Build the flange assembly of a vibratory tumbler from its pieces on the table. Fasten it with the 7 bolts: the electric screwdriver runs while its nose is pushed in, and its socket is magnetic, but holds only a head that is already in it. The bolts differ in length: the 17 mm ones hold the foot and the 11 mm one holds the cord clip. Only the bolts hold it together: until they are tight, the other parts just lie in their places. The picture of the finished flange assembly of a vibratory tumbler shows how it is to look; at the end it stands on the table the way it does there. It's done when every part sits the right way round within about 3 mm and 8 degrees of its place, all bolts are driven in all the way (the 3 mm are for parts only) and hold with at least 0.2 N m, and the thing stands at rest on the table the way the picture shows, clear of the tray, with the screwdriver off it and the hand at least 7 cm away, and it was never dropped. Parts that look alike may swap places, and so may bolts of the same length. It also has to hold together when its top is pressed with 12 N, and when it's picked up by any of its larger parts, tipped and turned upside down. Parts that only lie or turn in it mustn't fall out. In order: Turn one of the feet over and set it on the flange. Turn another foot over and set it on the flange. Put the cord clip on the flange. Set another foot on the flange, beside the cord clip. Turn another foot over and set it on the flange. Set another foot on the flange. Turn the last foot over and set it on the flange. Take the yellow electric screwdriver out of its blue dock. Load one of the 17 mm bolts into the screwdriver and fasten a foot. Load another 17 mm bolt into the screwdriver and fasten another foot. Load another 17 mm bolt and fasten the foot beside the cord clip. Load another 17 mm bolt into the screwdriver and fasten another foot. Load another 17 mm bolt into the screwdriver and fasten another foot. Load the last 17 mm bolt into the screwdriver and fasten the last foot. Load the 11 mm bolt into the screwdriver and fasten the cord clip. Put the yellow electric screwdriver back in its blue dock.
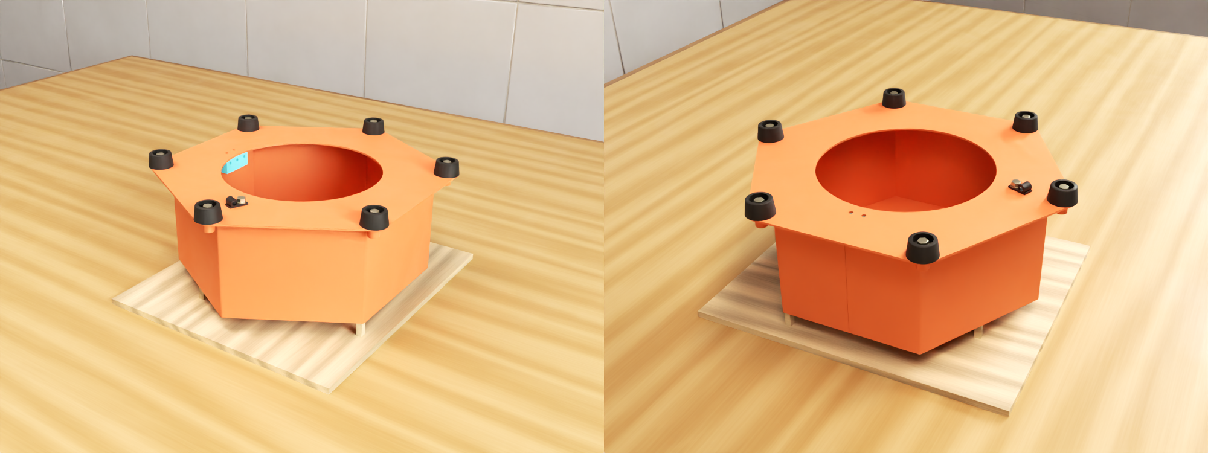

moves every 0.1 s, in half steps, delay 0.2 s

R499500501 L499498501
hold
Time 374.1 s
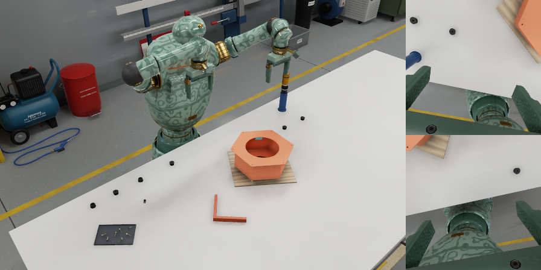C536 R492717620500600499423499437110e427676590 L582719656500600500423500436110e587683727

hold
hold
R500498500
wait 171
R499496501 L499498501
R497486503 L499486501e493480505
R496472504499500499500 L497470503499500499500e485458508
R496456504 L496452504e481444509
R496446504e495454512 L496446504e480436506
R499440501e495444514 L499440501e479428505
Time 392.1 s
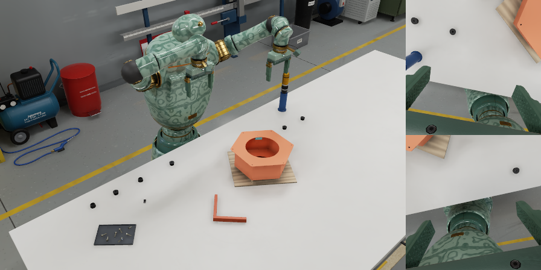C536 R491712620500600499423499437110e426671592 L582715657500600499423500436110e585675728

R500438500e494438516 L500438500e482428502
R500438500e495434514 L500438500e483430501
R500444500e496440510 L500444500e489436500
R501456499e497448506 L501456499e493446499
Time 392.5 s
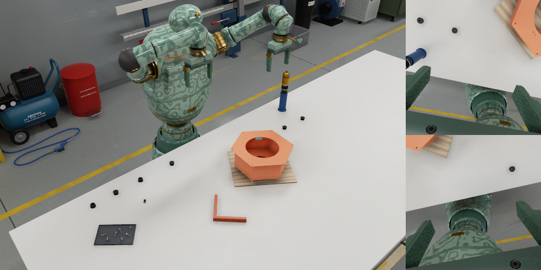C536 R491701620500600499423499437110e425662595 L582703657500600499423499436110e580664728

R503470497500500500500e499460501 L501470499e499460499
R503484497 L501486499501500501500
R501496499 L501496499
hold
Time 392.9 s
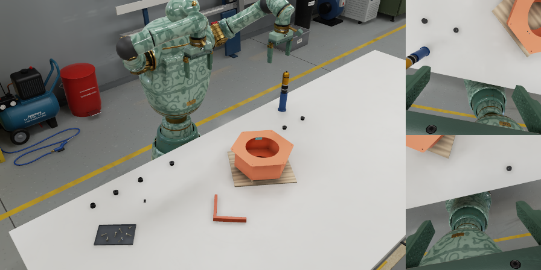C536 R492691620500600499423499437110e424651598 L582693657500600499423500436110e577652728

hold
R497496503500500500500
hold
hold
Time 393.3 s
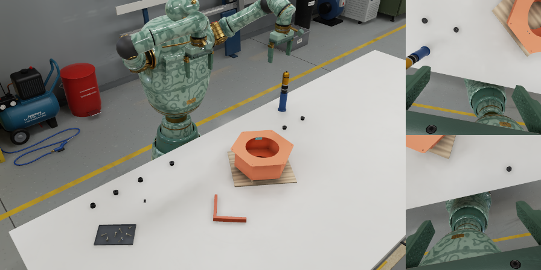C536 R492691619500600499423499437110e424651598 L582694656499600500423500436110e577653727

Le510516498
hold
L499500501
hold
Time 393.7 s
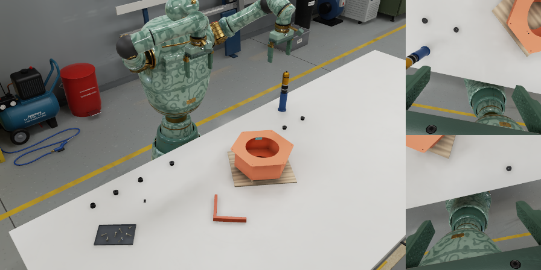C536 R492691620500600499423499437110e424651598 L582693656499600500423499436110e578655727

hold
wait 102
R500500503501500499500
R502500507504502498500
R505502510508504497500e497502497
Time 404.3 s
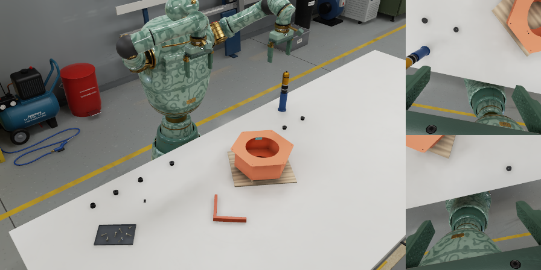C536 R492691620500600499423499437110e424651598 L582693656499600500423500436110e578655727

R508504515511508494500
R509504522515510492500e493506496
R512504528519512491500e491506498
R517502535526516489500e488508495
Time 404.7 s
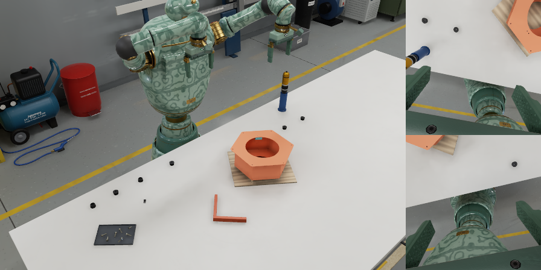C536 R493692622503600505420506440110e424653597 L582693656499600500423499436110e579655727

R519498542532522489500e488512492
R522494547538526489500e487514491
R525486553543530488500e485518489
R529478557551534489500e484518488
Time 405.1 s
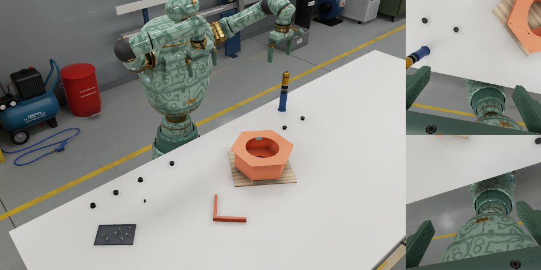C536 R497692630513596524414523454110e422655596 L582694656499600500423499436110e578655727

R532466560559540492500e482520487
R535454557566546496500e481522488
R537442551574550500500e478524488
R543428539582554505500e478526488
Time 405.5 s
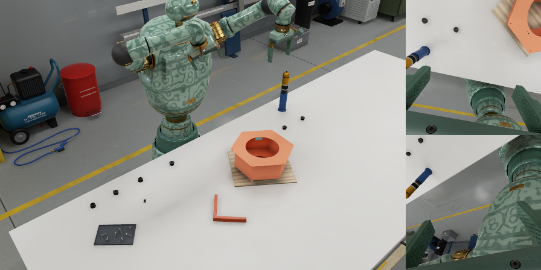C536 R503687642529580553409539491110e418658594 L582693656499600500423499436110e579655727

R543414524591558510500e475526488
R545408504598560517500
R547406478606560524500e475528488
R549412450613558528500
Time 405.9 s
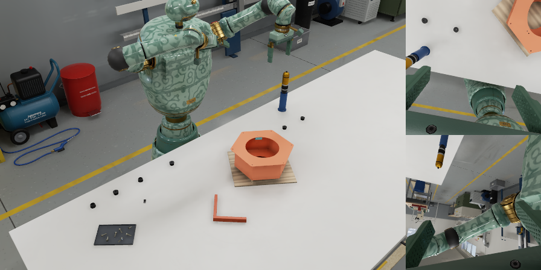C536 R511674649549548573413526542110e415662592 L582694656499600500423499436110e578655727

R549424423617558532500
R545444398623558537500
R537468377626558540500
R527498362628558539500
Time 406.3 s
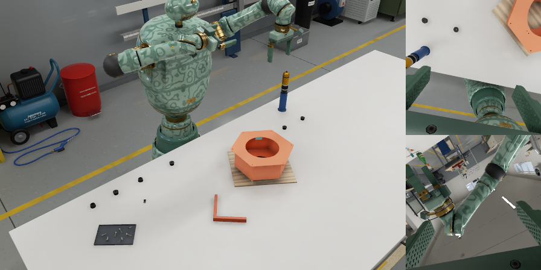C536 R523654638579499561447451569110e409669590 L582694656499600500423499436110e579654727

R517530355629558540500
R502564356628558539500
R486592365626558537500e474532498
R468616381620558537500
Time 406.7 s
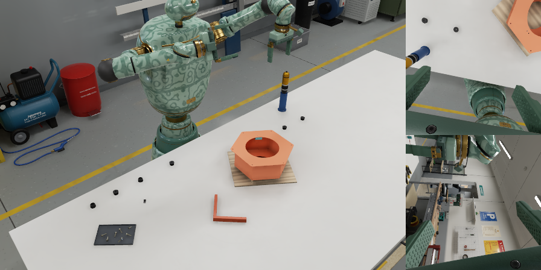C536 R528656608598490514489401506110e403673590 L582693656499600500423499436110e579654727

R451636400616560539500e475524501
R433640425608562539500
R419648452599562540500e477520501
R408642475589560542500
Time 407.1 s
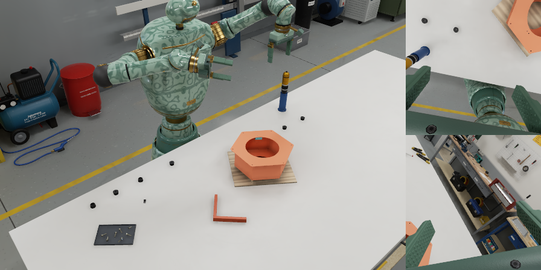C536 R521681584594523475498431428110e397678590 L582693656499600500423499436110e578656727

R399636494581558542500e480518504
R396622510571556544500
R395604523563552544500e486516503
R395588531554548542500
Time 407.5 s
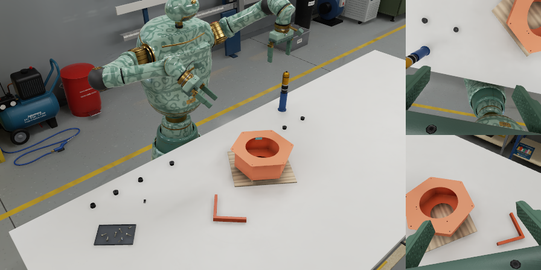C536 R504707579571562468477478405110e393682590 L582694656499600500423499436110e579655727

R398574537546544542500e486512503
R405556538537538540500
R414544538531532537500e490510502
R425534534527526533500
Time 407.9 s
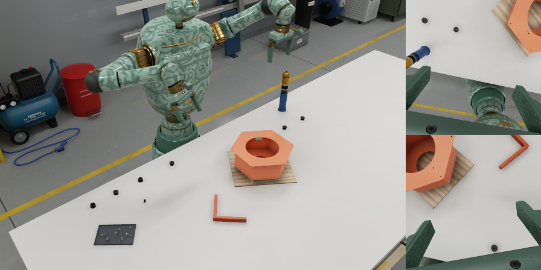C536 R482726585539590479446503416110e389685591 L582693656499600500423499436110e579655727

R435524530522522529500e493508502
R443516526517518526500
R453512522512514522500
R465508517509510517500e496506502
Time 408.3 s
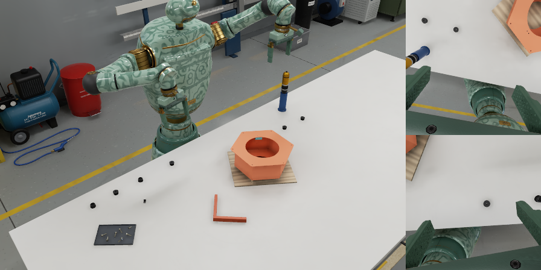C536 R464735593511599493428504431110e386687593 L582693656499600500423499436110e578656727

R475504512506508511500
R485502508505504507500
R493502505
hold
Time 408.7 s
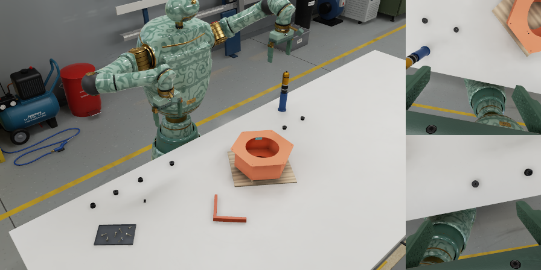C536 R458736596501600498423500436110e385687593 L582693656500600500423500436110e579655727

hold
hold
hold
hold
hold
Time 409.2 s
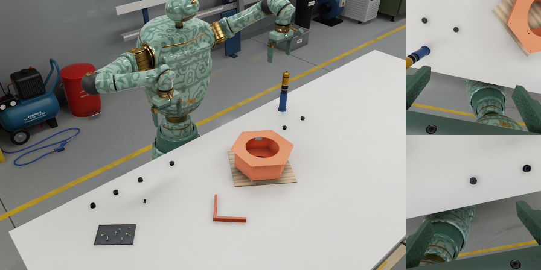C536 R457736596500600500423500436110e385687593 L582693656499600500423500436110e579655727

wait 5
L501508501
L504522504500500500490
L512544508
L517564508499500499488
L520580510
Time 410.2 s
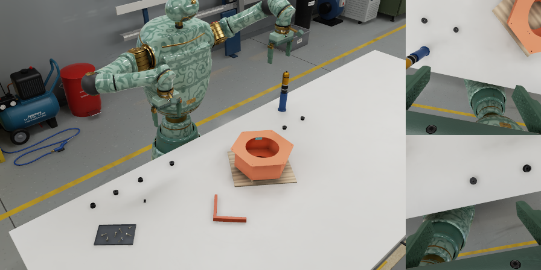C536 R457736596500600500423500436110e385687593 L583697657500600500423500436100e581658728

L520586513500500500491
L519588512
L519590509500500500491
L520590508
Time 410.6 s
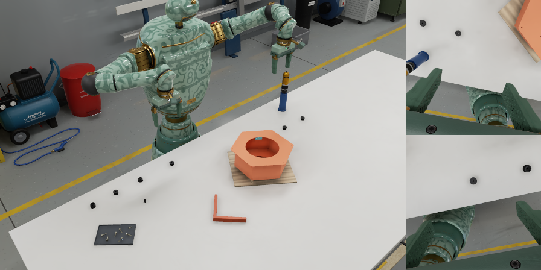C536 R457736596500600500423500436110e385687593 L587714659500600500423500436082e586668732

L520588508499500499491
L520586510
L518586513500500500491
L518588513
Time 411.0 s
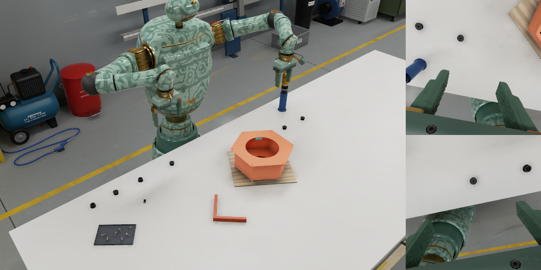C536 R457736596500600500423500436110e385687593 L591734660500600500423500436064e589679734

L519590512499500499491
L520590510
L520590513499500499491
L522590512
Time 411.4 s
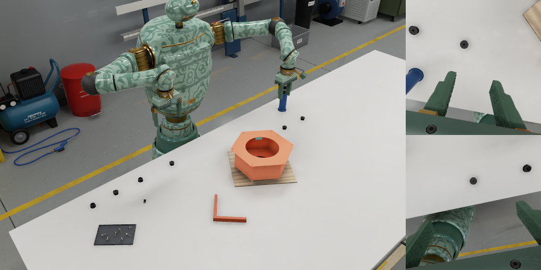C536 R457736596500600500423500436110e385687593 L596753663500600500423500436046e591689735

L522588512500500500497e500538497
L517580508
L512570505
L506556503
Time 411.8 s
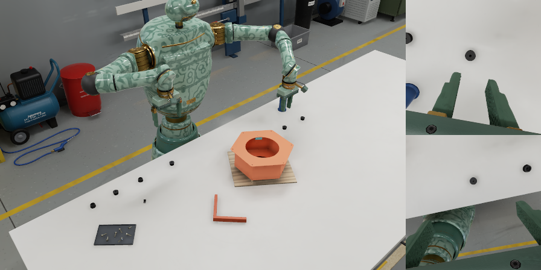C536 R457736596500600499423500436110e385687593 L600770665500600500423500436034e591696735

L503542503
L500528500
L499518501
L500508500
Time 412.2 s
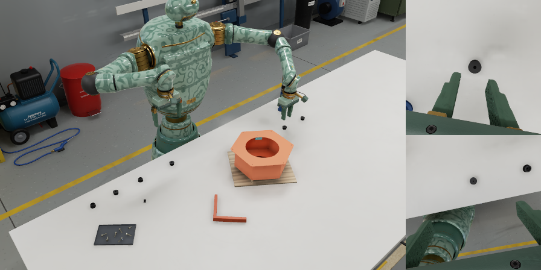C536 R457736596500600500423500436110e385687593 L602783666500600500423500436034e590702733

hold
hold
hold
hold
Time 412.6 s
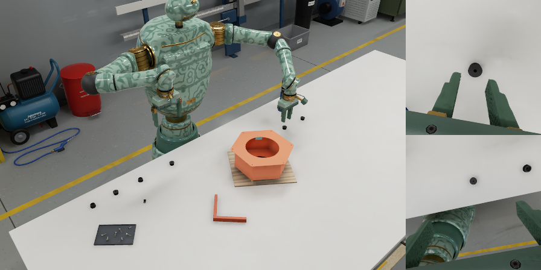C536 R457736596500600500423500436110e385687593 L602786666500600500423500436034e590703733

hold
hold
hold
hold
L499500501
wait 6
L500500500
L497510500
L497524500
L497536500
L496538499499500501500
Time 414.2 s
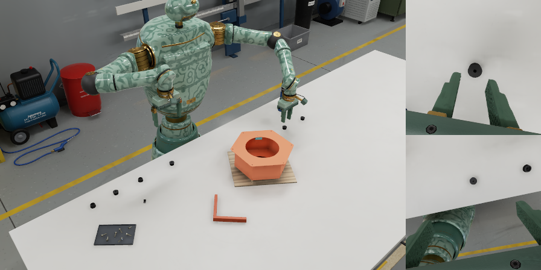C536 R457736596500600499423500436110e385687593 L601787666500600500423500436034e590705732

L494534500
L497526500
L500518500
L500508500
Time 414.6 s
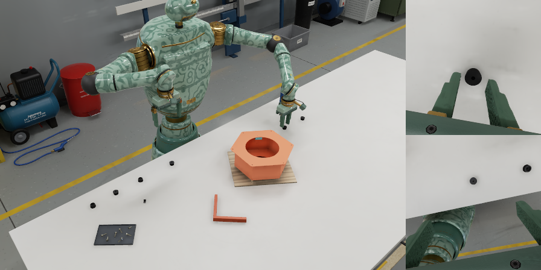C536 R457736596500600500423500436110e385687593 L600795666499600500423499436034e589709730

hold
L499500501
hold
hold
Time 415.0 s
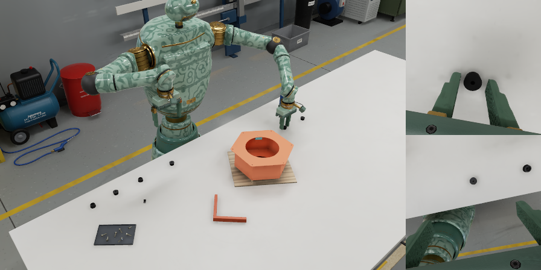C536 R457736596500600499423500436110e385687593 L601797666500600499423499436034e589709730

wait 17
L500500500500500500476
hold
hold
hold
R503500503501504499497 L499494501
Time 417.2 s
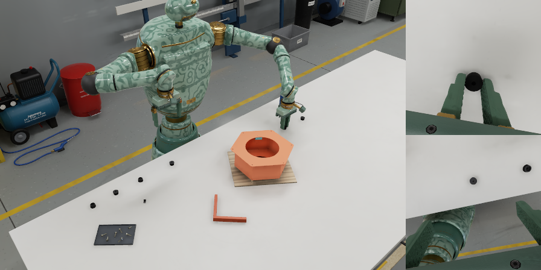C536 R457736596500600499423500436110e385687593 L601797665499600499423499436022e589709730

R509500508505510494507 L500486503
R521502519514522485492 L500472503
R537502531526534475500 L497456500e506470508
R548502539536544470482 L481442494495500506500
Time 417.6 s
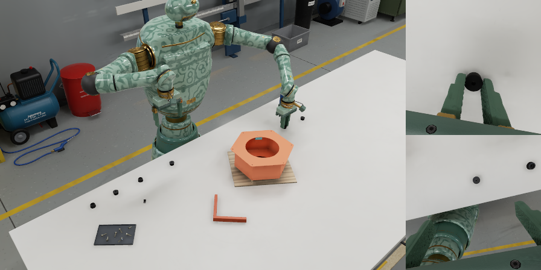C536 R459737598505600504418506443107e384688593 L601794666499600499423499436022e589708731

R553504543543550469500 L457438488487500518500
R556504546548550468479 L433442482477500528500
R554502547553550472500 L414448475472500534500
R556500546557548476490 L404452471470502538500
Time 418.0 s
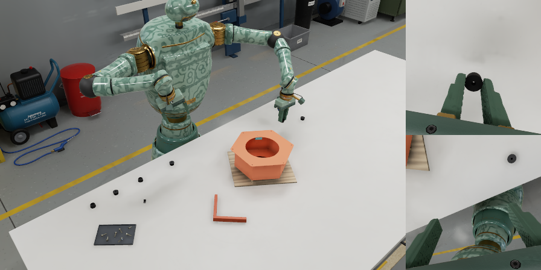C536 R469738606528593524409533474079e382691594 L595784664492599492424489437022e590703735

R557498544561544478500 L404450474470502538500
R556496543564540480490 L404450474469500540500
R551496545567536483500 L405450473469500540500
R551496545569532484490 L405450473469500540500
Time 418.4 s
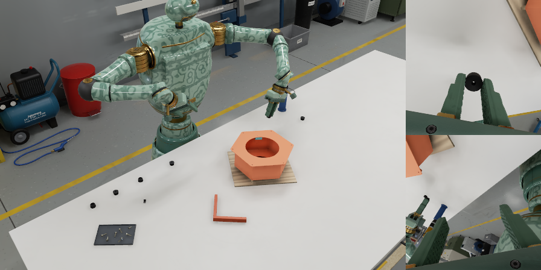C536 R481738615553571545415548523059e379696595 L575773658467590472430457443022e591703743

R551496542572528487500 L405448470469500540500
R547494538569522490490 L415450474470500535500
R540496534559516492500e520560499 L427456479474500531500e498514509
R534496528552512494500e516580509 L437460483478500526500
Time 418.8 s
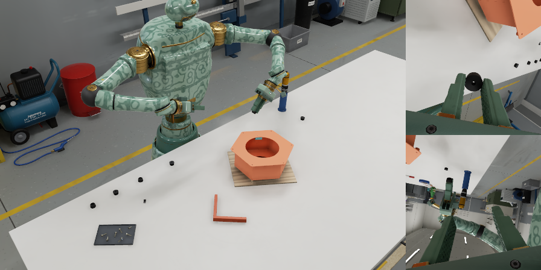C536 R492738625570538560429533562039e381702595 L555762652445570454446429455022e590707748

R534496528549508494494 L433458482477500528500
R541496532549506494500 L420452481473500532500
R545496536541504494500e534598525 L413448480470500535500
R544498535e536574520 L411446478469500537500
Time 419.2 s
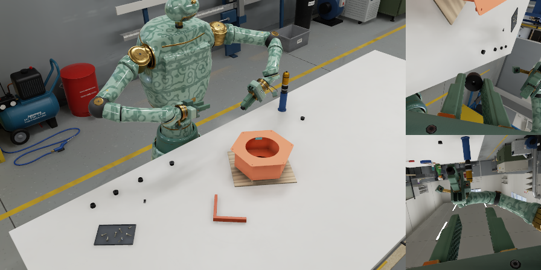C536 R501737632576508565435506576033e387722597 L538752648431545443465411471022e589712749

R535500530 L416448479469500537500e473584494
R524498522500500500500e523522502 L421452482470500535500e463600493
R513498512 L434458486476498529500e460590493
L454468491484498520500
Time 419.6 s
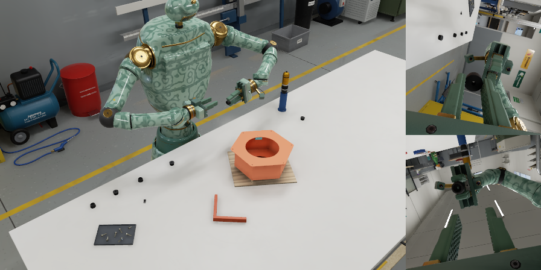C536 R509737638577501564436500577033e394733599 L521741643423514437489401492022e584727747

L474482495491500513500
L489492498
hold
L500500500
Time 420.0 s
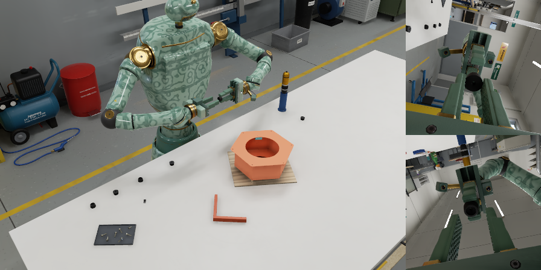C536 R509737639577501564436500577033e395734599 L514737642423501436500400499022e580735746

hold
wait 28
R504500504
R510500507e511510502
R517500511499500501500e517514502
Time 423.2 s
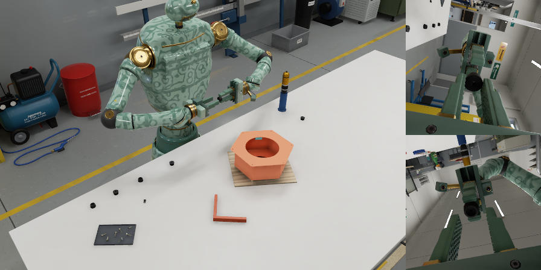C536 R510737639577501564436500577033e395734599 L514737642423500436500400500022e579736746

R522500512497500503500
R519500512
R513500509
R507500507
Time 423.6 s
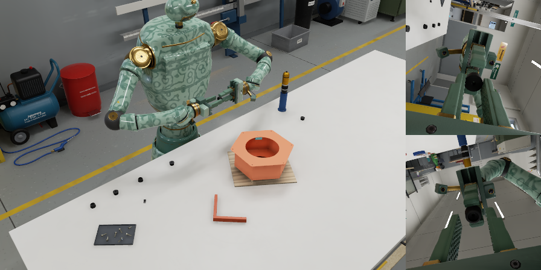C536 R513737641577503564436500577033e399736599 L514737642423500436500400500022e579736746

hold
R500500503
R499498501500502500477
hold
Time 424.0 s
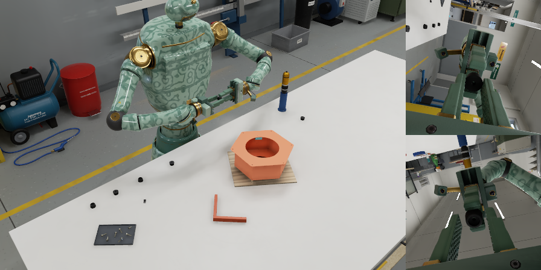C536 R515737642577503564436500577033e401736599 L514737642423500436500400500022e579736746

R500500500
hold
hold
hold
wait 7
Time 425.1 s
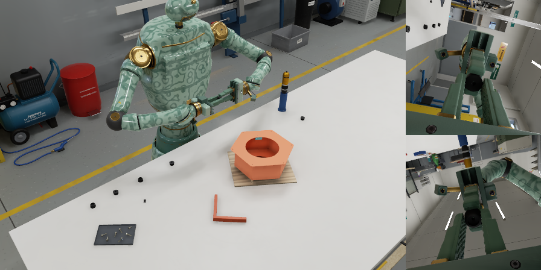C536 R515737642577502564436500577021e401736599 L514737642423501436500400499022e579736746

L499498501500500500514
L499498501500500500512
hold
hold
R496498499 L503500503
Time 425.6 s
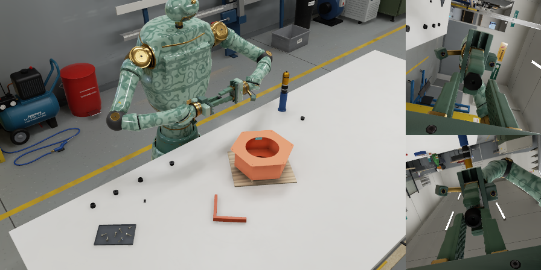C536 R515737642577503564436500577021e401736599 L514736642423501436500400499034e579736746

R488498495 L507498510e493510513
R482500484493498502500 L518498516
R481506474483498501500 L525498523e490508532
R495512471465496503500 L528498523
R520520475442492507500 L522498517
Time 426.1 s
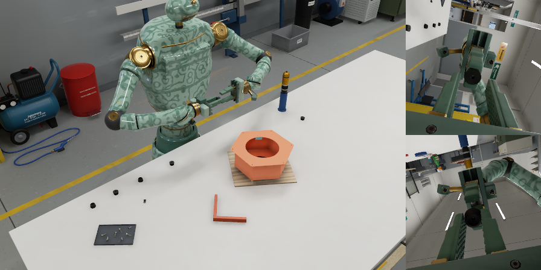C536 R512737639577505564436503577021e397733598 L517736644423501436500400499034e578737751

R540526474427488509500 L516500509e492506514
R547528473423482510500 L507500504
R546526474424476512500
R546526474426472513500
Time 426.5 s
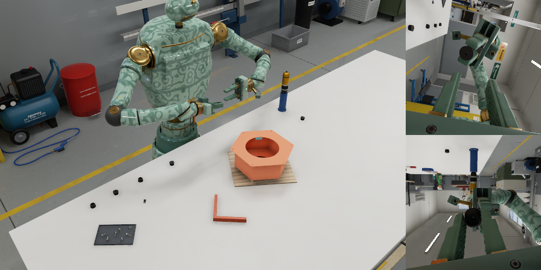C536 R517742634571535561430531564021e409721590 L521736647423501436500400499034e577738754

R546526474428466513500
R544524473431462516500
R541522473434458518500
R539522473439454522500
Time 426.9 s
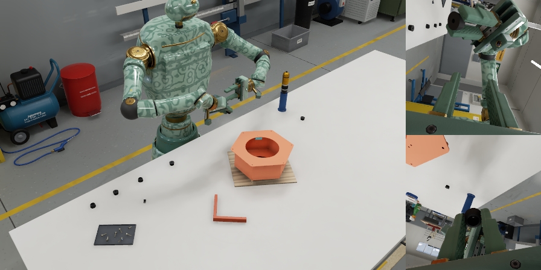C536 R526747628557567548418549529021e424713587 L521736647423501436500400499034e577738754

R539522473443452526500
R539522473446448529500
R537520474452446532500
R533520476455444534500
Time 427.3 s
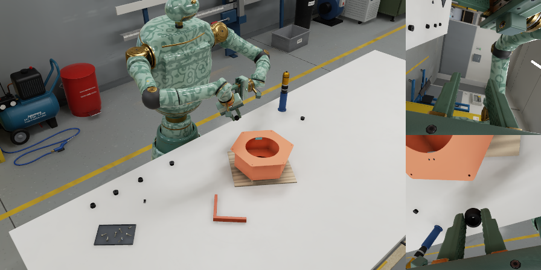C536 R535752622531591527409537479021e448702590 L521736647423501436500400499034e577738754

R528526482466456528500
R517538491482476516500
R507540498495492506500
R500528500
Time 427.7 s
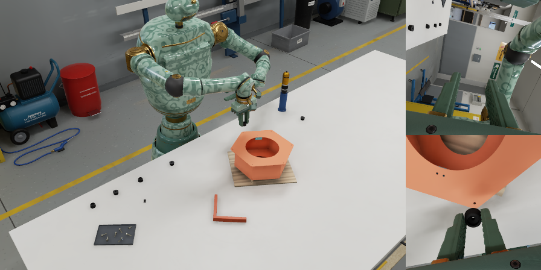C536 R543758616501600500422501438021e472697605 L521736648423500436500400500034e577738754

R499516504
hold
hold
hold
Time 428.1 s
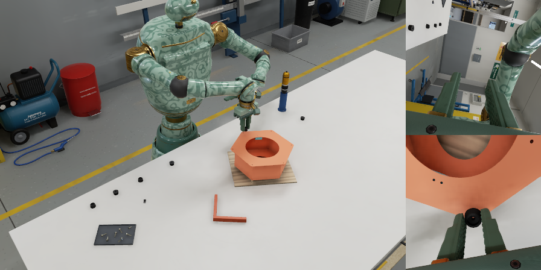C536 R543763616500600499423499437021e472700606 L521736647423501436500400499034e577738754

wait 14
R499500501
R497504503
R495506506
R493506507500498500500
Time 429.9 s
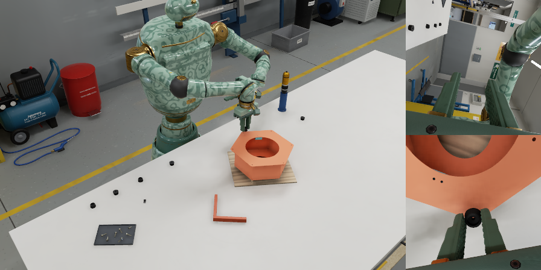C536 R543763616500600499423499437021e472700606 L521736647423501436500400499034e577738754

R493506507
R495508506
R496508504
R496508502
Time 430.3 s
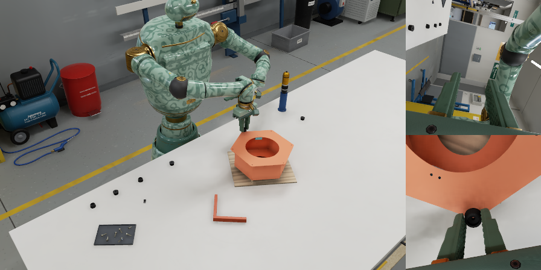C536 R542765617500600499423499436021e472701605 L521736647423501436500400499034e577738754

R497508500
R499508499
R500506497
hold
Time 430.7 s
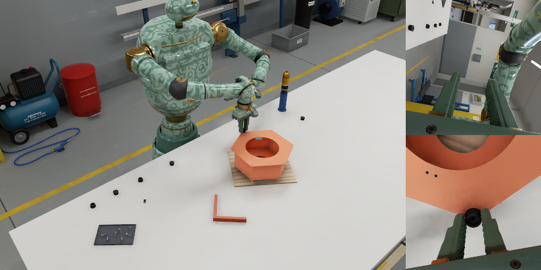C536 R542767618500600499423499436021e471702605 L521736647423501436500400499034e577738754

R500502500
R500502500
R500504500
R499500501
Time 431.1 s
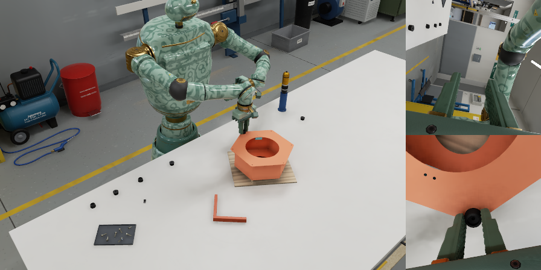C536 R542768617500600499423499436021e471703605 L521736647423501436500400499034e577738754

hold
hold
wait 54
R500500500500500500514
R499500499500500500511
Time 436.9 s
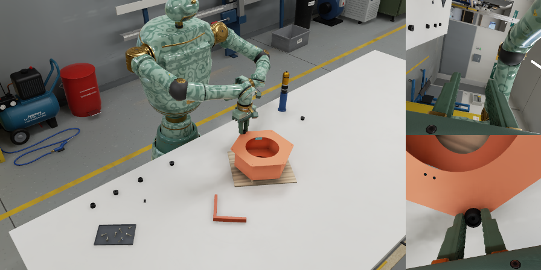C536 R542768617500600499423499436021e471703605 L521736647423501436500400499034e577738754

hold
R499492501
R499484501
R497470500
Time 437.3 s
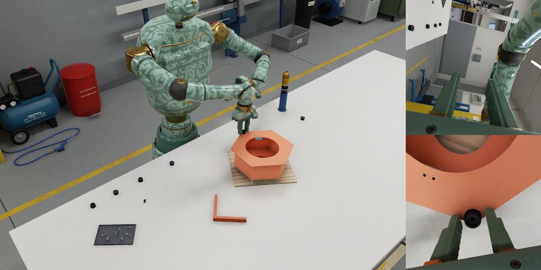C536 R542768617500600499423499436032e471703605 L521736647423501436500400499034e577738754

R494456497
R471462493
R440482486
R417504478
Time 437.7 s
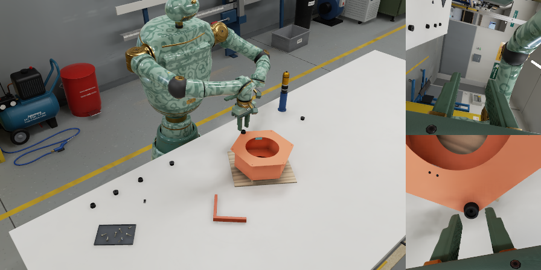C536 R541761617500600499423500436032e470699604 L521736647423501436500400499034e577738754

R407514477
R403520479
R404520477
R406520478
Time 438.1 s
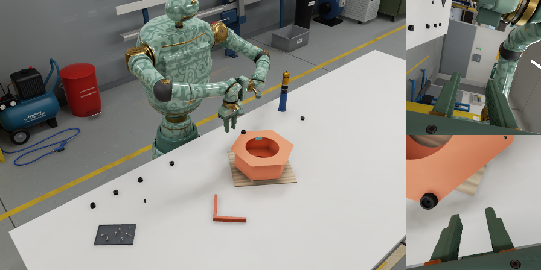C536 R521763612501600499423500436032e452698592 L521736647423501436500400499034e577738754

R409520481
R407522483
R406520481
R406520478
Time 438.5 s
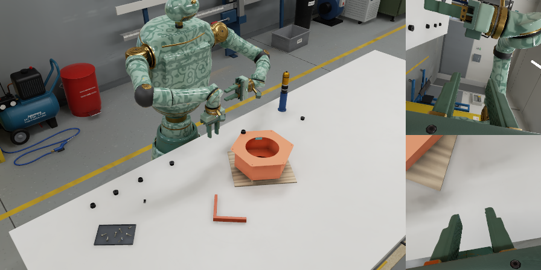C536 R501767607501600499423500436032e433699586 L521736647423501436500400499034e577738754

R407520477
R407520477
R409518478501500501505
R407518477
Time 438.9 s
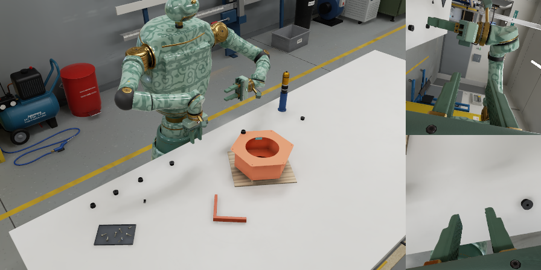C536 R484771603501600499423500436032e418701585 L521736647423501436500400499034e577738754

R409520478
R417526481499500501497
R431536483
R456540489
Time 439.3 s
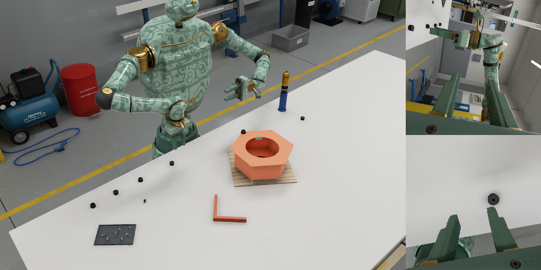C536 R465775598500600500423500436037e397702588 L521736647423501436500400499034e577738754

R481540494
R497532497
R500522500
R500510500
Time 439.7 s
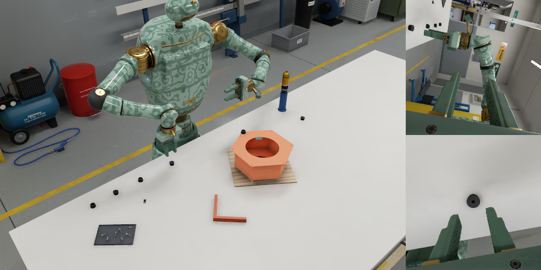C536 R457784596500600500423500436034e389706591 L521736647423501436500400499034e577738754

hold
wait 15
R499508501
R499518501
R500530500
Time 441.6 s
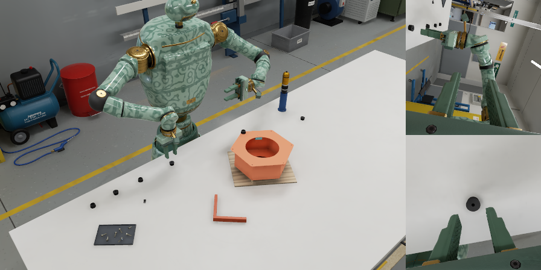C536 R457786596500600500423500436034e389706591 L521736647423501436500400499034e577738754

R500538500
R499536499
R499528501
R500520500
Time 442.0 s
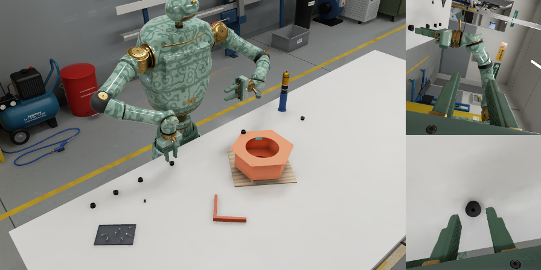C536 R457792596500600500423500436034e390709591 L521736647423501436500400499034e577738754

R500514500
R500506500
R499502501
hold
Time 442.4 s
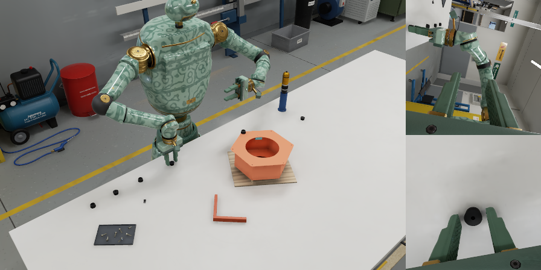C536 R457797596500600500423500436034e391711591 L521736647423501436500400499034e577738754

hold
hold
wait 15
R500498500500502500476
hold
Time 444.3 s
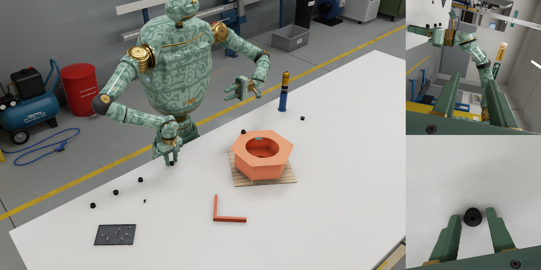C536 R457797596500600500423500436034e391711591 L521736647423501436500400499034e577738754

hold
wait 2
R500494500 L501500501506500505500
R501484501 L501500501513500512500e494506503
R501468501 L503498506528500523500e495506506
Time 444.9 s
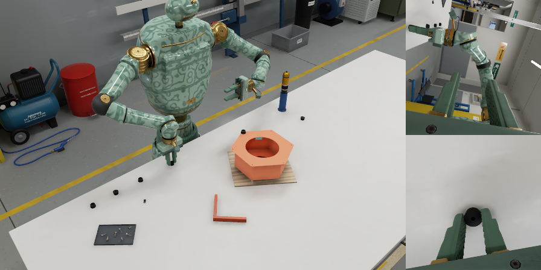C536 R457797596500600500423500437022e391711591 L521736647423501436500400499034e577738754

R503452503 L506498508544500535500e495506509
R518442513508500491500 L506498508554500544500e498502509
R538440530517498478500 L507498507559500549500e498502509
R557440544527500468500 L507498507560500550500e496502507
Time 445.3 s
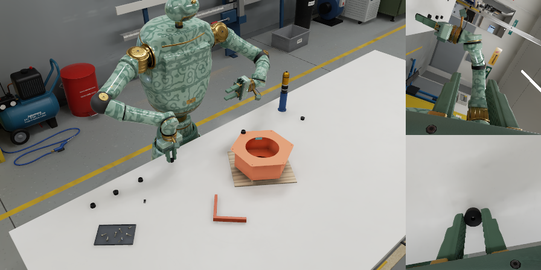C536 R457790596500600499423500437022e390709591 L522736648423501436516404479034e576739755

R567444554532500462500 L506500505562500551500e497502506
R572444558535500459500 L504500504563500553500e496502504
R573442559535500456500 L504500504562500551500e496502504
R572440558536500455500 L502498504562500551500e497502503
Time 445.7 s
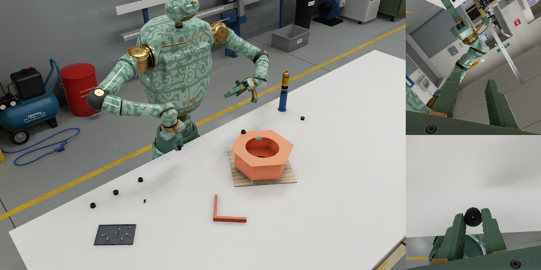C536 R470777606524595519427531440022e387706592 L524736650423500437550439438034e575739757

R570440557535500456500 L501498501560500550500e499502501
R572440555535500456500 L490498491545500536500
R572440555535500456500 L475498477523500519500
R569440555538502456500 L471498476
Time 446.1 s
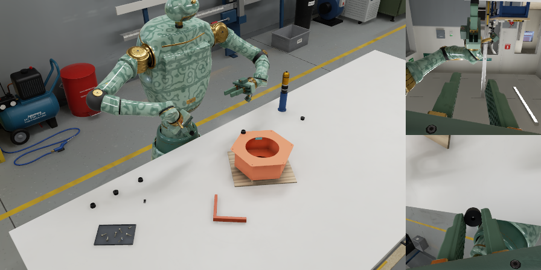C536 R485764618551576541442565452022e387708593 L524736650423500437563492423034e575739756

R569438555538502456500 L478498483501500501500
R569438555535500456500 L490500493
R567438554535500456500 L496500499
R563440550534502458500
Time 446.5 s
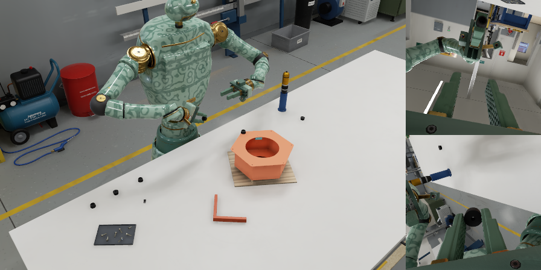C536 R500751630569544558466590473022e391716593 L519736645422500437563501422034e575740752

R554444544532502462500
R540456534524502471500e530580530
R525472523515502481500
R512486514509502490500
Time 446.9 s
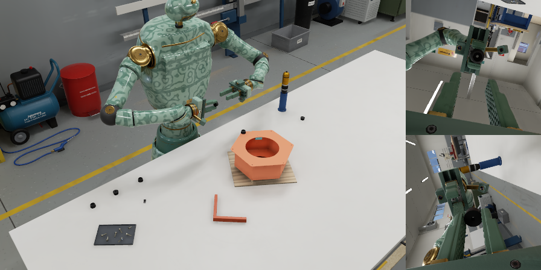C536 R512739640577508564493600495022e399733597 L519736645423500437563501423034e575741751

R505494507504500496500
hold
R500500500
hold
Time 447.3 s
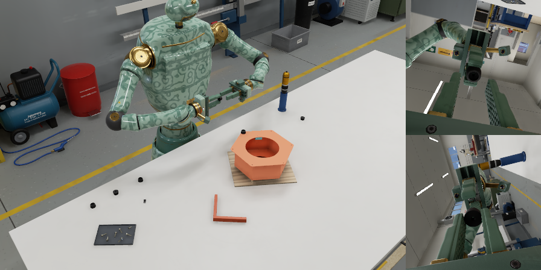C536 R514736642577500563500600500022e400737599 L519736645423500437563500423034e575741751

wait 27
L497500497
L493500493
L485500489
L480500487
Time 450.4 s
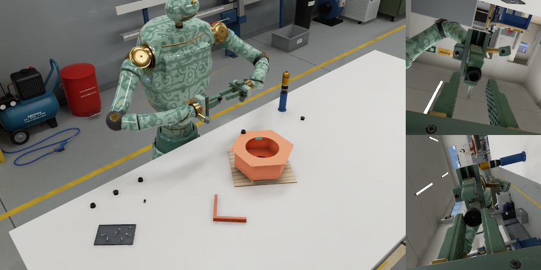C536 R514737642577500563500600500022e400737599 L519736645423500437563500423034e575741751

L481500488
L488500489
L493500493
hold
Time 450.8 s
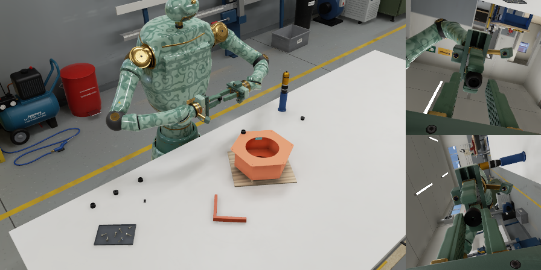C536 R514737642577500563500600500022e400737599 L515737642423500437563500423034e575742747

L497498500
L499500501500500500476
hold
hold
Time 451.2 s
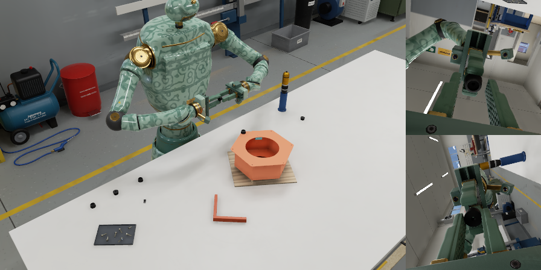C536 R514737642577500563500600500022e400737599 L514737641423500437563501423032e575742746

hold
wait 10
R500498500500500500514
R500498500500500500512
hold
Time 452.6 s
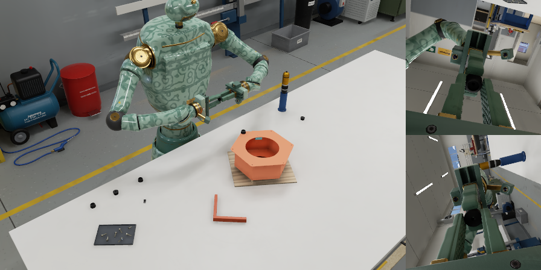C536 R514737642577500564500600500022e400737599 L514737641423500437563501423021e575742747

L500498500
R496500499 L503498503
R487500493e486506509 L507498507
R477500484 L518500513
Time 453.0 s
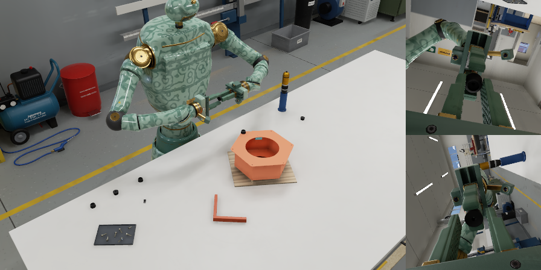C536 R514736642577500564500600500034e400736599 L514737641423500437563501423021e575742747

R463502472e463510520 L532502518500500494500
R454510455495500506500 L546510509498500476500
R445524436485500519500 L553518489495504452500
R440532420478500526500 L558524472494508435500
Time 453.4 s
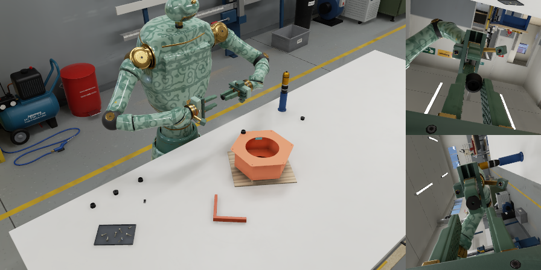C536 R507738636577503563498600499034e392737602 L521738644423505437563495423021e577739750

R438538416476500529500 L559526465493512428500
R437540418474500531500 L561526466494516427500
R439542419474500531500 L562524468497520429500
R440540420474498531503 L565522468499526431500
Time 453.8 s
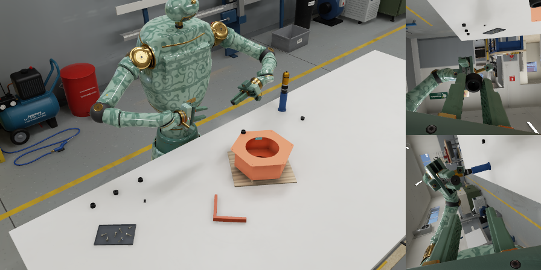C536 R496744621575525561480597484034e385726600 L532742638427535441549467420021e582731744

R439540419474498531500 L568522467500530432500
R436538419474500531500 L568522467503534435500
R434538418474500531495 L564522469504536436500
R433538416474500531500 L564520469507540439500
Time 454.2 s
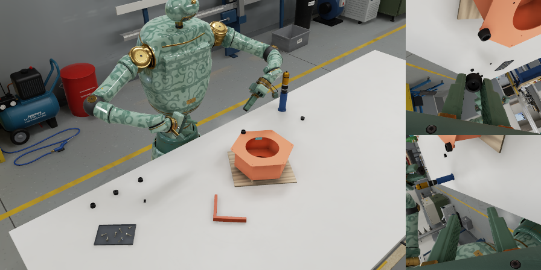C536 R481754601565554553458584465037e379715599 L548748631445571456504450413021e586720726

R434536415474500531500 L565520470512544440500
R434536412476500532500 L564520472516546444500
R433536411476500532500 L564518472519548447500
R431536412473500532500 L564518472521550451500
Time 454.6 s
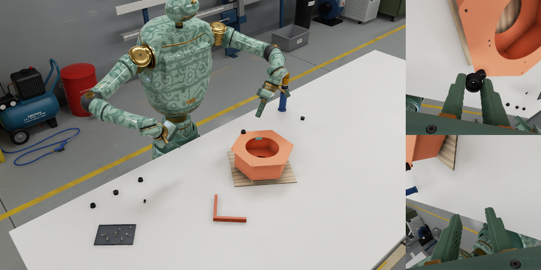C536 R469761586553573543443568453032e378712599 L560752625466590474463462415021e584713714

R433536416473500532500 L561520472524550454500
R434534418474500531503 L549526477521542462500
R436534414474500531500 L526536486512522481500
R436532414473500532495 L510538495503506494500
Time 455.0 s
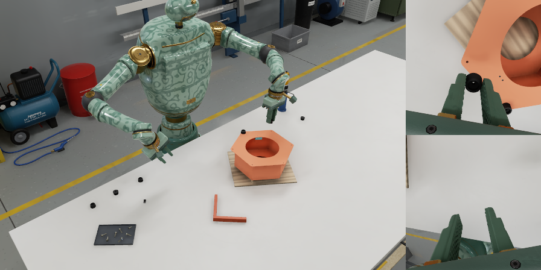C536 R455768567534590528431544443033e379711597 L574756619494600497427494432021e577706696

R434530415473500532500 L501530501
R436532416473500529500 L497518500
R439538419473500529500
R453542435480500525500
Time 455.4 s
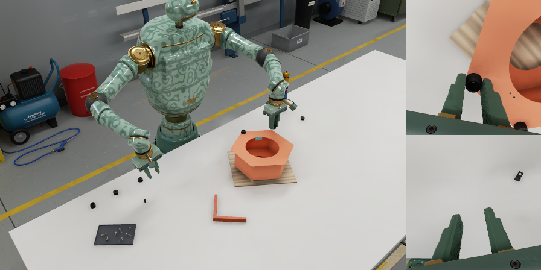C536 R439776547511599509424514437030e384713595 L577763618500600500423500436021e572709691

R475542466
R491538489496500504500
R499526499
R501514501
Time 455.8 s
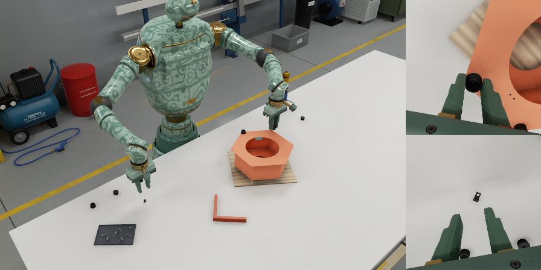C536 R433785538500600501423500436030e389716594 L576764618500600500423499436021e572709691

hold
hold
hold
hold
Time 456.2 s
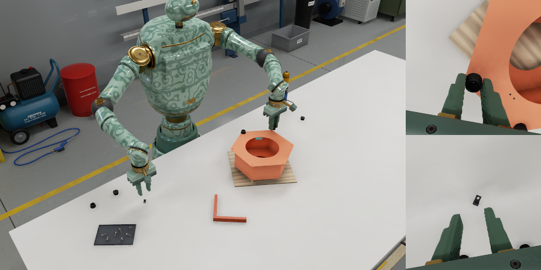C536 R433787538500600500423500436030e389717594 L576764618499600500423499436021e572709691

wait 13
L497500503
L495502506
L495504509
L495506509
L493506510
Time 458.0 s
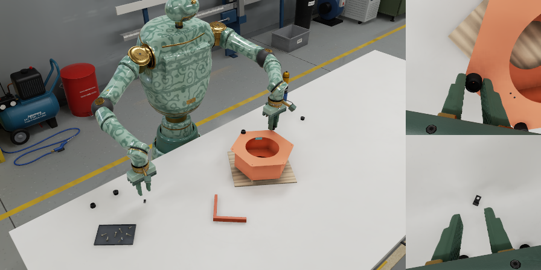C536 R433787538500600500423500436030e389717594 L575764618500600499423499436021e573709692

L493508510
L496508507
L497508506
L497506503501500499500
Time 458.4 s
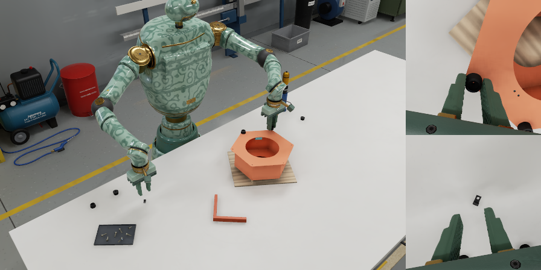C536 R433787538500600500423500436030e389717594 L574766620500600499423499436021e574711693

L499506501
L501506501
L503506500
hold
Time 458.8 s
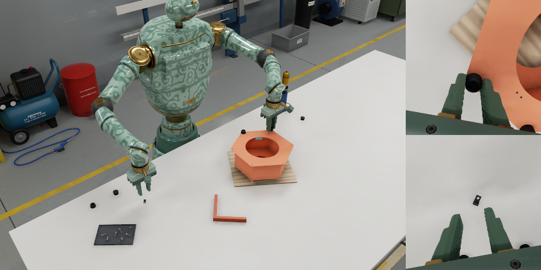C536 R433787538500600500423500436030e389717594 L574768620500600500423500436021e574711693

L501502499
L501504499
hold
hold
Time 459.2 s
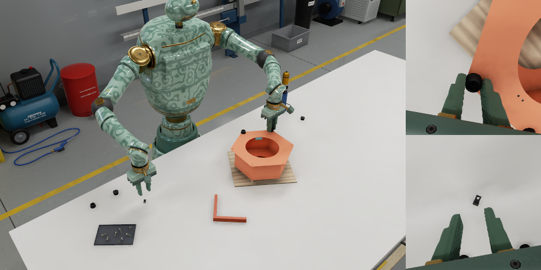C536 R433787538500600500423500436030e389717594 L575769620500600500423500436021e573712693

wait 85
L499500501500500500515
L499500501500500500511
hold
hold
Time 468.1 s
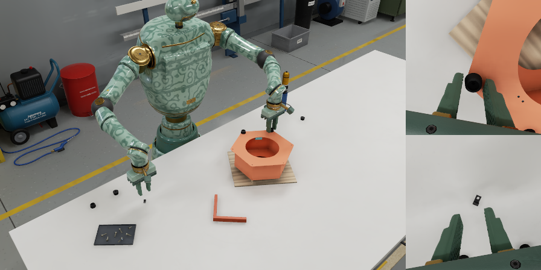C536 R433787538500600500423500436030e389717594 L575769620500600500423500436037e573712693

R499498501500496500500 L500494500
R499500501500488500500 L500486500
R499502501500474500503 L500474500
R500504500500456500500 L500460500
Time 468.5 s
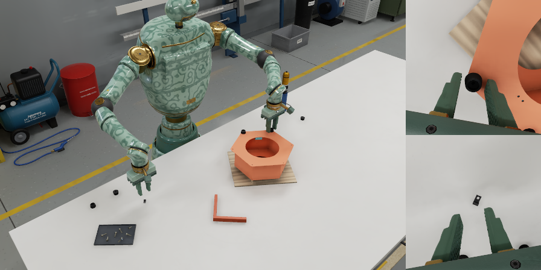C536 R433787538500600500424500435030e389717594 L575768620500600500423500436032e573712693

R500504500500440500493 L500456500
R500504503500428500500 L499466501
R500504503500422500500 L499478501
R499504501499422499500
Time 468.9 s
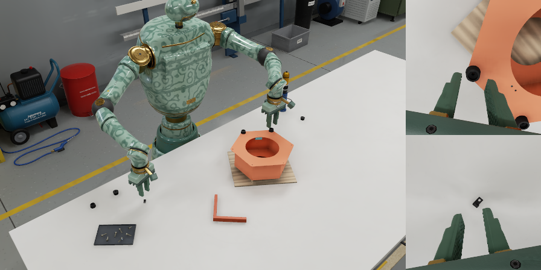C536 R433788538500600500452500412026e389718594 L575761620500600500423500436032e574708693

R499504501499422499497
R499504501500422500500
R499506501500422500500
R499506501500422500500
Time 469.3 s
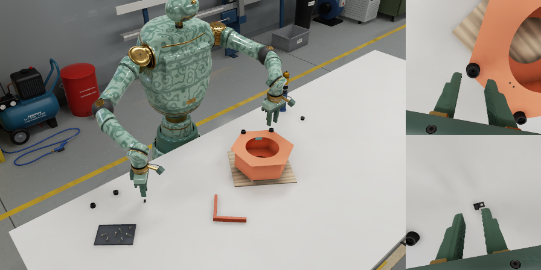C536 R433789538500600500508500400023e389719595 L575759620500600500423500436032e574706693

R499504501500422500500
R499504501499422501500
R499506501499422501496
R499504501500422500500
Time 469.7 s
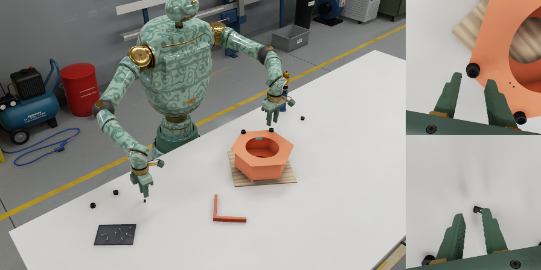C536 R433790539500600500567500426023e389721595 L575759620500600500423500436032e574706693

R499502501499422499500
R499504501499422499500
R497506503500430500500
R499510501500444500500
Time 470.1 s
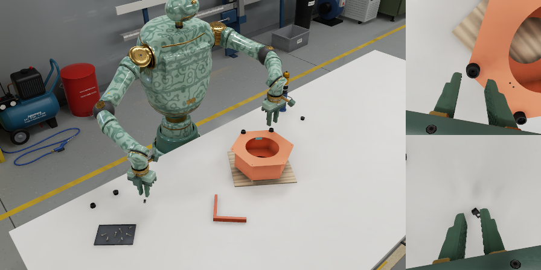C536 R433791539500600500597500475019e389722596 L575759620500600500423500436032e574706693

R500512500500462500503
R501512501500482500500
R499508501500496500494
R499504501500500500500
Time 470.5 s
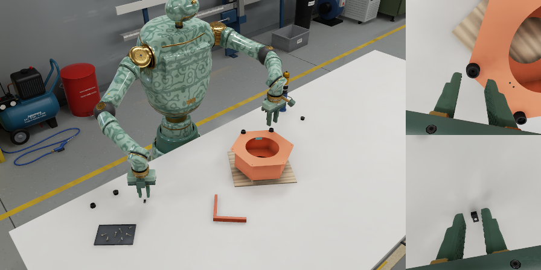C536 R433794539500600500600500504022e390723596 L575759620500600500423500436032e574706693

hold
hold
hold
hold
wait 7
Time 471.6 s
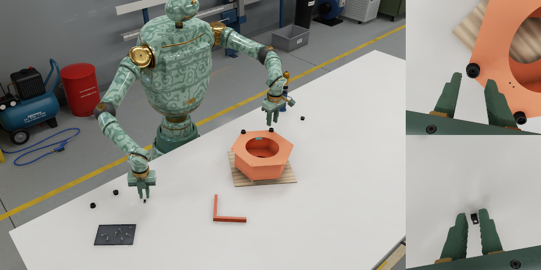C536 R433795539500600500600500505017e390724596 L575759620500600500423500436032e574706693

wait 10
R499504501
R499508501
R499510501
R501508501
R501508501
R499510501
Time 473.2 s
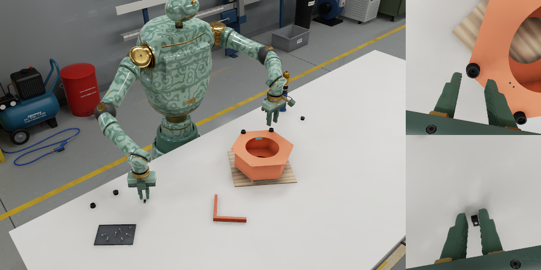C536 R432796539500600500600500505017e391725596 L575759620500600500423500436032e574706693

R499508501
R500504500
R500502500
R500502500
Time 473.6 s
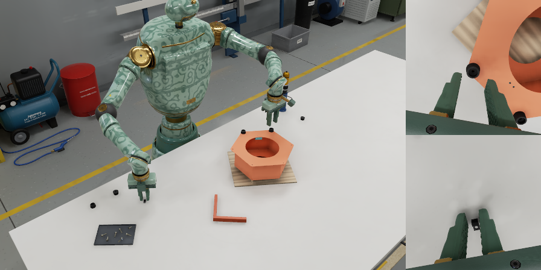C536 R432798539500600501600500505017e391726596 L575759620500600500423500436032e574706693

R499502501
R500498500
hold
hold
R499500501
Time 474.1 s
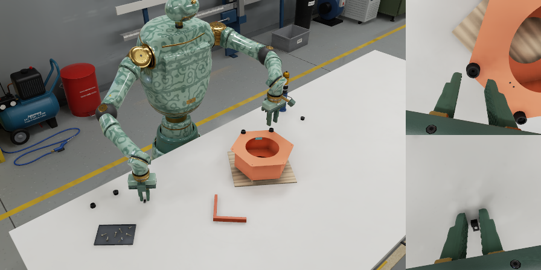C536 R433799539500600500600500505017e391726596 L575759620500600500423500436032e574707693

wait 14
R499498501
R500496503
hold
hold
hold
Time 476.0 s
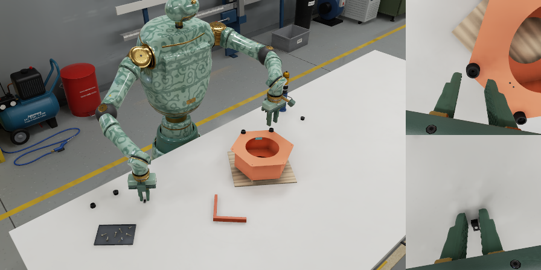C536 R433798539500600500600500505017e391726596 L575759620500600500423500436032e574706693

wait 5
R499498501500500500483
hold
hold
hold
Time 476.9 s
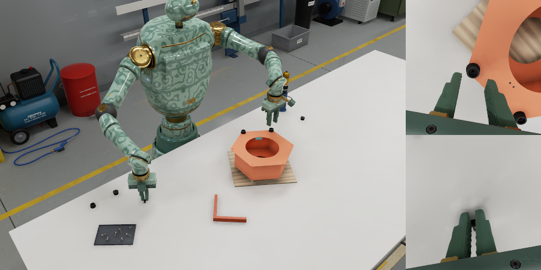C536 R432798539500600500600500505008e391726596 L575759620500600500423500436032e574706693

R500498500
R500490500
R500480500
R501462501
R509448505500498500500
R529446516500488500500
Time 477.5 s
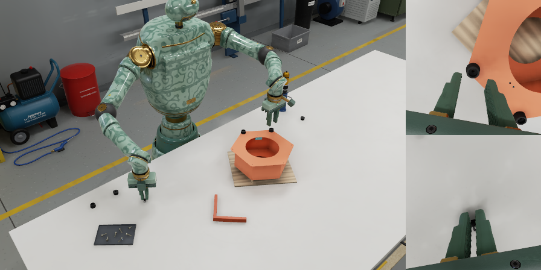C536 R433795539500600500600500505008e390724596 L575759620500600500423500436032e574706693

R556452527500480500500
R575460537500474500500
R585468540501472499500
R587472542503470500500
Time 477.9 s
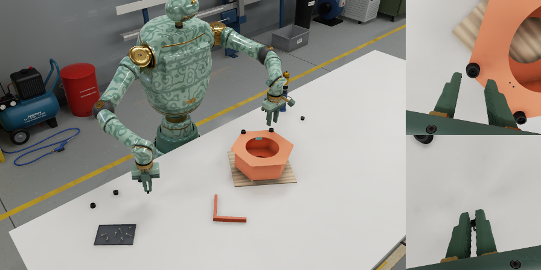C536 R441785543500600499599500515008e391721595 L575759620500600500423500436032e574706693

R587470542501470501500
R585472543500470500500
R585472546500470500500
R587472547500470500500
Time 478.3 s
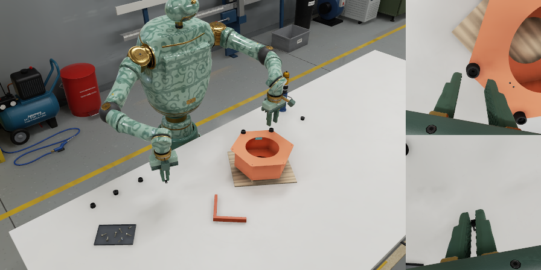C536 R459778552499600500593500536008e400723592 L575759620500600500423500436032e574706693

R587470545500472500500
R587472542501472499500
R584472542501470499500
R587472542500470500500
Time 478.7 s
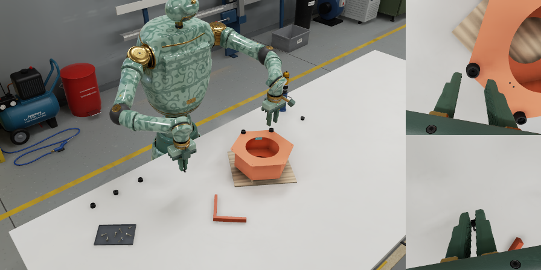C536 R478772561499600500583501555008e413723590 L575759620500600500423500436032e574706693

R587472542500472500500
R587474542499472499500
R587474542499470499500
R585474543500470500500
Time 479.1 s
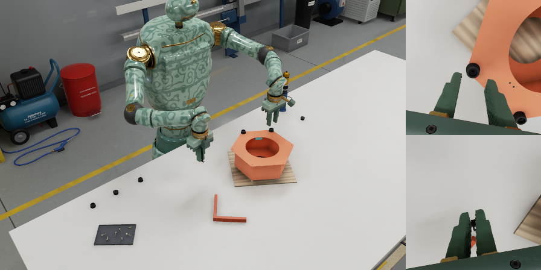C536 R497767570499600500569500572008e429721590 L575759620500600500423500436032e574706693

R584474545501470499500
R582472543500470497500
R584472542499470499500
R584478542499470499500
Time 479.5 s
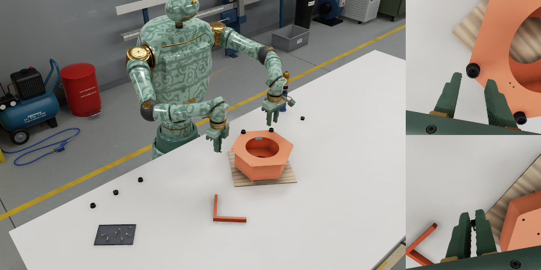C536 R513762578499600500554500584008e443719592 L575759620500600500423500436032e574706693

R578488542499472499500
R551510528499482499500
R520532513
R503534503
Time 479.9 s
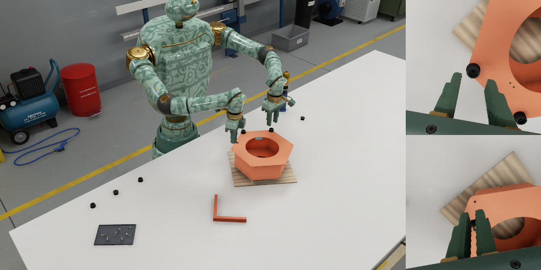C536 R530758587499600500534500594008e460716599 L575759620500600500423500436032e574706693

R499522501
R499508501
hold
hold
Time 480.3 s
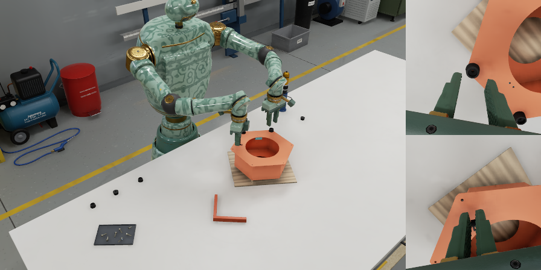C536 R533764589500600500531500595008e462719602 L575759620500600500423500436032e574706693

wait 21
R500500500
R501502499
R503506497
R503506497
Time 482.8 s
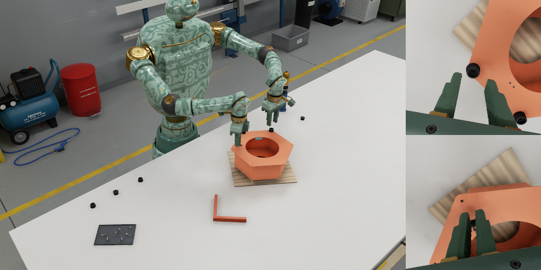C536 R533764588500600499531501595008e462719602 L575759620500600500423500436032e574706693

R503506497500498500500
R501506499
R499506501
R499506501
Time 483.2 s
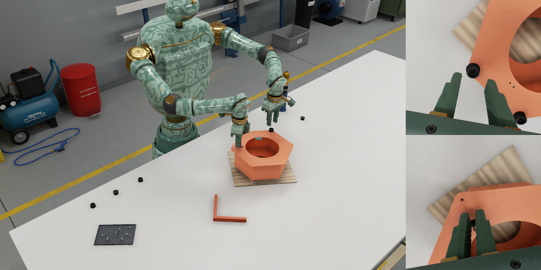C536 R534766588500600500531500595008e463719603 L575759620500600500423500436032e574706693

R497506500
R499504501
R497504503
hold
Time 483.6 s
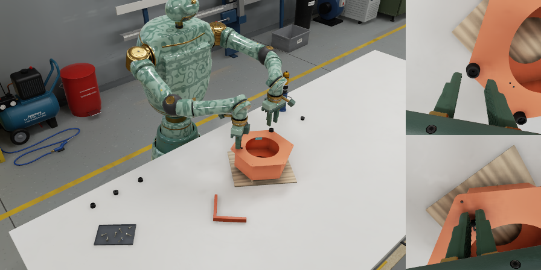C536 R534767588500600500530500595008e463720603 L575759620500600500423500436032e574706693

R499504501
R499504501
R497504503
hold
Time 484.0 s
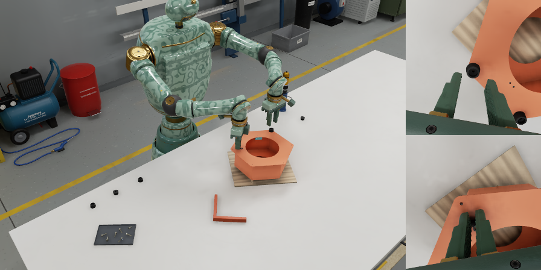C536 R534769588500600500530500595008e463721603 L575759620500600500423500436032e574706693

R499502501
R499502501501500501500
R499498501500500500500
hold
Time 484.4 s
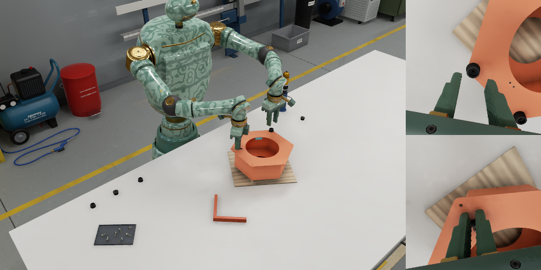C536 R533769588500600500531500595008e462721603 L575759620500600500423500436032e574706693

hold
hold
R500498500
hold
hold
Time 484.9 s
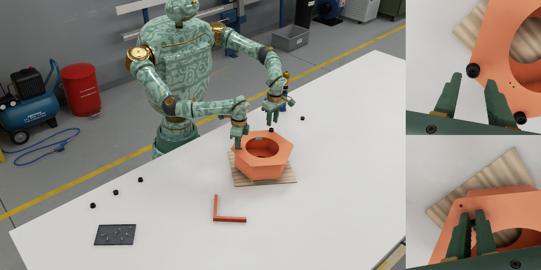C536 R533769588500600500530500595008e462721603 L575759620500600500423500436032e574706693

hold
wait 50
R499500501501500501514
R499500501501500501509
hold
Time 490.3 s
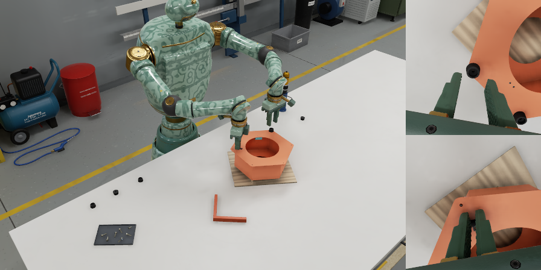C536 R533769588500600500530500595008e462721603 L575759620500600500423500436032e574706693

hold
R500494500
R500486500
R497474500
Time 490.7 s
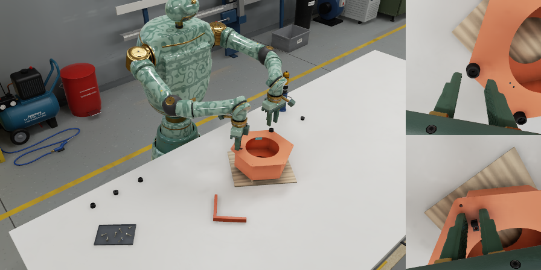C536 R533769588499600500530500595017e463721603 L575759620500600500423500436032e574706693

R492458500
R476456494500512500504
R448472482500538500500
R424490471500558500500
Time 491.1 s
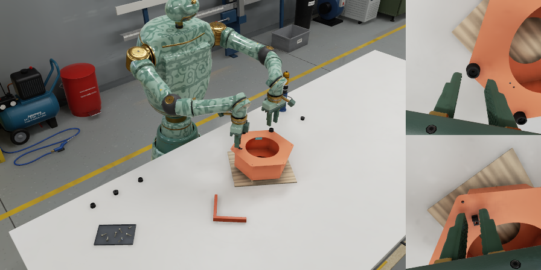C536 R532762588499600500531500595017e461718600 L575759620500600500423500436032e574706693

R409502466500564500500
R405508461501566501500
R405510461501566501500
R405512464501564501500
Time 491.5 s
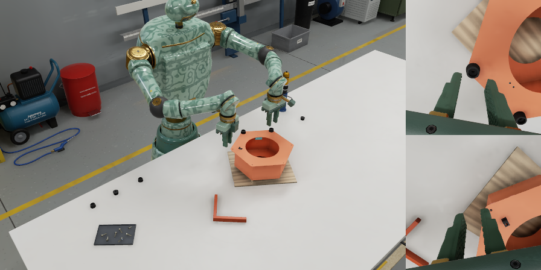C536 R516760582500600500567500575021e443718592 L575759620500600500423500436032e574707693

R404514466501564501500
R402514467501564501504
R404512469501564501500
R410510468501562501500
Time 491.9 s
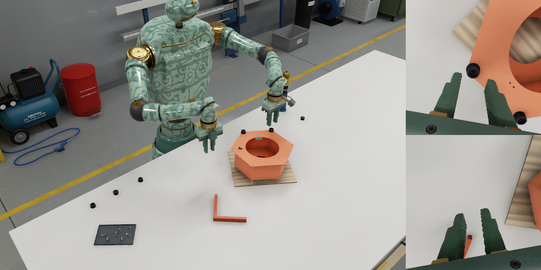C536 R499763575500600500591500541021e428717588 L575759620500600500423500436032e574707693

R411512467501562501500
R409512463500564500500
R406510460500564500500
R405508464501562501500
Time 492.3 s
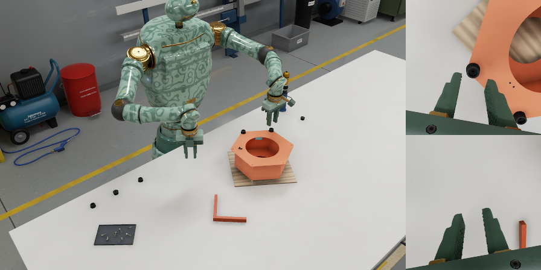C536 R479766568500600500600500496025e409715588 L575759620500600500423500436032e574706693

R407508466501562501500
R408508467499564501505
R408508467499564501500
R409508466500562500500
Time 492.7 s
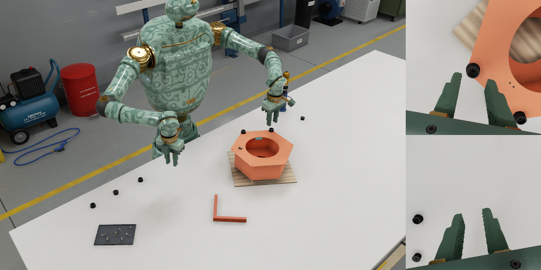C536 R457768558501600500584500445025e390711592 L575759620500600500423500436032e574707693

R407510466500562500500
R407510466500562500500
R407510466500562500500
R408510467500562500500
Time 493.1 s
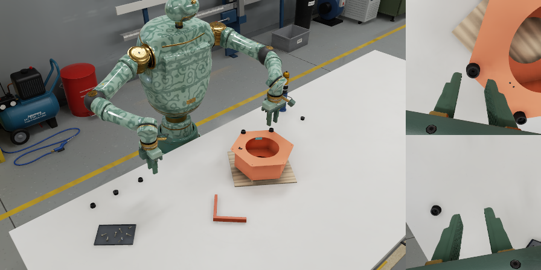C536 R440770552501600500555499416030e381709596 L575759620500600500423500436032e574706693

R410510468500562500500
R410510468499562501504
R410510468500562503500
R410508468500562500500
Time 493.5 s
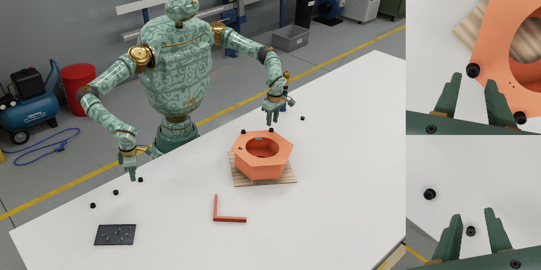C536 R420773544501600500511500401030e374705600 L575759620500600500423500436032e574706693

R409508466500564500500
R411508464500562500500
R411508464499562501500
R415512468499560501500
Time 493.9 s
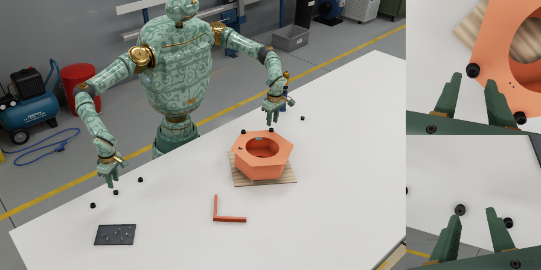C536 R398775536500600500459500409034e371704602 L575759620500600500423500436032e574706693

R428522475499552501500
R447532481499536501500
R474538490499516501500
R493534496
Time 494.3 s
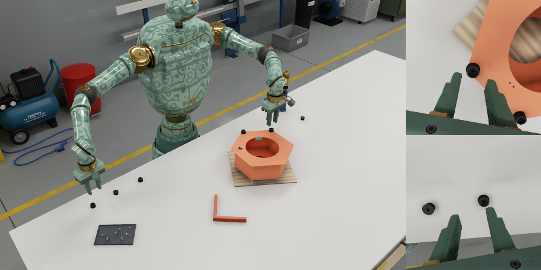C536 R381779530500600500426500433034e374707600 L575759620500600500423500436032e574706693

R503524500
R503512500
R501504501500500500500
hold
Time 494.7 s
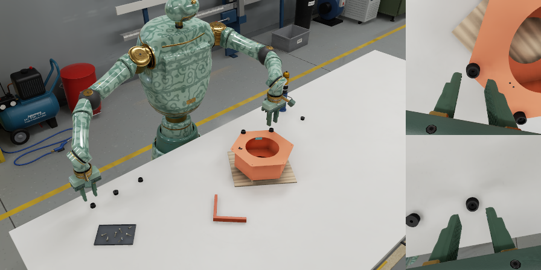C536 R379785529500600500423499436034e376710599 L575759620500600500423500436032e574706693

hold
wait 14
R500508503
R500518503
R497532503
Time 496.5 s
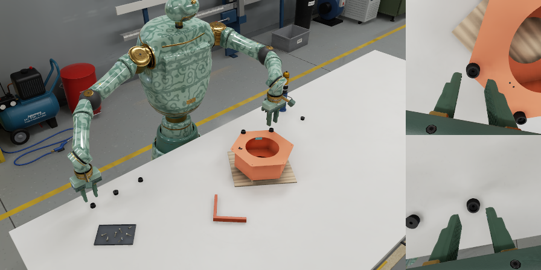C536 R379786529500600500423499436034e376710599 L575759620500600500423500436032e574706693

R497544503
R500542503
R500530503
R499520501
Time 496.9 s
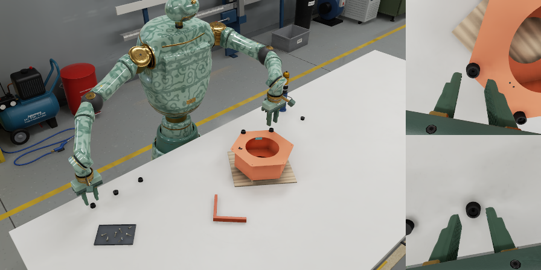C536 R379794530500600500423500436034e379715598 L575759620500600500423500436032e574707693

R500512500
R500506500
hold
hold
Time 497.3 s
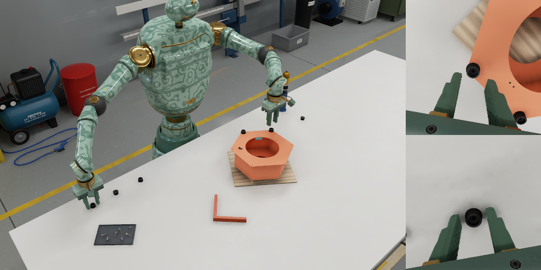C536 R379798530500600500423500436034e381717598 L575759620500600500423500436032e574706693

hold
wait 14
R500500500500500500476
hold
hold
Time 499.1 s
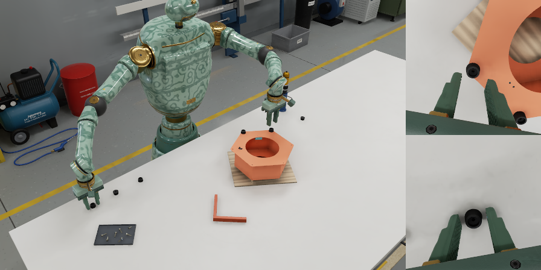C536 R379798530500600500423500436034e381717598 L575759620500600500423500436032e574706693

hold
R499494501
R499486501
R500472503
R503454503
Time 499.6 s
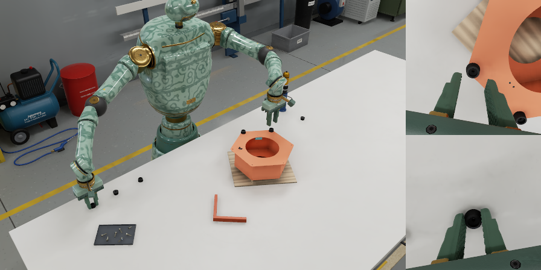C536 R379798530500600500423500436021e381717598 L575759620500600500423500436032e574706693

R517444508500498500500
R548448519501496499500
R572458528501494499500
R586470533501492499500
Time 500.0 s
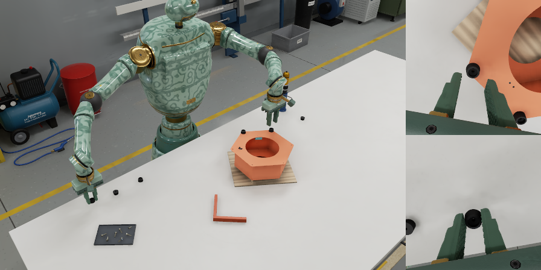C536 R380789530499600499423499436021e376711600 L575759620500600500423500436032e574706693

R589478536503492500500
R591482537501492499500e500488497
R594482537500492500500
R595482536500492500500
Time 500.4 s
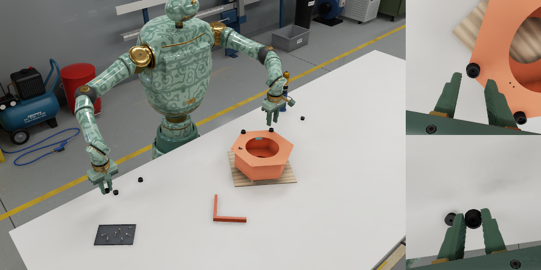C536 R400782538499600500427499432021e372706601 L575759620500600500423500436032e574707693

R596482534501492499500
R595482533501492499500
R595484536501492499500
R595484536500492500500
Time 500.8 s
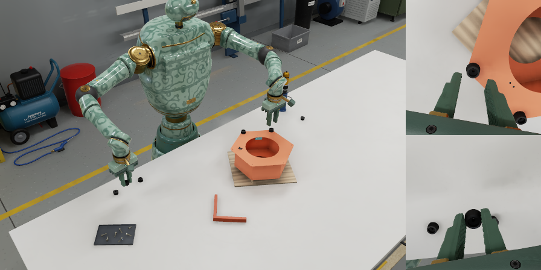C536 R417778544500600499431499428021e374706600 L575759620500600500423500436032e574707693

R593482534500492500500
R595482533500492500500
R596484534501492501500
R595482536500492500500
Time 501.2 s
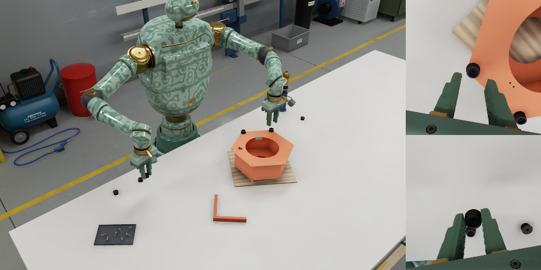C536 R438775551500600499435499424021e381709596 L575759620500600500423500436032e574706693

R592478536501492499500
R591478534501490499500
R591478534500490500500e568498479
R592478536500492500500
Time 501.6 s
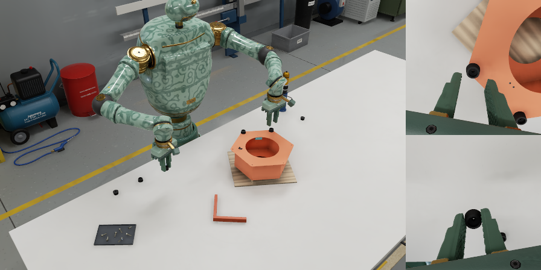C536 R460770560500600500440499420021e397712590 L575759620500600500423500436032e574706693

R592478539501492499500
R591478540501492499500
R591478537499492499500
R592480536499492499500
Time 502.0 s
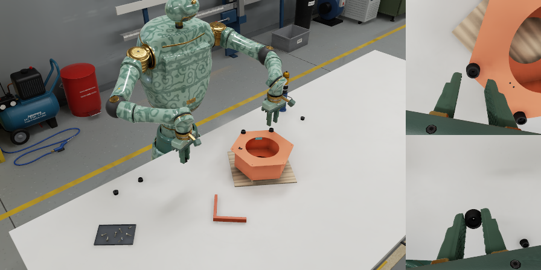C536 R480766567500600500446500416021e412711586 L575759620500600500423500436032e574707693

R594480537500494500500
R594480537500492500500
R592478536499492499500
R591478534499492499500
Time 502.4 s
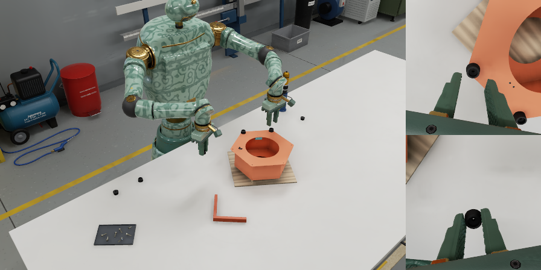C536 R498762574500600500450499414021e426710586 L575759620500600500423500436032e574707693

R589480533499492499500
R592482533500492497500
R580494528500492497500
R553518519
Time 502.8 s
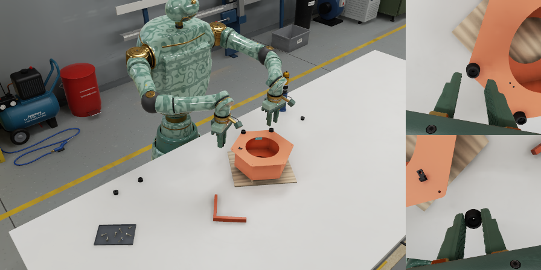C536 R517758581499600499455499411021e446708590 L575759620500600500423500436032e574707693

R524534509
R507530501
R501518501500500500500
hold
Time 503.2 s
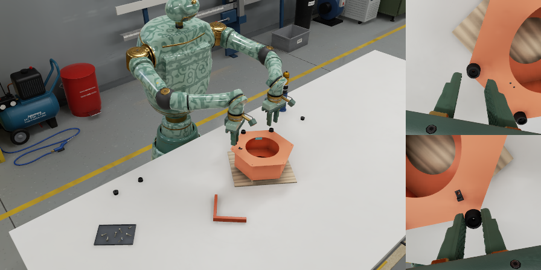C536 R530762586500600499458500409021e458710596 L575759620500600500423500436032e574707693

hold
hold
hold
hold
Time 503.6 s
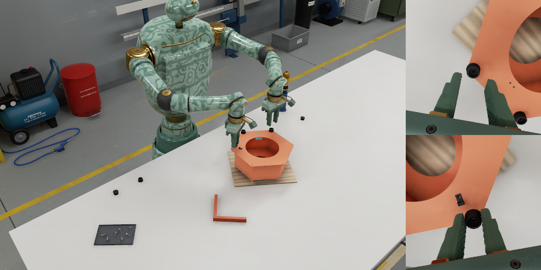C536 R530763586500600499458499409021e458710597 L575759620500600500423500436032e574707693

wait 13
R496500502
R493502505
R492506506
R490506507
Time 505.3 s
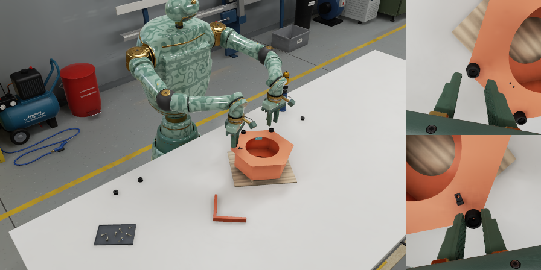C536 R529763586500600499458499409021e457710596 L575759620500600500423500436032e574707693

R492506506
R493508505
R494508503
R496508502
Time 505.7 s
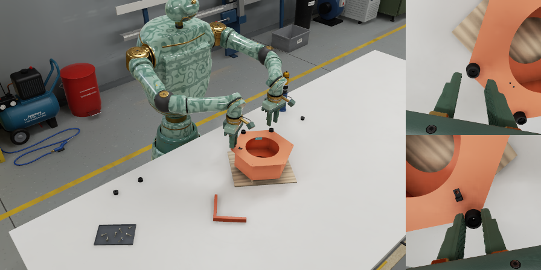C536 R528765587500600499458500409021e456711595 L575759620500600500423500436032e574707693

R497508500
R500508500
hold
R501502501
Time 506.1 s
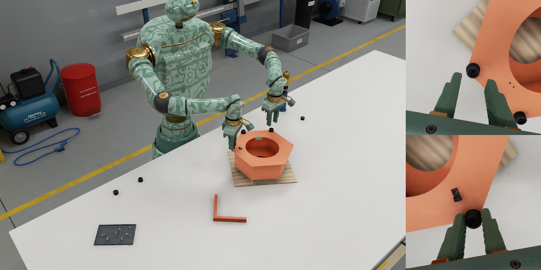C536 R527767587500600499458499409021e455713595 L575759620500600500423500436032e574707693

R500504500
R500504500
R500504500
R501504499
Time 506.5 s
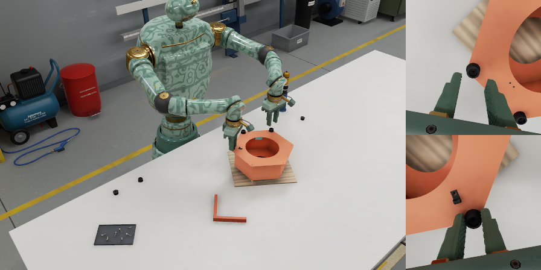C536 R528768587500600499458500409021e456713596 L575759620500600500423500436032e574707693

hold
R499498501
hold
hold
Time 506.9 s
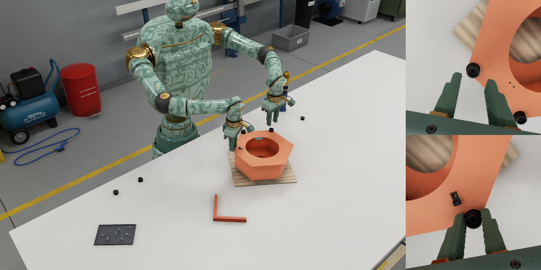C536 R528769587500600499458500409021e456713596 L575759620500600500423500436032e574707693

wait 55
R500500500499500501515
R500500500499500501511
hold
hold
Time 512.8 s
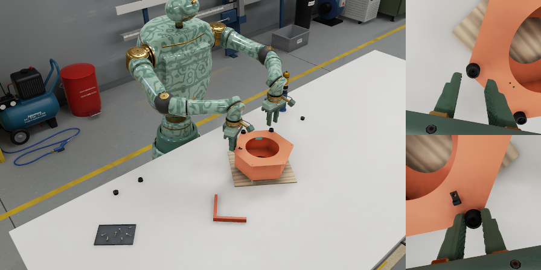C536 R528769587499600499458499409035e456713596 L575759620500600500423500436032e574707693

R499494501
R499486501
R499472501
R499456501
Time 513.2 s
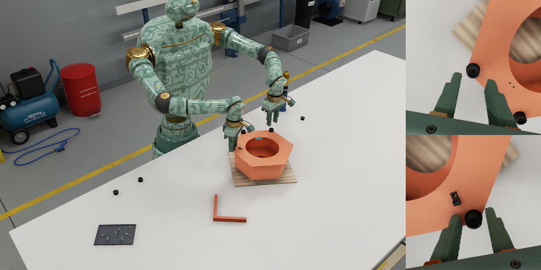C536 R528768587499600499458499409032e456713596 L575759620500600500423500436032e574707693

R499454501
R500466503
R501480501
hold
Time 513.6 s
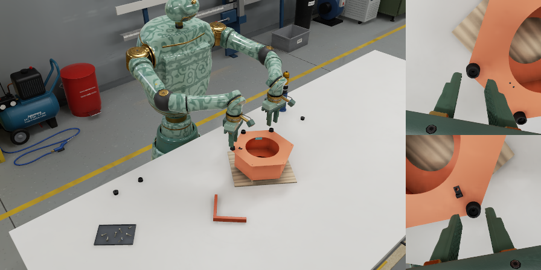C536 R528761587500600499458499409032e456709595 L575759620500600500423500436032e574707693

hold
R499498501
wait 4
B502505503
B505514508
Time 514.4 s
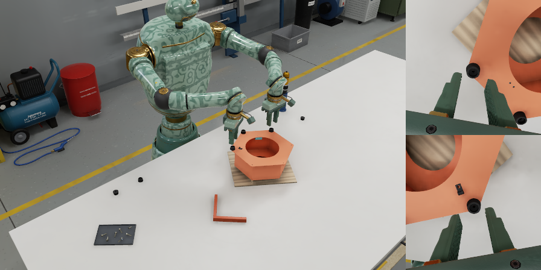C536 R528758587499600499458499409032e456707595 L575759620500600500423500436032e574707693

R503500503500500500500 B508524514
B511533520
B514541525
R501498501 B516547528
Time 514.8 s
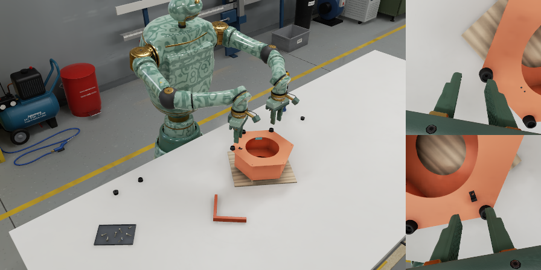C536 R536758591500600499460499408032e464707597 L582759625500600500424501435032e580707697

B517552531
B518554533
B518555533
B518554532
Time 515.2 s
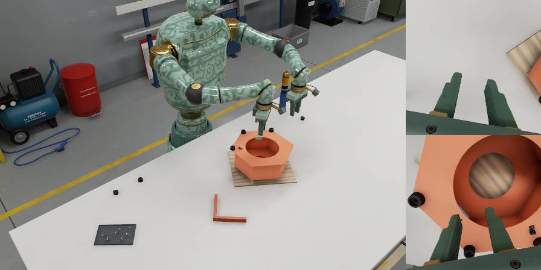C536 R570758608500600499469499405032e502707609 L612759646500600500431500428032e606707721

B517551530
B515545527
B513538523
B510530518
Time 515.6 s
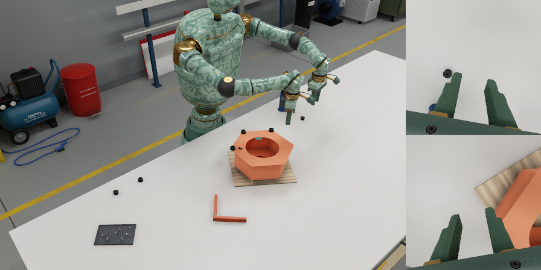C536 R601758628500600499478499402032e532707622 L640759670500600500438500422032e626707743

B507521513
B504511507
hold
hold
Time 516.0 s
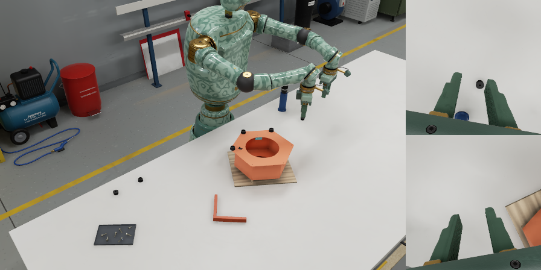C536 R617758640500600499483499402032e545707629 L654759684500600500442500419032e635707754

hold
hold
hold
hold
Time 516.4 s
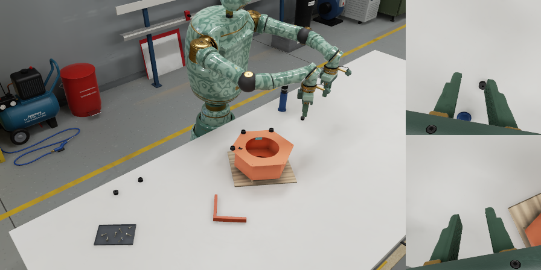C536 R617758640500600499483499402032e545707629 L653759684500600500442500419032e635707754

hold
hold
hold
hold
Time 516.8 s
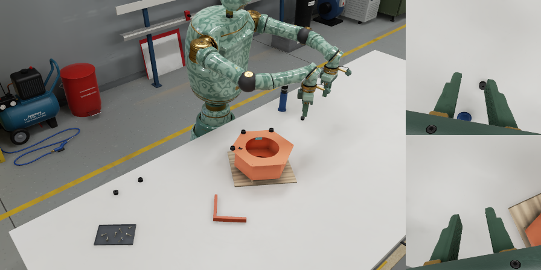C536 R617758640500600499483499402032e545707629 L654759684500600500442500419032e635707754

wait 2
E490500
E465500
E434500
E411500
E407500
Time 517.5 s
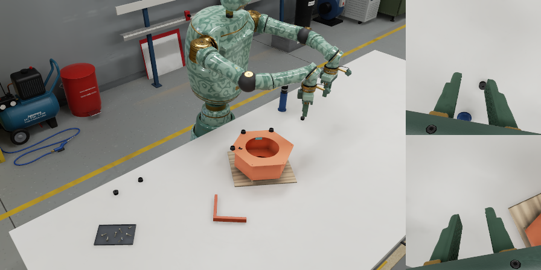C536 R617758640500600499483499402032e545707629 L654759684500600500442500419032e635707754

E426500
hold
hold
hold
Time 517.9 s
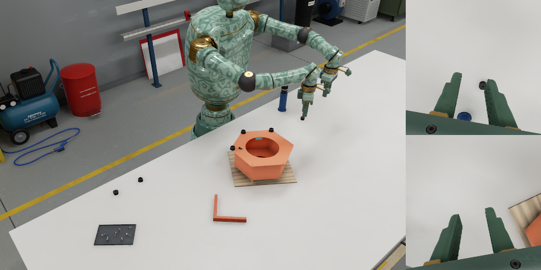C536 R617758640500600499483499402032e545707629 L654759684500600500442500419032e635707754

hold
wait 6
L497500501
L490506501
L479516504
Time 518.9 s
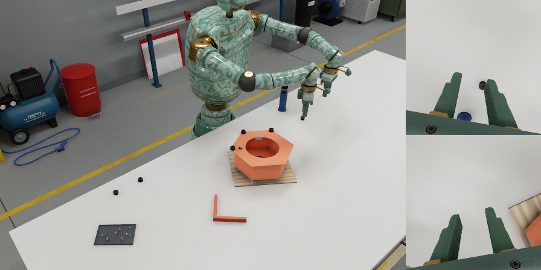C536 R617758640500600499483499402032e545707629 L653759684500600500442500419032e635707754

L459532506
L441546510500500500504
L428556512
L426560512499500502497
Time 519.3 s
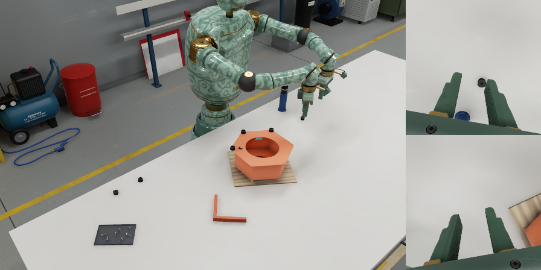C536 R617758640500600499483499402032e545707629 L645766685500600500442500419036e635711757

L434562510
L448558507
L468552502
L486544501
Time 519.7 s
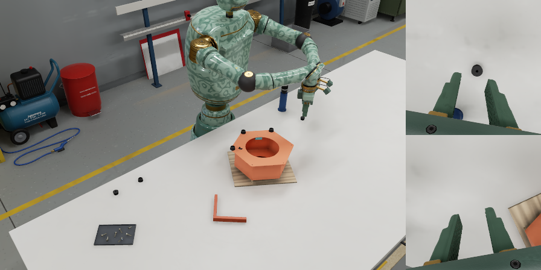C536 R617758640500600499483499402032e545707629 L633777687500600500442500419033e634716759

L495530501
L497516501
L499506502
L499502502
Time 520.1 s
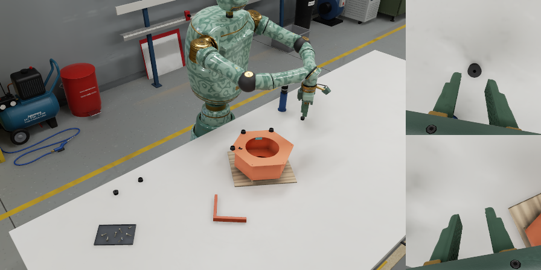C536 R617758640500600499483499402032e545707629 L630786687500600500442500419033e632722759

hold
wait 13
L498502499
L496512500
L496524500
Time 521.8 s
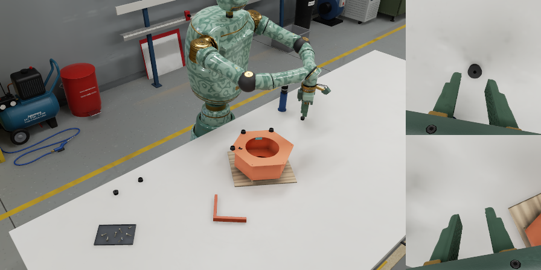C536 R617758640500600499483499402032e545707629 L630786687500600500442500419033e632723759

L497534501
L497538501
L498534499
L498526499
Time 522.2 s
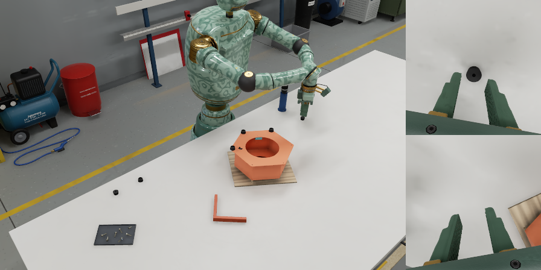C536 R617758640500600499483499402032e545707629 L629791687500600500442500419033e631725759

L499518502
L499510502
L500504500
hold
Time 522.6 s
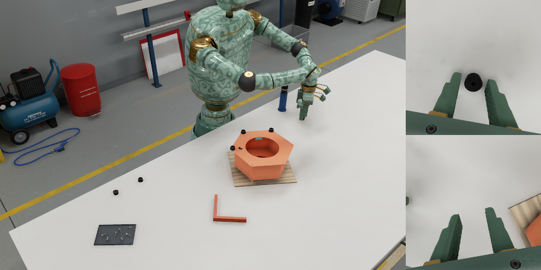C536 R617758640500600499483499402032e545707629 L629797687500600500442500419033e629729758

hold
hold
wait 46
L499500502500500500477
hold
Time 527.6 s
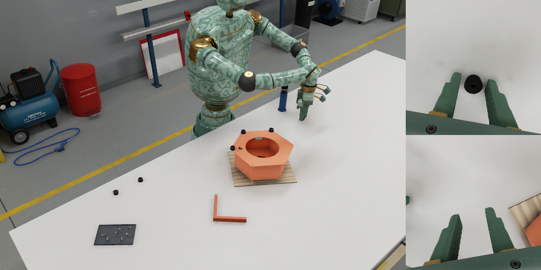C536 R617758640500600499483499402032e545707629 L629798686500600500442500419033e629729758

hold
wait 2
L499494502
L499484502
L497466501
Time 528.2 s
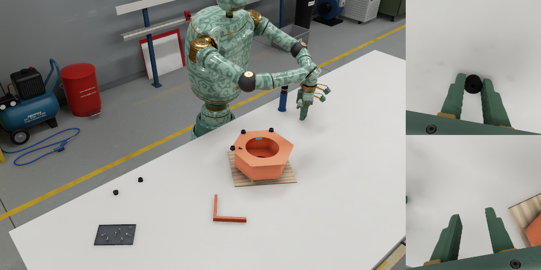C536 R617758640500600499483499402032e545707629 L629798687500600500442500419022e629729758

L497450501
L498450499
L498462499
L500478500
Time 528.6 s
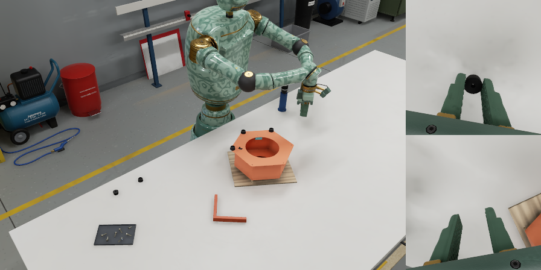C536 R617758640500600499483499402032e545707629 L629790687500600500442500419022e631726759

hold
hold
hold
hold
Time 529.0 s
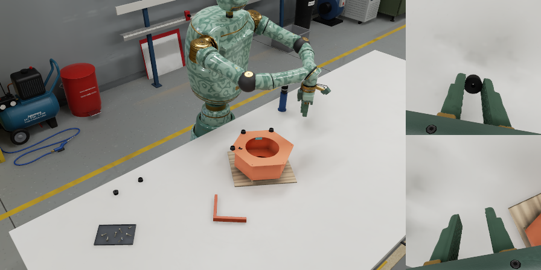C536 R617758640500600499483499402032e545707629 L629786687500600500442500419022e632723759

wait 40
L499492502
L499482502
L499460502
L499436502
L498414499
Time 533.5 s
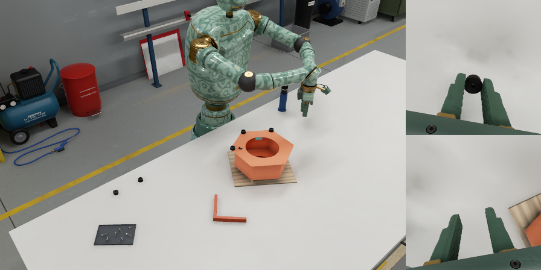C536 R617758640500600499483499402032e545707629 L629782687500600500442500419022e633720759

L498404499
L498400499
L497398501
L496396502
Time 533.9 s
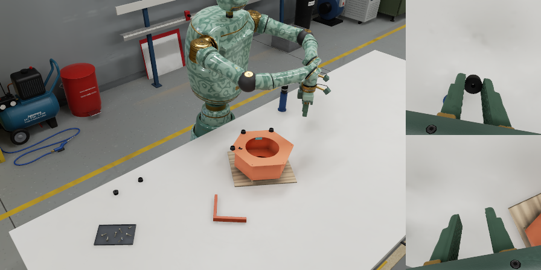C536 R617758640500600499483499402032e545707629 L629763687500600499442500419022e636708759

L497396501e503436495
L498402499
L498408496
L498426499
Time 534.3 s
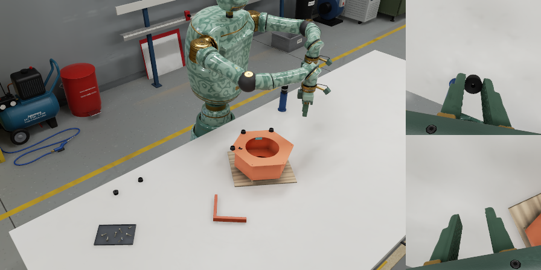C536 R617758640500600499483499402032e545707629 L629741687500600500442499419022e637694759

L500448500
L500472500
L500488500
hold
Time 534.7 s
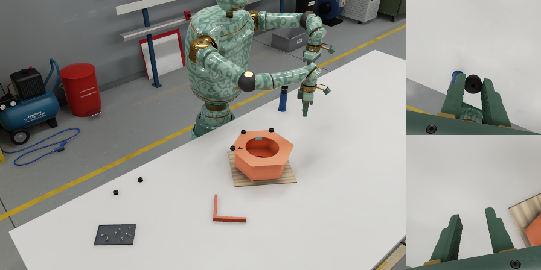C536 R617758640500600499483499402032e545707629 L629730686500600500442500419022e636686758

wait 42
L501500503
L509498512
L521496531
L535494555
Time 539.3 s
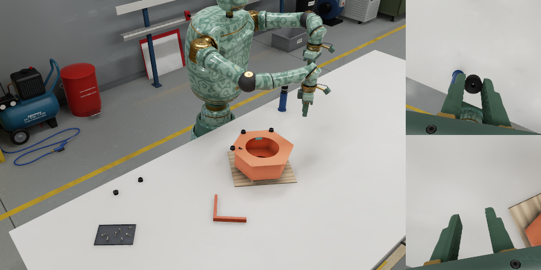C536 R617758640500600499483499402032e545707629 L629729687500600500442500419022e637686759

L547496578e516492579
L552496597
L549498614e509488612
L542500626
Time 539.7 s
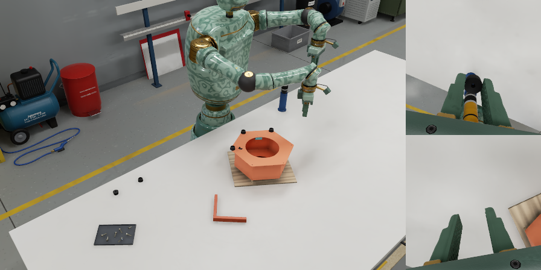C536 R617758640500600499483499402032e545707629 L639729702500600499442499419022e640685775

L532504632502498501500e488492627
L519506631
L505510623e470498615
Re500508496 L494516610
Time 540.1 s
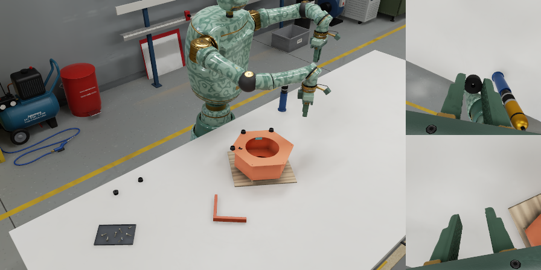C536 R617758639500600499483499402032e545707629 L646729726500600499442499418022e639684795

L487514590e467508585
L485514570
L487504546
L490504524
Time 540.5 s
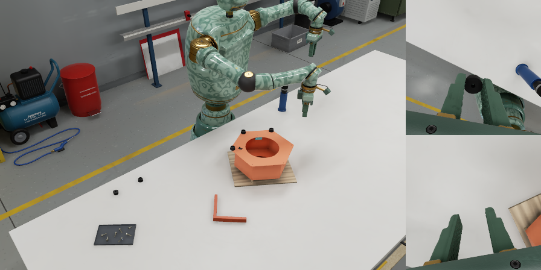C536 R617758640500600499483499402032e545707629 L644732749500600499442499418022e631686821

hold
hold
L499498502500502500500
hold
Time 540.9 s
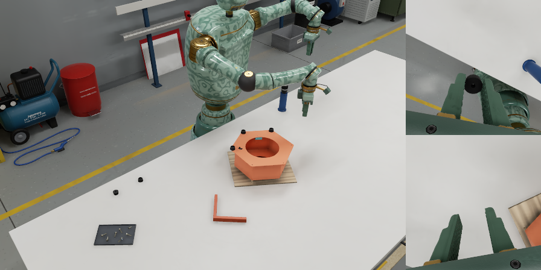C536 R617758640500600499483499402032e545707629 L643733752499600500442500418022e629686823

hold
L498500499
hold
hold
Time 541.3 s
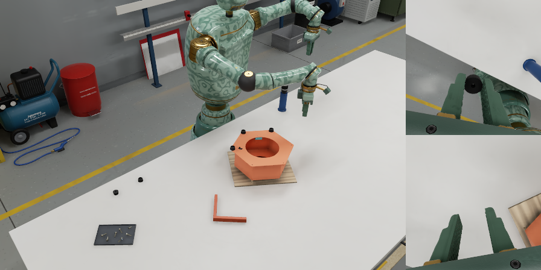C536 R617758640500600499483499402032e545707629 L643733752499600500442499419022e629687823

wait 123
R497496501504504498500 L497498494497500501500
R495492504507512495500 L490496481493500505500
R492486507517524491500 L481496457483500513500
R487476511527540486500 L471494435473500519500
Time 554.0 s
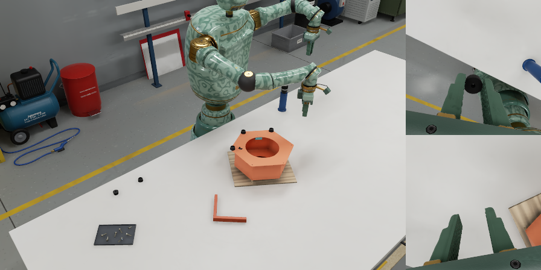C536 R617758640500600500482500402032e545707629 L643733752499600499442499419022e630687823

R485468514538550483500 L462490415464500526500
R483464513544556484500 L457486403458500529500
R483462513548556489500 L454484397457500530500e514510476
R482460515553556492500 L453484394457500530500
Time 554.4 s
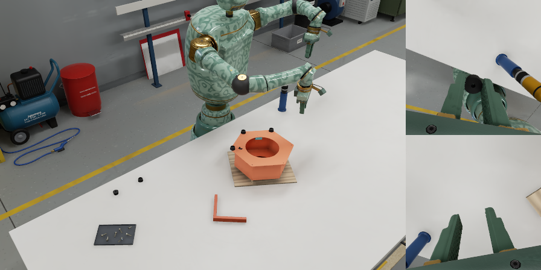C536 R614753642515597520454524415032e533709620 L636731736484596478444473422022e632688818

R482460515556554495500 L455484395457500530500
R479458516558550499500 L455482398455498529500
R478458517561548503500 L457482399455498529500
R482456515564544505500 L460480398455500529500
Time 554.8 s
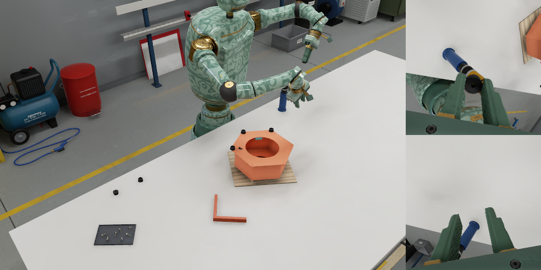C536 R610745645533583545428553455032e519713613 L627728714464580451454439435022e636693811

R481456512567540509500 L463480397456500532500
R479456513567536511500 L461480401456498532500
R479456513568532514500 L460480402457498530500
R478454510572528516500 L459480404455498529500
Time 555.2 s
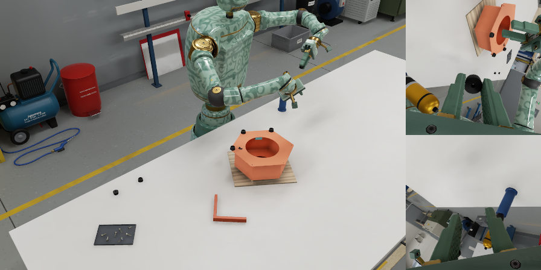C536 R606737648546562564419559501032e510716611 L619725695451555433467417455022e638700804

R478454510573522517500 L460480410457498530500e482604432
R479454509573516517500e467550518 L465482417461498528500e468616428
R481456512571512518500e481570528 L473486436469498521500e465600438
R487464518568506519500e492578534 L481490457479498516500
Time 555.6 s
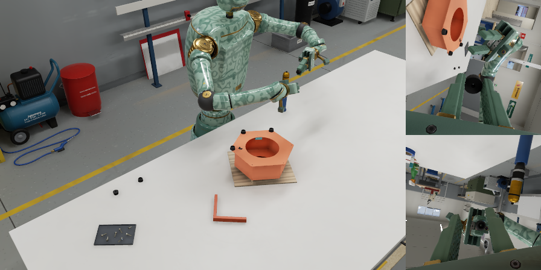C536 R601726651556528578418532547032e498724612 L610720672442517420490401486022e636723786

R502472529549502512500e508562535 L491492476488498509500
R516482540522500506500e522544529
R520490537506500501500
R515498525
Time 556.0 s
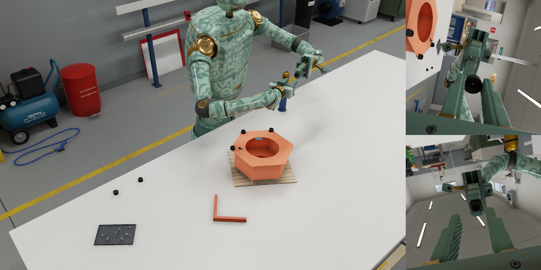C536 R600719655558501581419501558032e499736619 L607718664442500418500400500022e632732780

R508500514
hold
hold
R499500502
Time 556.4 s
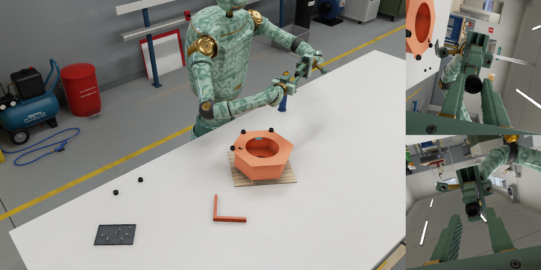C536 R603719660558501581419500558032e502738620 L607718664442500418500400500022e632732780

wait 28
R502500504
R506500510
R513498517500498500500
R517498522
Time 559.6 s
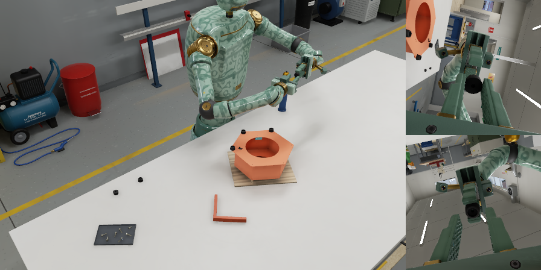C536 R604719660558501581419500558032e502738620 L607718664442500418500400500022e632732780

R514498520
R508498514
R504498509
R503500506
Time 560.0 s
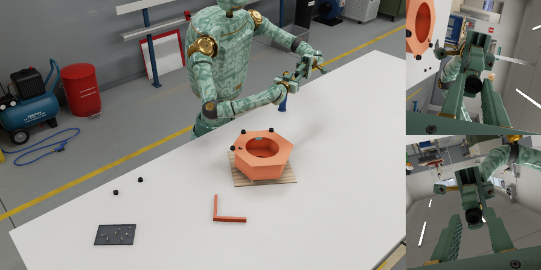C536 R607719664557501582418500557032e505738621 L607718664442500418500400500022e632732780

hold
hold
R497498501500500500478
hold
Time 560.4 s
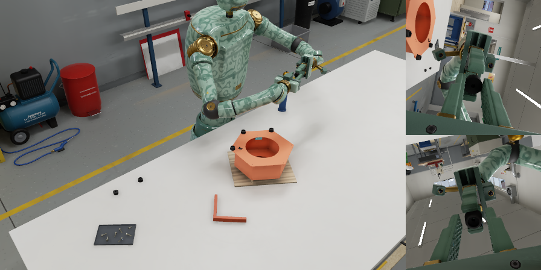C536 R607719665557501582418500557032e506739621 L607718664442500418500400500022e632732780

hold
hold
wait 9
L499500502500500500515
L499500502500500500512
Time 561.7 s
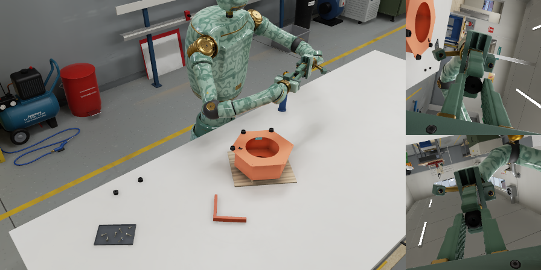C536 R607719665557501582418500557021e506738621 L607718664442500418500400500022e632732780

hold
R500500500
hold
R496498495 L503498506
R488498488 L508498514
R480502475497500498500 L517500531e498508524
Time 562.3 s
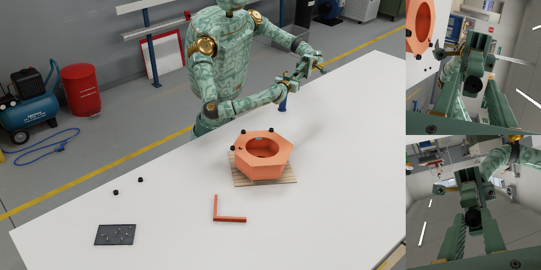C536 R607719665557501582418500557021e506739621 L607718664442500418500400500034e632732780

R478506459492500498500 L527502546501500498500e494514538
R482518443471498495500 L535510567517500487500
R488532433445494491500 L537518587536500474500
R491540428430490489500 L539522599547500467500
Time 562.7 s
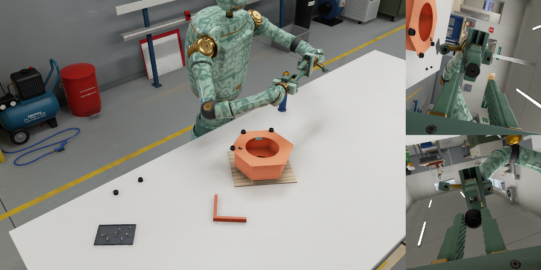C536 R604720660557502582418502557021e503738620 L611719670442501418499400499034e631733786

R492544426427486490500 L538522606548502465500
R493546424429482491500 L536520604548502465500
R494546423431478492500 L538520605551500465500
R493546424431474495500 L540518607551500465500
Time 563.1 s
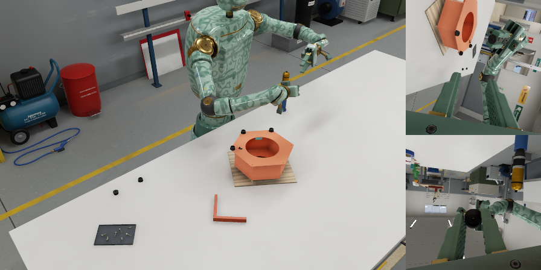C536 R602729642552539576416536540021e505726614 L620724693447541425476409467034e636713806

R493546424432470497500 L542518608551502465500
R493544424433464500500 L541516609551502465500
R492542422436462502500 L542514610551502465500
R491542423439458506500 L543514613551500465500
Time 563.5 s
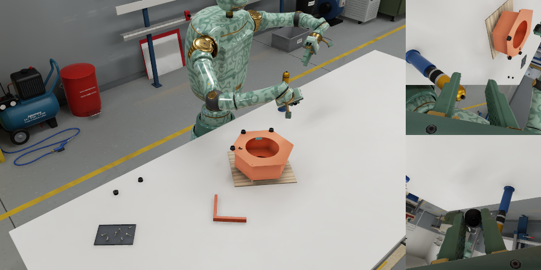C536 R600739626540571558413550499021e512719613 L628728715463576447456435438034e634701815

R488540421441456510500 L546516612550500466500
R487540423444454513500 L543512606547500467500
R487540423444450516500 L539506597546502469500
R489540427449450519500 L528502574535502476500
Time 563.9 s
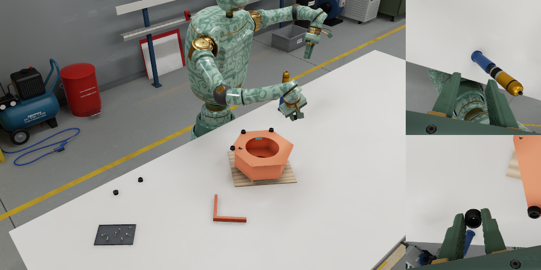C536 R598748608522592532419535453021e521713614 L637732739484596477444472422034e631695821

R492540430455452522500 L517502547522500485500
R495544453468466516500 L509502524514500492500
R499546478 L502500508
R499538495
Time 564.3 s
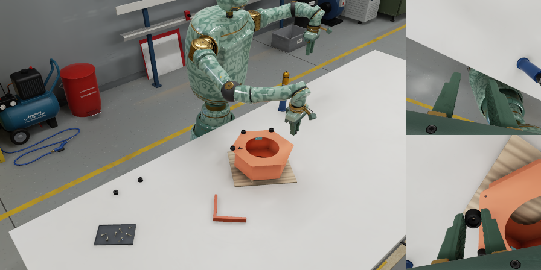C536 R596755594503600506437506423021e528712617 L642733752498600497442496419034e630693823

R500524500500500500500
R502510501
hold
hold
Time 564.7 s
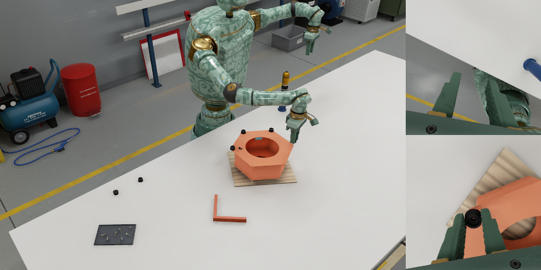C536 R596763591500600500442499419021e529715619 L643733753499600500442500419034e630692823

hold
hold
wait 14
R496500502
R494502506
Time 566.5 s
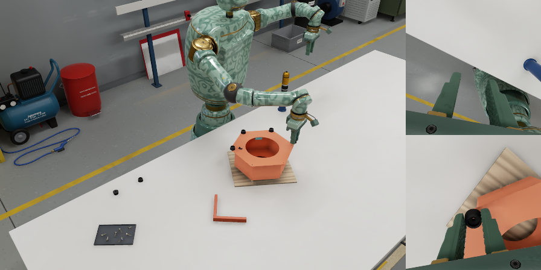C536 R596763591500600500442500419021e529716619 L643733753499600500442500419034e630692823

R492504507
R492506507
R493508505
R494508503
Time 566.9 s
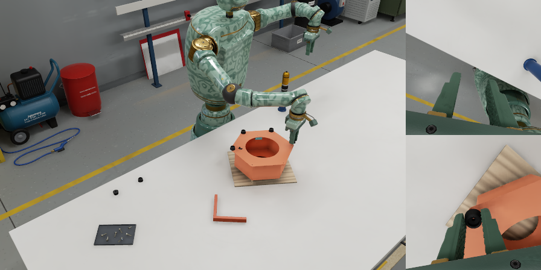C536 R595764592500600499442499419021e528716619 L643733753499600500442500419034e630692823

R495506504
R498506503
R499506502
R501508498
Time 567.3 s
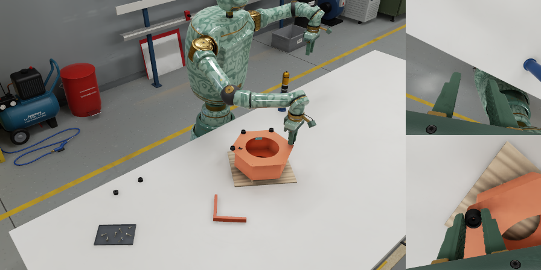C536 R594766593500600500442500419021e526718618 L643733753499600500442500419034e630692823

R499506497498500499500
R499504497
R499502497
R501504498
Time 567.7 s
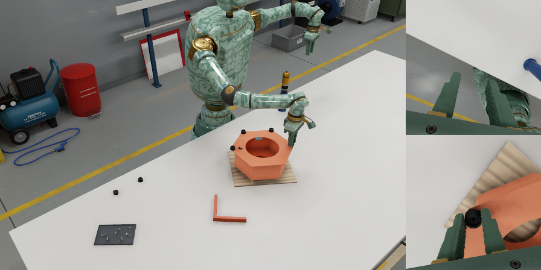C536 R594768593500600499442499419021e526719618 L643733753499600500442500419034e630692823

hold
R501502498
R501502498
R499498502
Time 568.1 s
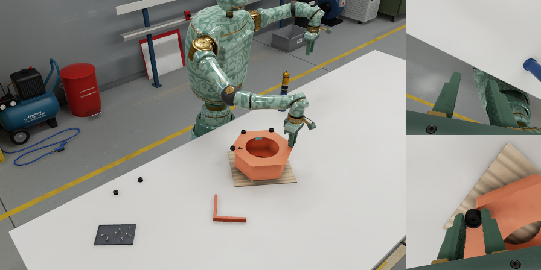C536 R594768592500600499442499419021e526719619 L643733753499600500442500419034e630692823

hold
hold
hold
R500498500
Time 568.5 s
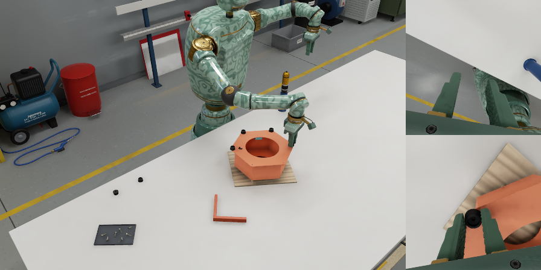C536 R594768593500600499442499419021e526719619 L643733753499600500442500419034e630692823

hold
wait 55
R500500500500500500515
R500500500500500500511
hold
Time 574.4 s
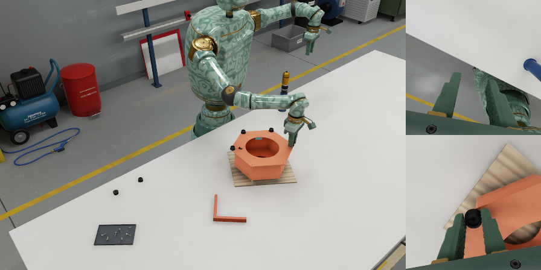C536 R594768592500600499442499419021e527719619 L643733753499600500442500419034e630692823

hold
R497494501
R497486501
R499476502
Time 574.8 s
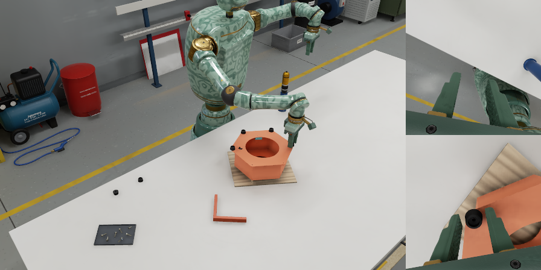C536 R594768592500600499442499419032e527719619 L643733753499600500442500419034e630692823

R499462502
R499458502
R499464502
R500478500
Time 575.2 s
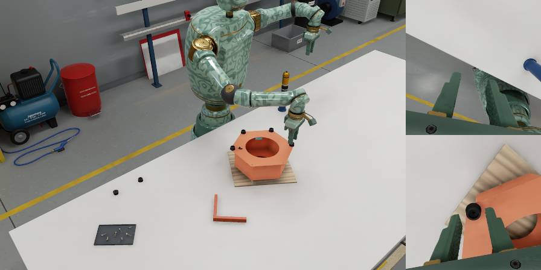C536 R594762593500600499442499419032e526717618 L643733753499600500442500419034e630692823

hold
hold
R499498502
hold
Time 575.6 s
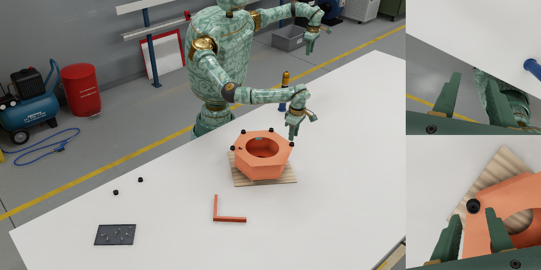C536 R594758593500600499442499419032e527714617 L643733753499600500442500419034e630692823

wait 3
B499497500
B498492500
B496486500
R497500498 B494480500
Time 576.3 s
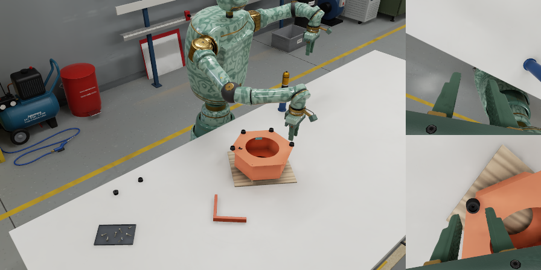C536 R593758592500600499442499419032e525714616 L642733752499600500442499419034e629692822

B493475500
B492470500
B491465500
B489460501
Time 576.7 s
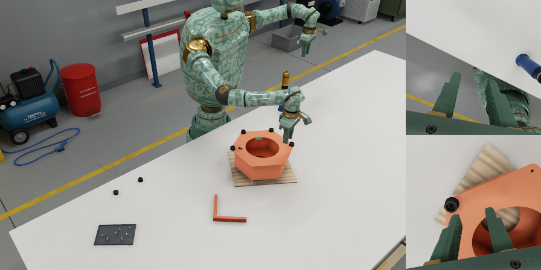C536 R585758585500600499442499419032e517714610 L633733745499600500442499419034e621692815

B488456501
B487453500
B486450500
B485447500
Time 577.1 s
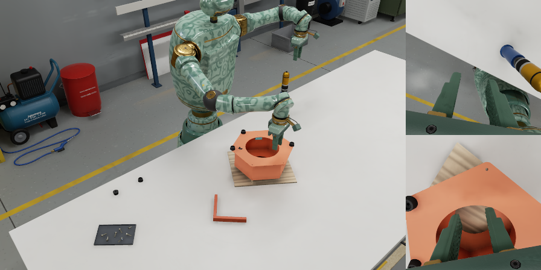C536 R570758573500600499442499419032e502714598 L618733733499600500442500419034e606692803

B485444500
B485443500
B484442501
B484442501
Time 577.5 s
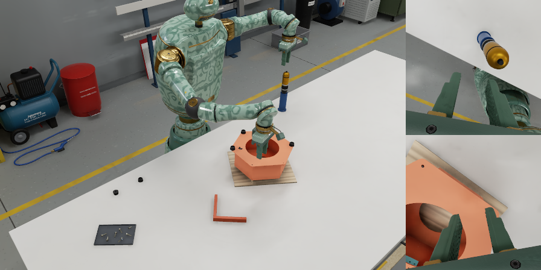C536 R554758560500600499442499419032e488714586 L602733720499600500442500419034e592692792

B484442500
B484443500
B484444500
B485445500
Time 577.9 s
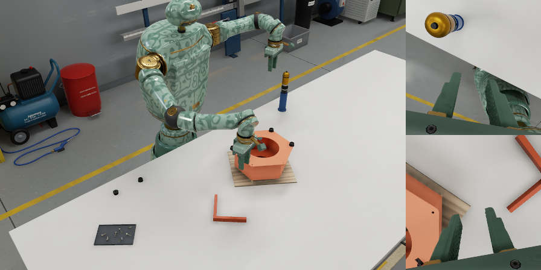C536 R531759542500600499442499418032e464714566 L579733702499600500442500419034e567692772

B486449500
B487452501
B487454501
B488458500
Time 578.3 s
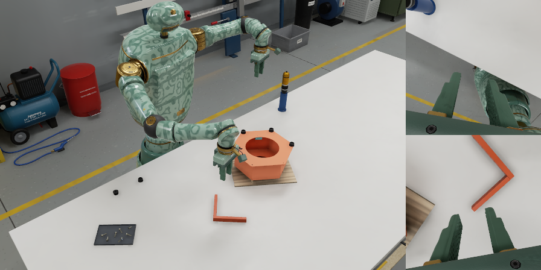C536 R514759527500600499442499418032e446714552 L561733688499600500442500419034e549692758

B490462500
B491467500
B492472500
B494478500
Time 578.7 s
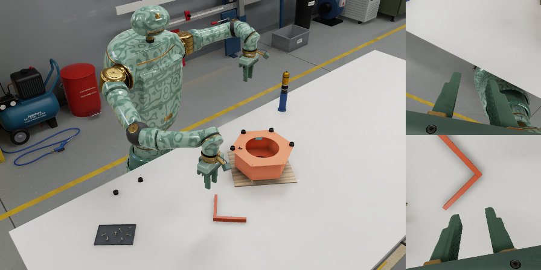C536 R500759516500600499442499418032e433714541 L548733677499600500442500419034e535692747

B496484500
B497489500
B498494500
B499498496
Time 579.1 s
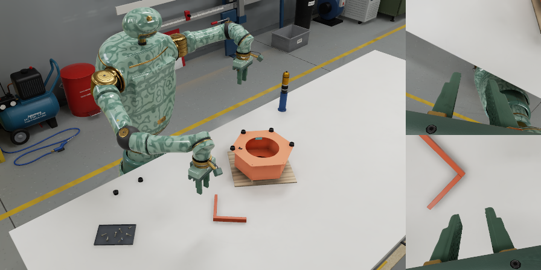C536 R494759512500600499442499418032e427714536 L542733672499600500442500419034e529692742

B500500488
B501501476
B500501465
B500500454
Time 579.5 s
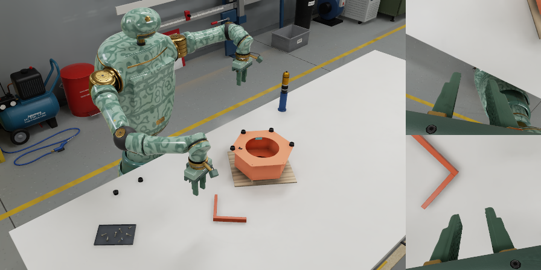C536 R489758509500600499439499420032e422714535 L542733667499600500439499421034e532692737

B500500445
B500500437
B500500431
B500500425
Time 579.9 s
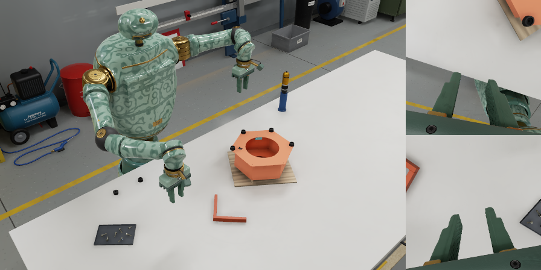C536 R467759500500600499429499429032e407714535 L541733650499600500429500429034e539692724

B500500422
B500500420
B500500421
B500500423
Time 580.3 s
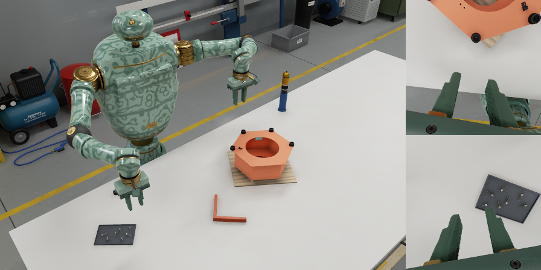C536 R424759491500600499414499449032e372714541 L534733617499600500414500450034e551692686

B500500427
B500500432
B500500439
B500500449
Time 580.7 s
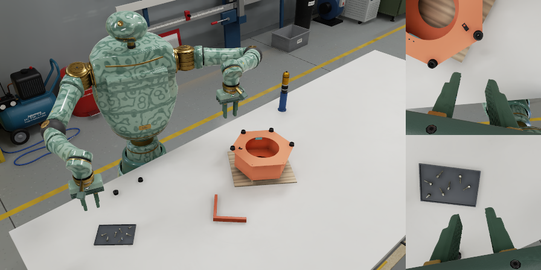C536 R386759492500600499405499469032e346714552 L520733592499600501405500470034e552692655

B500500458
B500500469
B500500480
hold
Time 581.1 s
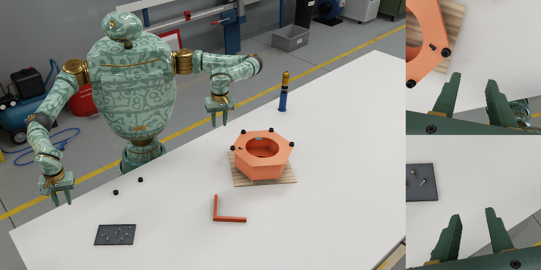C536 R364759497500600499402499482032e332714562 L510733578500600501402500482034e550692637

hold
hold
hold
hold
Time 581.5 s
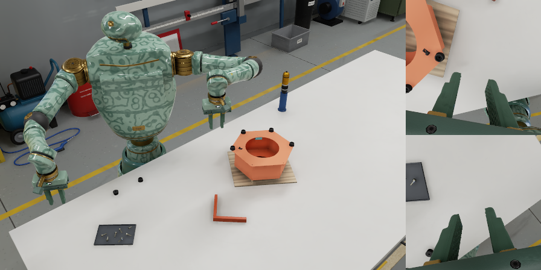C536 R362759497499600499401499483032e331714563 L509733577500600500401500484034e550692635

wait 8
E512500
E537500
E571500
E604500
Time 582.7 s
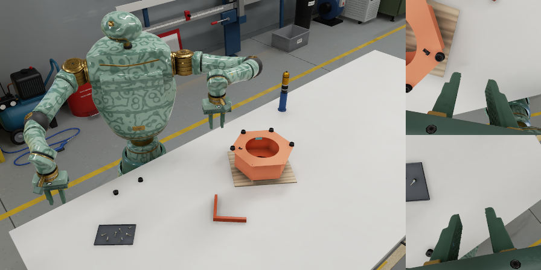C536 R362759497499600499401499483032e331714563 L509733577500600500401500483034e550692635

E628500
E640500
E638500
E623500
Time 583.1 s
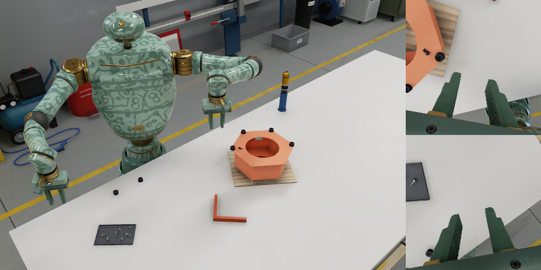C536 R362759497499600499401499483032e331714563 L509733577500600500401500484034e550692635

E595500
E559500
hold
hold
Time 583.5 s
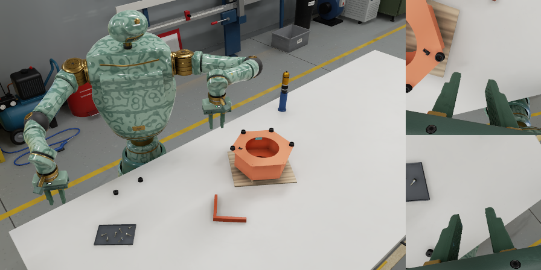C536 R362759497499600499401499483032e331714563 L509733577500600500401500484034e550692635

hold
hold
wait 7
L493502501
L483508500
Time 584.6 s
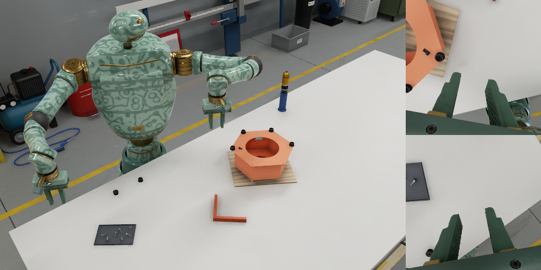C536 R362759497499600499401499483032e331714563 L509733577500600500401500484034e550692635

L462518499
L439530496
L422540494
L415544495
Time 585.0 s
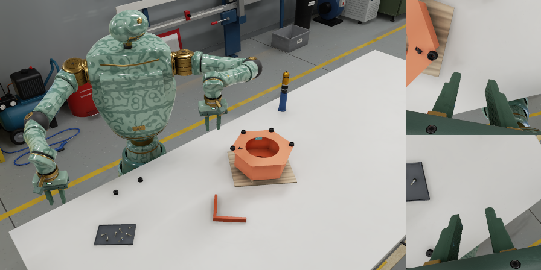C536 R362758497499600499401499483032e331714563 L503736577500600501401500483034e549693633

L412546495
L411544494
L408544494
L408544494
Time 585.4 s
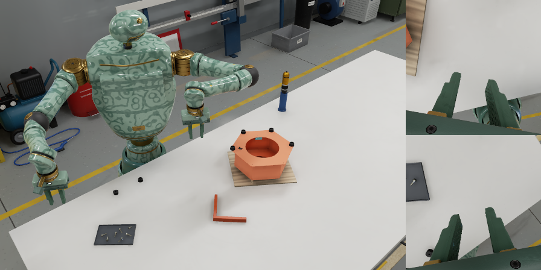C536 R362758497499600499401499483032e331714563 L483747575500600501401500483034e542697616

L408544494
L409546493
L409546493e436538437
L408544494
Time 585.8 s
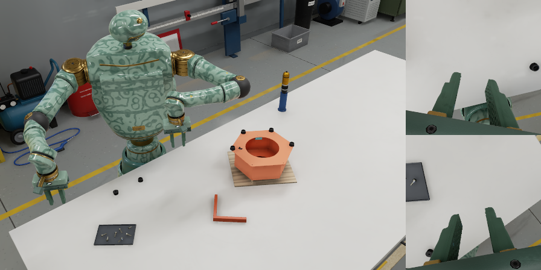C536 R362758497499600499401499483032e331714563 L463757573500600501401500484034e530702601

L408546494
L408548494
L409548493e420542461
L412548493
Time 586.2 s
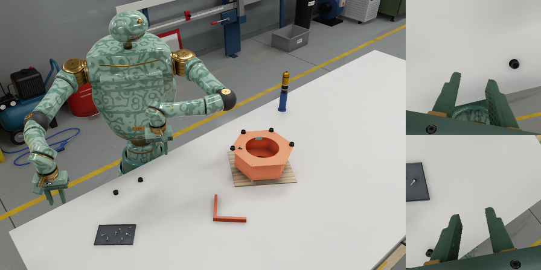C536 R362758497499600499401499483032e331714563 L446765572500600501401500484034e519707592

L419550494
L429552495
L450550496
L477546497
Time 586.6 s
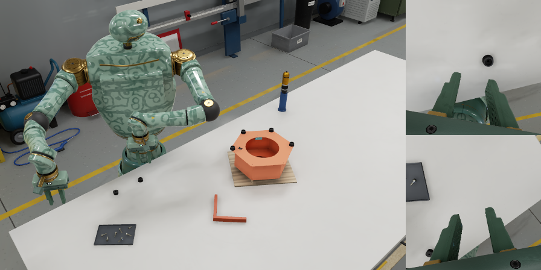C536 R362759497499600499401499483032e331714563 L427778570500600501401500483034e498718584

L496534499
L503522500e502524510
L501512501
hold
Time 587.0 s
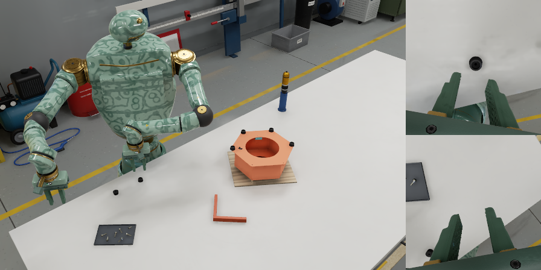C536 R362759497499600499401499483032e331714563 L424785570500600501401500483034e495722584

L500500500
hold
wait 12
L499510499
L497522497
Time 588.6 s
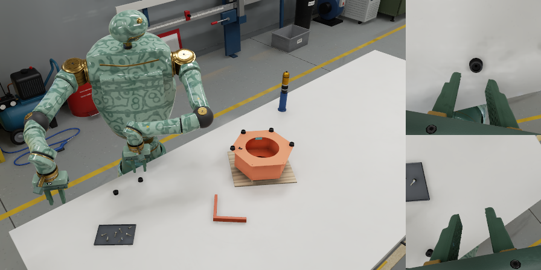C536 R362759497499600499401499483032e331714563 L424786570500600501401500483034e495724585

L499534496499500499500
L500542494
L501540496
L501530499
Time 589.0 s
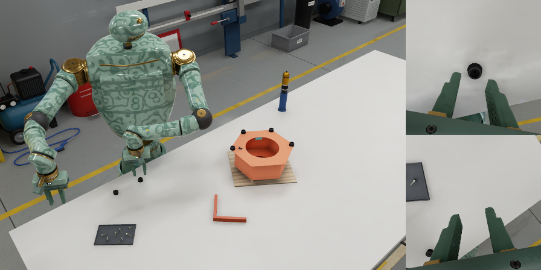C536 R362759497499600499401499483032e331714563 L424792569500600500401500484034e494727586

L500520500
L500512500
hold
hold
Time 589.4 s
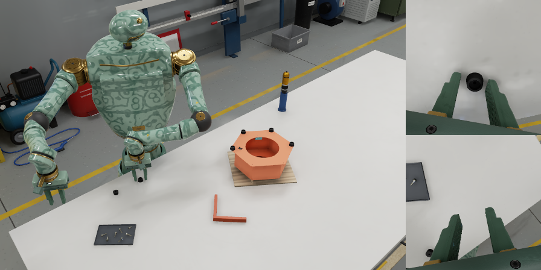C536 R362759497499600499401499483032e331714563 L424798568500600500401500483034e493732588

hold
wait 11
L499500501500498500476
hold
hold
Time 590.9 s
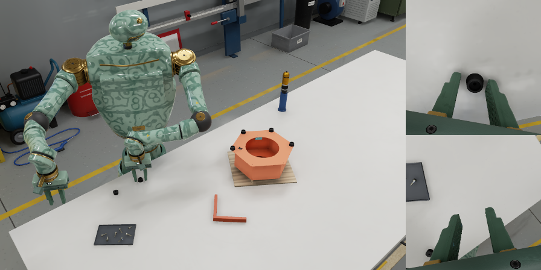C536 R362759497499600499401499483032e331714563 L424798568500600500401500483021e493732588

hold
L501498501
R506502508 L500490500
R514504520 L500480500
R524512538 L501464501
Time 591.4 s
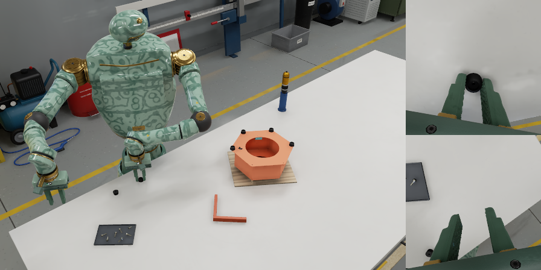C536 R362759497499600499401499483032e331714563 L424798569500600500402500483021e493732588

R536518555 L507450501
R547524566 L531448500
R553528569 L561456495500500500500
R556528571 L582464493
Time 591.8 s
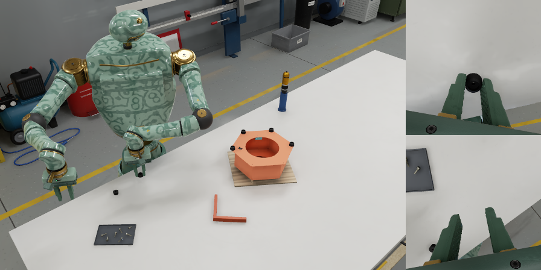C536 R369762508499600498401499483032e326718566 L426788568500600500402500483021e497725586

R553526574 L592470492e580482530
R552524576 L593474490
R553524574 L595476492
R555524573 L595476492
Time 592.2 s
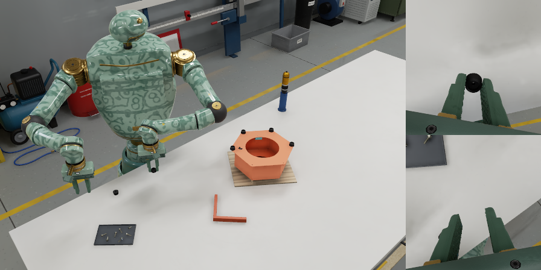C536 R381768523499600498401499483032e324722568 L445782566499600500401499483021e513721592

R555524573501500499504 L596476493
R552522573e517522503 L595476492
R550524572503500500497 L595476492
R543532562 L597476492
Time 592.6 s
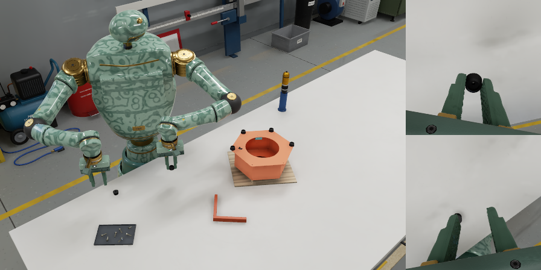C536 R392773539500600498401500483036e326726569 L465776565499600500401499483021e528715602

R533540546 L599474493
R517542528 L598476495
R507538513 L596480493
R501528504 L595478492
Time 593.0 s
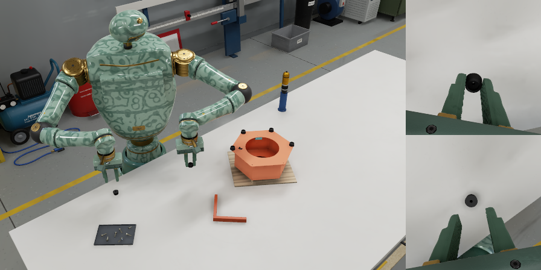C536 R399780549500600499401499483034e330730569 L484772563499600499401499483021e536712611

R501518501 L595474492500500500500
R500508500 L595474492
L596474490
L596476490
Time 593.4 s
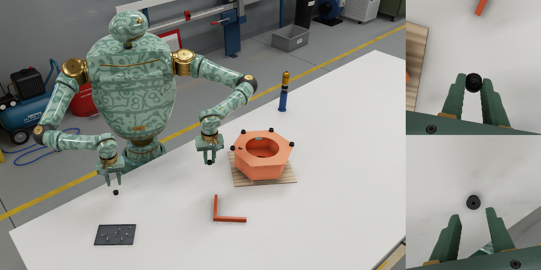C536 R400786549500600500401500483034e331734571 L504767561499600500401499483021e544708621

L595478492
L596478493
L595474492
L595474492
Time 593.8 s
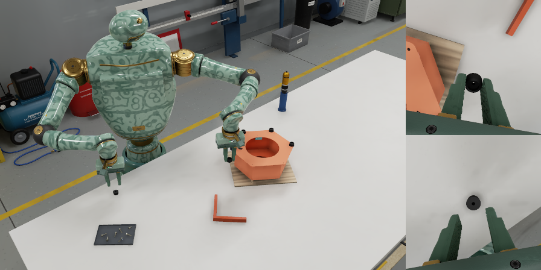C536 R400786549500600500401500483034e331734571 L527761559499600500401499483021e547704629

L590480490
L566504495
L535528501
L513532501
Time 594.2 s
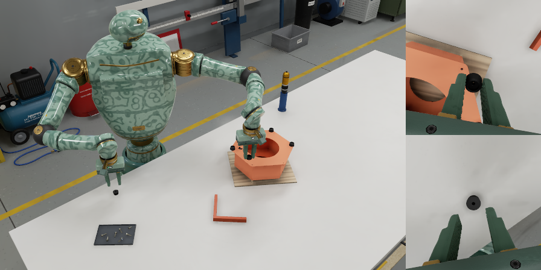C536 R400786549500600499401500483034e331734571 L545759557499600500401499483021e548703630

L501520501
L497508500
hold
hold
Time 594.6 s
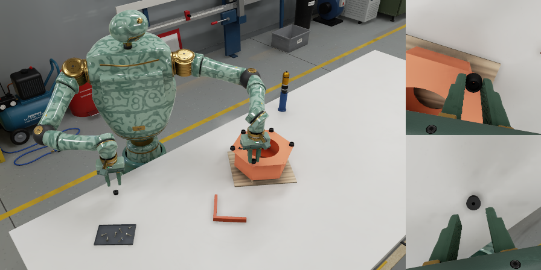C536 R400786549500600500401500483034e331734571 L547763558500600499401499483021e548705631

hold
hold
hold
L500500500
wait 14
L499500504
L499502507
L497504509
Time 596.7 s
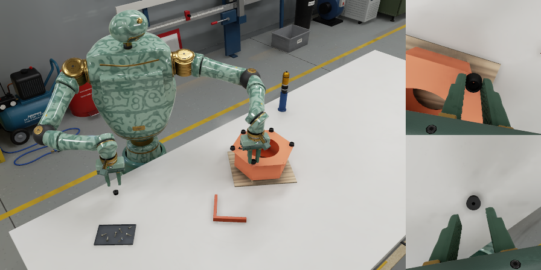C536 R400786549500600500401500483034e331734571 L547764557500600499401499483021e548705631

L497506509
L497506509
L499506507
L500506506
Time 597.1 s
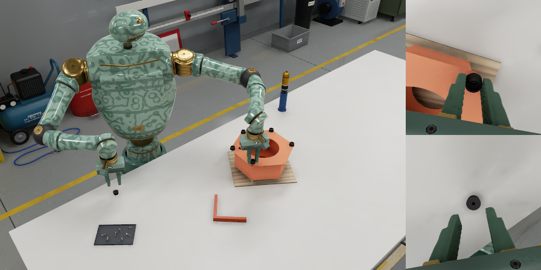C536 R400786549500600500401500483034e331734571 L547765559500600499401499483021e548705632

L499508504
L499508501
L500508500
L500506500
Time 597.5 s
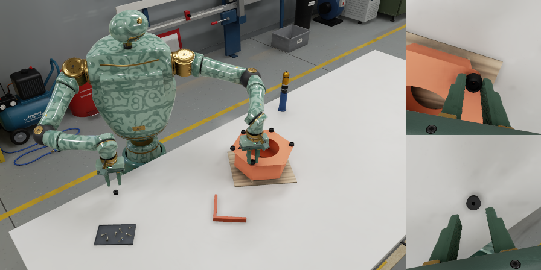C536 R400786549500600500401500483034e331734571 L546767560500600499401499483021e548706633

L500504500
L499502499
L500502497
L501502499
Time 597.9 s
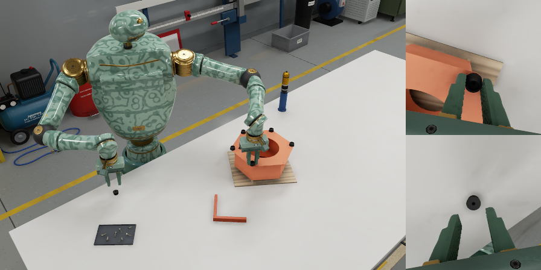C536 R400786549500600500401500483034e331734571 L546768560500600499401499483021e548706632

L503504500
hold
L499498501
hold
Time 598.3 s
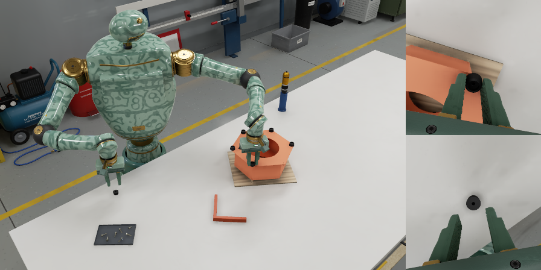C536 R400786549500600499401500483034e331734571 L547769559499600499401499483021e548707632

hold
hold
L501500501
hold
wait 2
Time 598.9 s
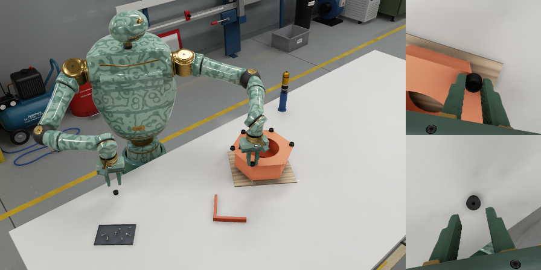C536 R400786549500600500401500483034e331734571 L546769559499600499401499483021e548707632

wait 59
L500500500500500500515
L500500500501502499511
hold
L499498501500500500500
hold
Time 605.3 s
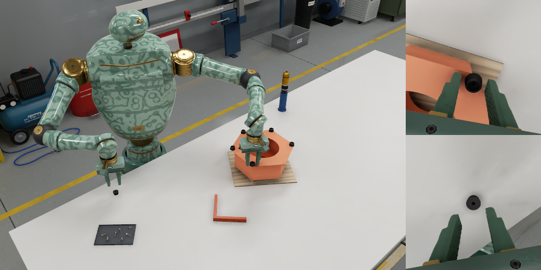C536 R400786549500600500401500483034e331734571 L547769559500600500401500483032e548707632

R500508500 L500490503
R501520499 L501480501
R500532497 L500468500
R499538496 L499458499
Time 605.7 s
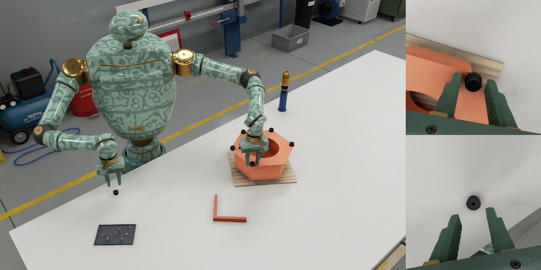C536 R400786549500600500401500483034e331735571 L547768560500600500401500483032e548706632

R500534497 L497460500
R499528499 L499472501
R500518500 L499486501
R499512501
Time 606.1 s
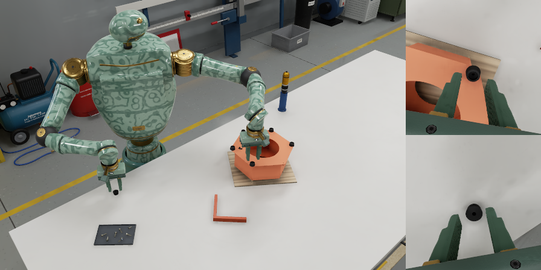C536 R400795548500600500401500483034e332739574 L546760559500600500401500483032e548704632

hold
hold
hold
hold
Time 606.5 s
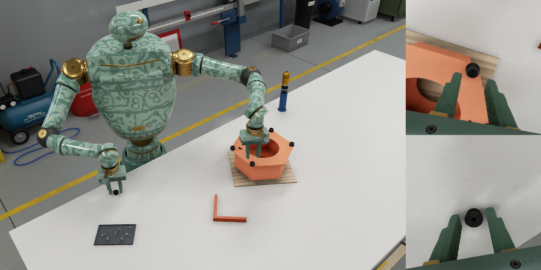C536 R400797548500600500401500483034e332740574 L546759559500600500401500483032e548703632

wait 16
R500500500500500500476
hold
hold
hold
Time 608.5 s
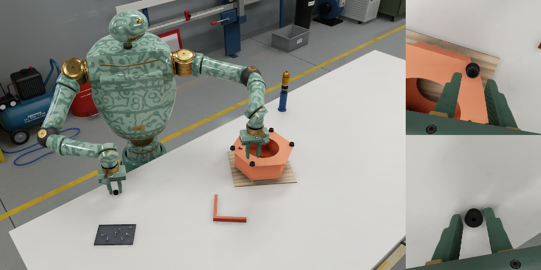C536 R400797548500600500401500483022e332740574 L546759559500600500401500483032e548703632

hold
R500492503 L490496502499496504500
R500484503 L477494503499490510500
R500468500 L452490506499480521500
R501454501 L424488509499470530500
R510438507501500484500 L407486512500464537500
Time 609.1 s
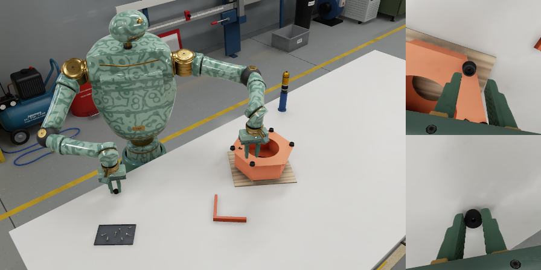C536 R400795548500600499401500483022e332739574 L544758560496600499402496480032e549703633

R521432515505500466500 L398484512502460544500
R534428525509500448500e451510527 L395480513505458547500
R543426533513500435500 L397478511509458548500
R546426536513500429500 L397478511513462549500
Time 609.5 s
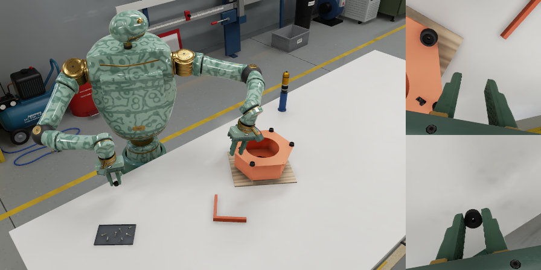C536 R402783550511599501402511483023e327735573 L526756562472596495414473457032e550703636

R549424536512500425500 L395476510516464549500
R549420539512500425500e467544565 L395476513519464549500
R546418539512500425500 L400476514520466548500
R543416536512500425500 L400476517523470551500
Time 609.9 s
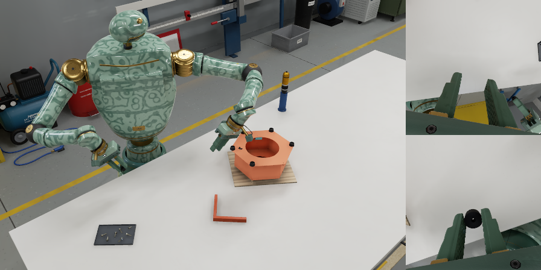C536 R412768557557581509420558486022e317741583 L504751564443582491444453432032e550704640

R541416532512502425500 L400476517526472551500
R539418529512502428500e526564568 L400476514527474549500
R531424528512500433500 L401476515529476551500
R523440520509500450500 L403476514532480551500
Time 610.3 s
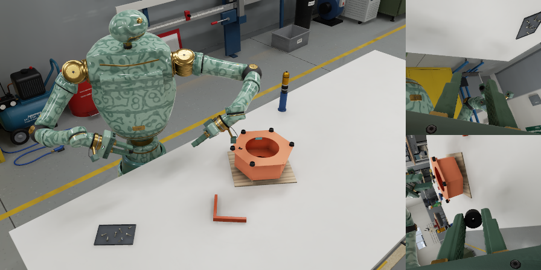C536 R422748566593534515467594494022e316754600 L480746567418556487483454413032e550707642

R516460513505502466500 L401474512533484552500
R510480507504502482500 L401476512533488552500e484556482
L403476514535490551500e474582486
L408478511530494543500e466590486
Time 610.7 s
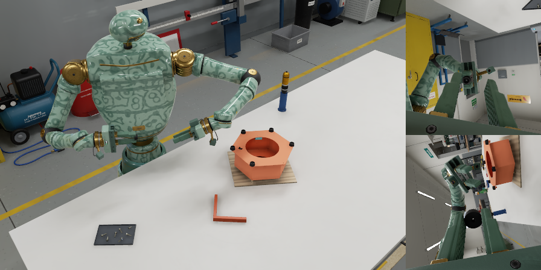C536 R426737569599503516497600499022e321760606 L462741569406531485506471404032e549712640

L414480505524496535500e460584483
L428486499514498522500
L442494496e469548478
L460498495
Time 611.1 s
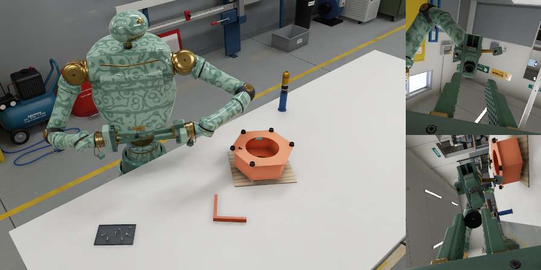C536 R427737570599500516500600500022e322761607 L440737571401502484516499401032e541731635

L475498497e483520489
L487498499
hold
hold
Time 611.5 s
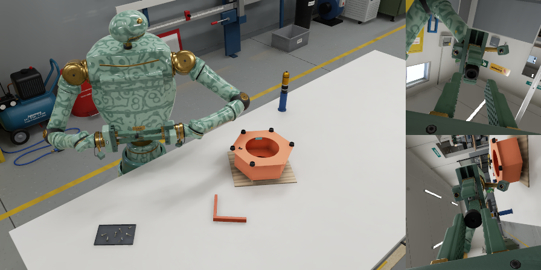C536 R427737570599500516500600500022e322761607 L432736570401500484516500401032e537736632

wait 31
L499498501
L493500501501500499500
L487500502503500497500e493506493
L480500500503502494500
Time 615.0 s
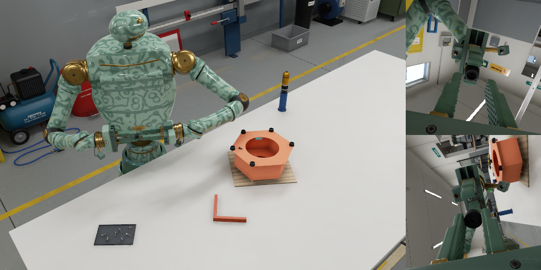C536 R427737570599500516500600500022e322761607 L432736570401500483517500401032e537736631

L476500499
L479500499501500496500
L484500499
L490498499500500500500
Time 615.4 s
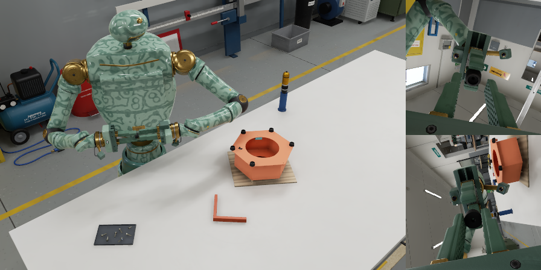C536 R427737570599500516500600500022e322761607 L428737570401503484516501401032e535736628

hold
L499500501
L499500501500500500478
hold
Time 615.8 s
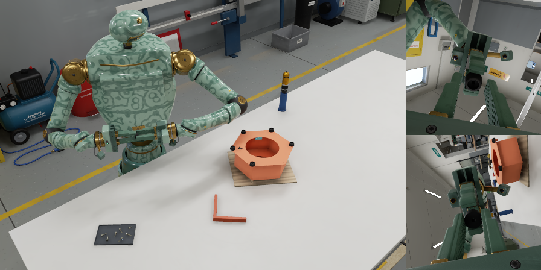C536 R427737570599500516500600500022e322761607 L426736569401504484516501401032e534736627

hold
hold
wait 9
R499498501500500500514
R499498501500500500512
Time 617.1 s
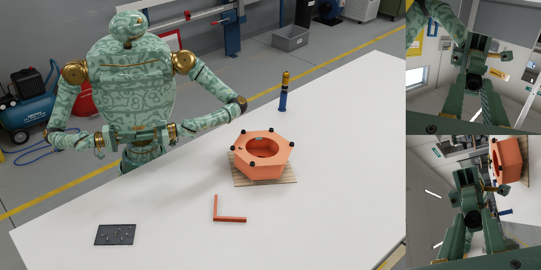C536 R427737570599500516500600500022e322761607 L426736569401504484516501401021e534737627

hold
hold
L501500501
R492500500 L510500501
R480500497 L520498503
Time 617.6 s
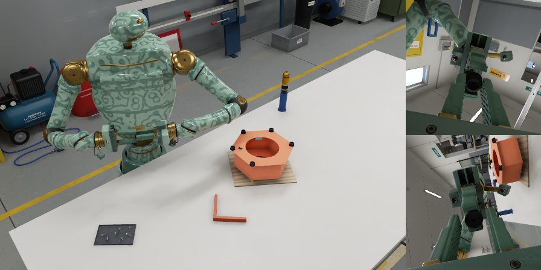C536 R426737570599500516500600500034e322761607 L426736569401504484516501401021e534737627

R462500493 L537500505497500497500
R443500489497500506500 L555504506496500493500
R425500482493498530500e430446480 L578508501487502482500
R409498476491498552500 L595514495478504471500
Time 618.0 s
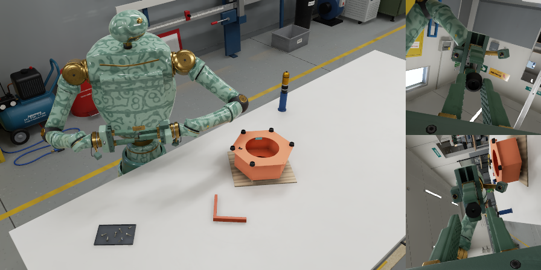C536 R420737569599501515499600500034e316759609 L432737570401505484516500401021e538734632

R399498471489500565500 L600516492474506466500
R395498473488500569500 L599514493474508466500
R394496474488498569500 L598512495474510464500
R389496473489500568500 L599514493474510464500
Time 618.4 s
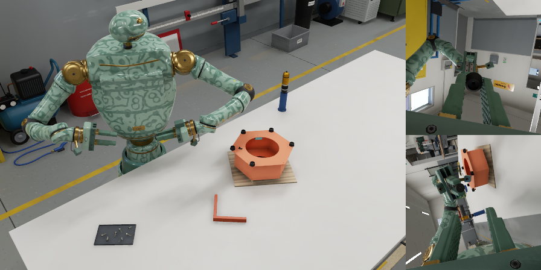C536 R401737563591539514462592494034e297735599 L452740569404523484512482402021e545723639

R385496472490500571500 L600516492477512463500
R384494470489500571500 L602516493477514463500
R384494470488500569500 L602516493477516463500
R384492473488500569500 L602516490478518465500
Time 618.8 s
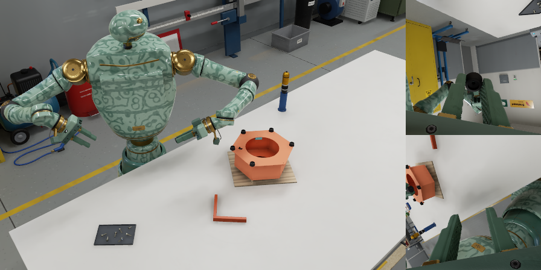C536 R380736558566575511426567488034e291719595 L470742568410542485499465406021e548716643

R389490473488500567500 L602518490480520463500
R402488474491500561500 L603518492480520463500
R429490481493500544500 L605516493481522465500
R457490489495498528500 L606514495484524465500
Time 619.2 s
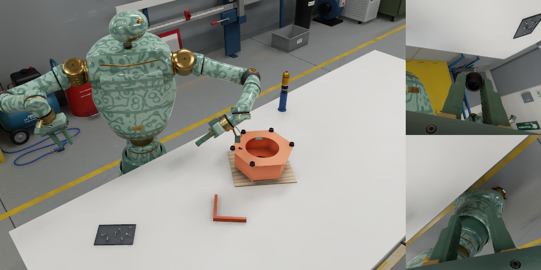C536 R354734552518598502403518484034e290704591 L495746566424564488474453416021e550711644

R480494495499498516500 L605512493484524465500
L606512492485524463500
L605512493487526465500
L603510495490528465500
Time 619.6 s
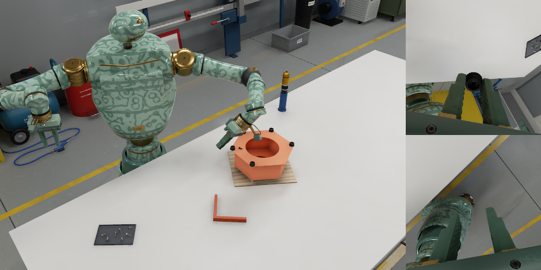C536 R346733549500600500402500483034e291701590 L517749565440579491449452429021e550710642

L602510493490528465500
L605512493491530466500
L607512490494530466500
L607510487495530465500
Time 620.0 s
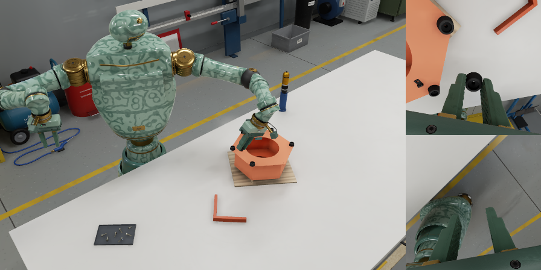C536 R346733549500600500402500483034e291701590 L539752563459591494425463445021e549710637

L606510489495530465500
L606510492498532465500
L606512495500532466500
L599514493501530467500
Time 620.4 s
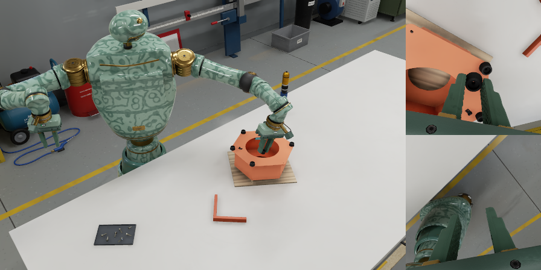C536 R346733549500600500402500483034e291701590 L562754562480598497408481465021e546710629

L568526494501520476500
L532538495501510487500
L511534497500504494500
L503524497
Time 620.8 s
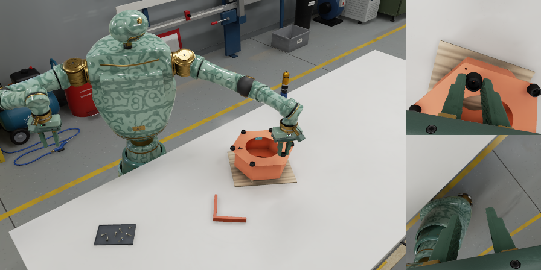C536 R346733549500600500402500483034e291701590 L579759561498600500402498482021e543711622

hold
hold
L499498501
hold
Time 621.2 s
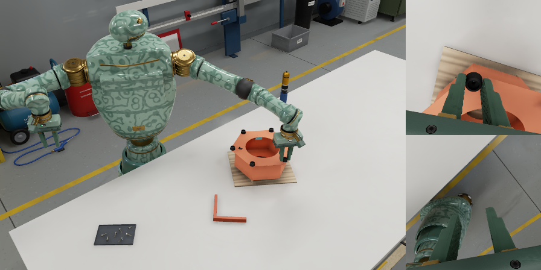C536 R346733549500600500402500483034e291701590 L580763560499600500401500483021e543713622

hold
hold
hold
hold
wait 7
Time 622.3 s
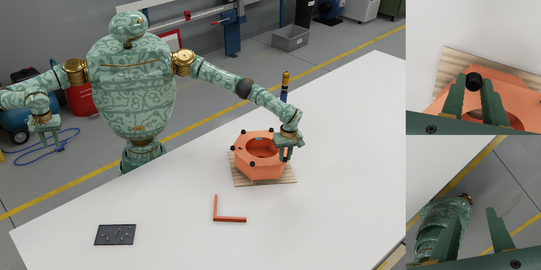C536 R346733549500600500402500483034e291701590 L580763560500600500401500483021e543713622

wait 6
L499500501
L497502506501500499500
L499506510
L497508511503500500500
L499506510504500501500
L499506507
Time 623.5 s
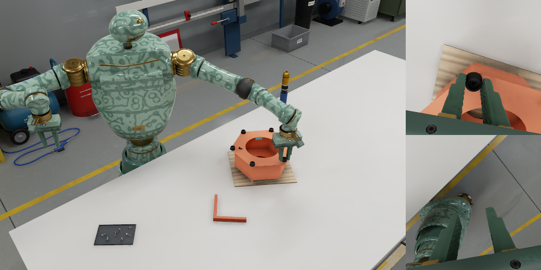C536 R346733549500600500402500483034e291701590 L580764561500600501401500483021e543713623

L499508507503500500500
L500508506
L500508503501500499500
L500506500
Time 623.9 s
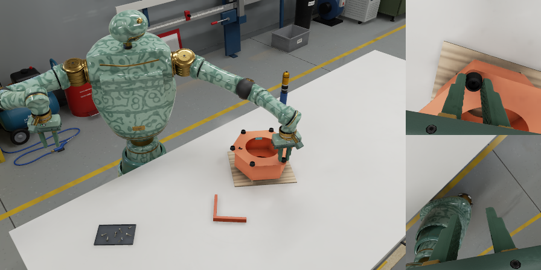C536 R346733549500600500402500483034e291701590 L579766563500600504401501483021e543714624

L501504499
L501504499
hold
L500502500
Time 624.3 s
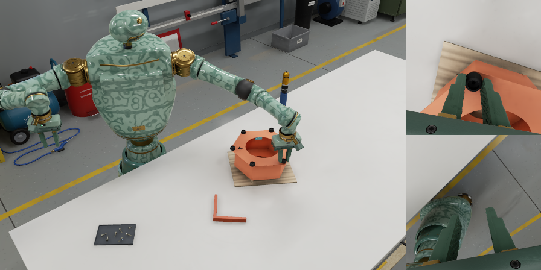C536 R346733549500600500402500483034e291701590 L580768563500600504401501483021e543714623

L501504499
L500504497
L501502499
L500498500
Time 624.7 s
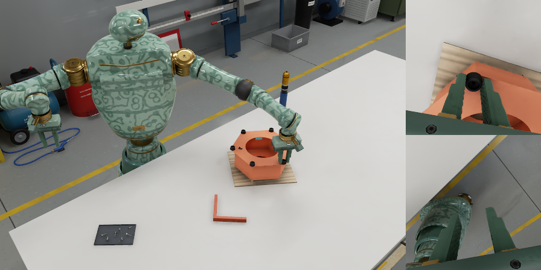C536 R346733549500600500402500483034e291701590 L580769562500600504401501483021e542715622

hold
hold
L500500503
hold
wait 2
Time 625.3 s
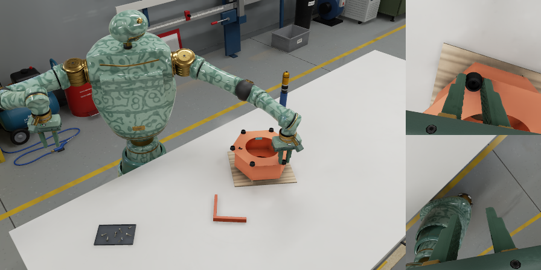C536 R346733549500600500402500483034e291701590 L580769562500600504401501483021e543715622

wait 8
L499498501
L499496501
L500496503
L500498503
hold
L499502501
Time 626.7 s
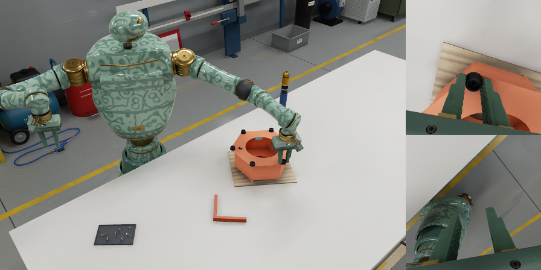C536 R346733549500600500402500483034e291701590 L580768563500600504401501483021e543715623

hold
hold
L500500500
hold
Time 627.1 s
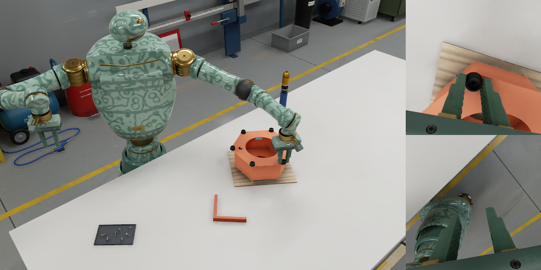C536 R346733549500600500402500483034e291701590 L580769563500600504401501483021e543715623

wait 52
L500500500500500500515
L500500500500500500511
hold
hold
L500496503
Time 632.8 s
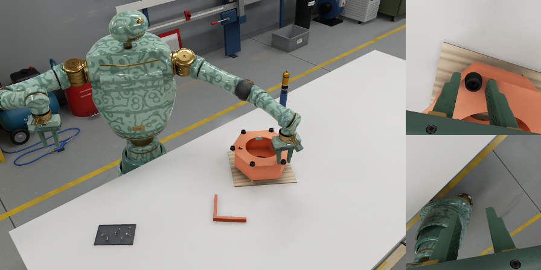C536 R346733549500600500402500483034e291701590 L580769563500600504401501483036e543715623

L500488503
L501478501
L500464500
L499456499
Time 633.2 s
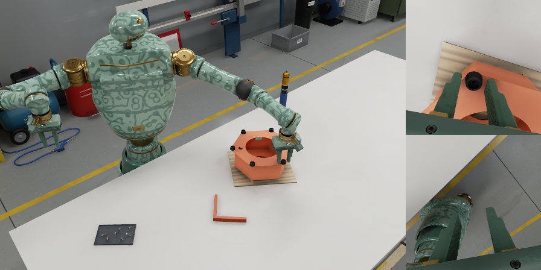C536 R346733549500600500402500483034e291701590 L580767563500600504401501483032e543714623

L499462499
L499474501
hold
hold
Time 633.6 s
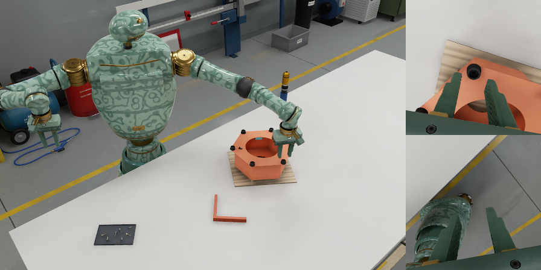C536 R346733549500600500402500483034e291701590 L580759562500600504401501483032e544711623

hold
hold
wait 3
B500500502
B500500511
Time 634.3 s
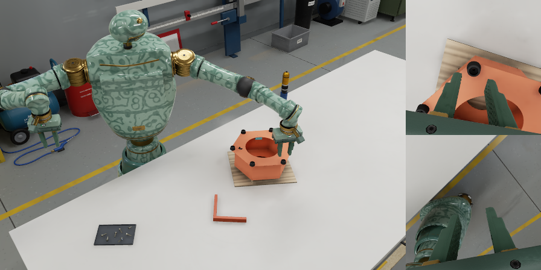C536 R346733549500600500402500483034e291701590 L580759563500600504401501483032e544711623

B501500526
B501500541
B501500554
B502500564
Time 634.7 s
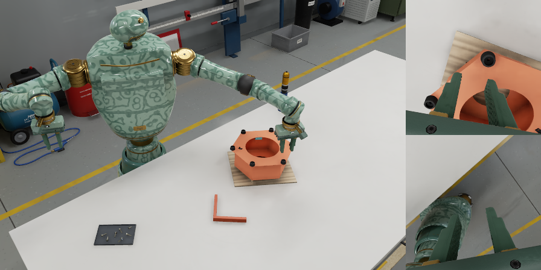C536 R354733545500600500403500476034e296701581 L586759575500600504403501476032e546711632

B502500570
B502500571
B502500568
B501500562
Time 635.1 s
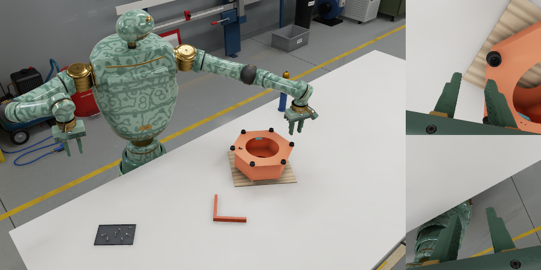C536 R379733535500600500410500457034e315701560 L601759610499600504410501457032e550711659

B501500550
B501500537
B500500520
hold
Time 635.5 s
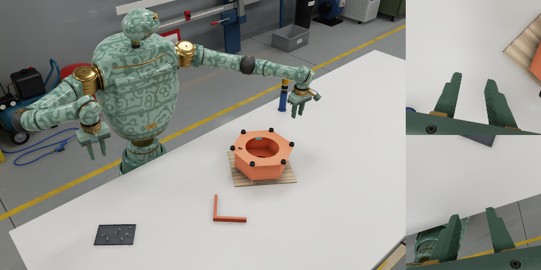C536 R398733532500600500417500445034e329701548 L607759637499600504416501445032e550711676

hold
hold
hold
hold
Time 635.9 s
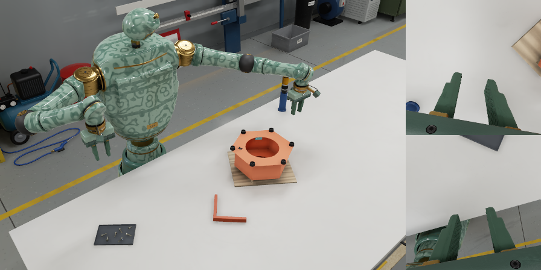C536 R401733531500600500418500443034e333701545 L607759642499600504418501443032e549711681

hold
hold
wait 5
R500500500500500500504
R500506496 L498496507500498500500
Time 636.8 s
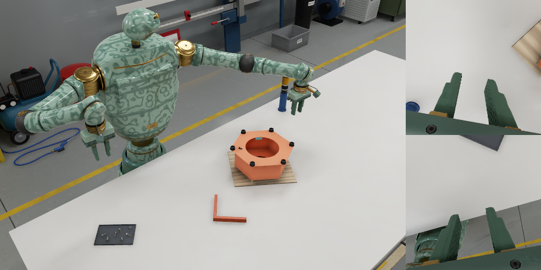C536 R400733531500600500418500443034e333701545 L607759641499600504418501443032e549711681

R500514489500500500511 L500490517500494500503
R502530476 L499480537500490500500
R504548460500500500513 L498472556499484498506
R503562447 L498466574499478498500
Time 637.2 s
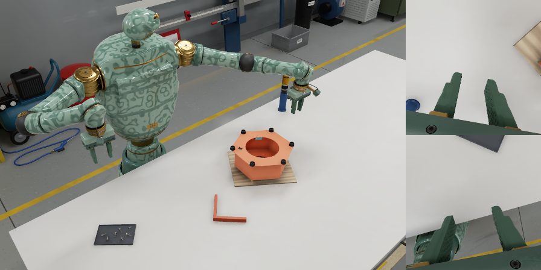C536 R401736528500600500418500443049e334703545 L607757645499600504420501440035e549710685

R504570443497500499513 L497462582497476499504
R505574440 L498460584498476501500
R505574440497502499511 L496460585498474501503
R506570442e528550500 L496462585498474501500
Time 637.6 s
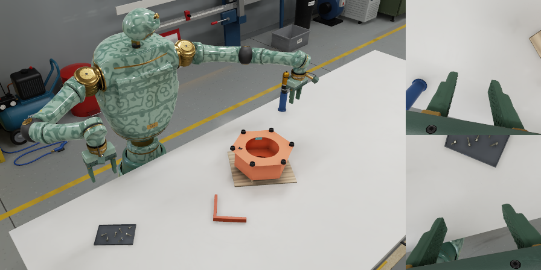C536 R402749518500600500418500443075e336710545 L607750660500600503430502429042e548707697

R505564447497500499504 L497462587498476501503
R504550460 L498462584499476498500
R503532473 L500464584499474498503
R501516487 L498464584498474501500
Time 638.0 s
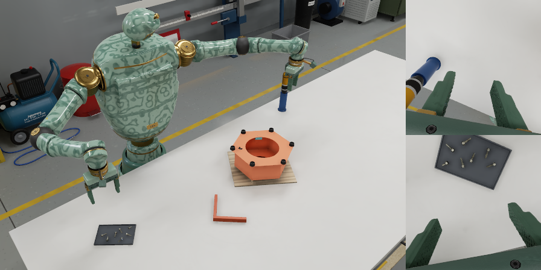C536 R403763506500600500418500443090e342720544 L606742678499600501444501417048e545700710

L499462586498476501503
L499462586500476500500
L499460586500476500500
L497472576500478500500
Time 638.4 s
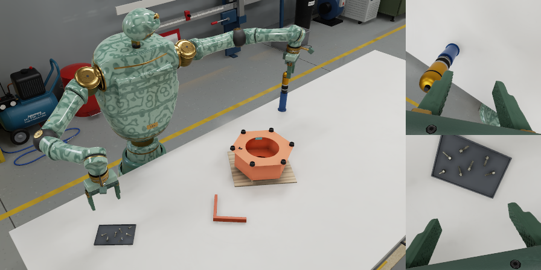C536 R403767504500600499418500443090e344722545 L606733698500600500462500407054e539692721

L495490560500482500500
L496504536500490500500
L497508514500496500505
L499508503
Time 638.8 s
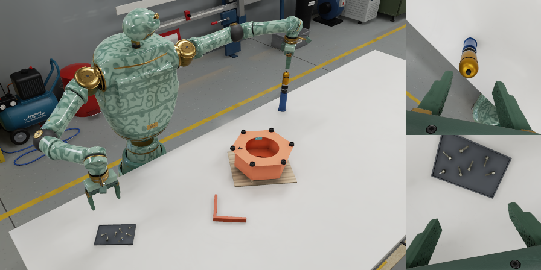C536 R403767504500600499418500443090e344722545 L606730710500600500475500403054e536689725

L498504501500500500497
hold
hold
L500498500
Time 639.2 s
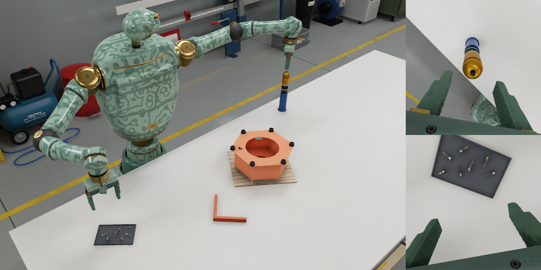C536 R403767504500600499418500443090e344722545 L605731711500600500475500403056e535688726

hold
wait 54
L498504501
L498512501
L498524501
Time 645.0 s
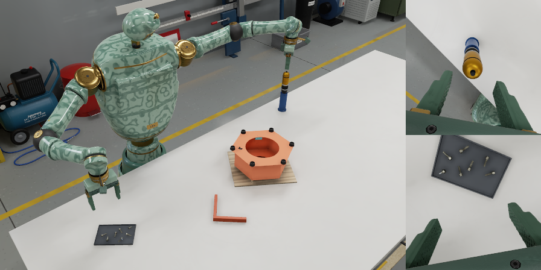C536 R403767504500600499418500443090e344722545 L605731711500600500475500403056e535688726

L496538501
L498554501
L498566501
L501568502
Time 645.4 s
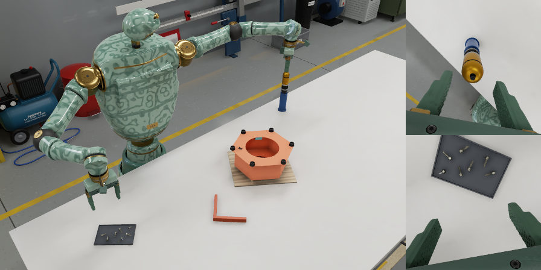C536 R403767504500600499418500443090e344722545 L605738711500600500475500403056e534688727

L499562503
L499548503
L501532502
L500518500
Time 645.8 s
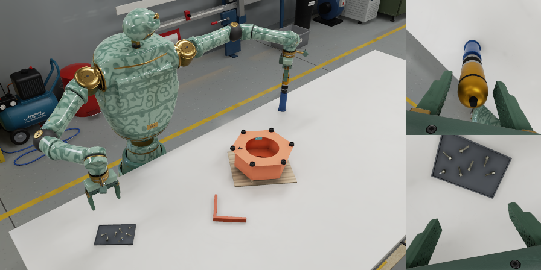C536 R403767504500600499418500443090e344722545 L605752711500600500475500403056e535689727

L498512501
hold
hold
hold
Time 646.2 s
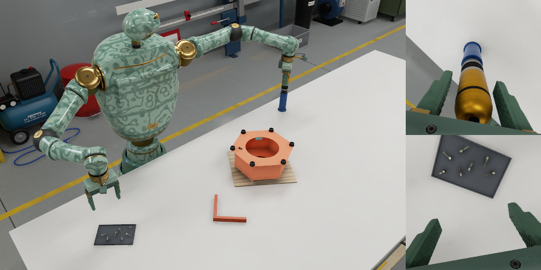C536 R403767504500600499418500443090e344722545 L605756711500600500475500403056e535689727

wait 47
R501502497500504500492 L500500500500500500460
R503508492500510500500 L500500500500500500460
R507516485500522500476 L500496500500500500460
R511530472500538500500 L499488496
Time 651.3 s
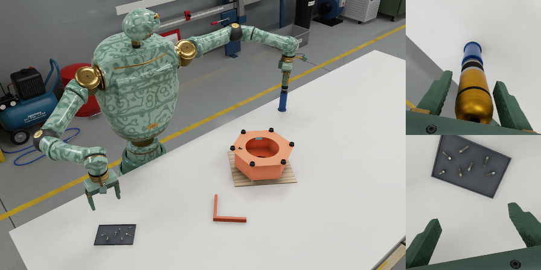C536 R404767504500600499417500444082e344722544 L605756711500600500475500403055e535689727

R515544460500552500473 L499474496
R518552452500560500500 L497454497
R519554454500560500480 L497438499
R517554461498554501500 L497430499
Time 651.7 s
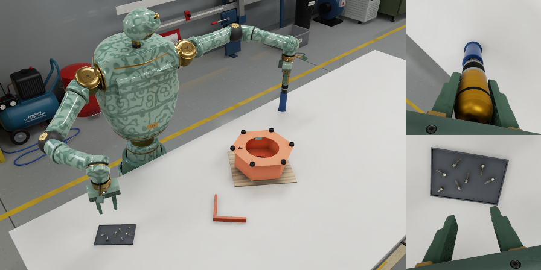C536 R406775497500600500404500473030e353726543 L605753711500600500475500403035e535689727

R512550470498542501500 L497430499
R508542482497524499500 L499430503
R503536492 L501432502e504506494
R499532498 L501436502
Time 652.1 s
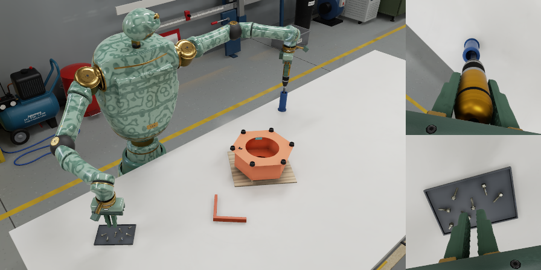C536 R410786489499600501400499508010e362729543 L605739711500600500475500403035e534687728

R500530500 L500446500
R500522500 L500464500
R497510499 L500478500
R498502501
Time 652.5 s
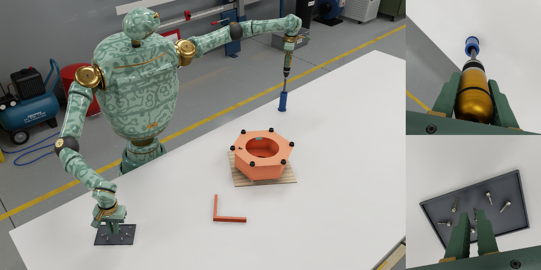C536 R410793489499600500400499509010e363731544 L605727711500600500475500403035e536688726

L498494501
R500500500
hold
L498498501
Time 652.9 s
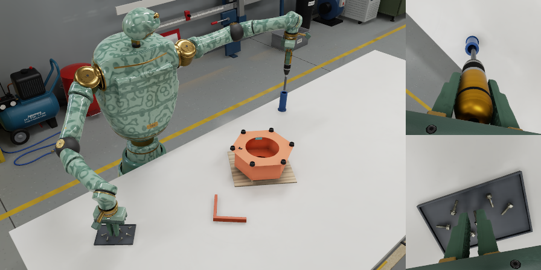C536 R410793489499600500400499509010e363731544 L605725711500600500475500403035e536688725

hold
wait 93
R498500501
R497504503
R497508503500498500500
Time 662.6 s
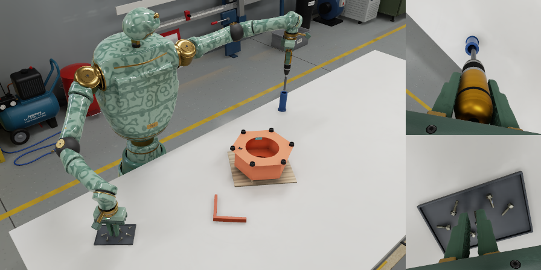C536 R410793489499600500400500509010e363731544 L605725711500600500475500403035e536688725

R496510501
R498508501
R499508503
R499508503
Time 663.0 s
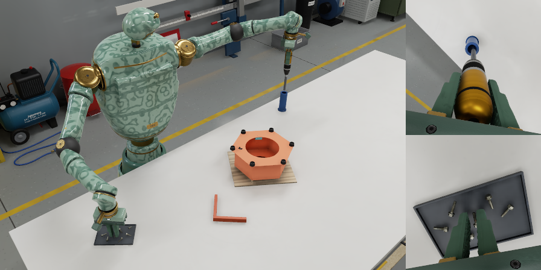C536 R410795489499600500400499508010e363732544 L605725711500600500475500403035e536688725

R498508501
R498508501
R498506501
R498504501
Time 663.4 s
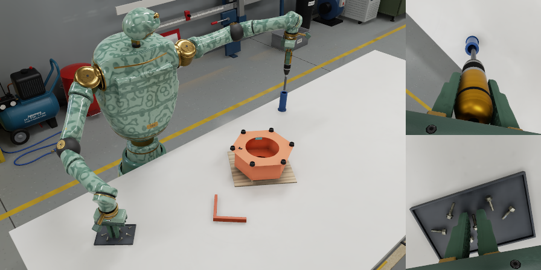C536 R410797489499600500400499508010e363733545 L605725711500600500475500403035e536688725

hold
R500502500
R500504500
R498500501
hold
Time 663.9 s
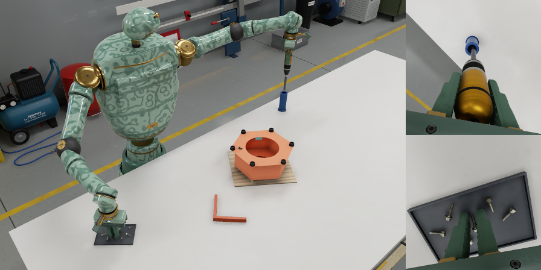C536 R410798490499600500400499508010e364733545 L605725711500600500475500403035e536688725

hold
hold
R500500500
hold
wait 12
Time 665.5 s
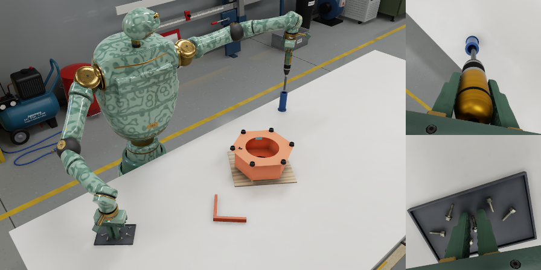C536 R410798490499600500400499508010e364733545 L605725711500600500475500403035e536688725

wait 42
R498500501500500500490
hold
hold
hold
R500500500
R500494500 L497494493
R500484500 L495490481500502500500
R500468500 L491484459500506500500
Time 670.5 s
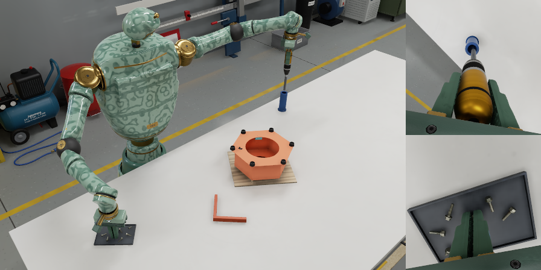C536 R410798490499600500400499508003e364733545 L605725711500600500475500403035e536688725

R503452501 L486478435500508500500
R519450521506504493500 L481472417500510500500
R540458549513512482500 L476468409500510500500
R545472558516516481500 L478472421498510501500
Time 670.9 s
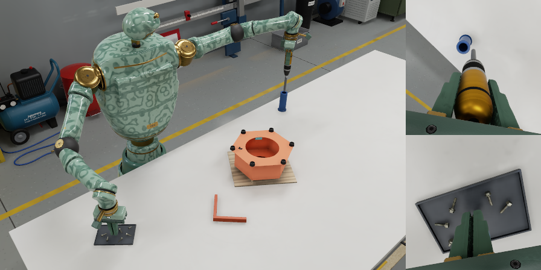C536 R411790490500600500400500508003e361730544 L603722700500600500471500404035e538690722

R538482550517514483500 L484478440498508501500
R533490543515512484500 L489484453498506501500
R530494540512512487500 L490486457500506500500
R537492546515512484500 L485482448500506500500
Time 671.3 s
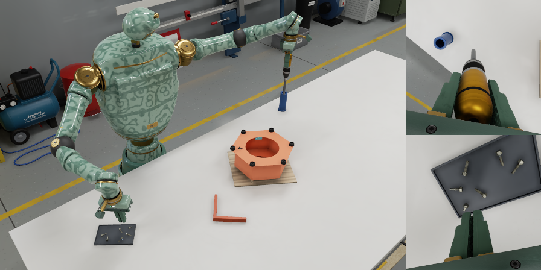C536 R419785501513599509402511519003e358731545 L599717685500600500465500406035e542694716

R551488562520516480500 L477478429500508500500
R563484576525520476500 L468476416500510500500
R567482581529522474500 L460480411500512500500
R567480581531522473500 L452486413497512499500e508482476
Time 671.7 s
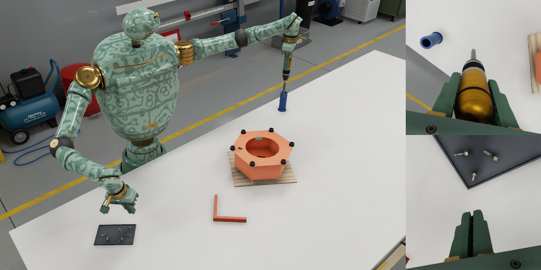C536 R429783512527594519407520532003e356734546 L595714672499600500460500408035e544690710

R567478579531520475500e499528520 L445490416498512501500e506478481
R565478582533518475500 L439490418498512501500
R565480582534518476500 L435494420498512501500e504476477
R567476580534516476500e507534523 L433494420500512500500
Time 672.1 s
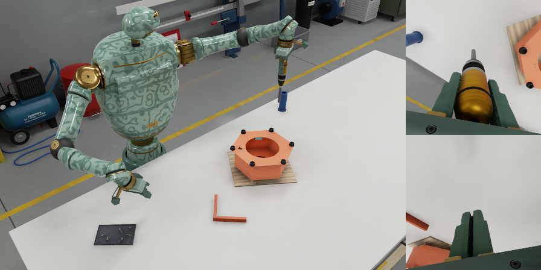C536 R443779530547582533418527551003e356739550 L585711654500600500452500412035e546687705

R565476580535516478500 L434494427498512501500e505476468
R564480578537516479500e514546527 L434498427498512501500
R565474576537514479500 L434492422498512501500e505474457
R565478580537512479500 L433496425500510500500
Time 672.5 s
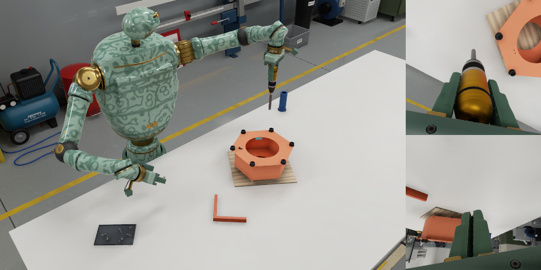C536 R458774547564563544430524567003e358746556 L571711637500600500445500417035e547682699

R567472580537510479500 L432492423498510501500
R565478580538510481500e534550545 L433496425498512501500
R564478578538508481500 L433496425498512501500
R563480575534506483500 L432496428498512501500
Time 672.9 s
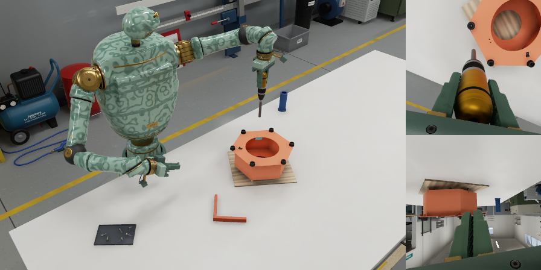C536 R470769562574542552438515577003e363753561 L559710623500600500439500421035e548678691

R557486566527504487500 L429496431498512501500
R551496555516504492500 L424498435500512500500
R547502540507502495500 L419498439500512500500
R538504526 L414498447498512501500
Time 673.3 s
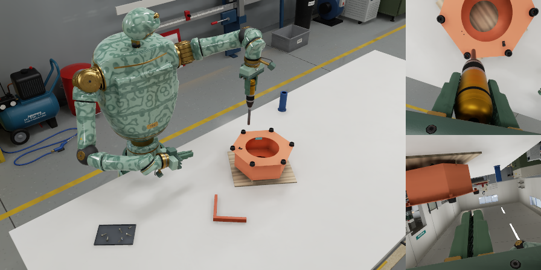C536 R485766579581518556442501582003e374763573 L542710606500600500432500427035e547674673

R524502519 L409498451498512501500
R511500511 L406498456498512501500
R504500505 L403498460498512501500
L402496462499512503500
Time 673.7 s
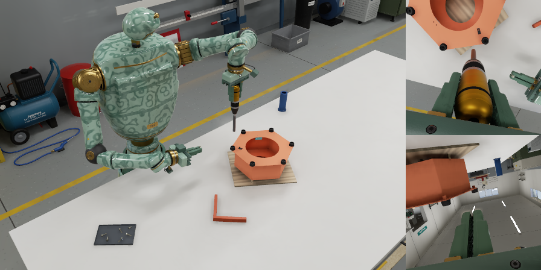C536 R492766584581516556443500582003e379763575 L524711594500600500426501433035e544670661

R498498501 L403498464499512503500
L405500465498512501500e469496435
L414504466498510501500
L436510473499508503500
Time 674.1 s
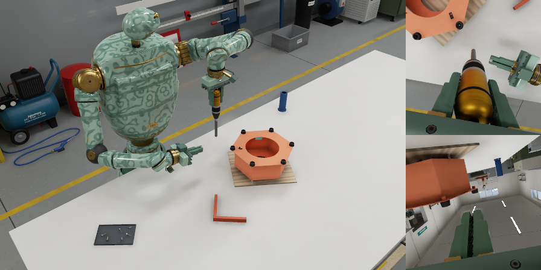C536 R493766584581516556443501582003e379763575 L506711587500600500421500439035e539667651

L466512485
L488510496
L498510501
L500508500
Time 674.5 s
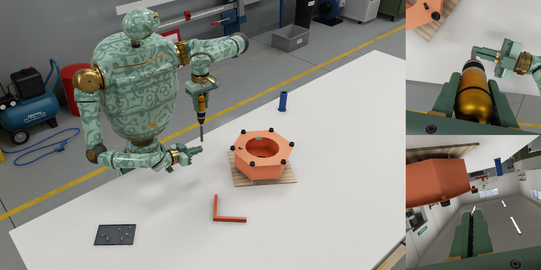C536 R493766584581516556443501582003e379763575 L493714582500600500417500444035e534668641

L498504501
L498502501
hold
hold
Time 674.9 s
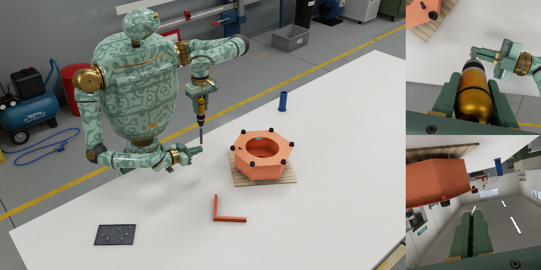C536 R493766584581516556443501582003e379763575 L493716582499600500417499444035e535670641

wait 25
L499498503
L498502507
L496508512
L497512514
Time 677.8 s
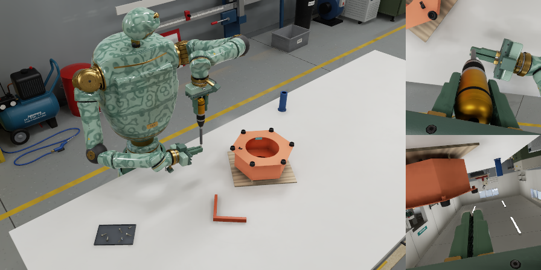C536 R493766584581516556443501582003e379763575 L493716582499600500417499444035e535670641

L498512511
L500508504
L498506501
L498504501
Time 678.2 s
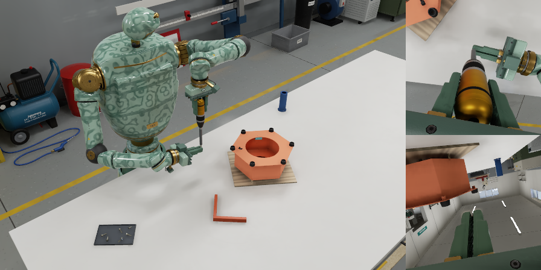C536 R493766584581516556443501582003e379763575 L492719584499600500417499444035e536671642

L498502501
L501502502
L499502503
L499504503
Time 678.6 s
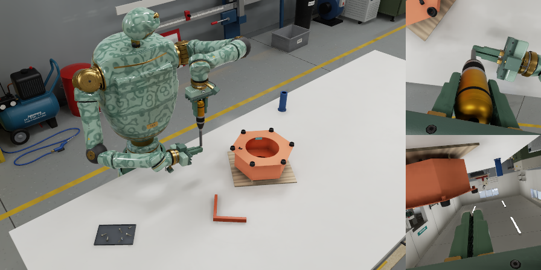C536 R493766584581516556443501582003e379763575 L492720584499600500417499444035e536672642

L498506501
R500494500 L498508501
hold
L499506503
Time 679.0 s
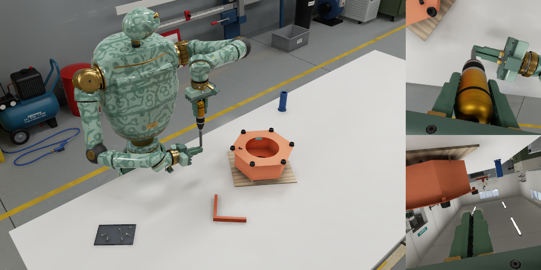C536 R493767584581517556443501582003e379763575 L492721584499600500417499444035e536673642

L499504503502500499500
hold
hold
L501496502
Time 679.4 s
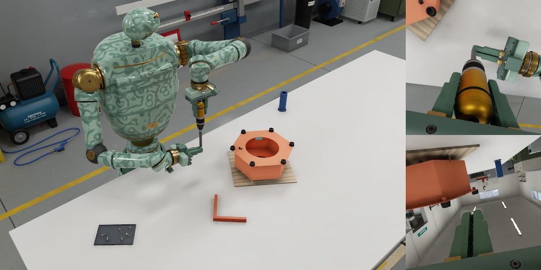C536 R493767584581517556443501582003e379763575 L492722584499600500417499444035e536673642

L501492502
hold
hold
hold
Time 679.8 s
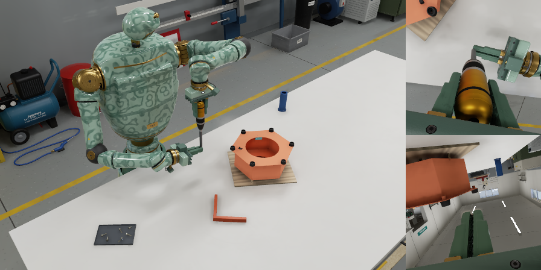C536 R493766584581516556443501582003e379763575 L492721584499600500417499444035e536673642

hold
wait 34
R499500503500500500515
R499500503500500500513
hold
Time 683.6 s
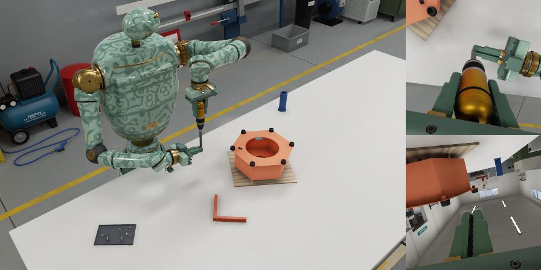C536 R493766584581516556443501582007e379763575 L492722584499600500417499444035e536673642

R500498500
R497498499 L498494501
R492496495 L498486501
R480494486 L506476504
R465492477e472500494 L527468513
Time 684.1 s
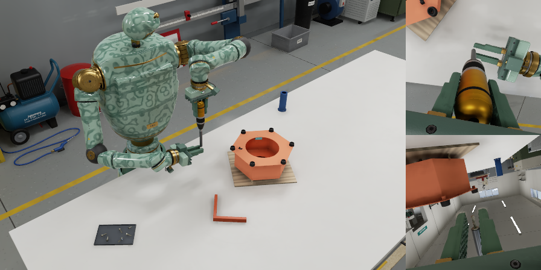C536 R492766584581516556443500582016e378763575 L492720584500600500417500444035e536672642

R454494468493498498500 L552470523
R446498459475494497500 L577484533
R443504451454490492500 L590494539
R441510447440486489500 L591498542e534524566
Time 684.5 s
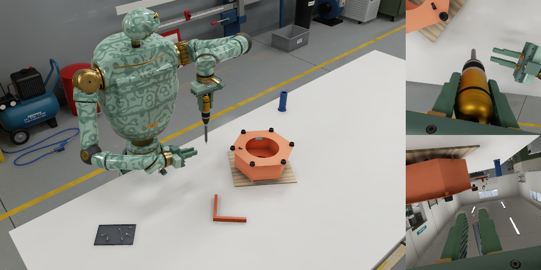C536 R483765577581520556442508581016e371762571 L503716588499600500417500444035e540671650

R440514444433480487500e466478472 L590498541
R439516440429476488500 L592498540
R440518437430472490503 L593498542
R439516435432468490500 L593492542
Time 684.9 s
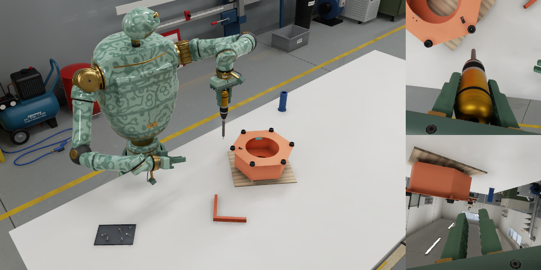C536 R470768565576539552435547559016e363757565 L522716597499600500417499444035e546676664

R438516438432464490497 L593494542
R439516440435462493500 L592496540
R440516439438460494500e484476480 L594496539
R440514439440456495500 L594496539
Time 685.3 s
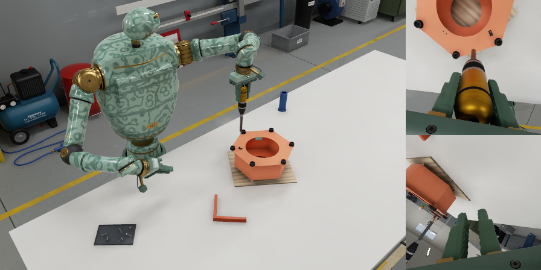C536 R457772551567558546431571511014e357751559 L542715605499600500417499444035e549679675

R440514439441452497500 L596494538
R438514438442450499500 L598492538
R435514437444448500503e491480486 L593494537
R435510437449446500500 L580502536
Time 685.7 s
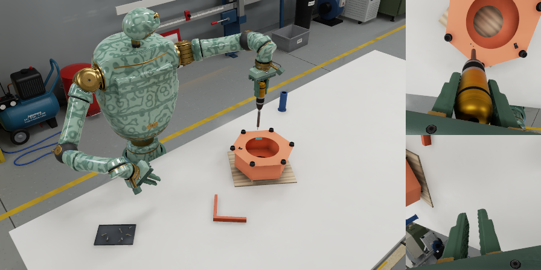C536 R446775539556573539437568463014e355747556 L560715613499600500417499444035e549681681

R435510437452444503496 L560510529
R435512437453442505500 L531514514501500497500
R435512437455440506500 L508514503
R433512436459438509500e503490490 L497510499
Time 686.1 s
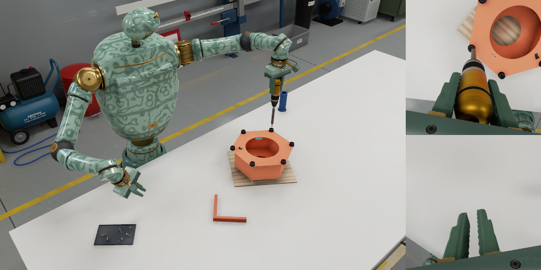C536 R431778524540587528465542416012e352741553 L576717619500600500417500444035e550684683

R435510437461436510500 L496504500
R438510438464434514500 L498500501
R437510436467434515503
R436514439470432518500
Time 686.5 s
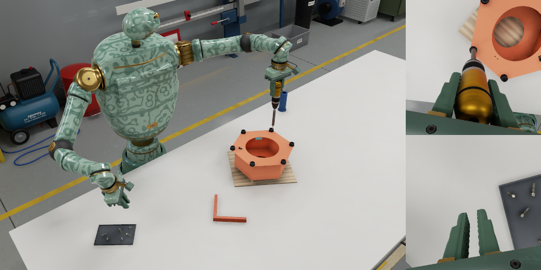C536 R419780512525595518503517402012e352740551 L576719619500600500417500444035e550685683

R437516442473432519497
R443518447477436519500
R456524457483448517500
R475530473489470511500
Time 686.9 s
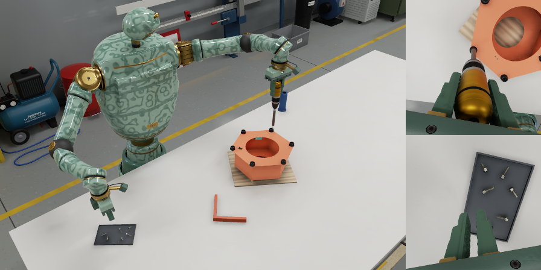C536 R405783499507600506549502413010e354738550 L576719619500600500417500444035e550685683

R489534489
R497532497
R500528500
R501520502
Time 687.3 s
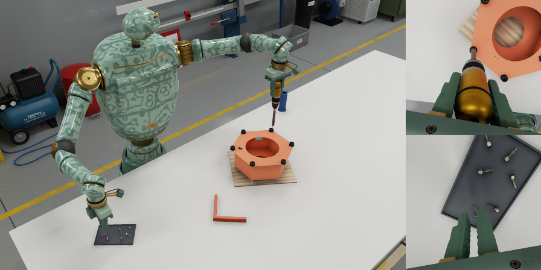C536 R400790493500600500565500424010e356740550 L576719619500600500417500444035e550685683

R498510501
hold
R500500500
hold
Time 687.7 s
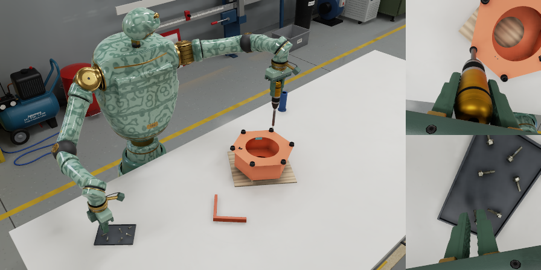C536 R400793493500600500564500424010e356741551 L576719619500600500417500444035e550685683

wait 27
L496498501
L495502504
L494504507
L495506508
L496506506
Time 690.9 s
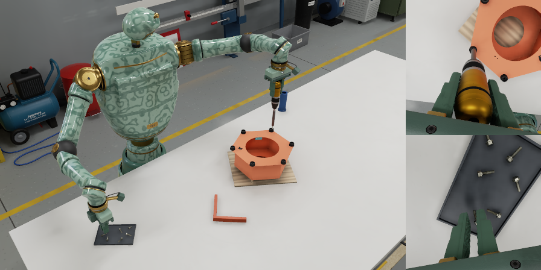C536 R400793493500600500564500424010e356741551 L575720619500600500417500444035e550685684

L497506503
L498504501
hold
L500500500
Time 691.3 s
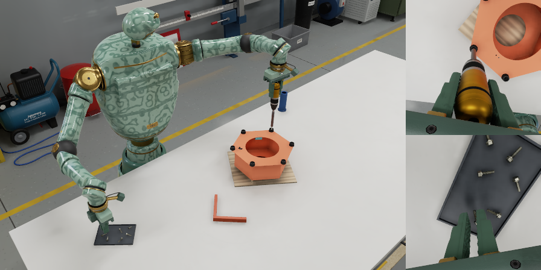C536 R400793493500600500564500424010e356741551 L575721620500600500417500444035e550686685

hold
L498500501
L498500501
L498502501
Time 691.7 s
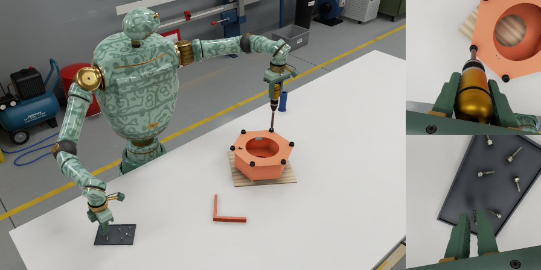C536 R400793493500600500564500424010e356741551 L575722620500600500417500444035e550687685

L498502501
L497502499
L498502501
L498502501
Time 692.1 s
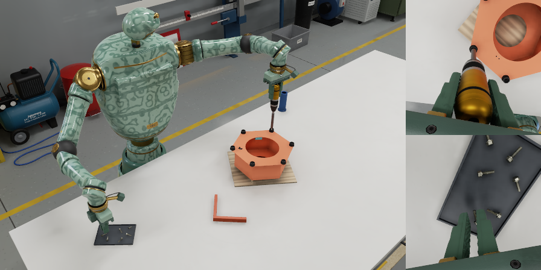C536 R400793493500600500564500424010e356741551 L575723620500600500417500444035e550687685

L499502503
L498496501
L501496502
hold
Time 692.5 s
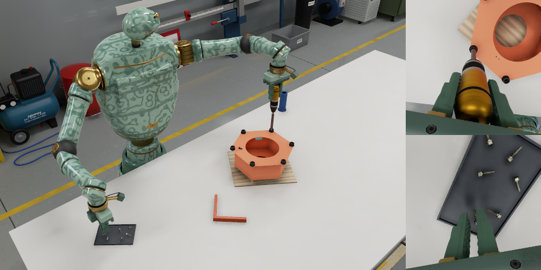C536 R400793493500600500564500424010e356741551 L574724620500600500417500444035e550687686

hold
L498496501
hold
hold
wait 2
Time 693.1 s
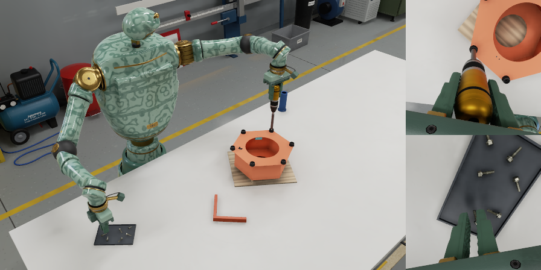C536 R400793493500600500564500424010e356741551 L575724620500600500417500444035e550687686

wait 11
L499498503
L497500503
hold
L499500503
L503500501
L502498499
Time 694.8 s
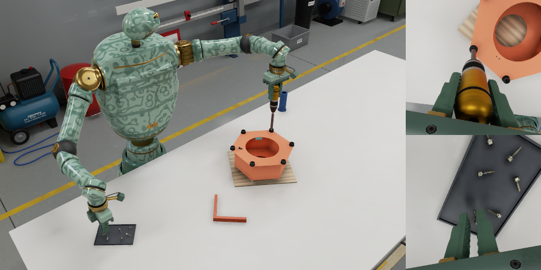C536 R400793493500600500564500424010e356741551 L574724620500600500417500444035e550687686

hold
L499498498
L497498499
L496498500
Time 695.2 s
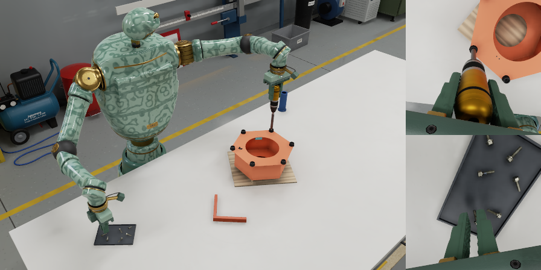C536 R400793493500600500564500424010e356741551 L575724620500600501417500444035e550687685

hold
L499498503
L500498504
hold
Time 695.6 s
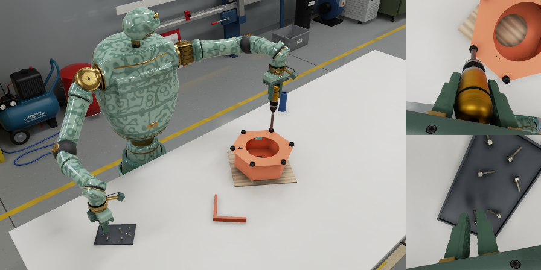C536 R400793493500600500564500424010e356741551 L574724620500600501417501444035e550687686

L501498502
L500498500
hold
hold
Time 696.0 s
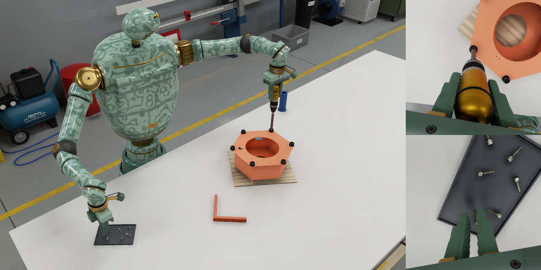C536 R400793493500600500564500424010e356741551 L575724620500600500417500444035e550687686

hold
L500498500
hold
hold
hold
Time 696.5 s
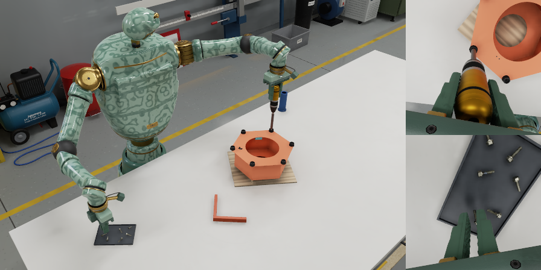C536 R400793493500600500564500424010e356741551 L575724620500600501417500444035e550687686

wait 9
L498500501
L498502501
L500506500
hold
L500506500
hold
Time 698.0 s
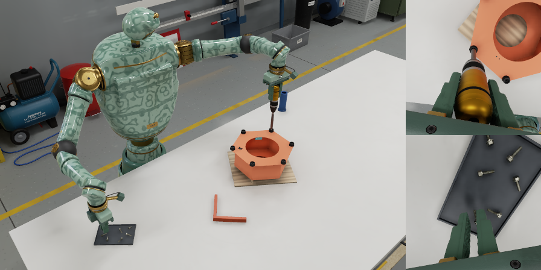C536 R400793493500600500564500424010e356741551 L574725620500600501417501444035e550688686

L501506502
L501508502
hold
hold
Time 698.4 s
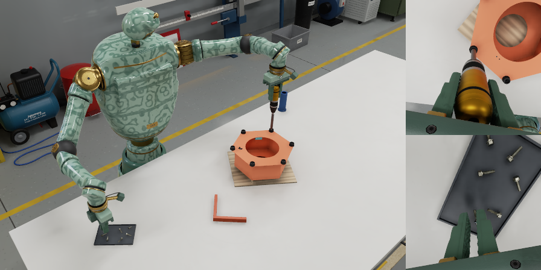C536 R400793493500600500564500424010e356741551 L574725620500600501417501444035e550688686

L500508500
hold
hold
L500508500
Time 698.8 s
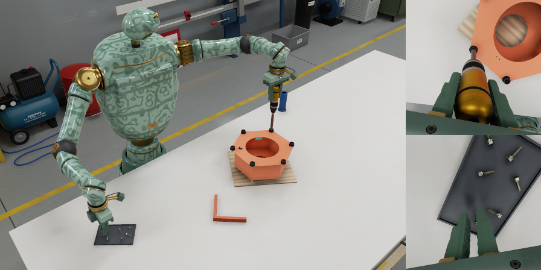C536 R400793493500600500564500424010e356741551 L574725620500600501417500444035e550688686

hold
hold
hold
L501508502
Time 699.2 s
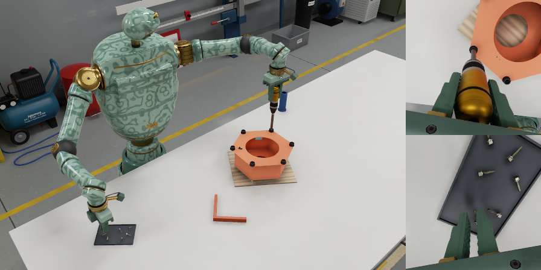C536 R400793493500600500564500424010e356741551 L574726620500600501417501444035e550688686

hold
hold
L500506500
hold
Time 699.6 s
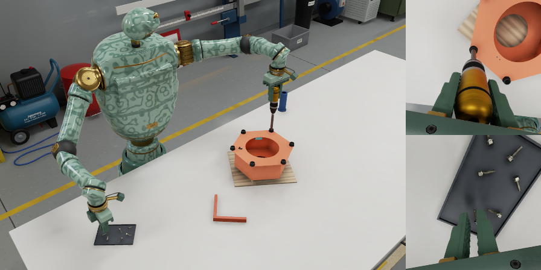C536 R400793493500600500564500424010e356741551 L574726620500600500417500444035e550688686

L500508500
hold
hold
hold
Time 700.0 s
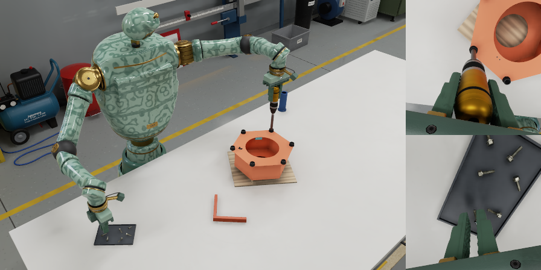C536 R400793493500600500564500424010e356741551 L574726620500600501417501444035e550688686

L500508500
hold
L500508500
hold
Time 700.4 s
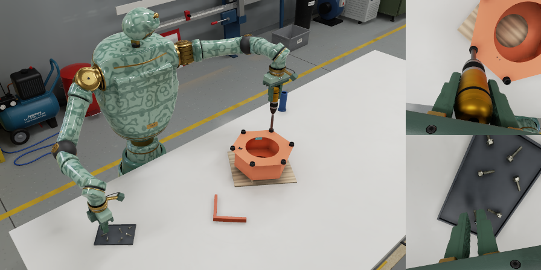C536 R400793493500600500564500424010e356741551 L574726620500600501417501444035e550688686

L501508502
hold
L500508500
L500508500
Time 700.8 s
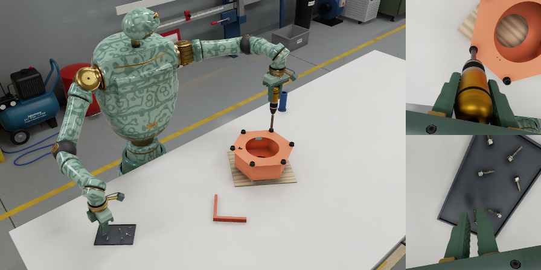C536 R400793493500600500564500424010e356741551 L574727620500600501417501444035e550688686

hold
L501508502
hold
L500508500
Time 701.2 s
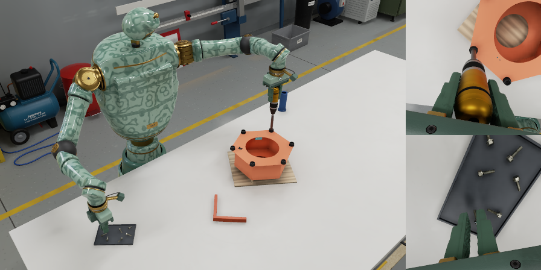C536 R400793493500600500564500424010e356741551 L574727620500600501417501444035e550689686

L500508500
hold
hold
hold
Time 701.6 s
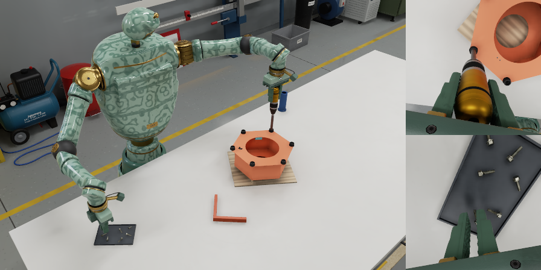C536 R400793493500600500564500424010e356741551 L574727620500600500418501443035e550689686

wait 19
R500500500
R499504498
R501508497
R501508497
R501508497500502500500
R501508497
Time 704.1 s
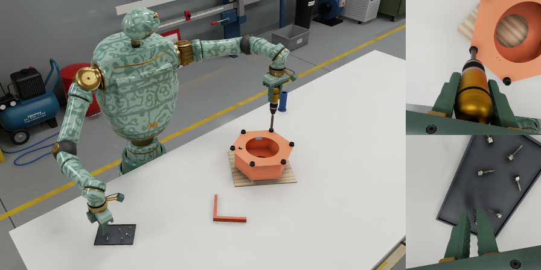C536 R400794493500600500565500424010e357741551 L574727620500600500417501444035e550689686

R501508497
R500510500
R501510502
R501506502
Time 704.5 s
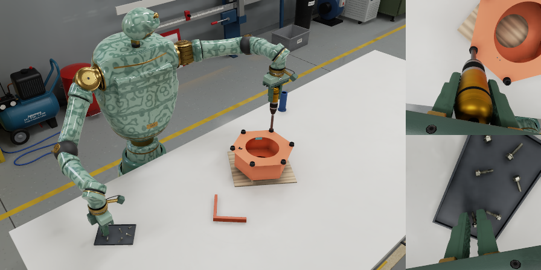C536 R400796492500600500564500423010e358741551 L574727620500600500417501444035e550689686

R500504500
R500504500
R500504500
hold
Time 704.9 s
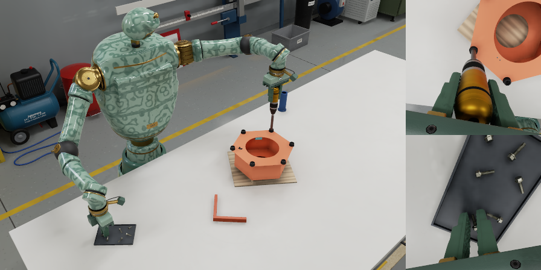C536 R400797492500600500564500423010e358742551 L574727620500600500417501444035e550689686

R500502500
hold
R500500500
hold
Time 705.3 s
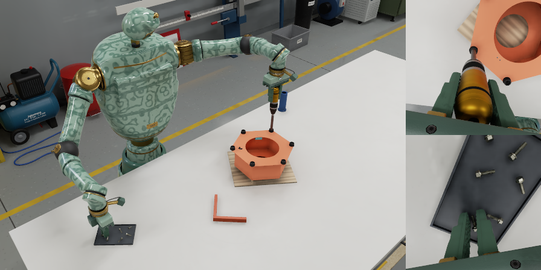C536 R400798492500600500564500423010e358742551 L574727620500600500417501444035e550689686

hold
hold
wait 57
R500500500500500500490
hold
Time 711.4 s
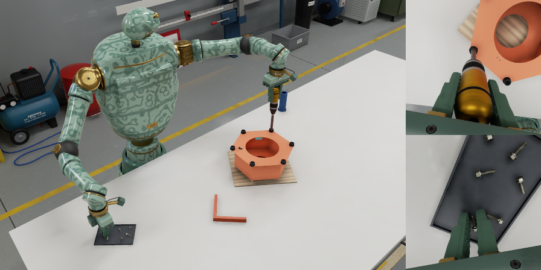C536 R400798492500600500564500423010e358742551 L574727620500600500417501444035e550689686

hold
hold
R501496502
R501490502 L502500499
R501478502 L500488500
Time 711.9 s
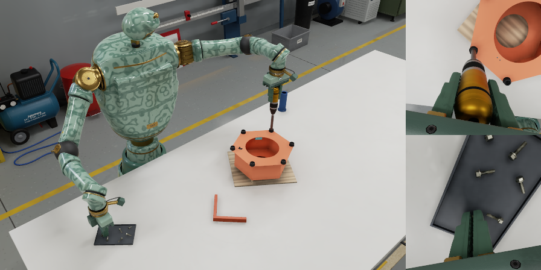C536 R400798492500600500564500423003e358742551 L574727620500600500417501444035e550689686

R503460503 L496470501
R508448510501508497500 L484456498
R523452528509528490500 L453454484
R540464545515548484500 L424470469
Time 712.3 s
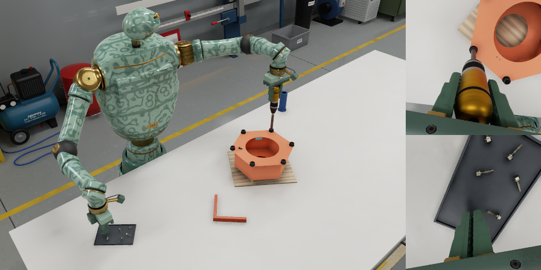C536 R401793493500600500564500423003e356741551 L575725620500600501417500444035e550687686

R556476558523562481500 L414484460
R561484565527568481500 L411488457
R564486568532570482500 L409488458
R564486568534570483500 L410488459
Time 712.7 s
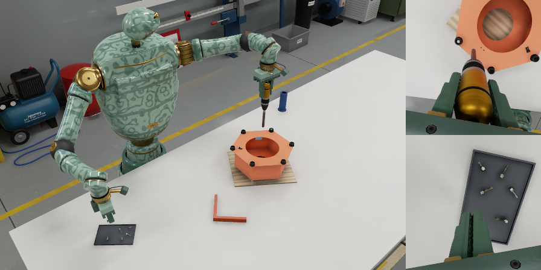C536 R410785503513599508531504405003e354740551 L559718613501600501417501444035e549682681

R566486567537568486500 L412488459
R566486567541566489500 L412488461
R567484569543564490500e504518511 L413488462
R567482569546564491500 L412490461
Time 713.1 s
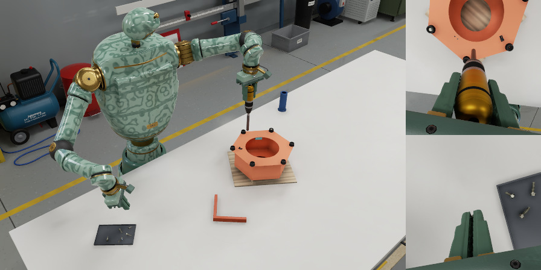C536 R424782516531593521483527405003e353741552 L540716604500600501417501444035e548677673

R566482567549562494500 L413488462
R566482567554558495500 L413488462
R566482567555556498500 L412490461e479484439
R564484566558554499500e514526520 L412490461
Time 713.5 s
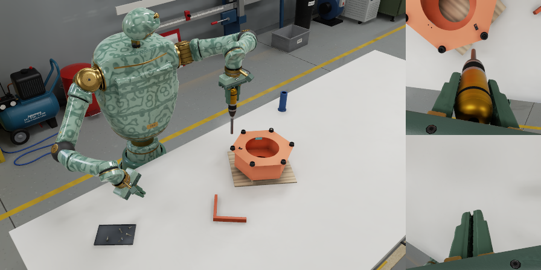C536 R436779529545584531451552431003e353744554 L524714597500600501418501443035e546673664

R564484566558552501500 L413490462499500503500
R564486568561548503500 L416494466
R565478565563544504500 L425494466
R562478566567542507500 L439500474
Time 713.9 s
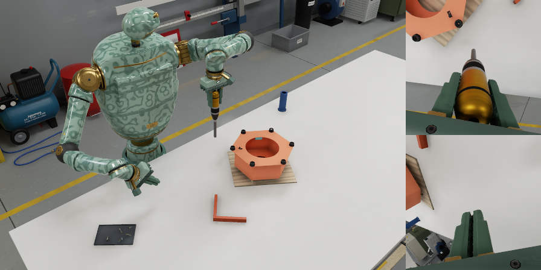C536 R451775545562567542431571488003e357750559 L503713588499600501417500444035e538669648

R562478566567538509500 L466504485
R564480566567536509500e528532530 L489508493
R564480568570532510500 L500510500
R562480568571528512500 L501510502
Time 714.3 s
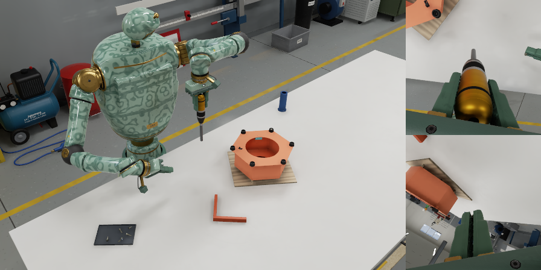C536 R465770558572548550431559542003e362755563 L493714583499600501418500443035e534668642

R560480567573524511500
R559484565568520510500 L500500500
R558488557555514509500e542524537
R557494549537508507500
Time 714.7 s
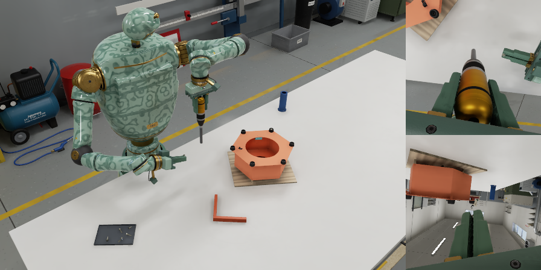C536 R478766573579526555440521577003e369761570 L493716583499600501417500444035e535669642

R550502541519504504500
R539506530
R526506518 L498498501
R515502511
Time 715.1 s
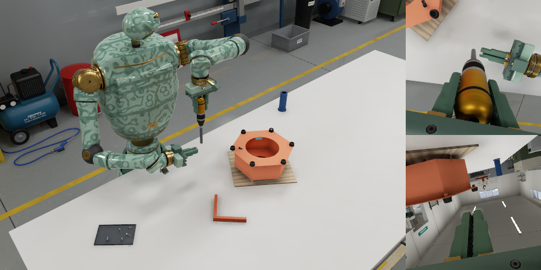C536 R490766583581516556443499582003e377764575 L493716583499600501417500444035e535669642

hold
hold
hold
hold
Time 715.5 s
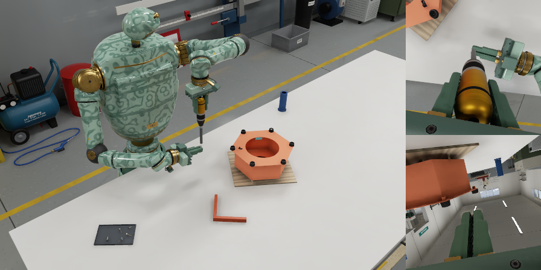C536 R493766585581516556444500583003e379764576 L493716583499600501417500444035e535669642

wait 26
L499498503
L498506507
L497512510
L497514508
L496512506
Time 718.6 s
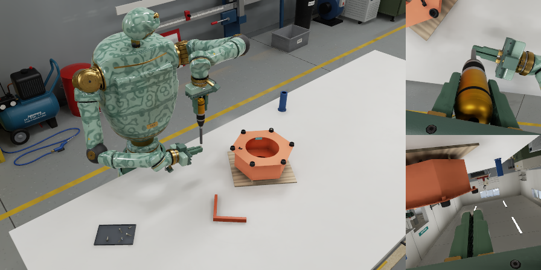C536 R493766585581516556443500583003e379764576 L493718584499600500417500444035e535670642

L497508503
L499504503
L498502501
L498502501
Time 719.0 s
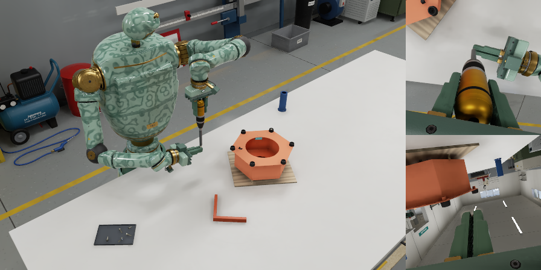C536 R493766584581516556443500583003e379764576 L492720584499600501417500444035e536671642

L498502501
L498504501
L499504503
L499504503
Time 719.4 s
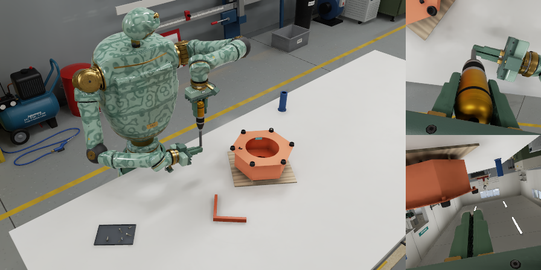C536 R492767584581517556443500583003e379764576 L492721584499600500417499444035e536672642

L499506503
L501506502
hold
R500492500501500497500
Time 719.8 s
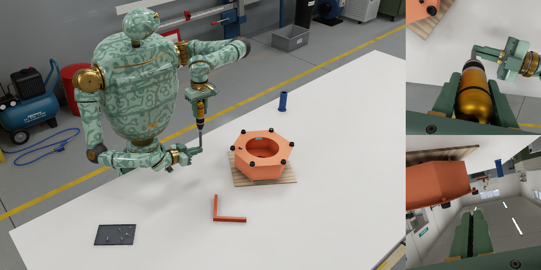C536 R492767585581517556443500582003e379764576 L492722584499600500417499444035e536673642

L498504501
L498502501
L499498503
L499494503
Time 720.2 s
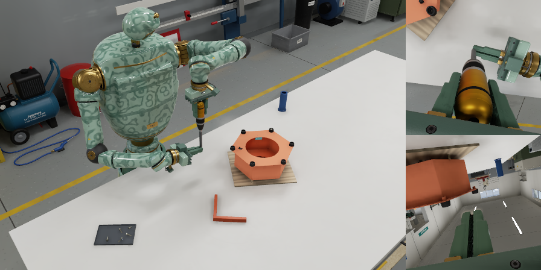C536 R493766584581517556443500582003e379764576 L492722584499600500417500444035e536673642

hold
hold
hold
hold
hold
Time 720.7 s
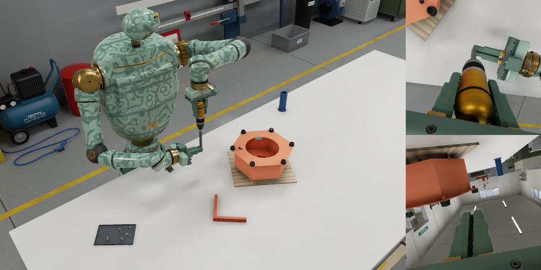C536 R493766584581516556443500582003e379764576 L492722584499600500417499444035e536672642

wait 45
R501500502500500500514
R501500502500500500513
hold
hold
hold
R498500501
hold
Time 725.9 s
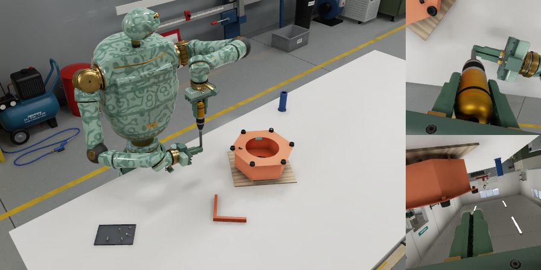C536 R493766585581516556443500582003e379764576 L492722584500600500417500444035e536672642

hold
R497498499 L500494500
R490496495 L498486501
R481494488 L505476507
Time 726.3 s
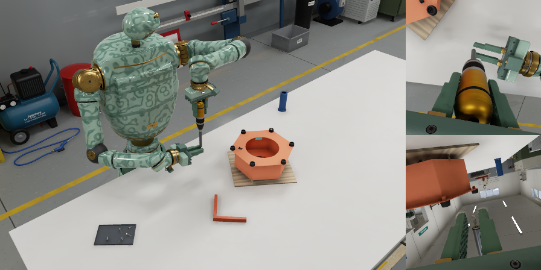C536 R493766584581516556443500582016e379764576 L492722584499600501417500444035e536672642

R466492479 L523470517
R455490466496498500500 L547472529
R447498452482496503500 L570482544
R440506439465494505503e457476461 L585490553
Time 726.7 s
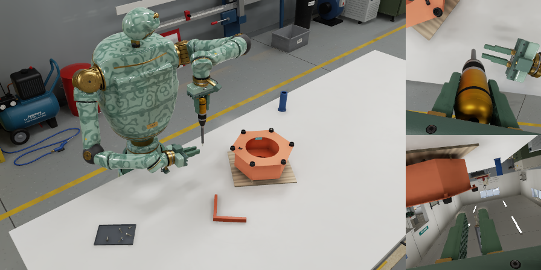C536 R487765581581517556443500582016e376763574 L495717586499600501417500444035e537670644

R438512432453490505500 L588494556
R437518425445486508500 L590494556
R436522422444482511495 L588492556e523522577
R435524420444478511500e475458458 L586494557
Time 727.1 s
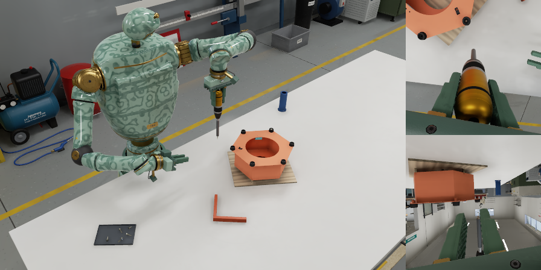C536 R475767567578534553439520576019e366758567 L513716597499600500417499444035e544672660

R435524420447476512500 L587496559
R433520419447474512500 L582498559
R432522423450472515500 L574506553
R433518420453468516500 L560508539
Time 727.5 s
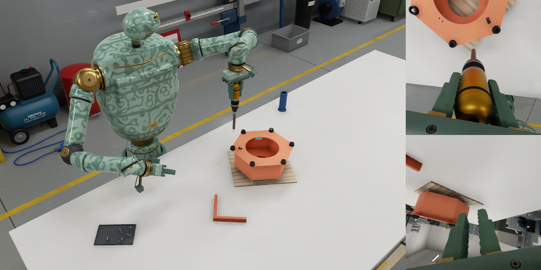C536 R461772550566560545426542553014e360749557 L532715609499600500417499444035e548676676

R433518420453466516500e495468476 L535514523
R433516420455464517503 L510514509
R433516420458464518500 L498510501
R433516419459462522494 L499504498
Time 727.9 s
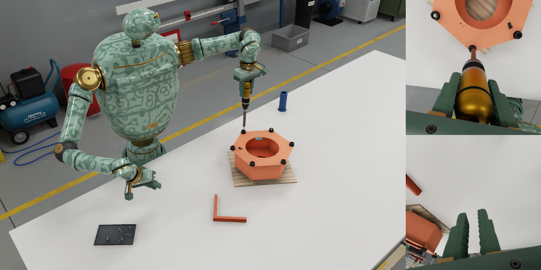C536 R445777531546583532411545512017e358740550 L542718616499600500417500444035e549681686

R433514420462460523500 L500500500
R435512420464458524500
R435512420467458525500
R435514418468458527500
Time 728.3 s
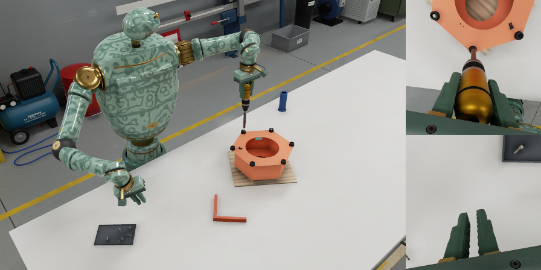C536 R433780515528594519407531479011e358735547 L542719616499600500417500444035e549681686

R436522422471456530500e523496493
R447526433476462528500
R469532458487478516503
R487534482
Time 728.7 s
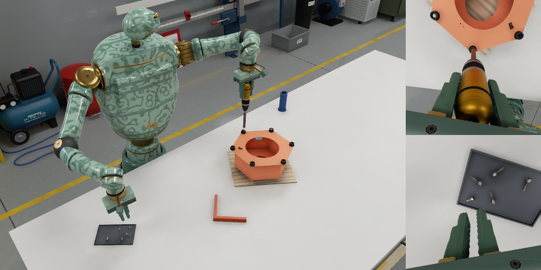C536 R418784496502600502417503444011e363732544 L542719616499600500417500444035e549681686

R499534496498500501496
R503528501
R501520502
R501512502
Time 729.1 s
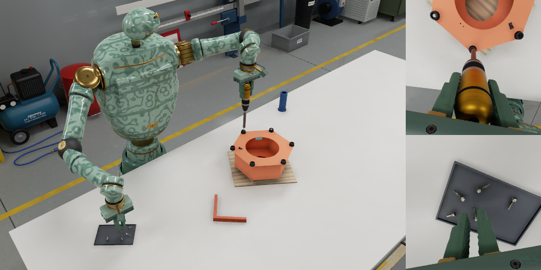C536 R416791494499600500419499441010e365734545 L542719616499600500417500444035e549681686

R501506502
hold
hold
hold
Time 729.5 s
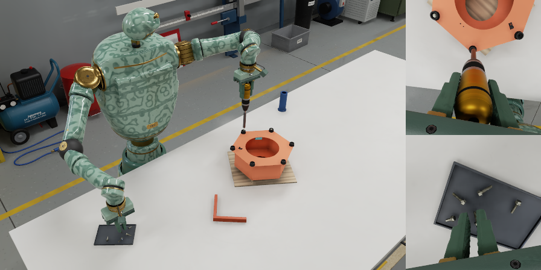C536 R416793494499600500419499441010e365735545 L542719616499600500417500444035e549681686

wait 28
L498500505
L495504508
L495504508
L498504505
hold
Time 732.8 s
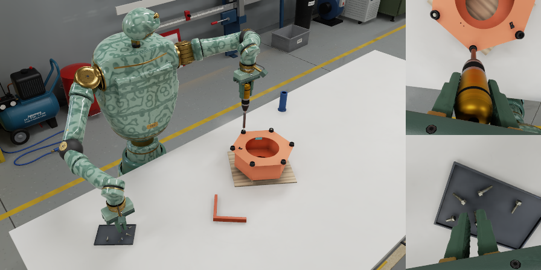C536 R416793494499600500419499441010e365735545 L542720617499600500417500444035e549682687

L500502500
L498502501
L498500501
L500498500
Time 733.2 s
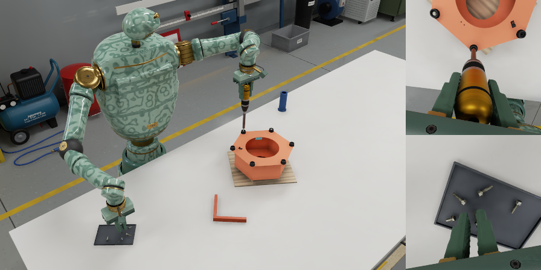C536 R416793494499600500419499442010e365735545 L542722617499600501417500444035e549683688

L500500500
L498502501
L498502501
L498502501
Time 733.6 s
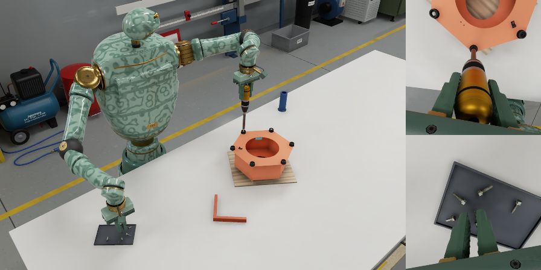C536 R416793494499600500419499441010e365735545 L542722617499600500417500444035e549683688

L498502501
L498502501
L498502501
L499502503
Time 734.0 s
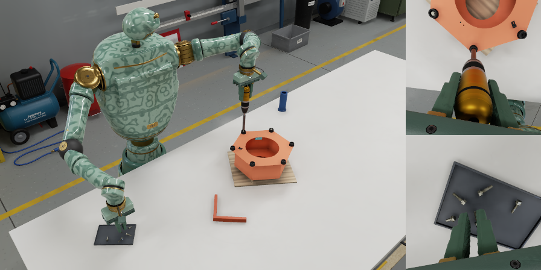C536 R416793494499600500419499441010e365735545 L542723617499600500417500444035e549683688

L499502503
L498502501
L498496501
hold
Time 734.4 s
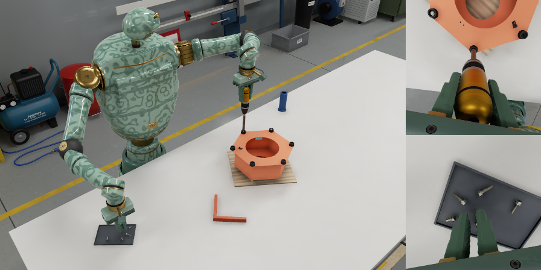C536 R416793494499600500419499441010e365735545 L542724617499600500417500444035e549684688

hold
hold
hold
hold
hold
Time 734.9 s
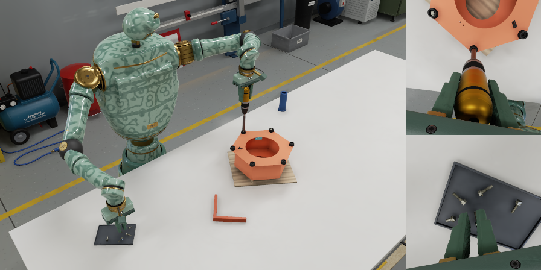C536 R416793494499600500419499441010e365735545 L542724617499600500417500444035e549684688

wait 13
L499498503
L499500503
hold
L501500502
L500500500
hold
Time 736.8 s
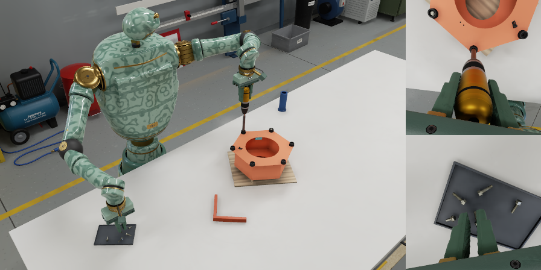C536 R416793494499600500419499442010e365735545 L542724617500600500417500444035e549684688

L499500498
L497500499
hold
L496500501
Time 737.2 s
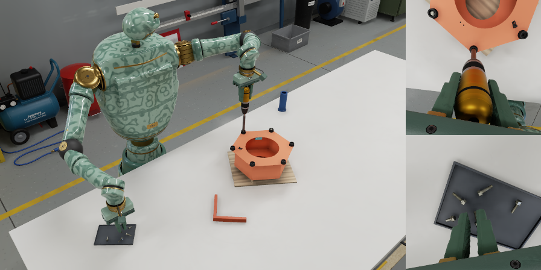C536 R416793494499600500419499441010e365735545 L542724617499600501417500444035e549684688

L497500503
L500500504
L501500504
hold
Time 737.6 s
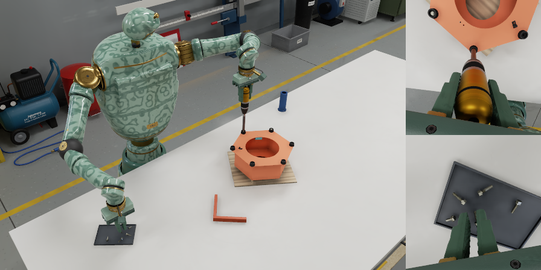C536 R416793494499600500419499441010e365735545 L541724617500600500417500444035e549684688

L501500502
L500500500
hold
hold
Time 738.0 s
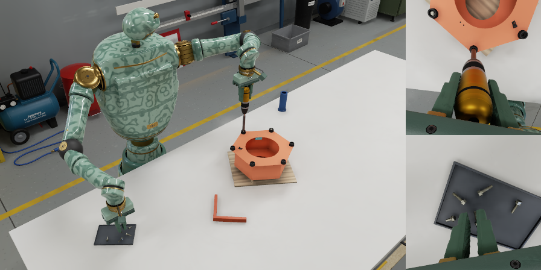C536 R416793494499600500419499442010e365735545 L542724617499600500417499444035e549684688

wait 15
L498504501
L498506501
hold
L501506502
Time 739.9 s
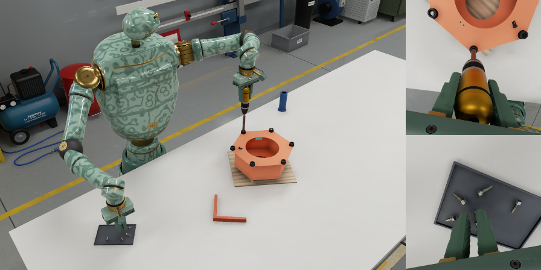C536 R416793494499600500419499441010e365735545 L542725617500600500417500444035e549684688

hold
hold
L500506500
hold
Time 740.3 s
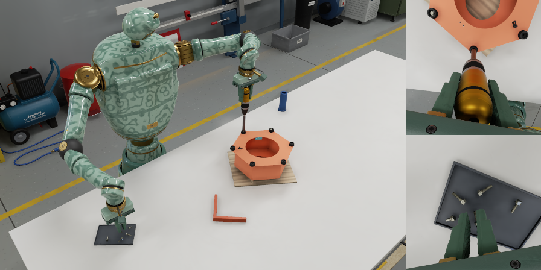C536 R416793494499600500419499442010e365735545 L542725617499600500417500444035e549684688

L498506501
L499506503
hold
L501508502
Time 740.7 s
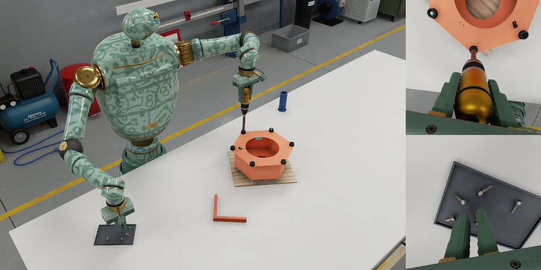C536 R416793494499600500419499441010e365735545 L541725617500600500417500444035e549684688

hold
hold
hold
hold
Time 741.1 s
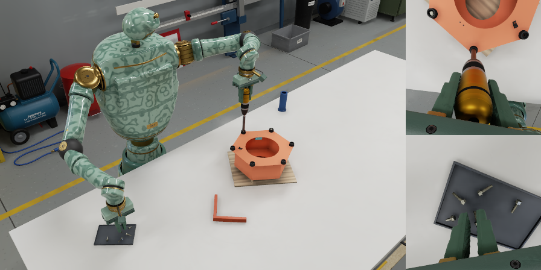C536 R416793494499600500419499441010e365735545 L542726617500600500417500444035e549685688

hold
hold
hold
hold
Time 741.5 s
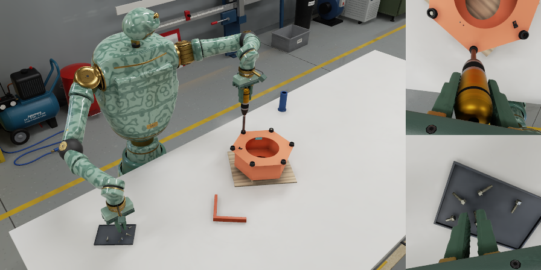C536 R416793494499600500419499441010e365735545 L542726617500600500417500444035e549685688

L500506500
hold
L501506502
L501508502
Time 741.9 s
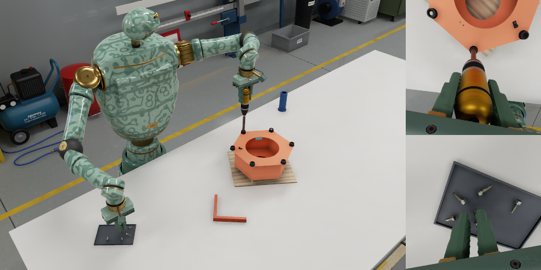C536 R416793494499600500419499441010e365735545 L542726617500600500417500444035e549685688

hold
hold
hold
hold
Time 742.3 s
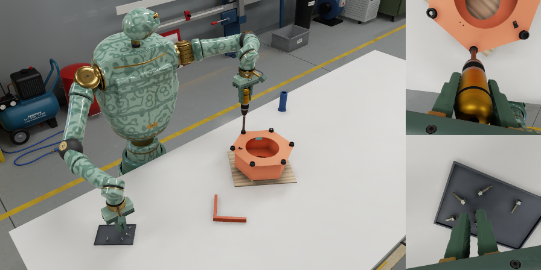C536 R416793494499600500419499442010e365735545 L542726617499600500417500444035e549685688

L501508502
hold
hold
hold
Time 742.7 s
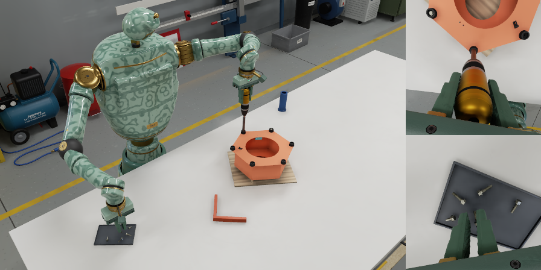C536 R416793494499600500419499442010e365735545 L542727617499600500417500444035e549685688

L500506500
hold
hold
L501508502
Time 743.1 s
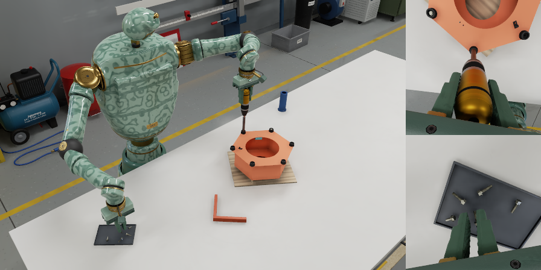C536 R416793494499600500419499441010e365735545 L542727617499600500417500444035e549685688

hold
hold
hold
hold
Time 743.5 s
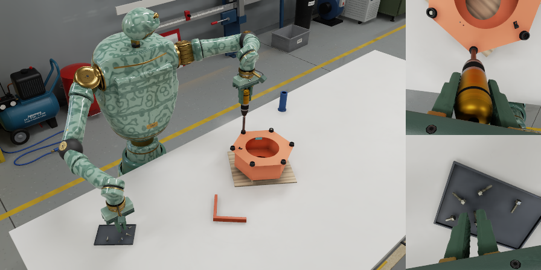C536 R416793494499600500419499442010e365735545 L542727617500600500418500443035e549685688

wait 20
R500500500
R498504501
R497508503
R497510503
R498508501
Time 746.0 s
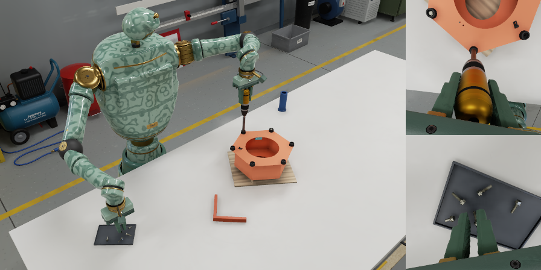C536 R416794494499600500419499442010e365735546 L542727617499600500417500444035e549685688

R499508503
R499510503
R500510500
R502508499
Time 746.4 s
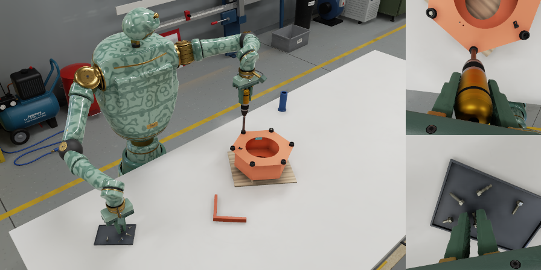C536 R415796495499600500419499442010e365736546 L542727617499600500417500444035e549685688

R503506501
R501504502
R500502500
R500502500
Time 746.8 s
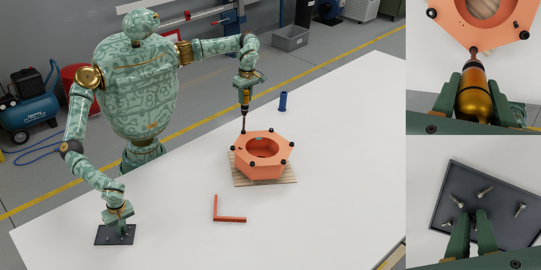C536 R416798495499600500419499441010e366736546 L542727617499600500417500444035e549685688

R500504500
hold
R500500500 L500508500
hold
hold
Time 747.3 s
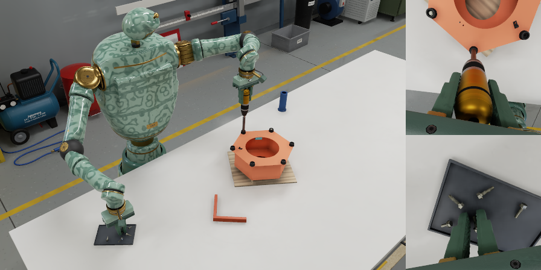C536 R416798495500600500419500442010e366737546 L542727617499600500417500444035e549685688

L501508502
hold
hold
hold
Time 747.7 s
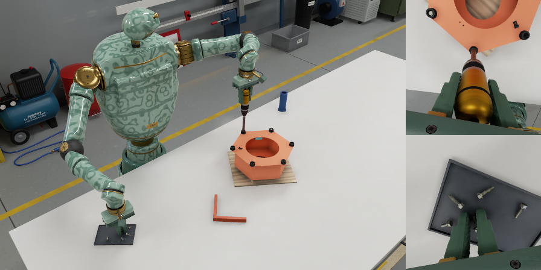C536 R416798495500600500419499441010e366737546 L542727617500600500417500444035e549685688

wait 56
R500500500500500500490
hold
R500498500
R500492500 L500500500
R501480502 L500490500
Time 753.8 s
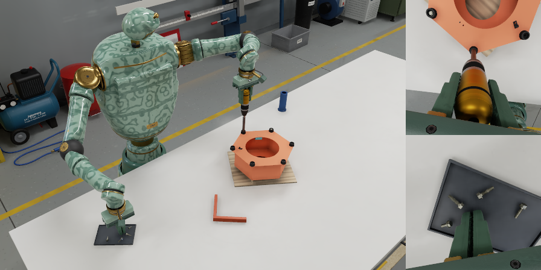C536 R416798494500600500419500441003e366737546 L542727617500600500417500444035e549685688

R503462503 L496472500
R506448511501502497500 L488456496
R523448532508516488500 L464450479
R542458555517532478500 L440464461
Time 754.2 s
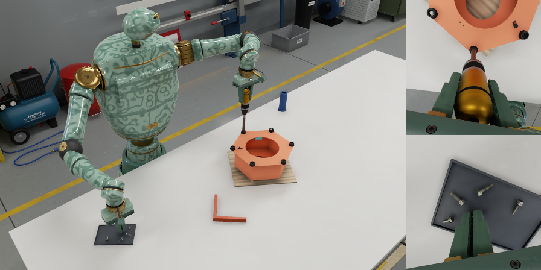C536 R416794495499600499419499441003e364735546 L542725617499600501418500443035e549684688

R560470573526540473500 L425476449
R566478584530542472500 L422482446
R569480587534544472500 L422486446
R569482587538544475500 L422488448
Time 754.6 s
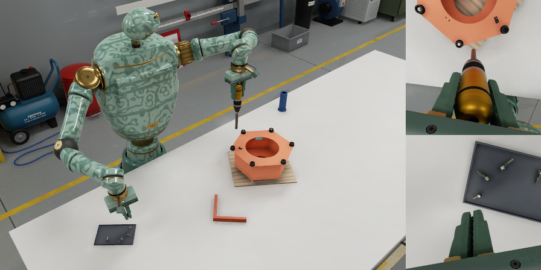C536 R424785505513599508410516459003e360734546 L531717610499600501417500444035e548677678

R571480586540542476500 L422488446
R569480585543540477500 L422486446
R569480585545540478500 L422484446e469480424
R569480585546538480500e504538528 L423484444
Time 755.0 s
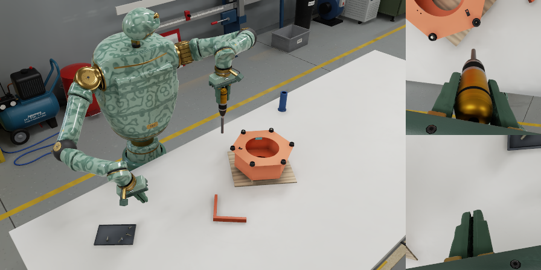C536 R440780525539588526408540500003e358739549 L512714597499600501417500444035e543669659

R569478585549536482500 L431490449
R567476586551534483500 L441498456
R566472584552530485500 L461502472
R566472584554528486500 L483508489
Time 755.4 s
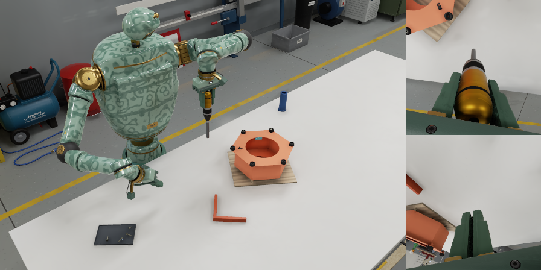C536 R455776543559570541420545539003e359746555 L497712586499600501417500444035e535666644

R569474585554524486500 L497510499
R568474583555522488500e530548546 L501510502
R565472582558518489500 L500506500
R565472580557516491500 L500502500
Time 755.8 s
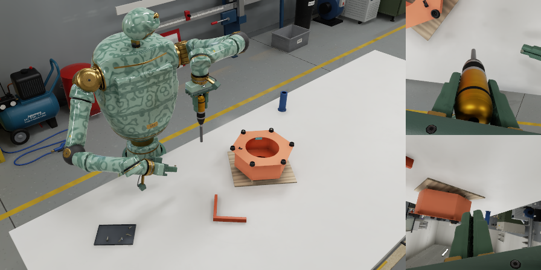C536 R467771558572549550432533566003e362752560 L493714583499600501417500444035e534667642

R562478573548512492500
R560486563536508493500
R553496550520504497500 L498498501
R545504539e542512525 L498498501
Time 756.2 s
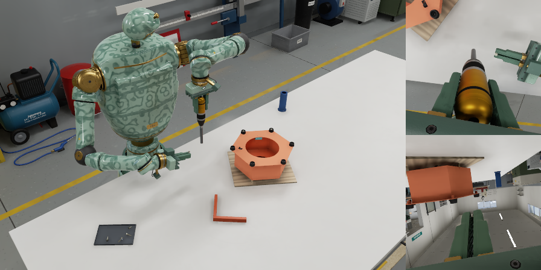C536 R483765577581520556443504582003e372763572 L493716583499600501417500444035e535668642

R531506525
R518504514
R508502505
hold
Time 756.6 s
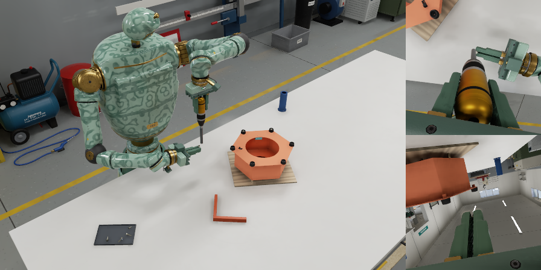C536 R492766584581516556443500582003e379764576 L493716583499600501417500444035e535668642

hold
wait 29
L497500503
L494504507
L494508507
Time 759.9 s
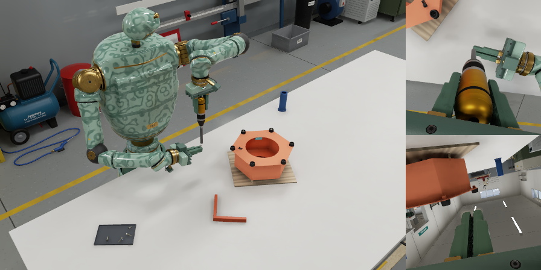C536 R492766584581516556443500583003e379764576 L493716583499600501417500444035e535668642

L495510504
L497510503
R501498502 L499506503
L499504503
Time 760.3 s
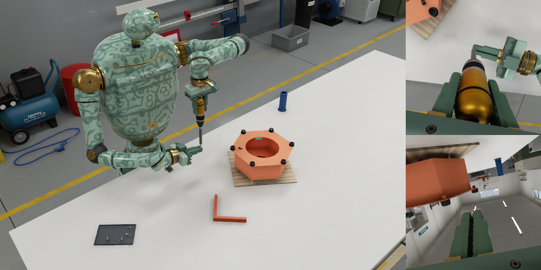C536 R492766584581516556443500583003e379764576 L492718584499600501417500444035e535669642

L498504501
R498498501 L498502501
L498502501
L501504502
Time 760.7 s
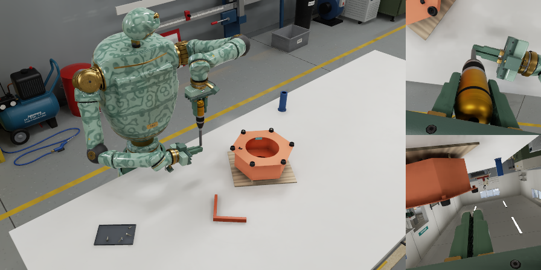C536 R493766584581517556444500583003e379764576 L492720584499600501417500444035e535670642

L501506502
L500506500
L498508501
L498508501499500498500
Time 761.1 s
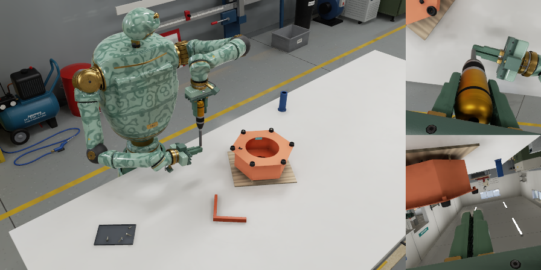C536 R492766584581517556444500583003e379764576 L492720584499600501417499444035e536671642

hold
hold
hold
L500498500
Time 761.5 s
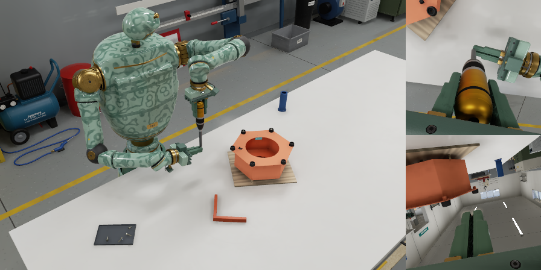C536 R492766584581517556444500583002e379764576 L492721584500600501417500443035e535671642

L500494500
L498494501
L498496501
hold
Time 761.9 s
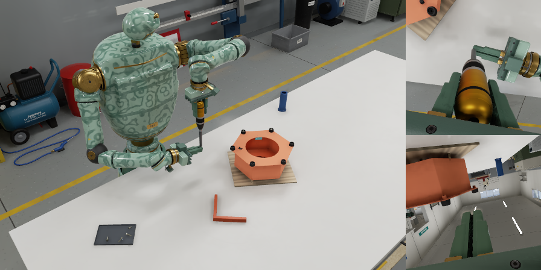C536 R493766584581517556444500583002e379764576 L492721584500600501417500444035e535671642

hold
hold
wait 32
R499500503500500500514
hold
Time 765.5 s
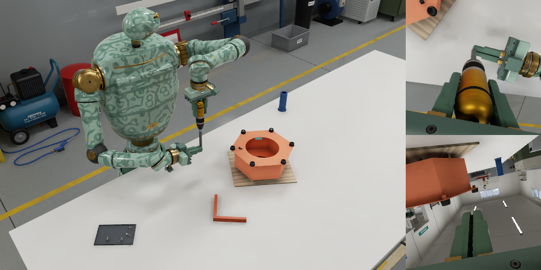C536 R492766584581516556444500583002e379764576 L492721584500600501417500444035e535671642

hold
L499496503
R497498499 L499494503
R491498493 L499486503
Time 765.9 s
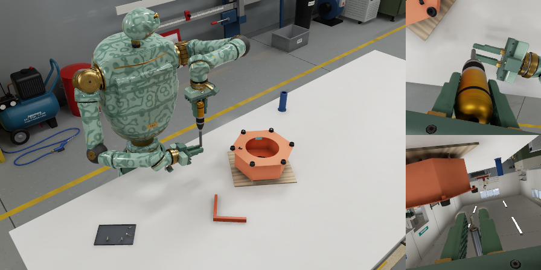C536 R492766584581516556444500583016e379764576 L492721584500600500417500444035e535671642

R479496484 L505476502
R465492475 L527470503
R453492467493498498500 L553470505
R448498460471494492500 L578478509
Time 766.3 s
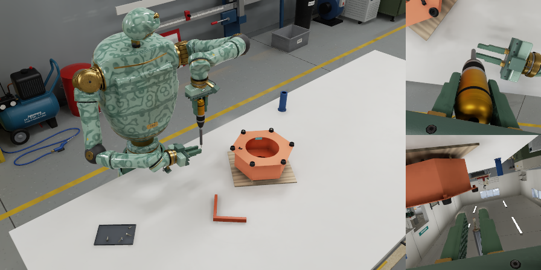C536 R488765581581516556444500583016e375764574 L494717584500600500417500444035e536669644

R448504453452488486503 L593488509
R448510449435484482500 L602492508
R450514448428480480497e477484479 L601496507e522524530
R450514446426474481500 L589504504
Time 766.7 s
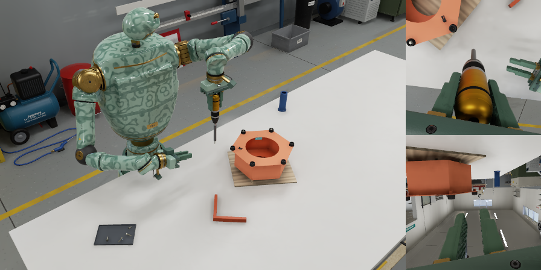C536 R479766573580525555440524576019e369761571 L510714585499600500417499444035e539669650

R450514446427472483500 L570512503
R451512444429468482500 L536516504
R451512444429466482500 L510516503
R450514446432462483500e487484482 L499510503
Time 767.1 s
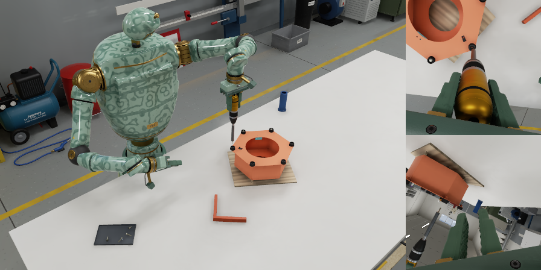C536 R467769559574545551436569532016e362756564 L528717586499600500417500443035e544675656

R448516447432458485503 L498504501
R448514447434456489500 L498500501
R450512446436454488497
R447512445438450489500
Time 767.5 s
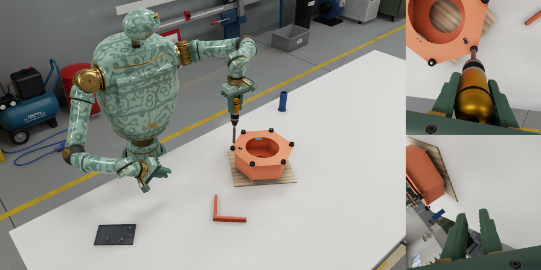C536 R457772549567559546442580483019e360753561 L528719586500600500417500444035e544677656

R446512443441448490500e495484487
R448510443441446492500
R451510444444444493500
R449510445447440495500
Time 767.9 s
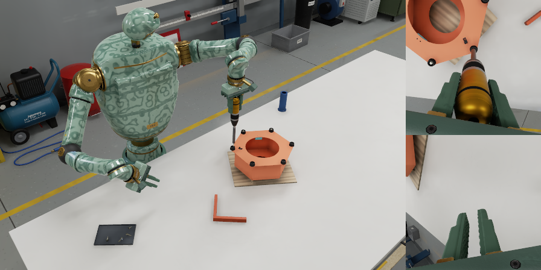C536 R446775537556573539465563431014e358749558 L528719586500600500417500444035e544677656

R449510445449438496503
R448510443451438500500
R448510443453436501500e507492491
R450510446456432502495
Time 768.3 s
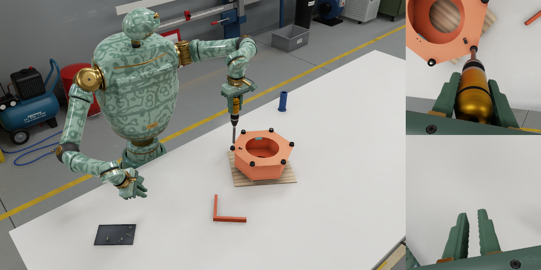C536 R434777523542586529510527404017e357745554 L528719586500600500417500444035e544677656

R450510448458430503500
R447510445462430506500
R446512443464430507500
R445512446467428508500e511496496
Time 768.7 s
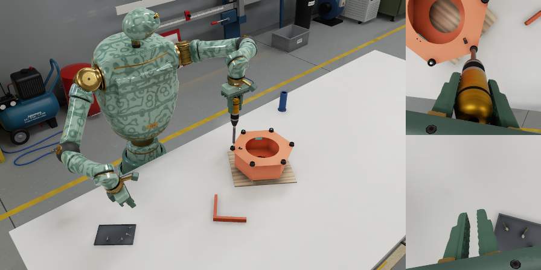C536 R424779512530593521552502415012e359744552 L528719586500600500417500444035e544677656

R445510446470426511500
R447508445473426513503
R450508446475426514500
R453514449477424517496
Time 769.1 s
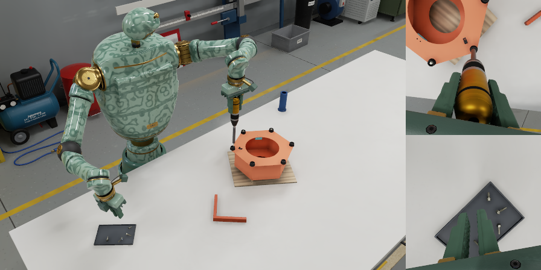C536 R411782499513599510592492461014e361741550 L528719586500600500417500444035e544677656

R462520457480432516500
R475528473489460511500
R488534485
R495534493
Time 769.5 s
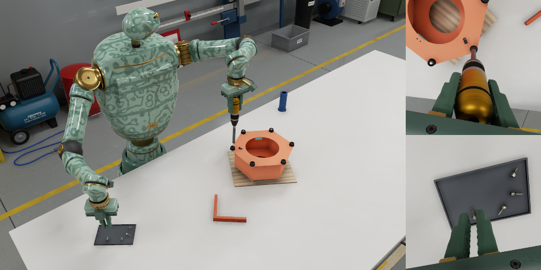C536 R404785490501600501600499505010e363740549 L528719586500600500417500444035e544677656

R499530498
R500522500
R501512502
R501504502
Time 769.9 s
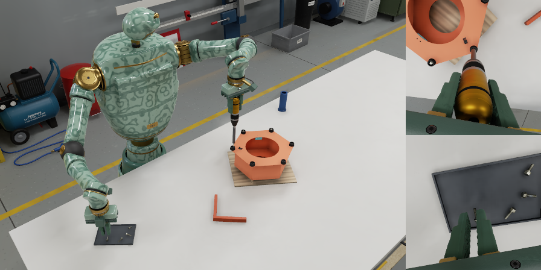C536 R403792489500600500600500507010e364741550 L528719586500600500417500444035e544677656

hold
hold
hold
hold
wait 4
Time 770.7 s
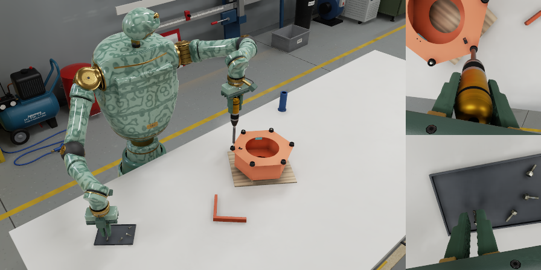C536 R403793489500600500600500506010e364742550 L528719586500600500417500444035e544677656

hold
hold
hold
hold
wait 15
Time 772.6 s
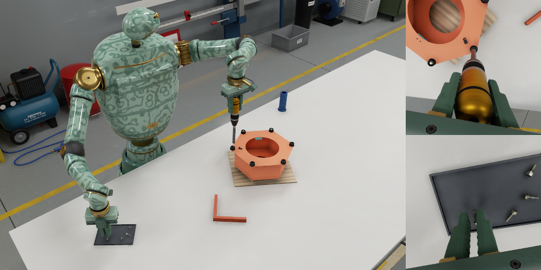C536 R403793489500600500600500506010e364742550 L528719586500600500417500444035e544677656

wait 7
L495500504
L492504507
L494506507
L495504504
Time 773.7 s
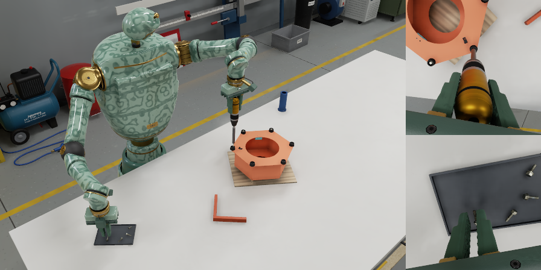C536 R403793489500600500600500506010e364742550 L528720587500600500417500444035e544677657

L497502503
L498502501
L500500500
L500500500
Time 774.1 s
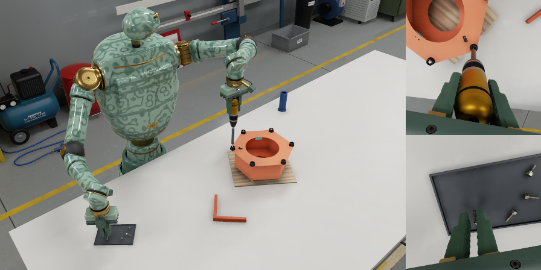C536 R403793489500600500600500506010e364742550 L527721587500600500417500444035e545678657

hold
L501500502
L501500502
L501502502
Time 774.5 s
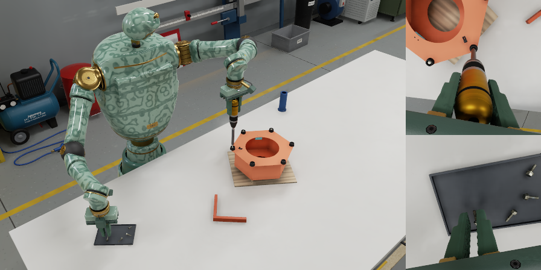C536 R403793489500600500600500506010e364742550 L527722587500600500417500444035e545678657

L501504502
L498502501
L498502501
L499502503
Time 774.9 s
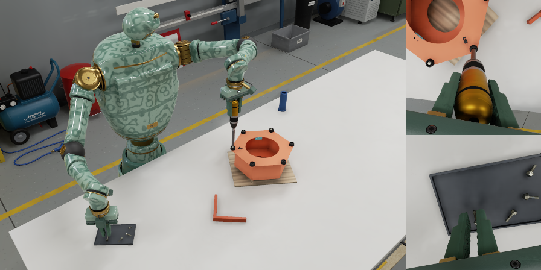C536 R403793489500600500600500506010e364742550 L528723587500600500417500444035e545679657

hold
L498500501
L498502501
L498502501
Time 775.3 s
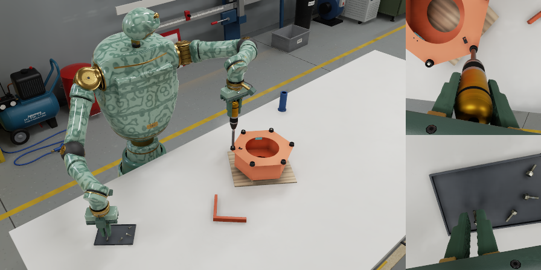C536 R403793489500600500600500506010e364742550 L528724587500600500417500444035e545679657

L499502503
L499496503
hold
hold
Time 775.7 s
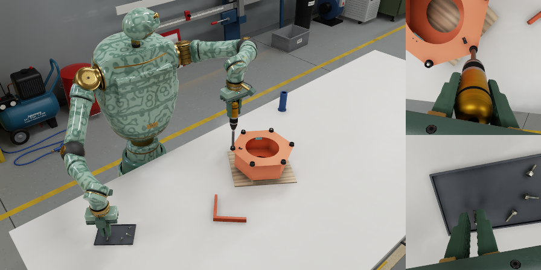C536 R403793489500600500600500506010e364742550 L527724587500600500417500444035e545680657

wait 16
L498498501
hold
L496500500
L496500501
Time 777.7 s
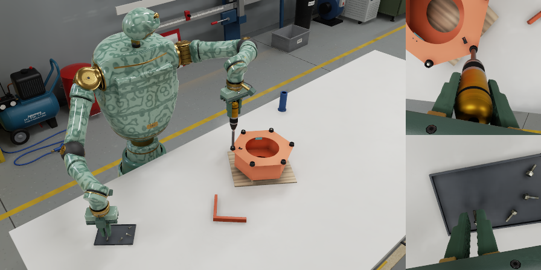C536 R403793489500600500600500506010e364742550 L527724587500600500417500444035e545680657

L497500503
L500500504
hold
L501500502
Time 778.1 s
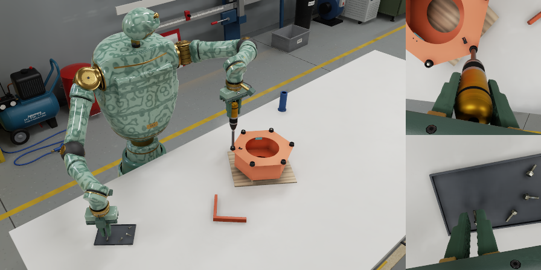C536 R403793489500600500600500506010e364742550 L527724587501600500417500444035e545680657

L503500501503498501500
L502500499
L500500500
L498500501
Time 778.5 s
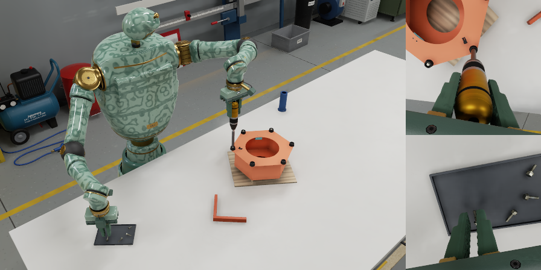C536 R403793489500600500600500506010e364742550 L527724587500600500418500443035e545680657

L496500500
L496500501
L497502503
hold
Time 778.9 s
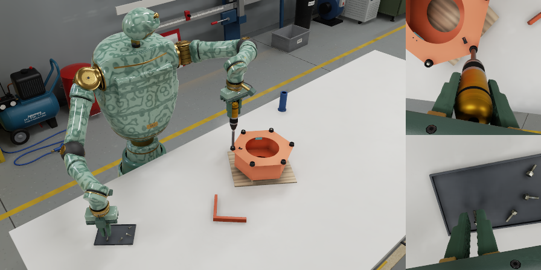C536 R403793489500600500600500506010e364742550 L527724587500600501418500443035e545679656

hold
hold
hold
hold
hold
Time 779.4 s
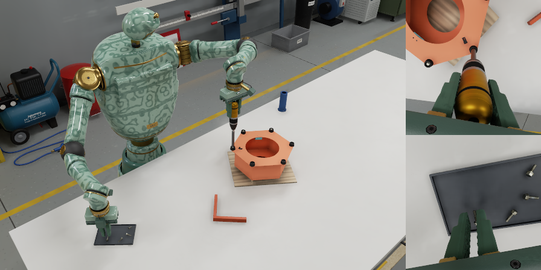C536 R403793489500600500600500506010e364742550 L527724587500600500418500443035e545679657

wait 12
L499504503
L499506503
L499506503
hold
L498506501
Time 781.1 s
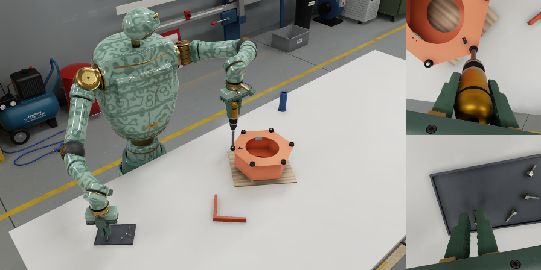C536 R403793489500600500600500506010e364742550 L527725587500600500418500443035e545680657

L499508503
hold
L501506502
hold
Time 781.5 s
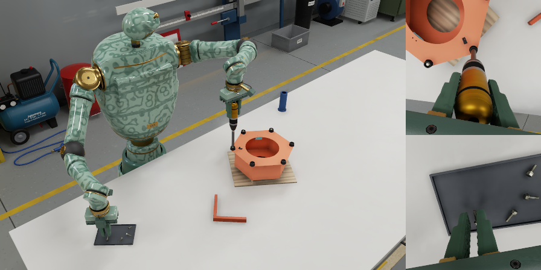C536 R403793489500600500600500506010e364742550 L527725587501600500418501443035e545680657

L498508501
hold
L499506503
L501506502
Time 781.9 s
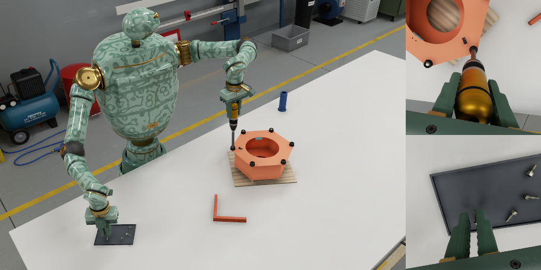C536 R403793489500600500600500506010e364742550 L527726587501600500418501443035e545680657

hold
L499508503
hold
hold
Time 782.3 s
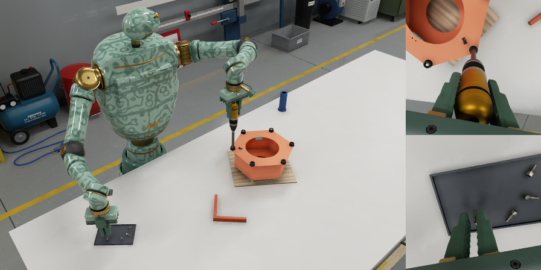C536 R403793489500600500600500506010e364742550 L527726587500600500418500443035e545680657

hold
hold
hold
Le495472504
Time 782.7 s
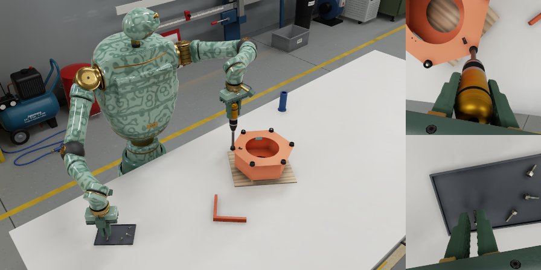C536 R403793489500600500600500506010e364742550 L527726587501600500418501443035e545680657

L501506502
L501506502
L498510501
hold
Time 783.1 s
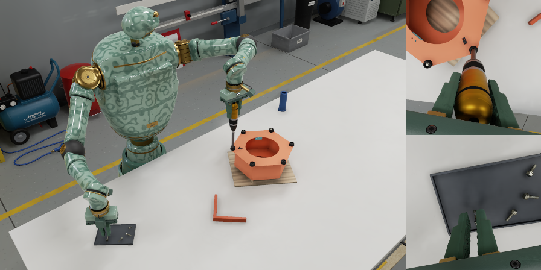C536 R403793489500600500600500506010e365741550 L527726587500600500418500443035e545677658

hold
L499508503
hold
hold
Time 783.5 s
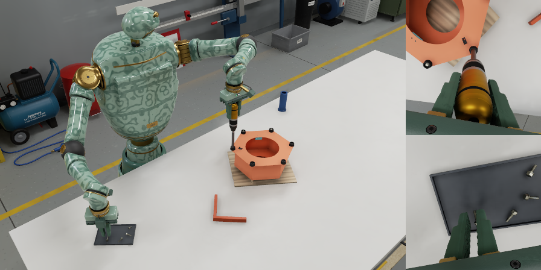C536 R403793489500600500600500506010e364741550 L527726587501600500418501443035e545677657

hold
hold
L501508502
hold
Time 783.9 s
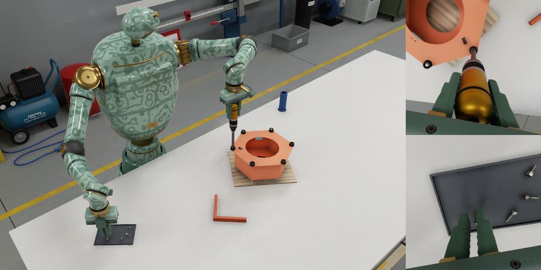C536 R403793489500600500600500506010e364741550 L527727587501600500418501443035e545677657

hold
L499508503
hold
hold
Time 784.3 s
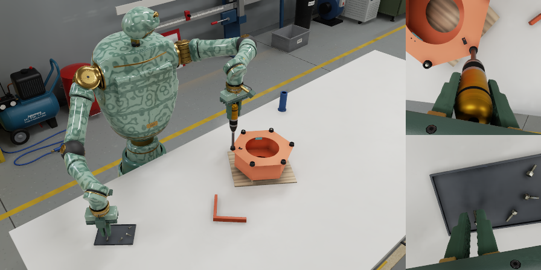C536 R403793489500600500600500506010e364741550 L527727587500600500418500443035e545677657

hold
hold
hold
hold
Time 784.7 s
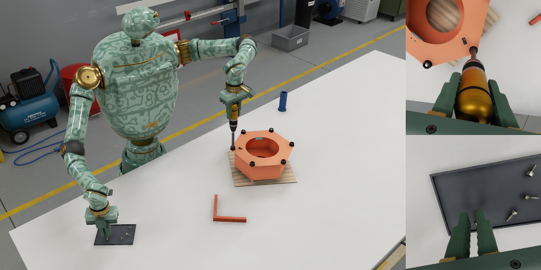C536 R403793489500600500600500506010e364741550 L527727587500600500418500443035e545677657

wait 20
R500502500
R501506497
R501508497
R501508497500502500500 L501508502
R502510499
R502510499
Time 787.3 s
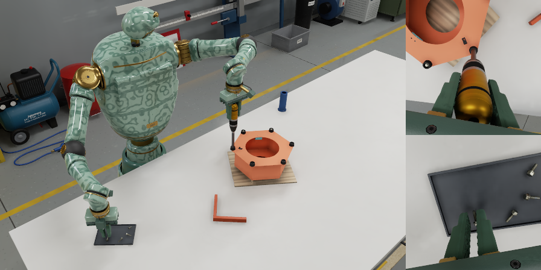C536 R403795488500600500600500506010e365741550 L527727587500600500418500443035e545677657

R500508500
R500508500
R501506502
R501504502
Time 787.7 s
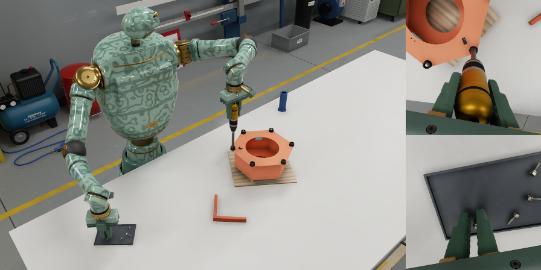C536 R403797488500600500600500506010e366741550 L527727587500600500418500443035e545677657

R500504500
hold
R502502499
R500500500
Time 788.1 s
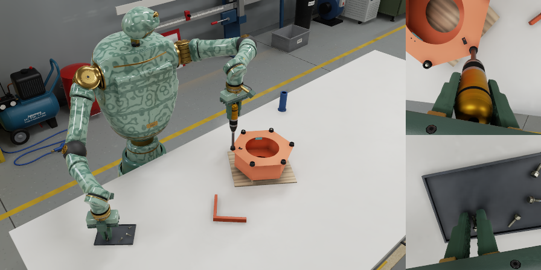C536 R403798488500600500600500505010e366741551 L527727587500600500418500443035e545677657

hold
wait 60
R502500499500500500490
hold
hold
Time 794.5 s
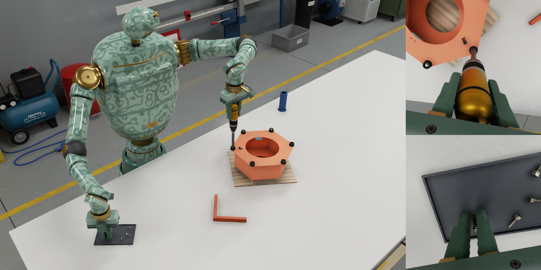C536 R403798488500600500600500506010e366741551 L527727587500600500418500443035e545677657

hold
R501494502 L498504501
R501486502 L498498501
R501472502 L496482501
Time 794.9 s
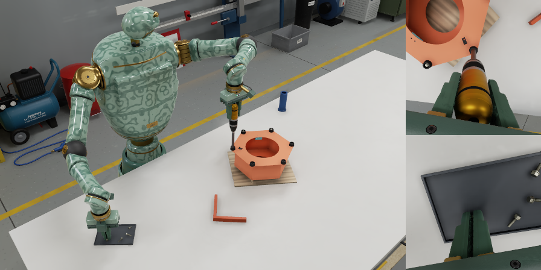C536 R403798488500600500600500506003e366741551 L527727587500600500418500443035e545677657

R501454504 L494464502
R508448514503514497500 L477450500
R520456531509536490500 L447450497
R535470542514556486500 L424462491
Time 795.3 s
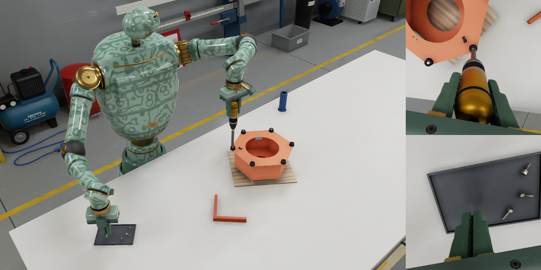C536 R404791489500600500600500504003e365741550 L526722587500600501418500443035e544675657

R544480549520568486500 L413474490
R548486554524572484500 L411478491
R552490559527572486500 L411480491
R552490559530572489500 L417484491
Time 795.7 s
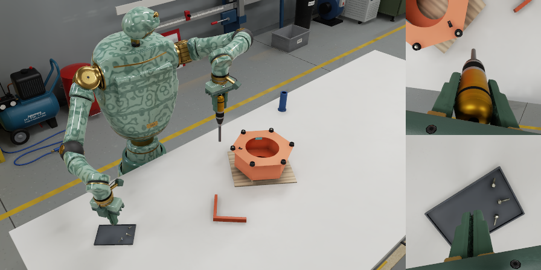C536 R413784499514599509590492456003e363742552 L508715585500600501418501443035e538666650

R551488560532572490500 L431490492
R551488560533570492500 L456498496
R550488558536568493500e494514513 L478506498
R550488558541568495500 L494508500
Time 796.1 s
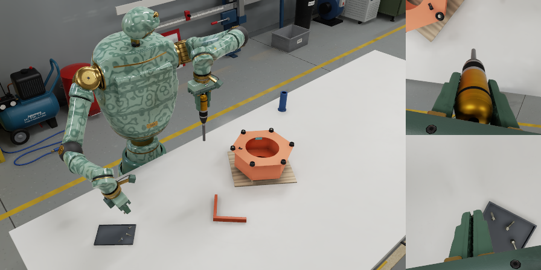C536 R422782510526595518560498420003e361744553 L494713583500600501418501443035e533662645

R550486558544566496500 L498508501
R549486556544564498500 L498506501
R549486556545562500500
R548486554548560503500e501514515 L501500502
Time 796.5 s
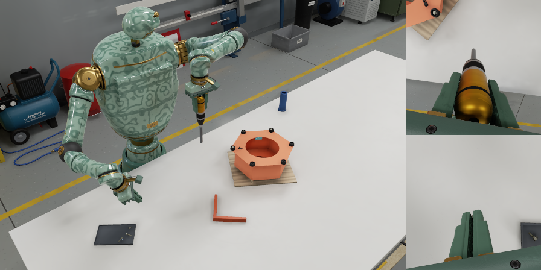C536 R434779523542586529509527404003e359747556 L492715583500600501418500443035e533662643

R548486554551560504500
R550484554553558505500
R552484557555554505500
R550484558556552507500
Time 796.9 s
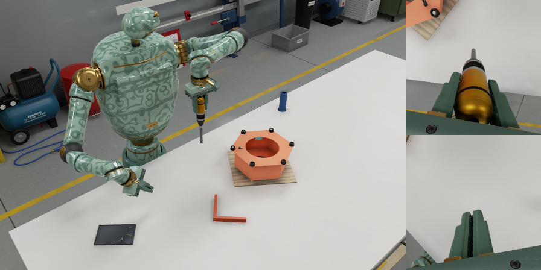C536 R445777535554576537469559425003e359749559 L493716583500600501418500443035e533663643

R547484557557550508500e508520521
R547484555560548511500
R547484555563544513500
R547486555564542512500
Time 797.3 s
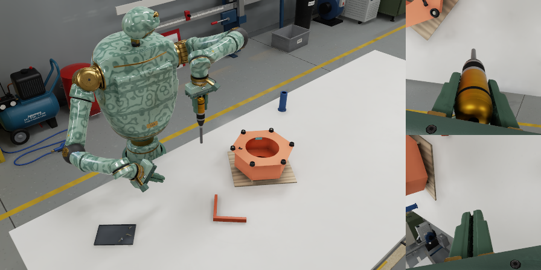C536 R454774545564564543446577466003e360752561 L493716583500600501418500443035e533663643

R547486557564540512500
R548484554565536514500e518524525
R548484554568532515500
R548484552568530517500
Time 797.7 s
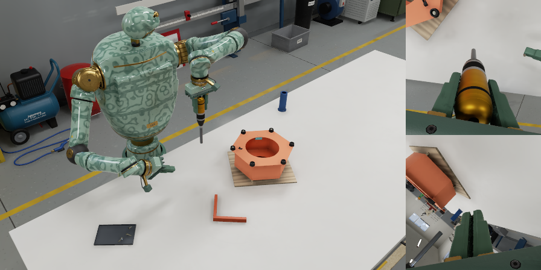C536 R466770559573547550436571528003e364757567 L493716583500600501418500443035e533663643

R546482553569528519500
R545482556571524518500e522520530
R543484556571520518500
R544486554564516516500
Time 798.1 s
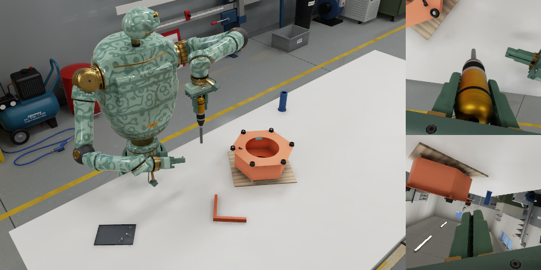C536 R475767569578532554438542566003e367760570 L493716583500600501418500443035e533663643

R546492549550512513500
R546498542531506508500
R546502536512502504500
R538504526503502501500
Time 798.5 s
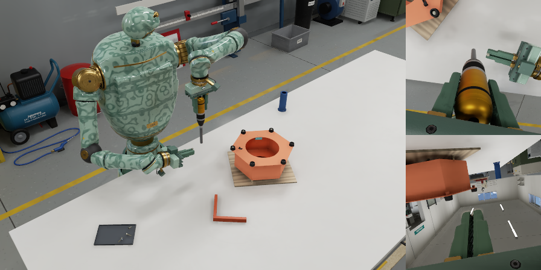C536 R486765581581516556443501582003e375764577 L493716583500600501418500443035e533663643

R524502519
R512500510e513504512
hold
hold
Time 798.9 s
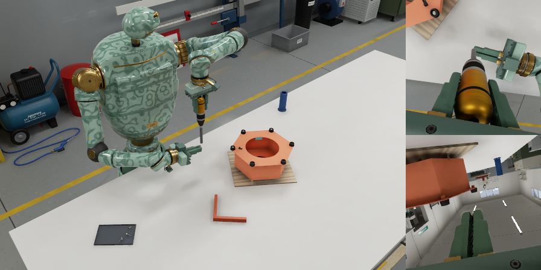C536 R492766585581516556444500583003e380765579 L493716583500600501418500443035e533663643

R498500501
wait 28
L497502503
L495510508
L493514509
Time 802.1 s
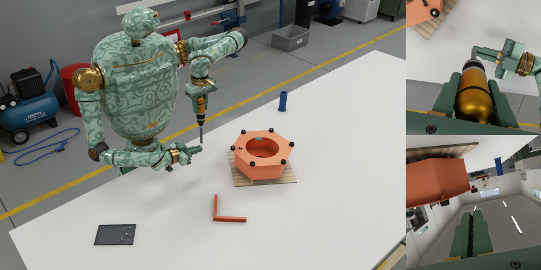C536 R492766585581516556444500583003e380765580 L493716583500600501418500443035e533663643

L494512507
L495508504
L499506503
L501504502
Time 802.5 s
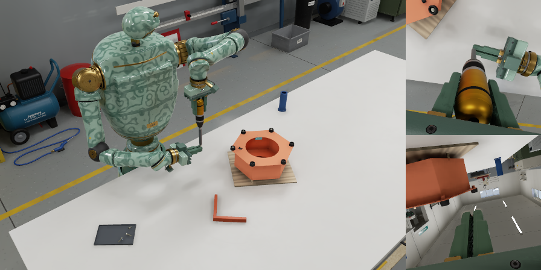C536 R492766585581516556444500583003e380765580 L491719584500600501418500443035e534664643

L501502502
L498502501
L498502501
L499504503
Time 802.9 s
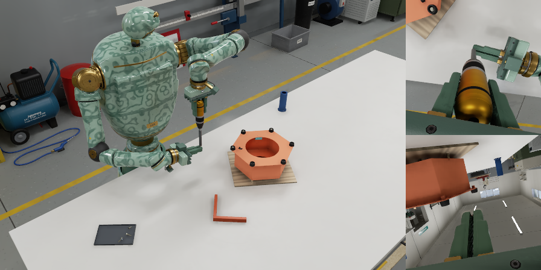C536 R492766585581516556444500583003e380765580 L492721584500600501418500443035e534665643

L499506503e506514500
L501506502
L501506502
hold
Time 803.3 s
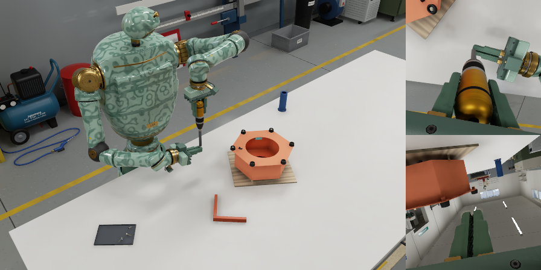C536 R492766585581517556444500583003e380765579 L491721585500600501418500443035e534666643

L499504503
hold
hold
L498498501
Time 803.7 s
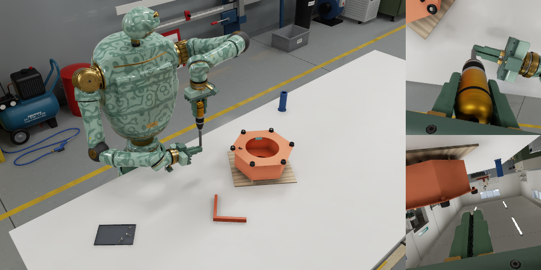C536 R492766585581517556444500583002e380765579 L492722585500600500418500443035e535667643

L498494501
L498494501
hold
hold
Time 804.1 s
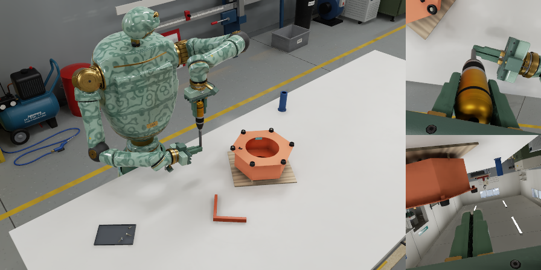C536 R492766585581516556444500583002e380765579 L491721585500600501418500443035e535667643

hold
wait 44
R500500500500500500514
hold
hold
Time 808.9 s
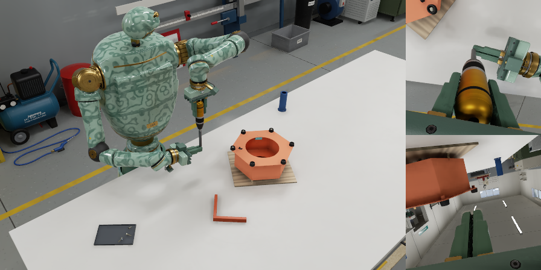C536 R492766585581516556444500583003e380765580 L492721584500600501418500443035e534667643

R499498503
R496498500 L501492502
R490498495 L501484502
R481494488 L507476497
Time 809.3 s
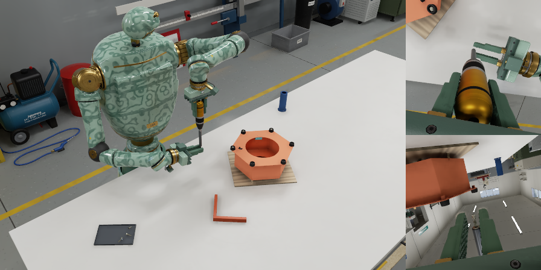C536 R492766585581516556444500583016e380765580 L492721585500600501418500443035e534667643

R465492477 L524470489
R453496462491498499500 L546472480
R447504445472494500500 L568482470
R446512431452490499500 L582492462
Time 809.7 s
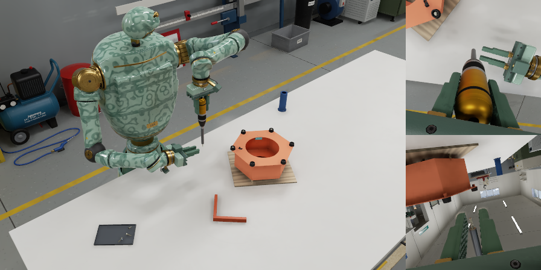C536 R487765581581517556444501583016e376764578 L495716583499600501418500443035e534665644

R446516424440484499500e474470454 L585498459500502500500
R444518421432478500500 L586498461
R442520420430474501500 L584496462
R441522418432470502503 L584496462497500499500
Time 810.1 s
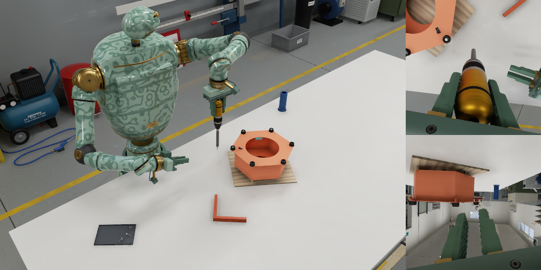C536 R474769564576540552435534568016e368757567 L515715574499600501417500444035e535668643

R443520417435466503500 L584498462
R445518416436462505496 L586498461
R446518416438460506500e502466467 L586494461
R443518412441456508500 L578494464
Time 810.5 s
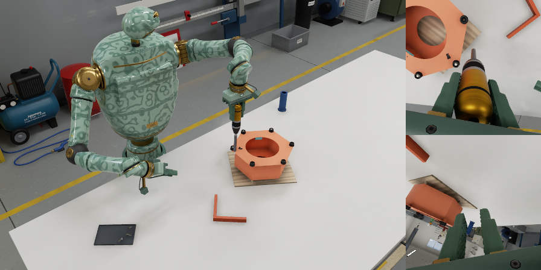C536 R462773546563565543423557527019e365749557 L533715565498600501417499444035e533672637

R441518413444452511500 L562502472
R441518413447450514500 L540512481
R439518414450448515500 L518516491
R442516415453446516500 L504514499
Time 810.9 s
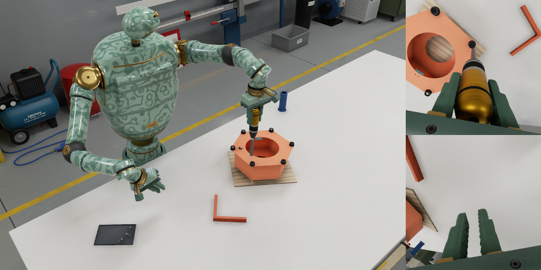C536 R449777527545584531419552475015e366741551 L547716559499600500418499443035e525676627

R442516415456444519500 L499508503
R442516415459442522500e528480485
R443514417462440525500 L498500501
R444514421467440525500 L498498501
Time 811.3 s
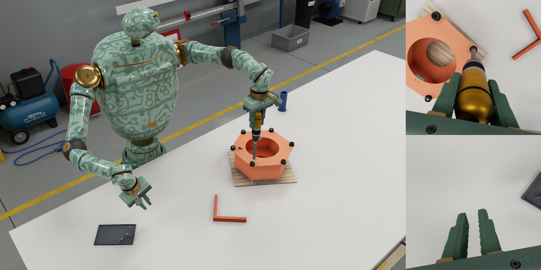C536 R438780510526595518431531435015e368737547 L548719559499600500417499444035e526677627

R450518425471442526500
R463526441479454523500
R480532469488478513500
R492534490495494504500
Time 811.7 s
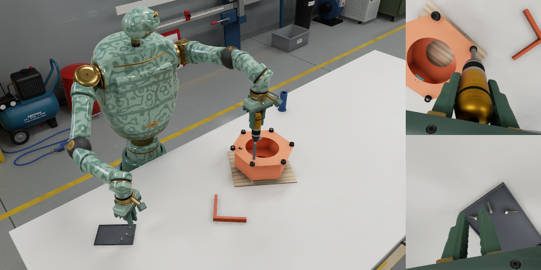C536 R427784493503600503463504407015e374732545 L548719559499600500417499444035e526677627

R497534499
R498528501
R501520502
R501510502
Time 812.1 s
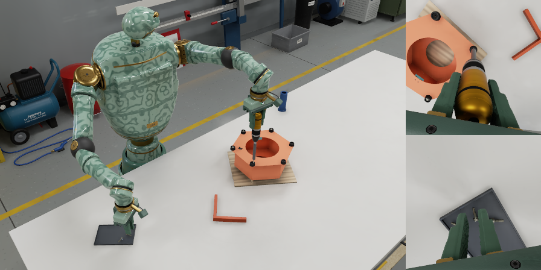C536 R425792490500600500469500405015e378733545 L548719559499600500417499444035e526677627

hold
hold
hold
hold
hold
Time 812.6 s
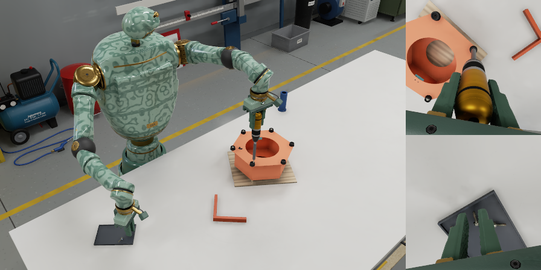C536 R425793490500600499469499405015e378734546 L548719559499600500417499444035e526677627

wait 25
L498500505
L495502508
L495504508
L496504506
L497504503
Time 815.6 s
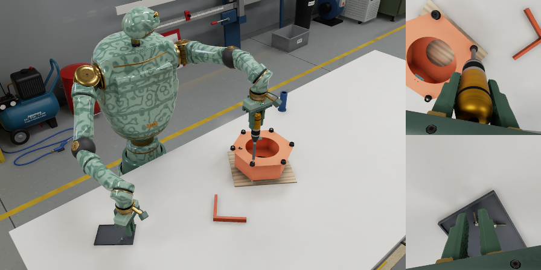C536 R425793490500600499469499405015e378734546 L547720560499600500417500444035e528677629

L498502501
L498500501
L498500501
hold
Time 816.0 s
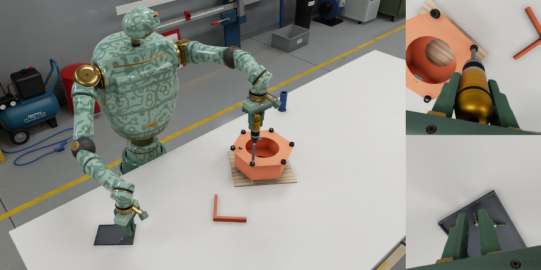C536 R425793490500600499469499405015e378734546 L547722560499600500418499443035e528678629

L498500501
L498502501
L498496501
L501496502
hold
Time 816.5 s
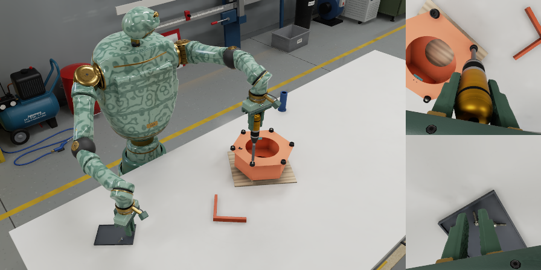C536 R425793491500600499469499405015e378734546 L547722560500600500417500444035e528678629

hold
hold
hold
hold
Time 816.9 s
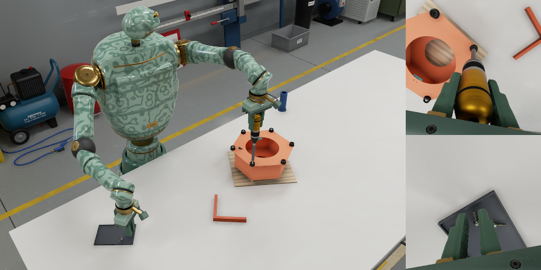C536 R425793490500600499469499405015e378734546 L547722560499600500417499444035e528678629

hold
hold
hold
hold
hold
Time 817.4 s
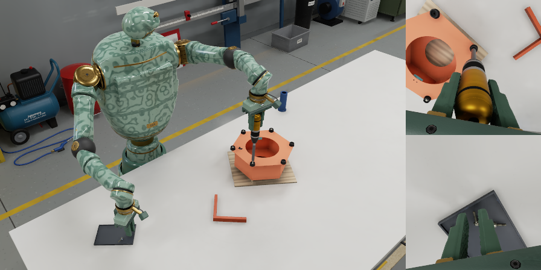C536 R425793490500600499469499405015e378734546 L547722560499600500417499444035e528678629

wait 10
L496492501
L496490501
hold
L499494503
L499496503
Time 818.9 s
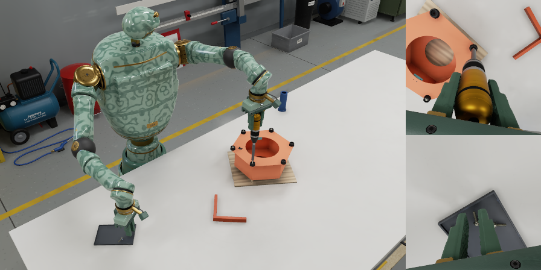C536 R425793490500600499469499405015e378734546 L547721560499600500417499444035e528678629

L499498503
L499500503
L500500500
L500500500
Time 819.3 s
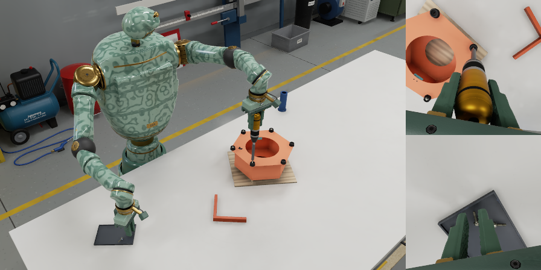C536 R425793490500600499469499405015e378734546 L547721560499600500417499444035e528678629

L498500501
L499500503
L499502503
L498502501
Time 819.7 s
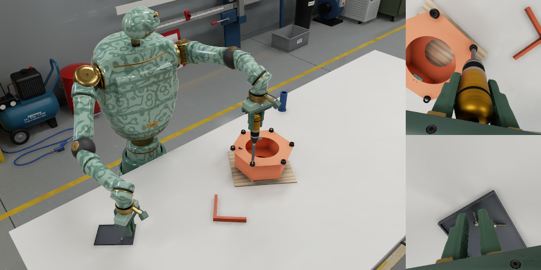C536 R425793490500600499469499405015e378734546 L547722560499600500417500444035e529678629

L496502501
L496502501
L498502501
L501502502
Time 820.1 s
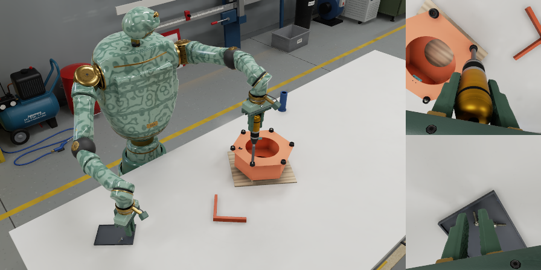C536 R425793490500600499469499405015e378734546 L547723560499600500417499444035e529679629

L499502503
L499502503
L499496503
hold
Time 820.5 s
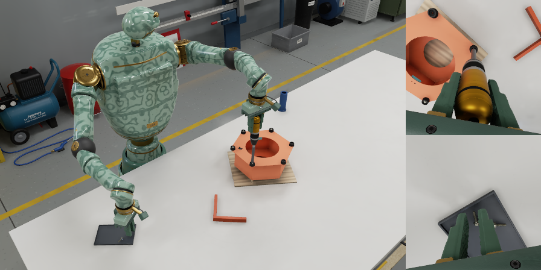C536 R425793490500600499469499405015e378734546 L546724560499600500417500444035e529680630

L500496500
hold
hold
hold
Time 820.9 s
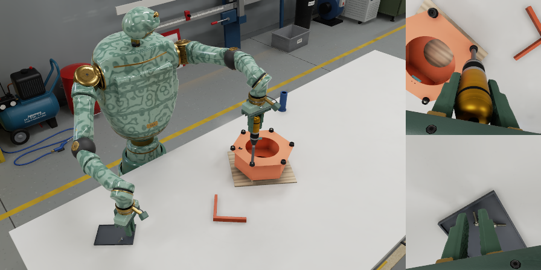C536 R425793490500600499469499405015e378734546 L547724560499600500418499443035e529680629

hold
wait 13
L499498503
L501498504
L503500501
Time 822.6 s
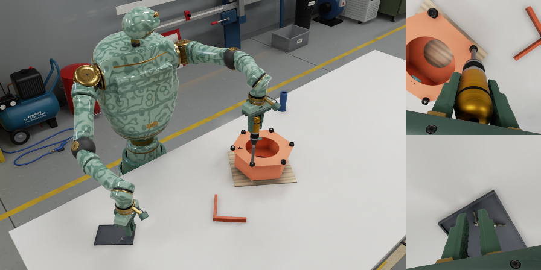C536 R425793490500600499469499405015e378734546 L547724560499600500417499444035e529680629

L502498499
L499498498
L497498499
L496498500
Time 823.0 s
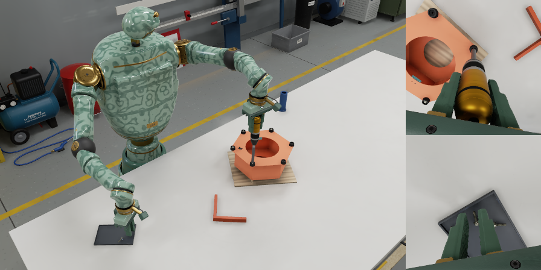C536 R425793490500600499469499405015e378734546 L547724560499600501417499444035e529680629

L496498501
L497498503
hold
L501498504
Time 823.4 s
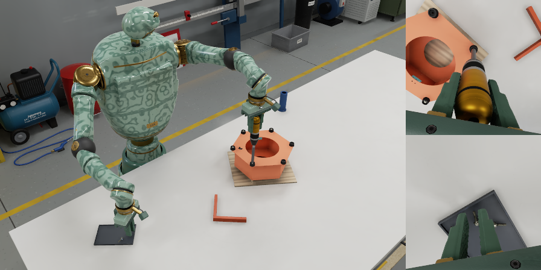C536 R425793490500600499469499405015e378734546 L546724560500600501417500444035e529680629

hold
L503498501
hold
L500498500
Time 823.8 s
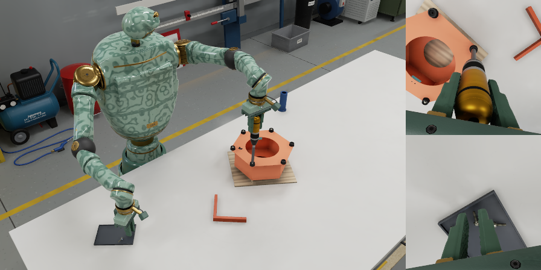C536 R425793490500600499469499405015e378734546 L547724560499600500417499444035e529680630

L498498501
L498498501
hold
hold
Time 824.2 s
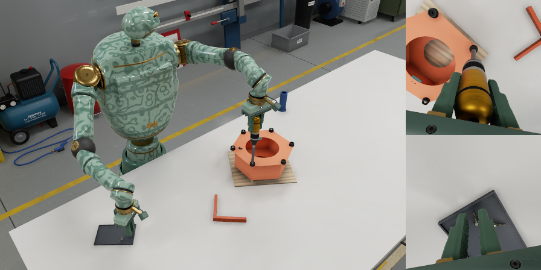C536 R425793490500600499469499405015e378734546 L547724560499600500417500444035e529680629

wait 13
L498502501
L498504501
L500506500
L500508500
hold
L500506500
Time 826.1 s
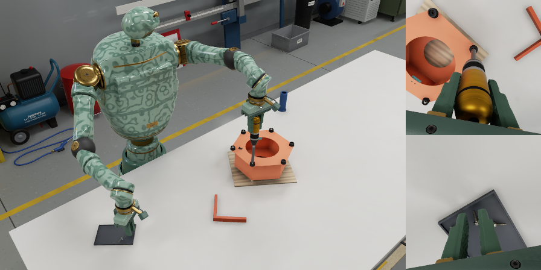C536 R425793491500600499469499405015e378734546 L547725560499600500417500444035e529680629

L501506502
L500508500
L500508500
hold
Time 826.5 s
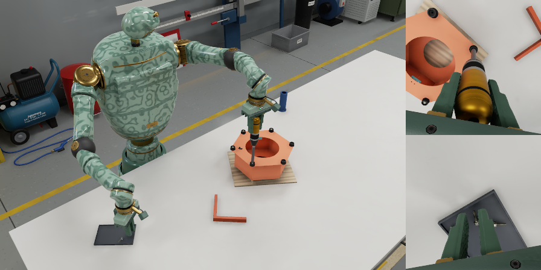C536 R425793491500600499469499405015e378734546 L547725560499600500417500444035e529680630

hold
L500508500
hold
hold
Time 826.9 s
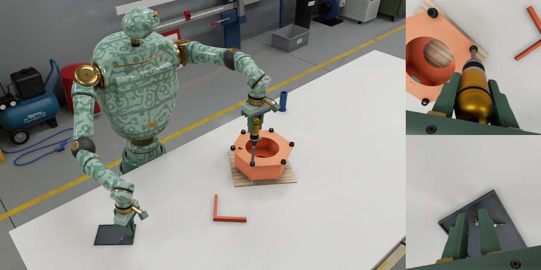C536 R425793491500600499469499405015e378734546 L546725560500600500417500444035e529680629

L500508500
hold
hold
hold
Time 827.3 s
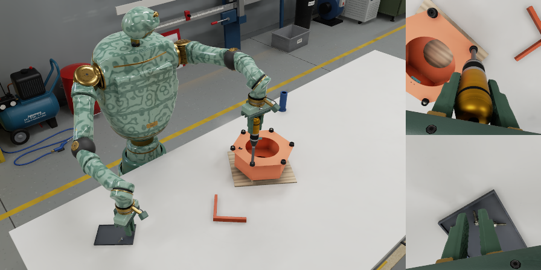C536 R425793491500600499469499405015e378734546 L546726560500600500417500444035e529681630

hold
hold
Le504530499
hold
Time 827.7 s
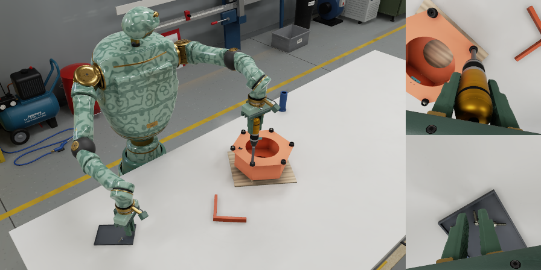C536 R425793491500600499469499405015e378734546 L546726560500600500417500444035e529681630

L503510501
hold
hold
hold
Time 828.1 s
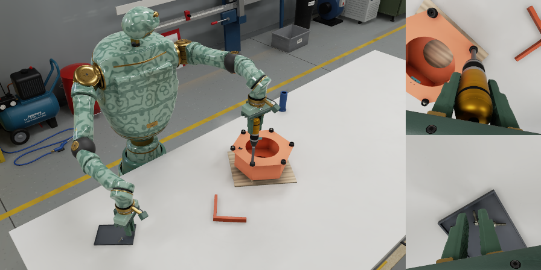C536 R425793491500600499469499405015e378734546 L547726560499600500417500444035e530684629

L500508500
hold
hold
L500508500
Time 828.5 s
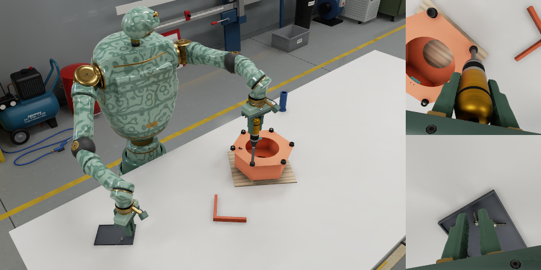C536 R425793491500600499469499405015e378734546 L547726560499600500417500444035e530684629

hold
hold
L500508500
hold
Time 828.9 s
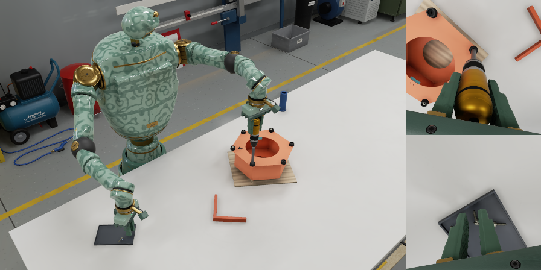C536 R425793491500600499469499405015e378734546 L547727560499600500417500444035e530684629

hold
L500508500
hold
hold
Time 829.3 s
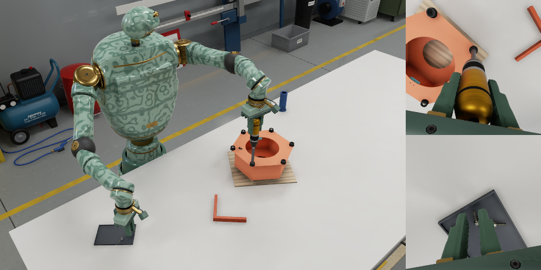C536 R425793491500600499469499405015e378734546 L547727560499600500417500444035e530684629

L500508500
hold
hold
hold
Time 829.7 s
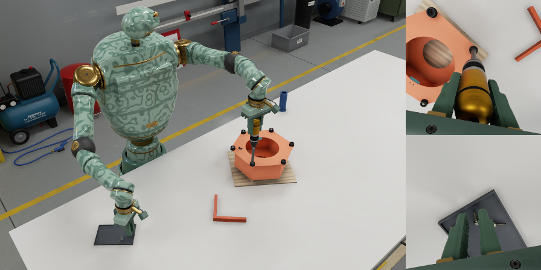C536 R425793491500600499469499405015e378734546 L546727560500600500418500443035e530684629

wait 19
R490504502
R476508505500502500500
R476508505
R488504502500502500500
R498502501
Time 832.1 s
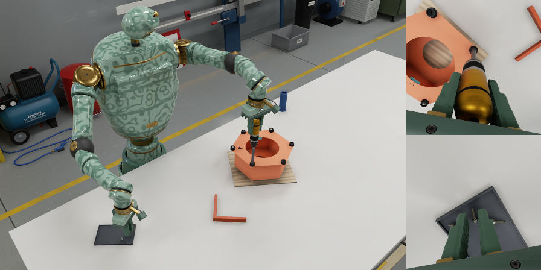C536 R423794491500600499468499405015e376735546 L547727560499600500417500444035e530684629

hold
hold
hold
L501510502
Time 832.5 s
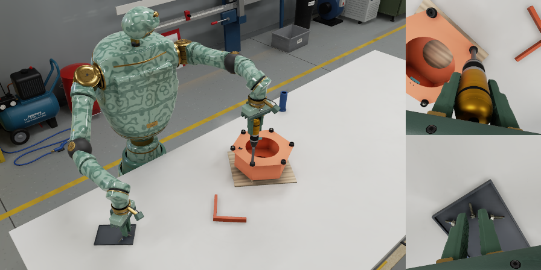C536 R421795491500600499467499406015e374735546 L547727560499600500417500444035e530684629

hold
hold
R501502502
R501506502
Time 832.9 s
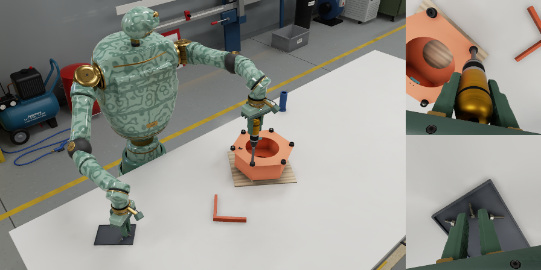C536 R421795491500600499467499406015e374735546 L546727560500600500418500443035e530685630

R500508500
R500506500
R501504502
R501504502 L500510500
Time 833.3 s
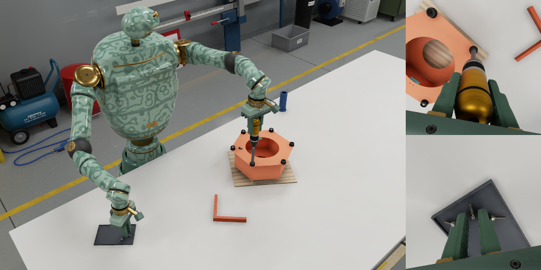C536 R421796491500600499467499406015e374736547 L547727560499600500418500443035e530685630

hold
R502502499
hold
hold
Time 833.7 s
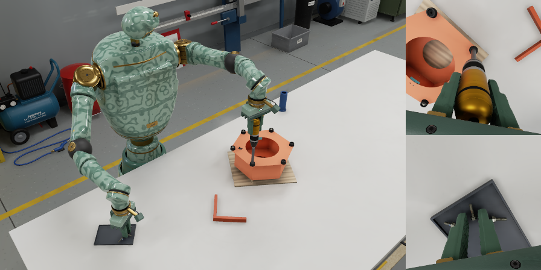C536 R421797492500600499467499405015e374736547 L546727560500600500418500443035e530684629

hold
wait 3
R500500500500500500492
hold
hold
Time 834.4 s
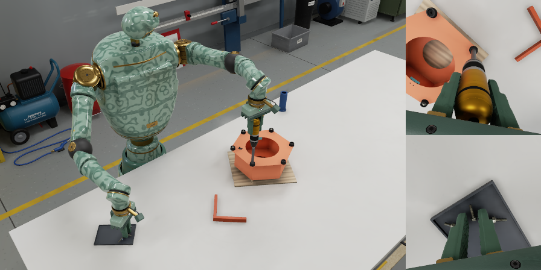C536 R421797492500600499467499405008e374736547 L546727560500600500418500443035e530684629

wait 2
R497500499
R495500498
R493500498
R493500498500500500505
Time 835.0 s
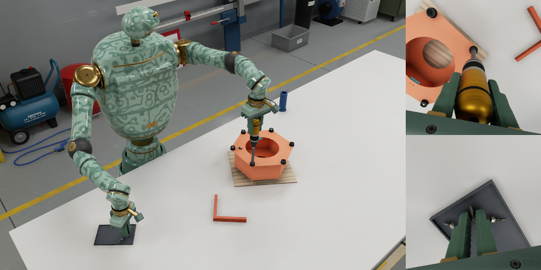C536 R421797491500600499467499405008e374736547 L546727560500600500418500443035e530684629

R496500500
hold
hold
R500496500
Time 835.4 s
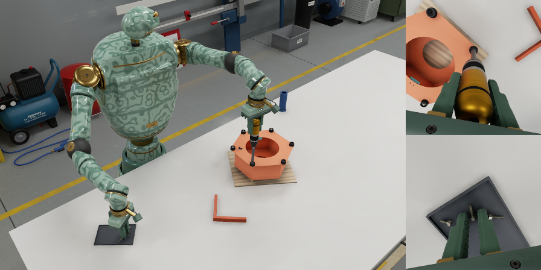C536 R420797491500600499467499405013e373736547 L546727560500600500417500443035e530684629

R504488499
R509482496
R519482495
R524488495
R518494497
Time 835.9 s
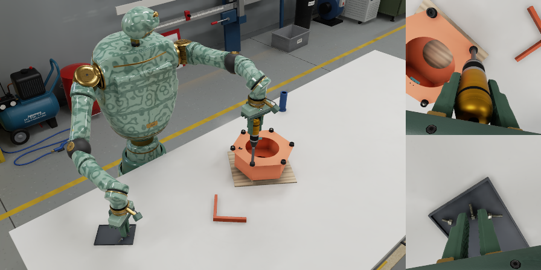C536 R420795491500600499467499406013e373735546 L546727560500600500417500443035e530684629

hold
hold
hold
hold
hold
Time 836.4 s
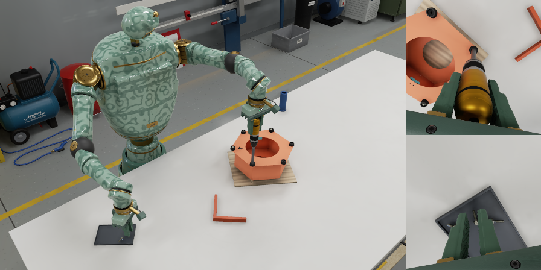C536 R424793490500600499467499405013e377734546 L546727560500600500417500444035e530684629

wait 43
R500502500500500500496
R498506501
R498508501
R497508499501502502500
R498508501
R500508500
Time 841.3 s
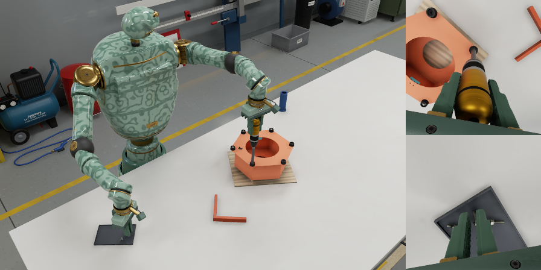C536 R423794490500600499467499405009e377734546 L546727560500600500417500444035e530684629

R500510500
R500510500
R498508501
R498506501
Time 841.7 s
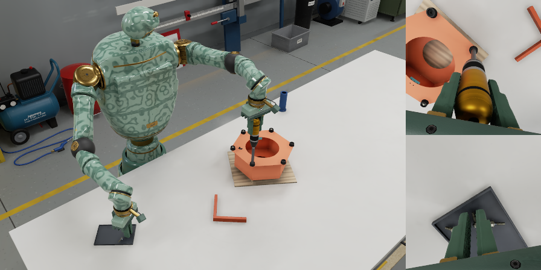C536 R423796490499600500466499406009e378735546 L546727560500600500417500444035e530684629

R500504500
hold
R502502499
R500504500
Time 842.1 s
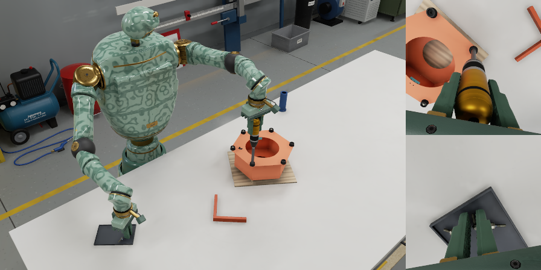C536 R423798490499600500467499406009e378735546 L546727560500600500417500444035e530684629

hold
R500500500
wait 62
R500500500500500500491
hold
hold
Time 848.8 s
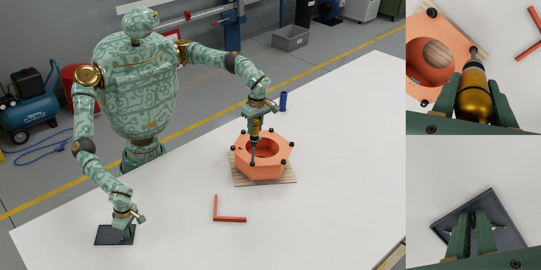C536 R423798490499600500467499406009e378735546 L546727560500600500417500444035e530684629

hold
hold
R500494500 L500504500
R500486500 L500496500
R503470501 L498480501
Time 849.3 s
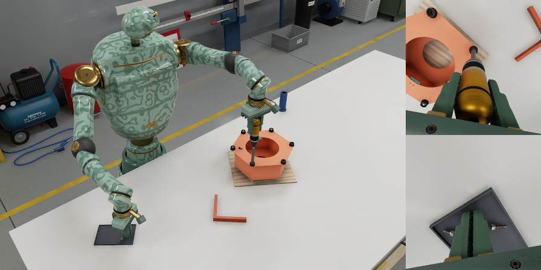C536 R423798490499600500467499406003e378735546 L546727560500600500417500443035e530684629

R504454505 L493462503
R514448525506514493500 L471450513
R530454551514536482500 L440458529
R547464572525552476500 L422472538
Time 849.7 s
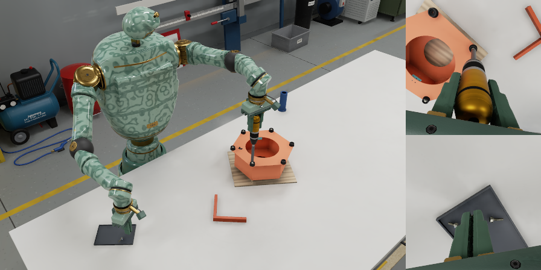C536 R425789492501600501463501407003e375734545 L544721561499600500418499443035e530681630

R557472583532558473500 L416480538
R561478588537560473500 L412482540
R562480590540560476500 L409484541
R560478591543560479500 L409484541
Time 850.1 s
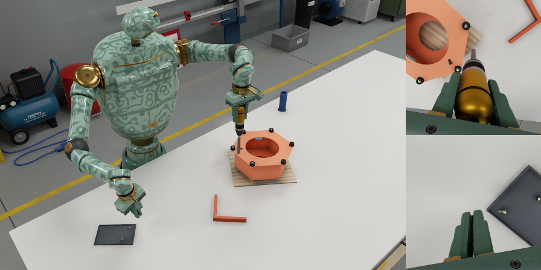C536 R436783508523596515432527432004e369738548 L527716568500600500417500444035e536677639

R561480592549558482500 L412482540
R562480594551554483500 L412482540
R563478594554552484500 L410486539
R563476594557550487500 L415490536
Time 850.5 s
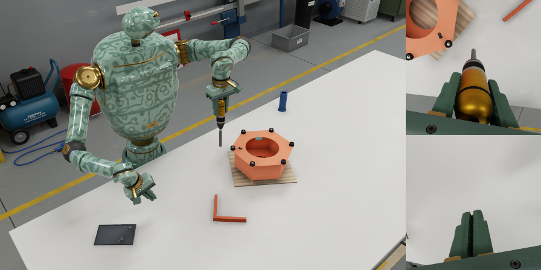C536 R447779525542586529418550472003e366741551 L511714576500600500417500443035e536672642

R564474589560548490500e502538533 L425494533
R563474587563544491500 L448500522
R563474587566540492500 L474508510
R563474587569534495500 L493510503
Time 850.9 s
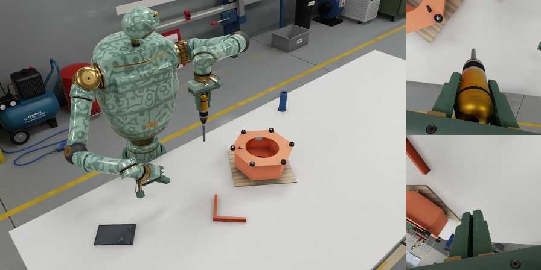C536 R462774547564564544423556531003e365750559 L493713583500600500417500444035e534667643

R561474588570530497500e520540548 L498510501
R557472588570528497500 L500508500
R555472588570524499500 L501504502
R554476580564518499500 L501500502
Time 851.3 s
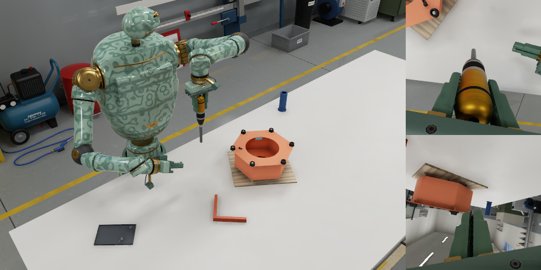C536 R475768565576537553436530571003e369758568 L493715583499600501417500444035e535668642

R554486569549510500500
R551494555532506499500e541520540
R548500542
R537504529
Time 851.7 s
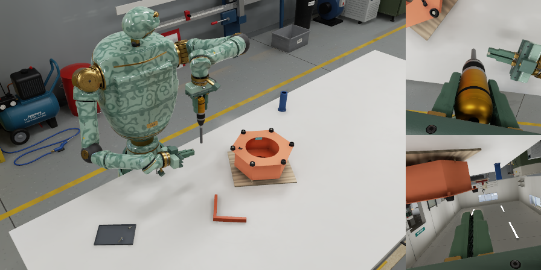C536 R487765580581516556443501582003e376764578 L493716583499600500417500444035e535668642

R522504517498500501500 L498498501
R510502509
hold
hold
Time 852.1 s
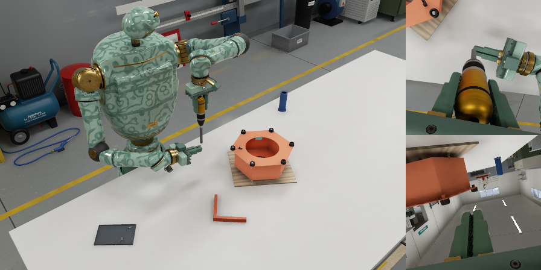C536 R492766584581516556443500582003e380765580 L493716583499600500417499444035e535668642

hold
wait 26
L498502505e501510497
Re503502503 L495508508
L494512507
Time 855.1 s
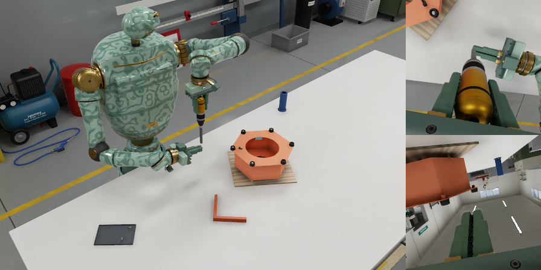C536 R492765585581516556443501583003e380766580 L493716583499600500417499444035e535669642

L494508507500500500500
L496512506
L500504500
L500504500
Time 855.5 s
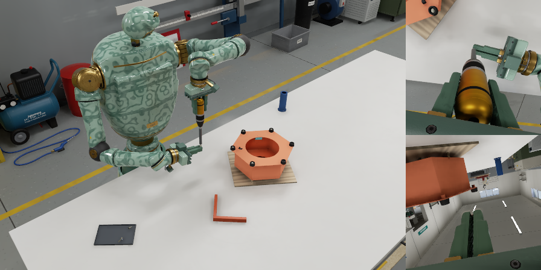C536 R492766585581516556443500582003e381765581 L492719585499600501417500444035e536670642

L499502503
L499502503
R500498500 L500504500
L498506501
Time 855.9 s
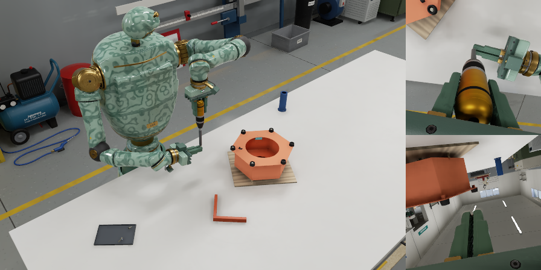C536 R492766585581516556443500582003e381765581 L492720585499600501417500444035e536671642

L498506501
L498506501
L498508501
hold
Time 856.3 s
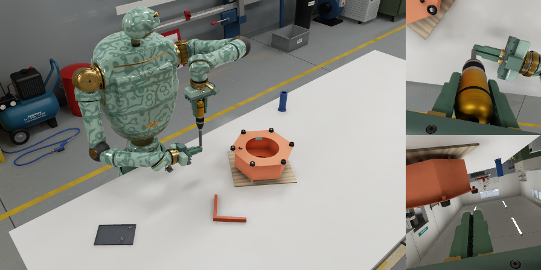C536 R492766584581517556443500583003e381765580 L492721585499600501417500444035e536672642

hold
hold
hold
L498498501
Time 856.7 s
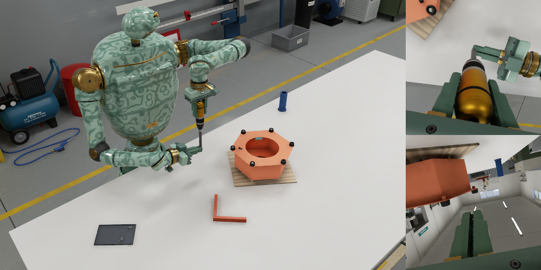C536 R492766585581517556443501582003e381765580 L492722584499600500417500444035e536672642

L498494501
L499494503
hold
hold
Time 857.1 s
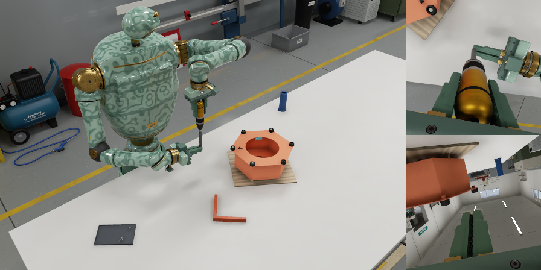C536 R492766585581516556443500583003e381765580 L492721584499600501417500444035e536672642

hold
hold
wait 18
L498496501503500501500
hold
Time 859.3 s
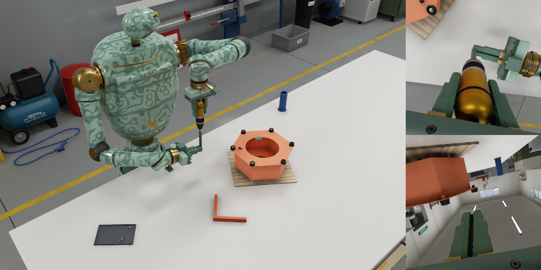C536 R492766585581516556443500582003e381765580 L492721584499600500417500444035e536672642

hold
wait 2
L499498503
hold
hold
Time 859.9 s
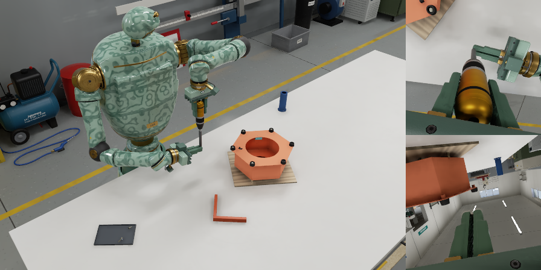C536 R492766585581516556443500582003e381765580 L492721584499600501417500444035e536672642

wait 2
R500500500500500500514
R500500500500500500513
hold
R499498503
R496498500 L499492503
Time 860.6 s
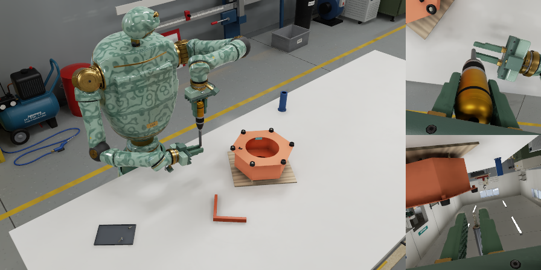C536 R492766584581516556443500582016e381765580 L492721584499600501417500444035e536672642

R488498496 L501482502
R478496487 L500474500
R465494475 L500470500
R453496462497500503500 L498476501
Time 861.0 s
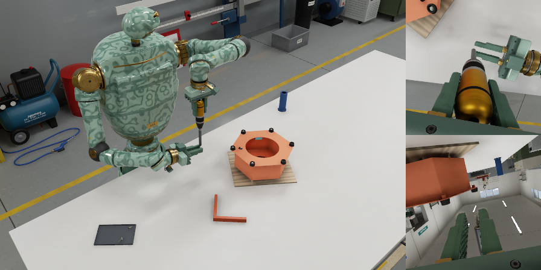C536 R491765584581516556443500582016e379765580 L492719585499600502417500444035e535670642

R444502449491500510500 L498486501e499500498
R441510435482498515500 L498494501499500498500
R441516424478496521500
R441520418475496524500e470464443
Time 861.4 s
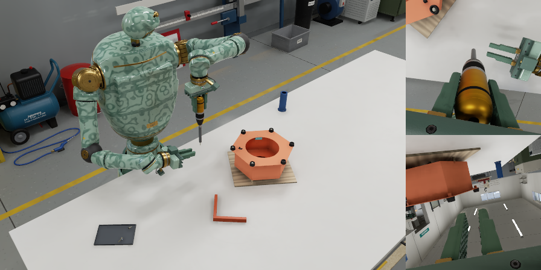C536 R480766574581523555444502583016e369760572 L492715584499600501417500444035e535669642

R442518415473496525500
R443518417473496525500
R442518420473496525500
R442518421474496527500
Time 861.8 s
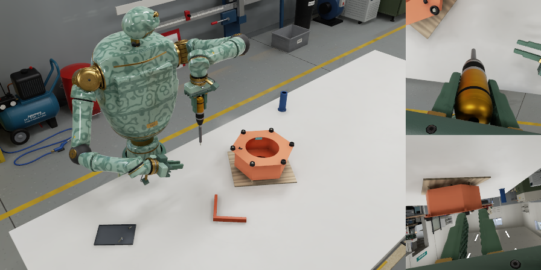C536 R470769559574543551441506581016e365754563 L492716584499600501417500444035e535669642

R442516421474496527500
R443514419476494526500e496462467
R443516417476494526500
R442516415474494527503
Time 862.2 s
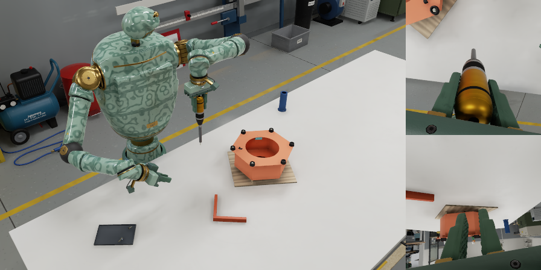C536 R456774539561568541437510577016e360743553 L492716584499600501417500444035e535669642

R440516416474494527500
R438518416476494528497
R440518420476492528500
R437516419475492529500
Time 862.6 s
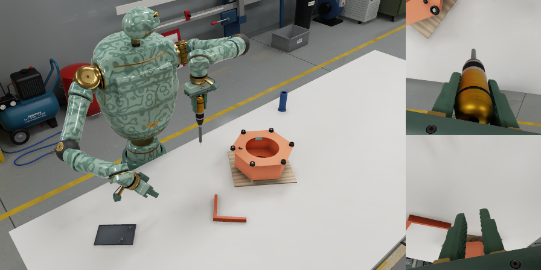C536 R443778521544585530431510572019e361735547 L492716584499600501417500444035e535669642

R436516417476492528500
R436514417476492528500
R438510416476492528500
R439512418477492530500
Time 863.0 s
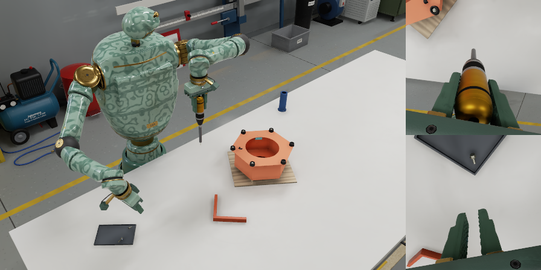C536 R431781505526595519426508567015e363731544 L492716584499600501417500444035e535669642

R440518420477492530503
R451524438481494524500
R471530464490496512496
R491534488495498504500
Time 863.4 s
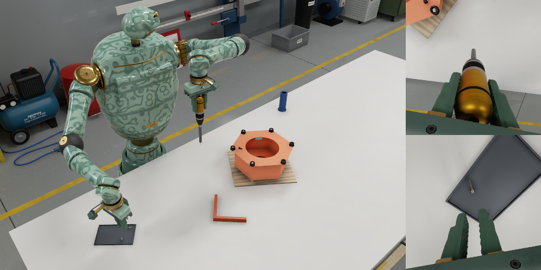C536 R417785485503600503421500561018e371725541 L492716584499600501417500444035e535669642

R500534500
R501528502
R503518501
R501508502
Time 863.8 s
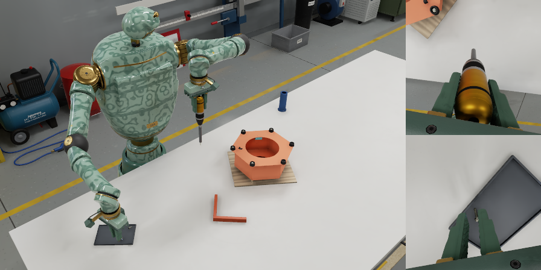C536 R414791482499600500420499560014e374727542 L492716584499600501417500444035e535669642

R501502502
hold
hold
hold
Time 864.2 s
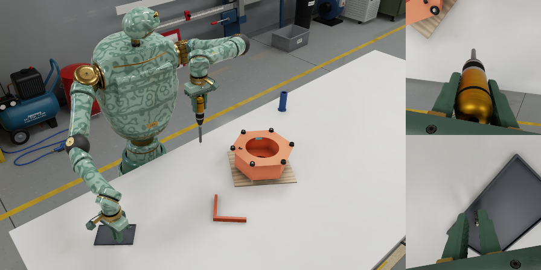C536 R415793483499600500420500560014e374728542 L492716584499600501417500444035e535669642

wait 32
R501500502
R507504512500502500500
R514510525500504500500
R510508522
hold
hold
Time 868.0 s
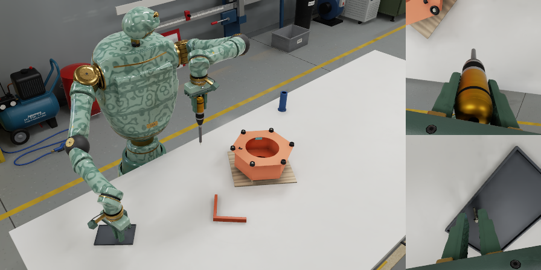C536 R417795486499600500421500561014e373730543 L492716584499600501417500444035e535669642

hold
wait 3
R500500500
R501502502
R501504502
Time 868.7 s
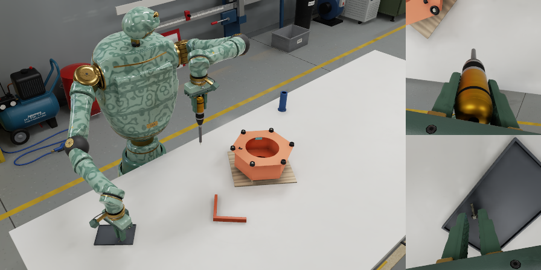C536 R417795486499600500421500561014e373730543 L492716584499600501417500444035e535669642

R499506503
R499504503
R499502503
R500502500
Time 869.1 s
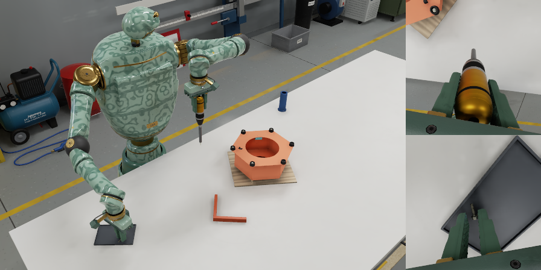C536 R417796486499600500421500561014e373730543 L492716584499600501417500444035e535669642

R500504500
hold
R498500501
hold
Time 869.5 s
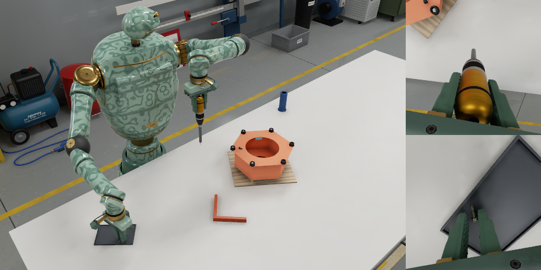C536 R417797486499600500421500561014e374730543 L492716584499600501417500444035e535669642

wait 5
R500498500500500500493
hold
hold
hold
hold
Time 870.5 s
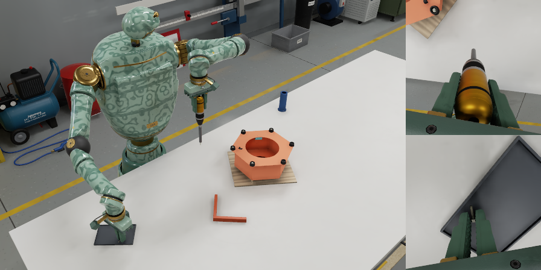C536 R417797486499600500421500561009e374730543 L492716584499600501417500444035e535669642

R499498503500500500497
R500498504500500500505
R497498510
R497498514
R497498514
R499498509500500500514
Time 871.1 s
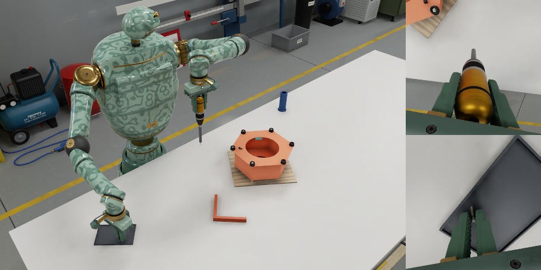C536 R417797487499600500421500561008e372731544 L492716584499600501417500444035e535669642

R500498504500500500505
hold
hold
hold
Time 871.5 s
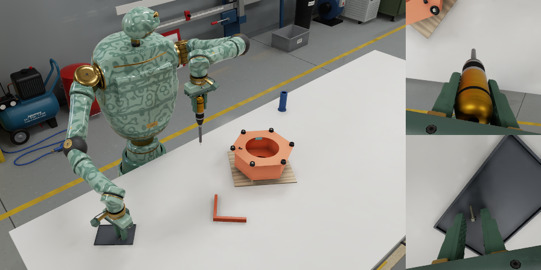C536 R417797489499600499421500561013e371731544 L492716584499600501417500444035e535669642

R497492499
R497482497
R492480490
R487484482
R490492485
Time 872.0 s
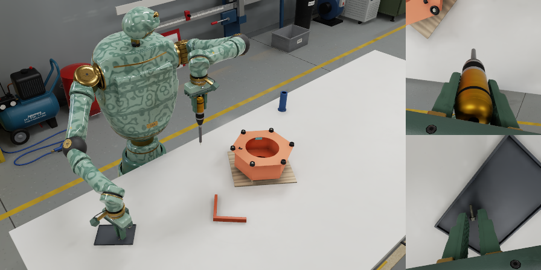C536 R416795488499600500421500561013e370731544 L492716584499600501417500444035e535669642

R495496493
hold
hold
hold
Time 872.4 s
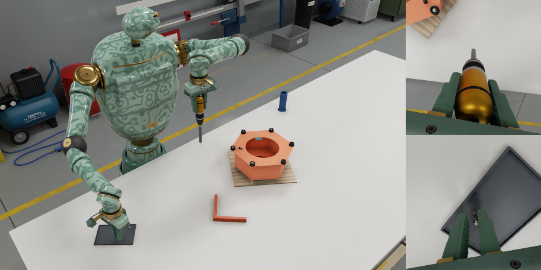C536 R414793485499600500421500561013e371729543 L492716584499600501417500444035e535669642

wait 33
R501500502500502500496
R501504502500506500500
R500506504500506500500
R500508504500506500500
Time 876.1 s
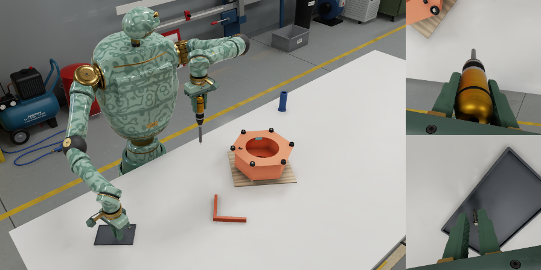C536 R415794485499600500422500562009e371729543 L492716584499600501417500444035e535669642

R501508502500506500500
R501508502
R501506502500504500500
R499508503
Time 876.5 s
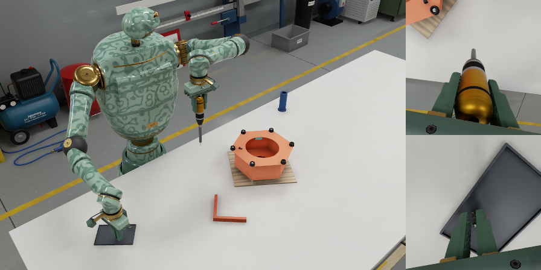C536 R415796486499600500425499566009e372730543 L492716584499600501417500444035e535669642

R501506502
R501504502
R500502500
R500502500
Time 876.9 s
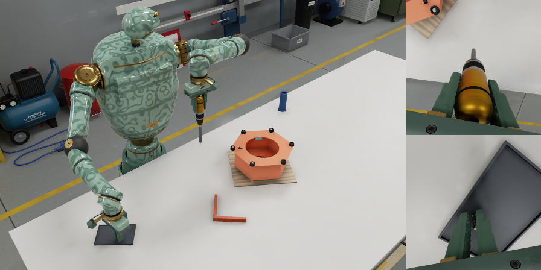C536 R415797486499600500426499567009e372730544 L492716584499600501417500444035e535669642

R500502500
R501502502
R499504503
R498498501
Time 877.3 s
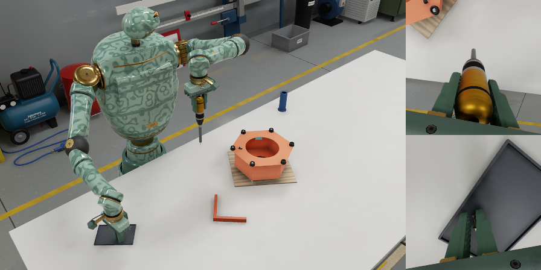C536 R415798486499600500426499567009e373731544 L492716584499600501417500444035e535669642

hold
hold
R501498502
hold
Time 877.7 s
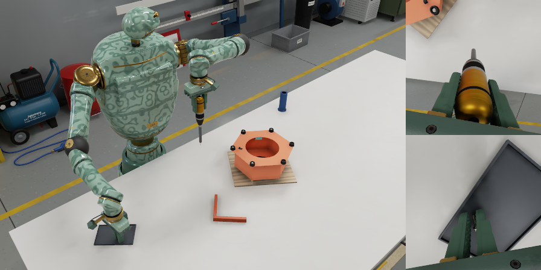C536 R415798486499600500426499567009e373731544 L492716584499600501417500444035e535669642

hold
hold
hold
hold
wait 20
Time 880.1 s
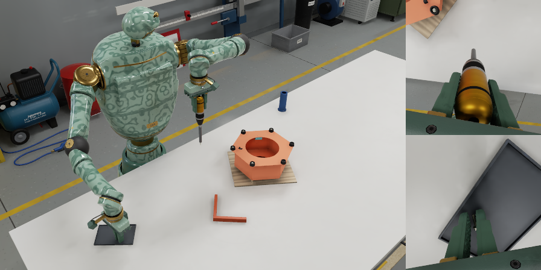C536 R415798486499600500426499567009e373731544 L492716584499600501417500444035e535669642

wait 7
R498500501500500500491
hold
hold
hold
R499498503
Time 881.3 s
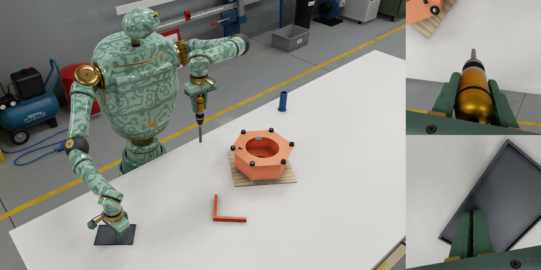C536 R415798486499600500426499567003e373731544 L492716584499600501417500444035e535669642

R498490501
R500480500
R500464500
R501452502
R498454501
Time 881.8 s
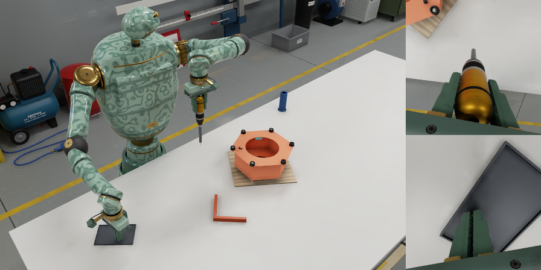C536 R415794486499600500426500567003e371730543 L492716584499600501417500444035e535669642

R498468501
R500482500
hold
hold
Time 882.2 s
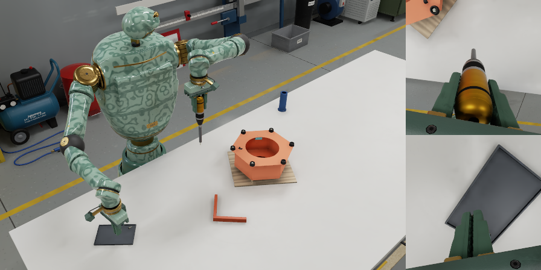C536 R415787486499600500426499567003e369728542 L492716584499600501417500444035e535669642

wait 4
B499502495
B498506484
B497512469
B495518454
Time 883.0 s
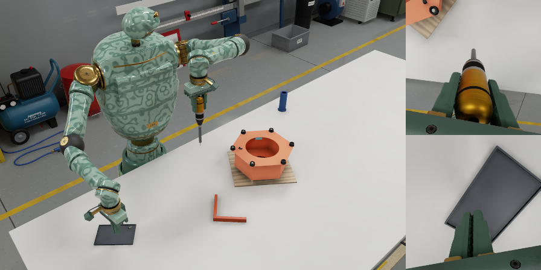C536 R412787487499600500427499568003e368727544 L491716584499600501416500445035e535669640

B494523442
B494527434
B494528429
B493528428
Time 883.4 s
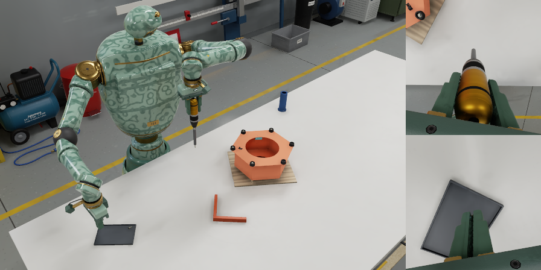C536 R390787496499600500439499579003e356727559 L484716579500600501409500459035e537669627

B493526433
B494523441
B495519453
B497514467
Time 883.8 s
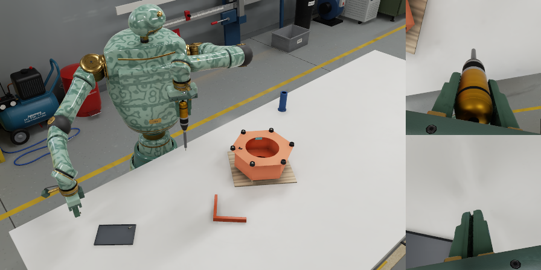C536 R366787512499600500456499590003e344727581 L474716575500600501402500478035e535669612

B498507483
hold
hold
hold
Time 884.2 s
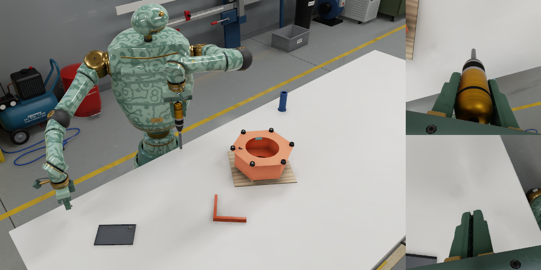C536 R359787518499600500461499592003e342727588 L471716574500600501401500484035e534669607

hold
hold
hold
hold
hold
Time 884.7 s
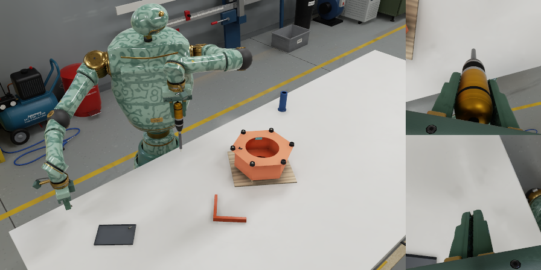C536 R359787517499600500461499592003e342727588 L471716574500600501401500484035e534669607

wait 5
L504496501
L516496504
L534496508
L560496510
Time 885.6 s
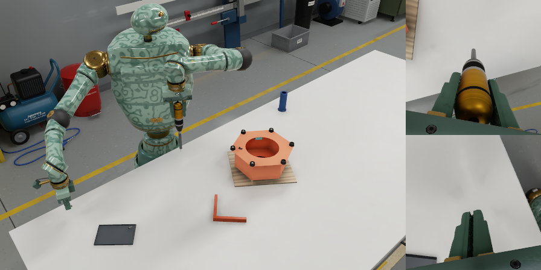C536 R359787517499600500461499592003e342727588 L471716574500600501401500484035e535669608

L579494513
L592494514
L596494515
L595494516e559520557
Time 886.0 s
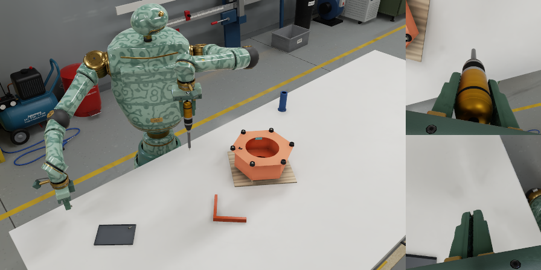C536 R359787517499600500461499592003e342727588 L485715576500600501401500484035e547671616

Re500500500 L594494518
L597498518
L598500516
L599496515
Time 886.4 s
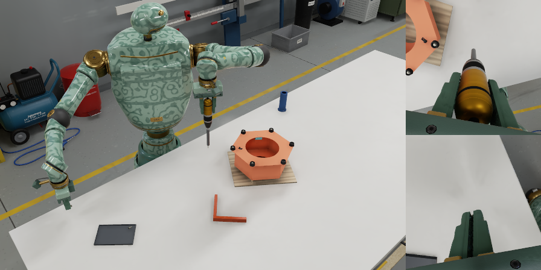C536 R359787518499600500461499592003e342728588 L505715579500600501401500484035e558676629

L598496516
L598494516
L598494516
L598496516
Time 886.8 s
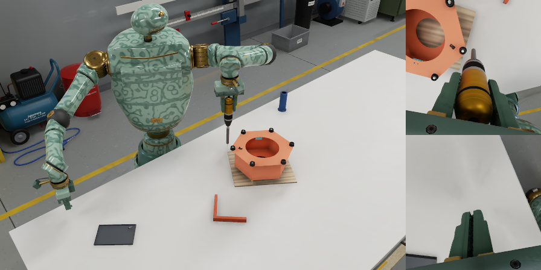C536 R359787517499600500461499592003e342727588 L524715582500600501401500484035e564679638

L596496515
L596498515
L596498515
L596500515
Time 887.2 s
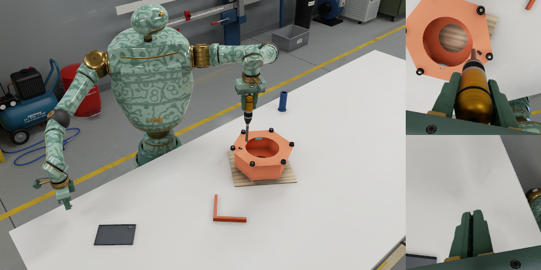C536 R359787517499600500461499592003e342727588 L547715585500600501401500484035e569683651

L599498515
L599496515
L599494515
L599494515
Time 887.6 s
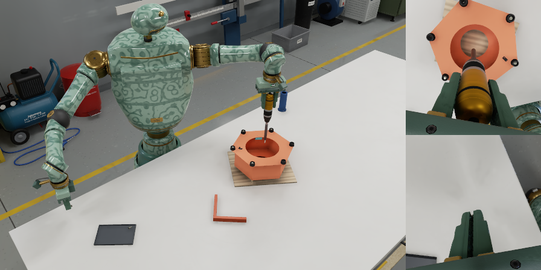C536 R359787517499600500461499592003e342727588 L568715588499600501401500484035e571685656

L595498514
L581504511
L557508507
L530512504
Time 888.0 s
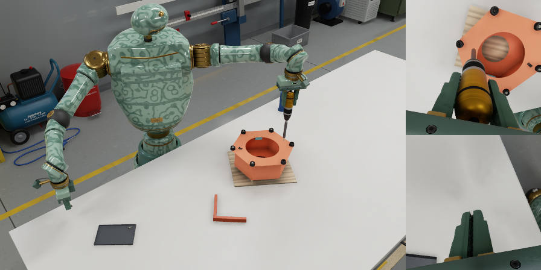C536 R359787517499600500461499592003e342727588 L586715591499600501401499484035e571686656

L508512500
L499508501
hold
L499498501
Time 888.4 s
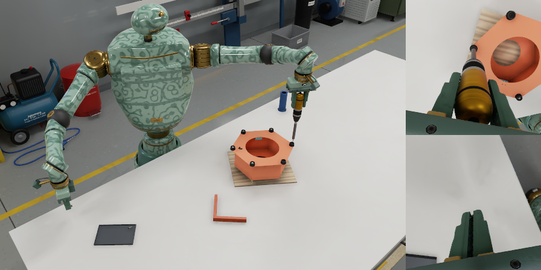C536 R359787517499600500461499592003e342727588 L594719592500600501401500484035e571687656

hold
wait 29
L499498501
L499500504
L497502506
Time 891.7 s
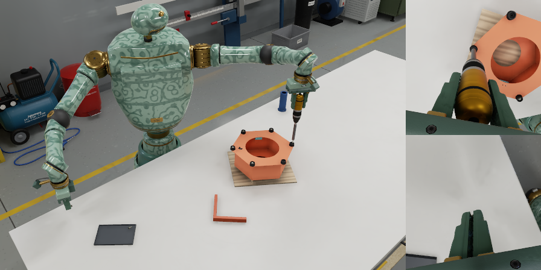C536 R359787517499600500461499592003e342727588 L594719592500600501401500484035e571688656

L497504506
L497506506
L499506504
L500504503
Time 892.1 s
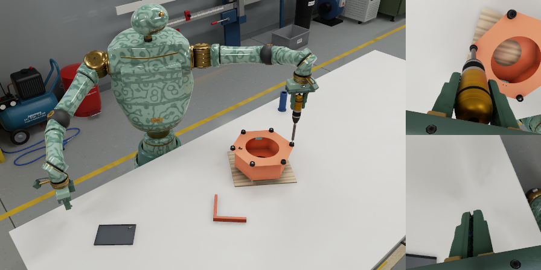C536 R359787517499600500461499592003e342727588 L594720592500600501401500484035e571688657

hold
L499500501
L499502501
hold
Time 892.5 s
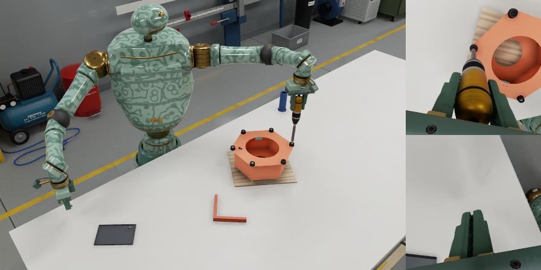C536 R359787517499600500461499592003e342727588 L594722593500600501401500484035e571689657

L500500500
L497500500
L499502501
L500502503
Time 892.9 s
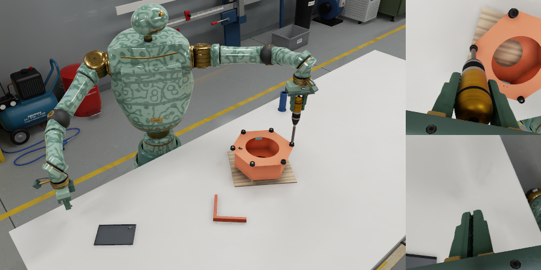C536 R359787517499600500461499592003e342727588 L594723593500600501401500484035e571689658

L500502503
L499502501
L499502501
L499496501
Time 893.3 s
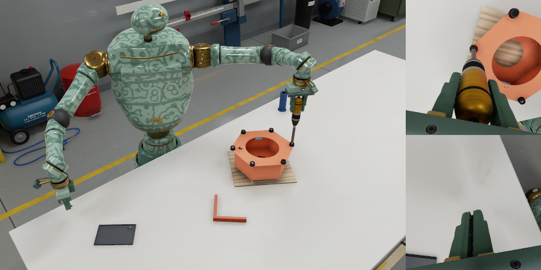C536 R359787517499600500461499592003e342727588 L594724593500600501401500484035e571689658

hold
hold
hold
hold
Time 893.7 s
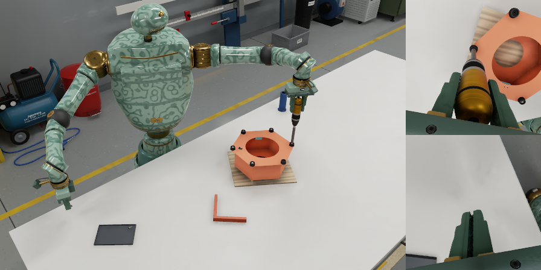C536 R359787517499600500461499592003e342727588 L594724593500600501401500484035e571689658

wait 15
L499498501
L497500503
L499500504
hold
L501498501
L503498500
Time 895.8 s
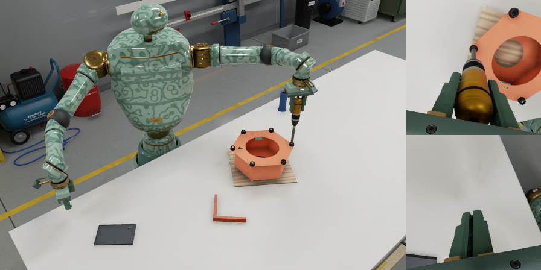C536 R359787517499600500461499592003e342727588 L594724593500600501401500484035e572690659

L501498499500500500500
L499498499
hold
L497498500
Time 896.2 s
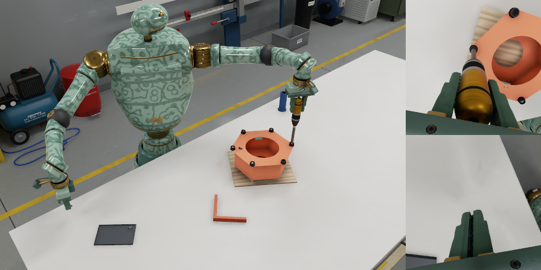C536 R359787517499600500461499592003e342727588 L594724593499600501401500484035e571689658

hold
L497500503
hold
L500498503
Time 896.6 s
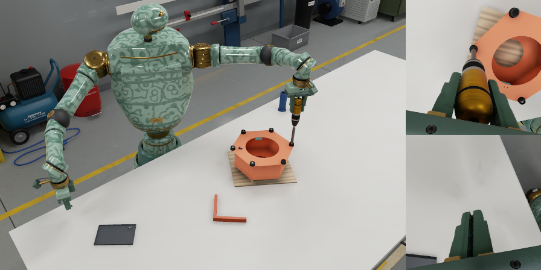C536 R359787517499600500461499592003e342727588 L594724593500600501401500484035e571689658

hold
L500498500
L499498499
hold
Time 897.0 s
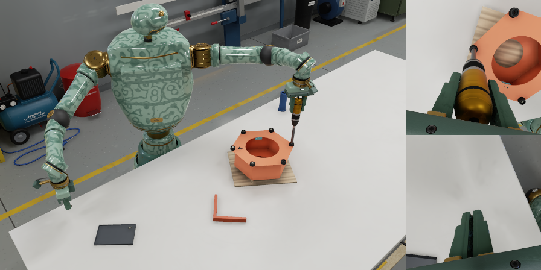C536 R359787517499600500461499592003e342727588 L594724593500600501401500484035e572690659

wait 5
L500500500
L500504500
L500506500
L500506500
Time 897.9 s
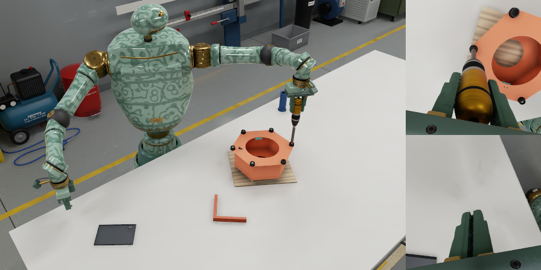C536 R359787517499600500461499592003e342727588 L594724593500600501401500484035e571689658

hold
L500506500
hold
L500506500
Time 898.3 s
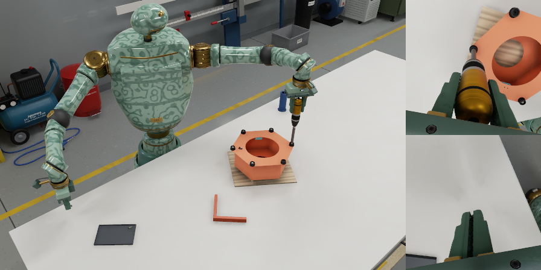C536 R359787518499600500461499592003e342727588 L594725593500600501401500484035e571690658

hold
L500506500
hold
L500506500
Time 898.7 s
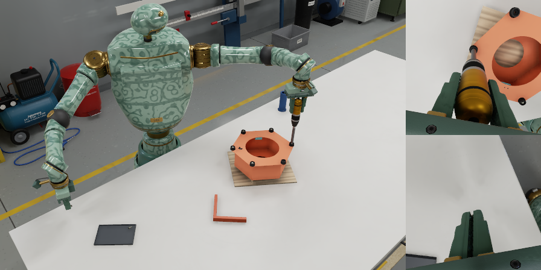C536 R359787518499600500461499592003e342727588 L594725593500600501401500484035e571690658

L500508500
hold
hold
hold
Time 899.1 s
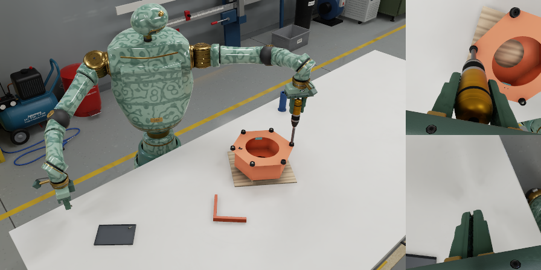C536 R359787518499600500461499592003e342727588 L594726593500600501401501484035e571690658

hold
hold
hold
hold
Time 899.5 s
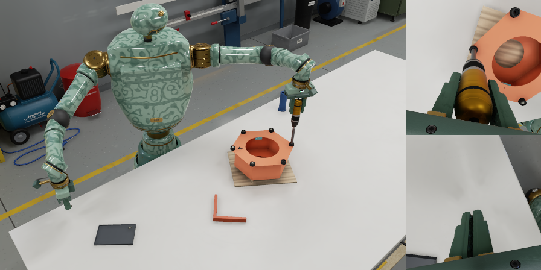C536 R359787518499600500461499592003e342727588 L594726593500600501401500484035e571690658

Le500516500
Re500500500 L501506501
L500508500
hold
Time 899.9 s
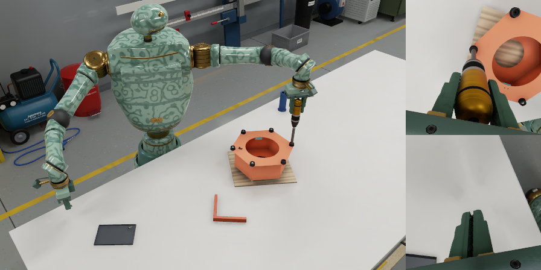C536 R359787518499600500461499592003e342728588 L594726593500600501401500484035e572691658

hold
hold
L500508500
hold
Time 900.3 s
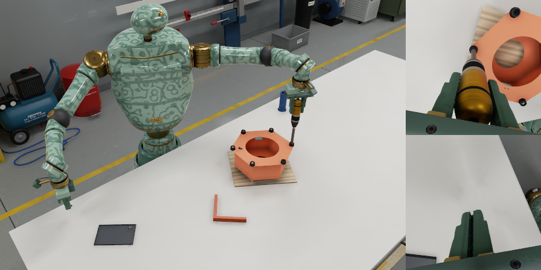C536 R359787518499600500461499592003e342727588 L594726593500600501401500484035e571691658

hold
hold
L500508500
hold
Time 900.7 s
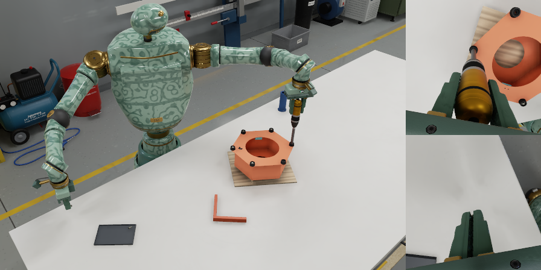C536 R359787518499600500461499592003e342727588 L594726593500600501401500484035e572691658

hold
L501508501
hold
hold
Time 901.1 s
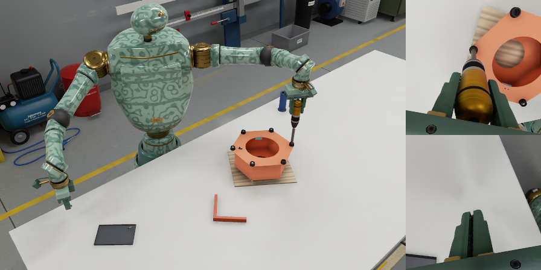C536 R359787518499600500461499592003e342727588 L594727593500600501401501484035e572691658

L500508500
hold
hold
L500508500
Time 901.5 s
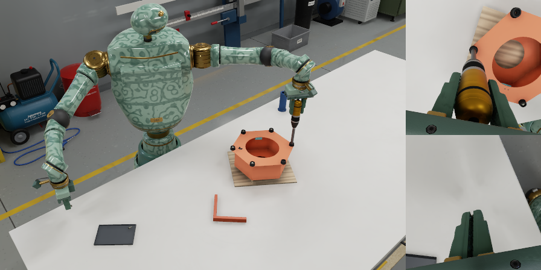C536 R359787518499600500461499592003e342727588 L594727593500600501401500483035e572691659

hold
hold
L500510500
hold
hold
L501508501
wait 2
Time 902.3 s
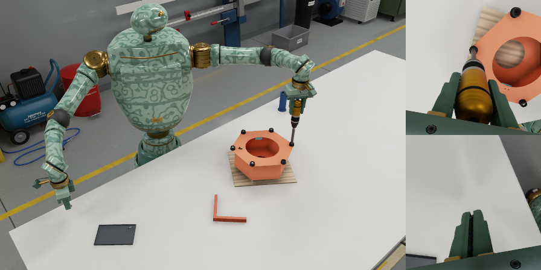C536 R359787518499600500461499592003e342727588 L594727593500600501401501484035e572691659

L500508500
hold
hold
hold
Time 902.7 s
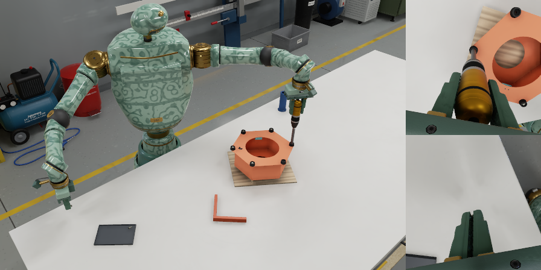C536 R359787518499600500461499592003e342727588 L594727593500600501401501484035e572691658

Le500522497
Re500500500
Le500512500
hold
hold
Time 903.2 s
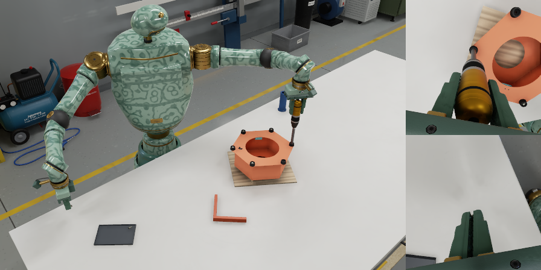C536 R359787517499600500461499592003e342727588 L594727593500600501401501484035e572693658

hold
hold
hold
hold
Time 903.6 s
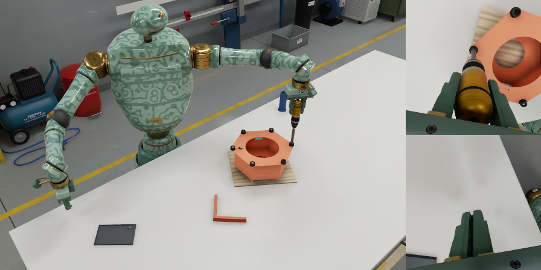C536 R359787518499600500461499592003e342728588 L594727593500600501401501484035e572694658

hold
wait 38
R507498504500500497500 L500502500
R517496511501502493500 L500494500
R537492522503502486500 L497478500
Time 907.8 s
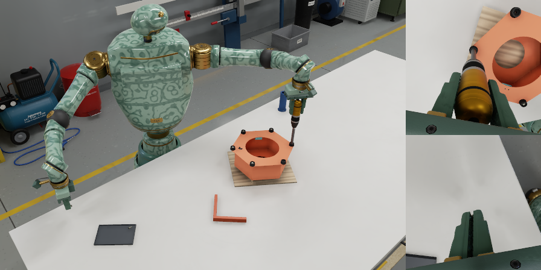C536 R359787518499600500461499592003e342728588 L594727593500600501401501484035e572694658

R559488534505504477500 L492460500
R575486547506504470500 L466452498
R585484553506506465500 L433466494
R592484555508506463500 L412480490
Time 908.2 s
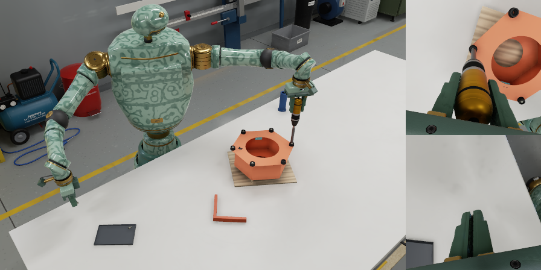C536 R369785523512599502464502593003e338730591 L592721593500600501401500484035e571692657

R592484555509506464500 L405486489
R593482556509506464500 L401488488
R593482556509506462500 L397490489
R592482555509504462500 L397492489
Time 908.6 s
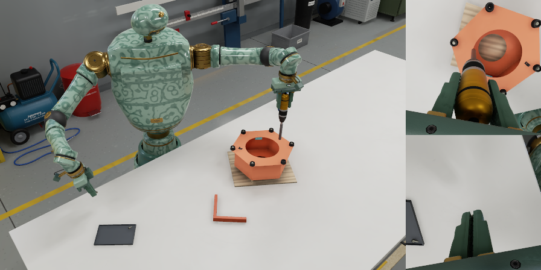C536 R385782533533594505468506595003e335733595 L577718591500600501401501484035e571690657

R590480553509504462500 L397494489e494482477
R592480555511504463500e512534528 L398492488
R590478556509504464500 L399492487e489476465
R589480558509504464500e513546529 L399494487
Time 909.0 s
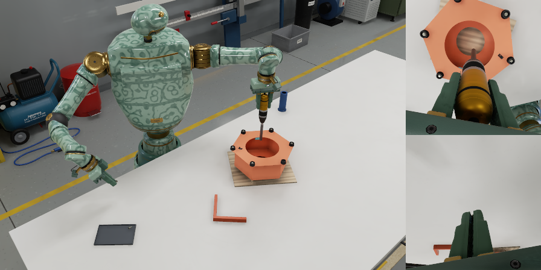C536 R405778544557582510473507596003e334739600 L555717588500600501401500484035e570688653

R586476555509504464500 L398490488
R585478556512504464500 L397492492
R585474553511504463500 L397488492
R583476555511504463500 L401488494
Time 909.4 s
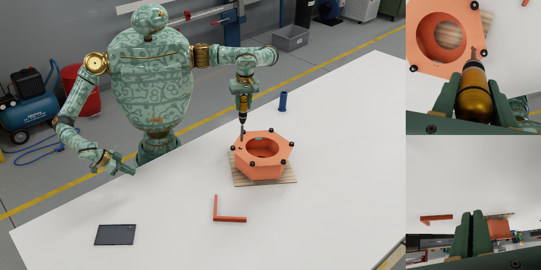C536 R426773558578561513479506598003e339749608 L531715585500600501401500484035e566683642

R585474553511504466500e546548539 L402488492
R585474553511502466500 L402490489
R585474553512502464500 L401494488
R580478546511502469500 L401494488
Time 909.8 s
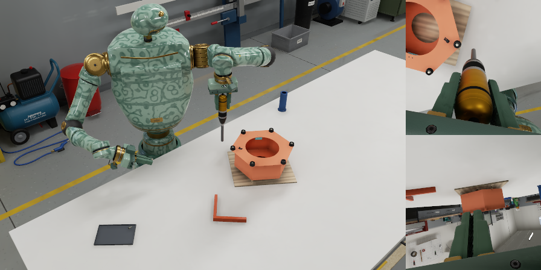C536 R444768569591538515483503598003e348759616 L510713583500600501401500484035e559678629

R574486538507502476500 L399492489
R566496527503500486500 L402490489
R557504519e548514510 L404490488
R543504510 L408494489
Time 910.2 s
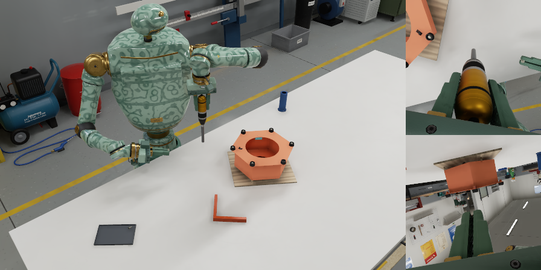C536 R461764578597517516484500599003e359765621 L489713581500600502401500484035e547672616

R528506505 L416500492
R516502501 L440504493
L472508495
L493512499
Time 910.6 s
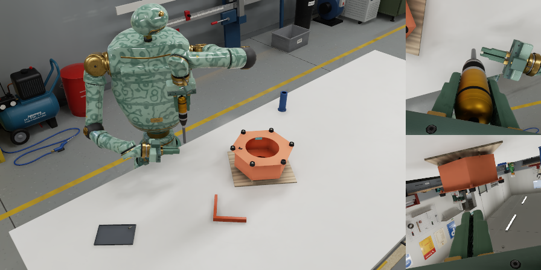C536 R470765580597516516484500599003e365766621 L471712578500600501401500484035e535669608

L500512500
R499500501 L499508501e504516496
L499504501
hold
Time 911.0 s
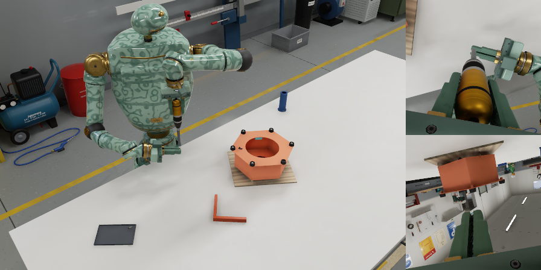C536 R470765580597516516484500599003e365766621 L469715578500600501401500484035e535672606

hold
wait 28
L500498503
L502502507
L503506511
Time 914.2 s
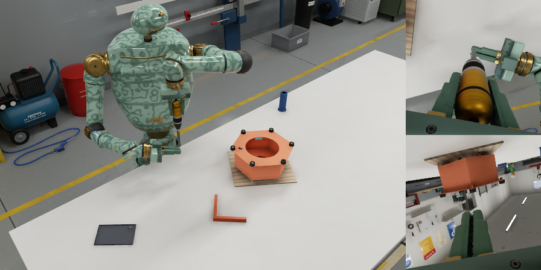C536 R470765580597516516484500599003e365766621 L469716578500600501401500484035e535672606

L500508511
L499510510
R499498501 L500508506
L501506501
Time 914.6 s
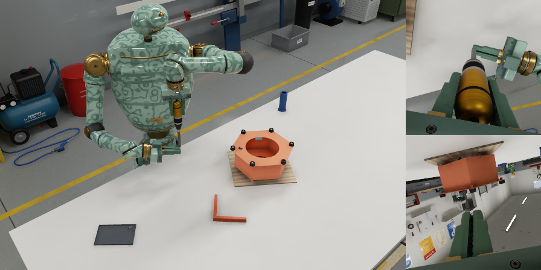C536 R470765580597516516484500599003e365766621 L469718580500600501401500484035e536673606

hold
L499502501
L499502501
L500504503
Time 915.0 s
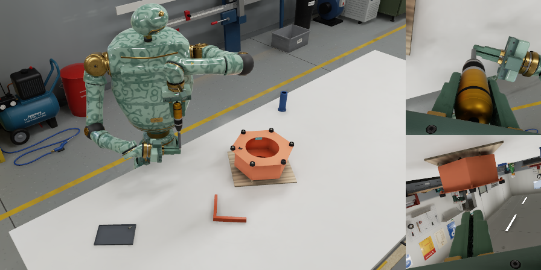C536 R470765580597516516484500599003e365766621 L469720580500600501401500484035e536674606

L500504503
L500506503
L500508503
L500508503
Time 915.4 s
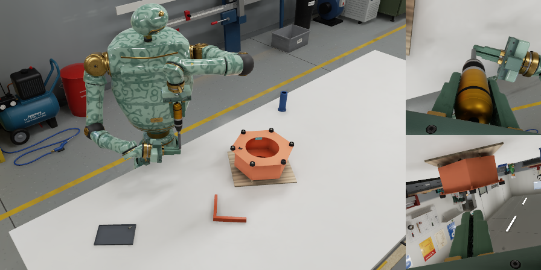C536 R470766580597517516484500599003e365766621 L469720580500600501401500484035e536675606

hold
hold
hold
hold
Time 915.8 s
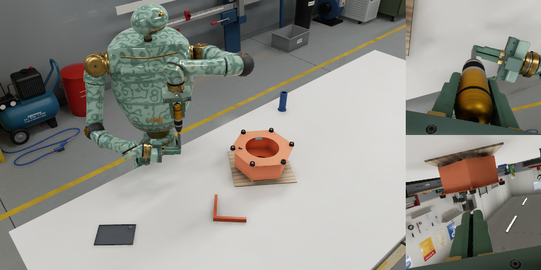C536 R470766580597517516484500599002e365766621 L469721580499600501401500484035e536675606

L500498500
L500494500
L501494501500500500500
L500496503
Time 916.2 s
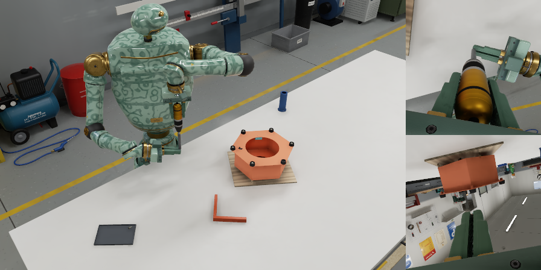C536 R470765580597517516484500599003e365766621 L469721580499600501401500484035e536675606

hold
hold
hold
hold
hold
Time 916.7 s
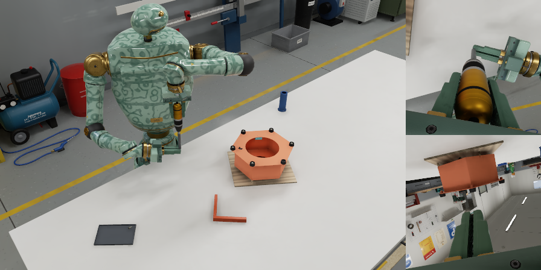C536 R470765580597516516484500599003e365766621 L469721580499600501401499484035e537675606

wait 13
R500500500500500500515
R500500500500500500513
hold
R496498502 L500490500
R487496499 L500482500
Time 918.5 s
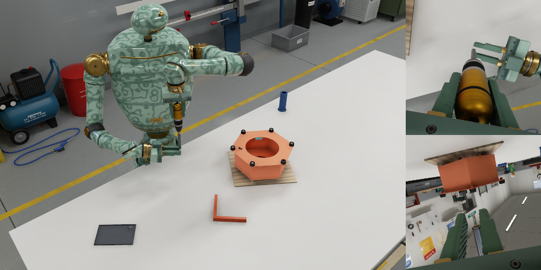C536 R470765580597516516484500599016e365766621 L469721580499600501401500484035e536675606

R470494496 L513474498500502500500
R453492494 L534468496500504500500
R436488491492498506500 L563472492500506500500
R423482487476496516500e436476486 L586486488500508500500
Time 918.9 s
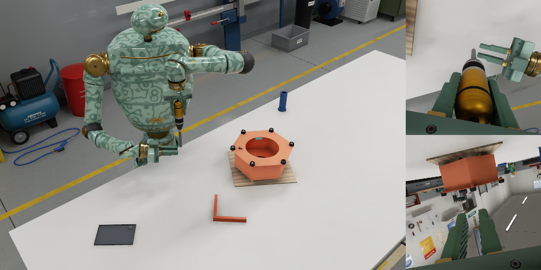C536 R464764579597516516484500599016e360766622 L473716579499600501401500486035e538672609

R415476488462492525500 L597496485500510500500
R409472491454486531500 L602498484500512500500e553528543
R405470492450480535500 L602498484500512500500
R404468491450478535500e426436459 L602498484499510499500
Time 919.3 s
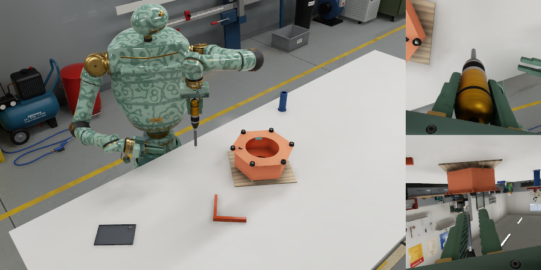C536 R446760576592536514477521595016e345758617 L492715576499600501400499493035e550676618

R402468489451474536500 L603500485500510497500
R401466488456470538500 L602498484501512499500
R399464486457468539500e447420469 L602496484500512500500
R402466489458466538500 L602496487499510499500
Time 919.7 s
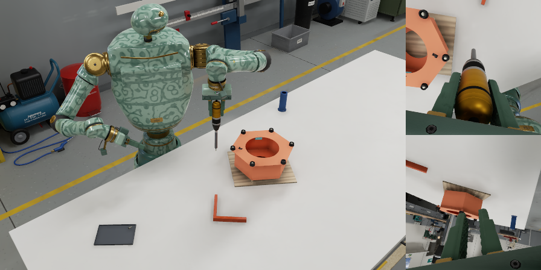C536 R425753574577563512453543577016e329743609 L514715572499600502400499501035e558681626

R402466489463462539500 L602498487499510499500
R398468488465460539500 L602498487500512500500
R396466487468458539500e469432486 L602500487500512500500e512500520
R399466486473456540500 L602498487500510497500
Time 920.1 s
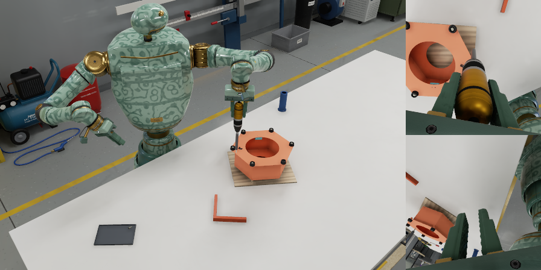C536 R404746571553584508424544548016e320727606 L536715569499600501400498509035e562684632

R399464487477454541500 L600496485500510497500
R395460485480452541500 L596494487499512499500
R398460488482454541500 L599494487499512499500
R406464488487456540500 L600492485499510499500
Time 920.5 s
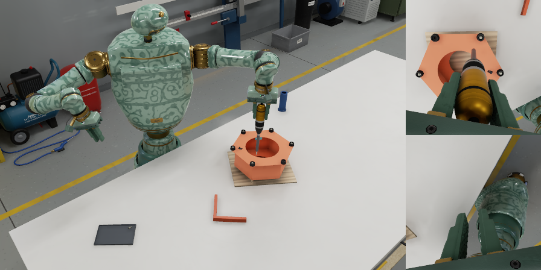C536 R385740568529596504405527517016e315717604 L555715566499600502401499516035e563684634

R426472490492466531500 L592498483500510497500
R449482493496478521500e490464507 L580508483500508497500
R470490496497486511500 L553514488499506499500
R487494499 L523518497
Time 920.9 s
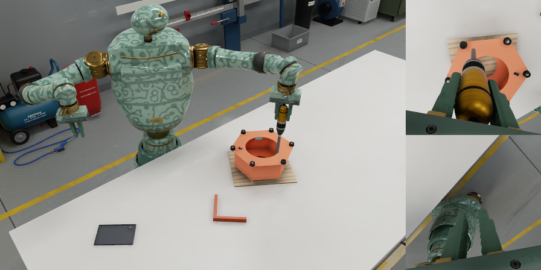C536 R367733566502600500401502487016e311704606 L577715562499600501403499524035e560685628

L504518501
L499510499
hold
hold
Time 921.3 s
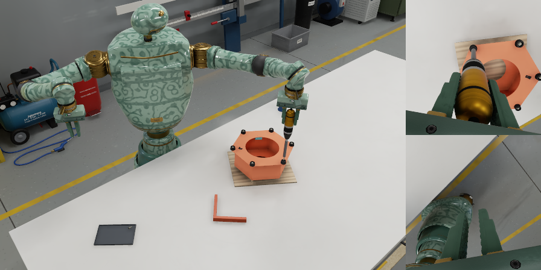C536 R365732565501600499401501484016e311703606 L580719562500600500403499526035e559687627

hold
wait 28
L500498503
L500502506
L503506508
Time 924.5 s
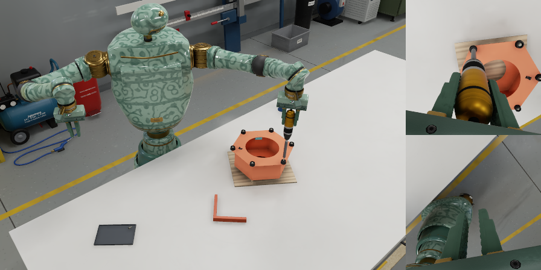C536 R365732565501600500401500484016e311703606 L580719562500600501403499526035e559687627

L503506508
L500504506
L499500501
L497500500
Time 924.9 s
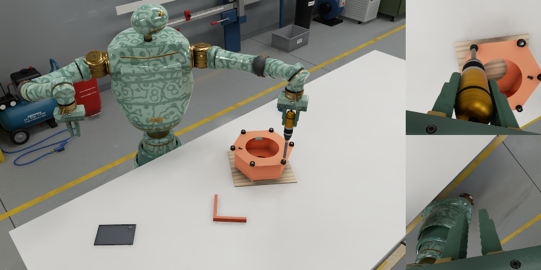C536 R366732565501600500401500484016e311703606 L580721563500600500403499526035e561689628

hold
L499500501
L500500500
L500502500
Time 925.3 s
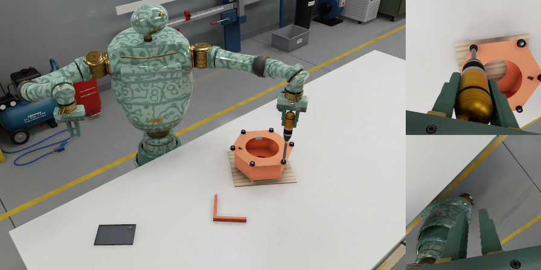C536 R365732565501600500401500484016e311703606 L580722563500600501403499526035e561689628

L499502501
L500502503
L500502503
L499502501
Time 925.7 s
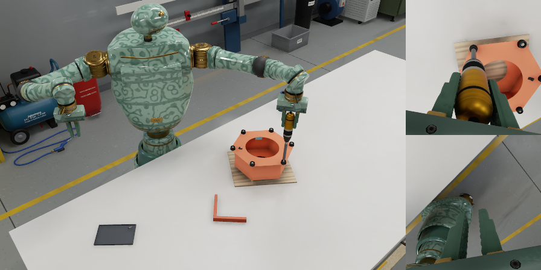C536 R365732565501600500401500484016e311703606 L580723563499600500403499526035e561689628

L499502501
L499502501
L500502503
L499496501
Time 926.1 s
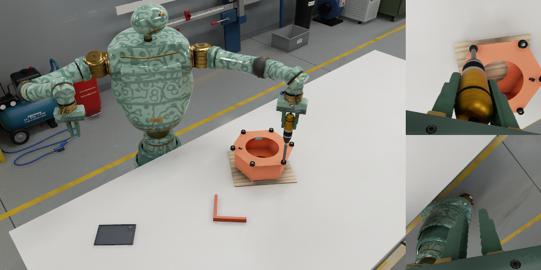C536 R365732565501600500401500484016e311703606 L580724563500600501403499526035e561690629

hold
hold
hold
hold
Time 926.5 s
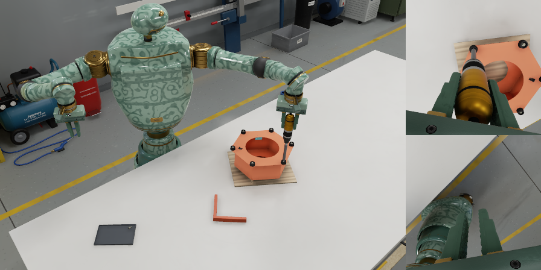C536 R366732565501600500401500484016e311703606 L580724563499600501403499526035e561690629

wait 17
L500496503
L502498504
hold
L501498501
L501498499
hold
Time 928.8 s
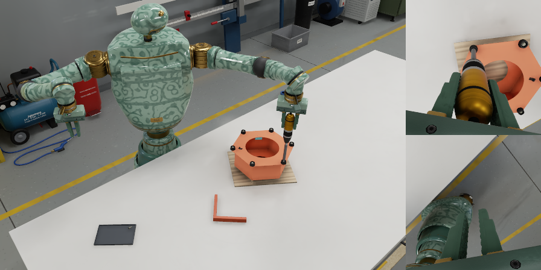C536 R365732565501600499401500484016e311703606 L580724563499600500403499526035e561690629

L499498499
L497498500
L496498502
L497498503500500500500
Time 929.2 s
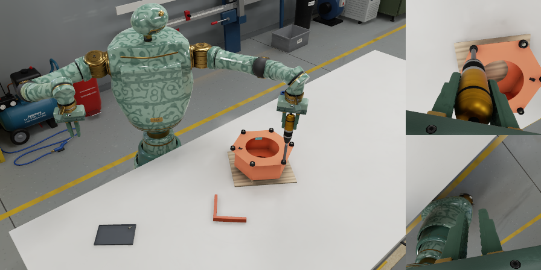C536 R365732565501600499401500484016e311703606 L580724563499600501403499526035e561690628

L497498503
L499498504
L502498504
L503498503
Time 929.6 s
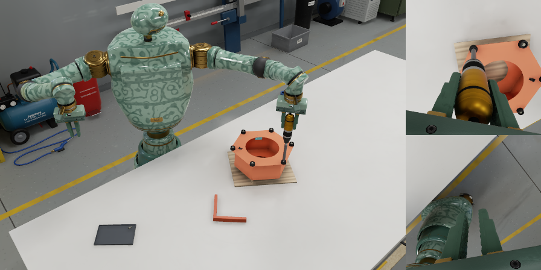C536 R365732565501600500401500484016e311703606 L580724563500600501403500526035e561690629

hold
L500498500
hold
hold
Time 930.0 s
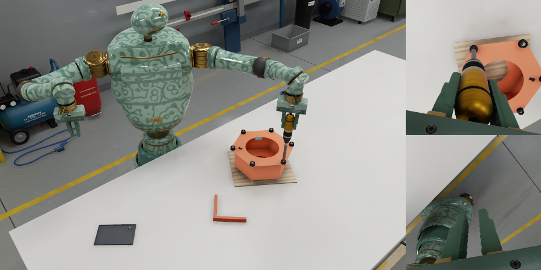C536 R365732565501600499401500484016e311703606 L580724563499600500403499526035e561690629

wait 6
L499502501
L499504501
L500506500
L500508500
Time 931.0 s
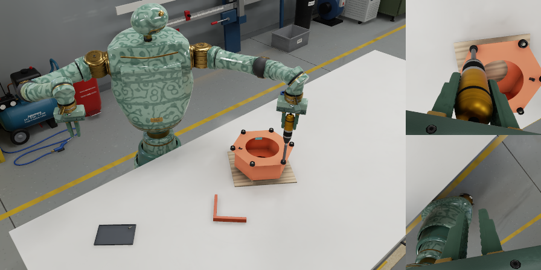C536 R365732565501600499401501484016e311702606 L580724563500600501403500526035e561690629

hold
L501506501
L501506501
L501508501
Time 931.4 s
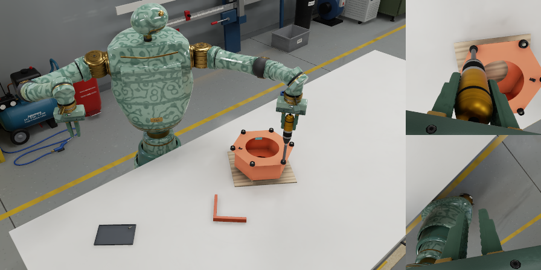C536 R365732565501600499401501484016e311703606 L580725563500600501403500526035e561691629

hold
L500508500
hold
hold
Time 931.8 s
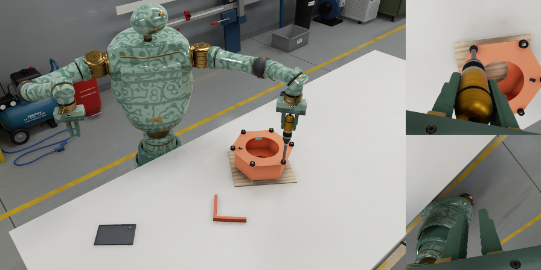C536 R365732565501600499401501484016e311703606 L580725563500600501403500526035e561691629

L501508501
hold
hold
hold
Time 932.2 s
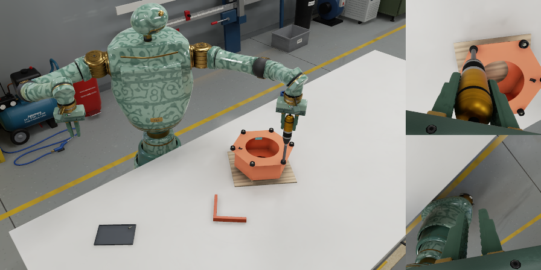C536 R365732565501600499401501484016e311703606 L580725563500600501403500526035e561691629

hold
hold
hold
hold
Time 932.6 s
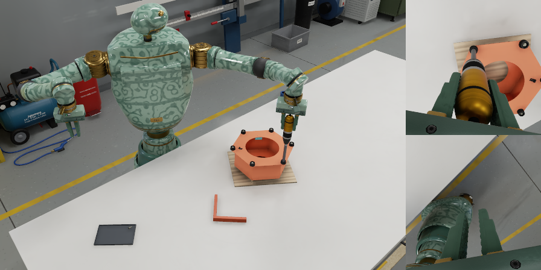C536 R365732565501600499401501484016e311703606 L580726563500600501403500526035e561691629

L500508500
hold
hold
hold
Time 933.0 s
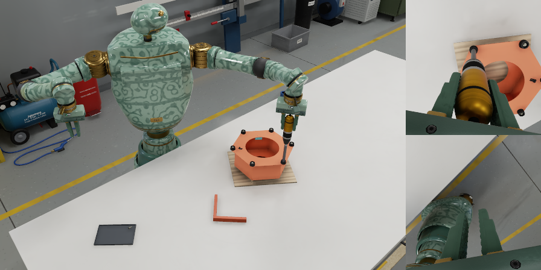C536 R365732565501600499401501484016e311703606 L580726563500600501403500526035e561691629

L501508501
hold
hold
hold
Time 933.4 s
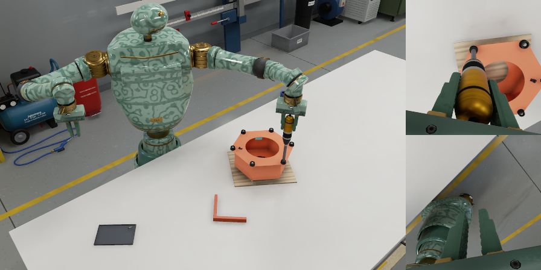C536 R365732565501600499401501484016e311703606 L580726563500600500403500526035e561692629

L500508500
hold
hold
L500508500
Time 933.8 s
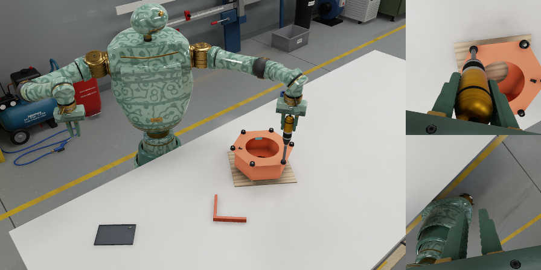C536 R365732565501600499401501484016e311703606 L580726563500600500403500526035e561692629

hold
L501508501
hold
hold
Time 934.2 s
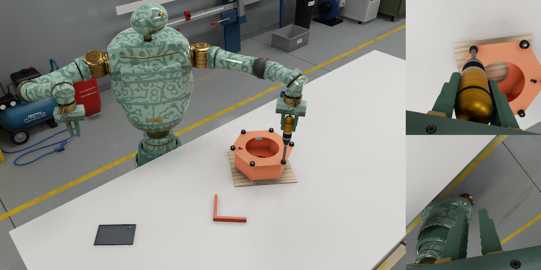C536 R365732565501600499401501484016e311703606 L580727563500600501403500526035e561692629

L500508500
hold
L500508500
hold
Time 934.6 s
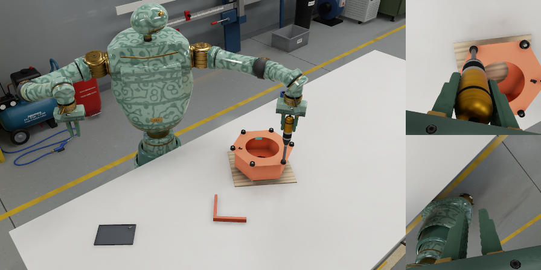C536 R365732565501600499401501484016e311703606 L580727563500600501403500525035e561692629

hold
L501510499
hold
hold
L501508501
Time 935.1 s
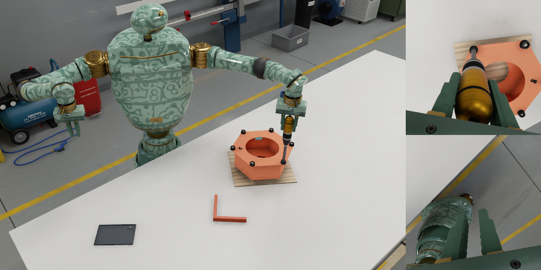C536 R365732565501600499401501484016e311703606 L580727563500600501403500526035e561692629

hold
hold
L500510500
hold
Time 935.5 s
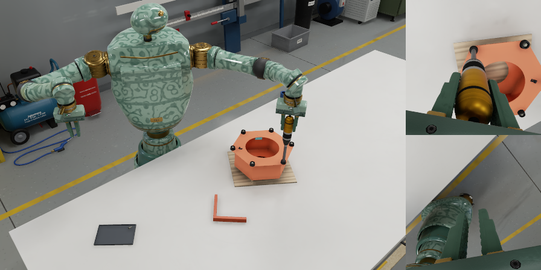C536 R365732565501600499401501484016e311703606 L580727563500600501403500526035e561692630

hold
hold
hold
hold
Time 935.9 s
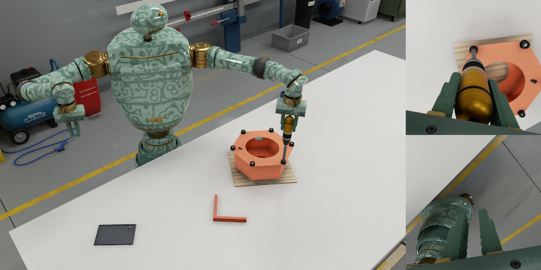C536 R365732565501600499401501484016e311703606 L580727563500600501403500526035e561692630

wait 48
L503506500
L503500500
L501488501
L501472501
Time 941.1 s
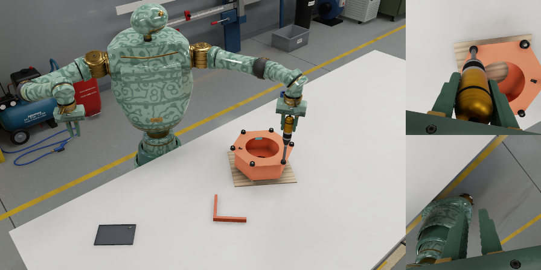C536 R365732565501600499401501484016e311703606 L580726563499600501403499526035e561692629

L500456500
L499440499
L499442499
L500456500
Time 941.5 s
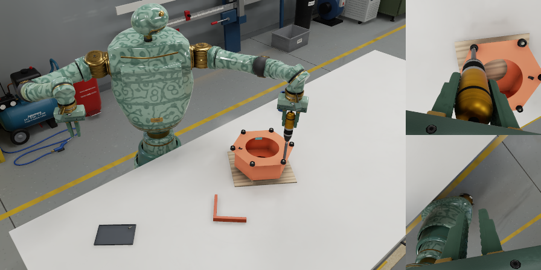C536 R365732565501600499401500484016e311702606 L580719563499600501403499526035e560687628

L501474501
hold
L499494501
L499496501
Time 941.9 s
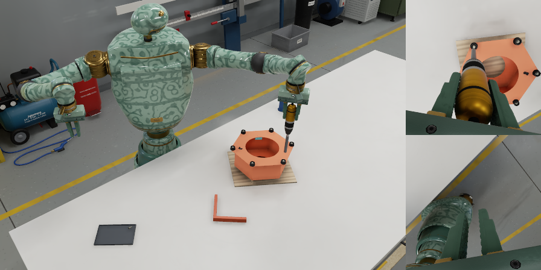C536 R365732565501600499401500484016e311702606 L581713563499600501403499526035e558683626

hold
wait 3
B500498505
B502494516
B504488531
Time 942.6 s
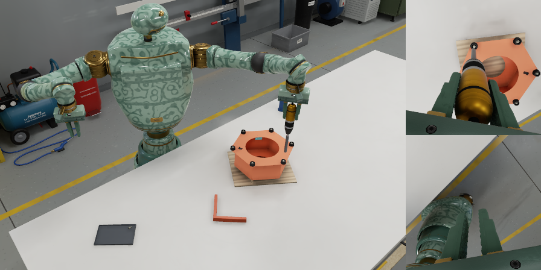C536 R366732565501600499401500484016e311702606 L581713563500600501403499526035e558683626

B505482546
B507478558
B508475566
B509473571
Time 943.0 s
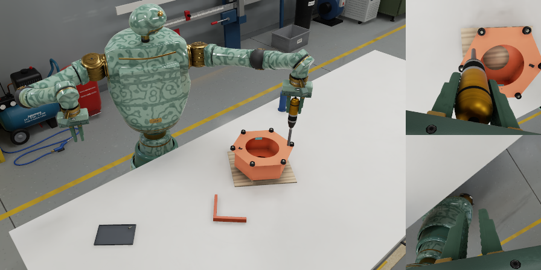C536 R374732554501600500404501472016e314703588 L588713580499600501401499513035e557683640

B509473571
B508474566
B507478557
B506482546
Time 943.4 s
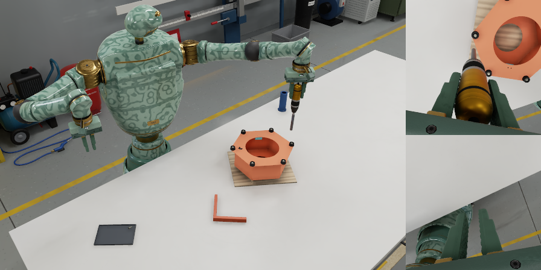C536 R390732539501600500412500453016e325703560 L594713608499600501400499492035e552683660

B504488532
B501494516
hold
hold
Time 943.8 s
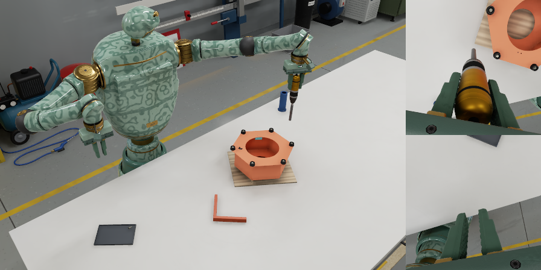C536 R399732533501600500417500444016e332702548 L595713621499600500402499483035e549683669

hold
hold
hold
hold
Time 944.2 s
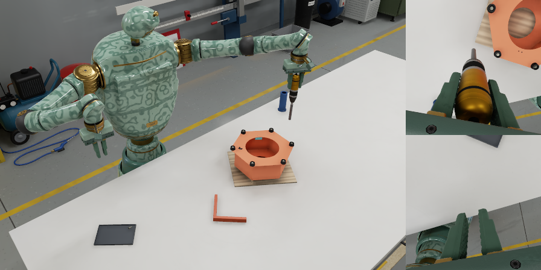C536 R399732533501600500417500444016e332703547 L595713622499600501402499482035e548683670

hold
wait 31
R500502500500496500500
R504512494500488500500e504504499
R511526485500474500500
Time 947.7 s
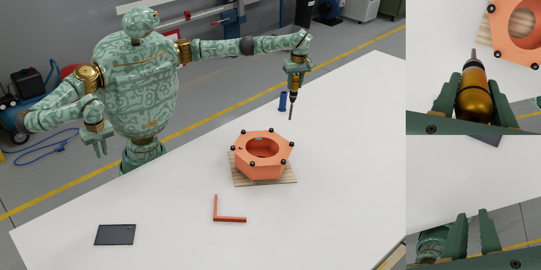C536 R399732533501600500417500444016e332703548 L595713622499600501402499483035e548683670

R522546474500454500500
R531562464500436500500
R535572457497426499500
R535576452497420499500e544566498
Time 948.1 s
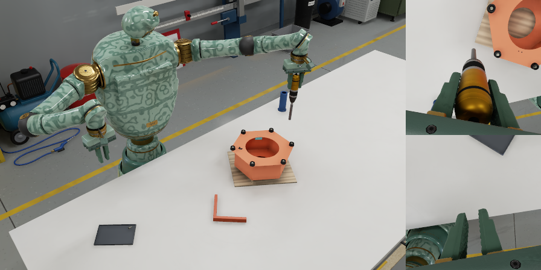C536 R402738530500600500430501429016e335707547 L595713622499600500402499483035e548683670

R535578452497418499500
R537576451497418499503
R539576451497420499500e562566510
R541578450497418499496
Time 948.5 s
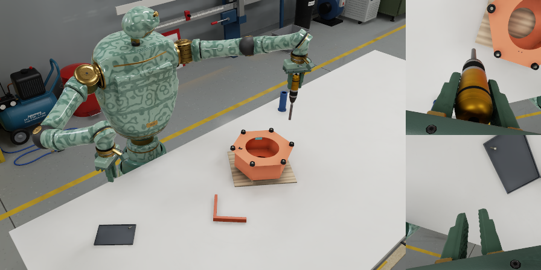C536 R411756519501600501487501401016e349725546 L595713622499600501402499483035e548683670

R539576451496418500500
R536578454496420500500
R535580458497424499505
R529574469498438501500
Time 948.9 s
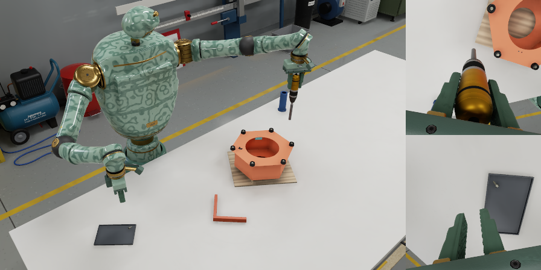C536 R418771510500600501538501408019e360735549 L595713622499600501402499483035e548683670

R517556483496466500500
R507540491
R500532496
R497528499
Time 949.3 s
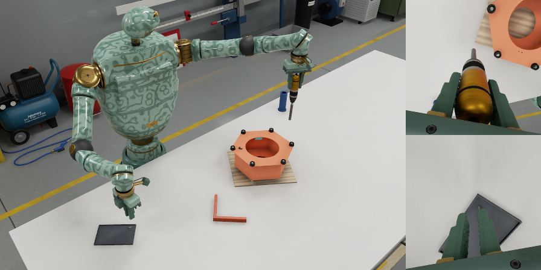C536 R424787503500600501574501432014e373742553 L595713622499600501402499483035e548683670

R498522501
R500512500
hold
hold
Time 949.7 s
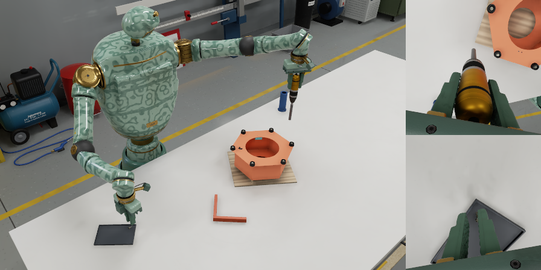C536 R424792503500600500574500432014e373743554 L595713622499600501402499483035e548683670

hold
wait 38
R493502494
R484508481
R483508479
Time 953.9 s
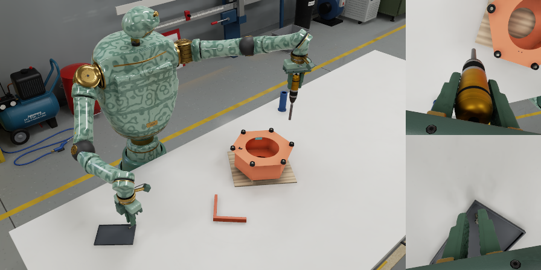C536 R424793502500600500574500432014e373744554 L595713622499600501402499483035e548683670

hold
R497500499
hold
hold
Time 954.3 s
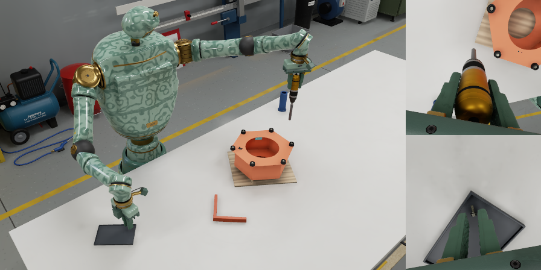C536 R422794499500600500574500432014e373743553 L595713622499600501402499483035e548683670

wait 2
R499500503
R501504502
R500504500
R500504500
R498504501
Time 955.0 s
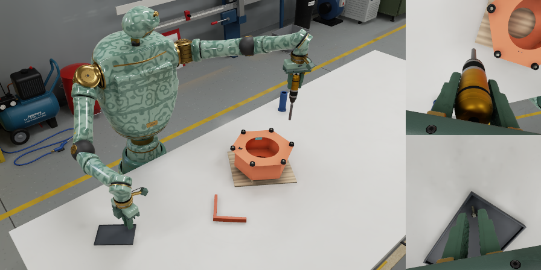C536 R422795499500600500574500432014e374743553 L595713622499600501402499483035e548683670

R498504501
R498502501
R499502503
hold
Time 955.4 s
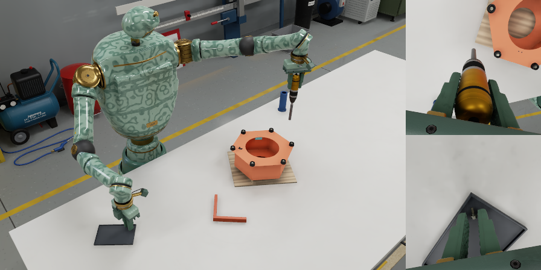C536 R422796499500600500574500432014e374743554 L595713622499600501402499483035e548683670

hold
hold
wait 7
R500500500500500500493
hold
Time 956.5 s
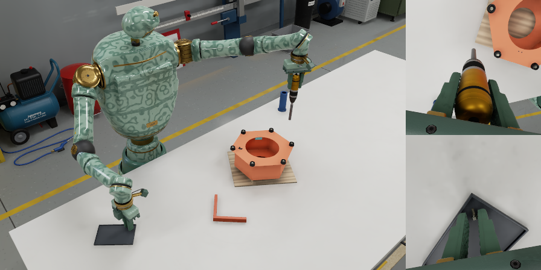C536 R422797499500600500574500432014e374743554 L595713622499600501402499483035e548683670

hold
hold
R498504501
R496502500
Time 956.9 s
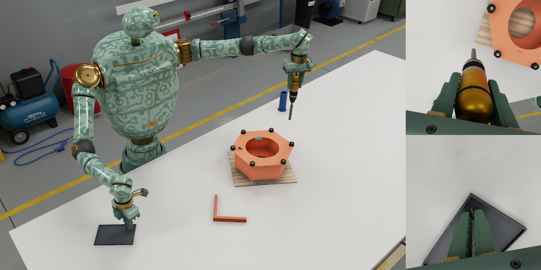C536 R422796499500600500574500432005e374743554 L595713622499600500402499483035e548683670

R494502496
R492504490
R490504487
R501500502
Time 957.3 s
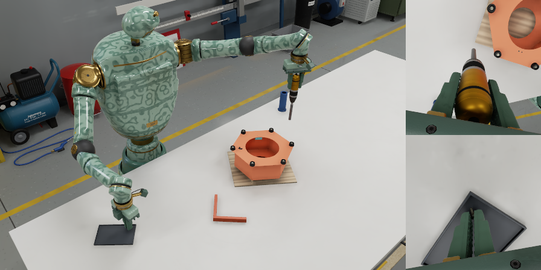C536 R422796498500600500574500432005e374742553 L595713622499600500402499483035e548683670

hold
R502500506
hold
hold
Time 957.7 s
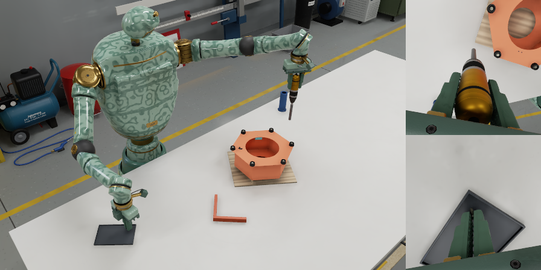C536 R422796498500600500574500432004e374742553 L595713622499600501402499483035e548683670

hold
hold
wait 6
R498500501500500500510
hold
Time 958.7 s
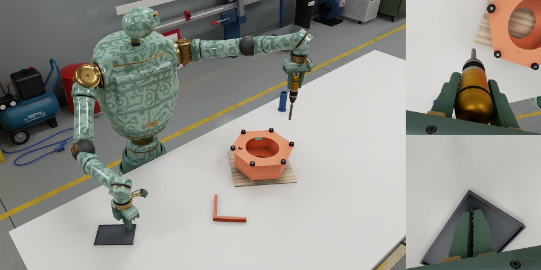C536 R422796498500600500574500432004e374742553 L595713622499600501402499483035e548683670

hold
hold
R501494502
R501484504
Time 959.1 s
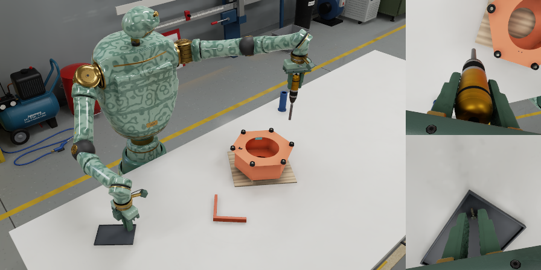C536 R422796498500600500574500432014e374742553 L595713622499600501402499483035e548683670

R504480511
R512488521
R516498526
hold
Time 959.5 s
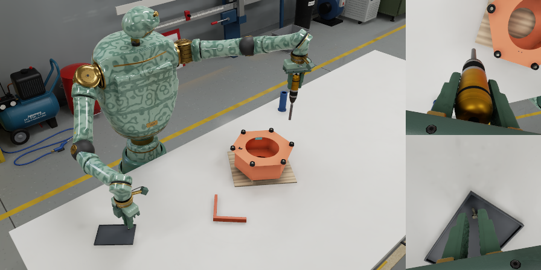C536 R423793500500600500574500432014e373742553 L595713622499600501402499483035e548683670

R502498506
hold
hold
hold
hold
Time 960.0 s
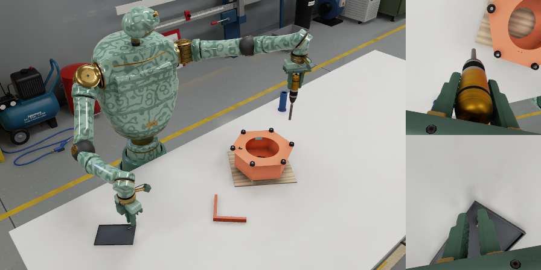C536 R425793503500600500574500432014e374744554 L595713622499600501402499483035e548683670

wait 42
R495502491500498500500
R484508476499492498500
R484510474499492498500
R488504485
R497500497
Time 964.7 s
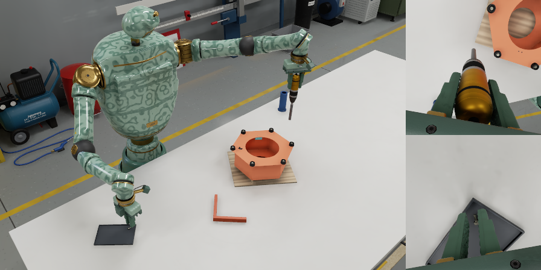C536 R423794500500600500575500434014e374743553 L595713622499600500402499483035e548683670

hold
hold
hold
hold
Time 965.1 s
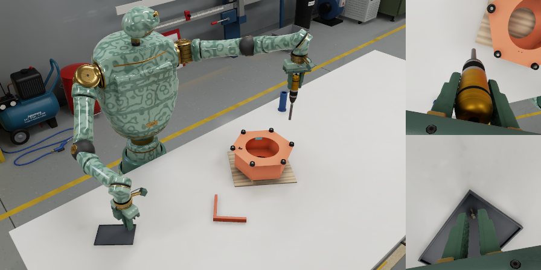C536 R422795498501600500576499435014e374742553 L595713622499600501402499483035e548683670

hold
R498500501
R498502501
R498504501
R498504501
R498504501
R498504501
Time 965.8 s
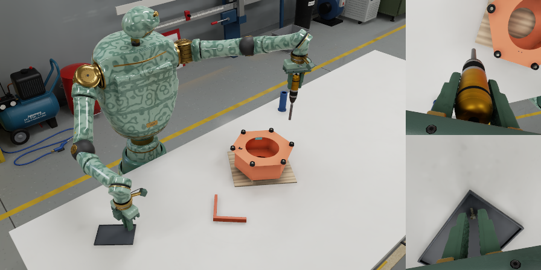C536 R422796498501600500576499435014e374742553 L595713622499600501402499483035e548683670

R498504501
hold
hold
hold
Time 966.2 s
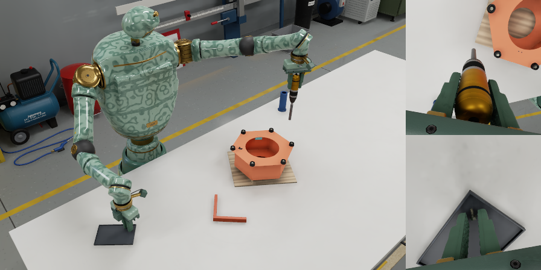C536 R422797498501600500576499435014e374743553 L595713622499600501402499483035e548683670

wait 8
R498500501500500500493
hold
hold
hold
hold
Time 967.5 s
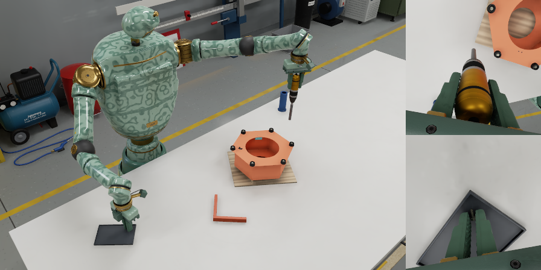C536 R422797498500600500576500435008e374743553 L595713622499600501402499483035e548683670

R497498499
R494498496
R490498491
R489498487
R491498488
R493498492500500500505
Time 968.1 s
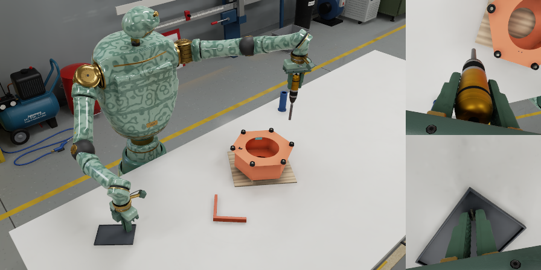C536 R420797497500600500576500435008e374742553 L595713622499600501402499483035e548683670

hold
hold
hold
R501498502
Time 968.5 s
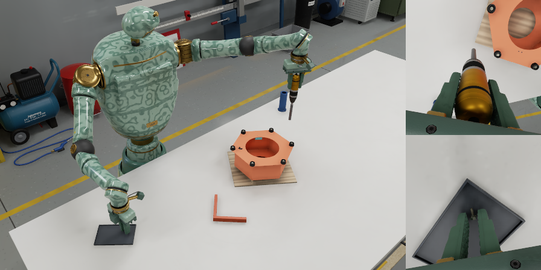C536 R419797495500600500576500435013e374741552 L595713622499600501402499483035e548683670

R501488504
R505480507
R508482514
R512488519
R508494514
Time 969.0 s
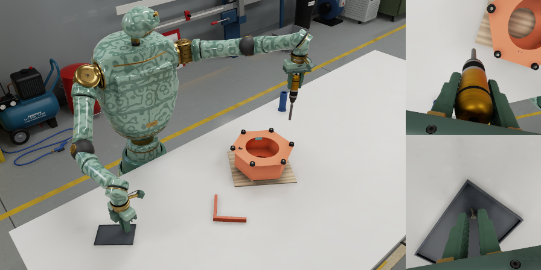C536 R420794496500600500576500435013e373741552 L595713622499600501402499483035e548683670

hold
hold
hold
hold
hold
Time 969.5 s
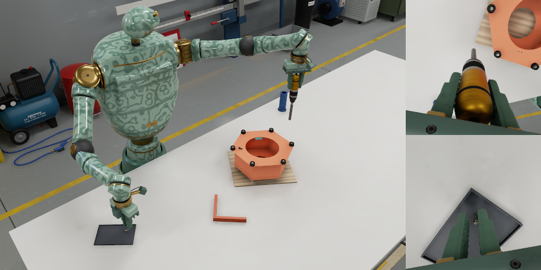C536 R422793499500600500576500435013e373742553 L595713622499600501402499483035e548683670

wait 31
R500500500500500500496
R499504498
R497508499498498501500
R497508499
R498506501
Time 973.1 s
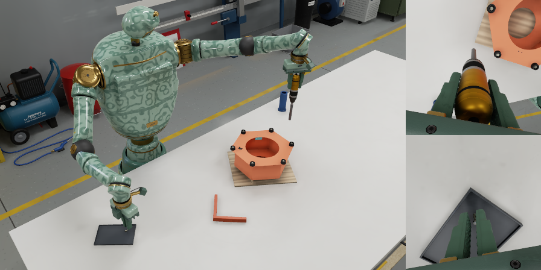C536 R422794498500600500577500436009e373742553 L595713622499600501402499483035e548683670

R498506501
R498508501
R500508500
R501506502
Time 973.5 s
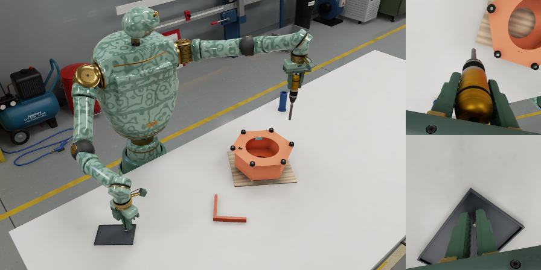C536 R421796498500600499577500436009e374742553 L595713622499600501402499483035e548683670

R501504502
R499504503
R498504501
hold
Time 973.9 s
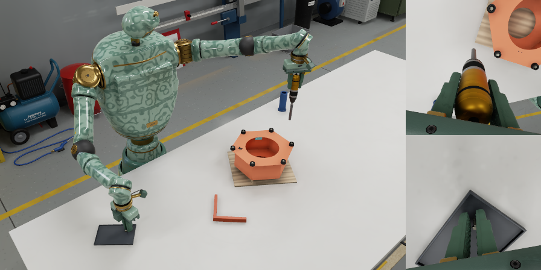C536 R422798498500600499577500436009e374743553 L595713622499600501402499483035e548683670

R498502501
R498502501
R498498501
hold
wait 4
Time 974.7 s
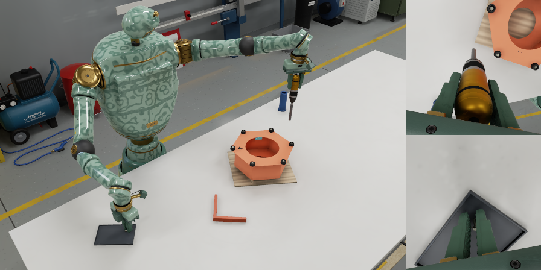C536 R421798498500600499577500436009e374743553 L595713622499600501402499483035e548683670

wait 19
R498500501500500500491
hold
hold
hold
R501494502 L493496498
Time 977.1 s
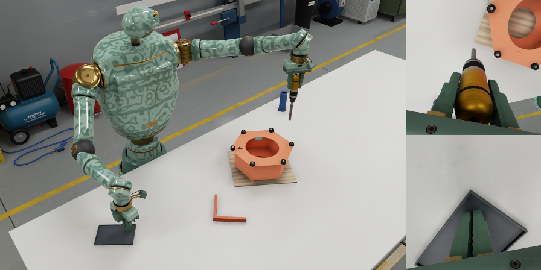C536 R421798498500600499577500436002e374743553 L595713622499600501402499483035e548683670

R498486501 L483496494500498500500
R498472501 L465494488500496500500
R501454502 L440492478500494500500
R509446512503512497500 L420494471500490500500e501488530
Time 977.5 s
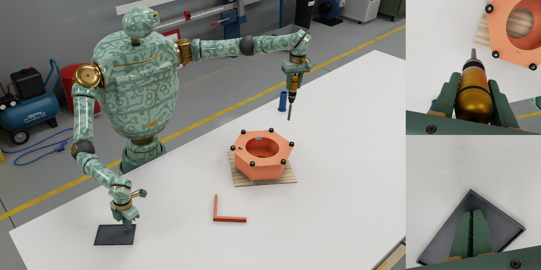C536 R421796498500600499577500436003e374743553 L593713621499600501402500481035e549683671

R520452531511536489500 L408498467500490500500
R533466547518556485500 L402496467499490503500
R541478557521568483500 L402494467499488503500
R547484561525572482500 L402492467501488502500
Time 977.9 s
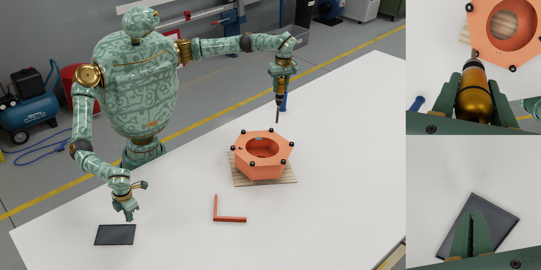C536 R425786502505600503565499424003e372741553 L576712614500600501403501475035e549682676

R548484563530572484500 L401492466501488502500
R549484565534572487500 L400494464498488501500
R551486564536572488500 L400496464498490501500
R549486565539570489500 L400494464500490500500
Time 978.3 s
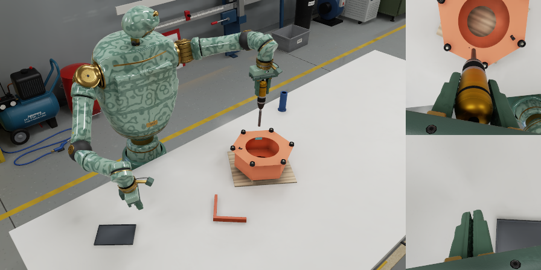C536 R434782515522597514518510402003e370744555 L555712607500600501406500467035e548679676

R546484564544568492500e493520516 L398494463501488502500
R544482562547568493500 L398494464500488500500
R546482564548566496500 L400498464500490500500
R546482564551562498500 L400496464498490501500
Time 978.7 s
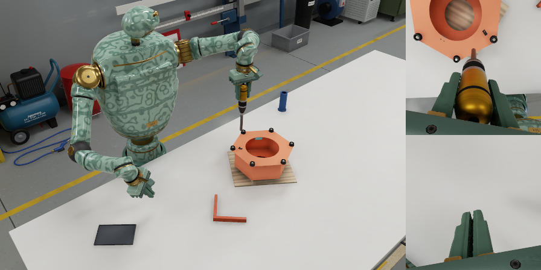C536 R446779530540588527465542416003e368748558 L532712598500600501409500458035e546673667

R548482563553560499500e502522523 L400496464498488501500
R545482562556558502500 L403494465500488500500
R544482562557554504500 L402496463500488500500e466480436
R544482564560552505500 L405496464498490501500
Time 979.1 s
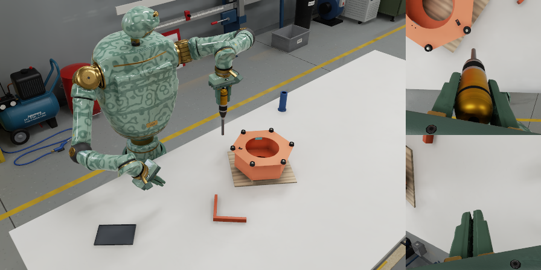C536 R456775543555575537436566461003e368752562 L511712591500600501413500451035e541668656

R546482564562550506500 L412500468498490501500
R545480562565546507500e511524534 L432504475500492500500
R544480562566542509500 L463508487
R545478562566540511500 L488510496
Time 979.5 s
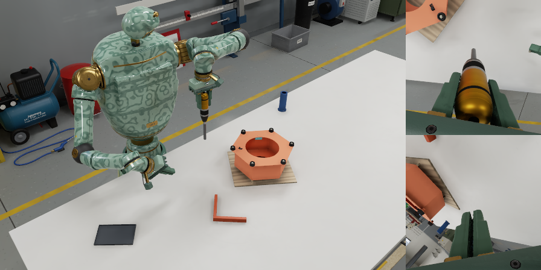C536 R464772555565561544428568511003e368756566 L495712584500600501417500445035e535665646

R545478562569536512500 L498510501
R545478562572532513500e517524538 L500508500
R543478561572530515500 L498504501
R544482558567524513500 L499500503
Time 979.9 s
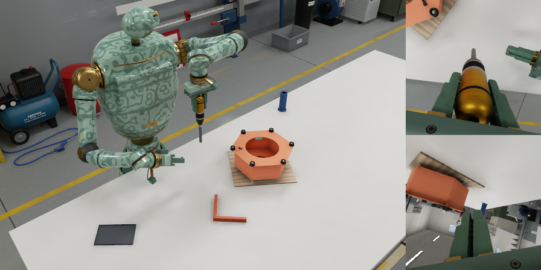C536 R475767570575541552435538566003e372762575 L492715583500600501417500444035e533666642

R547488555554518511500
R549496548537512507500e535514536
R546504540
R538508530504502500500
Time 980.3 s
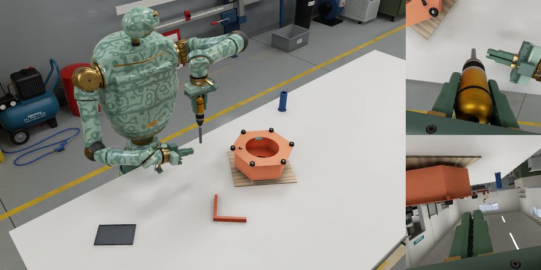C536 R485765581580526554443502582003e378765583 L492716583500600501417500444035e533666642

R524506518500500500500
R514504509
hold
hold
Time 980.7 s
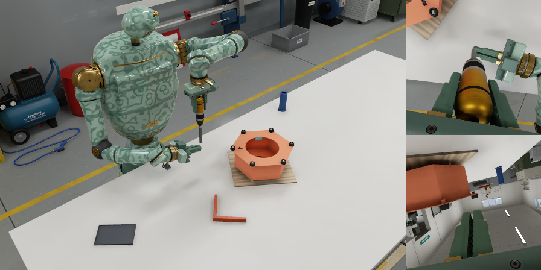C536 R492766586580524554444500583003e383766585 L492716583500600501417500444035e533666642

hold
R498498501
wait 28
L499500503
L497506508
L496512512
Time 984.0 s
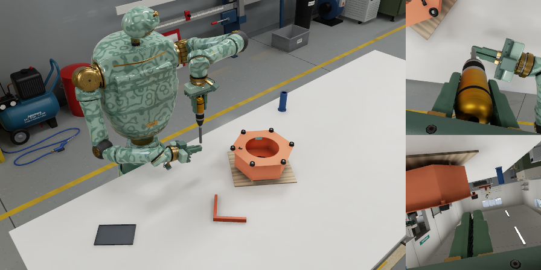C536 R492766586580525554444500583003e383766585 L492716583500600501417500444035e533666642

L498512511
L499512509
L498508505
L498504501
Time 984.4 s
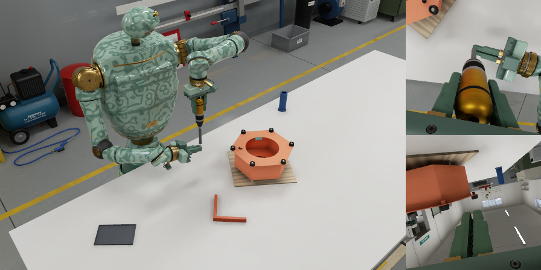C536 R492766586580525554444500583003e383766585 L491719585500600501417500444035e534668643

L498502501
L498502501
L498502501
L500502500
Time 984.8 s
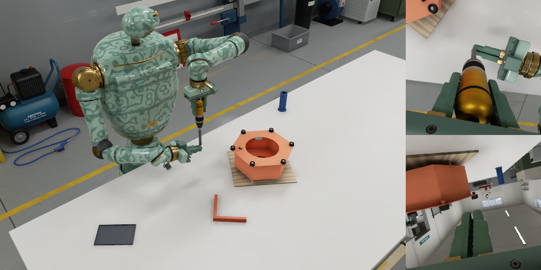C536 R492766586580525554444500583003e383766585 L491720585500600501417500444035e535668643

L501504502
L501506502
L501506502
L500506500
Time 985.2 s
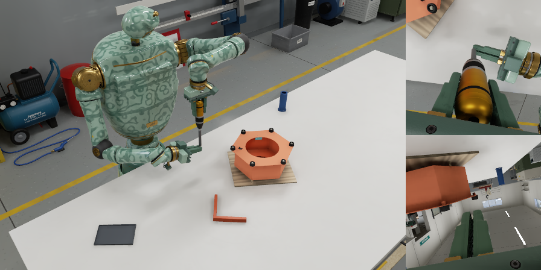C536 R492767586580525554444500583003e383766585 L491721585499600501417500444035e535669643

L500506500
hold
hold
hold
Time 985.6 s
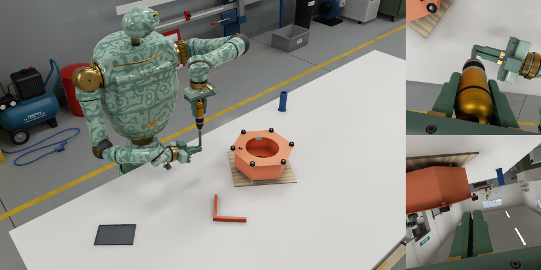C536 R492767586580525554444500583002e383766585 L491722585499600501417500444035e535669643

L500496500
L500492500
R498496501
hold
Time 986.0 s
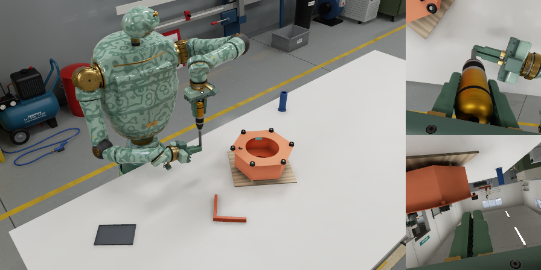C536 R492766586580525554444500583003e383766585 L491721585499600501417500444035e535669643

hold
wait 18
R498498501500500500514
R501500502500500500513
hold
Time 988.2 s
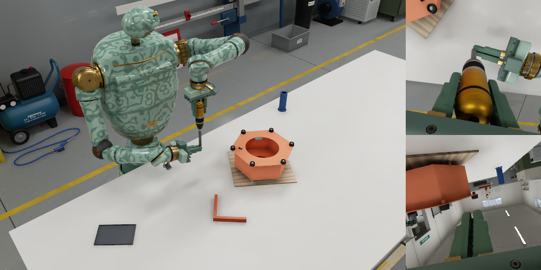C536 R492766586580525554444500583003e383766585 L491721585499600501417500444035e535669643

hold
R498498501 L499496503
R493498498 L499490503
R486496492 L499482503
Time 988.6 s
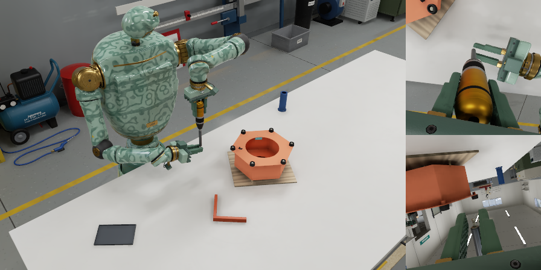C536 R492766586580525554444500583016e383766586 L491721585500600501417500444035e535669643

R475492484 L513476501
R461486477 L537472501
R446482467490496502500e460492475 L563480501498498501500
R433478460472492505500 L584494500e526524533
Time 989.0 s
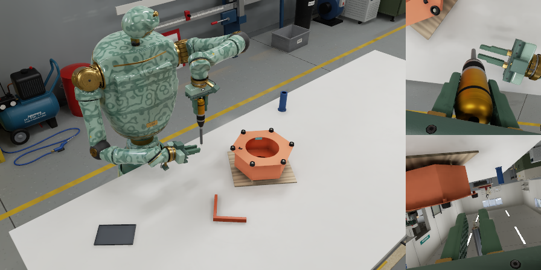C536 R487764582580525554444500583016e378765583 L495717585500600501417500444035e535667645

R425472456457488506500e446472444 L596500499500500500500
R418470455447484508500 L601500500
R414464454443478507500 L602494503
R412470457442474510500e450444432 L605502504
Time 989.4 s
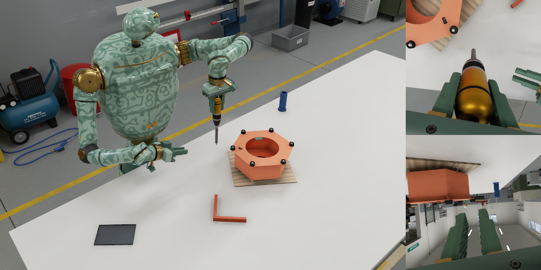C536 R471759573575543550438521575016e367760572 L515717585499600501417499444035e541671652

R417470451445472513500 L599504500
R418468448446470515500 L585510499
R414466450447466514500e459426445 L554514501
R410468451450462515500 L522516502
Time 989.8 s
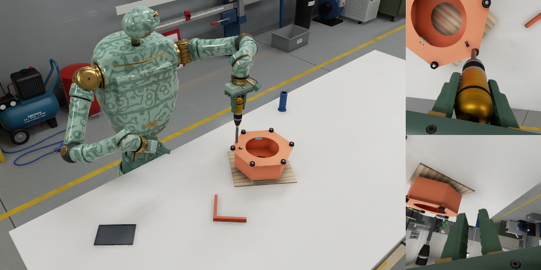C536 R453753563561568541423541549016e356746558 L536718585499600501417499444035e543676656

R408468452453460518500 L504514500
R408470452454460520500e464428467 L498508501
R407468453457458521500 L498504501
R407466453460456524500
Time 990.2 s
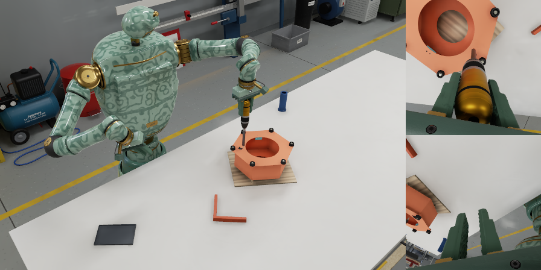C536 R434746552543586528410541510016e347731550 L539722585499600501417500444035e544678657

R407462453463454527500e467428483
R408460450466452528500
R412462450470454527500
R415464453474456527500e467430498
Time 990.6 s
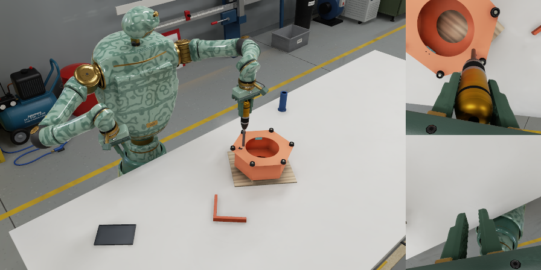C536 R417740543522596514407525475016e341720547 L539722585499600501417500444035e544678657

R432472464482464524500
R455480477488476518500e482460503
R476488488493488509500
hold
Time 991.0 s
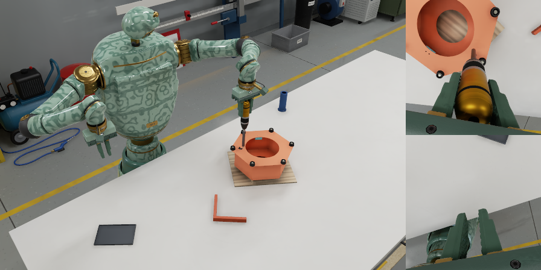C536 R402733534503600501415503447016e334707547 L539722585499600501417500444035e544678657

R496500501
hold
hold
hold
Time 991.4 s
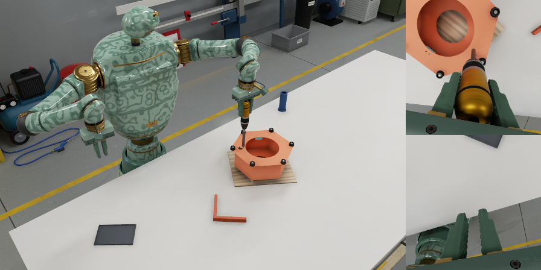C536 R399733533500600499417500444016e333704547 L539722585499600501417500444035e544678657

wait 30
L497498503
L492500507
L491502510
L491502510
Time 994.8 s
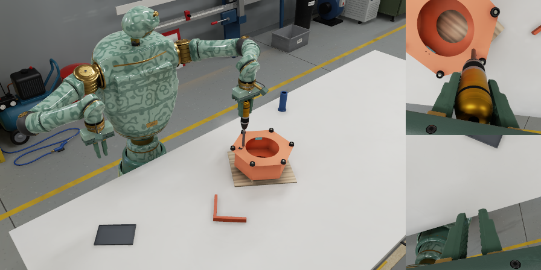C536 R400733533500600499417500444016e333704547 L538723586499600501417500444035e544678657

L494502507
L497502503
L499500503
L499500503
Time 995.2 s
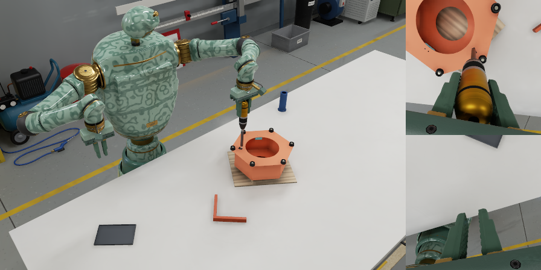C536 R400733533500600499417500444016e333704547 L537724587499600501417500444035e545679658

L501500502e503512501
L501500502
L501500502
L498496501
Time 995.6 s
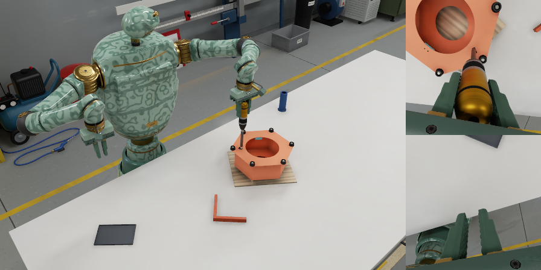C536 R399733533500600499417500444016e333704547 L537724587499600501417500444035e545680658

hold
hold
hold
hold
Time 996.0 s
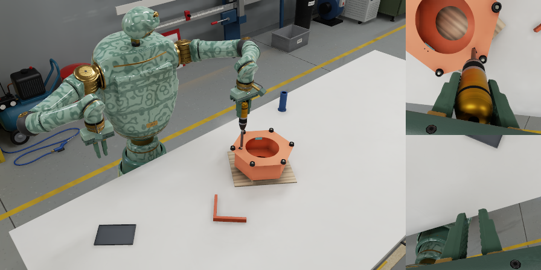C536 R400733533500600499417500444016e333704547 L537725587499600501417500444035e545680658

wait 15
L499496503
L499494503
L499492503
L498492501
hold
hold
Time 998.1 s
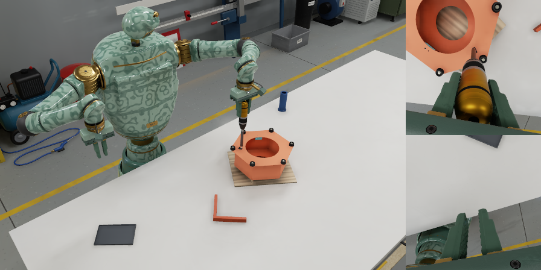C536 R400733533500600499417500444016e333704547 L537724587499600501417500444035e545680658

L500498500
L500500500
hold
L500500500
L500502500
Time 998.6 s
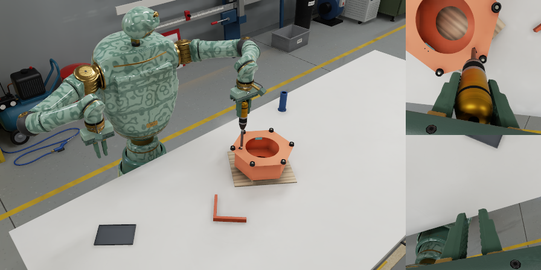C536 R400733533500600499417500444016e333704547 L537724587499600501417500444035e545680658

L499502503
L499500503
L499500503
L499502503
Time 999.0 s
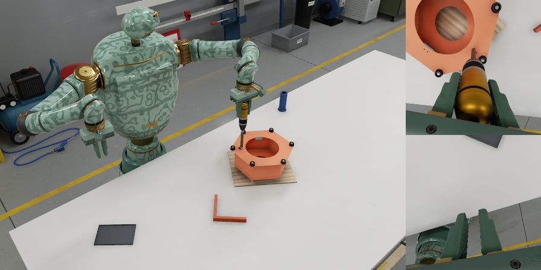C536 R400733533500600499417500444016e333704547 L537725587499600501417500444035e545681658

hold
L498500501
hold
L499500503
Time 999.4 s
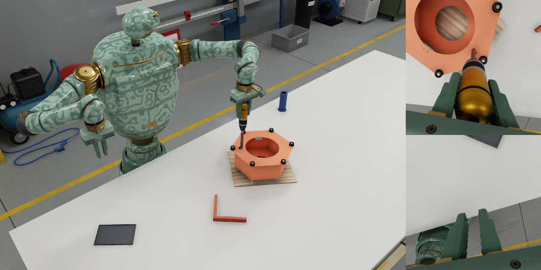C536 R400733533500600499417500444016e333704547 L537726587499600501417500444035e545681659

L499500503
hold
hold
L500496500
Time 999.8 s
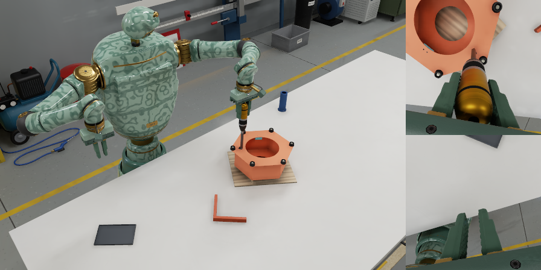C536 R399733533500600499417500444016e333704547 L537726587499600500417500444035e546681659

hold
hold
hold
hold
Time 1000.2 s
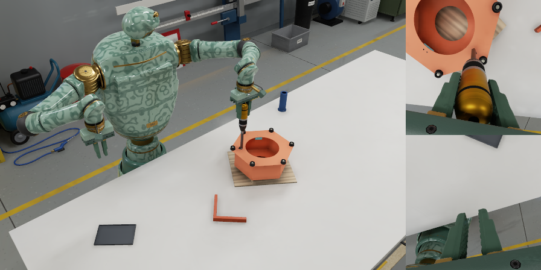C536 R400733533500600499417500444016e333704547 L537726587499600501417500444035e545681658

L499498503
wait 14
L496498501
L496500501
L497500503
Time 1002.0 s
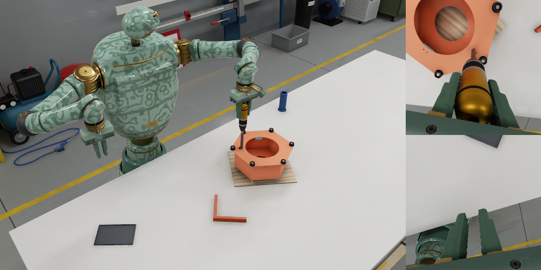C536 R400733533500600499417500444016e333704547 L537726587499600500417500444035e545681659

L500500504
L501500504
hold
L503502501
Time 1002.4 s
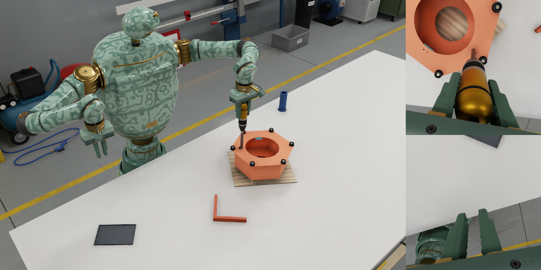C536 R399733533500600499417500444016e333704547 L537726587500600500417500444035e546682659

L502502499
hold
L497502499500500500500
L496502500
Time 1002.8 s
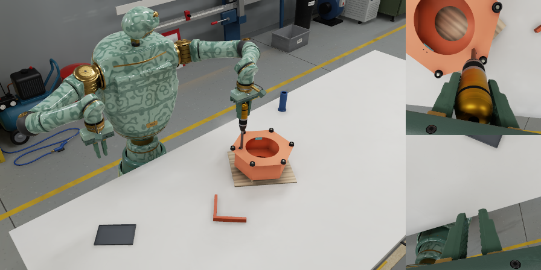C536 R399733533500600499417500444016e333704547 L537726587499600500417499444035e546682659

hold
L496500501
L497500503
hold
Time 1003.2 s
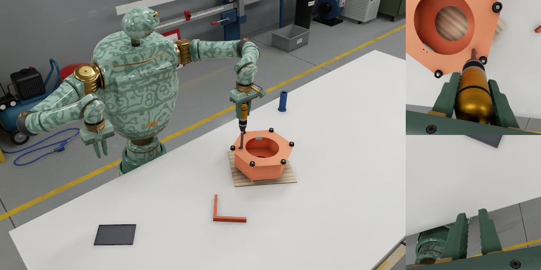C536 R399733533500600499417500444016e333704547 L537726587500600500417500444035e545681658

hold
L500502500
hold
hold
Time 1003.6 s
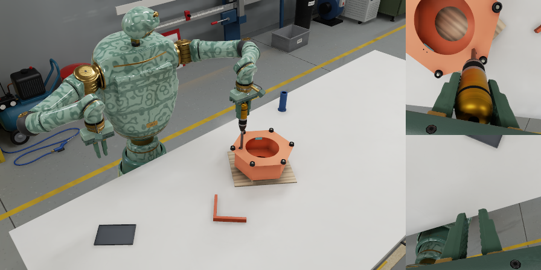C536 R399733533500600499417500444016e333704547 L537726587500600500417500444035e546681659

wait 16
L498504501
L498506501
L498506501
L499506503
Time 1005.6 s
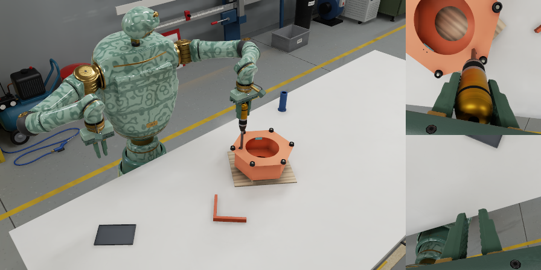C536 R399733533500600499417500444016e333704547 L537727587500600500417500444035e546682659

L499506503
L498508501
hold
hold
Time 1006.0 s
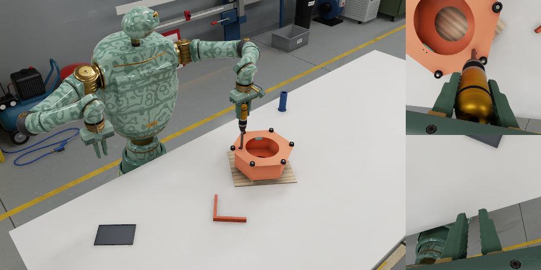C536 R399733533500600499417500444016e333704547 L537727588500600500417500444035e546682659

L500506500
L501508502
hold
L498508501
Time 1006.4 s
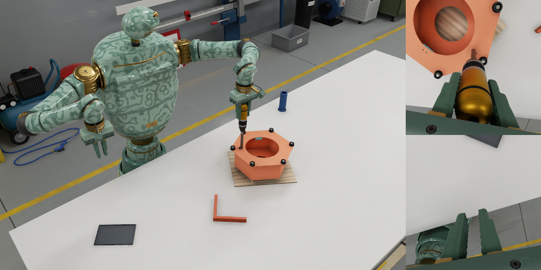C536 R399733533500600499417500444016e333704547 L537727587500600500417500444035e546682659

hold
hold
L499508503
hold
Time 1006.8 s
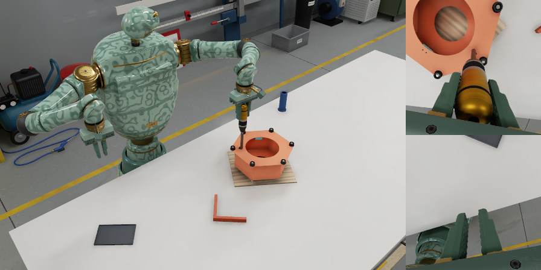C536 R399733533500600499417500444016e333704547 L537728587500600500417500444035e546682659

hold
hold
hold
hold
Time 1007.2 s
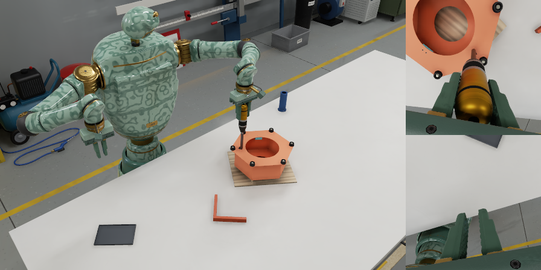C536 R399733533500600499417500444016e333704547 L537728587500600500417500444035e546682659

Le498484501
L498508501
hold
hold
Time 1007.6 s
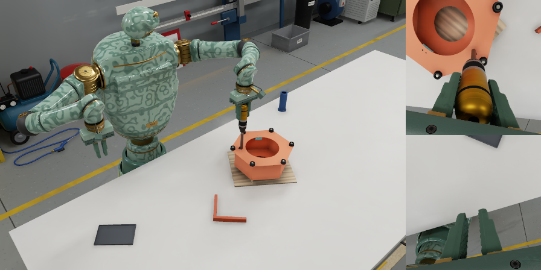C536 R399733533500600499417500444016e333704547 L537728587500600500417500444035e546681659

L501508502
hold
L498508501
L498508501
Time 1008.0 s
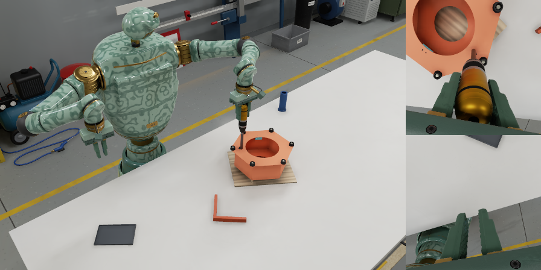C536 R399732533500600499417500444016e333704547 L537728587500600500418500443035e545680659

L498510501
hold
hold
hold
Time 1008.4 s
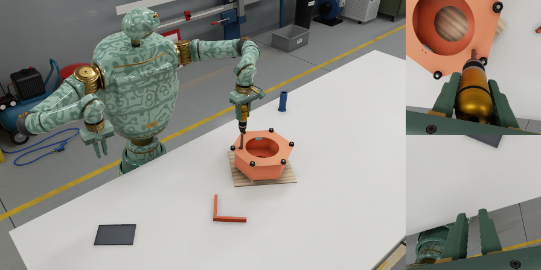C536 R399732533500600499417500444016e333704547 L537728587500600500417500444035e545680659

hold
hold
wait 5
Le499494503
hold
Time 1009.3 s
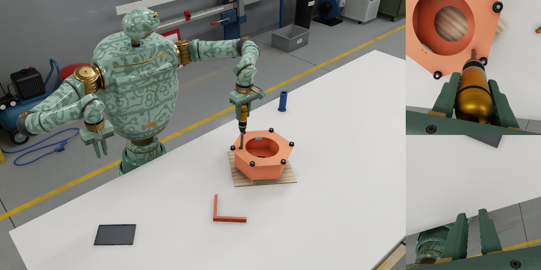C536 R399733533500600499417500444016e333704547 L537728587500600500417500444035e545680659

hold
hold
hold
hold
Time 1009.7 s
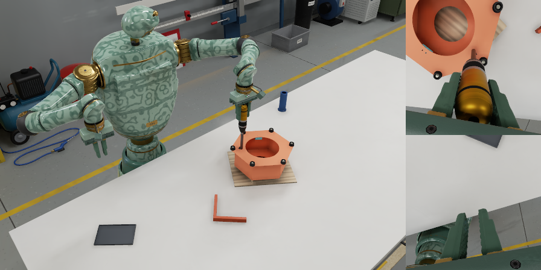C536 R399733533500600499417500444016e333704547 L537728587500600500417500444035e545679659

hold
hold
hold
hold
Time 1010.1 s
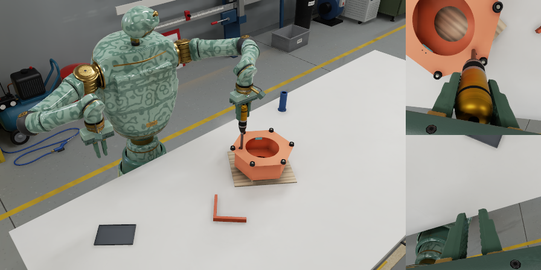C536 R399732533500600499417500444016e333704547 L537728587500600500417500444035e545679659

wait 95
L499506503
L499498503
L499486503
L502468506
L510452520501498502500
L525456553503492501500
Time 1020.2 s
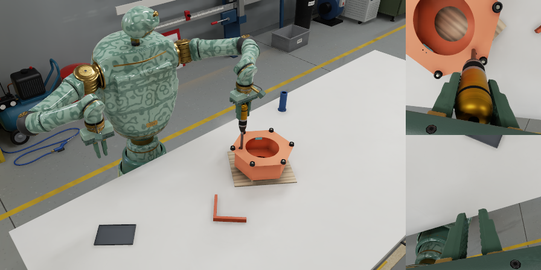C536 R399733533500600499417500444016e333704547 L537727587500600500417500444035e545678660

L540476577500486500500
L547490587500484500500
L547496589500486500500
L547496587500486500500
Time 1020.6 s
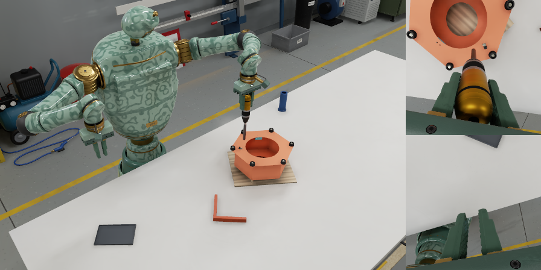C536 R399732533500600499417500444016e333704547 L543720599499600500422499438035e547675673

L549496586502486499500
L549498588502486499500
L549500588500484500500
L547498589500484500500
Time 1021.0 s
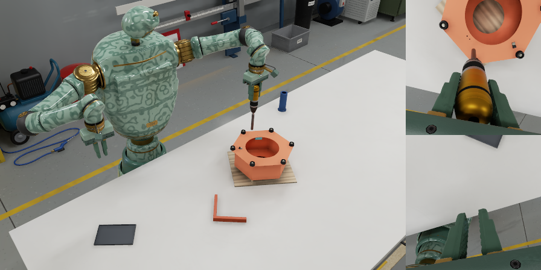C536 R399732533500600499417500444016e333704547 L552720615499600500427499431035e548678687

L546496590502486499500
L547496589502486499500
L551498587500486500500
L552500589500484500500
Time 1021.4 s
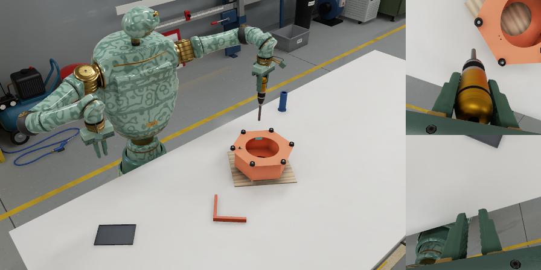C536 R400732533500600499417500444016e333704547 L563720634499600500435499424035e547682703

L551498592502484499500
L547492593502486499500
L544490592501486497500
L543494588499484498500
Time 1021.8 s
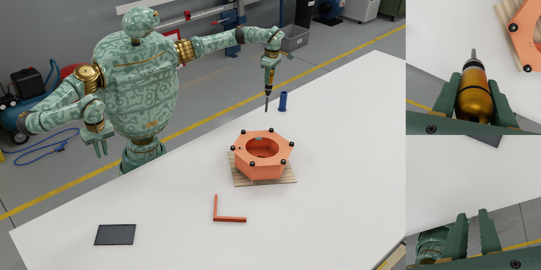C536 R400732533500600499417500444016e333704547 L573720653498600500444499417035e543688714

L544498586500484500500
L549498586502486499500
L549498588502486499500
L548498591502484499500
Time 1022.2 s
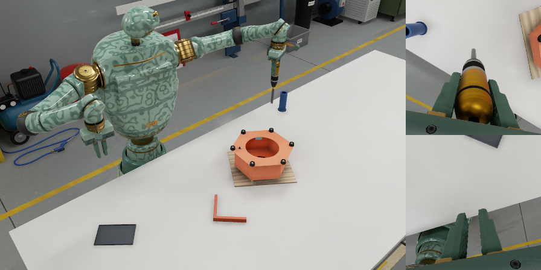C536 R400732533500600499417500444016e333704547 L584719674498600499455498411035e539693723

L546498591502484499500
L546496590501486497500
L546496590501486497500
L546500590502484499500
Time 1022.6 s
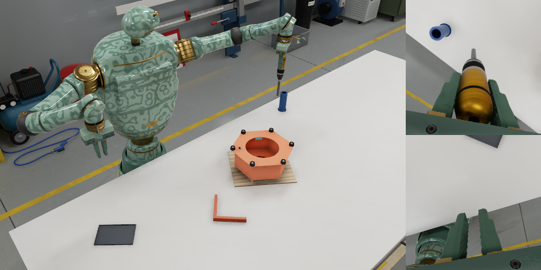C536 R400732533500600499417500444016e333704547 L594719692498600499465499406035e537694725

L541506578502486499500
L527518552501492497500
L512526525
L502522510
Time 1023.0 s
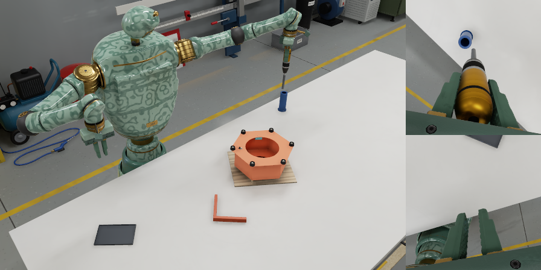C536 R400732533500600499417500444016e333704547 L604721709498600499474498403035e538693723

L499512503
hold
hold
hold
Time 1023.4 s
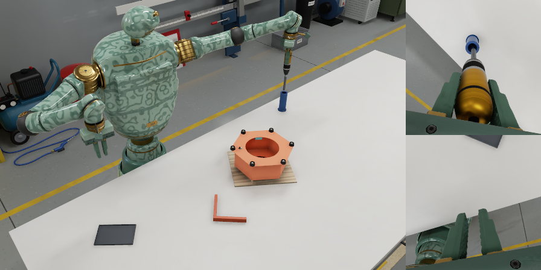C536 R400732533500600499417500444016e333704547 L604725711499600499475499403035e538694725

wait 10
L500498500
L501502502
L503510503
L504520505
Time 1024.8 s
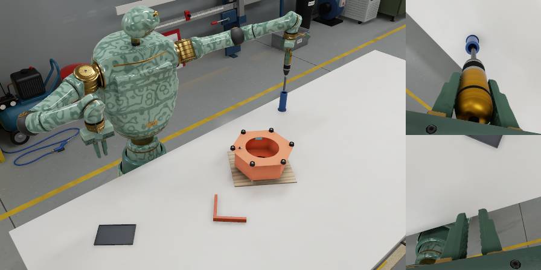C536 R400733533500600499417500444016e333704547 L605725711499600499475499403035e538694725

L501534504
L501550502
L500558500
L500562500
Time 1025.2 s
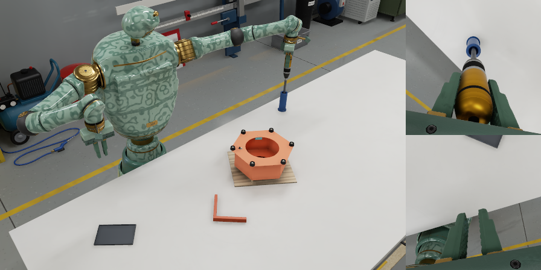C536 R400733533500600499417500444016e333704547 L605732712499600500475499403035e537695725

L498560501
L498552501
L498542501
L500532500
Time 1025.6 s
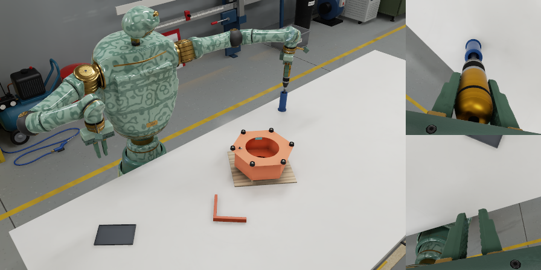C536 R400733533500600499417500444016e333704547 L605746712499600500475499403035e535697728

L500524500
L500514500
L498506501
hold
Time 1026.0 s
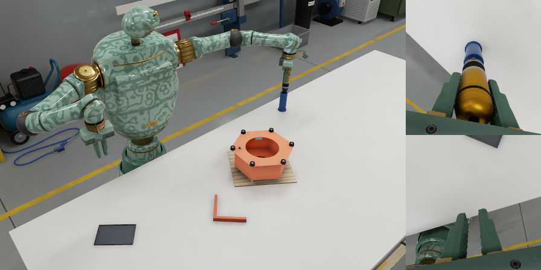C536 R400733533500600499417500444016e333704547 L606753712499600500475499403035e535698728

hold
L500496500
hold
hold
hold
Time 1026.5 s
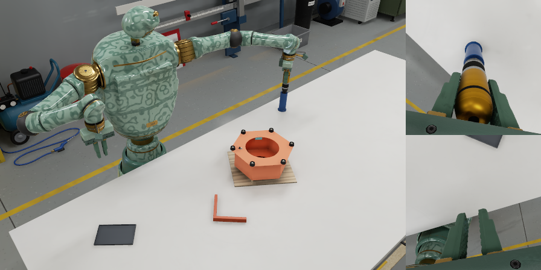C536 R400733533500600499417500444016e333704547 L606754712499600500475499403035e535698728

L498498501500498500500
L498500501
L500502500
L500502500
L501502502
L501502502
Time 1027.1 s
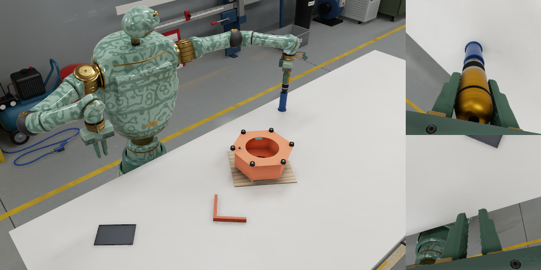C536 R400733533500600499417500444016e333704547 L606754712499600500475499403035e535698728

L500496500500500500500
hold
L500496500
hold
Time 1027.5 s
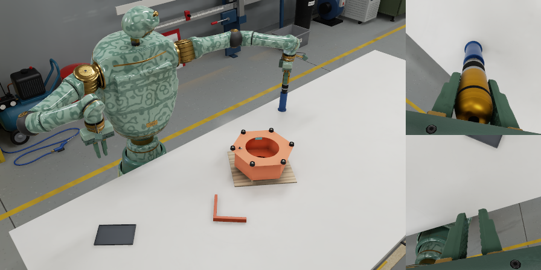C536 R399733533500600499417500444016e333704547 L605755712498600499476499403035e535698728

hold
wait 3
L500498500502500499525
hold
hold
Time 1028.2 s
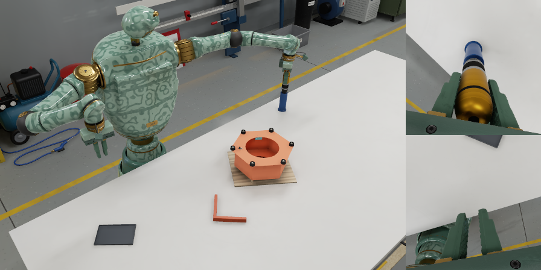C536 R400733533500600499417500444016e333704547 L606755712498600499476499403037e535698728

hold
hold
L501490502
L501476502
L500448500
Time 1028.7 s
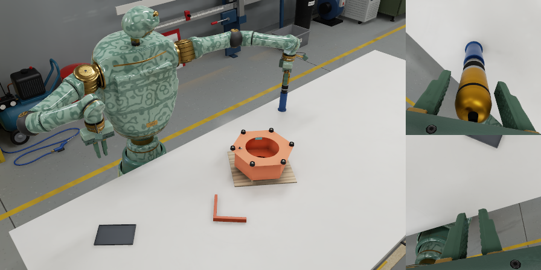C536 R400733533500600499417500444016e333704547 L606754712499600500475500403060e536698728

L500422500
L500410500
L502410499
L502430499
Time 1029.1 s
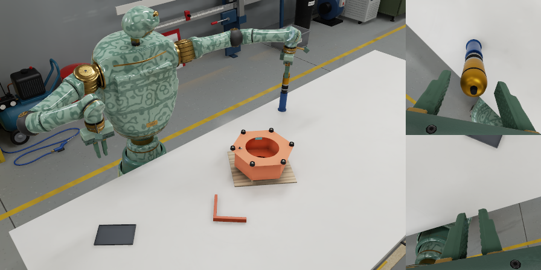C536 R399733533500600499417500444016e333704547 L606739712499600500475499403060e536696727

L500456500
L498478501
hold
hold
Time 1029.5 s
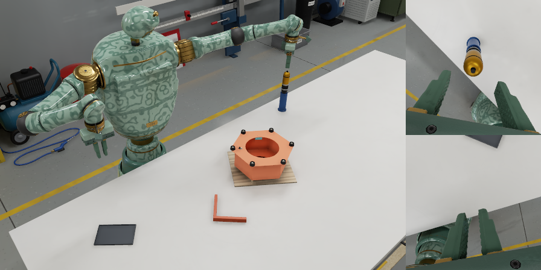C536 R399733533500600499417500444016e333704547 L606729712499600500476500403060e538693724

hold
hold
hold
hold
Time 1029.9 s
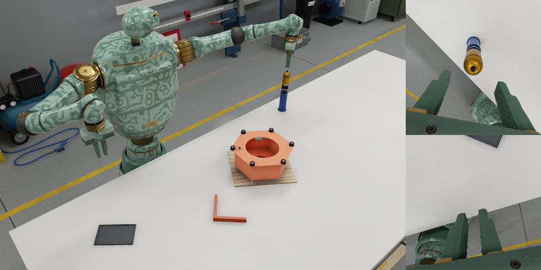C536 R400733533500600499417500444016e333704547 L606729712499600500476500403060e538693724

hold
hold
hold
hold
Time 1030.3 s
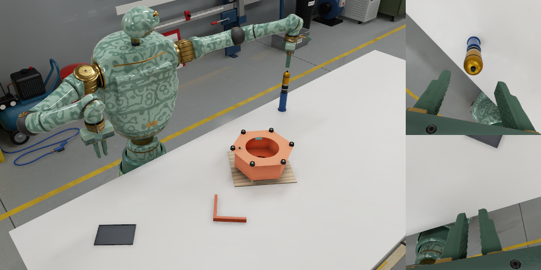C536 R399733533500600499417500444016e333704547 L606729712499600500476500403060e538693724

done
